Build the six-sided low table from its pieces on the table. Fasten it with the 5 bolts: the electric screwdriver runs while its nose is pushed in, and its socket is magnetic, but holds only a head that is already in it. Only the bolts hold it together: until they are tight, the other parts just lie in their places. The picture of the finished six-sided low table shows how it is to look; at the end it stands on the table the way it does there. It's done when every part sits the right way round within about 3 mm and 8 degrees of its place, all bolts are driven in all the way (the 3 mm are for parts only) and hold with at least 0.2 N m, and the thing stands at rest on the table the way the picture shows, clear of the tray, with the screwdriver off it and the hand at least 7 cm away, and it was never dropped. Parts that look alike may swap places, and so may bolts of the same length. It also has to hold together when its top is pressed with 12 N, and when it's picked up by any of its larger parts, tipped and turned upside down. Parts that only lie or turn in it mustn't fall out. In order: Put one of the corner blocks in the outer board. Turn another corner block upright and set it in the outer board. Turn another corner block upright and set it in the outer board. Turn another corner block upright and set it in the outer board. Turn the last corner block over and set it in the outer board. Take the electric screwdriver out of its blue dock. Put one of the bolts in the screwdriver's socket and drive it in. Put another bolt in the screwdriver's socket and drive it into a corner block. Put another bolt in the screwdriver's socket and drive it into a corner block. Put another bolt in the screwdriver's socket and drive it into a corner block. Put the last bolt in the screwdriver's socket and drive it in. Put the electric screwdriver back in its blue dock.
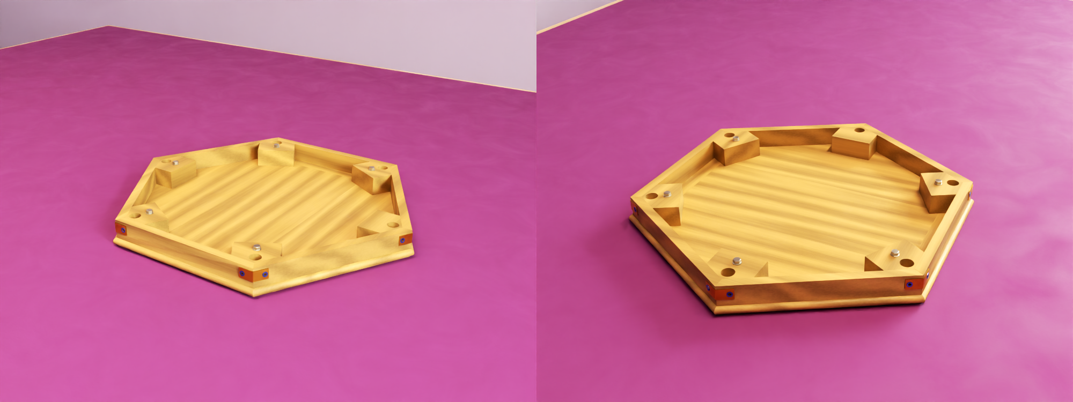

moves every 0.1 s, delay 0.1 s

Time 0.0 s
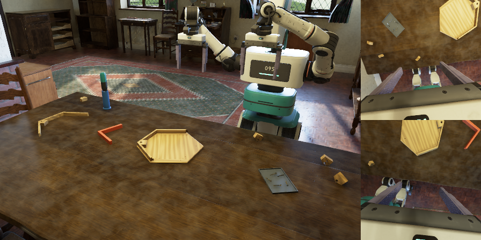C526 R516599600500600500412500548128e522549672 L585590544500600500412500548128e652557548

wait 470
R500499500 L500499500
R500494500e500494500 L500494500e500494500
R500487500e500487500 L500487500e500487500
R500481500e500480500 L500481500e500480499
R500476500e500475500 L500476500e500475499
R500471500e499470500 L500471500e501470499
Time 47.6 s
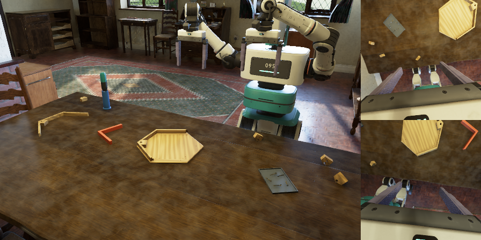C526 R516594600500600500412500548128e522544672 L585584544500600500412500548128e652551548

R500469500e498468501 L500469500e501468498
R500469500e497466501 L500469500e501466496
R500471500e495465502 L499471500e501466493
R500474500e493466503 L499474500e501469491
R500479500e491470503 L499479500e501472489
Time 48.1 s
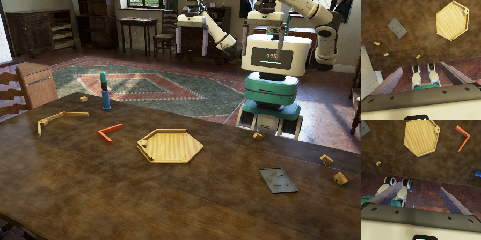C526 R516577600500600500412500548128e524530671 L585568543499600500412500548128e652536551

R500486500e491476503 L499485500e502478488
R500494500e492484503 L500493500e502487489
hold
hold
hold
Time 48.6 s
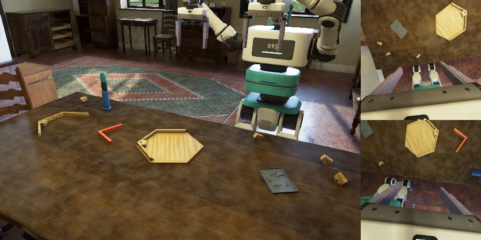C526 R516570600500600500412500548128e522521672 L585561544500600500412500548128e652528548

hold
hold
hold
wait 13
B500500498
R499500502 L498499501 B500500493
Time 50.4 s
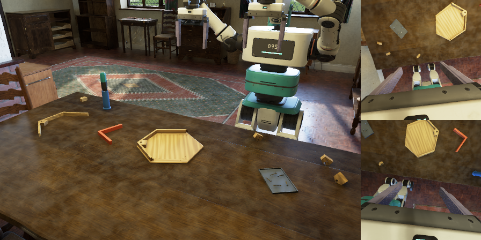C526 R516570600500600500412500548128e522521672 L585561544500600500412500548128e652528548

R498500506500501500500 L494499503500501500500 B500500486
R496500510500503500500 L491500505500503500500 B500500479
R495500513500503500500 L490500506500503500500 B500500471
R496500514500503500500 L489500506500503500500 B500500464
R497500514500503500500 L489500507500503500500 B500500458
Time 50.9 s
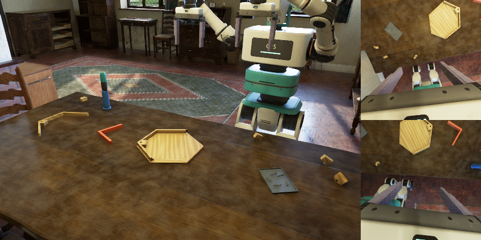C526 R512570612500600500417500556128e524522683 L576561549500600500417500556128e642528549

R497500514500503500500 L491500507500503500500 B500500452
R498500513500503500500 L492500507499503500500 B500500445
R499500512500503500500 L492500507499503500500 B500500440
R500500512501503500500 L493500508500503500500e495497507 B500500435
R500499510501502500500 L494500507500502500500 B500500431
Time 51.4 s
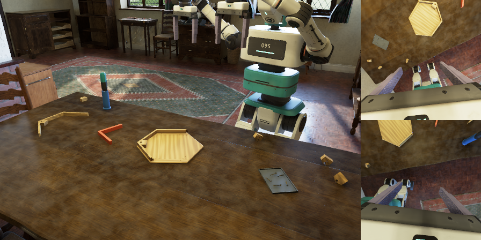C526 R509570644500600500434500575128e535526710 L554561567501600499434501575128e619529555

R501499509500502500500 L495500506500502501500 B500500428
R501500508500502500500 L496500505500502501500 B500500425
R502500507 L497500505 B500500422
R502500506500501500500 L498500505500501500500 B500500420
R502500505 L498499504 B500500418
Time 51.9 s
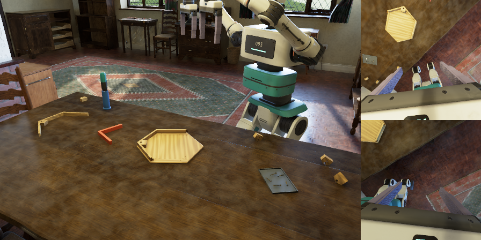C526 R516570684500600500461500592128e559528739 L535561596500600499461501592128e595528567

R502500503501501500500 L499499503500501500500 B500500418
R501500502 L500500502 B500500419
R500499500 B500500420
L500500499 B500500421
R499500498 L500500498 B500500423
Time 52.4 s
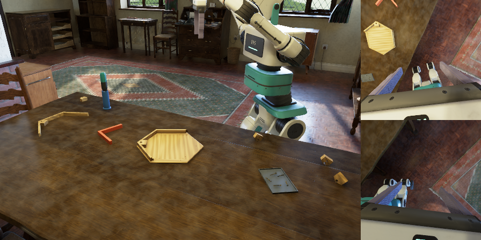C526 R536570721500600500494500600128e594529759 L526561632500600499493501600128e573528586

R498500497500499500500 L500500497 B500500426
R496500496 L500500495500499500500 B500500430
R495500496500499500500 L500500494500498500500 B500500434
R494500495500498500500 L499500494500498500500 B500500439
R493499494500498500500 L499500493501498500500 B500500444
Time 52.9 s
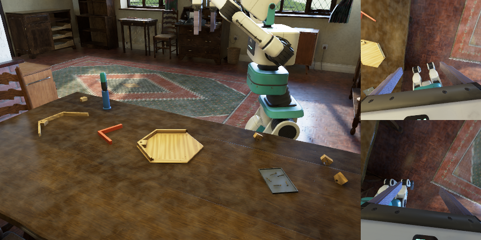C526 R560570744500600500520500598128e627528765 L527561661500600499520501598128e559528603

R492499494500498500500 L498500491501498500500 B500500449
R492500494500497500500 L498500491500498500500 B500500455
R491500494500497500500 L497500491500497500500 B500500462
R489500494500497500500 L497500490500497500500 B500500469
R488500493500497500500 L496500488500497500500 B500500476
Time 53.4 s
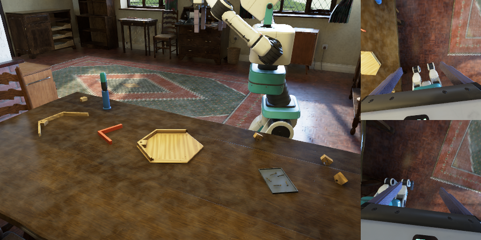C526 R576570754500600500534500594128e646525763 L531561677500600499534501594128e551528613

R488500493500497500500 L496500488500497500500 B500500483
R488500493500497500500 L496500488500497500500 B500500490
R487500493500497500500 L496500489500497500500 B501500497
R488500494500497500500 L496500489500497500500 B505500500
R492500495 L497500492 B512500500
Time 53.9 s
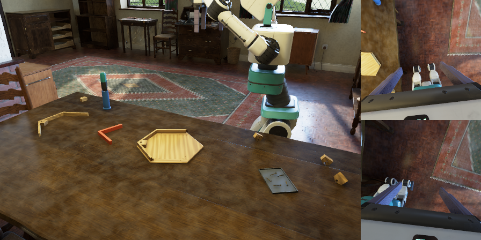C526 R576570754500600500534500594128e647522760 L531561676499600500534501594128e546528611

R495500498 L498501497500499499500 B520500500
R497501500500500500500 L499501499 B527500500
B533500499
L499500500 B539500499
B545500499
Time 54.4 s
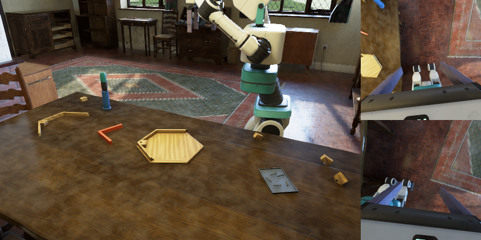C526 R562570756500600500532500595128e634521763 L519561678500600500532500595128e534528613

B551500500
B555500499
B559500499
B563500499
R500500501 B566500499
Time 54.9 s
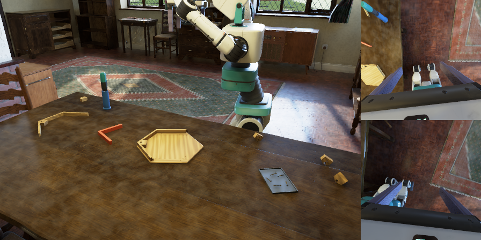C526 R535570765500600500532500595128e607521772 L491561687500600500532500595128e507528622

B568500499
B569500499
B570500499
B570500499
B570500499
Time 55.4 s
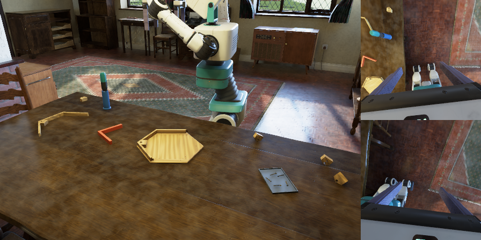C526 R499570778500600500533500594128e571521784 L455561700500600500532500595128e470528635

B568500499
B566500499
B563500499
B560500499
B556500500
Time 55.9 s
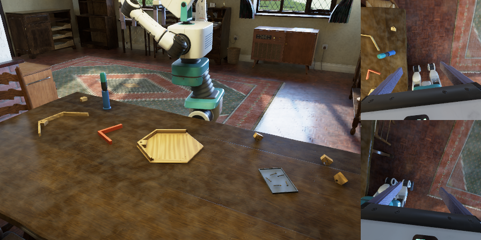C526 R464570790500600500533500594128e536521796 L420561712500600500533500595128e435528647

R500500499 B551500500
B545500499
R501499500 B539500499
B534500499
B527500500
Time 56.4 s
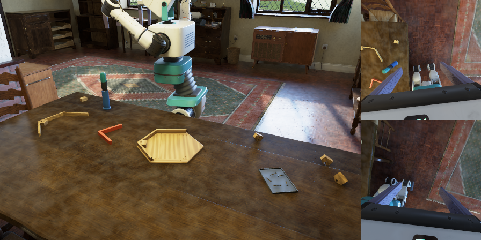C526 R438570799501600500533500594128e510520805 L394561722500600500533500594128e409528657

R500500499 B520500500
B513500500
B507500500
R503500501 L501500502 B502500493
R509500505500502500500 L503500507500502500500 B500500477
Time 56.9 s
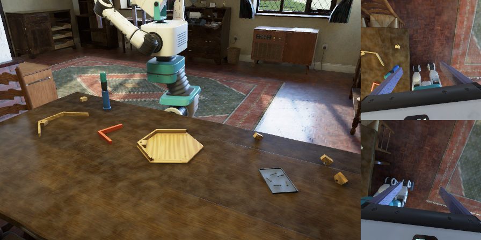C526 R429570803500600500533500594128e501520808 L384561725500600500533500594128e399528660

R518500510500504500500 L507499516500505501500 B499500461
R524500512500505500500 L510500522500506501500 B500500452
R520500509500505500500 L508500517500504500500 B500500455
R506500502500502500500 L502500505500501500500 B501500467
R488500495500498500500 L494500491500498500500e497497490 B501500486
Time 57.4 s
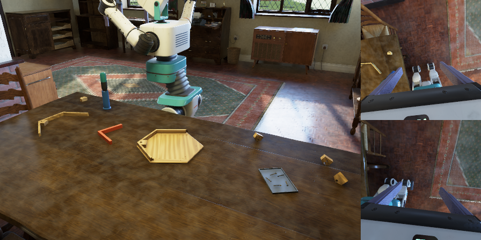C526 R454570813500600500552500585128e525524807 L394561746500600499552501586128e400529680

R476499492500495499500 L488500482500495500500
R476500492500494499500 L488500481501494500500
R485500494501496500500 L494500487
R495500498 L499500495500499500500
hold
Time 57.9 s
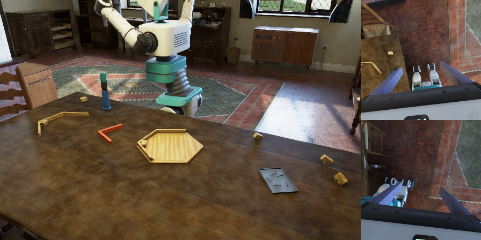C526 R448570811501600500548499588128e520521805 L391561742499600500548500588128e396528675

hold
R499500500 L499500499
hold
hold
hold
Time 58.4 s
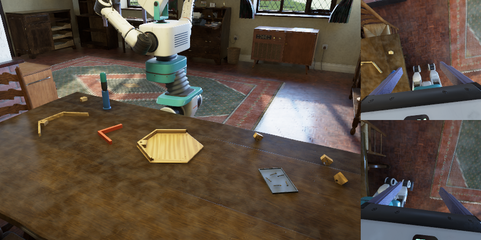C526 R448570811500600501548499588128e520520805 L391561741499600500548500588128e395528675

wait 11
L499501498
L497504494500498500500e497497490
L493508488500496500494e496494482
L489512481500494500500e495493473
L486516475500492500488e492495467
L484520468500491500500
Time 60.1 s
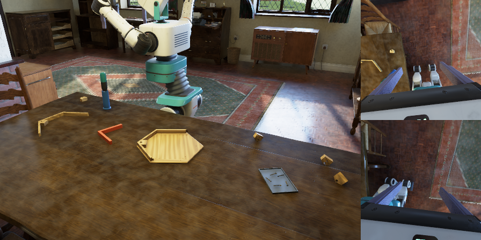C526 R448570811500600500548499588128e520521805 L388564736499600500543501590128e394526667

L482522464500490499482e485507459
L480523464500489499500
L479523465500488500494
L479523464500488500500
L479523463499489500493
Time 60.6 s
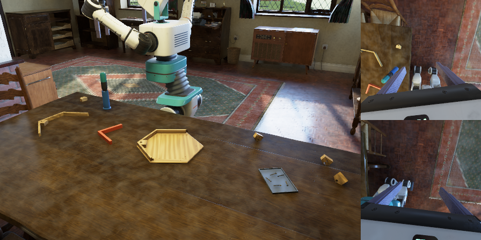C526 R448570811500600500548500588128e520520805 L378577717499600500524500597104e386530645

L480524464499489500500e497513466
L481524464499489500494
L480523463500489500500
L479524462500489500494
L478524462500488500500e503515469
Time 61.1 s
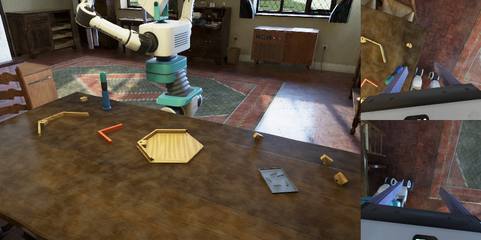C526 R448570811500600500548500588128e520521805 L367590697499600500502500600091e384538625

L478523463499488500494
L478523463499489500500
L479526463500489500494
L480527465500489500500
L480527467499489500494
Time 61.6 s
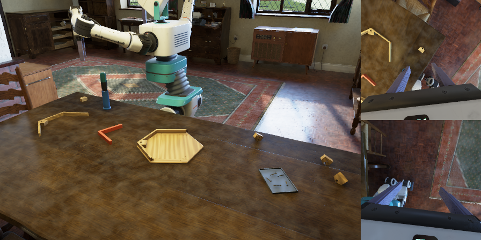C526 R448570811500600500548500588128e520521805 L354604676500600500480500598073e386549609

L481528467499489500500e507514481
L483530466500489500494
L483531465500489501500
L482531465500488501493
L481530466500488500500
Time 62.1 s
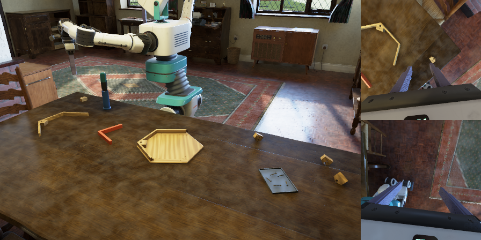C526 R448570811500600501548499588128e520520805 L344620657500600500460500592061e390558598

L481528466499489500494
L482526466499489500500
L482526466500489501494
L479527467500489501500e502505497
L478528468500489500494
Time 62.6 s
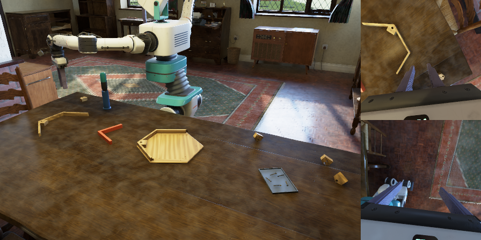C526 R448570811500600500548499588128e520520805 L334636638501600500440501580042e393565593

L479528469500488501500
L482528468499489501494
L484525471499491501500
L487521477500492501500
L491515484500494501500
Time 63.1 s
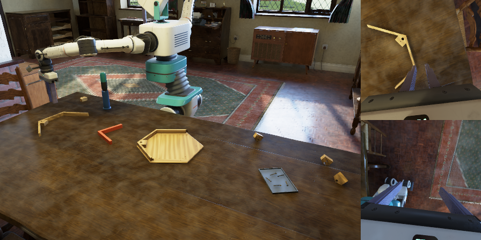C526 R448570811500600501548499588128e520520805 L323651621501600500425501566030e391569594

L494509490
L497504496500499500500
hold
hold
hold
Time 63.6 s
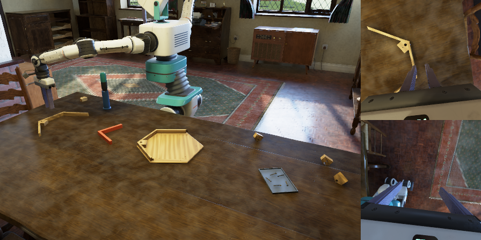C526 R448570811500600501548499588128e520520805 L320656616501600500421501562030e390570596

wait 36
L500500499
L501501495500499500500
L501501490500499500503
L500501486500499500503
L500503483500498500495
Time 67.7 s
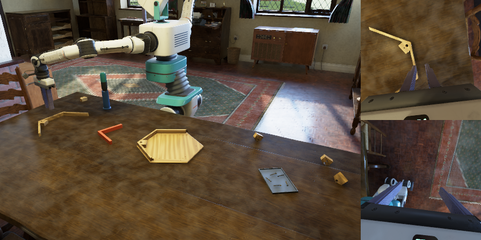C526 R448570811500600501548499588128e520520805 L320656614500600500421501561030e390570595

L500506481500498500500
L500510483500498500490
L500514486
L500516491
L500517496
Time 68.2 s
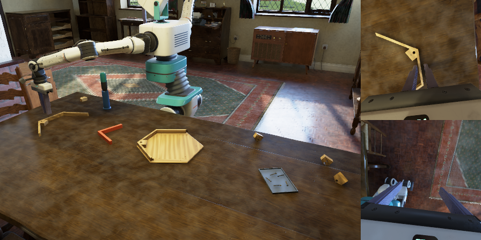C526 R448570811500600501548499588128e520520805 L320660605501600500419500559023e391572593

L500516499e497501504
L500513499
L500510499
L501507499
L500503500
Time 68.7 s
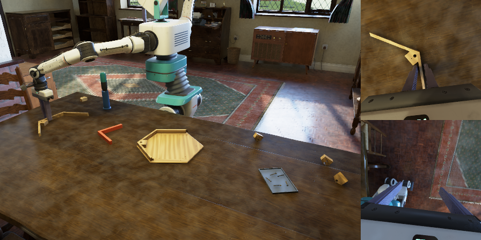C526 R448570811500600501548499588128e520520805 L320668603501600500419501559023e390574595

hold
hold
L500500500500500500477
hold
hold
hold
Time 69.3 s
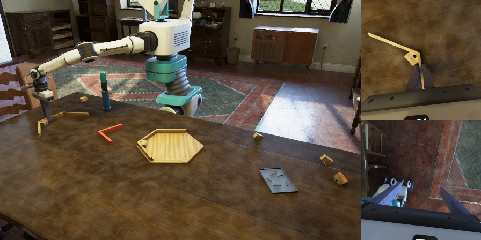C526 R448570811500600501548499588128e520520805 L320669603501600500419500559007e390574595

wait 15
L500499500
L500495500
L500490500
L501484501
L501480501
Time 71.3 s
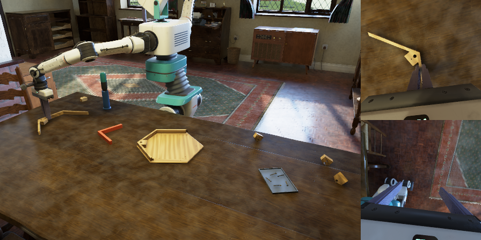C526 R448570811500600501548499588128e520520805 L320666603500600500419500559007e390574595

L501480500
L500483500
L500488501
L500493501
hold
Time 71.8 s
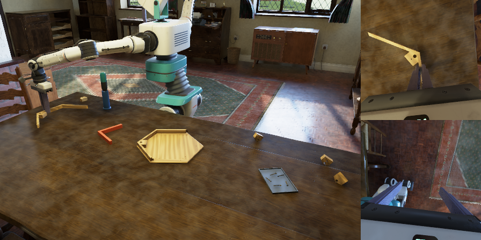C526 R448570811500600501548499588128e520520805 L321657604500600500419500559007e392571592

hold
hold
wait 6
R502500501 L499499503 B500500492
R508500503500502500500 L494499512500502500500 B500500479
R516500506500504500500 L489499522499504500500 B500500470
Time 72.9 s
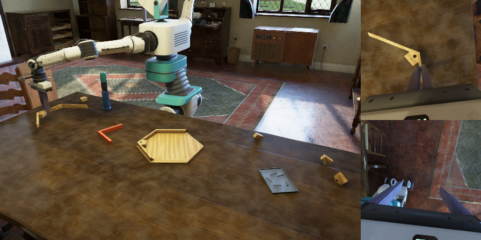C526 R449570811500600501549499587128e521520805 L320657605500600500419500559007e391571593

R515500506500504500500 L491499521499503500500 B500500474
R503500501500501500500 L499500505 B499500488
R489500495500497500500 L506501484500498500500 B492500499
R484499493500496499500 L509501475501496500500 B479500502
R490499496500497500500 L508499482501497501500 B466500501
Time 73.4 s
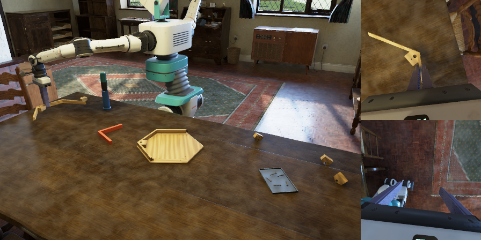C526 R461571814500600500557500582128e532521802 L314657621501600499426502567007e384571603

R498499498 L505498492 B455500501
B446500501
R500500500 B441500501
L501499499 B440500501
R500500500 B442500501
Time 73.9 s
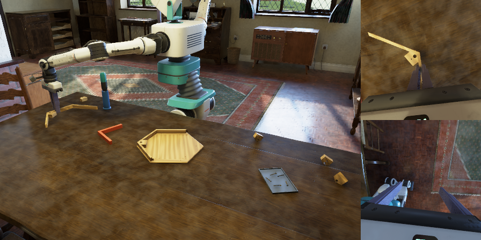C526 R479570799500600500554500584128e550520788 L337657602500600499424500564007e408572584

R500500500 L499500501 B447500500
B454500500
B465500501
L500500500 B478500501
L499501501 B491500500
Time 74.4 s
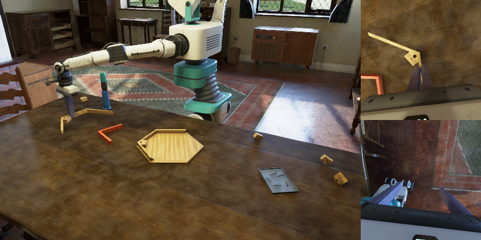C526 R503570784500600501554500584128e574520774 L361657586500600500423500564007e432572569

hold
B500500500
B498500500
B496500500
B495500500
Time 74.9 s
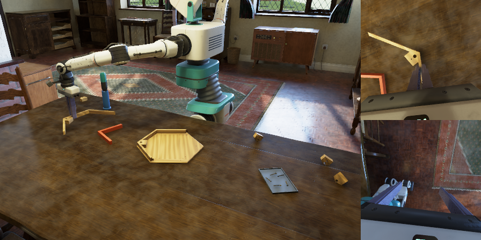C526 R504570783500600500554500584128e576520772 L363657585500600499423500564007e434572568

B494500500
B493500500
B493500500
B492500500
B491500500
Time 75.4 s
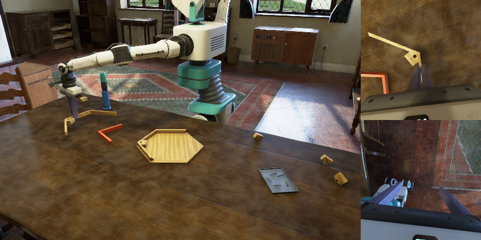C526 R507570781500600500554500584128e578520771 L366657583500600499423500564007e437572566

B491500500
B491500500
B491500501
B490500501
B489500500
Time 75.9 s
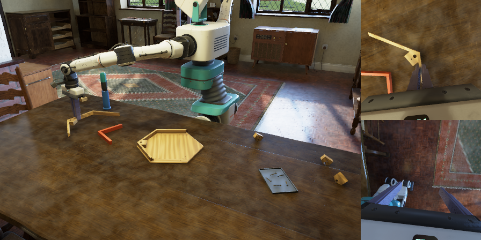C526 R511570778500600500554500584128e583520768 L370657580500600499423500564007e441572563

B489500500
B490500500
B490500500
B490500500
B490500500
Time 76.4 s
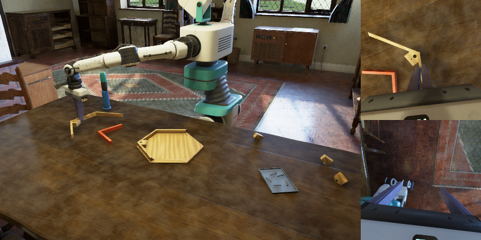C526 R516570775500600500554500584128e588520765 L375657577500600499423500564007e446572560

B490500500
B491500500
B492500500
B492500500
B493500500
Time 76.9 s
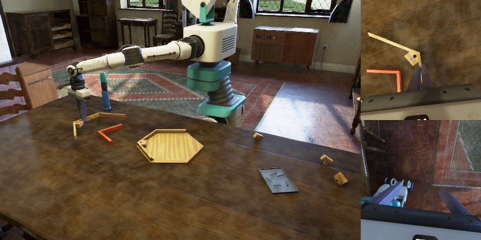C526 R520570772500600500554500584128e592520762 L380657574500600500423500564007e450572557

B494500500
B495500501
B495500501
B496500500
B497500499
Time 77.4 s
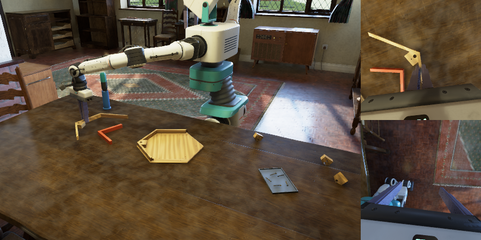C526 R523570771500600500554500584128e595520760 L382657572500600499423500564007e453572555

hold
hold
hold
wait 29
B498500500
B496500500
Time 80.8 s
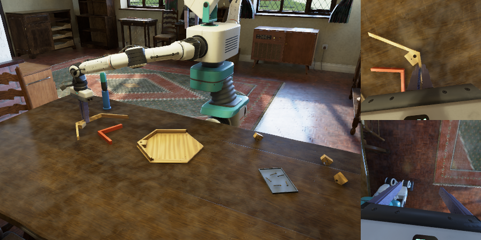C526 R524570770500600500554500584128e595520760 L383657572500600499423500564007e454572555

B494500500
B492500500
B491500500
hold
hold
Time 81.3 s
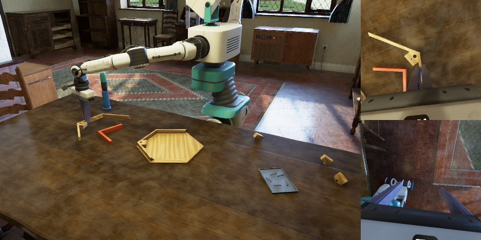C526 R526570769500600500554500584128e597520759 L385657571500600500423500564007e456572554

hold
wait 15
B501500500
B503500500
B500500500
hold
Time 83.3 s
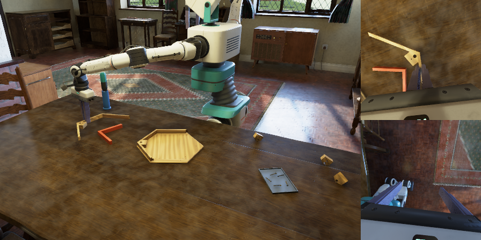C526 R525570769500600500554500584128e597520759 L384657571500600500423500564007e455572554

hold
hold
hold
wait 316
R499500499 L500500499 B500500502
R497500499 L501500497 B500500505
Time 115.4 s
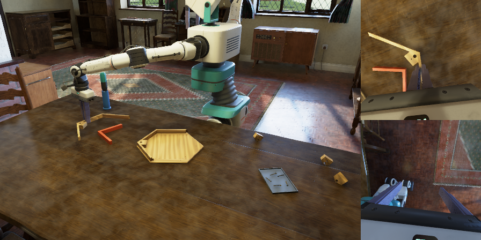C526 R525570769500600500554500584128e597520759 L385657571500600499423500564007e455572554

R496500499500499500500 L503500494500499500500 B500500508
R495500499 L503500493 B500500510
R496500498500499500500 L503500493500499500500 B500500512
R496500498500499500500 L503500494500499500500 B500500514
R497500499500499500500 L503500495500499500500 B500500515
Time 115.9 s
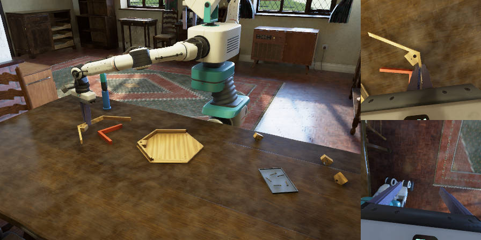C526 R519570767500600500550500587128e592519760 L388657563500600499420500561007e460572549

R497500499500499500500 L502500496 B500500516
L501499498 B500500516
R499500500 L501500499500499500500 B500500516
R499500500 L501500499 B500500516
B500500516
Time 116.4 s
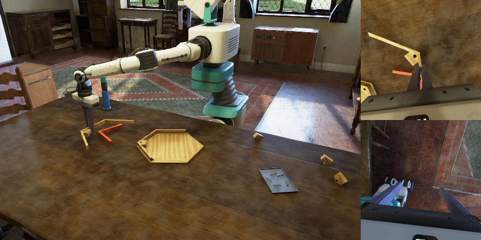C526 R511570764500600500543500590128e583519761 L395657551500600500416500554007e467572542

R500500500 L499500501 B500500515
R502500501 L498500503 B500500513
R503500502 L498499504500501499500 B500500511
R503500502500501500500 L498499504 B500500509
R504499500 L497501503500501500500 B500500507
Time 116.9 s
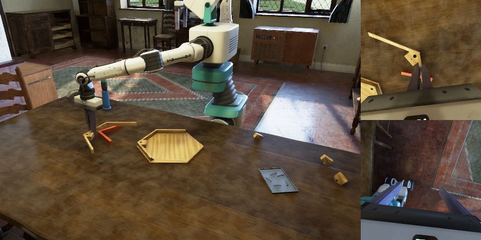C526 R505570762500600500538500592128e578519763 L400657543500600500413500550007e472572538

R504499499500501500500 L497501503 B500500505
R499499498500500500500 L501500498 B500500498
R499499498 L501500498
L499501500
R499500499 L499501499
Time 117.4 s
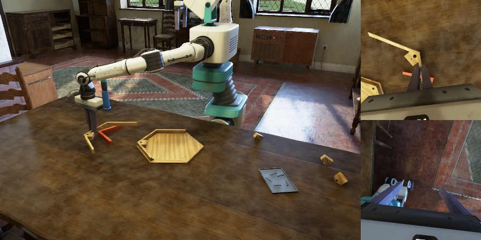C526 R505570762500600500538500592128e577519763 L400657543500600500414500550007e473572538

R498500498 L501501497
hold
R498499499 L500501499
L500501499500499499500
hold
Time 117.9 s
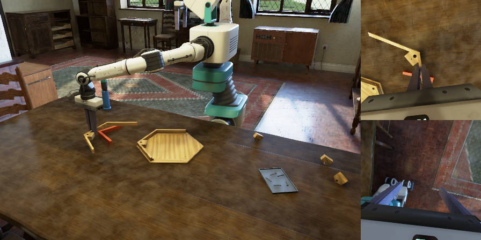C526 R505570762500600500538500592128e577519763 L400657543500600500414500550007e473572538

L499501499500500500500
L499501500
hold
hold
hold
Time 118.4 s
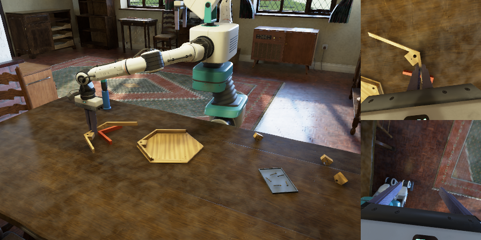C526 R505570762500600500538500592128e577519763 L400657543500600500413501550007e473572538

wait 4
R498500499 L500501498 B500500498
R499500499 L499501499 B500500496
L498501501 B500500501
L500501500
R499500499 L502501497
R500499498 L500500499
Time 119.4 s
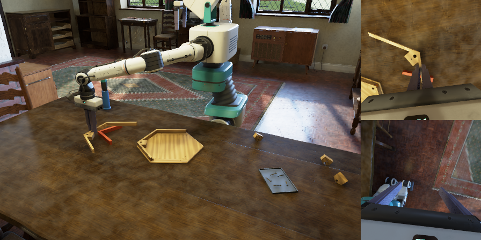C526 R504570762500600500539500592128e577519763 L400657543501600499413501550007e473572538

R501499499 L498500501
hold
hold
B497500500
B487500500
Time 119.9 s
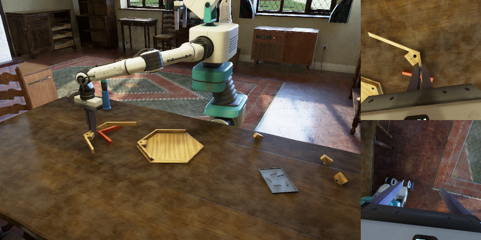C526 R505570762500600500539500592128e577519763 L400657543501600499413501550007e472572538

hold
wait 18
B501500500
R499500499
B500500500
hold
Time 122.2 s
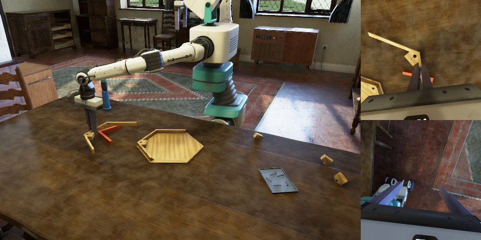C526 R505570762500600500539500592128e577519763 L400657543500600500413501550007e473572538

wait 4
L500500499
hold
hold
B501500500
B503500500
B505500500
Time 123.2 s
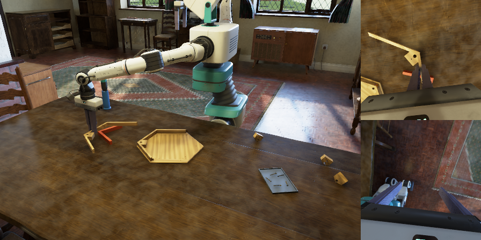C526 R505570762500600500538500592128e577519763 L400657542500600500413501550007e473572538

hold
hold
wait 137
B500500499
R502500500500501500500 L497501503500501500500 B500500490
R508500504500502500500 L491501512500502500500 B500500477
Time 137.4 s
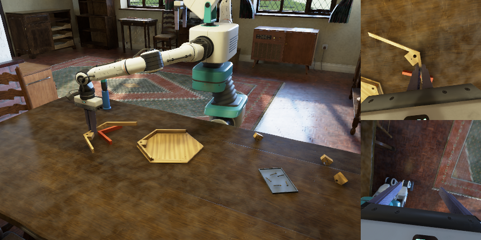C526 R505570762500600500539500592128e577519763 L400657543500600500413501550007e472572538

R515500508500504500500 L486500522500504500500 B500500470
R514501507 L490498519 B500500476
R501500500500500500500 L501499501500500500500
R488499494500497499500 L509501482500497500500
R484499493500496499500 L511501478501496500500
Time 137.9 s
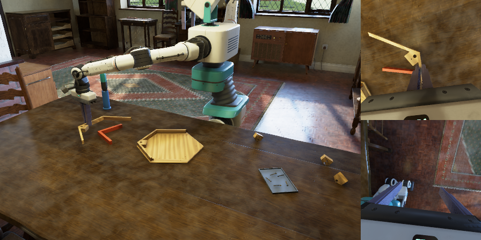C526 R517571767500600500548500588128e590521762 L390657560501600499419501559007e460572549

R490500497 L508500486
R497500500
L501499499
hold
R500500499
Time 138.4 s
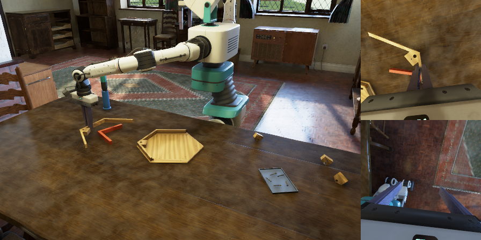C526 R513570766501600500545500589128e585519761 L393657555501600500417501556007e465572545

hold
hold
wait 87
B496500501
R499500500 L501500499 B485500503
R498500498500499500500 L503499496500499500500 B470500506
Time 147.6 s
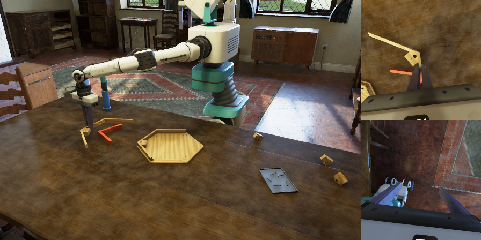C526 R513571765501600500545500589128e585519761 L394657554501600500417501556007e465572544

R498499496 L505499492 B457500509
R498498496 L505499492501499501500 B452499510
L503499496 B457499509
R499501501 L499499501 B469500506
R500502503 L496501504 B485500503
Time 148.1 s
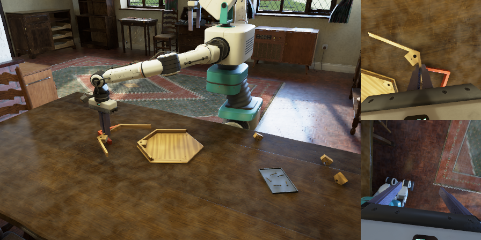C526 R529570752501600500542500591128e599518752 L419657536500600501415500552007e490573530

R501501503 L496502505499501499500 B490500504
R498501502 L499501502499500499500 B481500510
R496500497500499500500 L506499492 B467500517
R496497492501498501500 L510498486501498501500 B461499520
R496498495 L507499491 B466499517
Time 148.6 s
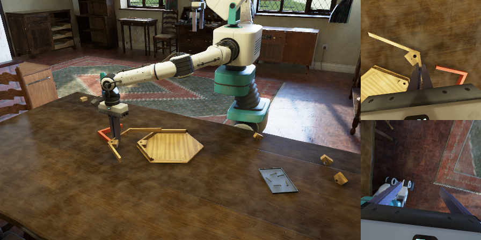C526 R534571745501600500537500593128e606518747 L435657523501600500413501549007e503573522

R499501502 L499500501 B480500509
R503503506499501499500 L492500510499501499500 B489500506
R502502504 B483500513
R497500498500499500500 L504500496 B469499523
R494497491500498501500 L513499483501498501500 B459499529
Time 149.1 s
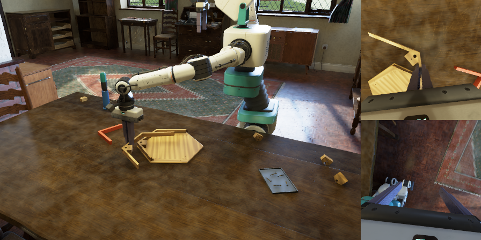C526 R540571738501600499532500595128e612518743 L451657512501600499410502544007e521573513

R493497492500498501500 L512499484501497501500 B461499527
R496501499 L503500496 B472500519
R503502506500501500500 L492500510499502499500 B489500509
R508502509500503500500 L487500516499503499500 B499500507
R504501506 L491501510 B501500515
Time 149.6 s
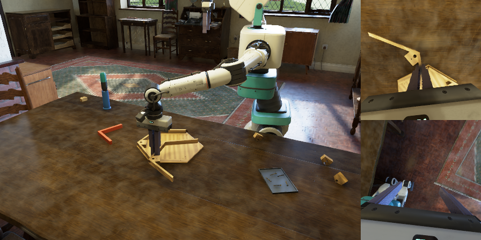C526 R546570726500600500524500597128e617518737 L476657494500600500407500537007e549573500

R497500498500499499500 L504501495500499500500 B499500527
R490498490500497500500 L516500483501497500500 B497500537
R486500487500496500500 L520500481501496500500 B496500546
R486501488500496500500 L520500483500496500500 B495500554
R488500488500496500500 L520500484500496500500 B495499562
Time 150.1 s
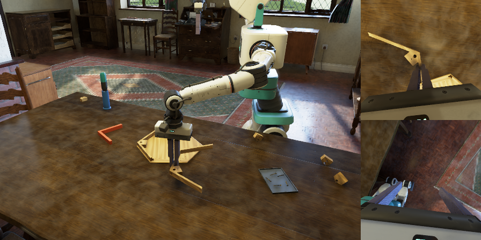C526 R529571713501600500508500600128e602517735 L500657472501600500402501520007e567573492

R490499488500496500500 L519500486500496500500 B495499568
R492500490500497500500 L518500489500497500500 B494500572
R494500491500498501500 L514500492500498500500 B494500575
R496500492500498501500 L511500495500498500500 B494500577
R497500495 L508499498 B494500577
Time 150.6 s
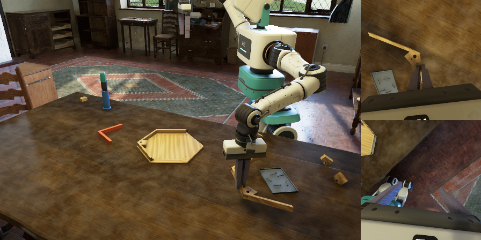C526 R508570679501600500475500597128e571515722 L559657441500600500401500487007e615574483

B494499576
R500500501 L499500500 B494499573
R501500504 L496500501 B495500569
R502500506500501500500 L491500501500501499500 B495500564
R502500509500502500500 L486500501500502499500 B495500557
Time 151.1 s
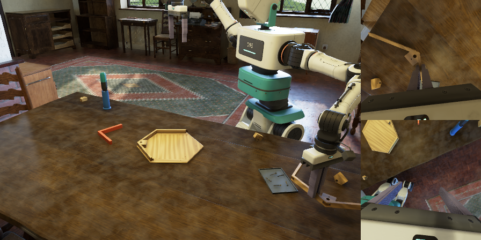C526 R499570646501600501448500585128e547515703 L615657432500600500409500459007e659574488

R501500513500503500500 L482499501500503500500 B496500549
R501500515500503500500 L479499500500503500500 B497500540
R501501516500504500500 L476500500500503500500 B498500530
R501500518499504500500 L473500500500504500500 B499500520
R502500520499504500500 L471499499500505500500 B499500510
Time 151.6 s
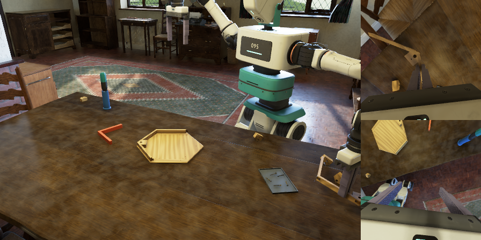C526 R499570634500600501440500580128e537516695 L636657433500600501413500450007e677574494

R501500520500504500500 L471499499500505499500e478496492
R501500517501504500500 L475500499500504499500
R501501511 L484500499
R501500504500501500500 L493500499500501501500
R501499501
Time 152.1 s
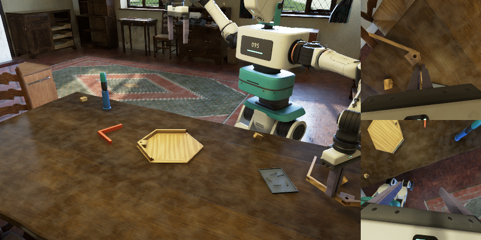C526 R500571641500600500444500583128e538518702 L625657433501600501411501455007e669573491

hold
hold
hold
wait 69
L499500501500501500500
L496499504500505500500
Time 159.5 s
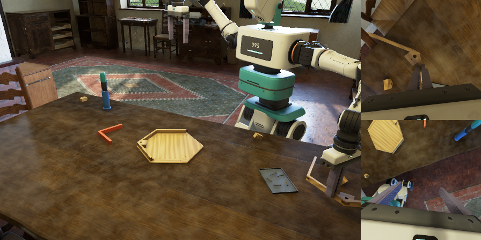C526 R500570641500600500444500583128e539518702 L625657433500600501410500456007e669573491

L492498507500510500500
L486497512500516500500
L480498516500522500500
L475498521500527500500
L471497524500531500500
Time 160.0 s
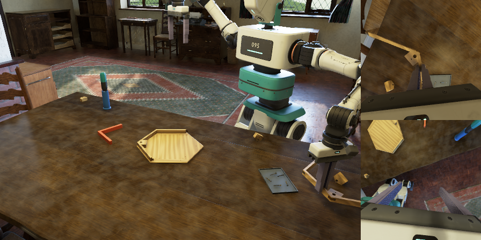C526 R500570641500600500444500583128e539518702 L618656439500600500401500484007e669573491

L471496524500533501500
L472497524501533501500
L472497524501533500500
L471495524500533500500e488495497
L471495524500532500500
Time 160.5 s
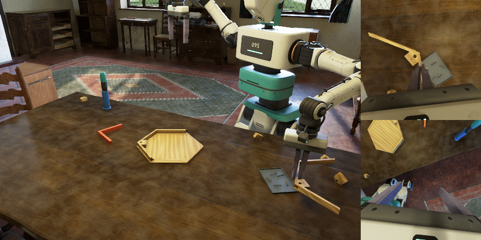C526 R500570641500600501444500583128e539518702 L602654453500600500411500546007e666573490

L471496524500532500500
L471497524500533501500
L471496524500533501500
L470496523500533500500e479496497
Re501503499 L469496522500533500500
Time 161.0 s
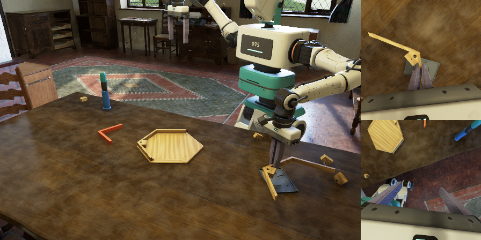C526 R500570641500600500444500583128e538518703 L585652466499600500456500590007e658571489

L470496522500532501500e477497499
L471497522499532501500
L471497522499533501500
L472500523500533500500
L471501523500533500500
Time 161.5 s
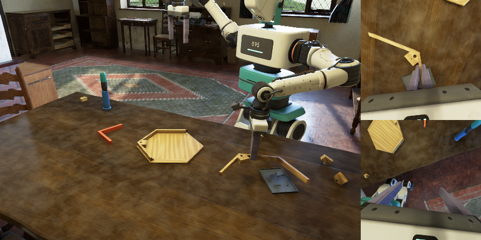C526 R500570641500600500444500583128e538518703 L569650479499600500519500598007e644570488

L470502524499533501500e472499503
Re501503499 L471502524499533501500
L472502524499533501500e472500506
Re500502499 L471501523500533500500
L470500521499533500500e469500509
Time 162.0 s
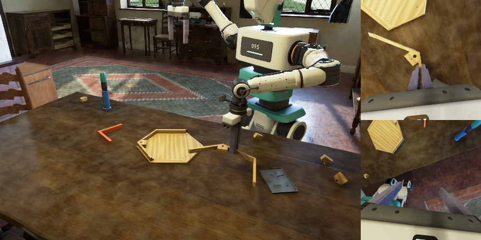C526 R500571641500600501444500583128e539519702 L552652492498600500574502567007e629571490

Re499497502 L470502521499532501500
L471505521499533501500
L470502522500533501500
L472505524499533500500
L471503523499533501500
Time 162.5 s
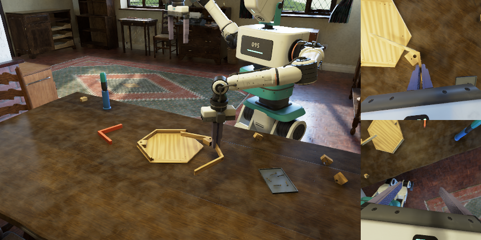C526 R500570641500600500444500583128e538518702 L536653505498600501600502510007e612571497

L472504523499532501500
L474505521500529501500
L477506518500525501500
L482508513499519501500
L488510509499513500500
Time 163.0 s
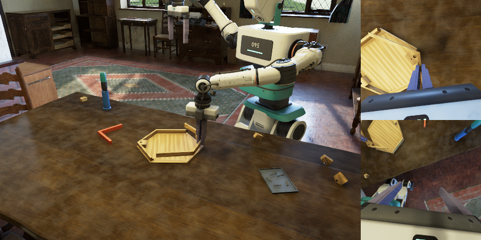C526 R500570641500600500444500583128e538518702 L522656517498600501590502456007e598575506

L494509505500507500500
L498507502
L500504500
hold
hold
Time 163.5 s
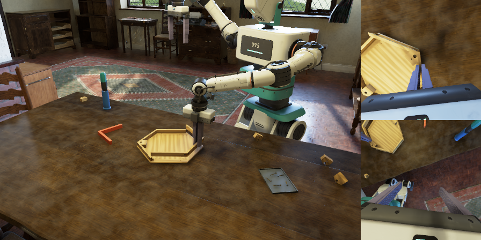C526 R500570641500600500444500583128e538518702 L520660519498600501586502448007e594578510

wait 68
L500501499499500500500
L499503499498500500500
L499504500
L500506500499500500500
L500507500
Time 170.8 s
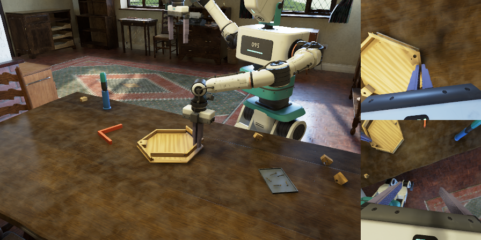C526 R500570641500600500444500583128e538518702 L520661519498600499586501448007e594578510

L500506500499500500500
L500504501
L501503503
L502502504500501500500
L502501504
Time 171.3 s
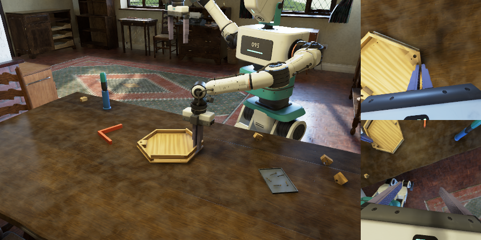C526 R500570641500600500444500583128e538518702 L520664519498600498586500448007e593580511

L500501504
L498501504
L497501503
L498501502501501499500
L498503502
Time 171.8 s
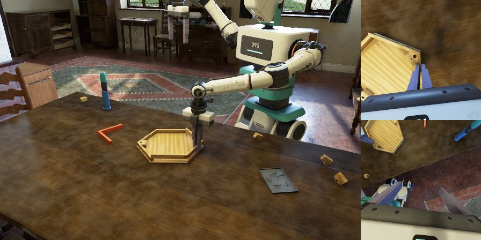C526 R500570641500600500444500583128e538518702 L519665520498600497586500448007e593580511

L498504502501501500500
L499505501501501500500
L500505501
L500504501
hold
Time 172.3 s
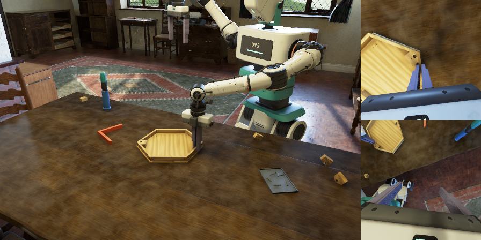C526 R500570641500600500444500583128e538518702 L519667521499600499585500448007e592582512

L499502501500501499500
hold
hold
hold
hold
hold
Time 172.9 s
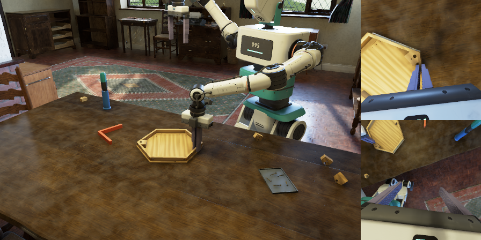C526 R500570641500600500444500583128e538518702 L519667521500600499585500448007e592582513

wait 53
L500501501500500500519
hold
L500500501
hold
hold
hold
hold
hold
hold
hold
hold
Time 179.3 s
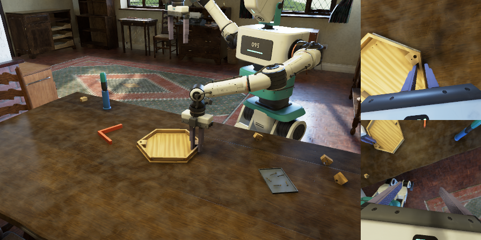C526 R500570641500600500444500583128e538518702 L519667521500600499585500448026e592582513

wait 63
L500496500
L500492500e501492498
L500487500
L501483500
L504480499501497500500
L508480496501492501504
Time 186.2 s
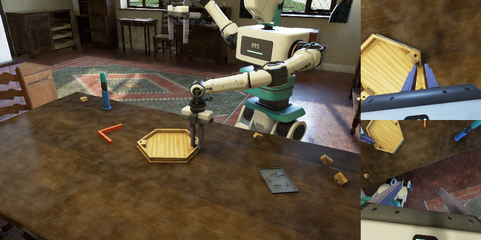C526 R500570641500600500444500583128e539519702 L519662521500600499585500448026e592578512

L516483493502486501500
L522487491503480501500
L528492488504474501500e530492478
Re500498501 L532495487504470500500
L535496486504468500500e538496478
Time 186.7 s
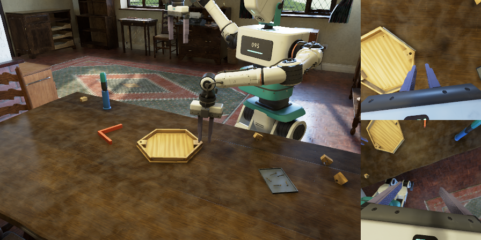C526 R500570641500600500444500583128e538518703 L529653517497600503597504477030e604573502

L536497485505468500500
L535495484506468500500
L536497485506468499500
L536497485506468498500e541496489
L537497485506468498504
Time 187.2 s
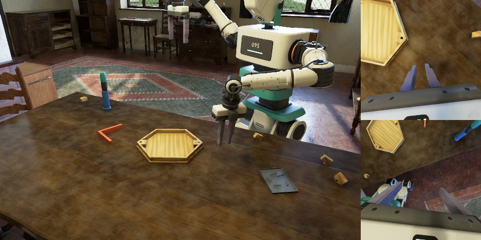C526 R500570641500600500444500583128e539518702 L548651508492599509592504538030e627573491

L537497485506468498500
L537497484507468497500
L535496483507468497500
L535498483507468497500
L537499484507468496500
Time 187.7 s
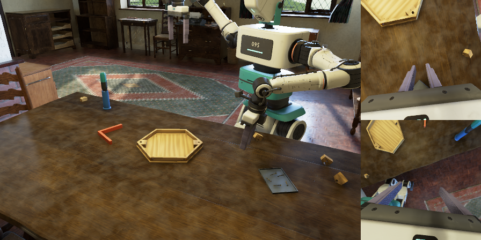C526 R500570641500600500444500583128e538518703 L569649498488598515552493585034e651572488

L537500483508468495500
L536500484508469495500
L536501485508469495500
L536503485508469495500
L536504483508469495505
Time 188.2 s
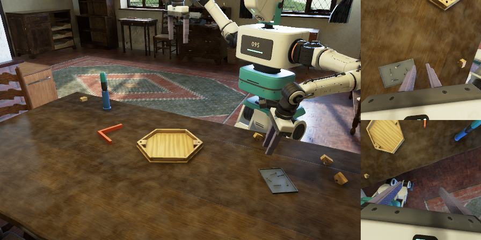C526 R500570641500600500444500583128e538518703 L589649489485597521493477597034e672572492

L536504483509470494500
L537504485510470493500
L537503486510470493500
L536502486509470493500e520503512
L535503485509470492500
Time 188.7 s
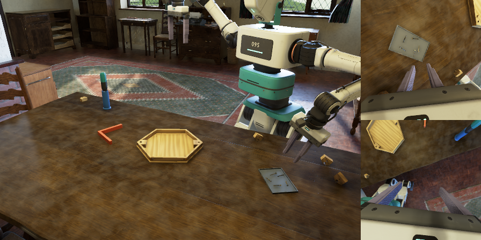C526 R500570641500600500444500583128e538518703 L610651480481594528437466570039e686572498

L534503484510470492500
L535503483510470492500
L537503484511470491500
L538503485511471491500e507502505
L538503485511471490500
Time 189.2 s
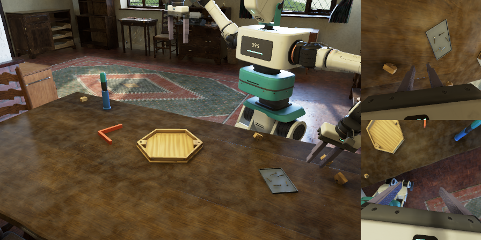C526 R500570641500600500444500583128e539519702 L630653471477591534406470516039e693572503

L537502485511471490500
L536502484511472490505
L532503486510475491500
L526504489509479492500
L519503493507485494500
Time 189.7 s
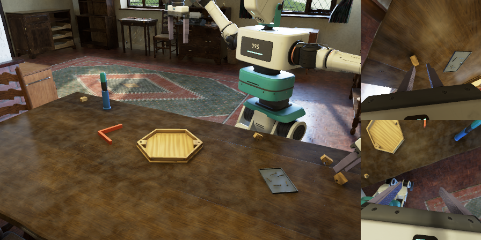C526 R500570641500600500444500583128e539519702 L650654463473588540409490460039e694573503

L513503495504490495497
L507502497502495497500
hold
L500500500500500500507
hold
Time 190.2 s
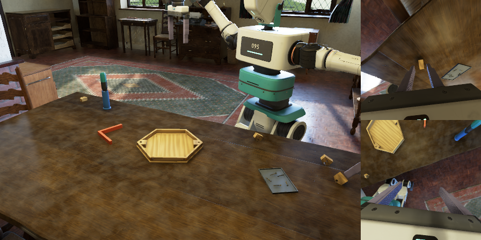C526 R500570641500600500444500583128e539519702 L656655461472587542417501444041e692574502

hold
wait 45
L500502501
L499505502
L498508503500500500493
L496512505
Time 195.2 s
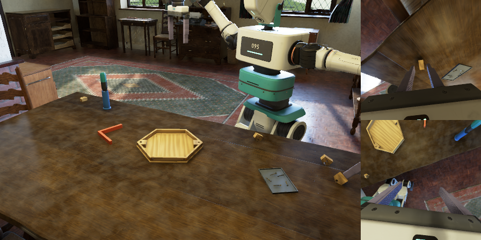C526 R500570641500600500444500583128e539519702 L656657461472587542417500444041e692574502

L495515507
L494517507
L494516507
L495512506
L497508504
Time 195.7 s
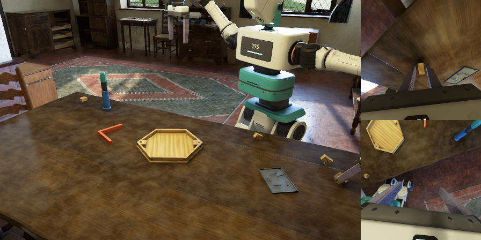C526 R500570641500600500444500583128e539519702 L653665465472586542417501444034e691574501

L499506503
L499503502
L499501501
hold
hold
L500500500500500500466
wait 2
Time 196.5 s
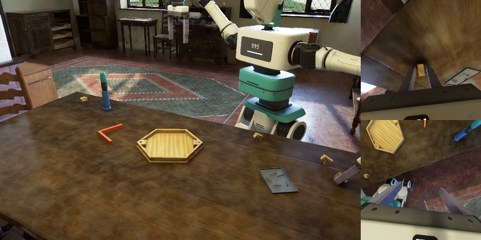C526 R500570641500600500444500583128e539519702 L652667466472586542417500444034e691574501

hold
hold
hold
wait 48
R500500501499501500500
R499501502498502500500
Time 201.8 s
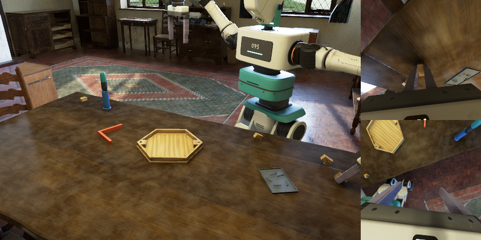C526 R500570641500600500444500583128e539519702 L652667466472586542417500444019e691574501

R497502505496504499500
R495503507493506499500e504508516
R494505508490508499500e507510521
R495507508488509498500e507515525
R494509507485510497500e506521527
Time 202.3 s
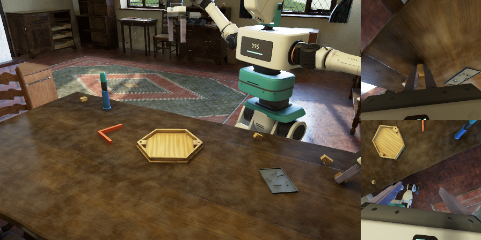C526 R498572644501599487454512588128e540523709 L652667466472586542417500444019e691574501

R494510504483511496500e505526529
R495512501481511494500e504531529
R496513495479511492500e503537527
R497514488478510491500e500542524 L500500500
R500514481477509490500e497545520
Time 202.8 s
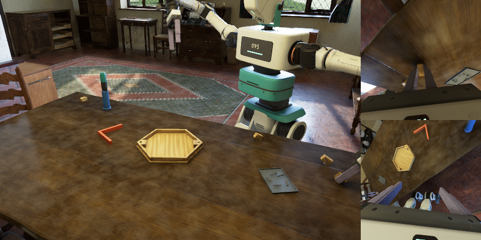C526 R495579644505587451476548584128e543539725 L652667466472586542417500444019e691574501

R503512473477508488500e494548514
R506510466478506485500
R509508462480504484500
R511506461483503483500e487538496
R513504462486502482500e485534492
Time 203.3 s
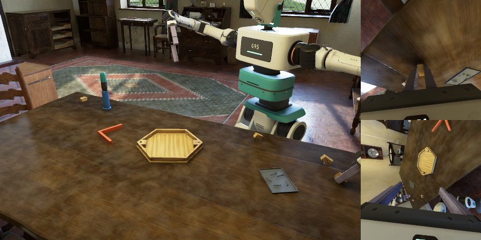C526 R498584626517557420503581558128e539564731 L652667466472587542417500444019e691574501

R514505464490502481500e486527490 Le500499500
R514506466493501481500e486519488
R516505468495500482500e486515487
R516506470497500483500e487510487
R517506472499499484500e487508487
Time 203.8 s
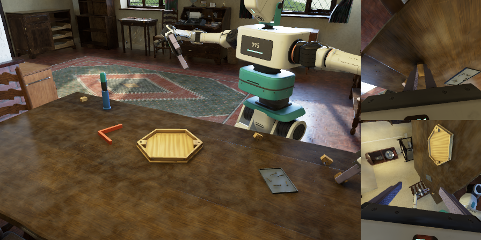C526 R507587606532535412534583545128e531579725 L652667466472587542417500444019e691574501

R518506473500498485500e487506486
R518505475501498486500e487504486
R517505477502499488500
R516505480502499490500e490501488
R515505483502498491500
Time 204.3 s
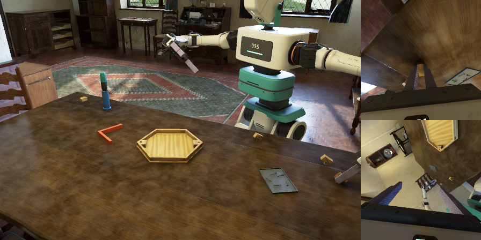C526 R517589592543526413553570547128e523582717 L652667466472587542417501444019e691575502

R513504486503499492500e492497490
R511505488503499494500
R508503491502499496500e495497494
R506503494501499497500 Le499497499
R504501497501500498500
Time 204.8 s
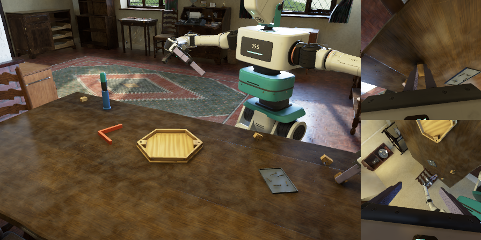C526 R523592585548524416560561552128e519581712 L652667466472586542417500444019e692575502

hold
hold
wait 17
L500499500
L500495500
L500491500
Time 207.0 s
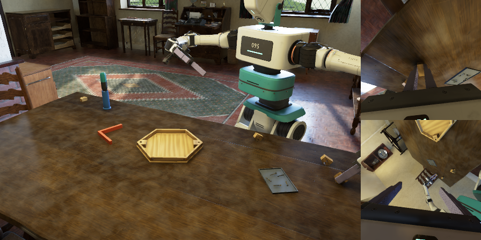C526 R523592585548524416561560552128e519581711 L652667466472586542417500444019e691574501

L500487501
L498482501499501500500
L494478503499502501500
L488477506498503503500
L480478511496505505500
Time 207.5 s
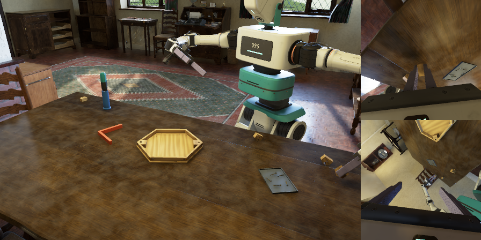C526 R523592585548524416561560552128e519581711 L651659467472587541416499445019e695573504

L472479516495506506500
L465479519493508507500
L460480520492510508500
L457481520492510509500
L457482520491510509500
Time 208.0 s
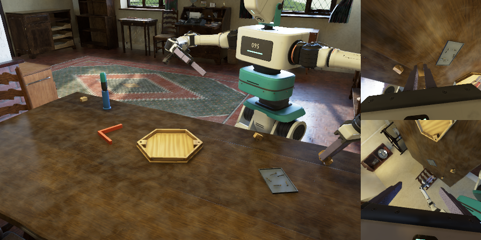C526 R523592585548524416561560552128e519581711 L635647476468588534411483459019e702572510

L459483520491511508500
R500500500 L460482521491511508500
L460481522491510508500
L460480522490510507500
L459481522490510507500
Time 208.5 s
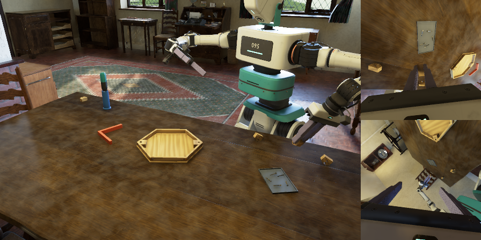C526 R523592585548524416561560552128e519581711 L612637487461588526408464482019e702572510

L459483523490510507500
L460485525490510506500
L462486527489511506500
L463485528489511506500
L464483529489510506500
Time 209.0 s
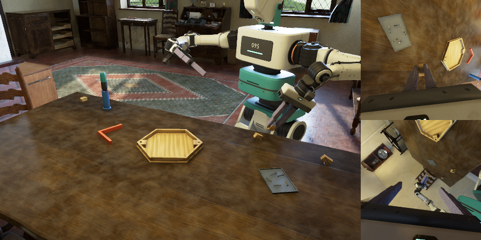C526 R523592585548524416561560552128e519581711 L590628501455588516412453509019e694572503

L467484532489510505500
L468486534489510505500
L469487535489510505500
L469487535488510504500
L467486534488510504500
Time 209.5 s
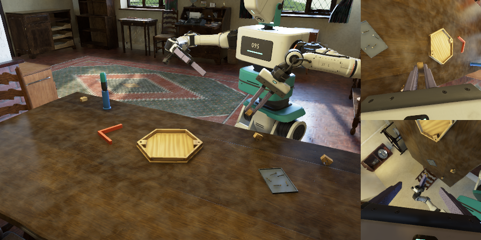C526 R523592585548524416561560552128e519581711 L571620519448585507421450536019e677572494

R500500500500499500471 L466486534488510504500
R501500500 L467486535488510504500e437490492
R502500499500500500460e500502499 L468486536488509503500
R504501497500500500460 L470486537488509503500e434484505
R505502493500499499460 L470486536487510502500
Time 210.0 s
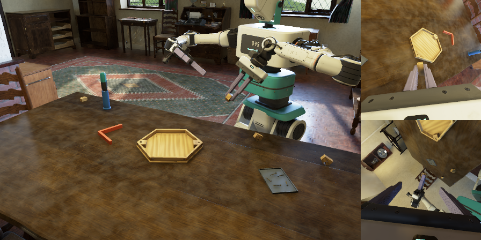C526 R524592585548525416561560552128e519580711 L553612539443582497434457561019e643569488

R507501488499500500460 L469484535487510502500
R509505484500500500475 L470486534488509502500e444480523
R511506483 L473488529489507502500
R509505484 L479490523491506502500
R508503488e495499493 L485493517494505501500
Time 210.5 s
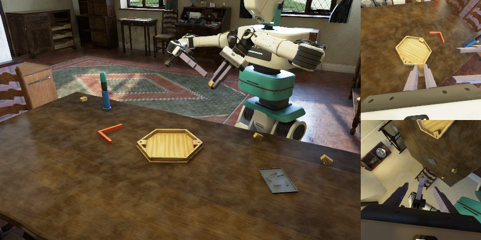C526 R528594578550524417561559553074e516583706 L537604558439578487447472580019e611558499

R506501493 L491496511496503501500e488493511
R503500497 L496498505
L499499501500501500500
R500501500
hold
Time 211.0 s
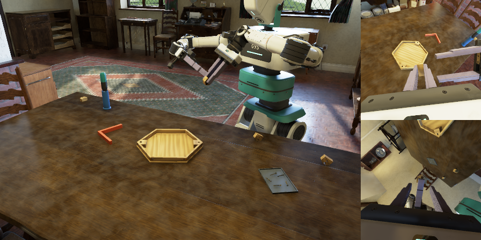C526 R531595574549524416561559553063e514583704 L532602563438577485451477584019e604555504

hold
hold
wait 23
R500501498
R501502496500500500495
R504503493
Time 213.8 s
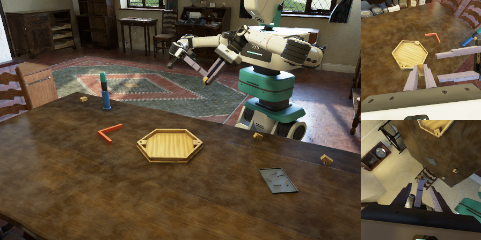C526 R531595574549524416561559553063e514583703 L532602563438577485451476584019e605555504

R507504489500500500492
R509504487
R508504486
R508504487
R508504488
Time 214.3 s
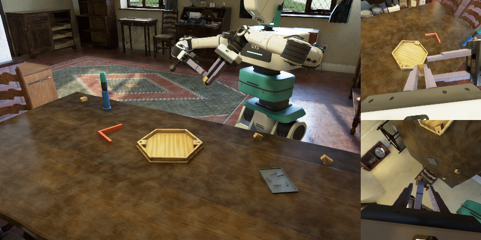C526 R534597568550524417560559553055e512585698 L532602563438577485451476584019e605555504

R507503490
R504502492
R502502495
R501502497
hold
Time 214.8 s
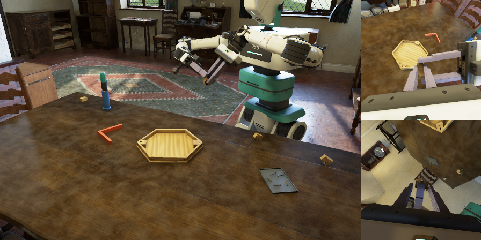C526 R537598563549524417561559553055e510586694 L532602563438577485451476584019e605555504

hold
R500500500500500500460
R500500500500500500460
R500500500500500500460
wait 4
R500500500500500500460
R500500500500500500490
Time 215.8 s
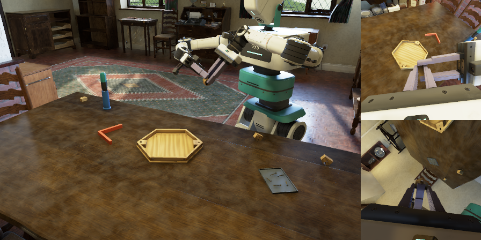C526 R537599562549524416561559553040e510586694 L532602563438577485451476584019e605555504

R500500500500500500490
R500500500500500500490
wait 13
L500500500500500500515
L500500500500500500514
hold
hold
hold
hold
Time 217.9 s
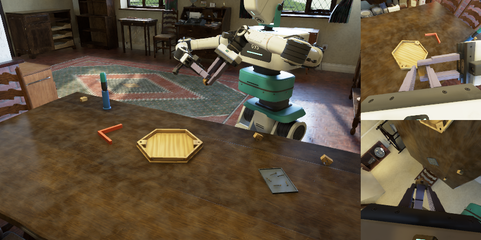C526 R537599562549524416561559553039e510586694 L532602563438577485451476584033e605555504

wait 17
L500499500
L503495501
L506491502
R500499501 L512485503
R499499502 L517480503
R497500505502500500500 L522479500500500499500
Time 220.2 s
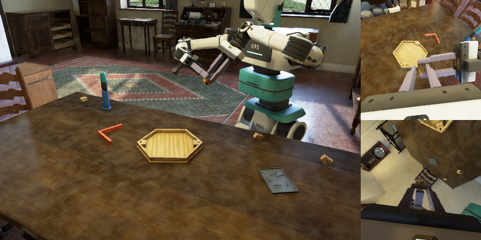C526 R537599562549524416561559553039e510586694 L536597564438577486451476584033e606553504

R493501507504501499500 L527482495500500497500
R489506506508503497500 L527491487501500495500
R487512504513504495500 L526500480501500494500
R485519500519506493500 L525509471502500492500
R483525496524509492500 L524515466502500490500
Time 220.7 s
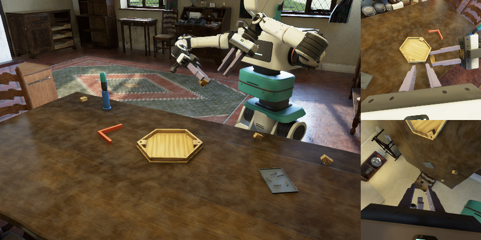C526 R532602565547535419567546558040e510582695 L550591557443581487450479584033e616550499

R482527492527511491500e491472477 L524519463502500490500e539516483
R482528491528513491500 L525521463502500490500
R484529491528515493500 L526521463502500490500
R485529492527517494500 L526521463502500490500
R485529493526519494500 L524523466502500490500
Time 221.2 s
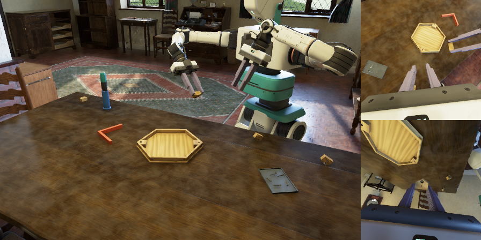C526 R522618561538565435585504553040e506569682 L564602536459591491447485584033e638560490

R486530493526520495500 L522526469501500489500
R486530494525521497500 L523527469501501489500
R486530494524522499500 L524527468502500490500
R486530494523523500500 L523528467502500491500
R486530494522524501500 L522530466502500490500
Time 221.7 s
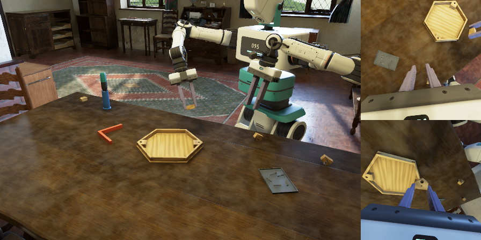C526 R514635557523589460597480511040e506558660 L577617518478597495446492584033e655569489

R485530495521524503500e515491451 L521530467502500490500
R485529496520524505500 L521528468502500490500
R487528496517523505500 L520525472501500491500
R489529496514520505500 L516522476501501493500
R492526497511515505500 L512515483501500495500
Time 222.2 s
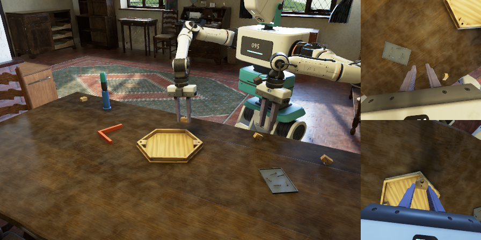C526 R506652555506599490592490461039e514556633 L588632501496600499446498584033e664573490

R495521498508511504500 L509510488500500497500
R497515500504506503500e505514490 L504505494499500498500
R499511501501502501500 Le499498500
Re498506501
R500501500 Le501497500
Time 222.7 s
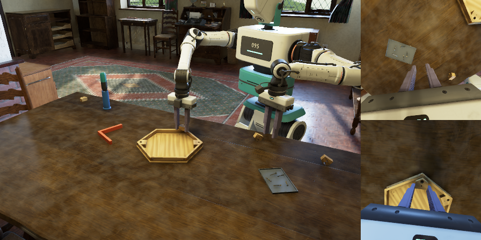C526 R503661554501600500586499448039e519563623 L591636497500600499446501584033e665574490

R500501500
L500499500
hold
hold
hold
hold
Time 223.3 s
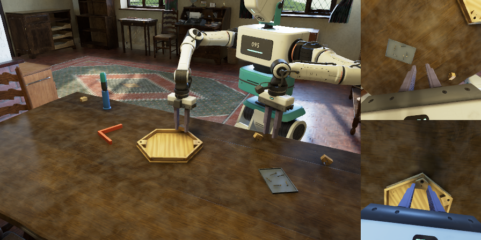C526 R504661554501600500586499448039e519564623 L591636497500600499446501584033e665574490

R500500500
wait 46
R499501499
R498502498
R498505497
R499507498
R500508499
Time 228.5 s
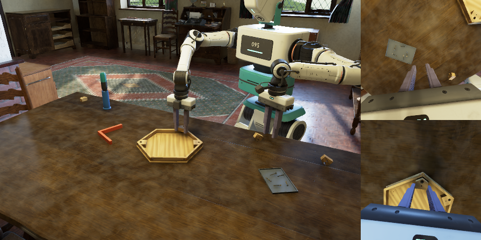C526 R503663553501600500586499448039e519565622 L591636497500600499446501584033e665574490

R500508500
R501508502
R502507503
R501506502
R500505501
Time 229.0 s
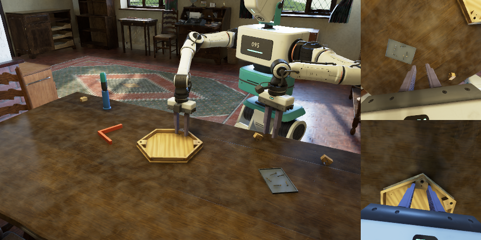C526 R503667554501600500586499448039e519568622 L591636497500600499446501584033e665574490

R500504501
R500503501
R500502500
R501502500
hold
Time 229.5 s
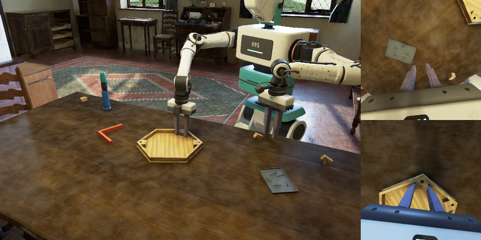C526 R503669554501600500586499448039e519569621 L591636497500600499446501584033e665574490

hold
hold
hold
hold
hold
hold
hold
R500501500500500500514
R500501500500500500506
R500500500
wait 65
R501497500
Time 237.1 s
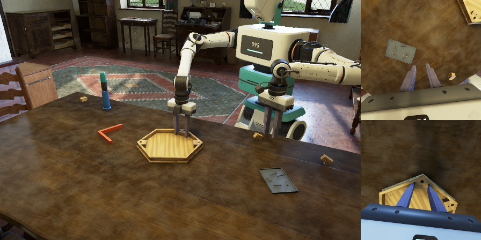C526 R503669554500600499586499448045e519569621 L591636497500600499446501584033e665574490

R501493500
R500487500
R500482501
R500480501
R500480501
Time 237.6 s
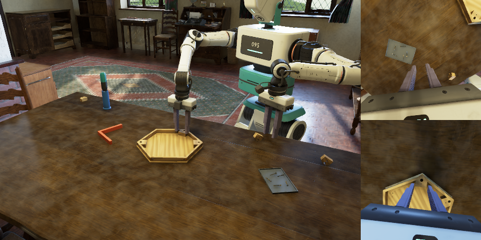C526 R504662554500600499586499448045e519565623 L591636497500600499446501584033e665574490

R500484500
R499488499
R499494500
R499498500
hold
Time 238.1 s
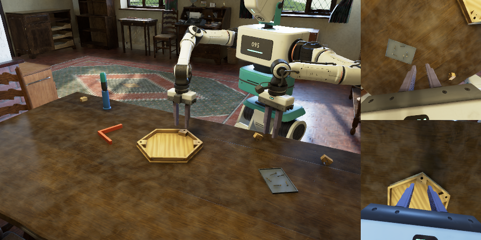C526 R503656554500600499586499448045e518561624 L591636497500600499446501584033e665574490

hold
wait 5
R501500498 L502500499 B500500505
R503500494500499500500 L506500498500499500500 B500500514
R507500489500498500500 L512500497500497500500 B500500524
R510500485500497500500 L516500496500496500500 B500500533
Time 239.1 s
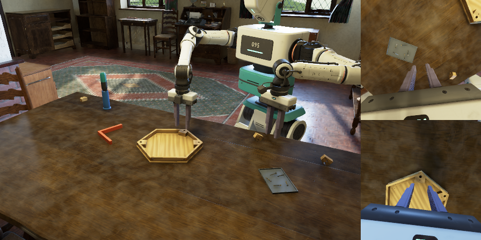C526 R505656551501600499587499450045e519561621 L594636496500600499444501583033e669573491

R511500485500496500500 L517500497500496500500 B500500541
R512500486500496500500 L517500498501496500500 B500500548
R511499486500496500500 L516500499501497500500 B500500555
R511500488500497500500 L516500500500497500500 B500500562
R511500490499497500500 L515500500500497500500 B500500567
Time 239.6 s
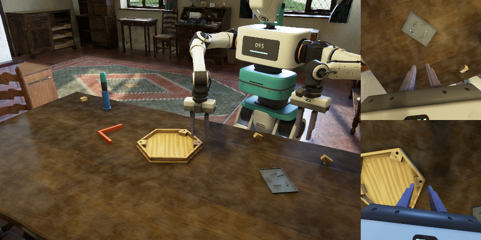C526 R526655525501600500596499472045e527565597 L625636492500600500426500567033e699573505

R510500491499497500500 L512500501500497500500 B500500572
R509500493500498500500 L510500502500498500500 B500500575
R508500495500498500500 L509500501500498500500 B500500578
R506500496 L506500501 B500500579
R504500498 L504500502 B500500579
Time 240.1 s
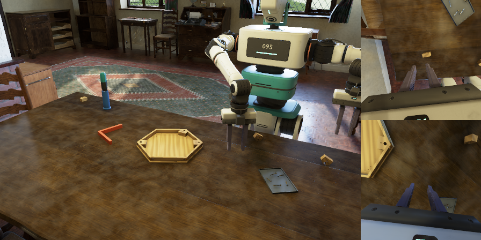C526 R563656498502600500600498505045e545567568 L668636499500600500408500539033e734572536

B500500578
R500500500 L499500500 B500500576
R497500500 L497500498 B500500573
R494500500499501500500 L496500497 B500500569
R492500500 L495500496500501499500 B500500563
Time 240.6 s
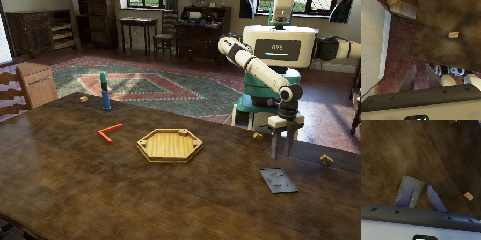C526 R604656485501600501594499535045e565567547 L703636518500600500400500510033e755572572

R490500501500502500500 L493500495500502499500 B500500557
R488500501500503500500 L491500493500503500500 B500500551
R487500501500503500500 L491500491500503500500 B500500544
R485499500500503500500 L490500490500503500500 B500500535
R483500499500503500500 L489500489500503500500 B500500526
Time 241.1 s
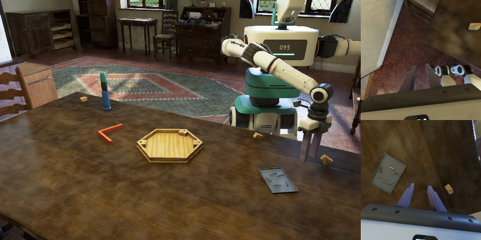C526 R628656483501600500586499550045e577565535 L720636533500600500400500492033e762573595

R481500499500503500500 L488499488500504500500 B500500517
R481500500500504500500 L488500487500504500500 B500500509
R481500500500504499500e485491499 L488500487500504500500
R484500500501503499500 L490500490500503500500e496500485
R490500500501502500500 L493499493500502500500
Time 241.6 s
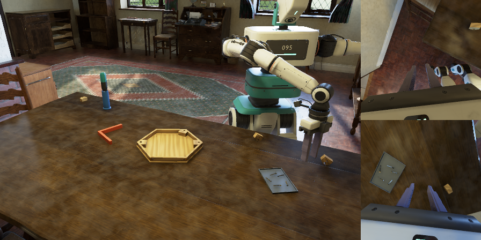C526 R626656483501600500587499550045e573561531 L719636532500600500400500493033e761574594

R495500500 L496500496
R498501501500501500500
hold
hold
hold
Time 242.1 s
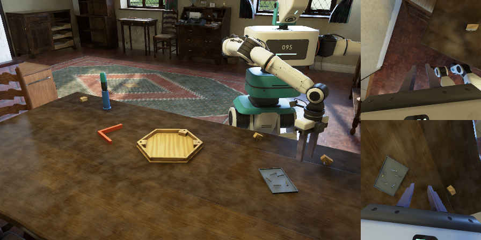C526 R623655483502600500588498547045e571560531 L717636530500600500400500495033e760574591

hold
R500500500
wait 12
R499499502 L497500500500501500500
R496497507502500499500 L491500501500503501500
R492494513505500498500 L484500503499505502500
R487491521507499498500 L476501504499508503500
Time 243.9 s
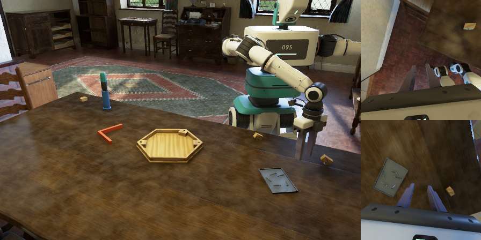C526 R622655485503600502588497547045e569559531 L714636530499600500400499498033e760574590

R483488528509499497500 L468502506499511504505
R478484534510499496500 L459503506498514505500
R474480537510499496500 L454503506497516506500
R470478537509498496500 L452504507497516506500
R467480536507498495500 L452505507497516506500
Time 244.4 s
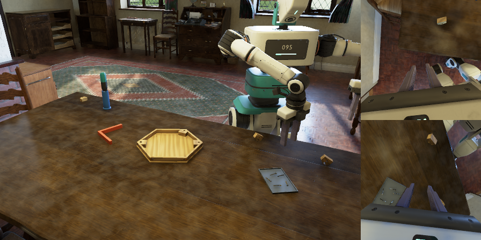C526 R611646503509598518586483548045e552553534 L693638533490599497403491523038e758576584

R463483532505499496500 L452504506496516506500e489503478
R460486528503499497500e456488523 L453502506496516506500
R458490524500499499500 L454503506496516505500
R457492520497500500500e456497529 L453505507495516505500
R454494517495501502500e453509533 L453507509494516506500
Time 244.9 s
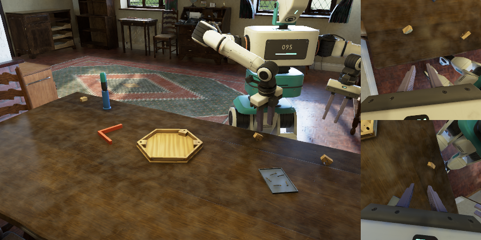C526 R590638519514597522584477549045e526546546 L667640537479598494416485553038e751578571

R451496516494502504500 L452508509494515506500
R452499515493502506500e461515536 L452510508494515505500
R456502514492502507500 L452512507494515505504
R460504512492502507500 L453512506494515505500
R467502509493501506500e480513527 L453512506493515505500
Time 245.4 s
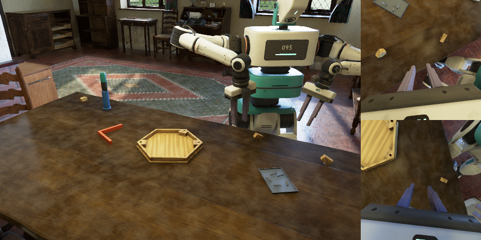C526 R565637527507600507587491548045e503552566 L640645541468594492437485576038e738586557

R477501507495501505500 L454513507492515505500
R485501505498501504500 L455512507492515505500
R493500502 L456512507492515505500
R498500500500500501500 L458511506492514505500
L463509505492512504500
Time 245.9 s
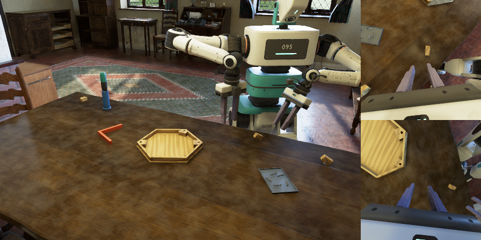C526 R555638530501600501588499547045e496557576 L615652546457590489463493593042e720594548

L470508505494509503500
L479505503496506503500
L487502502497504502500
L494501500
hold
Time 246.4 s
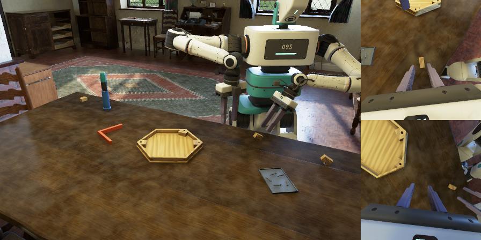C526 R555638530500600500588500547045e496557576 L602655548451587488476501597042e709599545

hold
hold
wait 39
L498502500
L496505501500501500493
L494510501
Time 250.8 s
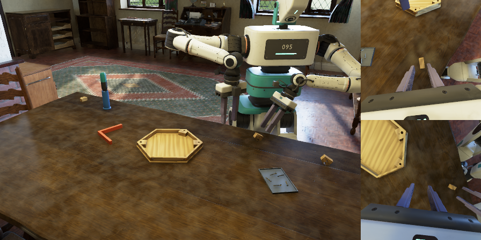C526 R555638530500600500588500547045e496557576 L601656548451586488476500597042e709599545

L493513500500501500492
L491515499
L490516498
L491514498
L493511499
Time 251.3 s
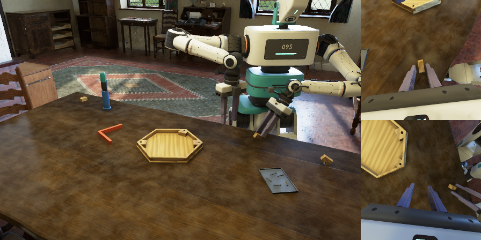C526 R555638530500600500588500547045e496557576 L597664547451587488478500597034e704603545

L495508499
L497505499
hold
L499501500
L500500500500501500466
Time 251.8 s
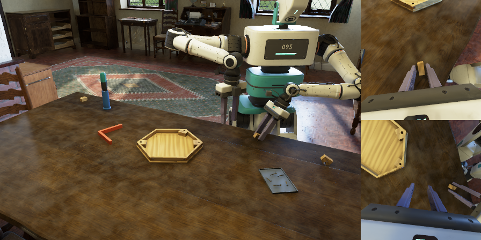C526 R555638530500600500588500547045e496557576 L595667547451586488478501597034e702606546

L500500500
hold
hold
L500500500
hold
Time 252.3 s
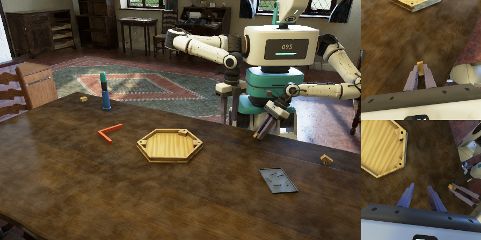C526 R555638530500600500588500547045e496557576 L594667547451586489479500598018e702605546

hold
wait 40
R502499500501501499500 L500498500e499496497
R506498499502504496500 L500495500
R511496498504508493504 L500491500
R515495499507513490500 L499486499
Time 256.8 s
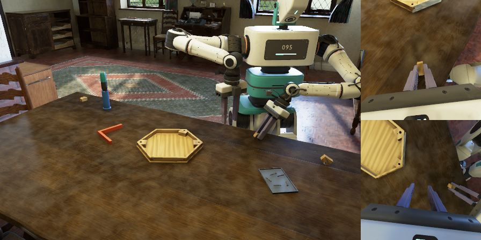C526 R556637530503600502589497545045e496557576 L594666547451586489479500598019e702604545

R520493498511517487503 L501482499501498499500
R524491497513519485500 L503479500503496499500
R527490497515520484505 L505478499505492499500
R527490497517521484500 L509479496507487497500
R526490495519520485504 L512480494510481496500
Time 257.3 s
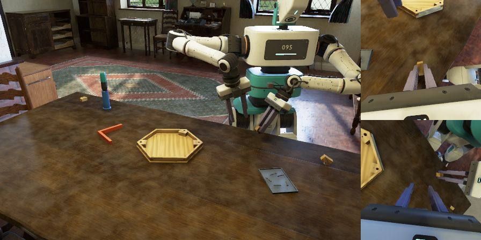C526 R568633528531594517594467511048e498558573 L596656547453587489472497596019e702600543

R526489494520519486500 L514482493513477495500
R526489494521518487500e509503485 L517482492513474495500
R526490495523517488500 L519481492513472494500e499488496
R526492495524516488504 L520480492512472494500
R526493495525514488500 L520480492511472494500
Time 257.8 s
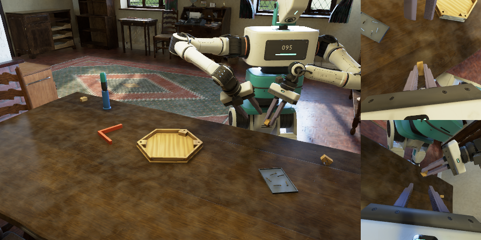C526 R583627525562571534578451461052e502560565 L605645543466594491432482571019e701595541

R526493494526512489500 L520482491511471493500
R526493494527511490500 L520482490510471493500
R525494495528510490504 L520483490508471493500
R524494494528508491500 L521485491507471493500
R525495494527506491500 L521485490506470493500e502478496
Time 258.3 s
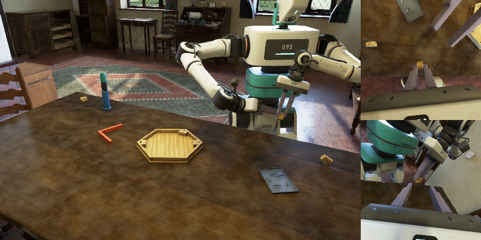C526 R597623522583535545555468423060e510569554 L616634538482598495404483520019e700589539

R526497497525505492500 L522485489506470492500e505468495
R525497501521503494500e515517489 L521486490505472493500e506465497
R525496503515502495500 L518488492503476494500
R525496506509501497505 L514490493502481495500e502481500
R522499509505500499500 L509494495502487496500e502480500
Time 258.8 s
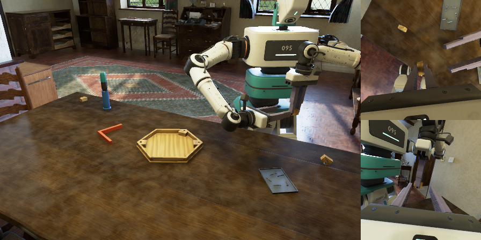C526 R611621521589503546546497411060e519580546 L627626532497600499406496466019e703575538

R517500508e501503499 L505496496501492498500
R512502507 L502499499500497499500e501494501
R507500504500501500505e499501501
R503498501500500500497 L500498500e501496500
R501500501499500500500
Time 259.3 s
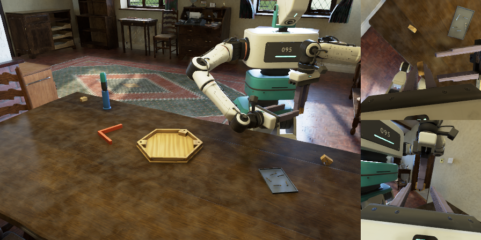C526 R620621525589500546546501411065e520581545 L630624531501600500411501454019e703568538

hold
hold
hold
hold
hold
hold
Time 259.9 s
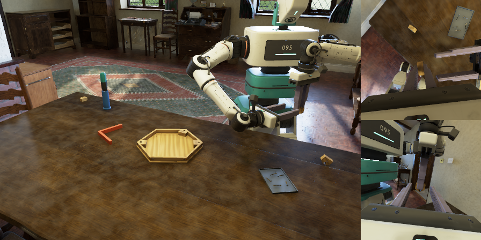C526 R620621525589500546546500411062e521581545 L630625531501600500411501454019e703568538

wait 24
R501500501
R503500502500500500495
R507499504
R511499506500500500492
R513499507
R515499508
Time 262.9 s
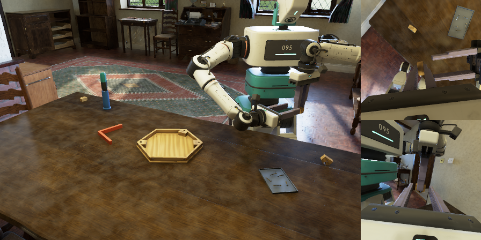C526 R623620527589500546546500411054e521581545 L630625531501600500411501454019e703568538

R515500508501501500500
R513500508
R510500506
R508500504
R506500503
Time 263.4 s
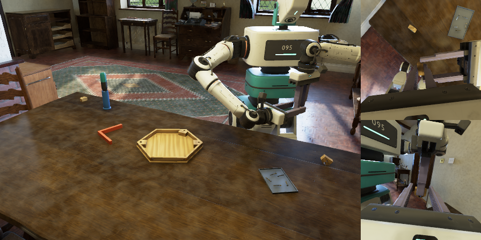C526 R630620531589500545545501411054e522581544 L630625531501600500411501454019e703568538

R504500502
R502500501
hold
R500500500500500501460
R500500500500500501460
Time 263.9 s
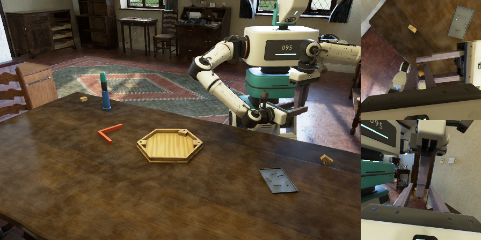C526 R632620532589500545545501411054e523582544 L630625531501600500411501454019e703568538

R500500500500500500460
hold
hold
R500500500500500500460
hold
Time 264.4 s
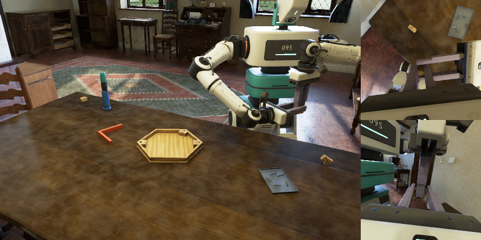C526 R632620532589500545545501411039e523581544 L630625531501600500411501454019e703568538

hold
hold
hold
hold
hold
hold
hold
hold
hold
hold
hold
hold
hold
L500500500500500500515
L500500500500500500514
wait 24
L500495500
L501489499
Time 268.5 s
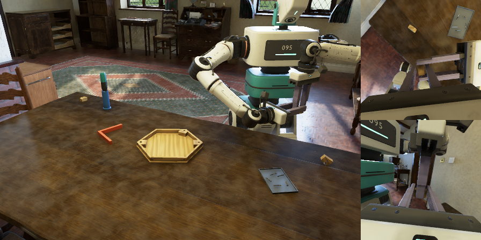C526 R632620532589500545545501411039e523581544 L630625531501600500411501454033e703568538

R499500500 L501480499
R497501499 L501473499e500482501
R491501497498500500500 L502472498500504501500
R485501496496500501500 L504476496500510502505e507482504
R476503492493499502500 L508487491500516504500
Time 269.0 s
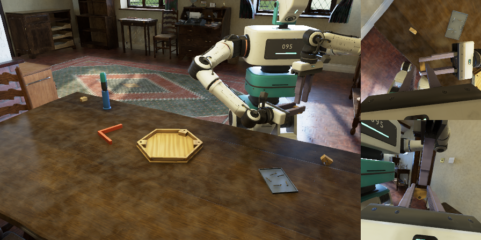C526 R630620531589501545545500411039e522580544 L631613530500600500410500456033e704562538

R467504490489498504500 L511498487500521505500
R459507491483498505500 L514511483500527506500
R453510493478497506500 L515520480500531507500
R449511494476496507500 L516523480499532508500e523521508
R449510493475494508500e481481518 L518523481497533508500
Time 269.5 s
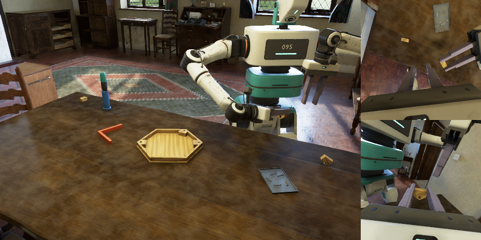C526 R611624527587520545548481414039e513574551 L637614522490599503401490499038e713566541

R450509491476492509500 L517523481496533508500
R451509489476491509500 L515524482495532508500
R450512488476491509500 L513526484494532509500
R449511488477490509500 L512524484493532509500
R449512491478488510500 L512524485492532509500
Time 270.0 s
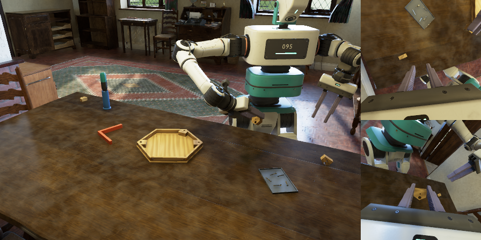C526 R582629521576553538564454438039e504567561 L645628512476597506422477558038e724577546

R448514492478486511500e492491513 L511524485491532510504
R449516491479486511500 L512525484491531510500
R450518491481485511500 L513526483490531510500
R449519491482484512500 L512527483489531510500
R448520491482484512500 L512527485488530510500
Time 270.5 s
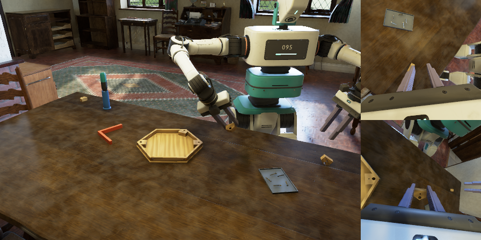C526 R554637517554580528584451477039e499564569 L652642503462592510474479594042e729588550

R448519492483483513500 L511523488488526509500
R447518493484482514500e493499514 L510520490489522508500
R448518493485482514500 L507515492492517506500
R450518492487482514500 L504511495495512504500
R453519491489483514500 L502506497497506502500
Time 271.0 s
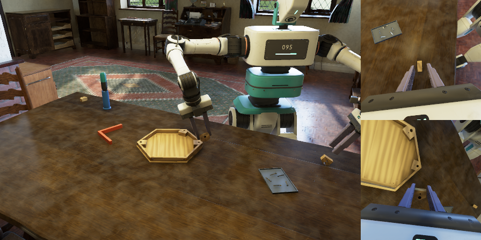C526 R525648513525596513594473520039e495564576 L657654497452587513521497598042e728595552

R457519490491485513500 L501502499
R467519493493488510500 L501500500499500500500
R477518496495491507500
R487514498497495505500 L500500500
R495510499
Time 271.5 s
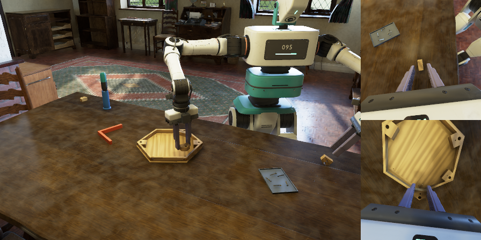C526 R504658509503600501588497547039e494567580 L658655496451586513527501596042e728596553

R499506500
hold
hold
hold
hold
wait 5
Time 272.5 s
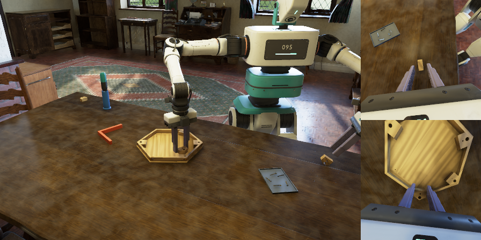C526 R502661509501600500588499548039e494568579 L658655496451586513527501596042e727596553

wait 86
R500502502
R500504503501501500500
R501506503
R501507501
R501508500
R500509499
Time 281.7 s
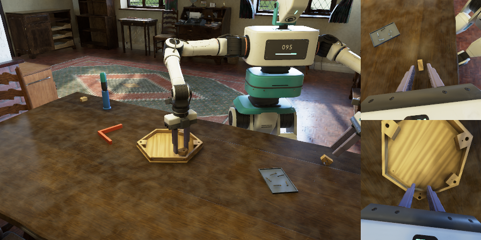C526 R503664510501600501588499547039e494568579 L658655496451586513527501596042e727596553

R501508499
R502506498
R502505498
R501504499
R501503499500500499500
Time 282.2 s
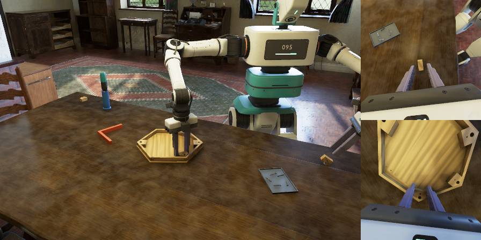C526 R503668509500600501588499547039e495569577 L658655496451586513527501596042e727596553

R501503499
R500503499
R500504499
hold
hold
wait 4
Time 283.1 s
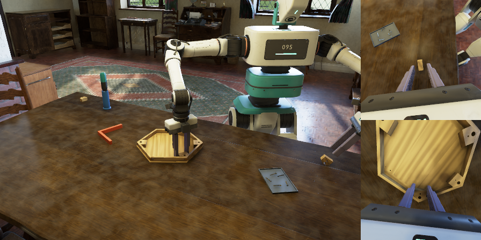C526 R503668509501600501588499547039e495569577 L658655496451586513527501596042e727596553

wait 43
R500501500
R500499500
R500495500
R500490499
R500488500
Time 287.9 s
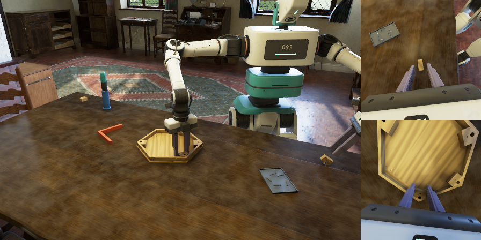C526 R503667509501600501588498547039e495569577 L658655496451586513527501596042e727596553

R500488501
R499490502
R499493501
R500497501500500501500
hold
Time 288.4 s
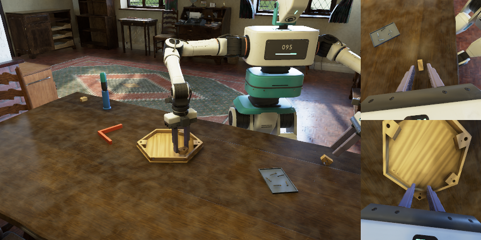C526 R503662509501600501588498547039e494568579 L658655496451586513527501596042e727596553

hold
hold
hold
R500500500
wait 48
R500501500
R500503500
R500506500
R499508500
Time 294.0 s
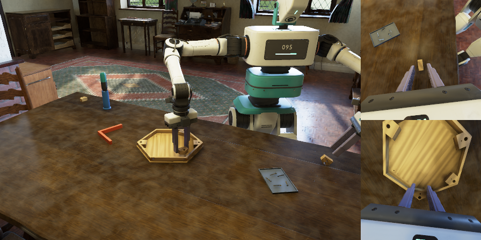C526 R503662509501600501588499547039e494568579 L658655496451586513527501596042e727596553

R499509500
R501508499
R502507498
R501507498
R500506498
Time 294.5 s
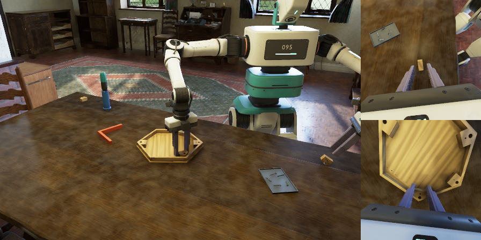C526 R503667509500600501588499547039e494569578 L658655496451586513527501596042e727596553

R500504499
R501503500
R501502500
R501502500
hold
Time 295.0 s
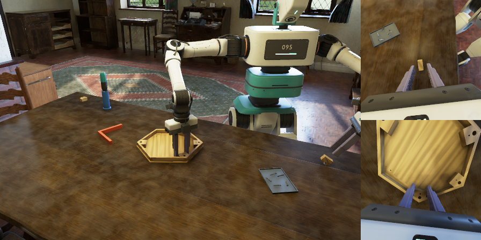C526 R503669509500600501588499547039e495570577 L658655496451586513527501596042e727596553

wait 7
R501501500501500499515
R501501500501500499506
R501500500
hold
hold
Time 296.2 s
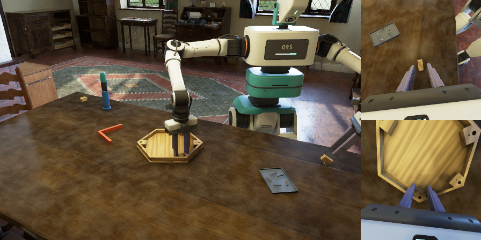C526 R503669509501600502588498547049e495570576 L658655496451586513527501596042e727596553

hold
hold
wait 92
R500497500 L499502500
R500493500 L498505500500500500493
R500488500 L497509500
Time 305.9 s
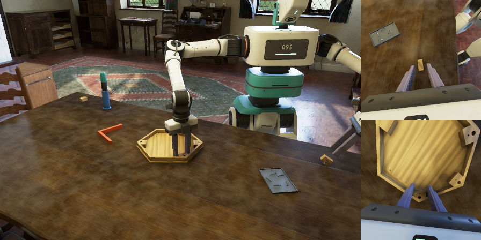C526 R503668509501600502588498547045e495570576 L657655496451586513527501596042e727596553

R499483500 L496513500500501500500
R499480500 L494515501
R501480501 L493516501
R501483501 L493515501
R500489500 L493512500e496502498
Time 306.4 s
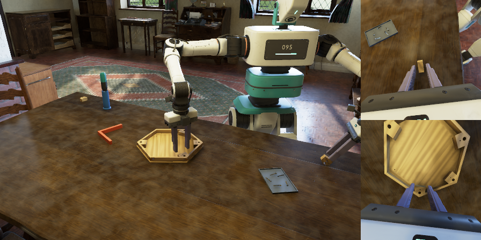C526 R503659509501600501588498547045e494568579 L655662496451586514528501596035e725599552

R500495500 L495509500
L497505501
hold
R500500500 L499501501
L500501500500500500465
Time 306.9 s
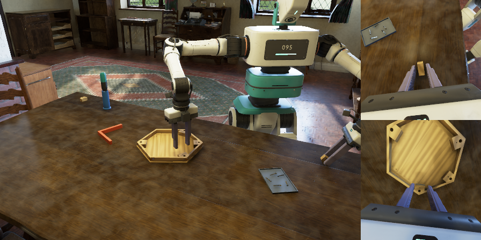C526 R503656509501600502588498547045e493568580 L652667497452586513528501596035e723601552

hold
hold
hold
hold
hold
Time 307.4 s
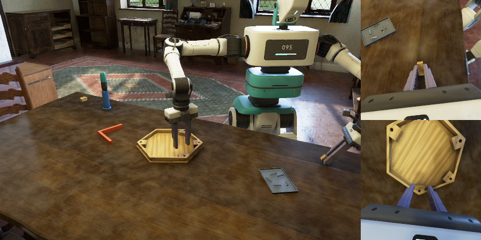C526 R503656509501600502588498547045e493568580 L652667497452586513528501596019e723601552

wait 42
R502499500 L500499500
R507496501500503498500 L500496500
R513491502500508495504 L500492501
R521486504501513493500 L501487501
R530481506503518490503 L500482500
R538477505504522488500e499494503 L498478501502497499500
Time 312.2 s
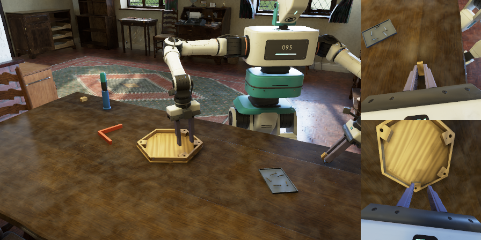C526 R509652510508600502593492537045e493567582 L652664497452587513528501596019e724599552

R543474504505524487504 L496476503504493498500
R545472505507524486500 L494475506505488498500
R546471506508524485504 L492475509508483497500
R546470506509524485500 L491474510510478496500
R545471507511523486500 L489474511511475496500
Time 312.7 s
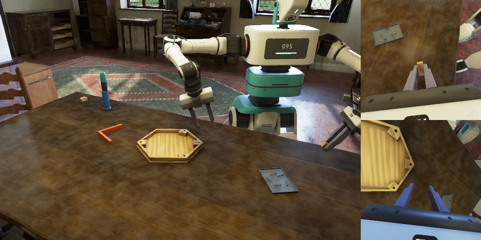C526 R533637512533594503594467491052e492566584 L650650499453587511509492599019e727594552

R544471508513523486500 L489474512512473496500
R544472508514522486503 L489473513513471496500
R544475507514521486500 L488473514512471496500e503485497
R545477506516521486500e501496499 L488473513512472496500
R547477504517520486500 L487474514512472497500
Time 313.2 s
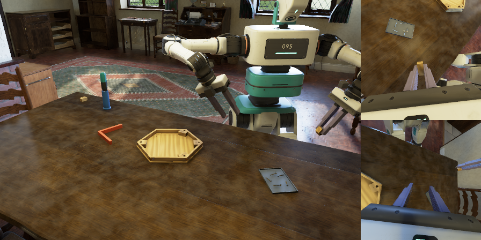C526 R557622516558581504569453445055e492565585 L644636506456589506458473587019e730587551

R549477503518519486503 L486476515512471497500
R548478504519518486500 L486478516512471497500
R546478505520517486500 L486478516511471498500
R546478506520515486500 L485478516511471498500
R546479506520514487504e504496491 L486479515510472499500
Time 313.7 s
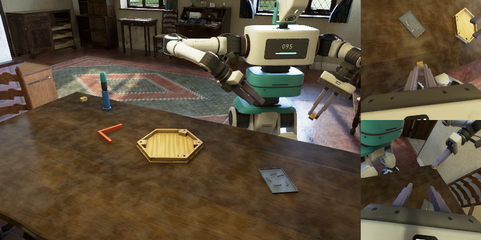C526 R584610518578562505531467411058e493564581 L637622515459591502418463544019e728579549

R545482506520513488500 L487481514509475499500
R544486506518510489500 L489484513508479499500e495485496
R541494505514507491500 L492489510506485499500
R536501504509505494500 L495494506503491500500
R529504503504503497500 L498498503
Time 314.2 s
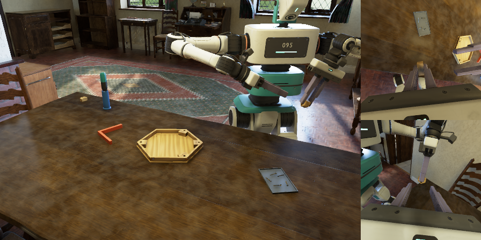C526 R608601522591542505507496400062e497561573 L631613522462592498408462500019e725572546

R522504502501501498500
R515504501500500499500
R509504500
R504503500
hold
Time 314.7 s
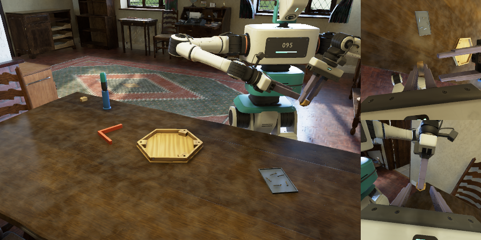C526 R620603523592539504504501400062e500561567 L630612523461592498408461497019e725572546

L500500500500499500500
hold
hold
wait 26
R503500500
R506501500500500500496
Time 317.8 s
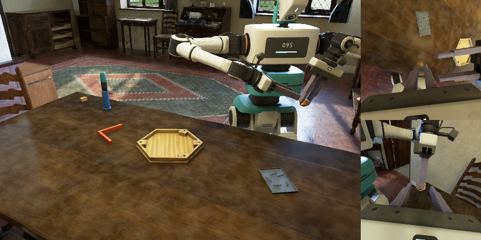C526 R620604522592539504504500400062e500561567 L630612523461592498408461496019e725572546

R510504500
R513507499500500500492
R515508499500501500500
R516508500
R516506501
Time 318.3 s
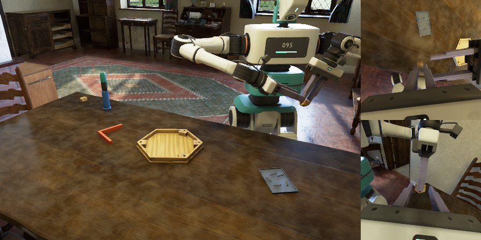C526 R626606522592539504504500400054e504562562 L630612523461592498408461496019e725572546

R514505501
R512504501
R509502501
R506501501
R504501501
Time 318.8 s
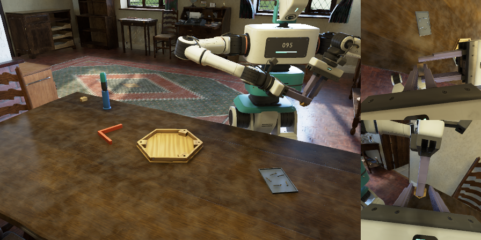C526 R633609523592539504504500400054e508562557 L630612523461592498408461496019e725572546

hold
hold
R500500500500500500460
R500500500500500500460
R500500500500500500460
hold
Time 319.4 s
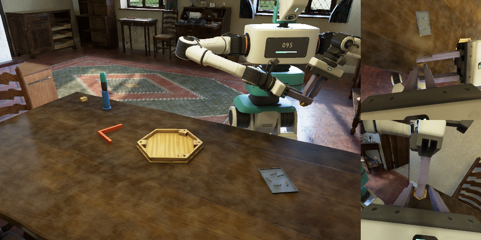C526 R634609523592539503504500400049e508562556 L630612523461592498408461496019e725572546

R500500500500500500460
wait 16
L500500500500500500515
L500500500500500500514
hold
hold
hold
hold
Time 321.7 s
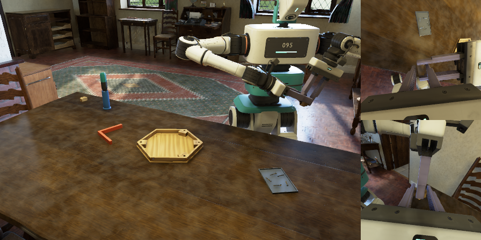C526 R634609523592539503504500400039e508562556 L630612523461592498408461496032e725572546

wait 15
L500499500
L502494499
L504488499
R499499500 L508481500
R496499500 L511474501
R490498499499500501500 L513471501
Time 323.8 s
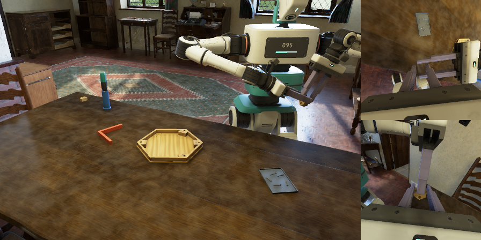C526 R634609523592539503504500400039e508562556 L632607523461592498408461496033e726569547

R482498498498499502500 L512472501
R472501498497498504500 L509478501
R464504497496498505500 L505486500
R457507497494497507500 L502494500
R452511497493496509500
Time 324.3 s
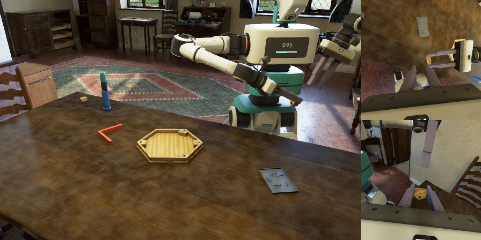C526 R622609522590544503505496400039e502561564 L638594523461592498408461496033e728564548

R451512497493495511500
R451513497492494511500
R450513496492494511500
R450512496492494511500
R450512494492494512500
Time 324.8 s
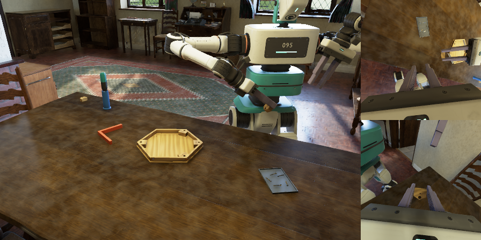C526 R594615520580560503516483403039e495562577 L638594523461592498408461496033e728563548

R451513493493493512500e496498510
R451513493493493511500
R450514494493493511500
R449514494494493512500 L500500500
R449514495494492512500
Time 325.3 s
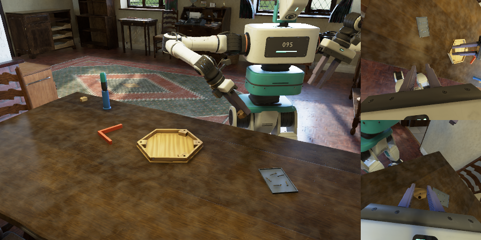C526 R567622517565576502532475409039e492563584 L638594523461592498408461496033e728563548

R451515495494492511500
R452516494495492511500
R452517494495492512500
R451519494495492512500
R451520494495492511500
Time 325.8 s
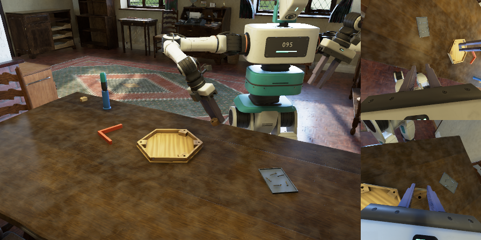C526 R539631514548588502551475418039e491564587 L638594523461592498408461496033e728563548

R451520493496491511500e501497497
R451520493496491512500
R451520494496491512500
R451519496497491511500
R451518496497491511500
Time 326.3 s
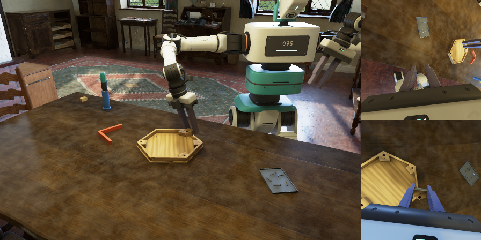C526 R512642511528596502569481430039e492564585 L638594523461592498408461496033e728563548

R452518494497491512500
R453519492498492512500
R457521493499492510500
R462521495498493509500
R472519497498495507500
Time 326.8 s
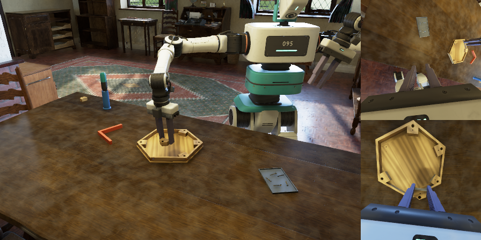C526 R485653509509600502582494443039e494565580 L638594523461592498408461496033e728563548

R481516499499497505500
R490513500
R497510500
R500505500
hold
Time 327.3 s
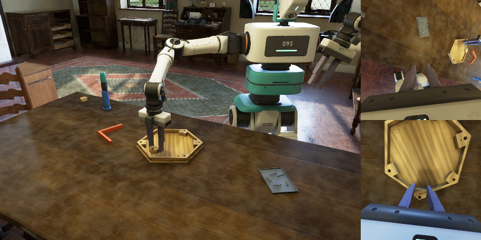C526 R476661508501600501585500447039e495568577 L638594523461592498408461496033e728562548

R500499500500499500500
hold
hold
R500500500
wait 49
R501501501
R502502502500501499500
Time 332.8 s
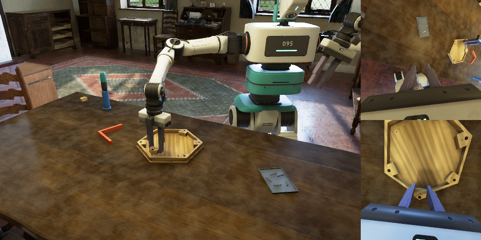C526 R476661508501600501586500448039e495568577 L638594523461592498408461496033e728563548

R501505503
R501507502
R500508501
R500509500
R500508499
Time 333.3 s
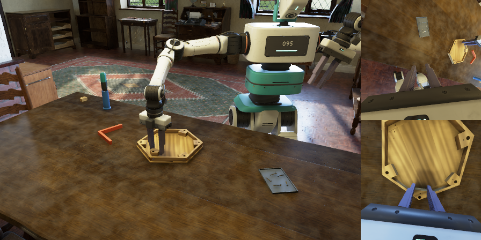C526 R476665509502600501585499447039e495569577 L638594523461592498408461496033e728563548

R499507497
R499506497
R499505498
R500504499500500500500
R500504499
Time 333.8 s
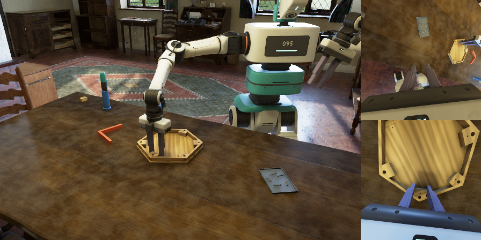C526 R476668508502600501585499447039e496570575 L638594523461592498408461496033e728563548

R501503499
R501502499
hold
hold
L500500499
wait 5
R501501499500500499515
R501500499500500499506
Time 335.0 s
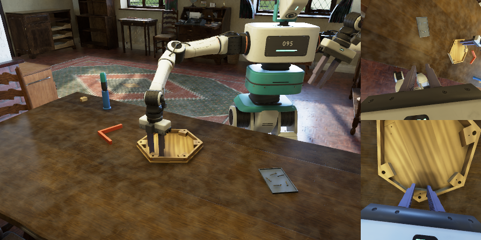C526 R476669508501600501585499447039e496571574 L638594523461592498408461496033e728563548

R501499499
hold
hold
hold
hold
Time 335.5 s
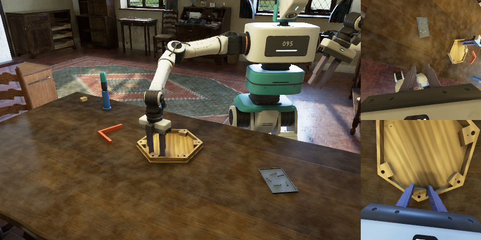C526 R476669508502600501585498447045e496571574 L638594523461592498408461496033e728562548

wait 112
R500499500
R500496500
R500492500
R500486500
R501481500
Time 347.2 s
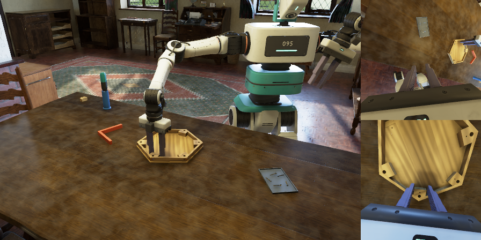C526 R476667508502600501585499447045e496570575 L638594523461592498408461496033e728562548

R500480500
R500483500
R499487501
R499491501
R500496500
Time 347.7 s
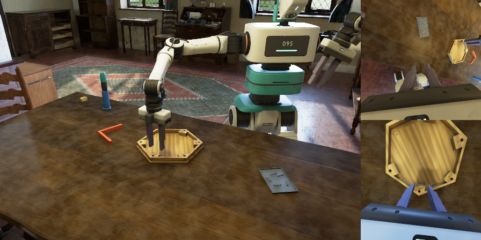C526 R476657508502600501585498447045e494567578 L638594523461592498408461496033e728563548

hold
hold
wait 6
B500500501
R502499497500499500500 L502500500 B500500507
R507499492500498500500 L506500501500499500500 B500500516
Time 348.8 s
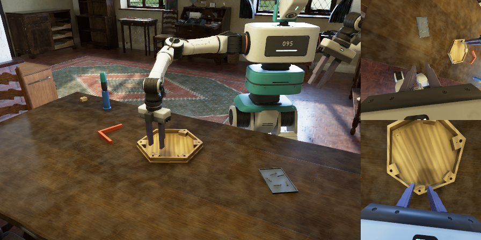C526 R476656508502600501585498447045e494567578 L638594523461592498408461496033e728562548

R513500485500497501500 L510500502500497500500 B500500526
R516500482500497501500 L513500502500496500500 B500500534
R517500482501496500500 L514500503500496500500 B500500542
R517500483501496500500 L513500504501496500500 B500500550
R518500484500496500500 L512500504501497500500 B500500558
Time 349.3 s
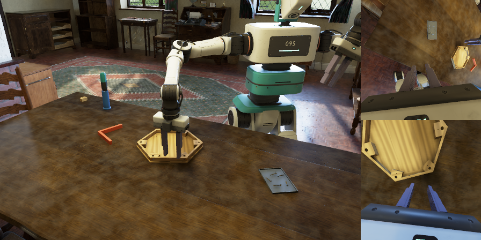C526 R497656486502600502593499462045e504567557 L654594527462592491410461481033e740563564

R518500486499497500500 L511500504500497500500 B500500564
R516500489499497500500 L510500504500497500500 B500500569
R514499491500497500500 L508500504500497500500 B500500573
R513499493500498500500 L506500504 B500500576
R511500495 L505500504500499500500 B500500578
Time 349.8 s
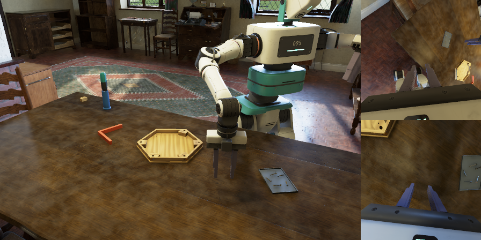C526 R546656453502600502600499493045e532568523 L683594540467592480420461454033e755564600

R507500497499499501500 L503500504500499500500 B500500579
R504500499 L502500502 B500500579
B500500578
R499500500 L500500500 B500500575
R496500500 L498500498 B500500572
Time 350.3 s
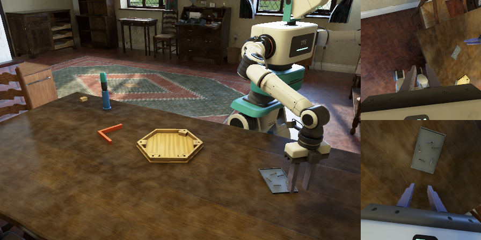C526 R605656436500600502597499525045e570568499 L706594563474592471439461431033e756564642

R492500500500501499500 L497500496500501500500 B500500567
R489500500500502499500 L497500495 B500500562
R486500499500502500500 L496500493501502500500 B500500555
R483500498500502500500 L496500492501503500500 B500500548
R481500497500503500500 L496500491500503499500 B500500541
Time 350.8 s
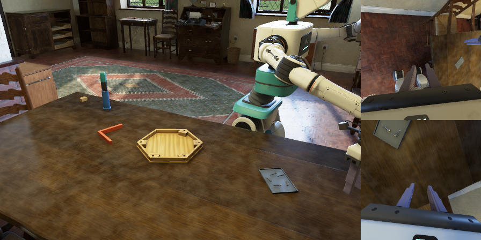C526 R648656436500600502589499546045e599568489 L718594583482592466457461419033e747564671

R479500497500503500500 L495500489500503499500 B500500533
R477500497500503500500 L495500488500504500500 B500500523
R474500496500504500500e480496501 L495500487500504500500 B500500513
R473500495500505500500 L495500486500504500500 B499500505
R476501496500504500500 L495500488500504500500 B494500501
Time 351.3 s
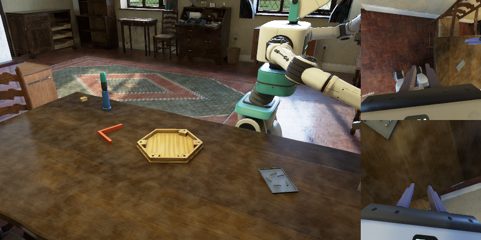C526 R656656438499600502586499551045e604567487 L720594587483592466460462417033e742563678

R482501498500503500500 L496500492 B485500500
R489499499 L496499496499501500500 B475500500
R493498500 L497499498 B466500500
B458500500
B450500500
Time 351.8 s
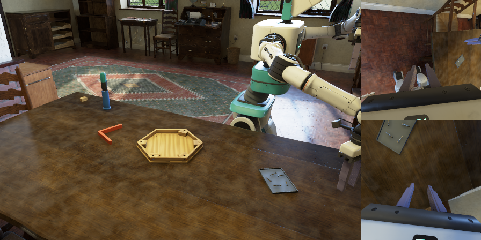C526 R639656441500600502588499547045e588567492 L709594588482592466457461419033e733563678

B444500500
B440500500
B436500500
B434500501
R500500500 B433500501
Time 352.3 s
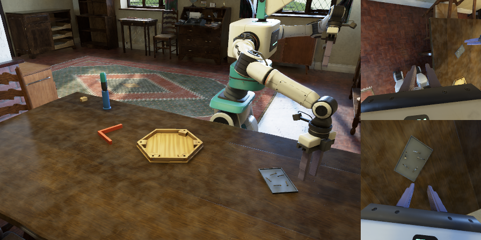C526 R611656456500600502588499547045e561567507 L681594602482592466457461419033e705563693

B434500500
B437500500
B441500500
B446500500
B452500500
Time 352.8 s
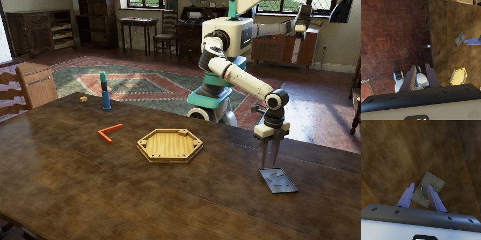C526 R580656473500600502588499547045e529567524 L649594619482592466457461418033e674563710

B459500500
L501500500 B468500500
B477500500
B487500500
hold
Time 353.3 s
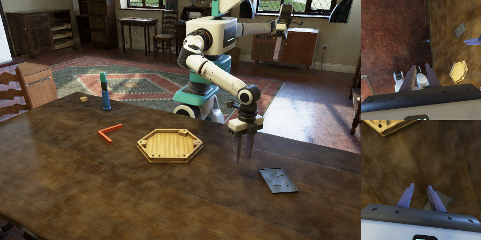C526 R561656483500600502588499547045e511567533 L630594629482592465457461418033e655563720

R499500499 L501501498500501500500 B500500496
R495500499500501500500 L500501496 B500500490
R488500499500502500500 L496500494501502500500 B500500484
R484500499500503500500 L495499493500503500500 B500500479
R484501498501503500500 L496500492500503500500 B499500473
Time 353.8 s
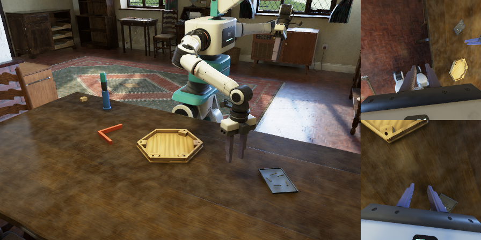C526 R553656482500600502590499543045e504567535 L628594626481592467453461420033e656562715

R484500499500502500500 L496500492500502500500 B499500467
R482500500500502500500 L495500492500502500500 B500500461
R483500500500503499500 L495500492500502500500 B500500456
R484500501500503500500 L495500493500503500500 B500500451
R485500502500502500500 L495499494 B500500446
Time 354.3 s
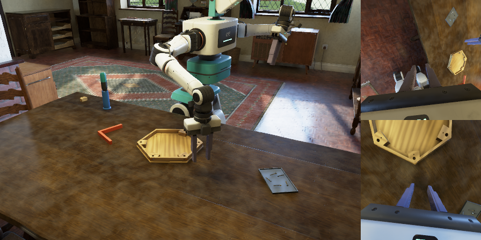C526 R518656483501600502597499525045e479567544 L618594610474592471440461430033e660562694

R486500502500502500500 L495500494500502499500 B500500442
R487500502500502500500 L495500494500502500500 B500500438
R488500503500502500500 L495500495499502500500 B500500434
R488500504500502500500 L495500496499502500500 B500500431
R490500505 L495500497 B500500427
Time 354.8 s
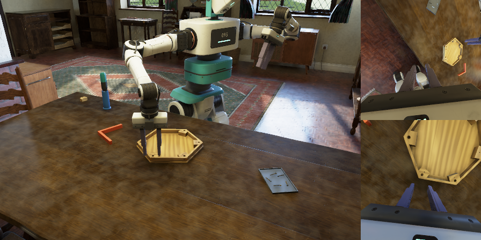C526 R468656495501600502600499499045e447567564 L599594590468592479423461449033e660562661

R491500505501501500500 L496500497500501500500 B500500424
R492500504501502500500 L496500498500501500500 B500500422
R494500504e496504505 L496500498500501500500 B500500421
R495500504500501500500 L497500499500501500500 B500500419
R495500504 L498500499500501500500 B500500418
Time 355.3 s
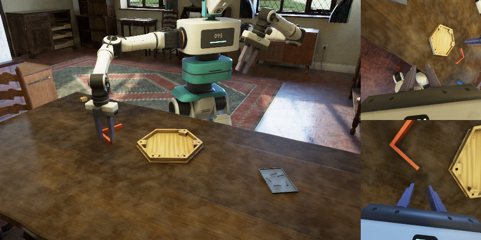C526 R416656526502600502594499467045e418568598 L570594575463592490411461476033e650562624

R497500503 L498499499 B500500417
R498500502500501500500 L498500500 B500500416
R499500502 B500500417
R500500501 B500500418
R501500499 B500500419
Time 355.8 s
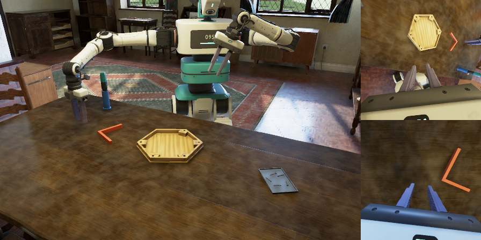C526 R375656574502600501578499437045e401568642 L537594569462592503408462507033e628562590

R501500498500499500500 L501500500 B500500420
R501500497 L502500500 B500500422
R501500496 L503500500 B500500424
R502500494500499500500 L504500499500499500500 B500500427
R502500492 L504500499 B500500430
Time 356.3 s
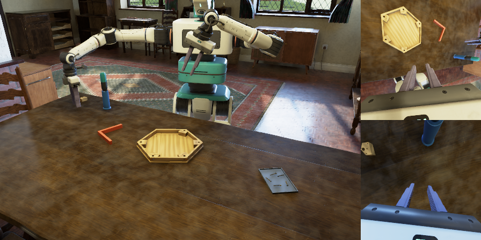C526 R354656627503600500556498417045e399568683 L507594574464592515414462534033e600562566

R502500491500499500500 L504500498500499500500 B500500434
R502500491501498500500 L505500498500498500500 B500500438
R501500489 L506500498 B500500442
R500500488500498501500 L505500497500498501500e509497500 B500500446
R500500488e498498493 L505500496500498501500 B500500451
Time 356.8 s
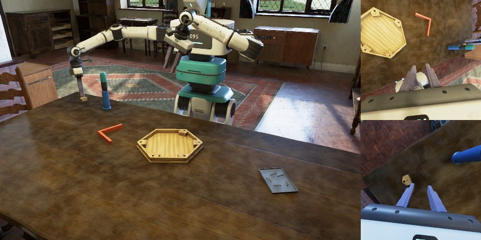C526 R349656669503600500536499407045e405568714 L487594583469592522424462553033e575562554

R500499487500498500500 L507499497500498500500e507500499 B500500456
R500499486500498500500e495496488 L507500496500498500500 B500500461
R499501486500498500500 L506501495500498500500 B500500467
R499500484500497500500 L507500495500498500500 B500500472
R499500484500497500500 L508501494500497500500 B500500478
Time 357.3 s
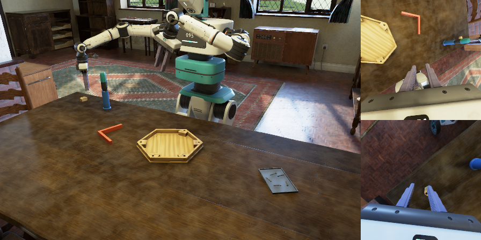C526 R350656692502600499524499403045e412567730 L476594590471592526432461562033e560561548

R498499483500498500500 L507500494500497500500 B500500484
R498500483500498500500 L507500495500497500500 B500500490
R498500483500497500500 L507500495500497500500
R498500484500497500500e495497487 L507500495500498500500
R498500487 L506500495e506502499
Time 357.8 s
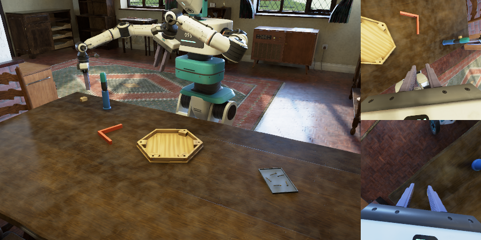C526 R351656693502600499524499403045e412568731 L476594590471592526431461562033e558562545

R499500492500499500500e498498494 L503500497500499500500
Le500501500
hold
R500501500 L501501500
hold
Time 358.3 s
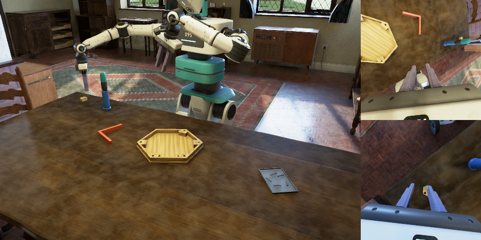C526 R350656689503600500526499403045e411567727 L478594589471592525430461560033e560563545

R500500499
hold
R500500500
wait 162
R500500499500499500500
R499500498500495500500
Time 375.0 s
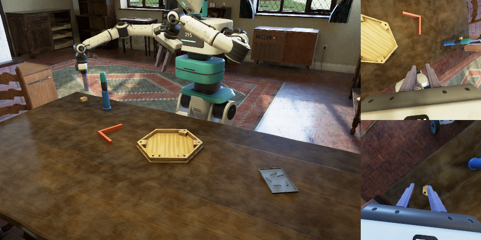C526 R350656689503600499526499403045e411567727 L478594589471592525430461561033e561562545

R497499495500491500503
R496499492500486501500
R495499490500481501507
R493500488500477501500
R492501488499475501503
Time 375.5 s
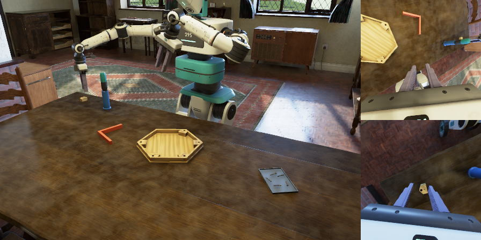C526 R348656685502600500550499413052e410568724 L478594589471592525430461561033e561562545

R494502489499477501500
R495502491500482501500
R497502493500487501500
R498501496500492500500
hold
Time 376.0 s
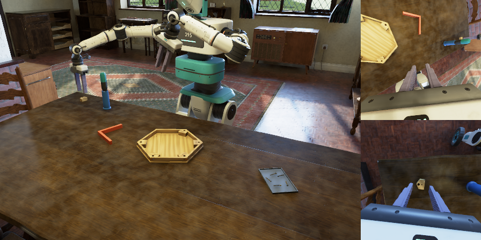C526 R345657680500600500577499436055e408569718 L478594589471592525430461561033e561562545

hold
hold
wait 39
R500503500
R500507499500500500494
R500512499
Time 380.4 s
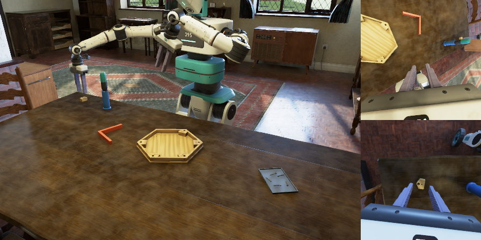C526 R345657680501600500578499437055e408569717 L478594589471592525430461561033e561562545

R499515499500500500493
R499518500
R500520500
R500518500
R499514500
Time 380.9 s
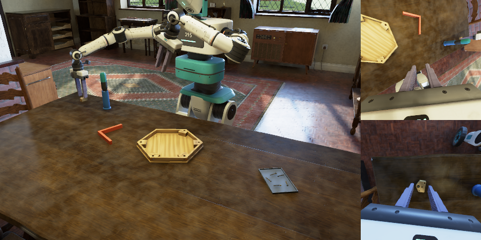C526 R345666680501600500577499437048e408573714 L478594589471592525430461560033e561562545

R500509500
R500505500
R500502500
R500501500
R500500500500500500460
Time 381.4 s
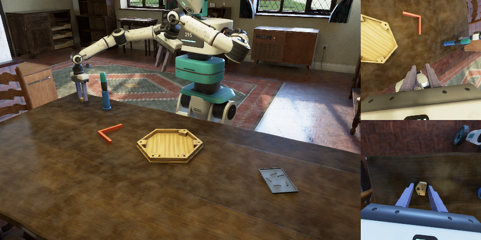C526 R345670680501600499578499437048e408575712 L478594589471592525430461561033e561562545

R500500500500500500460
R500500500500500500460
hold
R500500500500500500460
hold
hold
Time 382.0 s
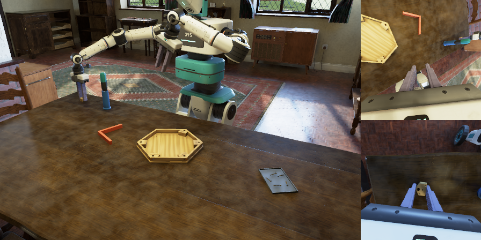C526 R345670680501600499578499437032e408575712 L478594589471592525430461561033e561562545

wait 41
R500497500
R499493500
R500487500
R502483498
R504479496499499500500
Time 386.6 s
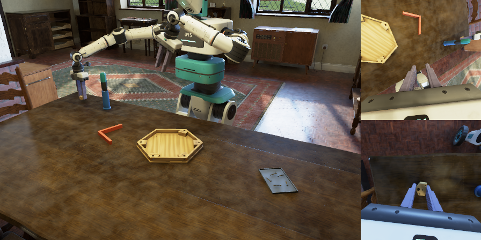C526 R345666679501600499578499437032e408574713 L478594589471592525430461561033e561562545

R507476490497498499500
R511475483494496497500
R515476475492494496500
R518476467490492496500e500491504
R520477460488491496500
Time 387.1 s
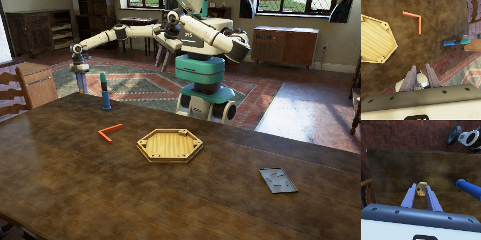C526 R351653670505599490582490444032e408569719 L478594589471592525430461561033e561562545

R521478458487491496500
R521478457486491496500
R521477458486491496500
R523476458486491496500
R524477457486491497500
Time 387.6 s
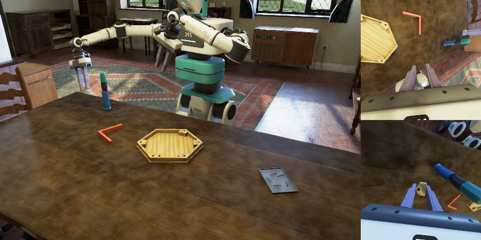C526 R362640646515593467589473463032e408567719 L478594589471592525430461561033e561562545

R524478457486491498500
R526478460485492499500
R529478465485492499500
R533481470485492499500e502499509
R537485472485492499500
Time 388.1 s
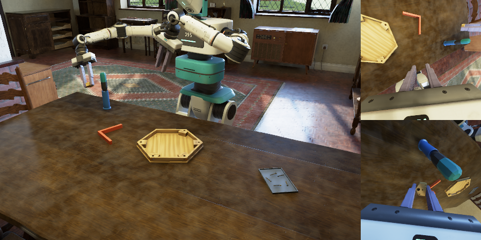C526 R378627624524581446592464487032e408567719 L478594589471592525430461561033e561562545

R541488475484493499500 L498501496503501502500
R543489477484493500500 L496501492507503504506
R545487478485494500500 L495500487512506507500
R546486479485494500500 L493500482516508510512
R547486481484494501500 L492500476520509514500
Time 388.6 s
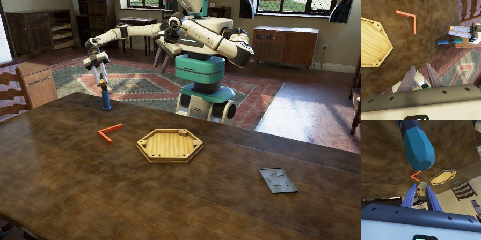C526 R401620611532563429593464510032e411569727 L476594585466585540438448559045e565567544

R547487483484494501500 L493500472522509516505
R547486483484495501500 L494501472523510517500
R546485481484495502500 L496503473523510517506
R546486480483496502500 L501506478523509518500
R546486479483496502500e498509493 L506508483523508518506
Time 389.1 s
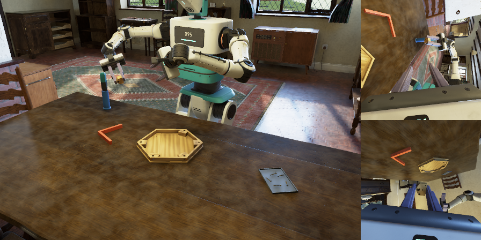C526 R427612600538540417592474529032e413572731 L473595570456546577469412536055e569584546

R545486479484497502500 L510510492521507516500
R544486480484497502500 L511511501518505514500
R545487482483497502500 L508509510514504511500
R544487483484498503500 L503506516510503508500
R537488485486499503500 L497504518505502504500
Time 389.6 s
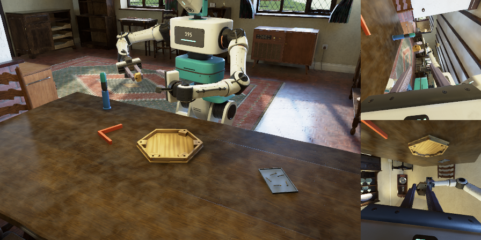C526 R452604589541515410591489540032e412582725 L477600569458505591497400504061e566600553

R531489488488500502500 L494502518502501502504
R524492492491500501500 L494501515
R518494495494500501500 L496500510
R510497498 L498500504
R503499500499499500500 L499500501500500499497
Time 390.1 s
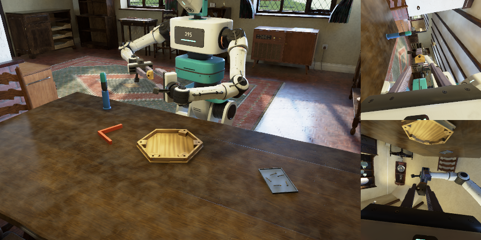C526 R466600584541500409591499541032e415597718 L475601577459500591500400500065e566605555

R500500500
L500500500
hold
hold
hold
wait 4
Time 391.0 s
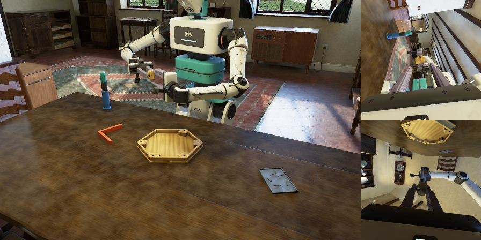C526 R467600584542500409591499542032e416598718 L475601577459501591500400500062e566605555

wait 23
L499500501
L498500504500499500496
L496500508
L494500510499500500492e502501499
L492500513499500500500
L491499515
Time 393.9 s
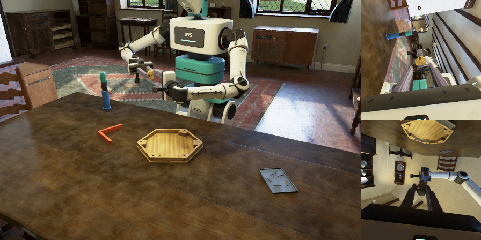C526 R467600584542500409591499542032e415598718 L472601580458501591500400501054e566606555

L492499515
L494499513
L495500510500499500500
L497501508
L498501506
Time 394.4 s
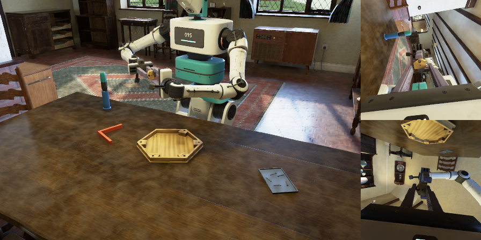C526 R467600584542500409591499542032e415598718 L469601588458501591500400501054e566608556

L498501504
L499500503
hold
L500500500
L500500499500500500460
L500500499500500500460
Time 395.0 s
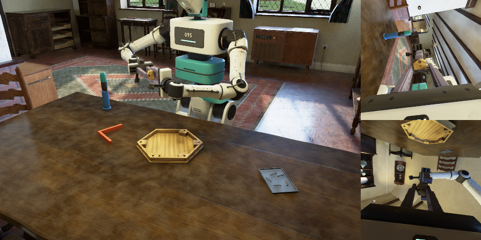C526 R467600584542500409591499542032e415598718 L468601589458501591499400501054e566608557

L500500500500500500460
hold
L500500500500500500460
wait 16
R500500500500500500515
hold
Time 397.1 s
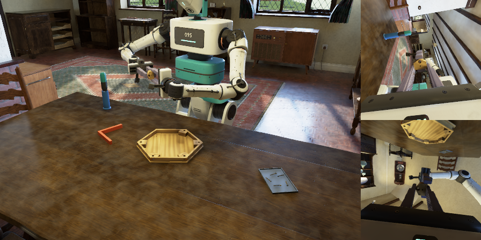C526 R467600584542500409591499542032e415598718 L468601589458502591499400501040e566608557

hold
hold
hold
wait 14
R498500504
R496499510
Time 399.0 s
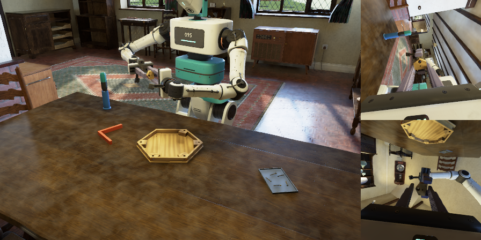C526 R467600584542500409591499542047e415598718 L468601589458502591499400501040e566608557

R493499518 L500500500
R489500524500500501504 L501500499
R484501529500501504500 L502501496499500501500
R482501532501502507500 L504503492497500501500
R480501531503503513500 L506507488492501502500
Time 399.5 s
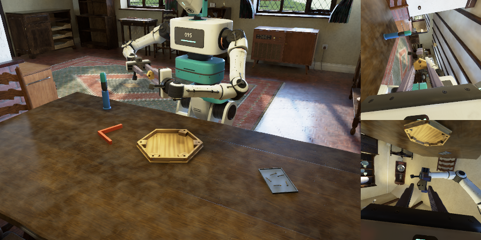C526 R461600595541501409591502541047e419595731 L469601588457502590500400502040e566608557

R478501527505503519500 L506511485487502504500
R479502520505503521500 L504515486484502505500
R482502514505502520500 L503517489483502506500
R484502512505501520500 L502518490482503506500e499488494
R482501512506501521504 L501519490481504505500
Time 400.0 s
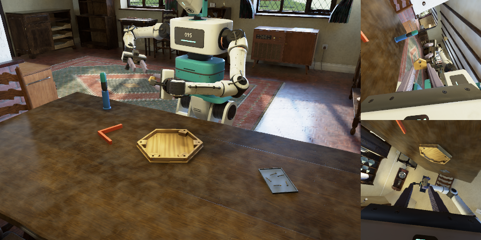C526 R451601608533522408588529538051e420573745 L471607581459520589509404525040e566604554

R481502513508501522500 L501521489479505506500
R479502514509500523500 L502523488477506507500
R475501516510498526500 L502525486474509507500
R472500518512497528500 L502526485472511507500
R471502519514495529500 L502528485471513506500
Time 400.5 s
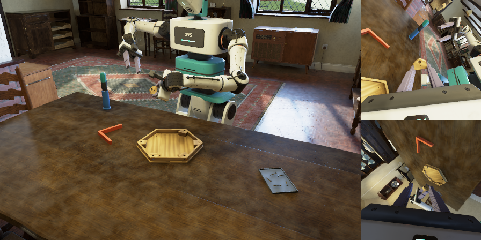C526 R440602616517547413568558545055e424560750 L472619575464551579526424560040e564598551

R471504520515494528500 L503529486471514505500
R471506520516493527500 L503529486473516503500
R472507520517491526500 L504529485473518502500e493489497
R473509519518490525505 L504528484474519501500
R473510519519489523504 L504527483475519500500
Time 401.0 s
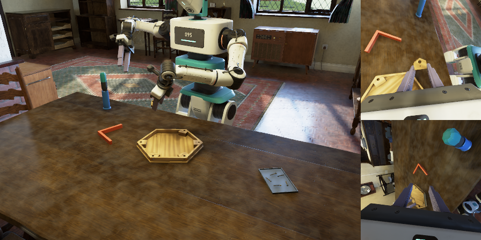C526 R423605628495573432526566570055e423561749 L473635567478583551553467578040e560592550

R473510520521488522500e484527475 L503527484476520498500
R474509522522487521500 L503527484476521496500
R474509522523487519500 L503527486479519496500
R476510522524487517500 L503526488483516496500
R479508519522488514500 L502522491487512496500
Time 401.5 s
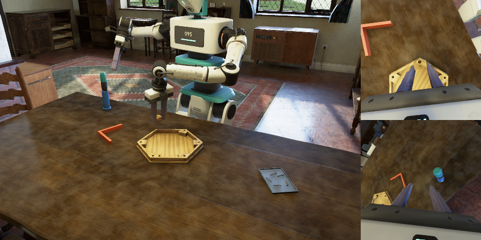C526 R408610640474588461484536592059e416574737 L475650558494599514580496560040e554589551

R483506517519489511500 L503518494491509497500
R488504513515492508500 L502514497495505498500
R491502508510495506500 L501510499
R495501503505498503505 L500505499
R499501501
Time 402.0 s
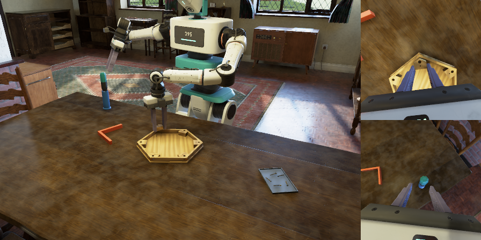C526 R399612649461591484464501593059e412578728 L476660555500600500588500548040e551591552

hold
hold
R500500500500500500497
hold
hold
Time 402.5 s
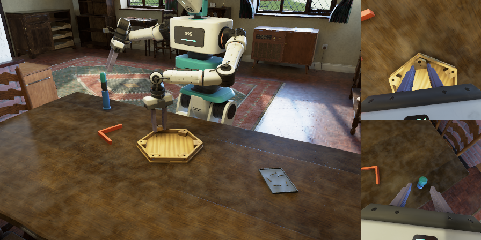C526 R399612649461591485464499593064e412578727 L476660555500600500587500548040e551591552

hold
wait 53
L501501500
L502503499501500500500
L502505498
L501507499
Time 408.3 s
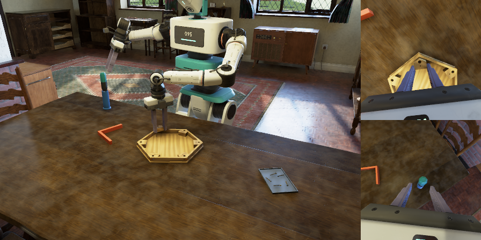C526 R399612649461591485464499593062e412578727 L477661555500600501587500548040e552591552

L500508500
L500509501
L500508501
L499507502
L498505502
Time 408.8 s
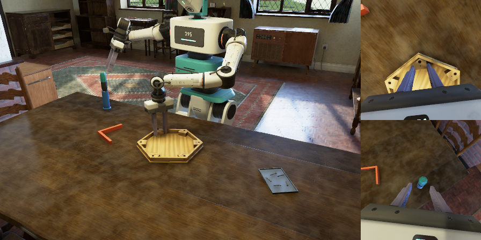C526 R399612649461591485464499593062e412578727 L477665555500600501587500549040e552593553

L498504501
L499503501
L500503500
L500502500
L500502500
hold
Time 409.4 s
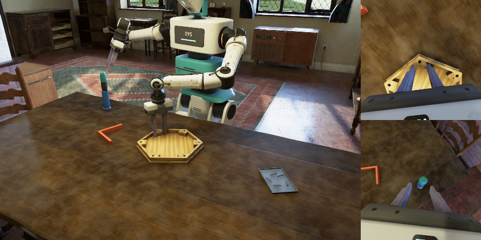C526 R399612649461591485464499593062e412578727 L476667555500600501587500548040e551594554

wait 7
L500502500500500500514
L500501500500500500506
hold
L499500501
hold
L500500500
hold
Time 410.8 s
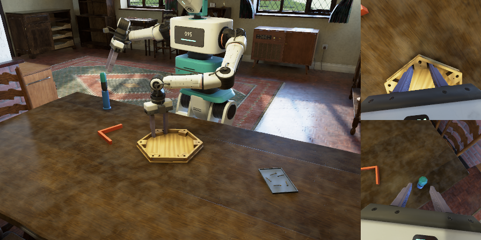C526 R398612649461591485464499593062e412578727 L476667556500600501587500549053e551594554

hold
hold
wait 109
R500502500 L500499500
R499505499500499500500 L500496500
R497509499500499500497 L500491500
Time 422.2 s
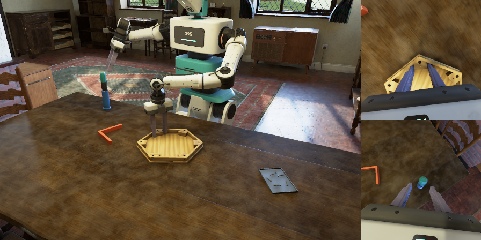C526 R399613649461591485464499593062e412578727 L476667556500600501587500548046e551594554

R494515501500499500507 L500485500
R492519501500499500504 L500481500
R490522500 L500480500
R490523498499499500500 L499482500
R491521497 L500486500
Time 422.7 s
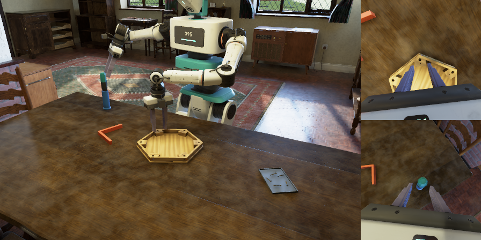C526 R395622649461591485462499593059e414579731 L476659556500600501587500548046e551591552

R492518497500499500514 L501490501
R492517496
R493517496
R494515497
R495512498500500500493
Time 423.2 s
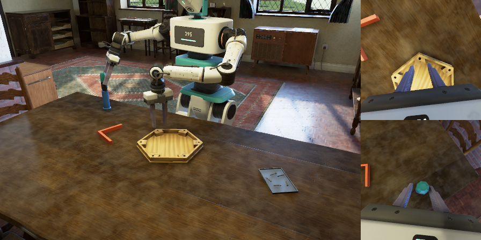C526 R390632647462591484461499592063e415581732 L476654556500600501587500548046e551589552

R496508499
R497505499
hold
hold
R501500500500500500460
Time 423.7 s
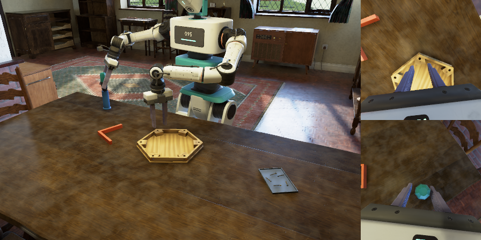C526 R388636646462591484461499592056e415582731 L476654556500600501587500548046e551589552

R500500500500500500460
R500500500500500500464
hold
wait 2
R501500499499500500500
hold
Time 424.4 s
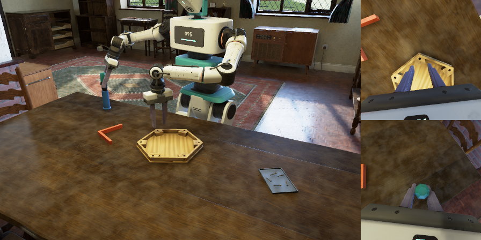C526 R388636647461591485461499592034e415582731 L476654556500600501587500548046e551589552

hold
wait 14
R500497499 L502498499500497500500
R500492499 L506494498500493500497
R500482499 L512489497500488500507
R500474500 L518486496500482500504
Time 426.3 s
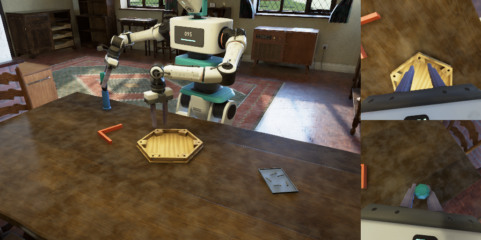C526 R388635646462591484461500592034e415582732 L477653556500600501585500553046e552589551

R500467502 L523483495500477500500e521493492
R500462502 L525480494500473500505
R499459501 L527478495500470499500
R499458500 L527478495500470499490
R499460500 L528479494501470500497
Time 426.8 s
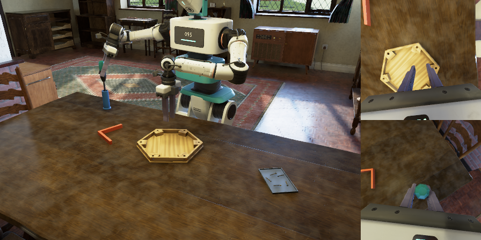C526 R388617647462591484461500592034e413579729 L490643552499600500552501585038e565586547

R500464501e494490488 L529480493501470500500
R501471500e495486492 L531483493500470499500
R500479499e497487494 L532485494500470499495e529489498
R499487499 L530487495500473499500
L526489495500477499500
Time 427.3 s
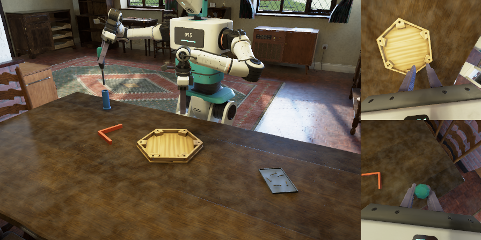C526 R388600647461591484461500592034e410573723 L506633549499600499497501600035e580583546

L519492497501482500505
L513494497501488500500
L508497498500494499500
hold
L500500500500500500500
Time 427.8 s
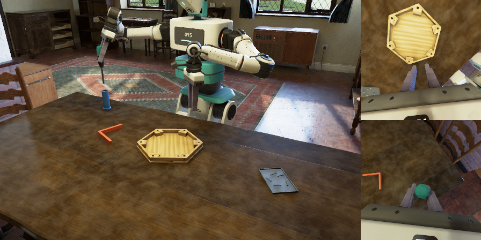C526 R388599647461591484461500592034e410573723 L516628547500600499468501595030e589580546

R501499500
hold
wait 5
R500499501 L499500500 B500500496
R499499505500501500500 L496500501 B500500490
R498499511500502500500 L492500502500502500500 B500500482
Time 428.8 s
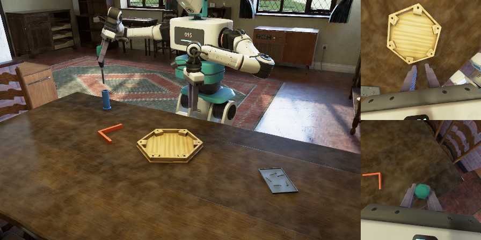C526 R388599647461591484461500592034e410573724 L515629547500600499468501595030e588580546

R498499515500503500500 L489500502500503500500 B500500474
R499499517500503500500 L487499503500503500500e487498498 B500500467
R499499517500503500500 L487499504500503500500 B500500461
R500499516500503500500 L487500504500503500500 B500500455
R501498515500503500500 L488500504500503500500 B500500449
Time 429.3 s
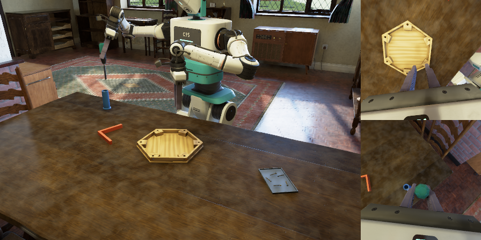C526 R386599671459591490477500597034e420571744 L496628552500600500483500599030e568580541

R501498515500503500500 L489500504500503500500 B500500443
R502499514500503500500 L490500505499503500500 B500500438
R502500513500503500500 L491500505499502501500 B500500433
R503499512 L492500506500502501500 B500500429
R504498510501502500500 L493500505500502500500 B500500426
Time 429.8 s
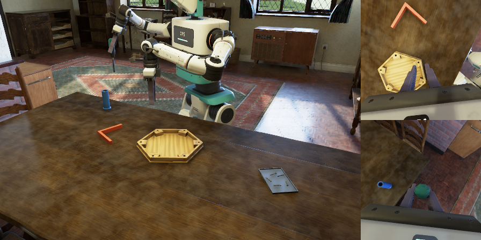C526 R392599713458591502505500600034e446568775 L465629568500600499511501599030e532581539

R504498508 L495500505500502500500 B500500423
R503499507500501500500 L496500504 B500500421
R503499506500501500500 L497499504500501501500 B500500419
R503499504500501500500 L498499503 B500500418
R503499502500501500500 L498500502500501500500 B500500418
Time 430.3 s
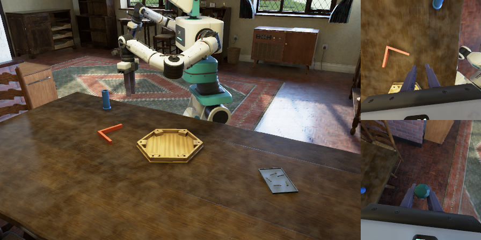C526 R414599758461591516537499593034e486566799 L436628597500600500543501590030e490581549

B500500419
L501500499 B500500421
R499499499 L501500498 B500500422
R497499498 L501500497 B500500424
R496499497500499500500 L501500496500499500500 B500500428
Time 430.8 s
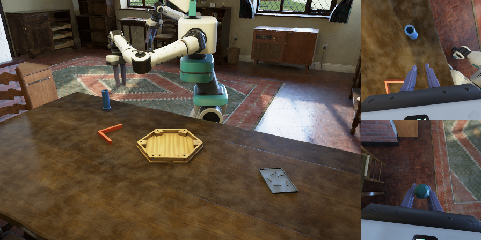C526 R448599792468591527564500577034e529565809 L418628632500600500569500572030e455581570

R495498496 L502500495500498500500 B500500432
R494498495500498500500 L502500494 B500500436
R493499495e492501501 L501500493500498500500 B500500440
R491499496501498500500 L501500491 B500500446
R489499495501498500500 L501500489501498501500 B500500452
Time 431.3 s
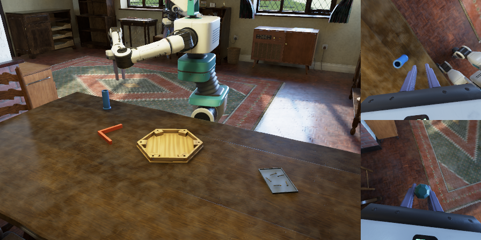C526 R479599809475591534580500560034e561567807 L412628662500600499584500554030e433580592

R488499494500498500500 L501500489501497500500 B500500458
R487498494500497500500 L500500488500497500500 B500500465
R486499495500497500500 L500500488500497500500 B500500472
R485499495500497500500 L500500487500497500500 B500500479
R485499494500497500500 L500500486500497500500 B500500486
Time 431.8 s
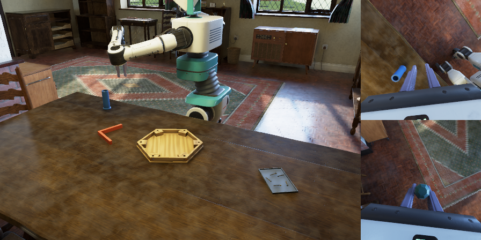C526 R494599815479591536586500551034e574570804 L412628675499600500589501545030e424580602

R484499494500497500500 L499500486500497500500 B500500493
R484498494500497500500 L500500486500497500500 B496500498
R487498495500497500500 L500500488500497500500 B487500500
R493499496 L501499492 B475500500
R498498497501499501500 L502499495 B463500500
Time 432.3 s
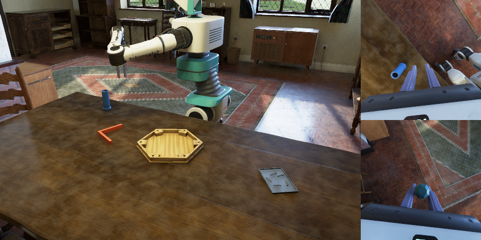C526 R491599812478591535584499554034e570572804 L414629670499600500588501548030e426580597

L501499497500500500500 B453500500
L501499499 B446500500
B441500500
B438500500
B437500500
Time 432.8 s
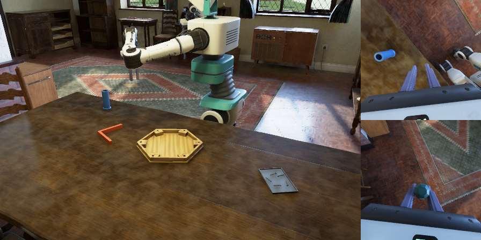C526 R513599798477591536584499554034e592573790 L437629655499600500587501549030e449580583

B438500500
B442500500
B448500500
B455500500
B465500500
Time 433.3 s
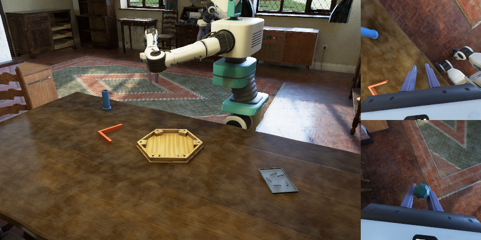C526 R542599781477591536584500554034e621573773 L466628638499600500587501548030e478580566

B476500500
B487500500
B497500502
R496500500 L499501498 B501500507
R492499498500499499500 L499501494500498500500 B501500514
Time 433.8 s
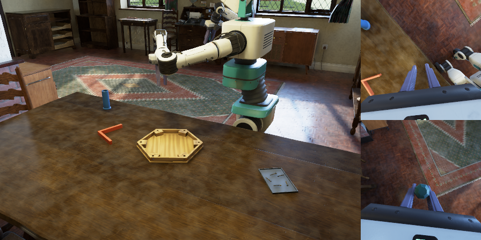C526 R552599775477591536584500555034e631573767 L476628631499600500587501549030e488580559

R489498494500498500500 L500500489500497500500 B500500521
R486498493500497501500 L501499487500497500500 B499500528
R485499493500497500500 L502500486500497500500 B499500535
R485499492500497500500 L502500486500497500500 B499500542
R486498492500497500500 L502500486500497499500 B500500548
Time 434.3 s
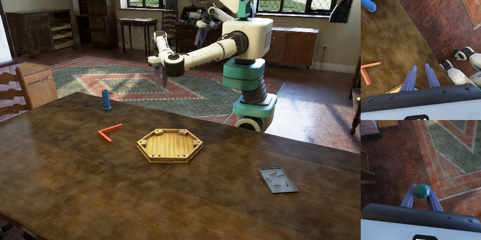C526 R533599767473591532576500565034e611574769 L476628615499600500580501560030e497579545

R487498492501497500500 L503500487500497499500 B500500554
R488499491501497501500 L503500489500497500500 B500500559
R490499491500497501500 L503500489 B500500564
R491498492500497500500 L504500490500498500500 B500500569
R492499492500498500500 L504500492500498500500 B500500573
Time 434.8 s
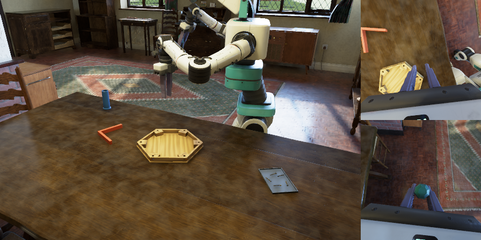C526 R499599744465591524555500583034e575575766 L486628582499600500561501579030e524577519

R494499492500498500500 L504500493500498500500 B500500575
R496498494 L504500494500498500500 B500500577
R497498494500499501500 L504500495 B500500580
R497499495500499501500 L504500496500499500500 B500500582
R498499496500499500500 L503500497 B500500582
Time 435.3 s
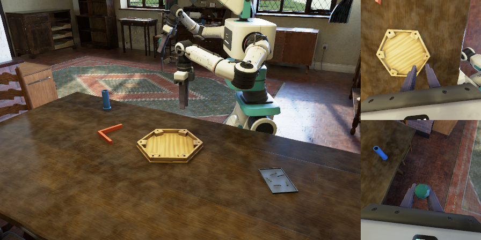C526 R468599705459591511526499597034e533575749 L508628548499600500532501595030e565576500

R500499497 B500500581
R501499499 B500500581
B500500580
R501498502 L499500500 B500500578
R501498504 L497500501 B500500575
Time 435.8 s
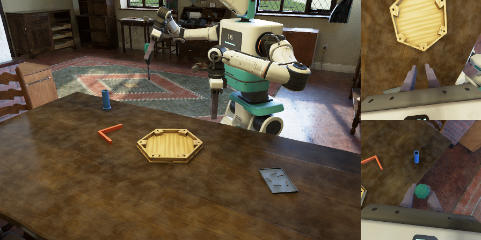C526 R452599659458591498493499600034e499575722 L540628523499600500500500600030e609576495

R501499506500501500500 L496500502500501499500 B500500571
R501499507500502500500 L495500503 B500500567
R501499509 L494500503500502500500 B500500563
R500499510500502500500 L493500502 B500500559
R499499510 L492499502500502500500 B500500553
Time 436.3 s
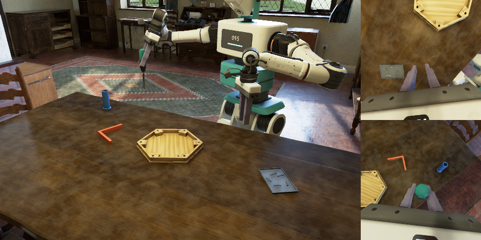C526 R450599621460591488469499595034e480575694 L569629511500600500475500597030e642577502

R499498512499502500500 L491500502500503500500 B500500547
R498498514499503500500 L490500502 B500500541
R498499514500503500500 L489500503500502500500 B500500534
R498500514500503500500 L488500502500503500500 B500500527
R497499516500503500500 L487500501500503500500 B500500520
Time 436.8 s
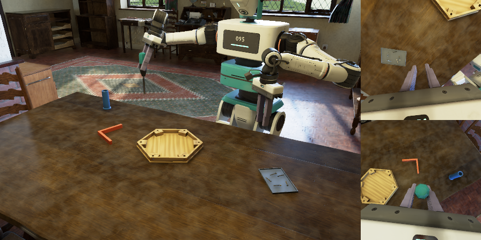C526 R453599602462591482457500590034e472574678 L585628508500600500462500593030e659578509

R497498516500503500500 L487499501499503500500 B500500513
R497498516500503500500 L486499502499503500500 B500500506
R497499516500503500500 L487500502500503500500
R497500513500502500500 L490500502500503500500
R498499508 L493500501
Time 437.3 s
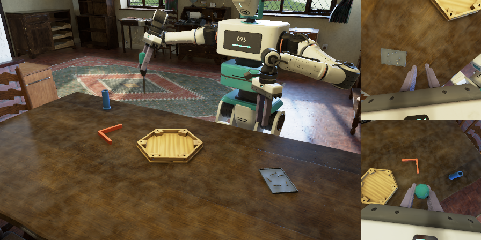C526 R452599604462591483458500591034e471573681 L583628508500600499464501593030e656580510

R500498504500501500500
hold
R500499501 L500500500
hold
hold
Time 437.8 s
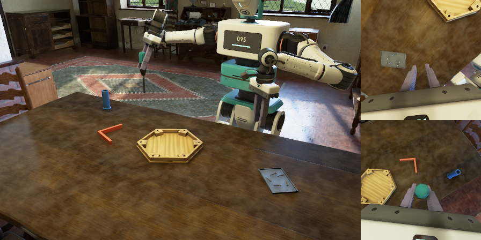C526 R452599606462591483459500591034e472572683 L582628508500600499465501594030e654580510

hold
hold
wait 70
R502499495500498500500 L501501495500499500500
R503499489500496500500e498496493 L501502488500497500500
R506498479500493500500 L501504478500494500500
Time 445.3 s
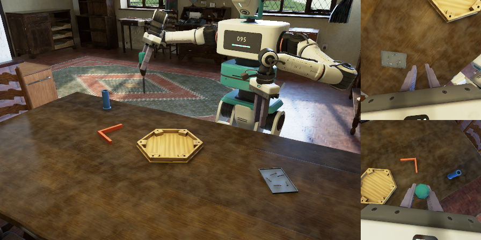C526 R452599605462591482457500590034e472573683 L582629507500600499464501593030e655580510

R509497469501490499500e494494478 L500506470500492500500
R511497461501487499500 L500508463500490500500
R512494455500484499500e495494466 L501509456500488500500
R513494453500483500500e497490467 L501512453499487500500
R513493453499483500500 L499515452499486500500
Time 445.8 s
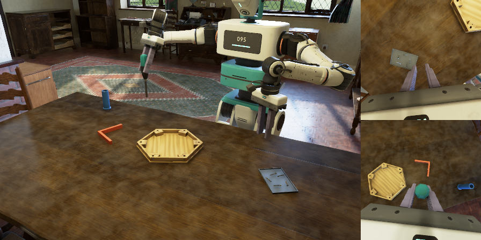C526 R457597585469592476437500578034e469570669 L582633487500600500447500585030e653580509

R513494452499482500500 L500518452499486500500
R513496451499482500500 L502521452499487500500
R514495451498484501500 L503520457499488501500
R516495454498485501500 L502517465498490501500
R521497460499487501500 L501512473498492500500
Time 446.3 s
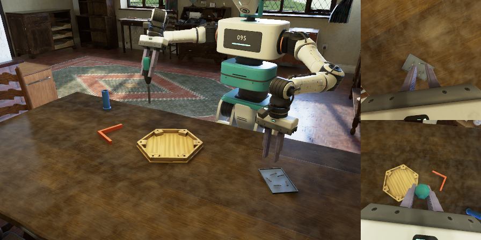C526 R464595558478592466416500554034e470567649 L583643462500600501428500569030e642581509

R527497466498490501500 L500509481499495500500
R535499474498494501500 L500505490499497500500
R540500480499497501500
R544502483
R545503484500499499500
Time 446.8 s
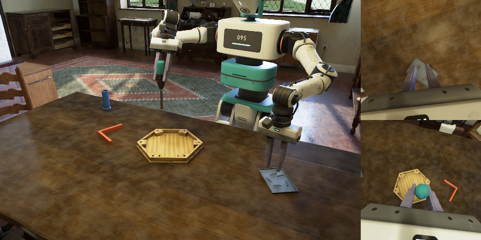C526 R482595542482591462409499542034e474566633 L583647456501600500423500564030e636581509

R546503484
R547503485 L500500500
R547503485
R547503485
R547503485
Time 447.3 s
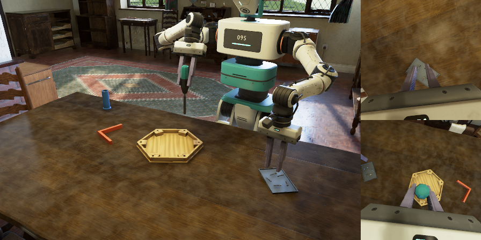C526 R508597533482591462409500541034e482565618 L583647456501600500423501564030e636581509

R548503483
R543503485
R536503488e522501479
R527502492
R518501495
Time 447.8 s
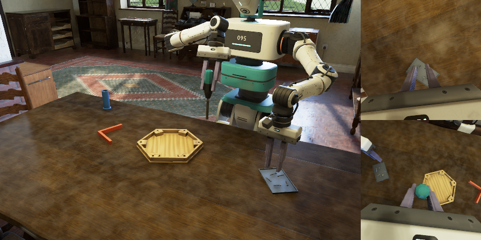C526 R531600524482591462409500541034e495564603 L583647456501600500423501564030e636581509

R510499497
hold
hold
hold
hold
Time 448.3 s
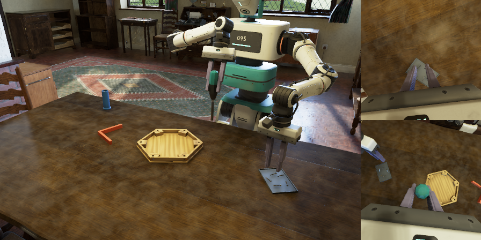C526 R534600523483591462409500541034e498564600 L583647456501600500423501564030e636581509

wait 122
L501500500500501500500
L502502500500505500500
L503504501500509500495
L505504503500514500500
L507504504500519500489
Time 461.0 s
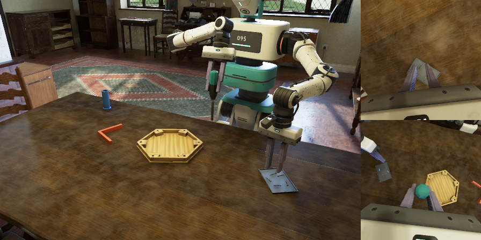C526 R534600523483591462409500541034e498564600 L584648456501600500430501572030e637582509

L508506505500524500500
L508507505500527500492
L508507504500527500500
L507508505500526500495
L507510504500523500500
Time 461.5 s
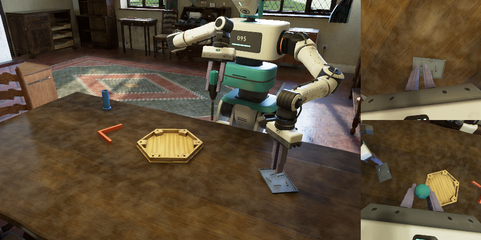C526 R534600523483591462409500541034e498564600 L588651458500600499471501596007e643583509

L506512503500518500500
L504512502500513500500
L503510502500508500500
L501508501
L500506500
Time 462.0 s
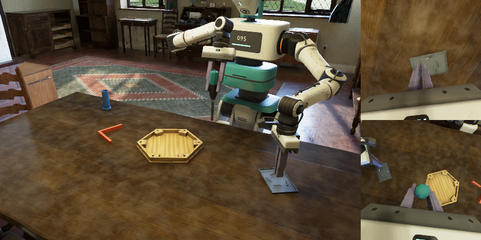C526 R534600523483591462409500541034e498564600 L590657460500600499498501600007e646586510

L500503500500500500500
hold
hold
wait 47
L500502500
L501506500
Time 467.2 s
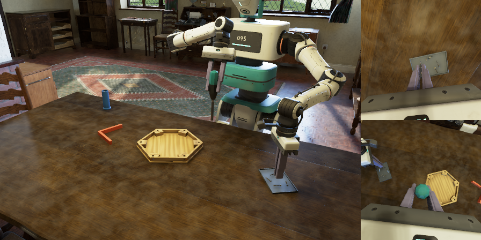C526 R534600523483591462409500541034e498564600 L590658460500600499498501600007e646586510

L501510501500501500500
L500512501
L500514500500501500500
L501515500500501500500e499503500
L500513500
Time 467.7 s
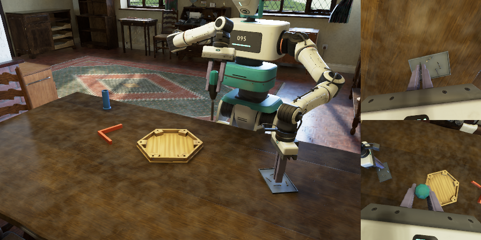C526 R534600523483591462409500541034e498564600 L590664460500600499499501600007e645588511

L500509500
L500507501
L500506501
L500504501
L500504500
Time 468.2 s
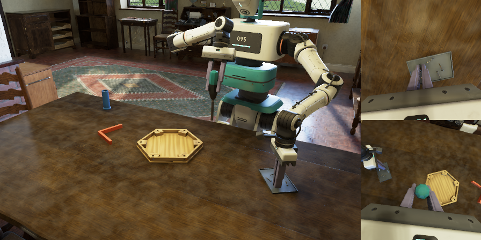C526 R534600523483591462409500541034e498564600 L590669460500600499499501600007e645590511

hold
L500504500500501500492
hold
L500504500500500500500
hold
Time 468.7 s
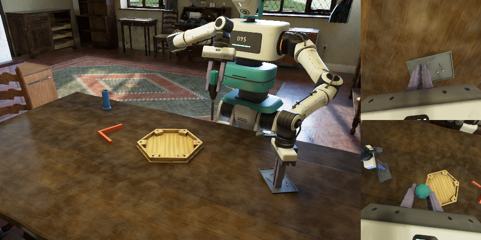C526 R534600523483591462409500541034e498564600 L590669460500600499500501600007e645590511

hold
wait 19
L500501500
L500497500
L499490500
L498483499
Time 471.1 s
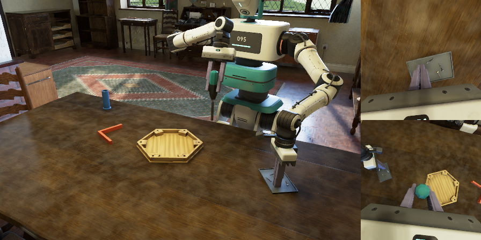C526 R534600523483591462409500541034e498564600 L590669460500600499500501600002e645590511

L497480496498503501500
L495481491494507502500
L492483483490511502500
L488485477486516503500
L484489473482521504500
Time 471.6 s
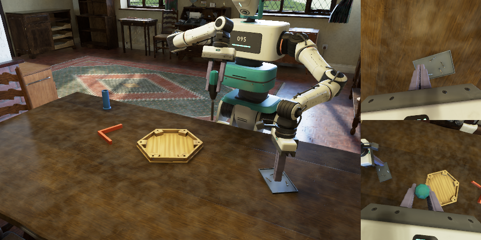C526 R534600523483591462409500541034e498564600 L588659456497600490510510599002e647586510

L480491471479523504500
L476491473478525503500
L474490476478526502500
L473490482478526502500e510500502
L472492488478526502500
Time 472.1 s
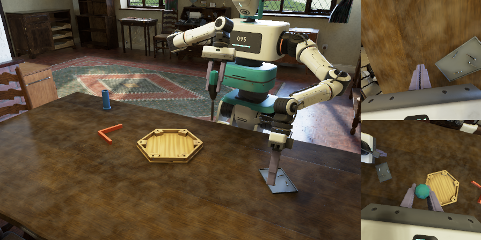C526 R534600523483591462409500541034e498564600 L576653441480589459549545575002e651587511

L471493494479526502500
L471493500479526501500
L470494506479526500500
L469496512479527500500
L468495518480527501500
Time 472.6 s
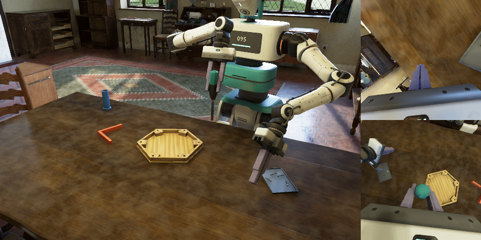C526 R534600523483591462409500541034e498564600 L559649440453568444572566519002e656588512

L468495524480526501500
L470496530479526501500
L473497535479526502500
L476498541480526503500
L479500545481526503500
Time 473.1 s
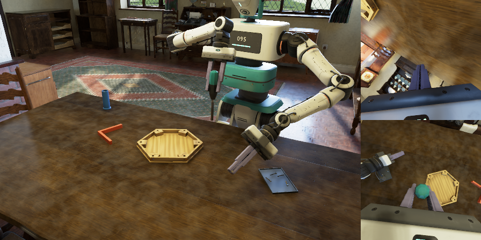C526 R534600523483591462409500541034e498564600 L543647455424545453565562456002e659593515

L481503548481526503500
L484504550481525504500
L487504554482524505500
L491503557483523505500
R501502501 L495501557484523506500
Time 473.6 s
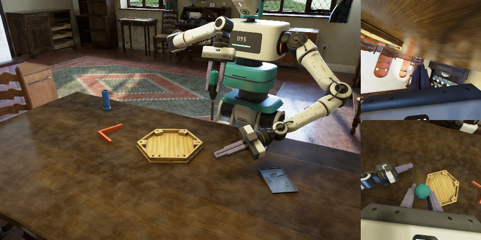C526 R534600523483591462409500541034e498564600 L534649482405527481528540413002e662603521

R500505501 L498501555485522507500e502509506
R500509501 L501503555486521507500
R500512501 L503504555487521508500
R500513501 L504505549488518507500
R500512501 L504505540490515506500
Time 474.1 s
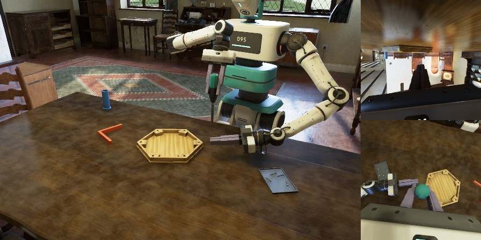C526 R534604524483591462409500541034e497566601 L534650513402513516486514402002e663610526

R501509501 L503502529493511505500
R501506501 L503501519496507503500
R500502500 L503500509498504501500
L501500503
hold
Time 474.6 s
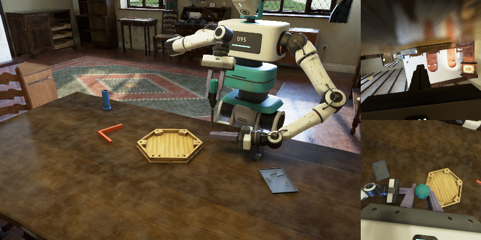C526 R534609524483591462409500541034e497569601 L536652527406508532467500405002e662612527

hold
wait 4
L500500500500500500509
hold
hold
hold
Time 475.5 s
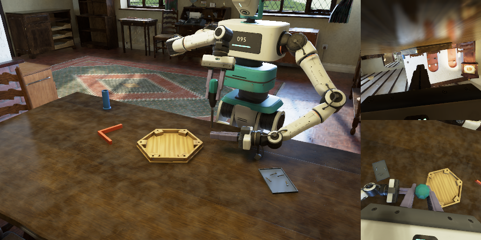C526 R534609524483591462409500541034e497569601 L536652527406508533467500406002e662612527

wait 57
R500500501
R500502501
R500505502
R500508502
R500509502
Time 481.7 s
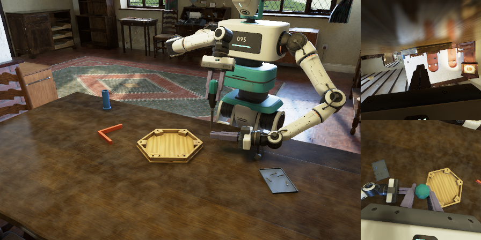C526 R534611524483591462409500541034e496570602 L536652527406508533467500406002e662612527

R500508502
R500507502
R500505501
R500503500
R500502500
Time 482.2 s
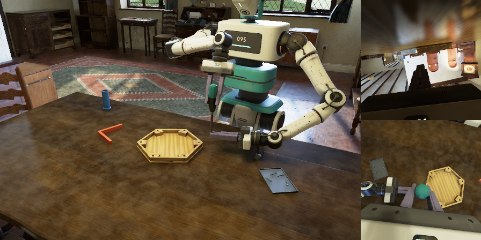C526 R534615525483591462409500541034e496572603 L536652527406508533467500406002e662612527

R500503500
R500503500 L500498501500500501500
R500504500 L500497501500500501509
R500504500
R501502500
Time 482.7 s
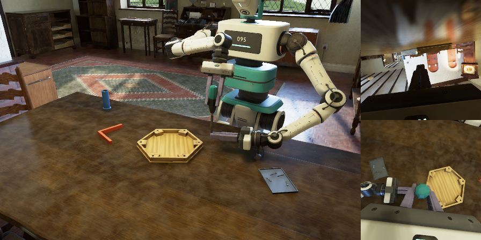C526 R534616525483591462409500541034e496573603 L536653527406509532468500405003e662612527

R501500500
R501499500
R500499500500500500500
R500499500
hold
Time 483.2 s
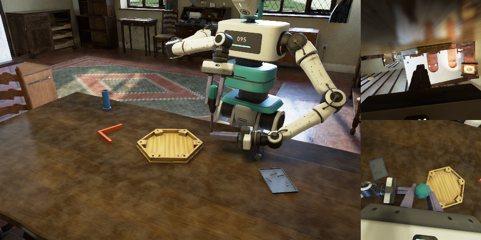C526 R534616525482591462409499541034e496572602 L536652527406509532467500405003e663612527

L500499500
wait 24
R500502501
R500503501
R499505500
R499506500
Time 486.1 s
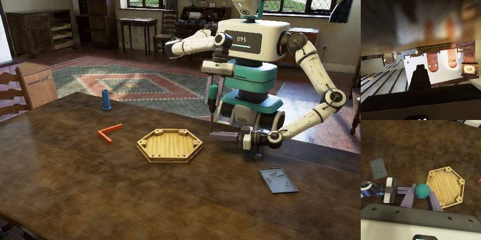C526 R534616525482591462409500541034e496572603 L536652527406509533467500405003e662612527

R499505501
R500504501
hold
R500501500
R500498500
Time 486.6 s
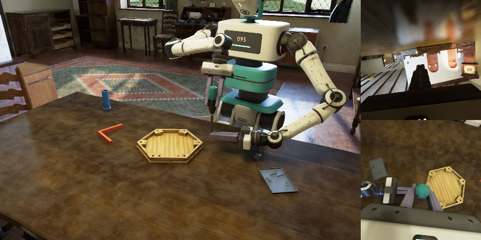C526 R534617525483591462409500541034e496573603 L536652527406509533467500406003e662612527

R501497500
R501497500
hold
hold
hold
hold
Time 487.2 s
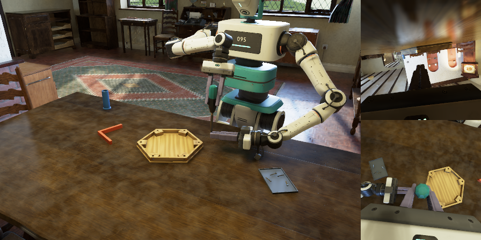C526 R534616525482591462409499541034e496572602 L536652527406508533467500406003e662612527

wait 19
L500500500500500500514
hold
hold
hold
hold
hold
hold
hold
hold
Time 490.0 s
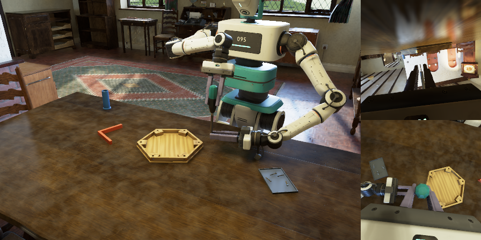C526 R534616525482591462409500541034e496572603 L536652527406508533467500405017e662612527

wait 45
R500498500 L502500499
L506500498
R499497501 L510500495
R498496501 L513498491501499500500
R494496502 L513497484505495498500
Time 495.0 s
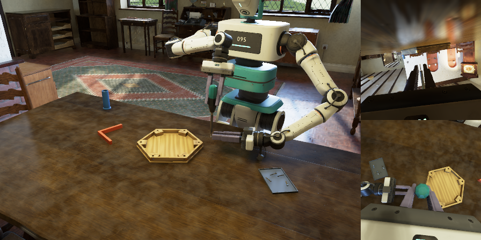C526 R534615525482591462409500541034e496572603 L539652526406508532468500405017e664612527

R488497503 L510497475509492496503
R481500505 L503495466512488495500
R475504507e485507515 L495493456516483494500
R474508507 L491493452520480494500e499491493
R477510506 L492494450522479493503
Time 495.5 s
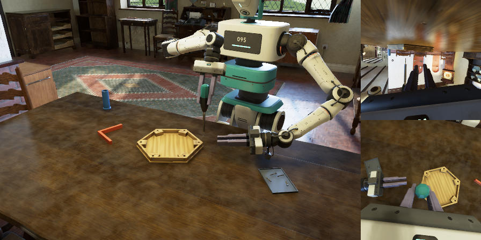C526 R524616527483591462409500541034e491573608 L540649507401512512491525404019e668608526

R484510505500500501500 L495494449522478494494
R490509504 L498494450523478495500
R495506502 L502493451524478496500
R499504500 L505494454524477496500
R500502500 L508496458524477497500
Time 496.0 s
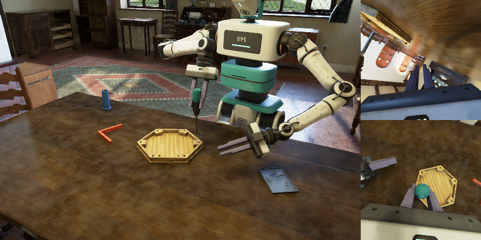C526 R518621529482591462409499541034e486576613 L539645480405524480531563429014e666602522

L511498461524478498500
L514499465524478498500
L517499469524477498500
L518499474523477499503
L519500477523477499500
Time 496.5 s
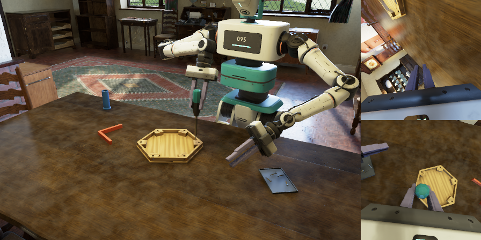C526 R518622529482591462409499541034e486576613 L545644460421543457554583484014e665593517

L521501482523477499500
L522503487523477499497
L523503492523476499500
L523504496523476499500
L523503499522476499500
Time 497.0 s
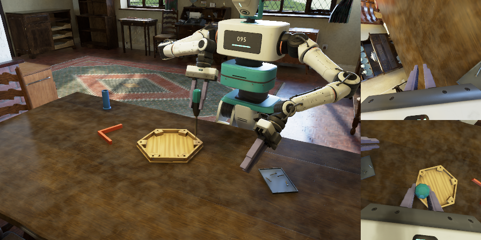C526 R518622529482591462409499541034e486576613 L557645452443566451549575545016e664590515

L525504503522475498500
L526505508521475498500
L526505511521475497500
L526506516521475496500
L526506521521475495503
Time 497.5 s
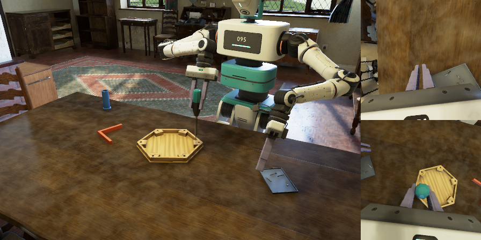C526 R518622529482591462409499541034e486576613 L571648455468587462518545587011e661588514

L527507526521475494500
L527508529520475493500
L525509528519477492500
L522511526517480492503
L518512522513484493495
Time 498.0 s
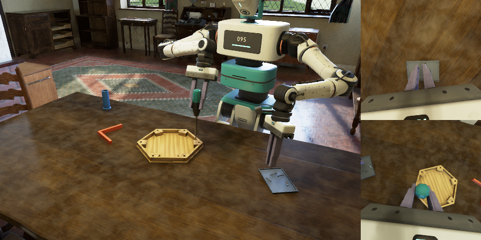C526 R518622529482591462409499541034e486576613 L586652470492599488477510597014e659588513

L512513517509488494500
L506511511505493496500
L503509505
L501505501501500500500
hold
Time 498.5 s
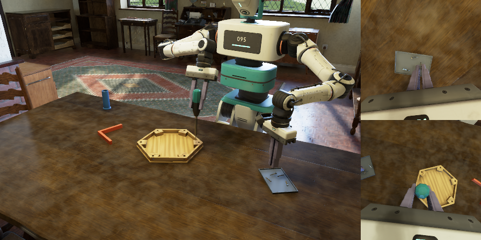C526 R518622529482591462409499541034e486576613 L591658476500600499463501593007e657590513

L500500500500500500500
L500500500
hold
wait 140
R501500500 L500503500
R502502500 L500507501500501500500
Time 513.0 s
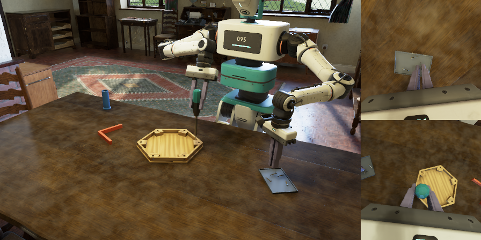C526 R518622529482591462409499541034e486576613 L591659476500600499462501593007e656590513

R501503500 L500511501
R501503501 L500513500500501500500
R500503500 L500515501500502500500
R500503500 L500514501
R501502500 L501512501500501500500
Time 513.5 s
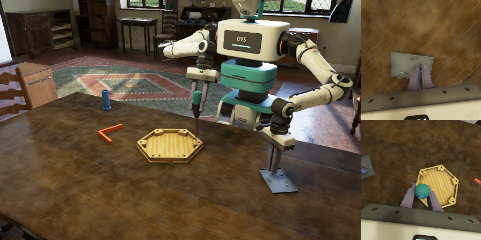C526 R518624529482591462409499541034e486577613 L590666476500600500465501594007e656592513

R501502500 L501509501500501500500
R500502500 L501507500
R500503501 L501505499
L500504500
R500504500 L500504500
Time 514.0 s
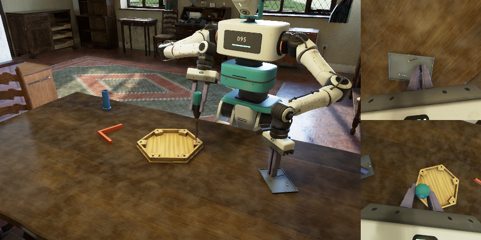C526 R518625529482590461409499541034e486578613 L591669476500600499466501594007e656594514

hold
hold
L500504500500500500493
hold
hold
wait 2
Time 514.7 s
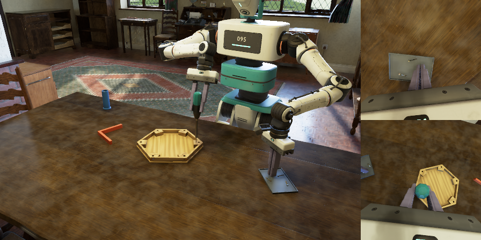C526 R518625529482590461409499541034e486578613 L591669476500600499466501594002e656594514

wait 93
R499504500
R499506500
R500507500
R500506501500500500500
R500506502
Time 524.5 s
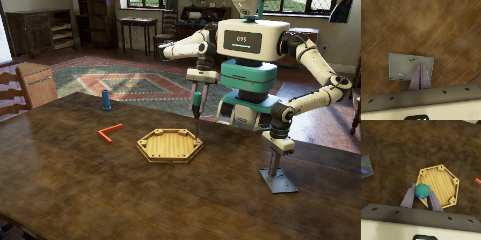C526 R518625529482590461409499541034e486578614 L591669476500600499466501594002e656594514

R499506502
R498505501
hold
R499505499
L501504500
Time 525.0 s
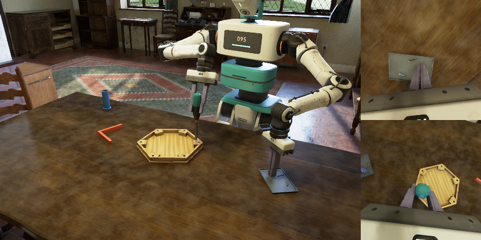C526 R518627529482590461409499541034e486579614 L591669476500600499466501594002e656594514

hold
R501498500
hold
R501499500
hold
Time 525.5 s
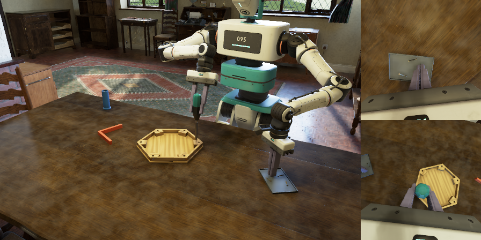C526 R518627529482590461409499541034e486579614 L591669476500600499466501594002e656594514

hold
hold
R500500500
hold
hold
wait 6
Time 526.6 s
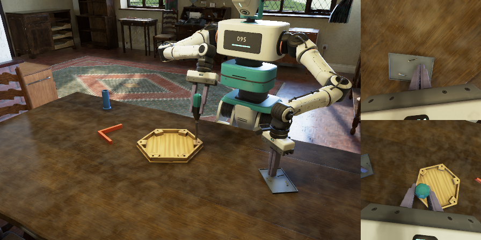C526 R518627529482590461409499541034e486579614 L591669476500600499466501594002e656594514

hold
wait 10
R500500499 L501502500
R501502499 L501499500
R501504500 L501494500
R500505501 L500486500
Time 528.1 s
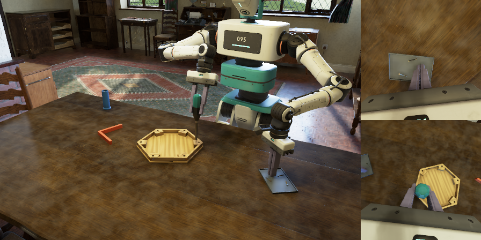C526 R518628529482590461409499541034e486579614 L591669476500600499466501594002e656594514

R499505501 L499482501500498501500
R499504501 L496482503501496502500
R500504501 L493484506503492504500
R500506501 L489487509504487507500
R500506500 L484490513506482510500
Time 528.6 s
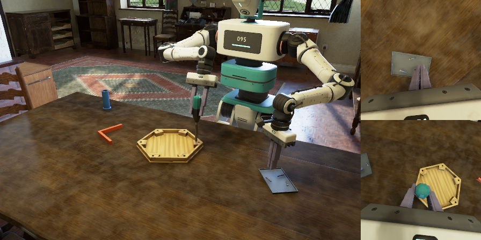C526 R518629529482590461409500541034e486580615 L589661478497600501459498591002e658591514

R500505501 L480494517508477512500
R500505501 L478495518510475513500
L478495518511475513500e514502506
R500505501 L477495518513475513500
L476496519515475513500
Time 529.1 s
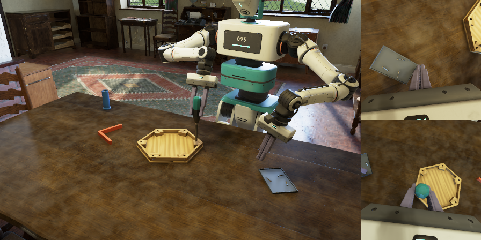C526 R518630529482590461409500541034e486580615 L579657487473596510428473564002e664593516

R500506501 L477495520516476512500
L477494520517476511500
R501505500 L478494520519477511500
R500505500 L479495519520479511500
L479497518521480510500
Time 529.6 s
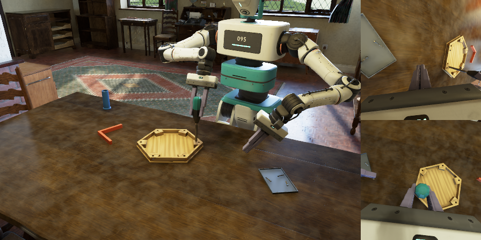C526 R518630529482590461409499541034e486580615 L567654498446582519419443513002e669597520

L479498519523480510500
L479499519524482509500
L480500518524483509500
L480501517525484509500e501515510
R500505501 L480501518526486509500
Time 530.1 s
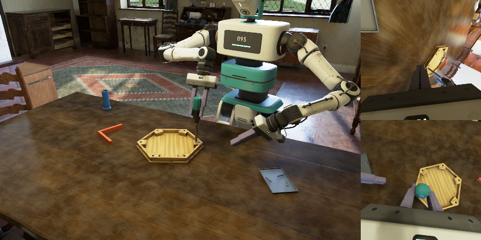C526 R518630529482590461409499541034e486580615 L555653509425560527435437458002e672604526

L480501518527487508500
R500506501 L480501518528489507500
L479500518529490507500
R501505500 L480501518529492507500
R500505500 L482501515527493507500
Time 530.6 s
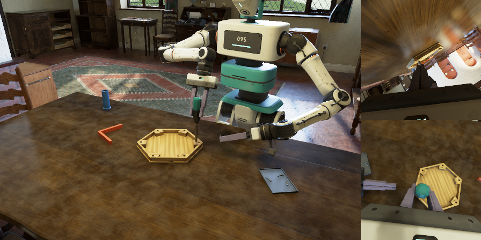C526 R518631529482590461409499541034e486581615 L544653519411532532457464417002e668615533

L485501512524495506500
L488500509518496505500
L492501508513498503500
R500505500 L496501504508499502500
L498500501
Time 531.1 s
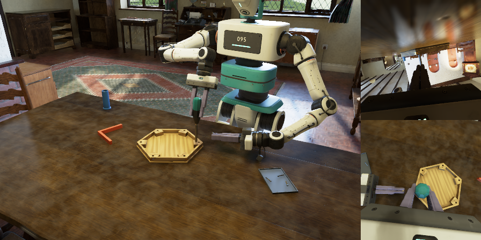C526 R518631529482590461409499541034e486581615 L537653526406510532467498406002e662625541

R500506500
hold
L500501500
hold
hold
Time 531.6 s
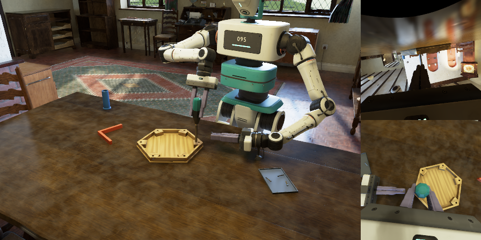C526 R518631529482590461409499541034e486581615 L536653527406508532468500405002e661626542

R500505501
hold
R500505502
hold
hold
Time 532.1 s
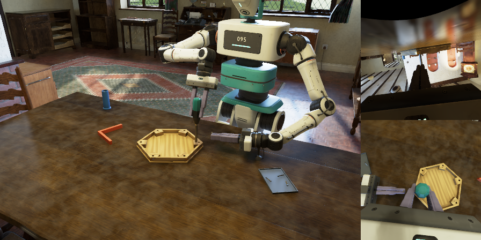C526 R518631529482590460409499541034e486581615 L536653527406508532468500405002e661626542

R500506501
hold
hold
hold
hold
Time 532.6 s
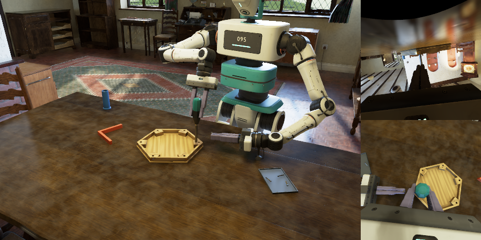C526 R518631529482590460409500541034e486581615 L536653527406508532468500405002e661626542

hold
hold
hold
hold
hold
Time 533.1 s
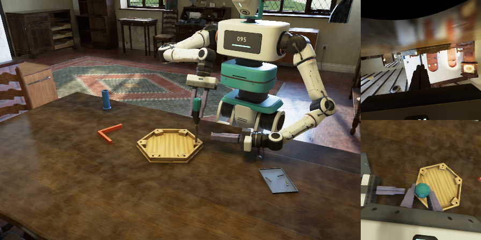C526 R518632529482590460409500541034e486581615 L536653527406508532468500405002e661626542

hold
hold
hold
hold
hold
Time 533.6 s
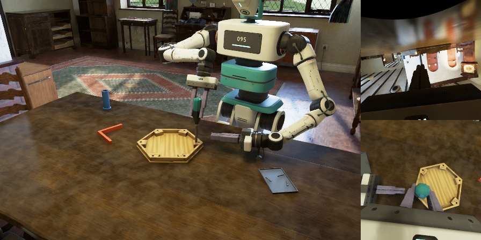C526 R518632529482590461409500541034e486581615 L536653527406508532468500405002e661626542

hold
hold
hold
hold
hold
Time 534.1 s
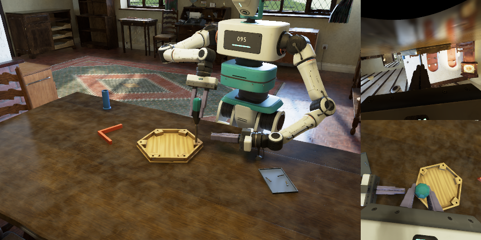C526 R518632529482590461409500541034e486581615 L536653527406508532468500405002e661626542

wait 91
R500504501
R500503501
R501501502
R503499502500500502500
R508499503499500506500
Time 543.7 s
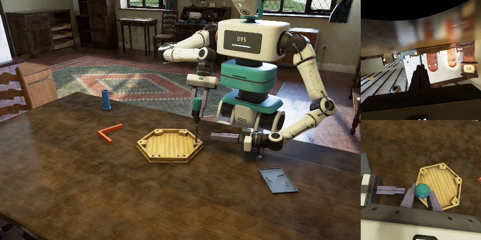C526 R518631529481590460409499541034e486581615 L536653526406508532468500405002e661626542

R512499503498500509500e510502489
R515499504497500512500
R517501506496500513500
R518502506496500514500
R518502505497500514500e520489479
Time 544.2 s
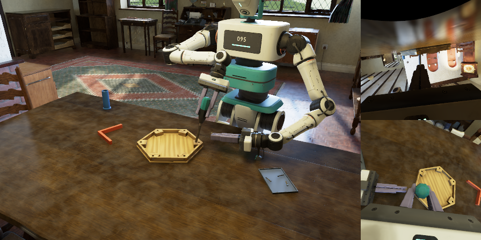C526 R525631532462581455411482542034e491581609 L536653526406508532468500405002e661626542

R517500505497500512500e520482479
R515496505497499510500e518480482
R510488503498499506500e513475486
R505476500500500500500e505466493 Le502500497
R500467497503500494500e496459502
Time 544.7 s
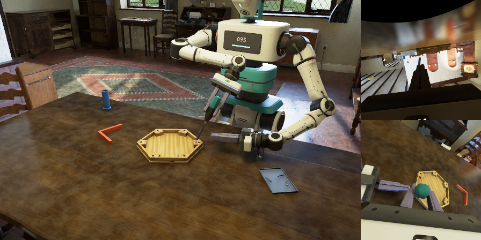C526 R533628533448570451416467543034e501572599 L536654527406508532467500405002e661626542

R495460494504500489500 Le499497500
R493462492505500485500e483478515
R495466489505500482500
R500473486504500483500
R505487487504500486500
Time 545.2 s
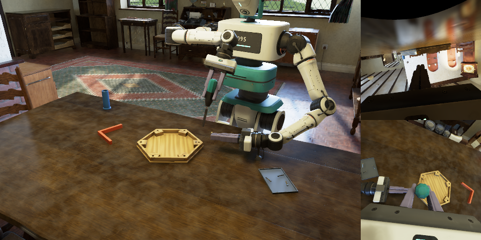C526 R531609529469585458410487541034e495557604 L536653526406508532468500405002e661625541

R508497488503500489500
R508502492502500492500
R505504495501500496500
R502504498
R500503499
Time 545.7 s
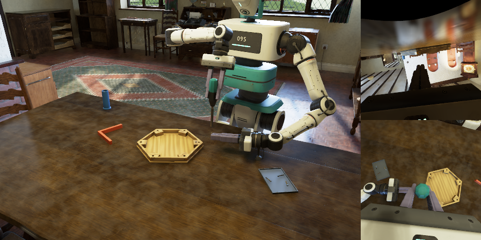C526 R534609524483591462409500541034e495558603 L536653526406508532468500405002e661625541

hold
hold
hold
R501499501499501501500
hold
R501499500500500500500
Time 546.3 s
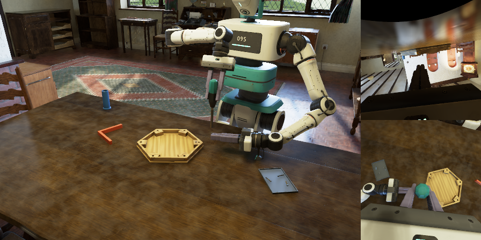C526 R534610524482591462409499541034e495559603 L536653526406508532468500405002e661625541

hold
hold
hold
hold
L500500500500500500509
hold
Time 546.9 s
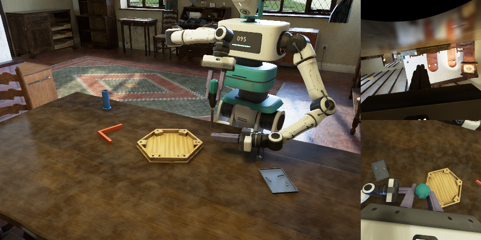C526 R534610524482591462409499541034e495559603 L536653526406508532468500405002e661625541

hold
hold
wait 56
R500500500
R500502500
R501505500
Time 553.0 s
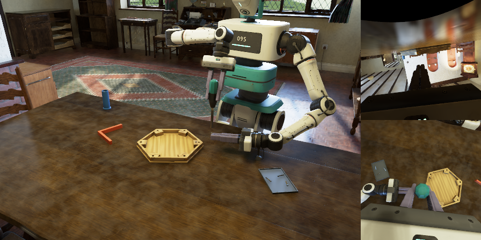C526 R534610524482591462409499541034e495559603 L536653526406508532468500405002e661625541

R501508500
R502509499
R501509499
R501507499 L500499500
R500505500
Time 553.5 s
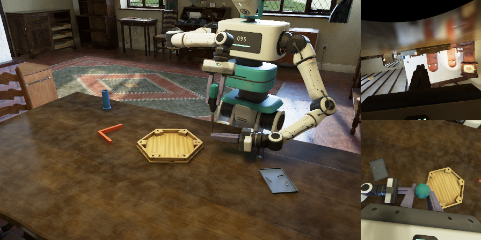C526 R535615523482591462409499541034e495561603 L536653526406508532468500405002e661625541

R500503500
R500504500
R500505500
R500505500 L500498500500500501509
R500504500
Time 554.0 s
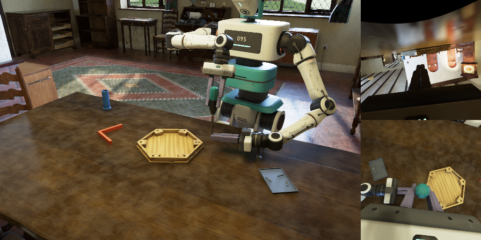C526 R535617523482591462409499541034e495562603 L536654526406508532468500405003e661625541

R499505500
R499505501
R499505501
R500503501 L500497500
R500500501
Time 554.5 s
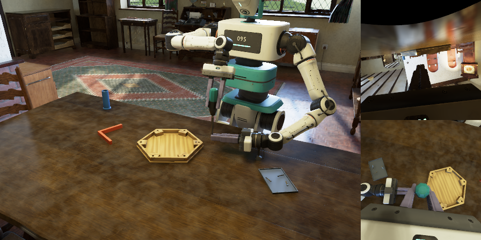C526 R535618523482591461409500541034e495563603 L536654526406509532468500405003e661625541

R500498501
R500498501
R500498500
hold
hold
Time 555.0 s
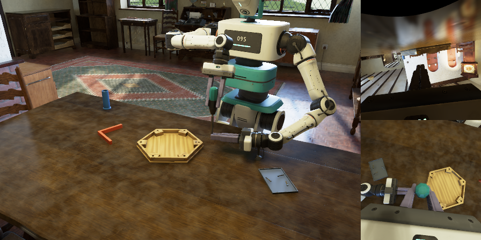C526 R535617523482591462409499541034e495562603 L536653526406508532468500405003e661625541

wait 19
L500500500500500500514
hold
hold
hold
hold
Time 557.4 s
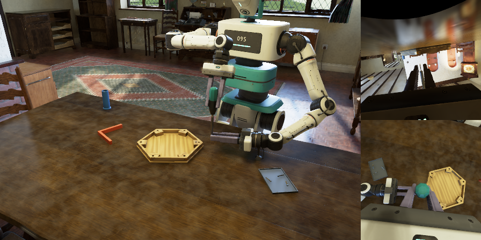C526 R535617523482591462409499541034e495563603 L536653526406508532468500405017e661625541

hold
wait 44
L501500500
R501498501 L504500499
R501497500 L508499497500500499500
R499496499 L513499495500500498500
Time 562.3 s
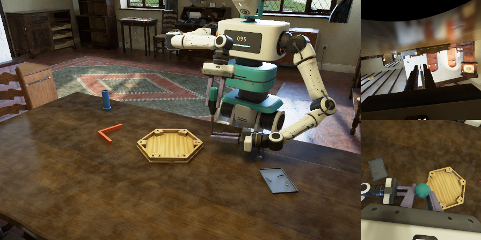C526 R535617523482591462409499541034e495562603 L537653526406508532468500405017e662625542

R496495498 L519498493501500496500
R491494495 L527495491502499491500
R485494491 L532493488502499485503
R479494488499500500500 L536493486502498479500
R473495484 L539493483503496474496
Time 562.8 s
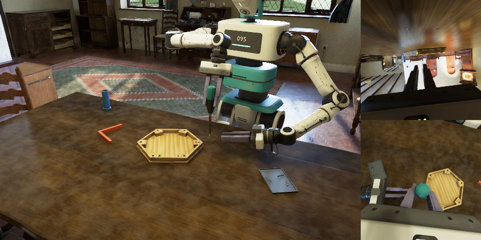C526 R531615521482591462409499541034e495561603 L549651522407521531469506405017e674615537

R467498480 L541493480503495471500
R464501477 L541495476503494469494
R464505479499500501500 L540499471502492468500
R468508482 L539502467501491469491
R474510485 L537505464500489469500
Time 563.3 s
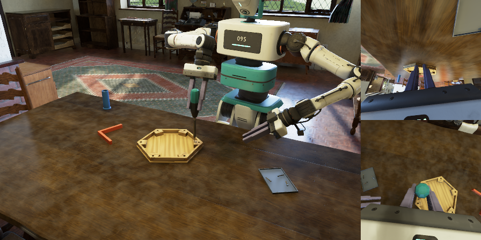C526 R513615510482591461409500541034e494562604 L571648509429567524489522403012e684586525

R480510487 L535507460499488469500
R488510492 L534508458497487470500
R494509496499500500500 L533508460496487471500
R498506498 L529509464496488474500
R499503499 L524510469496490478503e469520491
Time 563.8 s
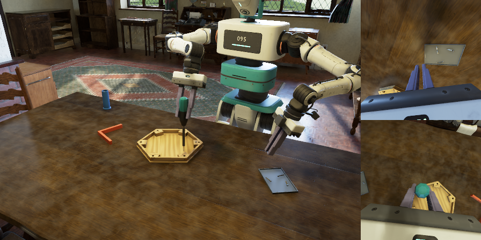C526 R503622504482590460409500541034e495565603 L591652487473596509523515404011e674584518

L518510478496493483500e473530498
L512512489497495489500e480526502
L506511496499498494500
L501509499
L499505500500500499495
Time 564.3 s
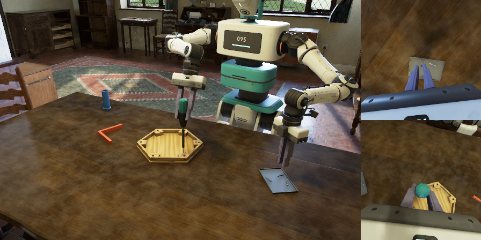C526 R503622504482590460409500541034e495566603 L600657476499600501537501407014e663594516

hold
hold
hold
L500500501
hold
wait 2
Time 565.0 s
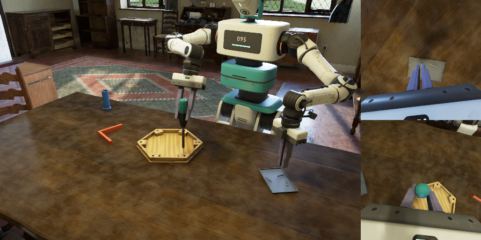C526 R503623504482590460409500541034e495566603 L599658476500600501537501407007e662595516

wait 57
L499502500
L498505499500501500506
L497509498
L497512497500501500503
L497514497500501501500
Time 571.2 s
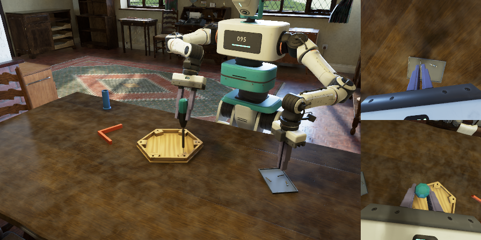C526 R503623504482590460409500541034e495566603 L598661475500600501536501407007e661596517

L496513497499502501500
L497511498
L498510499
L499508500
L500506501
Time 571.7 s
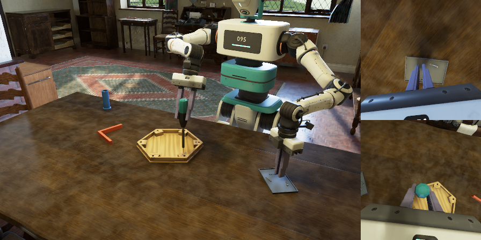C526 R503623504482590460409500541034e495566603 L597667474500600501534501406010e659598517

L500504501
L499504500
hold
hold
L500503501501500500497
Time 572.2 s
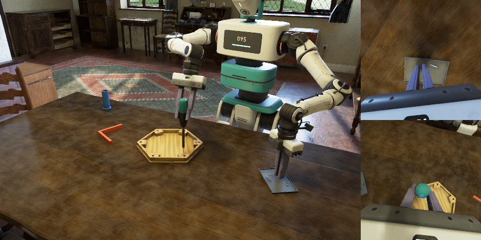C526 R503622504482590460409500541034e495566603 L597669474499600500535501406010e658599517

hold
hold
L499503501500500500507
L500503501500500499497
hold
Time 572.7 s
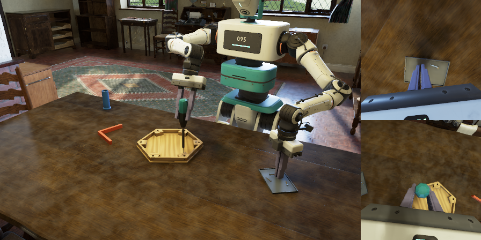C526 R503623504482590460409500541034e495566603 L597669474500600501535501406004e658599517

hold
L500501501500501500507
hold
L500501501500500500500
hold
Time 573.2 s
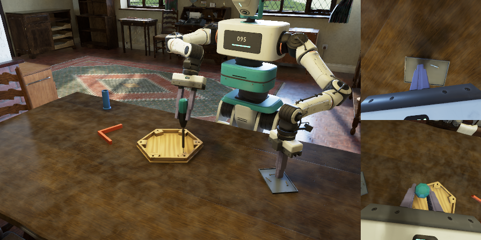C526 R503623504482590460409500541034e495566603 L597669474500600501534501406000e658599517

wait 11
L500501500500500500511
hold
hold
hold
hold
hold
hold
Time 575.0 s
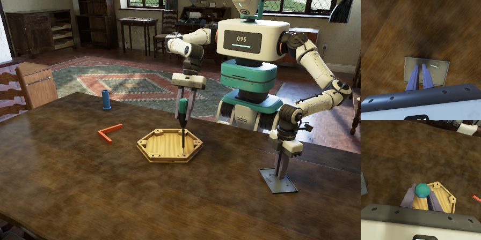C526 R503623504482590460409500541034e495566603 L597669474500600500534500406011e658599517

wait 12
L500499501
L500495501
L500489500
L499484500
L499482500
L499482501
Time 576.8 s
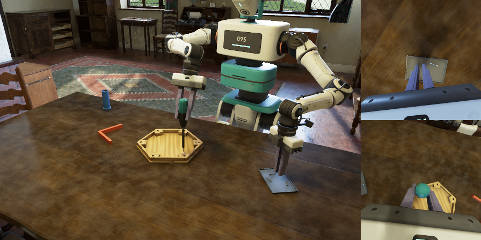C526 R503623504482590460409500541034e495566603 L597664475500600501534501406011e658598517

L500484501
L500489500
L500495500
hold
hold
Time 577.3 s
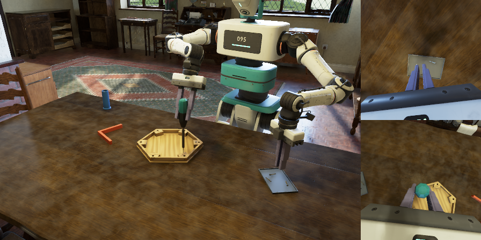C526 R503623504482590460409500541034e495566603 L596658475500600501534501406011e659596516

hold
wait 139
L499498501
L497494502
L495493503500499500503
L495495505
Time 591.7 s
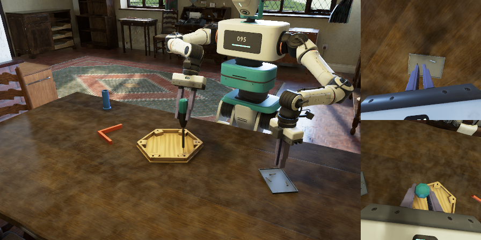C526 R503623504482590460409500541034e495566603 L595657475500600501535501406011e658596516

L495498505500499500500e497505501
L495501505e494510503
L496503504500499500503
L498505502500499500503e497507503
L499504500500500500503
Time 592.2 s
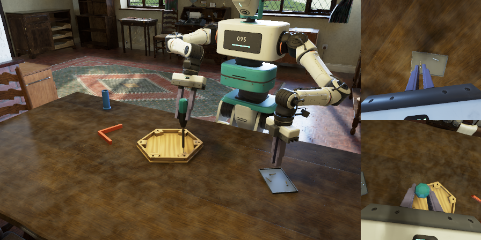C526 R503623504482590460409500541034e495566603 L593657478500600500536500407011e656599517

L500502500500500500503
L500501500500500500494
hold
hold
hold
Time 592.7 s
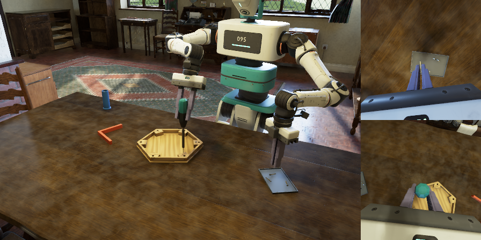C526 R503623504482590460409500541034e495566603 L593658478500600501536501407007e656600517

hold
hold
hold
hold
hold
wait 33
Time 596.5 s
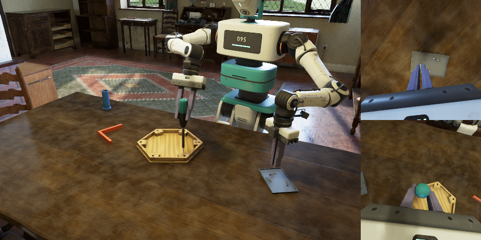C526 R503623504482590460409500541034e495566603 L593658478500600501536501407007e656600517

hold
hold
hold
hold
hold
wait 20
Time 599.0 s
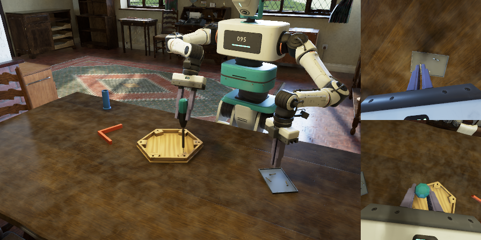C526 R503623504482590460409500541034e495566603 L593658478500600501536501407007e656600517

hold
hold
hold
hold
hold
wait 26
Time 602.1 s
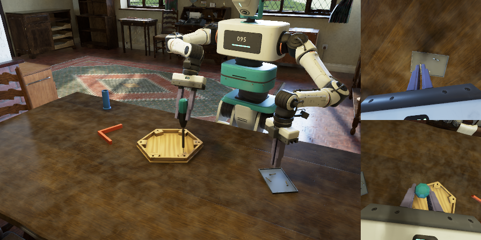C526 R503623504482590460409500541034e495566603 L593658478500600501536501407007e656600517

hold
hold
hold
hold
hold
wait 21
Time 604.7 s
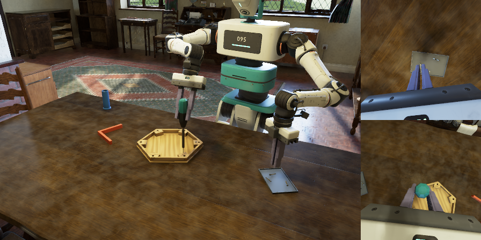C526 R503623504482590460409500541034e495566603 L593658478500600501536501407007e656600517

hold
hold
hold
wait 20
R500499500 L500502501
R500500500 L501505501500501500500
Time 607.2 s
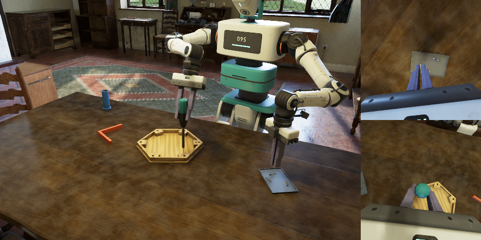C526 R503623504482590460409500541034e495566603 L593658478500600501536501407007e656600517

R500501500 L501509501500502500500
R499502500 L501513500500503500500
R499502500 L500514500500504500500
R500501501 L500514500500503500500
R500501501 L501512500500502500500
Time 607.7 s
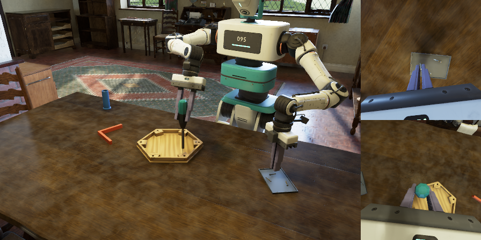C526 R503624504482590460409500541034e495566603 L593663478500600501532501405007e656602518

R501501499 L501509500
R501502499 L501506500500501500500
R501501499 L501505500
R500500500 L500505500
R500500500 L500504500
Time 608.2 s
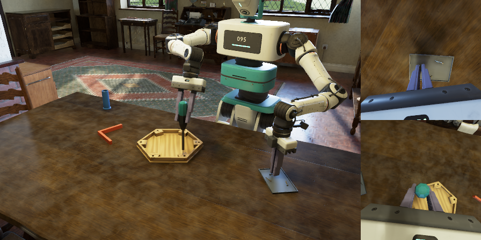C526 R503625503482590460409500541034e496567602 L593668478500600501530501405007e656603519

L500502500
hold
L500501500500500500493
hold
hold
hold
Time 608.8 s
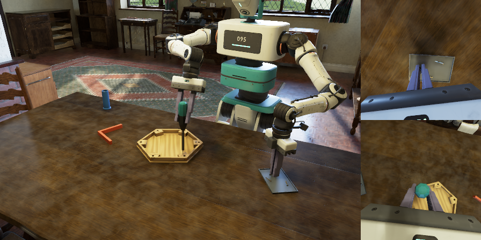C526 R503625503482590460409500541034e496567602 L593669478500600501530501405002e656603519

hold
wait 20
R500500500 L500500501
R500502500 L499497501
R500504500 L499493501
R500505500 L499488500
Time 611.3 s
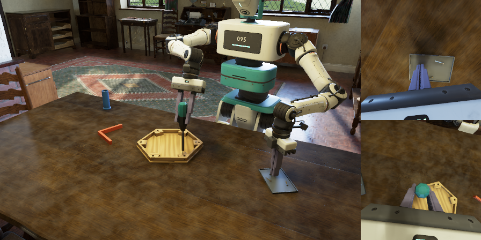C526 R503626503482590460409500541034e496567602 L593668478500600501530501405002e656603519

R500506501 L499485501500500501500
R500506501 L496482505501501504500
R499505500 L492480511502503507500
R500504500 L486482518503505512500
R500504501 L480485525504508517500
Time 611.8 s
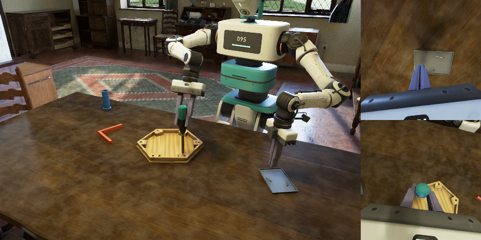C526 R502629503482590460409500541034e495569603 L590659481492600503526505404002e658602519

R501505501 L474487532505510522500e526501511
R500505500 L470488538506511526500
R500505500 L468487541505511528500
R500505501 L467487541504510529500
R501505501 L464490538503510530500
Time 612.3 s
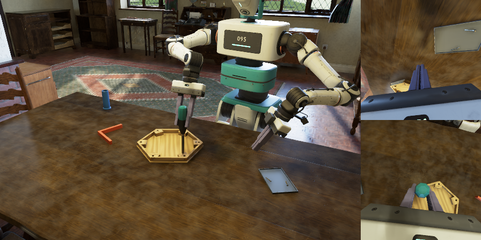C526 R502630503482590460409500541034e496569603 L575652501451586516502519402002e672603525

L461494534502509530500
R500505501 L459497529501508530500
L458498525500507530500
R500505501 L457501523499505530500
L457503521498504529500
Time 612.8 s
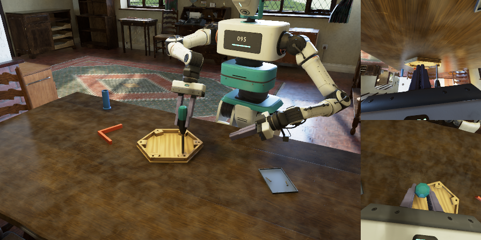C526 R503630504482590460409500541034e495569603 L554649518416546529475515404002e674617539

R500506500 L462503516498503526500
L469502512498502521500
L477502509498501515500
L485501506499501509500
L493500503
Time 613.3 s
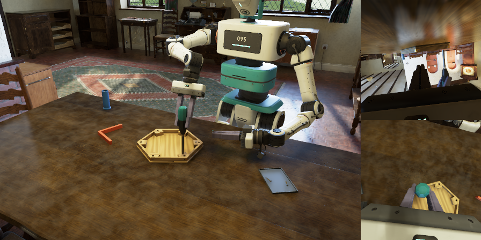C526 R502630503482590460409500541034e496570603 L537651526406510532468501405002e656634554

hold
hold
hold
hold
hold
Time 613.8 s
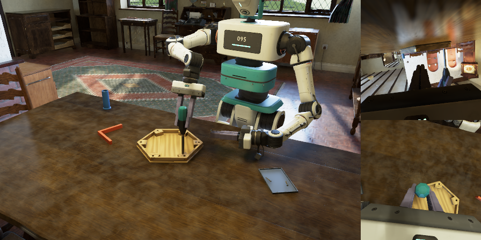C526 R503630503482590460409500541034e496570603 L536650526406508533467500406002e654635555

hold
R500505501
hold
hold
hold
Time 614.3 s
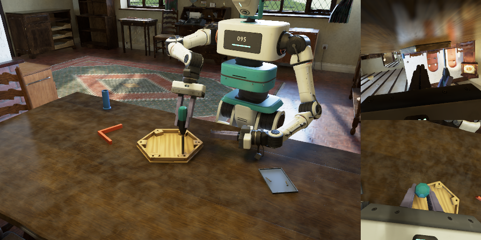C526 R503631503482590460409500541034e495570603 L536650526406508533467500406002e654635554

R499505501
hold
hold
R500505501
hold
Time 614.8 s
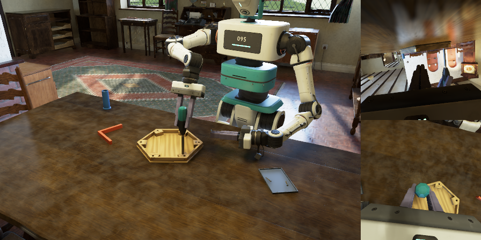C526 R502631504482590460409500541034e495570603 L536650526406508533467500406002e654635554

hold
R500505501
hold
hold
R500505501
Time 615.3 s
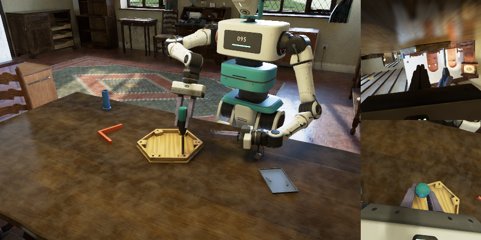C526 R502631504482590460409500541034e495570603 L536650526406508533467500406002e654635554

hold
hold
R500505500
hold
R500505501
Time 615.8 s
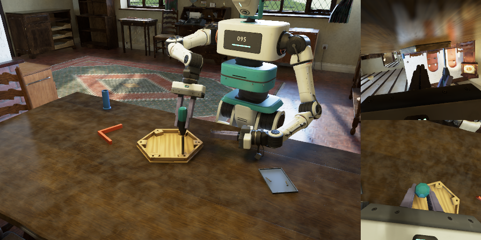C526 R502631503482590460409500541034e495570603 L536650526406508533467500406002e654635554

hold
hold
hold
hold
hold
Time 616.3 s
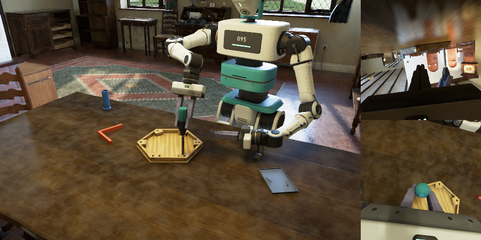C526 R502631504482590460409500541034e495570603 L536650526406508533467500406002e654635554

hold
hold
hold
hold
hold
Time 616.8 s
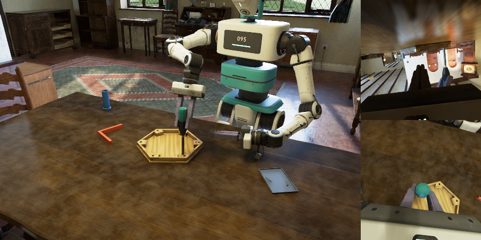C526 R503631503482590459408500540034e495570603 L536650526406508533467500406002e654635554

hold
hold
hold
hold
hold
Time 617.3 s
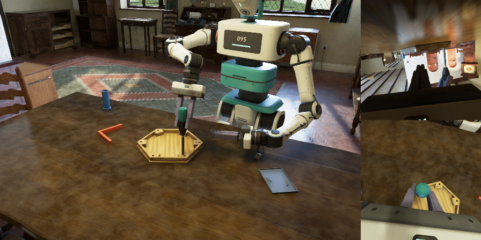C526 R502631504482590460409500541034e495570603 L536650526406508533467500406002e654635554

hold
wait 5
R500503500
R500502501
R502501502499500502500
R504500504498500504500e497504503
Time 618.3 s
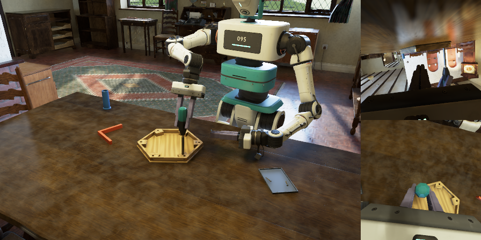C526 R502631503482590460409500541034e495570603 L536650526406508533467500406002e654635554

R507498506496500507500
R509498507495500509500
R512499509494500511500
R515500510493501513500
R516501510493500514500
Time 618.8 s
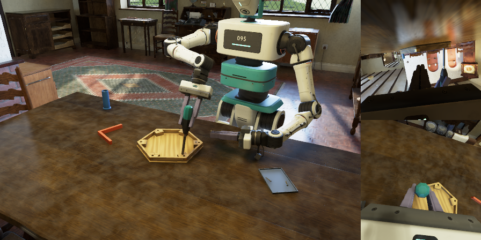C526 R507631506469582451410490542034e493571605 L535651526406508533467501406002e654634555

R516500509494500512500
R515496509494500510500
R515491509495500508500
R514483509
R514476509501500499500
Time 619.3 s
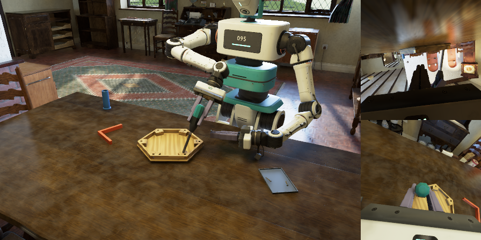C526 R515630511452566442413477544034e495572603 L535651526406508533467500406002e654634555

R513470510504500495500
R514465510506500491500
R515465510507500489500
R515468509508500488500
R516476509508500488500
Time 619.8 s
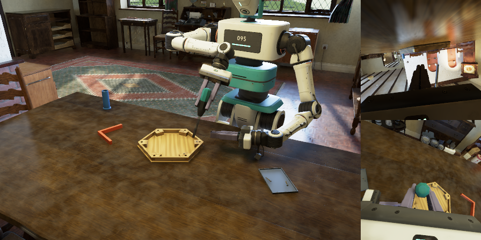C526 R523614517461575447411483543034e495562603 L536650526406508533467500406002e654634555

R518484510508500488500
R518493510507500489500
R516501510505500491500
R511506508504500494500
R507506505503500496500
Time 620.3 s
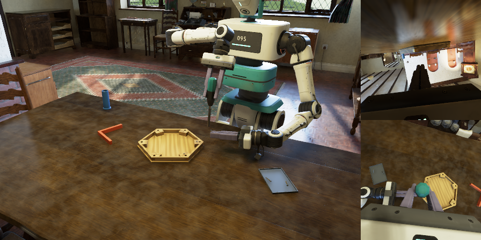C526 R533607522478589459409497541034e496559603 L536651526406508533467500406002e654634555

R504505502501500498500
R501504501
hold
hold
hold
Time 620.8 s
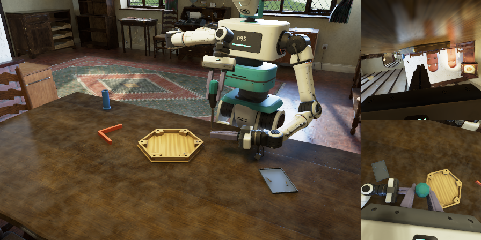C526 R534610524482590461409499541034e495561603 L535651526406508533467500406002e654634555

hold
hold
hold
R500499500499500500500
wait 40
L500500500500500501509
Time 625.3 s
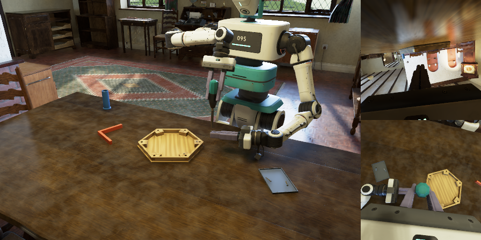C526 R534610523482590460409500541034e495561603 L535651526406508533467500406002e654634555

hold
hold
hold
hold
hold
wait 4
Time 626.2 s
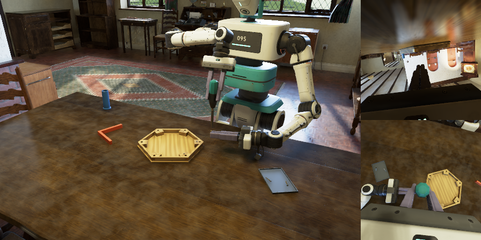C526 R534610523482590460409500541034e495561603 L535651526406508533467500406002e653634555

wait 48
R500500500
R500502500
R499504499e501506499
R499505499
R499504499
R499503500
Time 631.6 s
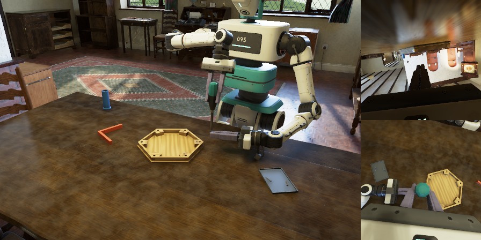C526 R534612523482590460409500541034e495563603 L535651526406508533467500406002e654635555

R500503500
R500504500
R500505500 L500499500500500500500
R500505501 L500497500500500501509
R500504501 L500498500
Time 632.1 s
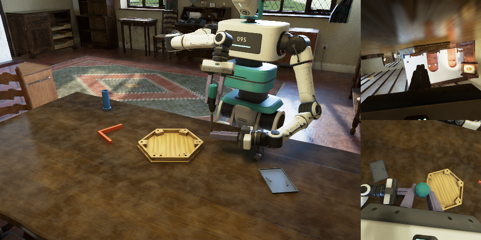C526 R534614523482590460409500541034e495564603 L536651526406508533467500405003e654635555

R500505501
R500505500 L500499500500500500500
R500504500
R500502500
R499500500
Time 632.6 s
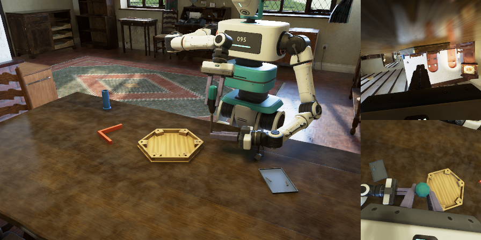C526 R534616523482590460409500541034e495565603 L536651526406509532467500405003e654635554

R499498500
R500497500 L500497500
R500497500
hold
hold
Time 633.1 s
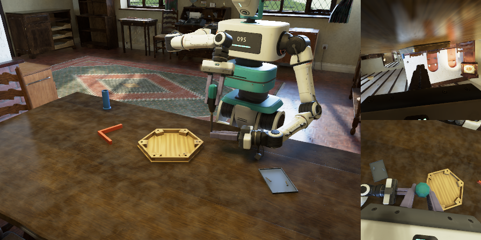C526 R534614523482590460409500541034e495565603 L535650526406508533467500405003e654635554

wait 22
L500500501500500500514
hold
hold
hold
hold
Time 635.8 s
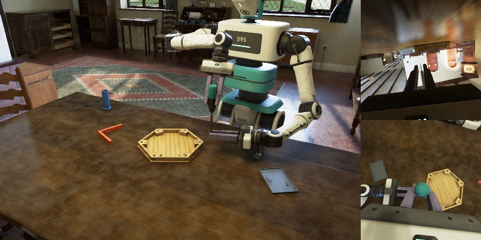C526 R534615523482590460409500541034e495565603 L535651526406508533467500405017e654635555

hold
hold
hold
hold
hold
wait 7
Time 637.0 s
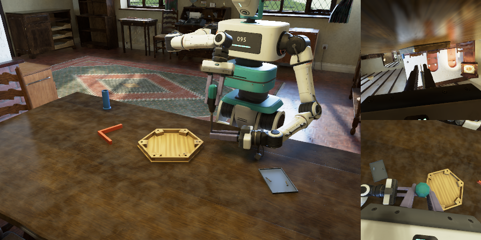C526 R534615523482590460409500541034e495565603 L535651526406508533467500405017e654635555

hold
hold
hold
hold
hold
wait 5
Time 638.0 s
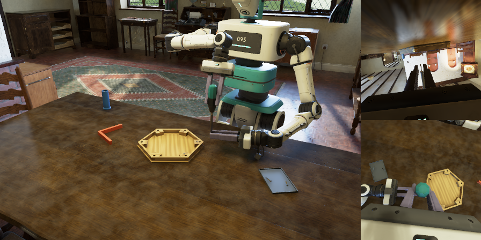C526 R534615523482590460409500541034e495565603 L535651526406508533467500405017e654635555

hold
hold
hold
hold
hold
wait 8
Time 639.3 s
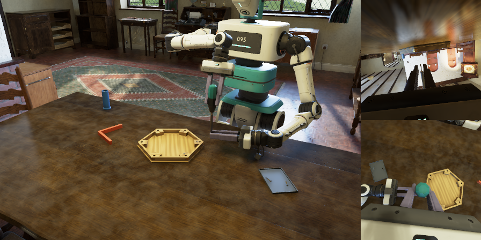C526 R534615523482590460409500541034e495565603 L535651526406508533467500405017e654635555

hold
hold
hold
hold
hold
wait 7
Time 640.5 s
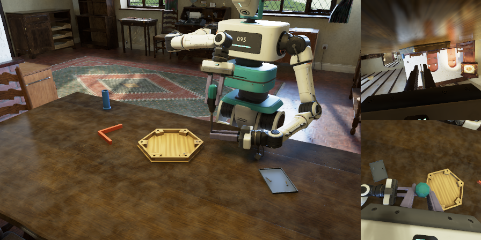C526 R534615523482590460409500541034e495565603 L535651526406508533467500405017e654635555

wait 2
L502500499
R500497501 L505500497
R500496501 L510500495499500500500
R498496500 L514499493498500500500
R492496498 L517499491495501499500
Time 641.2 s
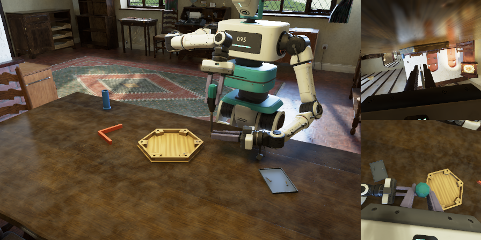C526 R534614523482590460409500541034e495564603 L538651525406509532467500405017e655635554

R485495496 L518499489490502498504
R476494494 L517499487483503497500
R467493491 L516498486477504496503
R460493487 L515497484473506495500
R456494485499500501500 L516498482472507494500
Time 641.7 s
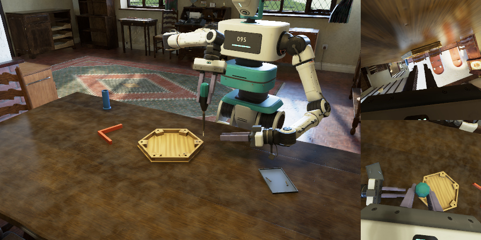C526 R523612520482590460409500541034e491563606 L547650518408521533463477410021e662630550

R456497485 L515499481471509494500
R457501485 L514499482471511494503
R457505485 L514498483472512493500
R457508485 L515499482472513493504
R457509486 L515499481473515493500
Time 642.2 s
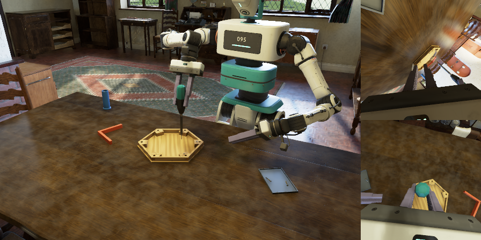C526 R499612512482590460409500541034e489563609 L555649508418548529444440442020e667621539

R459511486499500501500 L515498482475516492506
R464512488 L515498482476517492500
R470512491 L515500482476519492500
R478511494 L516502481477520491500
R487510496 L517502480478521491503
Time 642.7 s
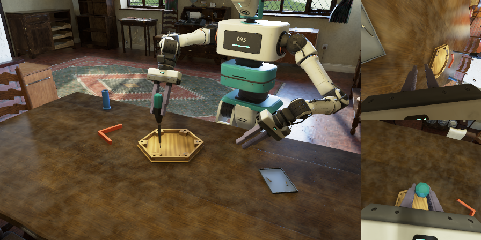C526 R477618505481589459409499541034e491566607 L563648497435572523425433497026e665612528

R495508498 L517503480480522491500
R499505500 L516505480481523490500
R500502500 L516506480482524490500
L516505481483525490503
L517504481485525489500
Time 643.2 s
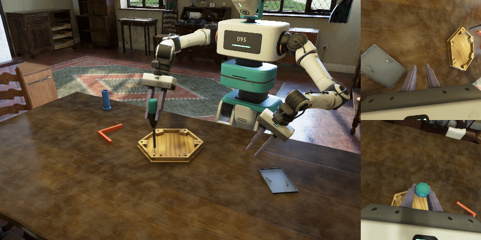C526 R473623504481589459409499541034e492568606 L572651486457589515427456552029e660604521

L517503481486525488500
L516502481488526488500
L516501481489527488503
L515503482491526488500
L514507484493523489500
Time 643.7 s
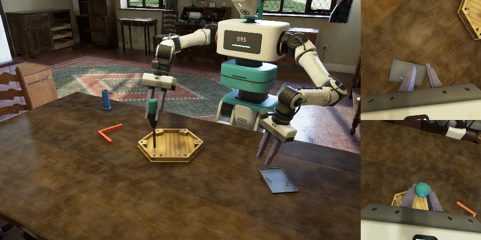C526 R473623504481589459409499541034e492568606 L581652475484598506458487590035e652598515

L511509487494518491500
L507509491496512494500
L504508494498507496500
L501508497499503498500
L499506500
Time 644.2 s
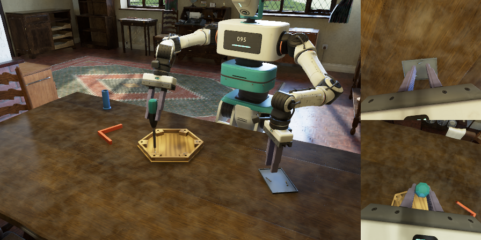C526 R473623504481589459409499541034e492568606 L586656468499600500486500599035e647596513

hold
hold
hold
hold
hold
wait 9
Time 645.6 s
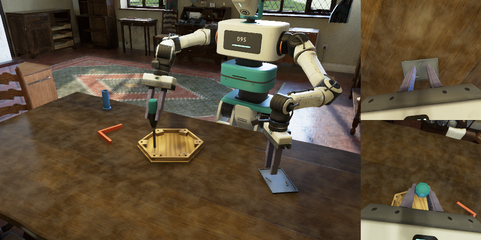C526 R473623504481589459409499541034e492568606 L586658468500600500487500599035e646597514

hold
hold
hold
hold
hold
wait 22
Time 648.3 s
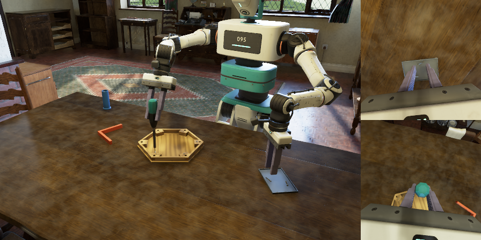C526 R473623504481589459409499541034e492568606 L586658468500600500487500599035e646597514

hold
hold
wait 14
L501502500500501500500
L501504500
L501509500500502500500
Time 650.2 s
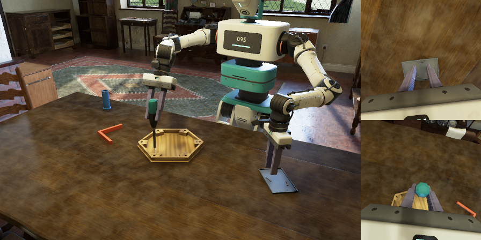C526 R473623504481589459409499541034e492568606 L586659468500600500488500599035e646597514

L500513500500503500500
L500514500500503500500
L500514500499504500500
L500513500
L501510501500501500500
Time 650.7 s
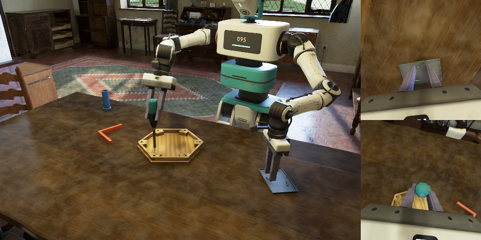C526 R473623504481589459409499541034e492568606 L586666468500600499493501600035e646599515

L500507501
L500506500
L500504500
L500503500
hold
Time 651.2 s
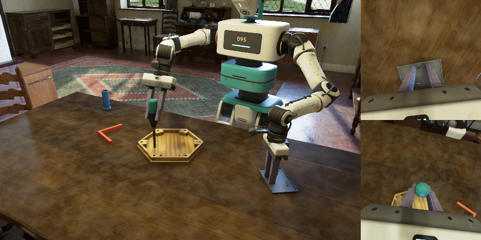C526 R473623504481589459409499541034e492568606 L586669469500600499494501600035e646600515

hold
L501501500500501500497
hold
L501501500500500500500
hold
L500501500500500500497
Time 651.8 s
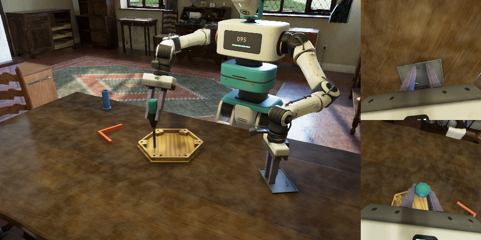C526 R473623504481589459409499541034e492568606 L586669468500600499495501600032e646600515

hold
L500501500500500500497
hold
R500499500 L500501500500500500497
hold
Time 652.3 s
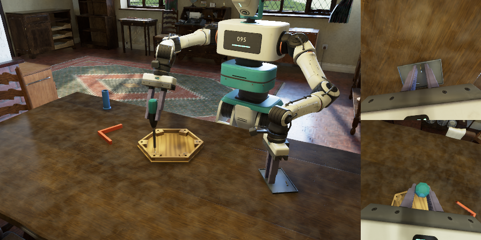C526 R473623504481589459409499541034e492568606 L586669468500600499495501600025e646600515

L500500500500500500497
hold
L500500500500500500497
hold
L500500500500500500497
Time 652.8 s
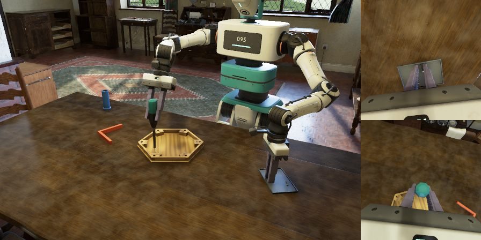C526 R473623504481589459409499541034e492568606 L586669468500600499495501600017e645600515

hold
L500500500500500500497
hold
L500500500500500500497
hold
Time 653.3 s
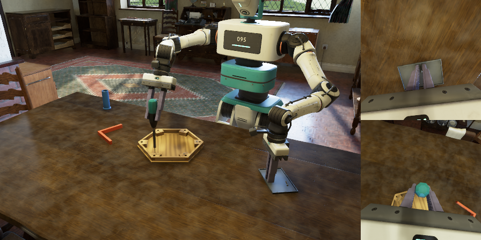C526 R473623504481589459409499541034e492568606 L586669468500600499494501600011e645600515

L500500500500500500497
hold
hold
hold
hold
hold
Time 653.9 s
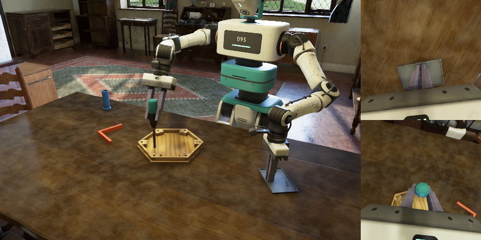C526 R473623504481589459409499541034e492568606 L586669468500600499494501600006e645600515

hold
hold
hold
hold
hold
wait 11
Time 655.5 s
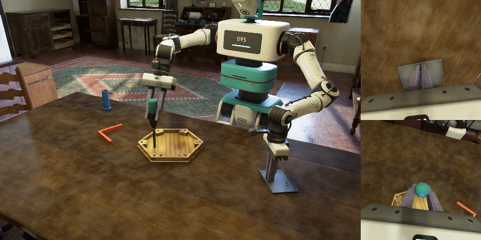C526 R473623504481589459409499541034e492568606 L586669468500600499494501600006e645600515

hold
hold
hold
hold
hold
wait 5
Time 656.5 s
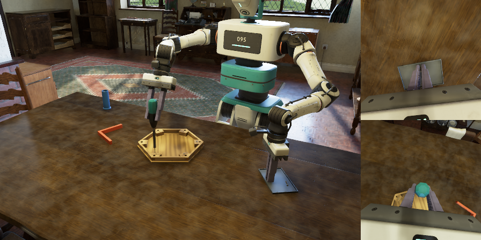C526 R473623504481589459409499541034e492568606 L586669468500600499494501600006e645600515

hold
hold
hold
hold
hold
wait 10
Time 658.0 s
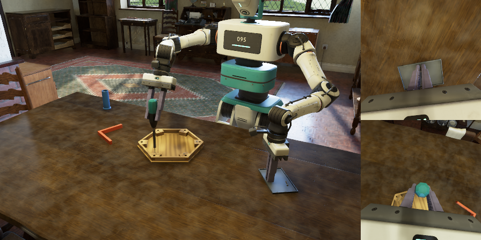C526 R473623504481589459409499541034e492568606 L586669468500600499494501600006e645600515

hold
hold
hold
hold
hold
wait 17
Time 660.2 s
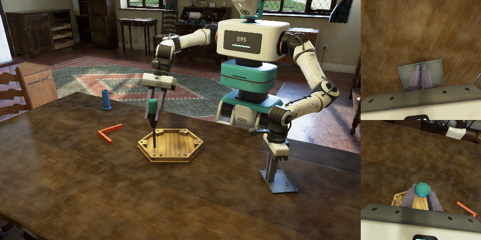C526 R473623504481589459409499541034e492568606 L586669468500600499494501600006e645600515

hold
hold
hold
hold
hold
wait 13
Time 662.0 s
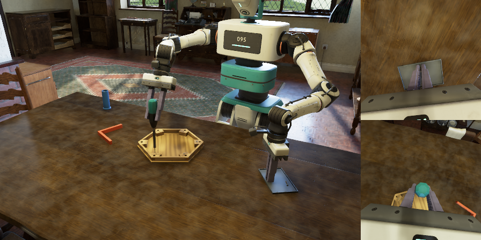C526 R473623504481589459409499541034e492568606 L586669468500600499494501600006e645600515

hold
L501500500
L502500501
L503499501
L504499501
L505499501
L505499501
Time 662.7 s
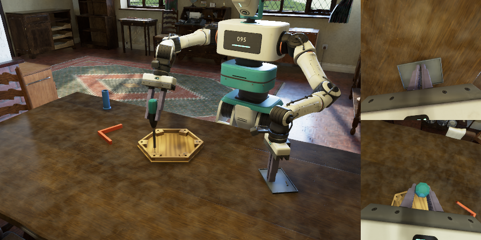C526 R473623504481589459409499541034e492568606 L588669469500600499494501600006e647600515

L503499500
L501500500500500500504
L501500500
hold
hold
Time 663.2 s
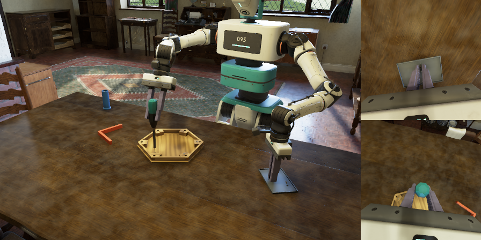C526 R473623504481589459409499541034e492568606 L589669469500600499494501600010e648600516

hold
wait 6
L500500500
hold
hold
hold
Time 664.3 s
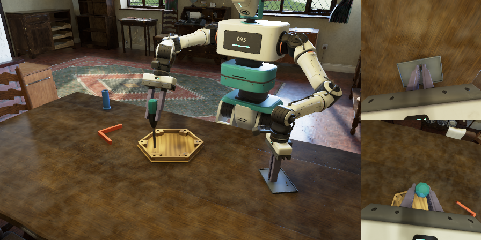C526 R473623504481589459409499541034e492568606 L589669469500600499495501600010e648600516

hold
hold
hold
hold
hold
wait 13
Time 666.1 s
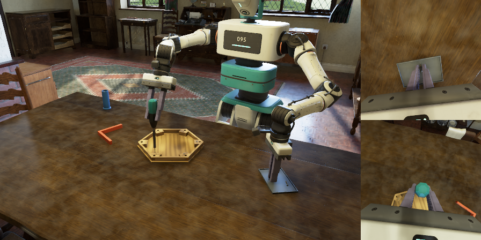C526 R473623504481589459409499541034e492568606 L589669469500600499495501600010e648600516

hold
hold
hold
hold
hold
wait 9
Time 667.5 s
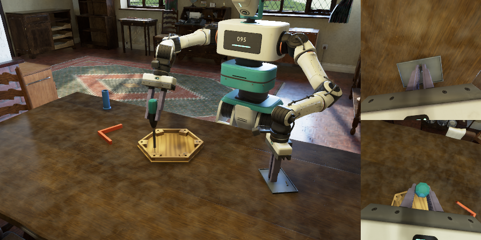C526 R473623504481589459409499541034e492568606 L589669469500600499495501600010e648600516

hold
hold
hold
hold
hold
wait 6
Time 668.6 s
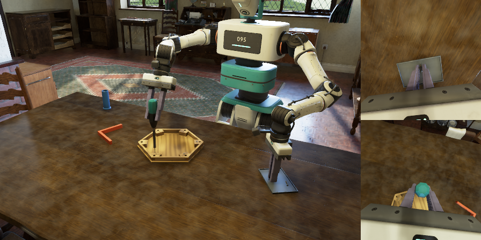C526 R473623504481589459409499541034e492568606 L589669469500600499495501600010e648600516

hold
hold
hold
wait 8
L499500499
L497500499
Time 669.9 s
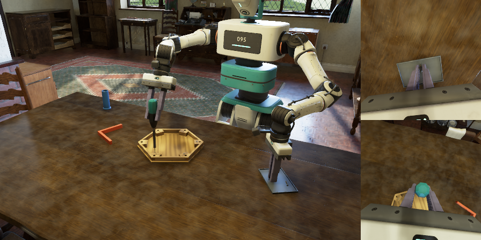C526 R473623504481589459409499541034e492568606 L589669469500600499494501600010e648600516

L497500500
L498500501
L499501500
L499501500
hold
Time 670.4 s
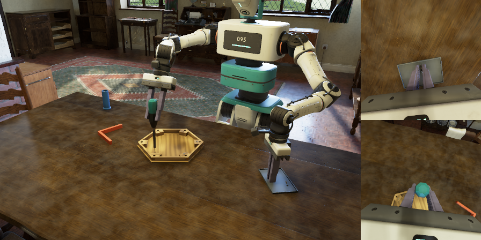C526 R473623504481589459409499541034e492568606 L588669468500600499494501600010e647600515

L500501500500500500490
hold
hold
hold
hold
hold
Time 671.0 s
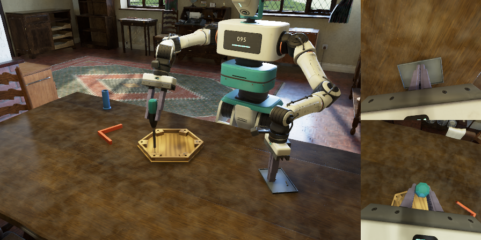C526 R473623504481589459409499541034e492568606 L588669468500600499494501600002e647600515

hold
hold
hold
hold
hold
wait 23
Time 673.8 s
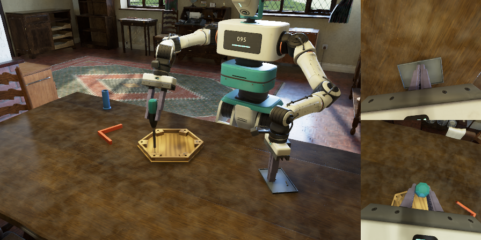C526 R473623504481589459409499541034e492568606 L587669468500600499494501600002e647600515

hold
hold
hold
hold
hold
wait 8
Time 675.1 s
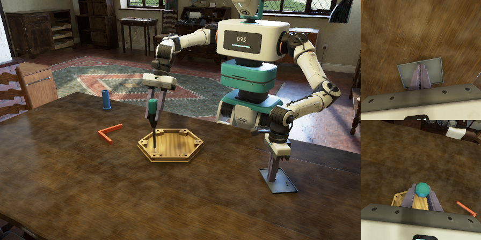C526 R473623504481589459409499541034e492568606 L587669468500600499494501600002e647600515

hold
hold
hold
hold
hold
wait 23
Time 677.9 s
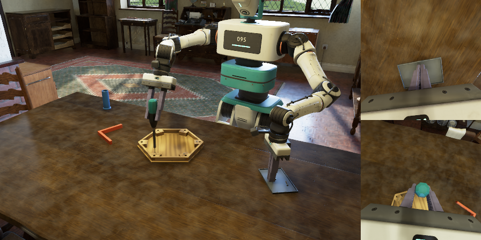C526 R473623504481589459409499541034e492568606 L587669468500600499494501600002e647600515

hold
hold
hold
hold
hold
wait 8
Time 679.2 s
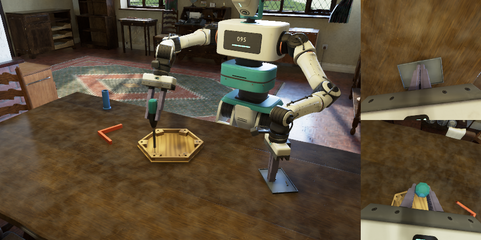C526 R473623504481589459409499541034e492568606 L587669468500600499494501600002e647600515

hold
hold
hold
hold
hold
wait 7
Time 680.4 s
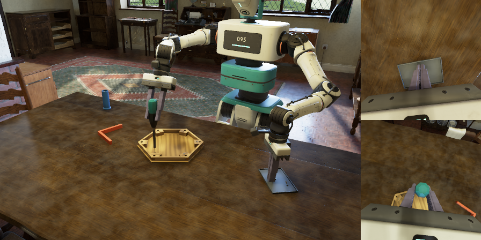C526 R473623504481589459409499541034e492568606 L587669468500600499494501600002e647600515

hold
hold
hold
hold
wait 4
R501500501
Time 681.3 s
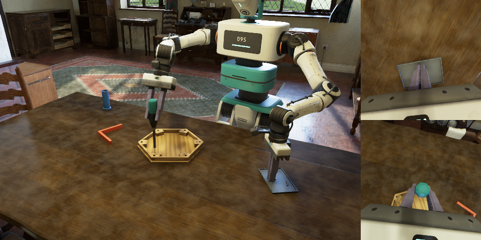C526 R473623504481589459409499541034e492568606 L587669468500600499494501600002e647600515

R502500501
R503501501
R503501500
R502502500
R501502500
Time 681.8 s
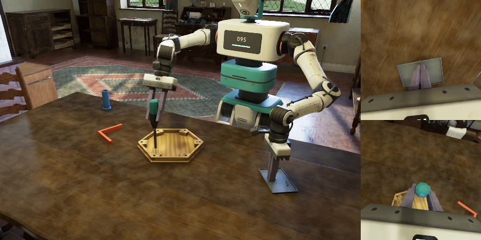C526 R474624504481589459409499541034e491568606 L587669468500600499494501600002e647600515

hold
R500501501
R500501500
R500501499
R500501499
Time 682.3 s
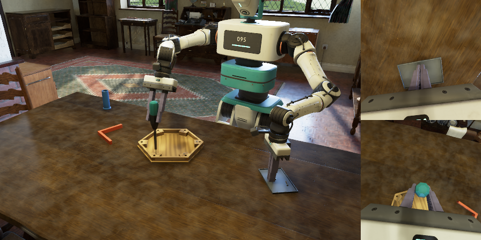C526 R474625504481589459409499541034e491569606 L587669468500600499494501600002e647600515

hold
hold
R501499500
hold
hold
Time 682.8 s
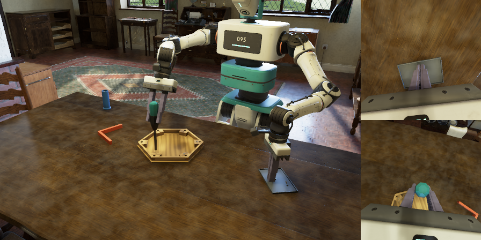C526 R474625504481589459409499541034e492569606 L587669468500600499494501600002e647600515

hold
hold
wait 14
R500500500 L500498501
R500503500 L501495501
R501506500 L501489499
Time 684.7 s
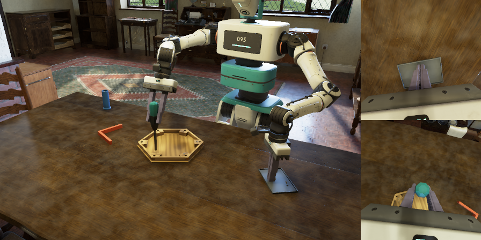C526 R474626504481589459409499541034e492569606 L587669469500600499495501600002e647600515

R501507500 L500485499
R501506500 L498482496498502501500
R501505501 L495480491495505502500
R501504501 L491481484491509503500
R500505501 L487485477487514504500
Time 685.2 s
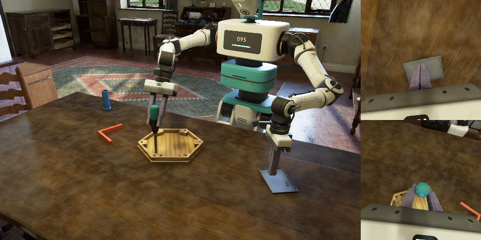C526 R474629504480589459409499541034e492571606 L586659466498600494500506600002e648597514

R500506500 L482489471483518504500
R500506500 L477490468479522505500
L475490469478524505500
R501505501 L475491472477525504500
L474491477477525503500
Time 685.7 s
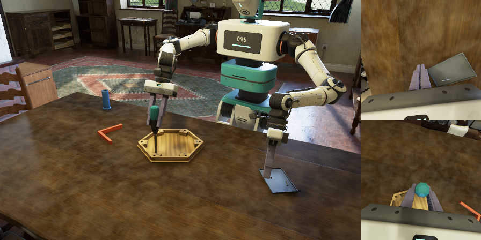C526 R474630504480589459409499541034e492571606 L574653450481591463535541584002e651596514

R500506500 L473492483478525502500
L472494488478525501500
L471496493478525501500
L470496499478525500500
R500505500 L470495505478526500500
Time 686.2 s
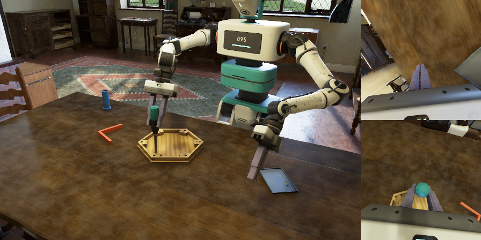C526 R474630504480589459409499541034e492571606 L559649444456570444564569535002e655598516

L470496511479526500500
L472499516479525500500
R500505500 L472499523479525500500
R500506500 L473498529479526500500
L474497535479526501500
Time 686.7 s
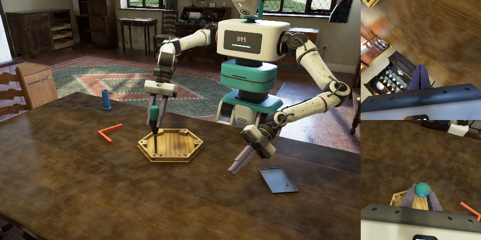C526 R474630504481589459409499541034e492571606 L543647453428547448566570472002e658601518

R500505499 L477499540479525502500
L480502544479525502500
L483503547480525503500
R500505500 L486503550481525503500
R500506500 L489502552481524504500
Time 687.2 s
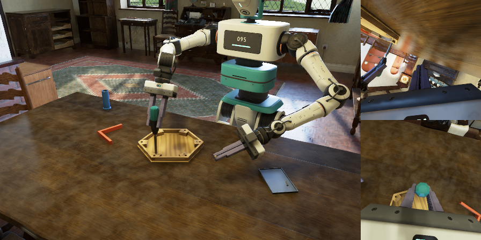C526 R474630504480589459409499541034e492571606 L533648477407527474537549421002e660604521

L493502552482524505500
L497503551483523505500
L502504552484523506500
L506504553484522507500
L507505549486520507500e500503503
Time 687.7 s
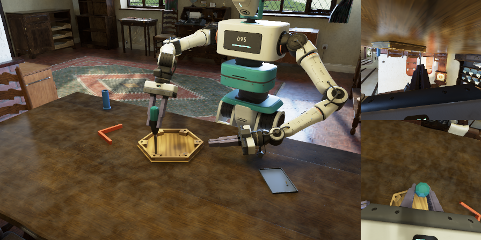C526 R474631504480589459409499541034e492572606 L532649507401514510493519402002e661608524

R500505501 L507503544489517506500
L506502534492513505500
R500506500 L505503524495509503500
L503502512497505502500
hold
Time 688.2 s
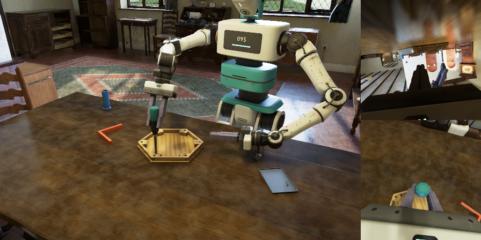C526 R474631504481589459409499541034e492572606 L535651526406508532468501405002e662610525

R501505500
hold
hold
hold
R500506500 L500500500
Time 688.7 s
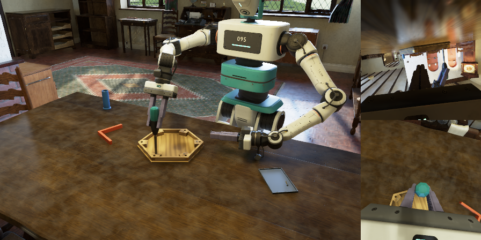C526 R474631504480589459409499541034e492572606 L536651526406508533467500406002e661611526

hold
hold
hold
hold
R500505500
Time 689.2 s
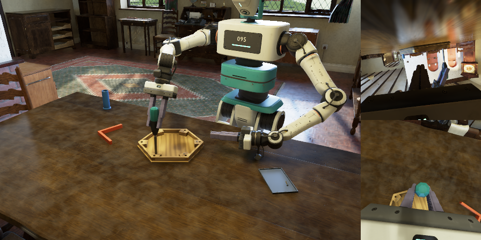C526 R474631504480589459409499541034e492572606 L536651526406508533467500406002e662611526

hold
hold
hold
hold
hold
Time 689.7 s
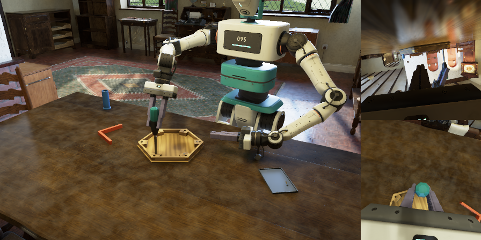C526 R474631504481589459409499541034e492572606 L536651526406508533467500406002e662611526

hold
hold
hold
hold
hold
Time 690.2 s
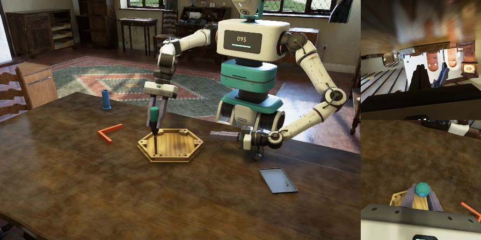C526 R474631504481589459409499541034e492572606 L536651526406508533467500406002e662611526

hold
hold
hold
hold
hold
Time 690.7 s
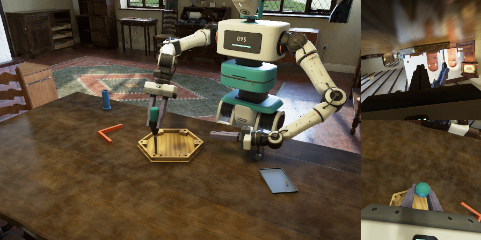C526 R474631504481589459409499541034e492572606 L536651526406508533467500406002e662611526

hold
hold
hold
hold
hold
hold
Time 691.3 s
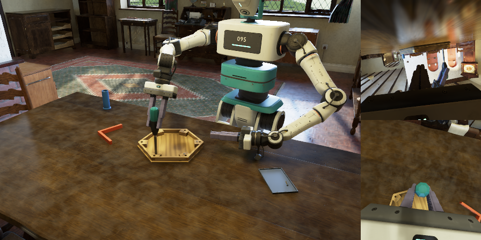C526 R474631504481589459409499541034e492572606 L536651526406508533467500406002e662611526

hold
R500503499
R501501500499500500500
R504500501499500502500
R507499502498500505500
R511499503497500509500
R514498504496500511500
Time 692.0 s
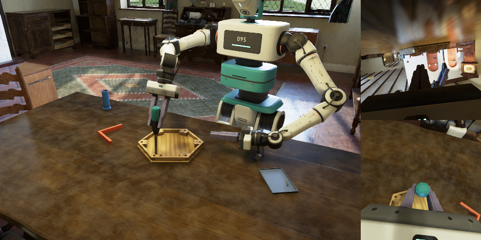C526 R476631504476588458409495541034e490572608 L536651526406508533467500406002e662611526

R516500505495500513500
R518501506495500515500
R519500507495500515500
R519498507496500513500 L500500500
R519493506498500510500
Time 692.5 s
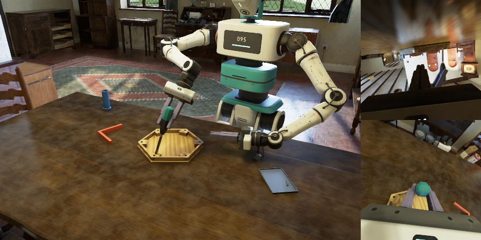C526 R484631507454573450413474543034e488573610 L536651526406508533467500406002e662611526

R520488506499500506500
R522480507500500501500
R526476509502500496500
R529474509503500492500
R532474508503500491500
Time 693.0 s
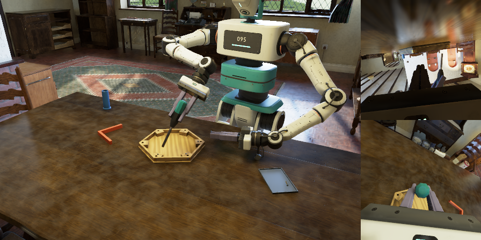C526 R496624511448569449415469543034e490569608 L535651526406508533467500406002e662611526

R533474509503500490500e505491495
R534476510504500489500 Le500499499
R533479511504500490500
R533482512503500490500
R532483512503500489500
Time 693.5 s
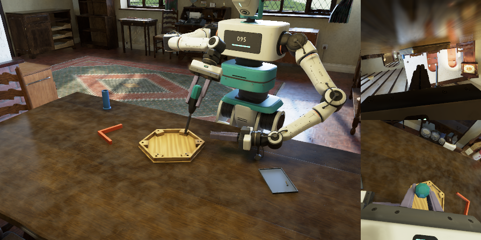C526 R515611516463580454411483542034e493564605 L535652526406508533467500406002e662611525

R531489512503500490500
R528496509503500491500
R524502507503500492500
R518506506502500494500
R513507505
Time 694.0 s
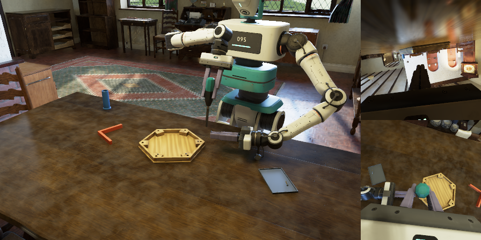C526 R531607522478588458409497541034e495563603 L536651526406508533467500406002e662610525

R507505503500500499500
R502503501
R499501500
hold
hold
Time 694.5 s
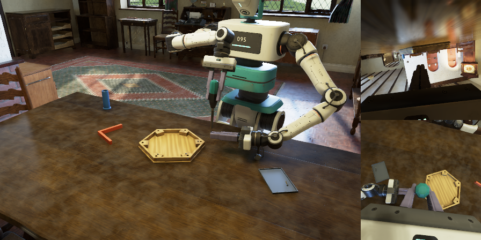C526 R534610523481589459409499541034e496565602 L535651526406508533467500406002e662610525

hold
hold
hold
hold
hold
hold
hold
hold
hold
hold
hold
hold
hold
hold
hold
hold
hold
hold
hold
hold
hold
hold
hold
hold
hold
hold
hold
hold
hold
hold
hold
hold
hold
hold
hold
hold
hold
hold
hold
hold
hold
hold
hold
L500500500500500500509
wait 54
R500500500
R501503500
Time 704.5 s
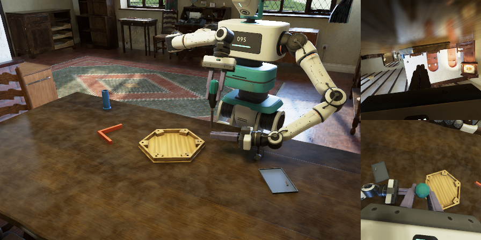C526 R534610523480589459409499541034e496565602 L535651526406508533467500406002e661610525

R501505501
R501507501
R500507501 L500499500
R501505501
R501503501
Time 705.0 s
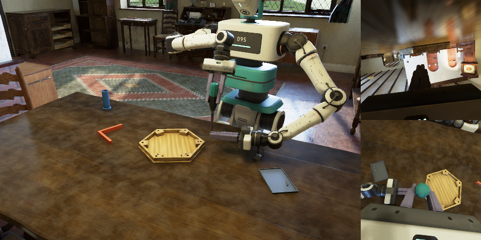C526 R534613523480589459409499541034e496566602 L535651526406508533467500406002e662610525

R501503501
R500504501
R500505501 L499498500500500501509
R500505500
R500505500
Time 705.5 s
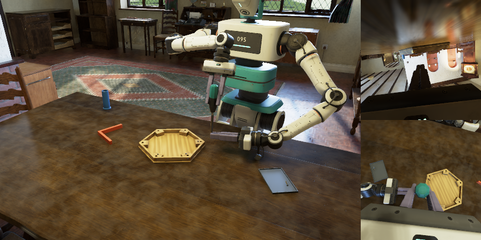C526 R535615523480589459409499541034e495567603 L536652526406509533467500406003e661610525

R500505500
R500505501
R501503501
R501501501
R501499500 L500496500
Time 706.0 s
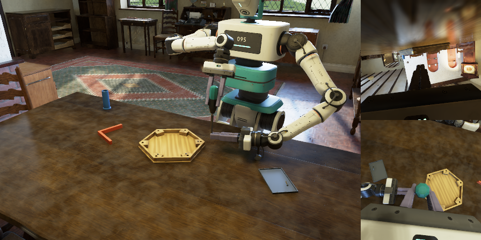C526 R535616523480589459409499541034e495568603 L535652526406509533467500406003e661610525

R501498500
R501499500
R501500500
hold
hold
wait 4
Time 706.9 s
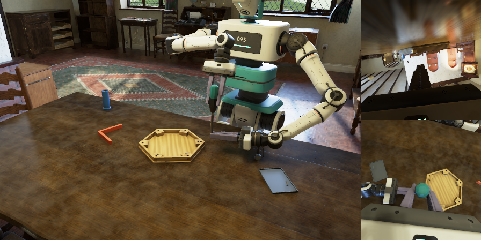C526 R535615523480589459409498541034e496567602 L536651526406508533467500406003e662610525

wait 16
L500500500500500500514
hold
hold
R500499500500500499500 L499499501
hold
hold
hold
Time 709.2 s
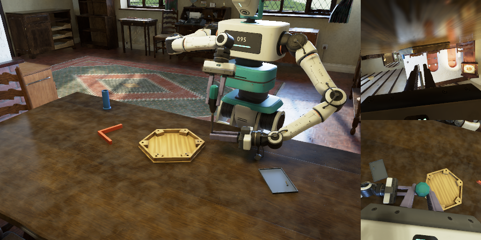C526 R535615523480589460409499541034e496567602 L535651526406508533467500406017e662610525

hold
hold
hold
hold
hold
hold
hold
hold
hold
hold
hold
hold
hold
hold
hold
R500499500
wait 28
L501500500
L504500499
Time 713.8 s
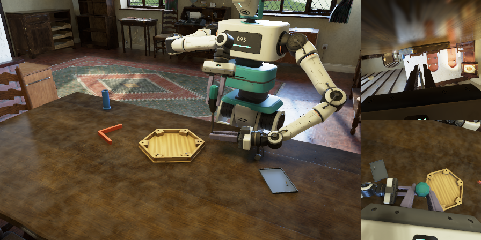C526 R535615523481589459409499541034e495567603 L535651526406508533467500406017e661610525

R500498500 L507500498
R499496501 L512499496501500499500
R497494503 L516497493502500497500
R492495508 L520497488505499493500
R488496514 L522497484508498489503
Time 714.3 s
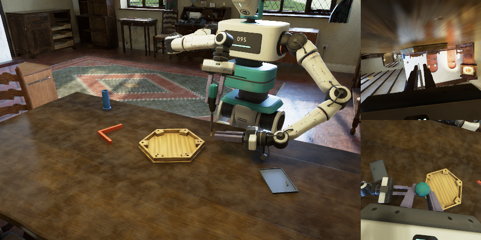C526 R534614524481589459409499541034e495567603 L542650523406511533468504405017e665608525

R481497521 L524498479511496483500
R475499527 L526499476515495478500
R470502531500500500500 L526498474517493476500
R468505533 L526497472517491474495
R467509534500500500500 L526497471517489474500
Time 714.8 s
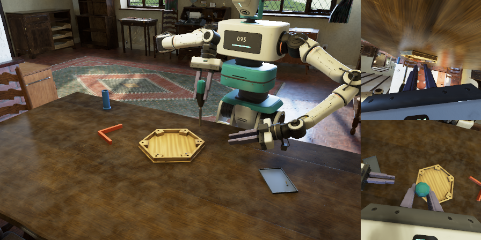C526 R521614538481589458409500541034e483568616 L555649511412538529485537408020e673589519

R468511534 L526498472516487474500
R473511530 L525499472515485474500
R480511524 L525498471514483474500
R487510517500500501500 L527499471513481474500
R493509510 L528501470512480475500e492480494
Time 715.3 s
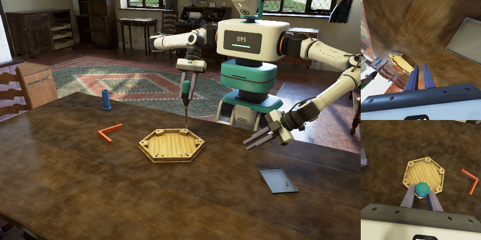C526 R506620554481589458409500541034e472572638 L569648494432570523534557425015e674573516

R496507504 L527504470510478476503
R498504501 L525506471508477476500
L526507471506477477500
L529507471505476478500
L530506472503475478503
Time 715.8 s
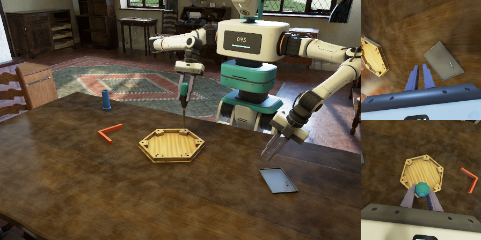C526 R505623556481589458409499541034e472574642 L584650478461591512582540459018e668564512

L528506473501474478493e477487493
L525507474499476481500
L521508475498479484500
L517509481498484487500
L512510488498489491500
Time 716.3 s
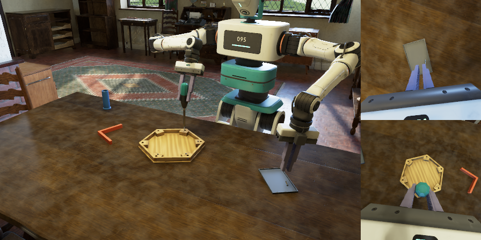C526 R505623556481589458409499541034e472573642 L598654463492600502600508501011e656560509

L506510494499494495500
L502508498
L501505500499499499500
R500499500 L500502500
hold
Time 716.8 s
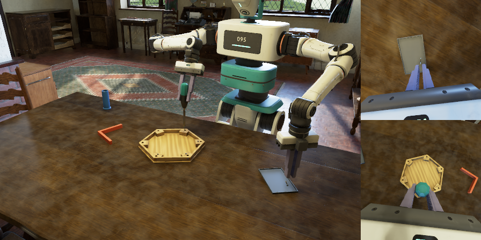C526 R505623556481589458409499541034e472574642 L600658460500600500600500510011e651561508

hold
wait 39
L501501500500501500500
L501504499500503500500
L500507498500505500500
L499511498500507501500
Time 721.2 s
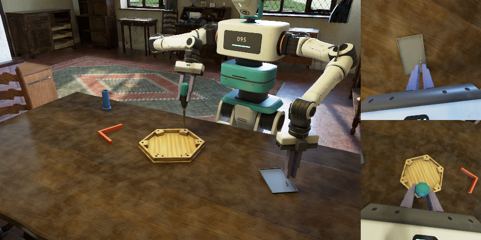C526 R505623556481589458409499541034e472574642 L600659460500600500600500507011e651562507

L499514498500509500500
L499514498500510500500
L498512499500509500500
L500510499500506500500
L501508500500503500500
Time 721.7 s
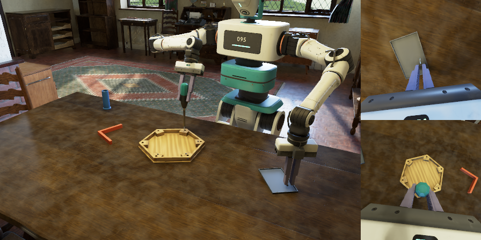C526 R505623556481589458409499541034e472574642 L600666459499600501600501491011e648566507

L500506500
L499505500
L499504500
L500503500
L500502500500500500497
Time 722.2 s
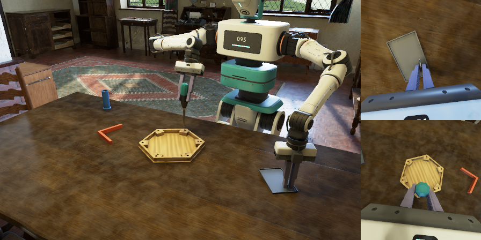C526 R505623556481589458409499541034e472574642 L600669459499600501599501488011e646568507

hold
hold
L501502500500500500497
hold
hold
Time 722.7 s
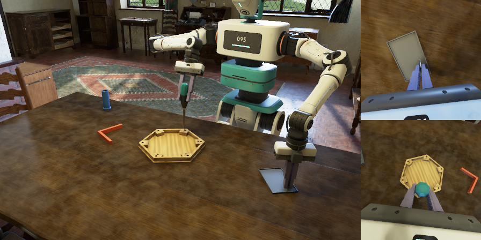C526 R505623556481589458409499541034e472574642 L599669459499600500599501488006e646568507

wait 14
L501500500
L500499500
L499499499
L497498499
L495498500
L495499500
L496500499
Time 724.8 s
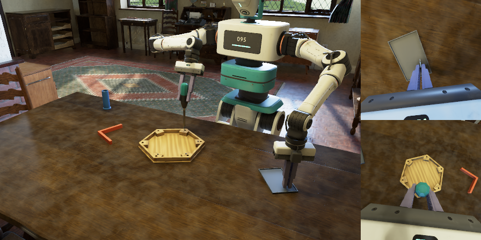C526 R505623556481589458409499541034e472574642 L598669459499600501599501488006e645568507

L497501499
L498501500500500500505
hold
hold
hold
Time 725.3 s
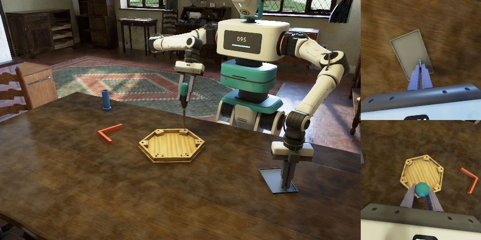C526 R505623556481589458409499541034e472574642 L597669459500600501599501488006e644568507

L500500500
hold
hold
hold
hold
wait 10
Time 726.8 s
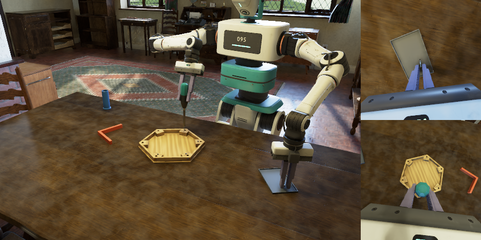C526 R505623556481589458409499541034e472574642 L597669459500600501599501488011e644568507

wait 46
L501500502
L501500503
L501500505
L501499507
L501499508
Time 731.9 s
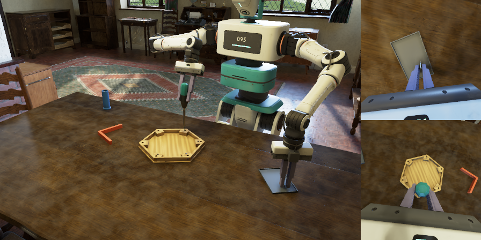C526 R505623556481589458409499541034e472574642 L597669461500600501599501488011e645568507

L501500508
L501501506
L501501504
L501501502
hold
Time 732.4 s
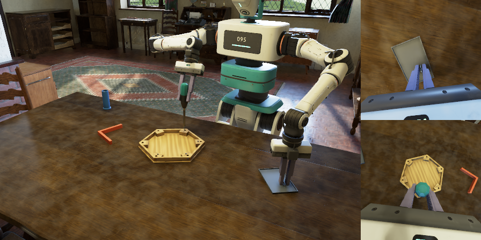C526 R505623556481589458409499541034e472574642 L598669464500600500599500488011e648567507

L500501500500500500489
hold
hold
hold
hold
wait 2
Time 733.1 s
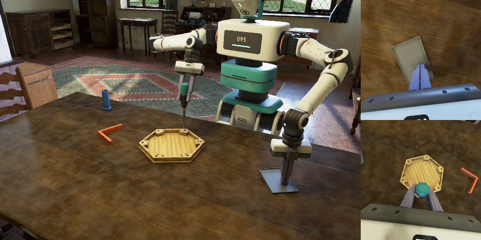C526 R505623556481589458409499541034e472574642 L598669464500600500599500488002e648567507

hold
hold
hold
hold
hold
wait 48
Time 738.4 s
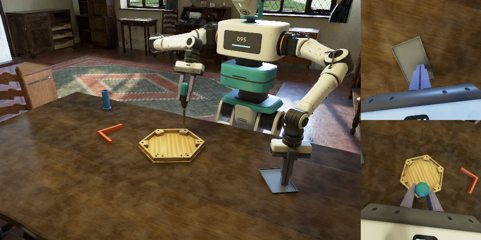C526 R505623556481589458409499541034e472574642 L598669464500600500599500488002e648567507

hold
hold
hold
hold
hold
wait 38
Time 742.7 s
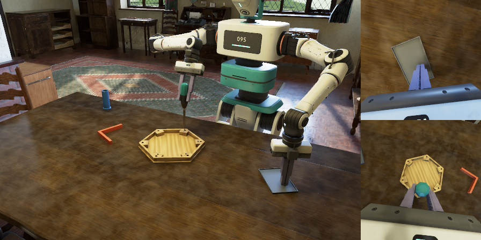C526 R505623556481589458409499541034e472574642 L598669464500600500599500488002e648567507

hold
hold
hold
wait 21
R500499499
hold
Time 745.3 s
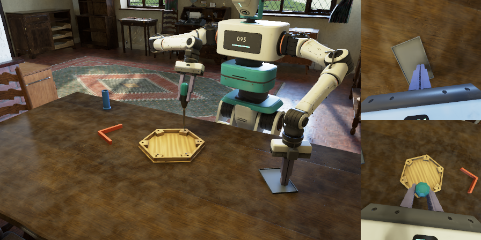C526 R505623556481589458409499541034e472574642 L598669464500600500599500488002e648567507

hold
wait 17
R500499500
hold
hold
hold
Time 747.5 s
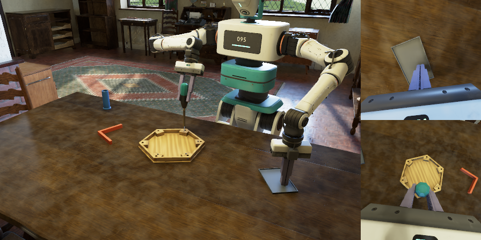C526 R505623555481589458409499541034e472574642 L598669464500600500599500488002e648567507

hold
hold
hold
hold
hold
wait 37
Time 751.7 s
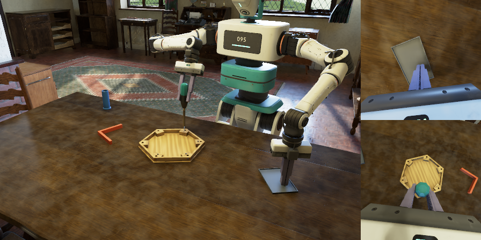C526 R505623555481589458409499541034e472574642 L598669464500600500599500488002e648567507

hold
hold
hold
hold
hold
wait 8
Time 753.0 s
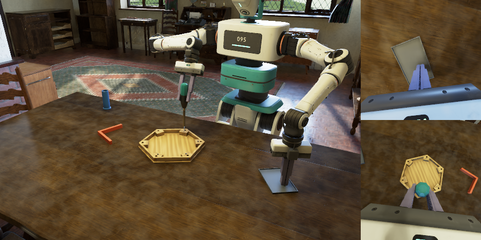C526 R505623555481589458409499541034e472574642 L598669464500600500599500488002e648567507

hold
hold
hold
hold
hold
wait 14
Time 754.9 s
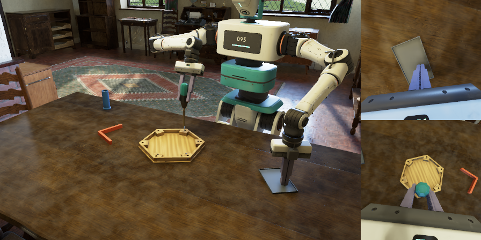C526 R505623555481589458409499541034e472574642 L598669464500600500599501488002e648567507

hold
hold
hold
hold
hold
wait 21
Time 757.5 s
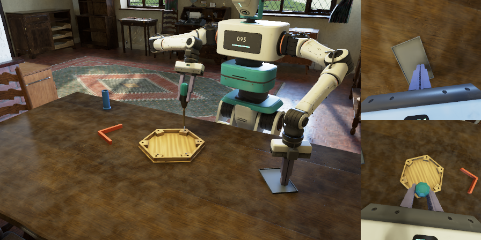C526 R505623555481589458409499541034e472574642 L598669464500600500599501488002e648567507

hold
hold
hold
hold
hold
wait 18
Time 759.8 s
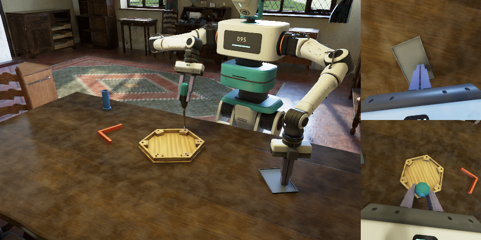C526 R505623555481589458409499541034e472574642 L598669464500600500599501488002e648567507

hold
hold
hold
hold
hold
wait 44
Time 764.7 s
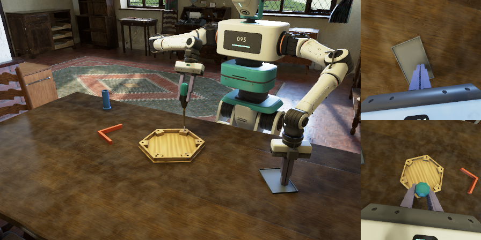C526 R505623555481589458409499541034e472574642 L598669464500600500599501488002e648567507

hold
hold
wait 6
R500499501
R499499501
R499499501
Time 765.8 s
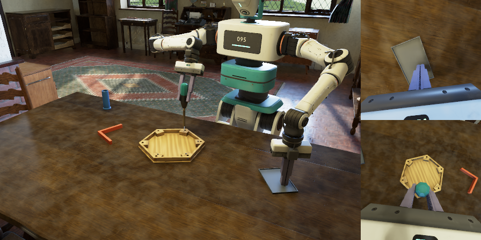C526 R505623556481589458409499541034e472574642 L598669464500600500599501488002e648567507

R500500501
R501501501
R500501500
R500501500
R500502500
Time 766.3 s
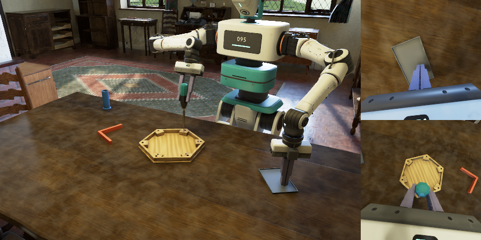C526 R505624556481589458409499541034e471574642 L598669464500600500599501488002e648567507

hold
R500501500
R500502500
hold
hold
hold
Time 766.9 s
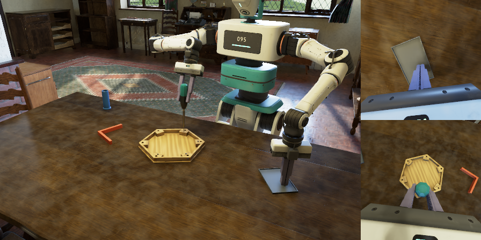C526 R504624556481589458409499541034e471574642 L598669464499600500599501488002e648567507

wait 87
R500502500
R500503500
R500504500
R501505500
hold
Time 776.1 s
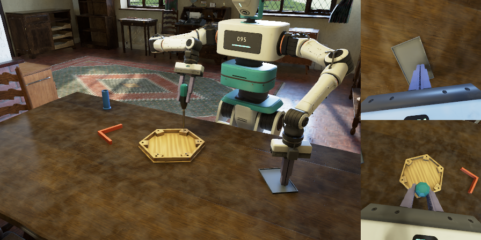C526 R504625556481589458409499541034e471574642 L598669464499600500599501488002e648567507

R502504500
hold
hold
hold
R500499501
R499499501
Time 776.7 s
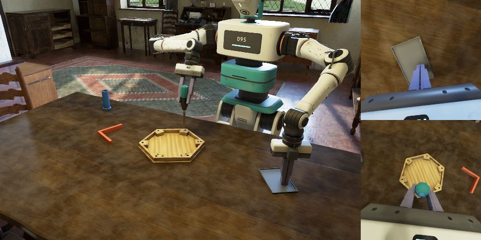C526 R505626556480589458409499541034e472575642 L598669464500600500599500488002e648567507

R499499500
R499499499
R500499498
hold
hold
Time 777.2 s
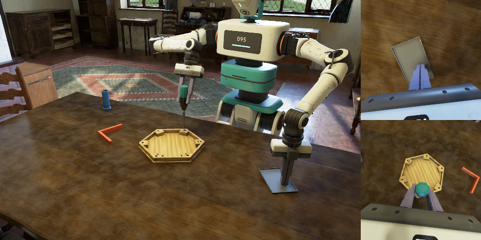C526 R505626556481589458409499541034e472575642 L598669464500600500599500488002e648567507

R500499501
R499499501
hold
hold
hold
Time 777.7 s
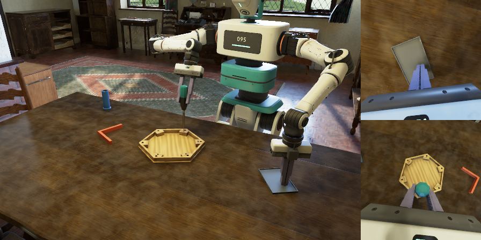C526 R504626556481589458409499541034e472575642 L598669464500600500599500488002e648567507

hold
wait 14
R500500500 L500500500
R500502500 L501496500
R500504501 L500491500
R500505501 L499486500
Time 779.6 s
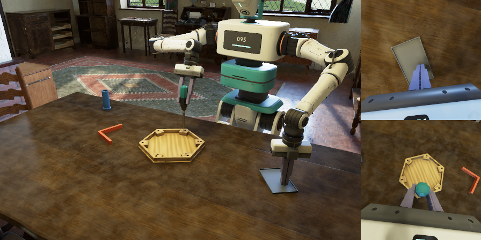C526 R504627556481589458409499541034e472575642 L598669464500600500599500488002e648566507

R500505501 L498483501500501501500e504489501
R500504500 L494481505501504504500
R500504500 L489481510502509507500
R500504500 L482484516502513511500
R500505500 L476488522502517515500
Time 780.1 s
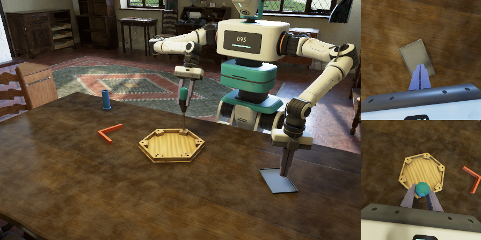C526 R504629556481589458409500541034e472576643 L595659466494600502598506482002e653562508

L472492528502522519500
R501504501 L470494531501524521500
R500504501 L468494532499524523500
L467494531497523524500
R499504501 L467493531496522524500
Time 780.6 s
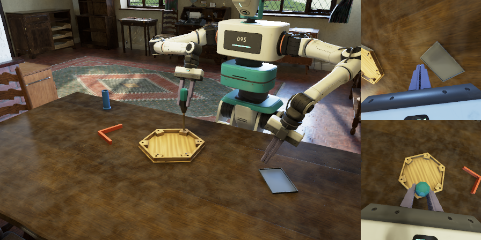C526 R504630556481588457409500541034e472577643 L580654482462592512575538445002e665565511

R500505501 L467493531494522525500
L467495531492520526500
L467497530490519526500
L468498530489518527500
L468498530488516527500
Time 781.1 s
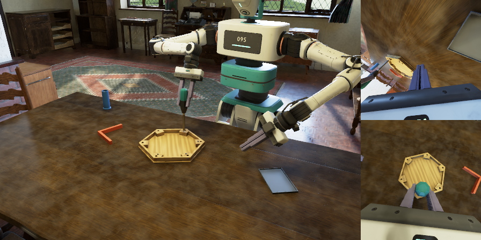C526 R504630556481588457409500541034e472577643 L562651499431568523524552418002e670575514

L468499529486513527500
L468500530485512528500e494539510
L469501531484510528500
R500504501 L471501529484508527500
L476501526485505524500
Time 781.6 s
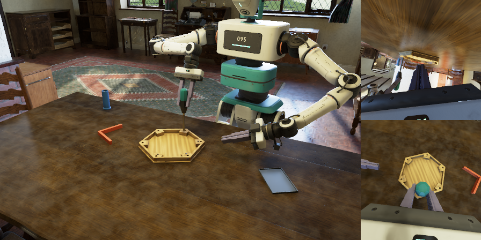C526 R504630556481588457409500541034e472577643 L545651516411533531478529407002e668595519

L481500521488503519500
L487500514491502514500
L492500508494502509500
R500504501 L496500504
hold
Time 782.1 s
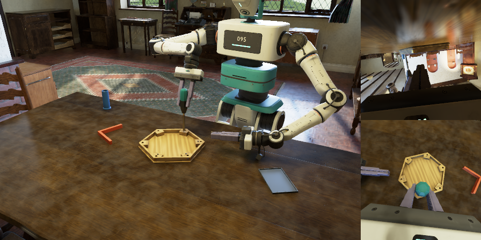C526 R504630556481588457409500541034e472577643 L536651526406509533467501405002e662613528

hold
R500504500
R500504501
R500504501
hold
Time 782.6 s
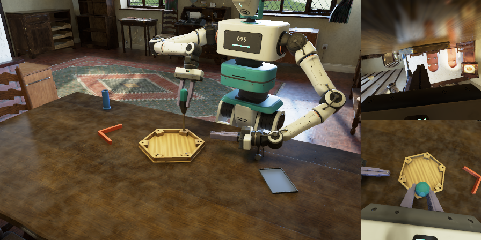C526 R504630556481588458409499541034e472577643 L536651526406508533467500406002e662613528

hold
hold
R501504501
hold
hold
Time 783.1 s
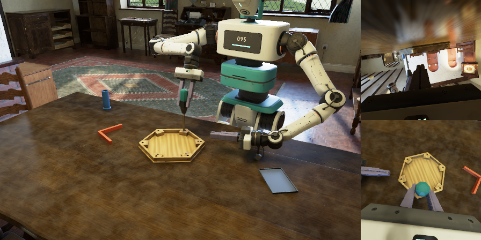C526 R504631556480588457409499541034e472577643 L536651526406508533467500406002e662613528

R500505501
hold
hold
hold
hold
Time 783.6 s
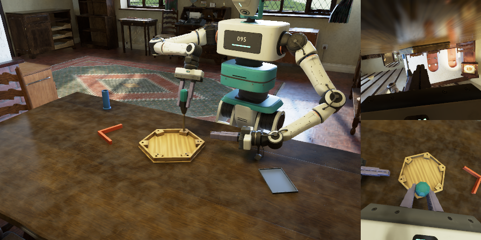C526 R505631556480588457409499541034e472577643 L536651526406508533467500406002e662613528

hold
R501505501
hold
R500504501
hold
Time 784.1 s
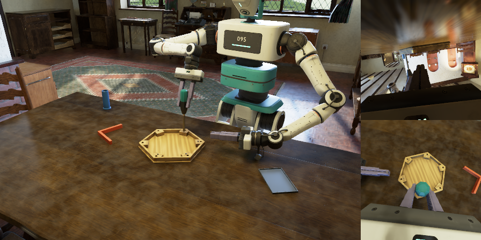C526 R505631556480588457409499541034e472577643 L536651526406508533467500406002e662613528

hold
hold
hold
hold
R500504501
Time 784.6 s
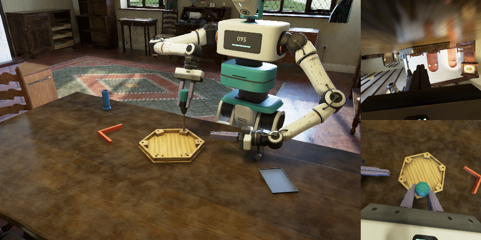C526 R505631556480588457409499541034e472577643 L536651526406508533467500406002e662613528

hold
hold
hold
hold
hold
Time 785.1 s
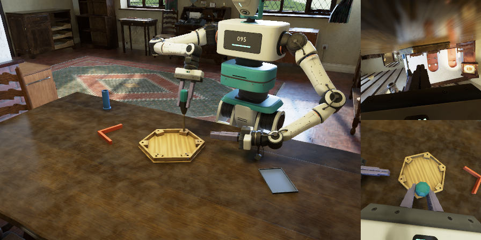C526 R505631556481588457408499540034e472577643 L536651526406508533467500406002e662613528

hold
hold
hold
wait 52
R500503500
R500501500
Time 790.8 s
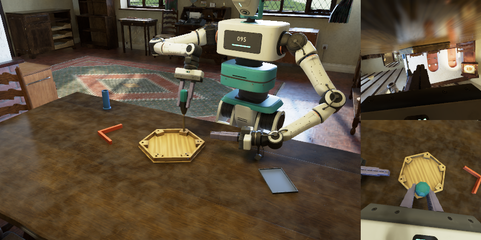C526 R505631556481588457409499541034e472577643 L536651526406508533467500406002e662613528

R501500499502501501500
R503499498503501503500
R506499495505500505500
R508498492508500506500
R511498490510500508500
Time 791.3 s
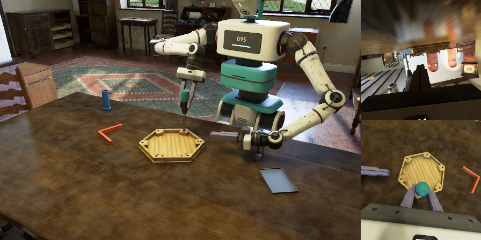C526 R506631554477589462409494541034e473576637 L536651526406508533467500406002e662613528

R513499488511500511500
R515501487511499512500
R514502486511499511500e529487458
R512499486510500509500e528481464
R511493488507500507500e525477472 Le500499499
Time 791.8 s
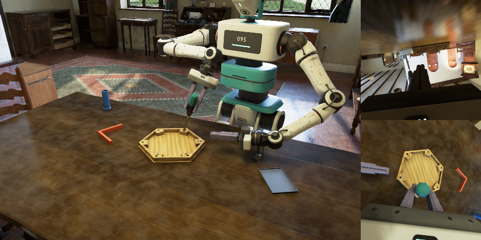C526 R512632548459589482413468536034e486571612 L536651526406508533467500406002e662613528

R511486488e519474482
R511477487e513470490
R514473486496500497500
R516467484492500493500
R516466484490500491500
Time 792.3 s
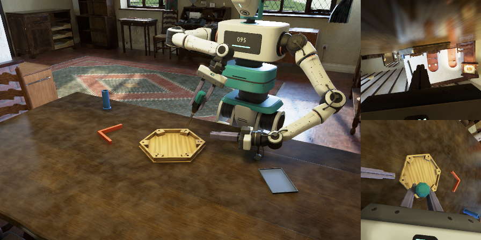C526 R519623540455588486414462535034e496558602 L536651526406508533467500406002e662613527

R517467483490500491500
R518472481490500491500
R519478480490500490500
R517487482490500491500
R515496484492500493500
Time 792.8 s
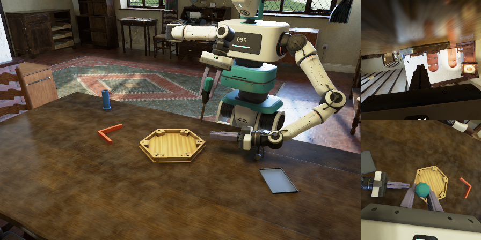C526 R529607530471590469410485540034e495553604 L536651526406508533467500406002e662613527

R513502487494500494500
R510504490495499496500
R505505494497499498500
R501505498499500499500
R500503500
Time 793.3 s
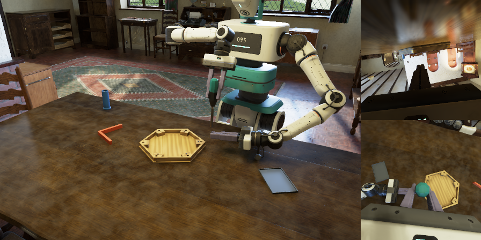C526 R534608523480589459409498541034e495556603 L536651526406508533467500406002e662613527

hold
hold
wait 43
L500500500500500500509
hold
hold
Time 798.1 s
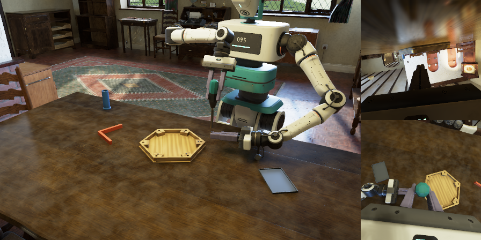C526 R534609523480589459409499541034e495557604 L536651526406508533467500406002e662613527

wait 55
R500500500
R500503499
R500505499
R500507499
R500508500
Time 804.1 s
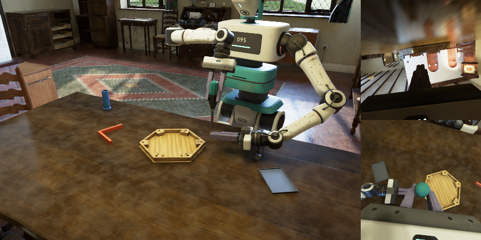C526 R534611523480589459409499541034e495558603 L536651526406508533467500406002e662613527

R500507500
R500504500
R500503500
R500504501
R500504501 L500497501500500501500
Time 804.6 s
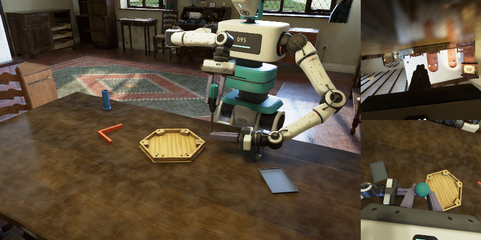C526 R534614523480589459409499541034e495559603 L536652526406509533467500406002e662613527

R501505501 L500497500500500501509
R501505500
R501506500
R500505500
hold
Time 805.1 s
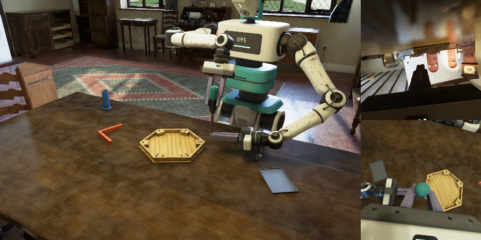C526 R534616523480589458409499541034e495560603 L536652526406509533467500406003e662613527

R501501500 L499496501
R501499501
R501498501
R501499501
R501500500
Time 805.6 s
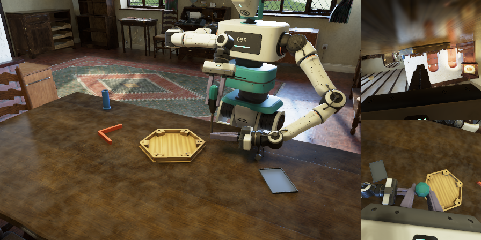C526 R534615523480589458409498541034e495560603 L536651526406509533467500406003e662613527

hold
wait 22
L500500500500500500514
L500500500500500500513
hold
hold
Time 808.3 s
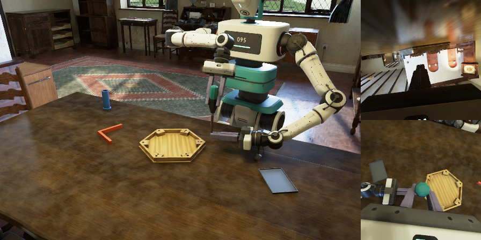C526 R535615523480589459409498541034e495560603 L536651526406509533467500406003e662613527

hold
hold
hold
hold
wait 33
R500498501 L502499500
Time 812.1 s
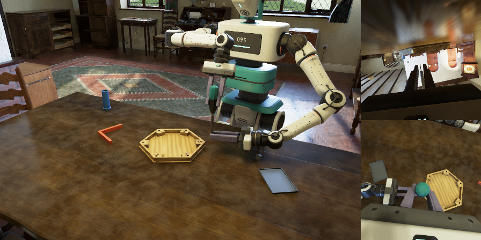C526 R535616523480589459409499541034e495560603 L536651526406509533467500406016e662613527

R500497501 L505499499
R498495502 L509499497
R496495503 L514498495500500499504
R490494505 L520496493498500495500
R483493509 L526495490497500490503
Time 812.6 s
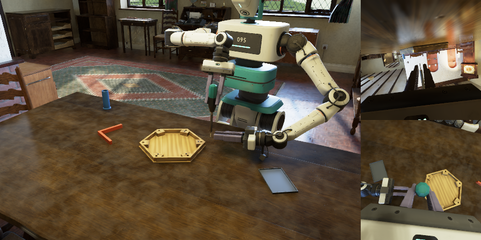C526 R533614524480589459409499541034e494559604 L541651524406510533467500406016e666611527

R474494513 L531492489495501484500
R465497516 L535490489493501479505
R460498519 L537489489492500476500
R459497522 L537488489491500474505
R459497524 L540488487491501472500
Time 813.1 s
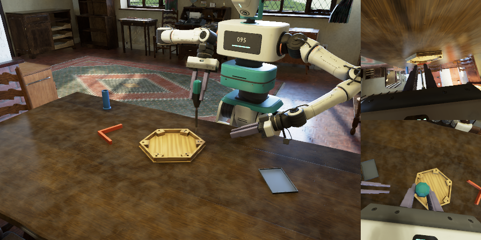C526 R516612532481589458409499541034e483559616 L559646518417547529467500406024e679587521

R457499525 L544489486491501471500
R457502525 L545491485491500470500
R459505524 L545492484491500470504
R460509523 L546493483491500470500e494488495
R460511522 L548495484491500470500
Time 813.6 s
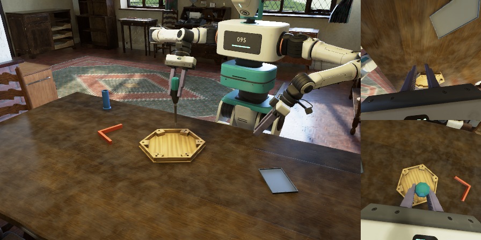C526 R492614546481589458409499541034e472562638 L583639509454587516467501405028e685571522

R464512519 L545495486491500472500
R470512516 L539495488493500475500
R478510511 L530495490495501481500
R487509507 L521496493496501486505
R494507504 L512498497498500492500
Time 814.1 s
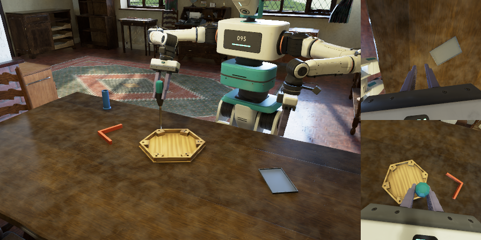C526 R476621555481589458409499541034e469565654 L604636502495600502468500405028e680568519

R498505501 L504499499
R500503500 L501500500500500499497
L500500500500501499500
hold
hold
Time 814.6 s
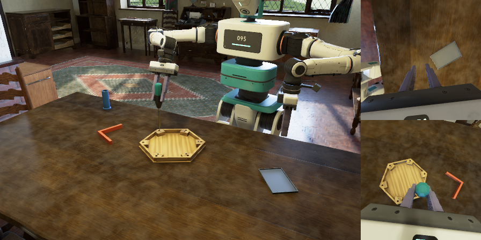C526 R475623555481589459409499541034e469566655 L606636501501600501468501405033e679568518

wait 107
R501499500
hold
R502500500
R502500500
R502501500
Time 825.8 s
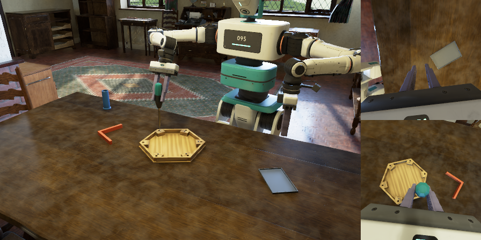C526 R476623555481589459409499541034e469566655 L606636501501600501468501405030e679568518

hold
R500501501
R500501501
R500501500
R500501500
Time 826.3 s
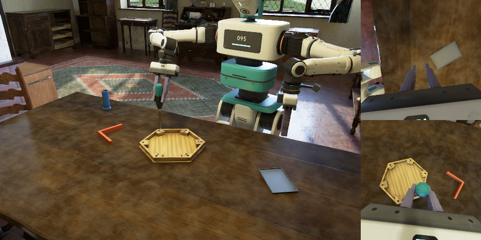C526 R476624555481589459409499541034e469567655 L606636501501600501468501405030e679568518

R500501500
hold
hold
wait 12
R500500500
R500502501
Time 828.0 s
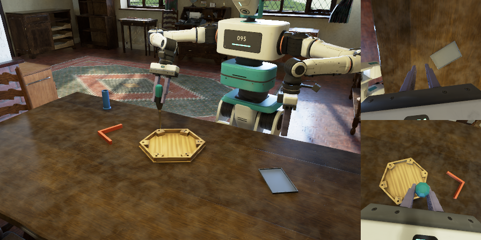C526 R476625555480589459409499541034e469567655 L606636501501600501468501405030e679568518

R501505501
R501506500
R500506499
R500505500
R500504500
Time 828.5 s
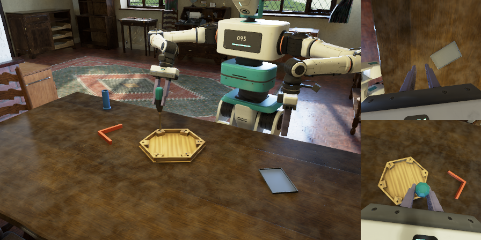C526 R476628555481589459409499541034e469568655 L606636501501600501468501405030e679568518

R500504500
R500504500
R500505501
R500505501
hold
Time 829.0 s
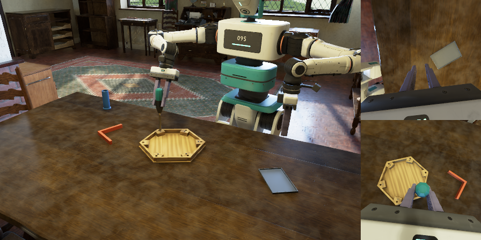C526 R476629555480589458409499541034e469569655 L606636501501600501468501405030e679568518

hold
R500505500
hold
R500505501
hold
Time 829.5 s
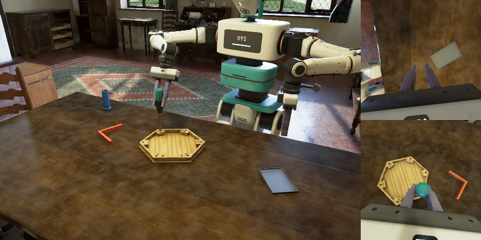C526 R476630555481589458409499541034e469569655 L606636502501600501468501405030e679568518

hold
R499505501
hold
R499506501
hold
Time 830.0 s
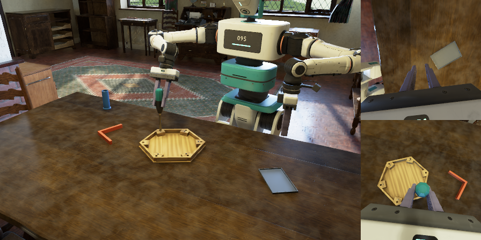C526 R476630555481589458409499541034e469569655 L606636501501600501468501405030e679568518

R499506501
hold
hold
hold
R499506502
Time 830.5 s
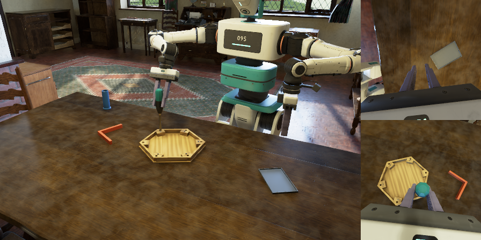C526 R476630555481589458409500541034e469569655 L606636502501600501468501405030e679568518

hold
hold
hold
R499507501
hold
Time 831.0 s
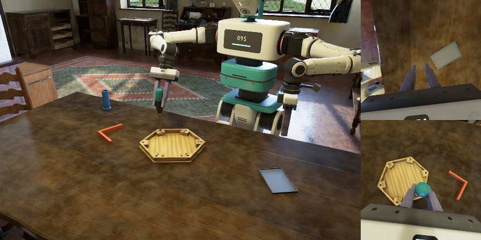C526 R476630555481588457409500541034e469569655 L606636502501600501468501405030e679568518

hold
R500507502
hold
hold
hold
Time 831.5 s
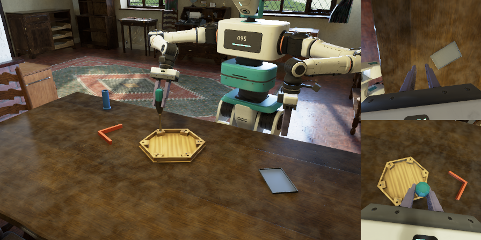C526 R476630554480588457409499541034e469569655 L606636502501600501468501405030e679568518

hold
R500508503
hold
hold
hold
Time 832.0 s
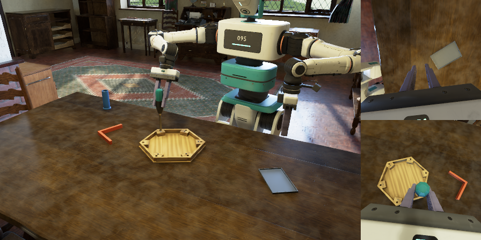C526 R476630555480588457409499541034e469569655 L606636502501600501468501405030e679568518

hold
R499509502
hold
hold
hold
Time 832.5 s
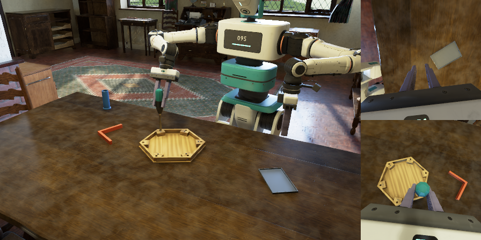C526 R476630554480588457409499541034e469569655 L606636502501600501468501405030e679568518

hold
hold
hold
hold
hold
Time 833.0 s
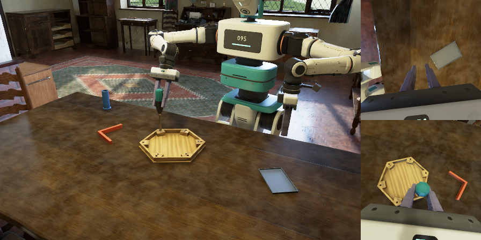C526 R476630555480588457409499541034e469569655 L606636502501600501468501405030e679568518

hold
hold
hold
hold
hold
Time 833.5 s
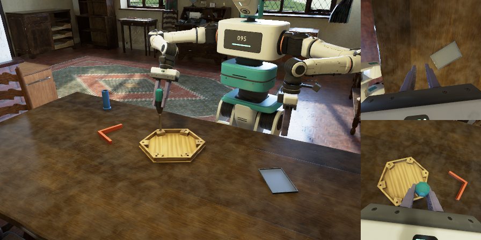C526 R476630554480588457409499541034e469569655 L606636502501600501468501405030e679568518

hold
hold
hold
hold
hold
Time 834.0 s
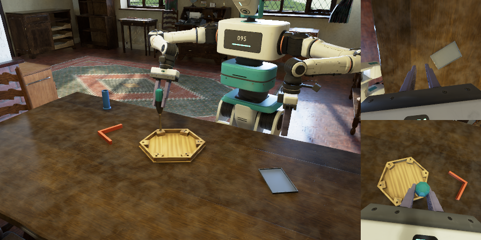C526 R476630554480588457409499541034e469569655 L606636502501600501468501405030e679568518

hold
hold
hold
hold
hold
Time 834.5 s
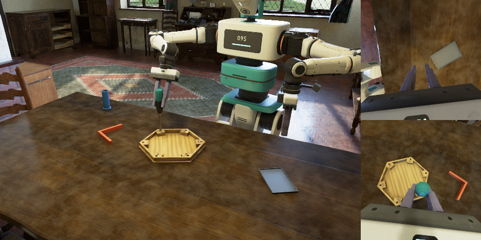C526 R476630554480588457409499541034e469570656 L606636502501600501468501405030e679568518

hold
hold
hold
hold
hold
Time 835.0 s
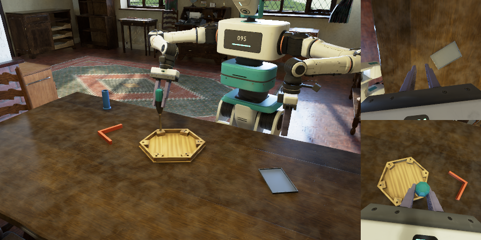C526 R476630554480588457409499541034e469570655 L606636502501600501468501405030e679568518

hold
hold
hold
hold
hold
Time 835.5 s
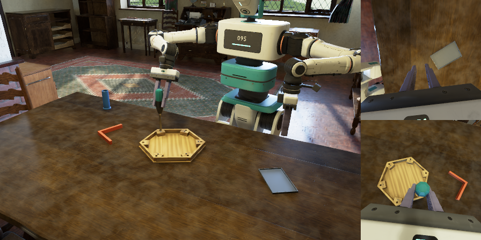C526 R476630555480588457409499541034e469570656 L606636502501600501468501405030e679568518

hold
R499510502
hold
hold
hold
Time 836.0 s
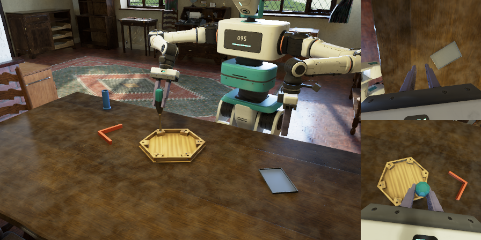C526 R476630554480588457409499541034e469570655 L606636502501600501468501405030e679568518

hold
hold
hold
hold
hold
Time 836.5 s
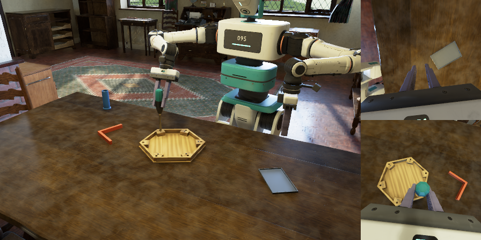C526 R476630554480588457409499541034e469570655 L606636502501600501468501405030e679568518

hold
R499511503
hold
hold
hold
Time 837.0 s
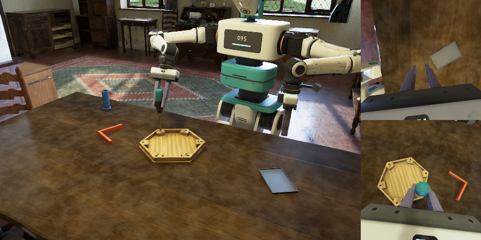C526 R476630554480588457409500541034e469570655 L606636502501600501468501405030e679568518

hold
hold
hold
hold
hold
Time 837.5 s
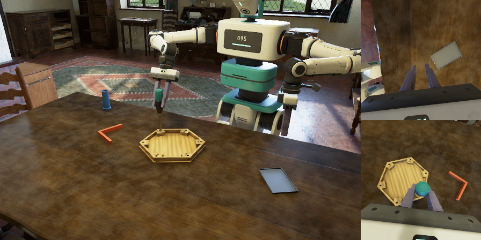C526 R476630554480588457409500541034e469570655 L606636502501600501468501405030e679568518

hold
hold
R500512504
hold
hold
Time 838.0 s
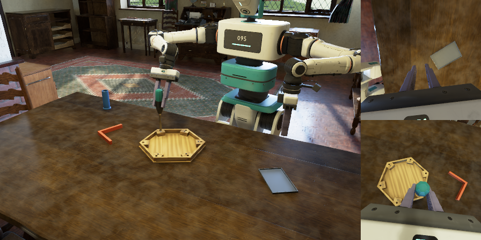C526 R476630554480588456409499541034e469570656 L606636502501600501468501405030e679568518

hold
hold
hold
hold
hold
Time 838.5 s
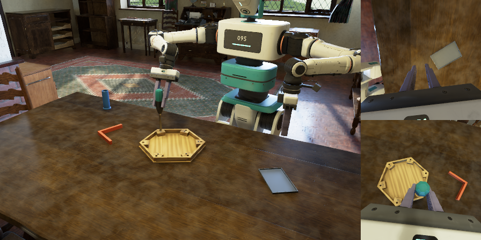C526 R476630554480588457409500541034e469570656 L606636502501600501468501405030e679568518

hold
hold
hold
hold
hold
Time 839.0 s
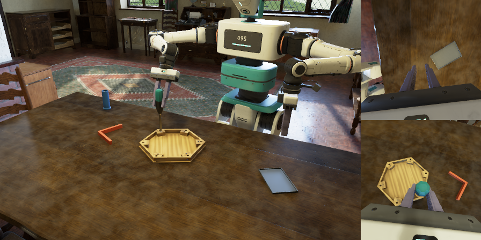C526 R476630554480588456409500541034e469570656 L606636502501600501468501405030e679568518

hold
hold
hold
hold
hold
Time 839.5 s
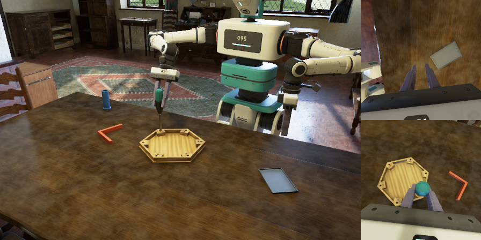C526 R476630554480588456409500541034e469570656 L606636502501600501468501405030e679568518

hold
hold
hold
hold
hold
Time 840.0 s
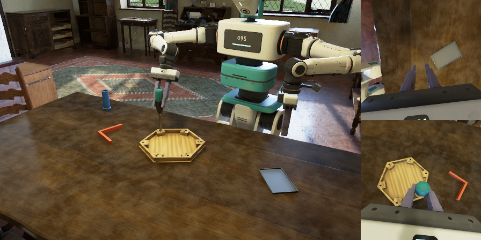C526 R476630554480588456409500541034e469570656 L606636502501600501468501405030e679568518

hold
hold
hold
hold
hold
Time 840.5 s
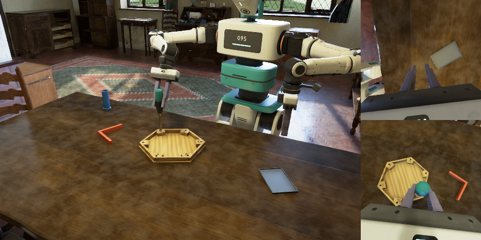C526 R476630554480588457409500541034e469570656 L606636502501600501468501405030e679568518

hold
hold
hold
hold
hold
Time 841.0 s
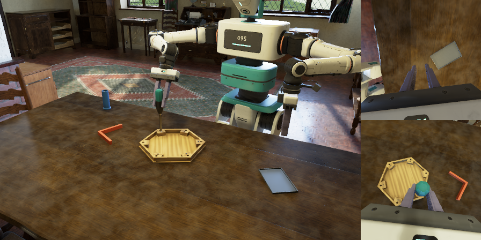C526 R476630554481588456409500541034e469570656 L606636502501600501468501405030e679568518

hold
hold
hold
hold
hold
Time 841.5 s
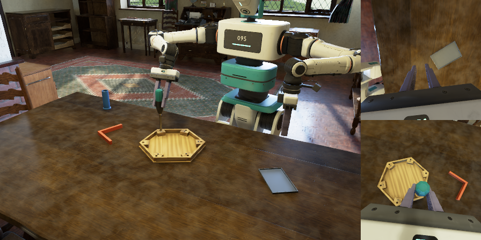C526 R476630554481588456409500541034e469570656 L606636502501600501468501405030e679568518

hold
hold
hold
hold
hold
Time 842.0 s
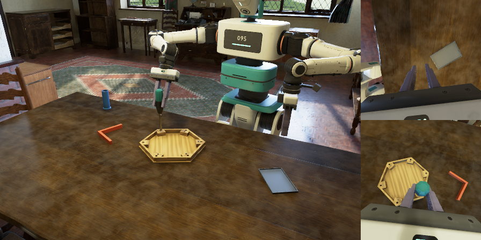C526 R476630554481588456409500541034e469570656 L606636502501600501468501405030e679568518

hold
hold
hold
hold
hold
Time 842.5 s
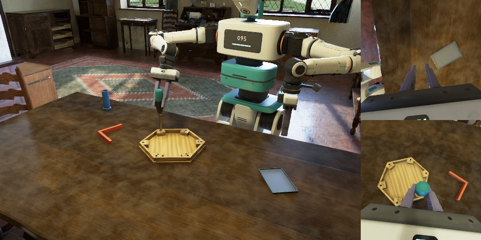C526 R476630554481588456409500541034e469570656 L606636502501600501468501405030e679568518

hold
hold
hold
hold
hold
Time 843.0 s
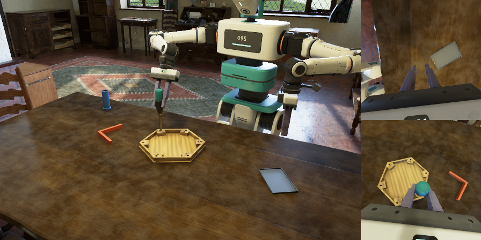C526 R476630554481588456409500541034e469570656 L606636502501600501468501405030e679568518

hold
hold
hold
hold
hold
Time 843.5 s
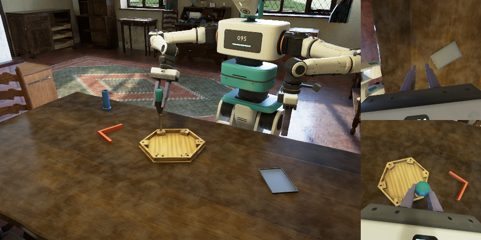C526 R476630554481588456409500541034e469570656 L606636502501600501468501405030e679568518

hold
R499511503
R499510503
R499508503
R500505502502500500500
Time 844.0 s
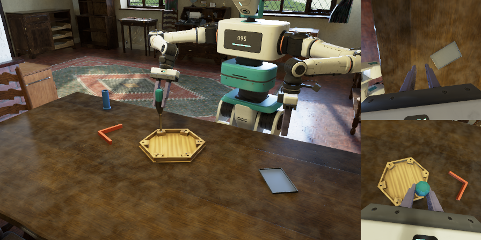C526 R476630554481588457409500541034e469570656 L606636502501600501468501405030e679568518

R500502502
R501500501501500500500
R501499500
R501497500500500500500
R500496500
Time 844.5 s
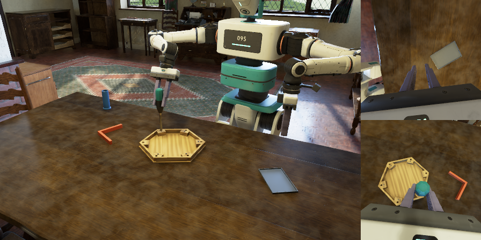C526 R476629554481588457409500540034e469569655 L606636501501600501468501405030e679568518

R500495499
R500496499
hold
R500498500
hold
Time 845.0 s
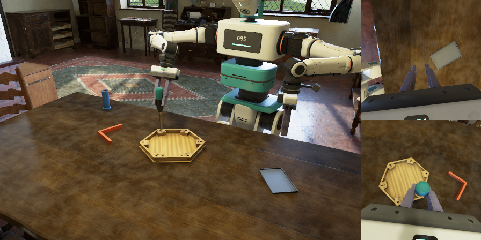C526 R476628554481588457409500540034e469569655 L606636501501600501468501405030e679568518

hold
R500499500500500501500
hold
hold
hold
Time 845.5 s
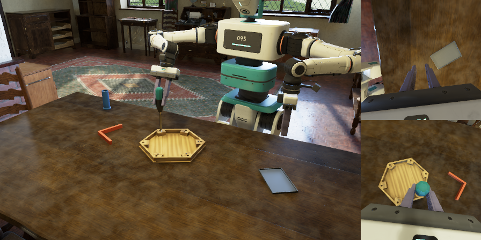C526 R476628554480588457409499540034e469569655 L606636501501600501468501405030e679568518

hold
hold
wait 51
R500499501
R499499501
R498499501
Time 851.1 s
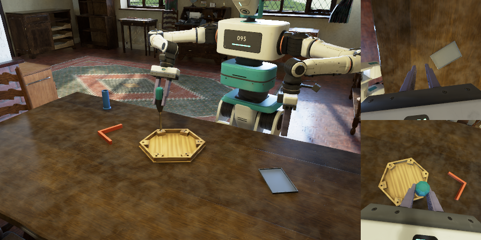C526 R476628554480588457409499540034e469569655 L606636501501600501468501405030e679568518

R498499501
R498499501
hold
hold
R500499499
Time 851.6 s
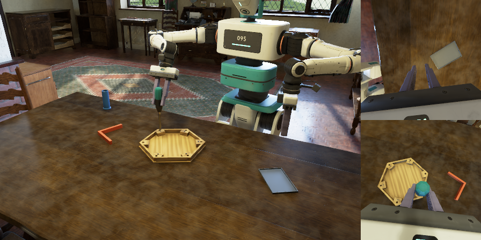C526 R475628554480588457409499540034e469569656 L606636501501600501468501405030e679568518

R501499499
R502499499
R502499500
R502499501
R501499502
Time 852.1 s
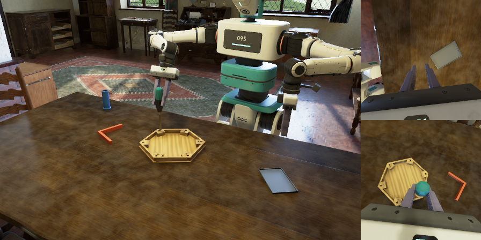C526 R476628554480588457409499540034e469569655 L606636501501600501468501405030e679568518

R500499502
R499499502
hold
R499499501
hold
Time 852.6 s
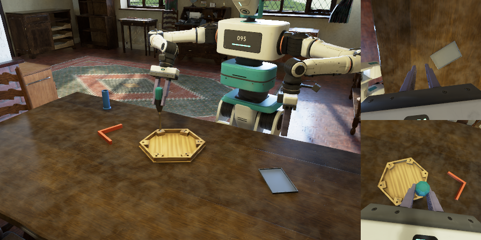C526 R476628555480588457409499540034e469569656 L606636501501600501468501405030e679568518

R500499500
R500500500
R501500500
hold
R501499500
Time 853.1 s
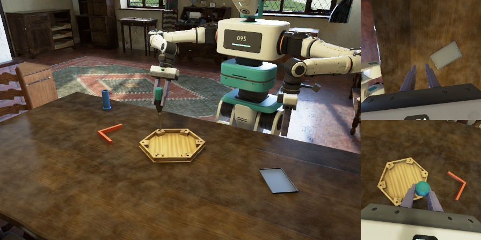C526 R476628555480588457409499540034e469569656 L606636501501600501468501405030e679568518

hold
hold
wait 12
R500500500
R500501501
R500502501
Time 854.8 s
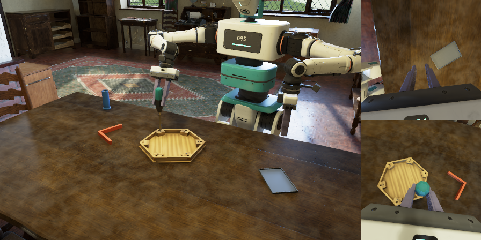C526 R476629555480588457409499540034e469569656 L606636501501600501468501405030e679568518

R500503501
R500504501
R500506500
hold
R500505501
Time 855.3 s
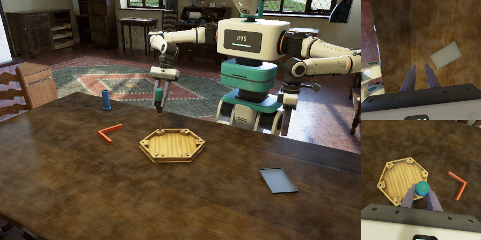C526 R476630555480588457409499540034e469569656 L606636501501600501468501405030e679568518

hold
R500504501
hold
R500504501
hold
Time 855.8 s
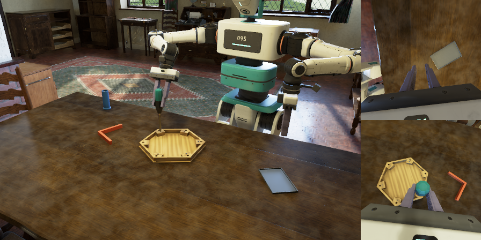C526 R475630554480588456409499540034e469570656 L606636501501600501468501405030e679568518

R500505501
hold
R500505501
hold
R501505502
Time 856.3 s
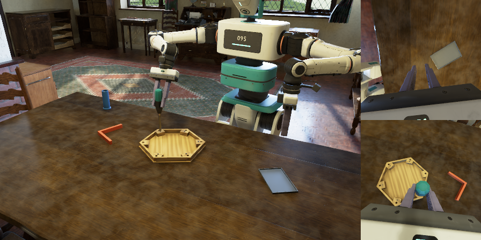C526 R475630554480588456408499540034e469570656 L606636501501600501468501405030e679568518

hold
R500506501
R500505501
hold
R500505501
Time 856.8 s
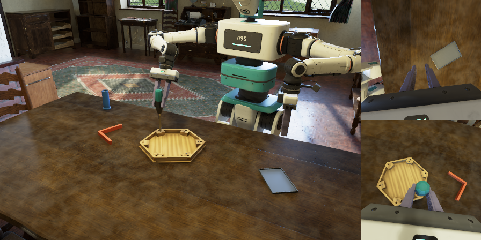C526 R475630554480588456408499540034e469570656 L606636501501600501468501405030e679568518

hold
hold
R500506501
hold
hold
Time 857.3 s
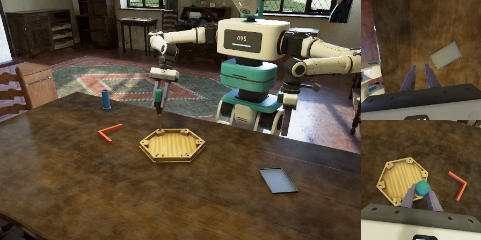C526 R475630554480588457408499540034e469570656 L606636502501600501468501405030e679568518

hold
R500506502
hold
hold
hold
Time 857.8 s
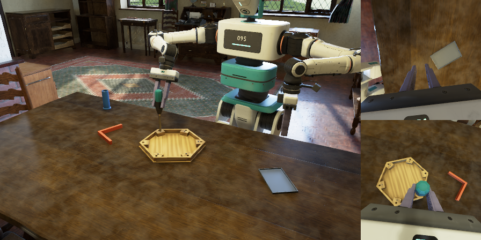C526 R475631554480588456408499540034e469570656 L606636502501600501468501405030e679568518

hold
hold
hold
hold
R500506501
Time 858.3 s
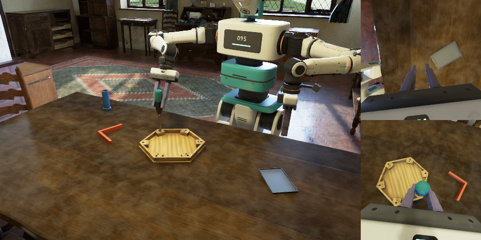C526 R475631554480588456408499540034e469570656 L606636501501600501468501405030e679568518

hold
hold
hold
hold
hold
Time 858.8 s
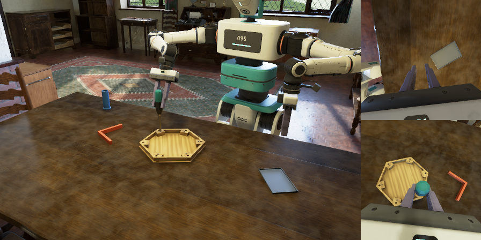C526 R475631554480588456408499540034e469570656 L606636501501600501468501405030e679568518

hold
hold
R500505501
hold
hold
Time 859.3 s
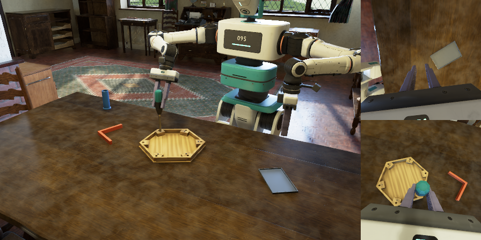C526 R475631554480588456408499540034e469570656 L606636501501600501468501405030e679568518

hold
hold
hold
hold
hold
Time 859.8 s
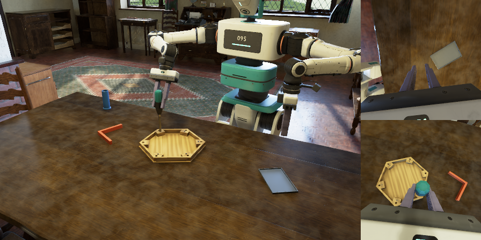C526 R475631554480588456409499540034e469570656 L606636501501600501468501405030e679568518

hold
hold
hold
hold
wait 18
R501505501
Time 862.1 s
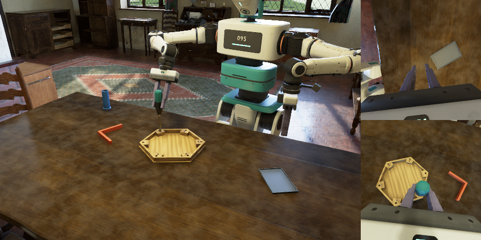C526 R475631554480588456409499540034e469570656 L606636501501600501468501405030e679568518

R501506501
hold
hold
hold
hold
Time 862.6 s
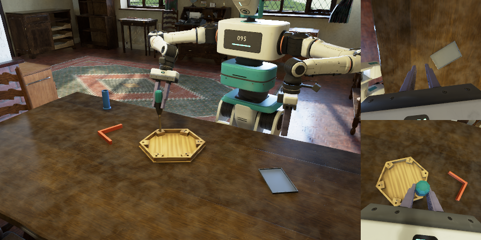C526 R475631554480588457409499540034e469570656 L606636501501600501468501405030e679568518

hold
hold
hold
hold
hold
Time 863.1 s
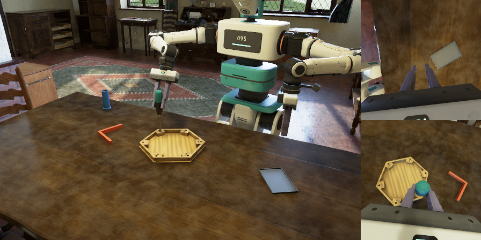C526 R475631554480588456409499540034e469570656 L606636501501600501468501405030e679568518

hold
R500506501
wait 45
R500504501
R500503501500500499500
R499501502499500498500
R498500504498500497500
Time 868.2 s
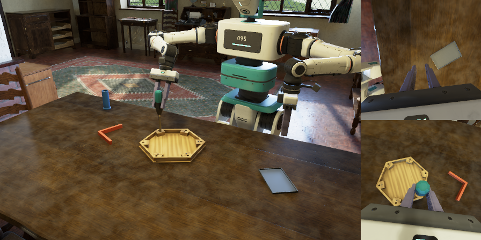C526 R475631554480588456409499540034e469570656 L606636501501600501468501405030e679568518

R496500506496500495500
R493499509494500493500
R491500512492500491500
R489501514490500489500
R488502515489500488500
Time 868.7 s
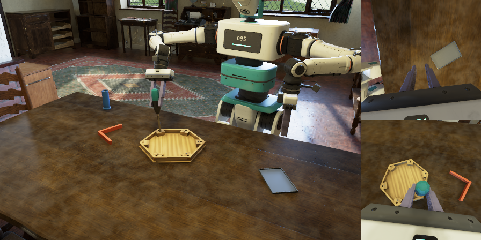C526 R472631558489584447409514539034e469572668 L606636501501600501468501405030e679568518

R488502515489500488500
R488498514491500490500
R486493513494501492500
R483487514496503495500
R482485517499505497500
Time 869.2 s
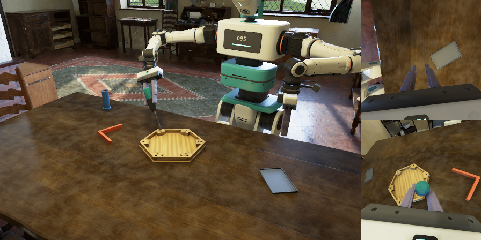C526 R465631565505572431415539534034e473573686 L606636501501600501468501405030e679568518

R478483521503507499500
R473481525505508500500
R471483528506509500500
R471485530507511500500
R471486531507512501500
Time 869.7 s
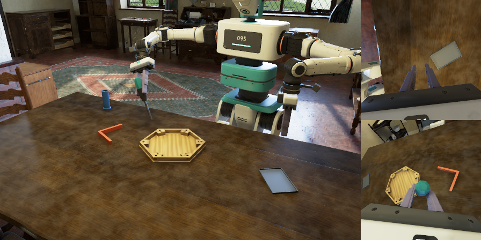C526 R452622578498576435421539548034e476568694 L606636501501600501468501405030e679568518

R471486532507511502500
R470485533507511501500
R470485532507512501500
R471485531506512501500
R472485531506512502500
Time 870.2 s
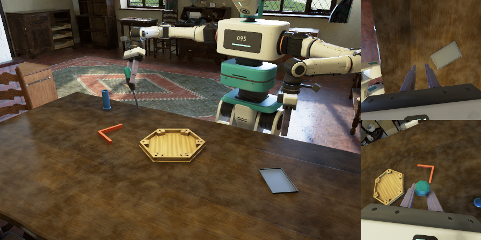C526 R436615596484584448434530569034e478565699 L606636501501600501468501405030e679568518

R472486531506512502500
R472487532506512502500
R471486532506512502500
R471484532506512503500
R471485532506512503500
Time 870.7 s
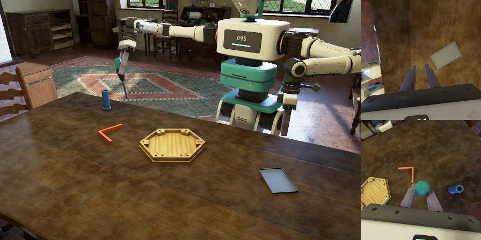C526 R420607614471588463451519585034e479564701 L606636501501600501468501405030e679568518

R470486531505512503500
R470487531505512503500
R470488532505512503500
R470491532505512504500
R470494531505512504500
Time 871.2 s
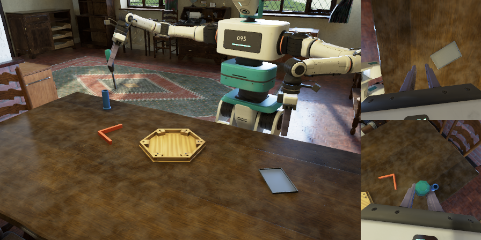C526 R404600632460590481471508595034e478563698 L606636501501600501468501405030e679568518

R473498528504510504500
R477502524503509503500
R484504518502507503500
R490505511502504502500
R495505506501502501500
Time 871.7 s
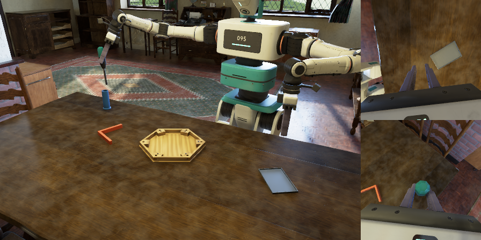C526 R390600647453588495489500599034e477564696 L606636501501600501468501405030e679568518

R499504501
R501502500
hold
hold
hold
hold
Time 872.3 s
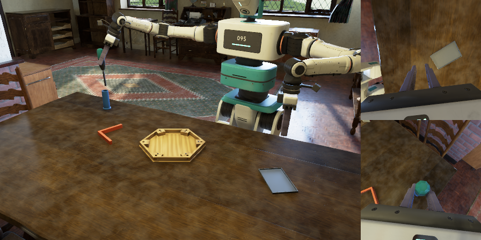C526 R389602648452588496491499600034e477564696 L606636501501600501468501405030e679568518

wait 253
R500499499
R500501499
R500505499
R499510499500500501500
R499514499
R500519499
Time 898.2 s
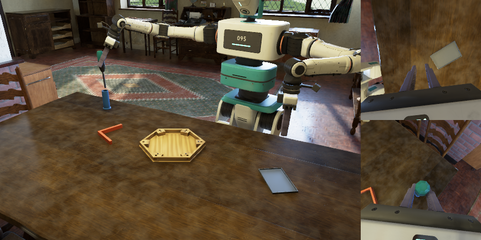C526 R388606648451587496491499600034e477564696 L606636501501600501468501405030e679568518

R501523499
R501526499500500501500
R500528499
R500528500
R501526501
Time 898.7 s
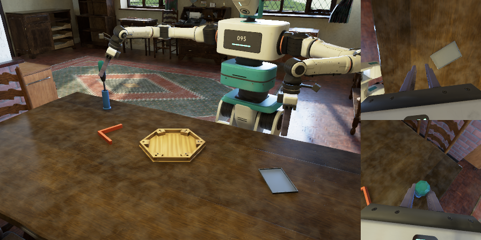C526 R388621647451587496491499600034e478566698 L606636501501600501468501405030e679568518

R501523501
R501520500
R501516499
R501512500
R501508500
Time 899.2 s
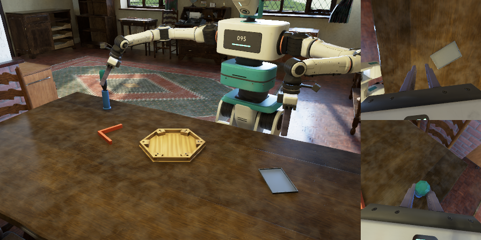C526 R388633647451587496491499600034e478568699 L606636501501600501468501405030e679568518

R501506500
R500504500
R500503500
hold
hold
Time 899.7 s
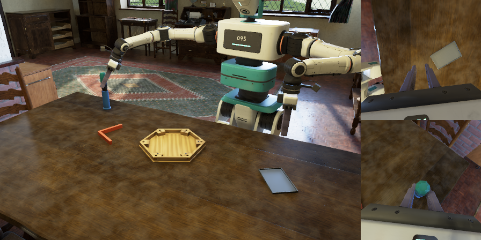C526 R388636647450587496491499600034e478569698 L606636501501600501468501405030e679568518

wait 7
L500500500
hold
hold
R501500499499500500524
hold
R501500499500500499500
hold
hold
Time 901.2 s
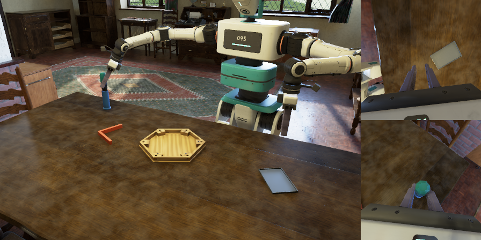C526 R388636647450587497491499600034e478569698 L606636502501600501468501405030e679568518

hold
hold
hold
R500500501
hold
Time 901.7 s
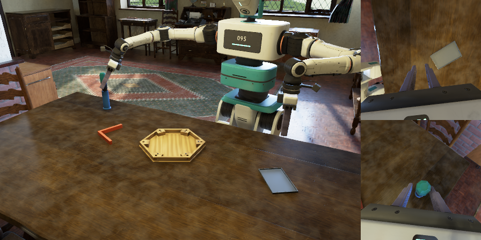C526 R388636647451587496491499600058e478569698 L606636501501600501468501405030e679568518

R501498501
R504493501
R508485501500500500504
R514477500
R518470499500500500508
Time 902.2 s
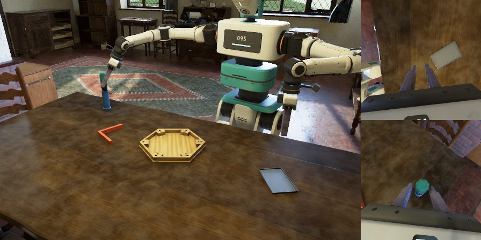C526 R390633647451587496491499600058e479568700 L606636501501600501468501405030e679568518

R521465500
R522463501500500500504
R520465502
R516471502
R511480502
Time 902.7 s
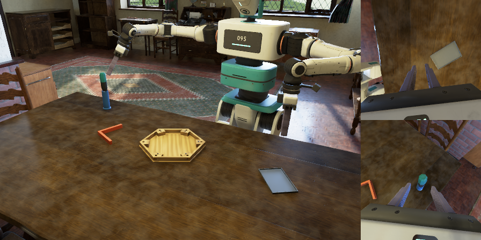C526 R401614648450587496491499600070e483564707 L606636501501600501468501405030e679568517

R507488501
hold
hold
R500500500
R500500500
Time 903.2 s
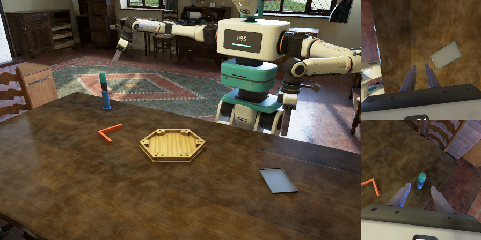C526 R404608648450587496491499600070e484563708 L606636501501600501468501405030e679568517

hold
hold
hold
hold
hold
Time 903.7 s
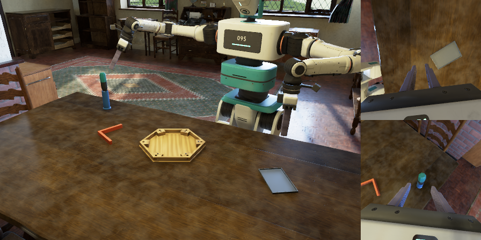C526 R404608648450587496491499600070e484563708 L606636501501600501468501405030e679568518

hold
hold
hold
hold
hold
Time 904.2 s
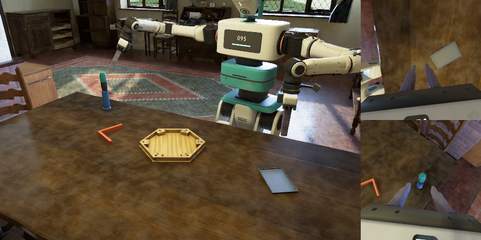C526 R404608648450587496491499600070e484563708 L606636501501600501468501405030e679568518

done
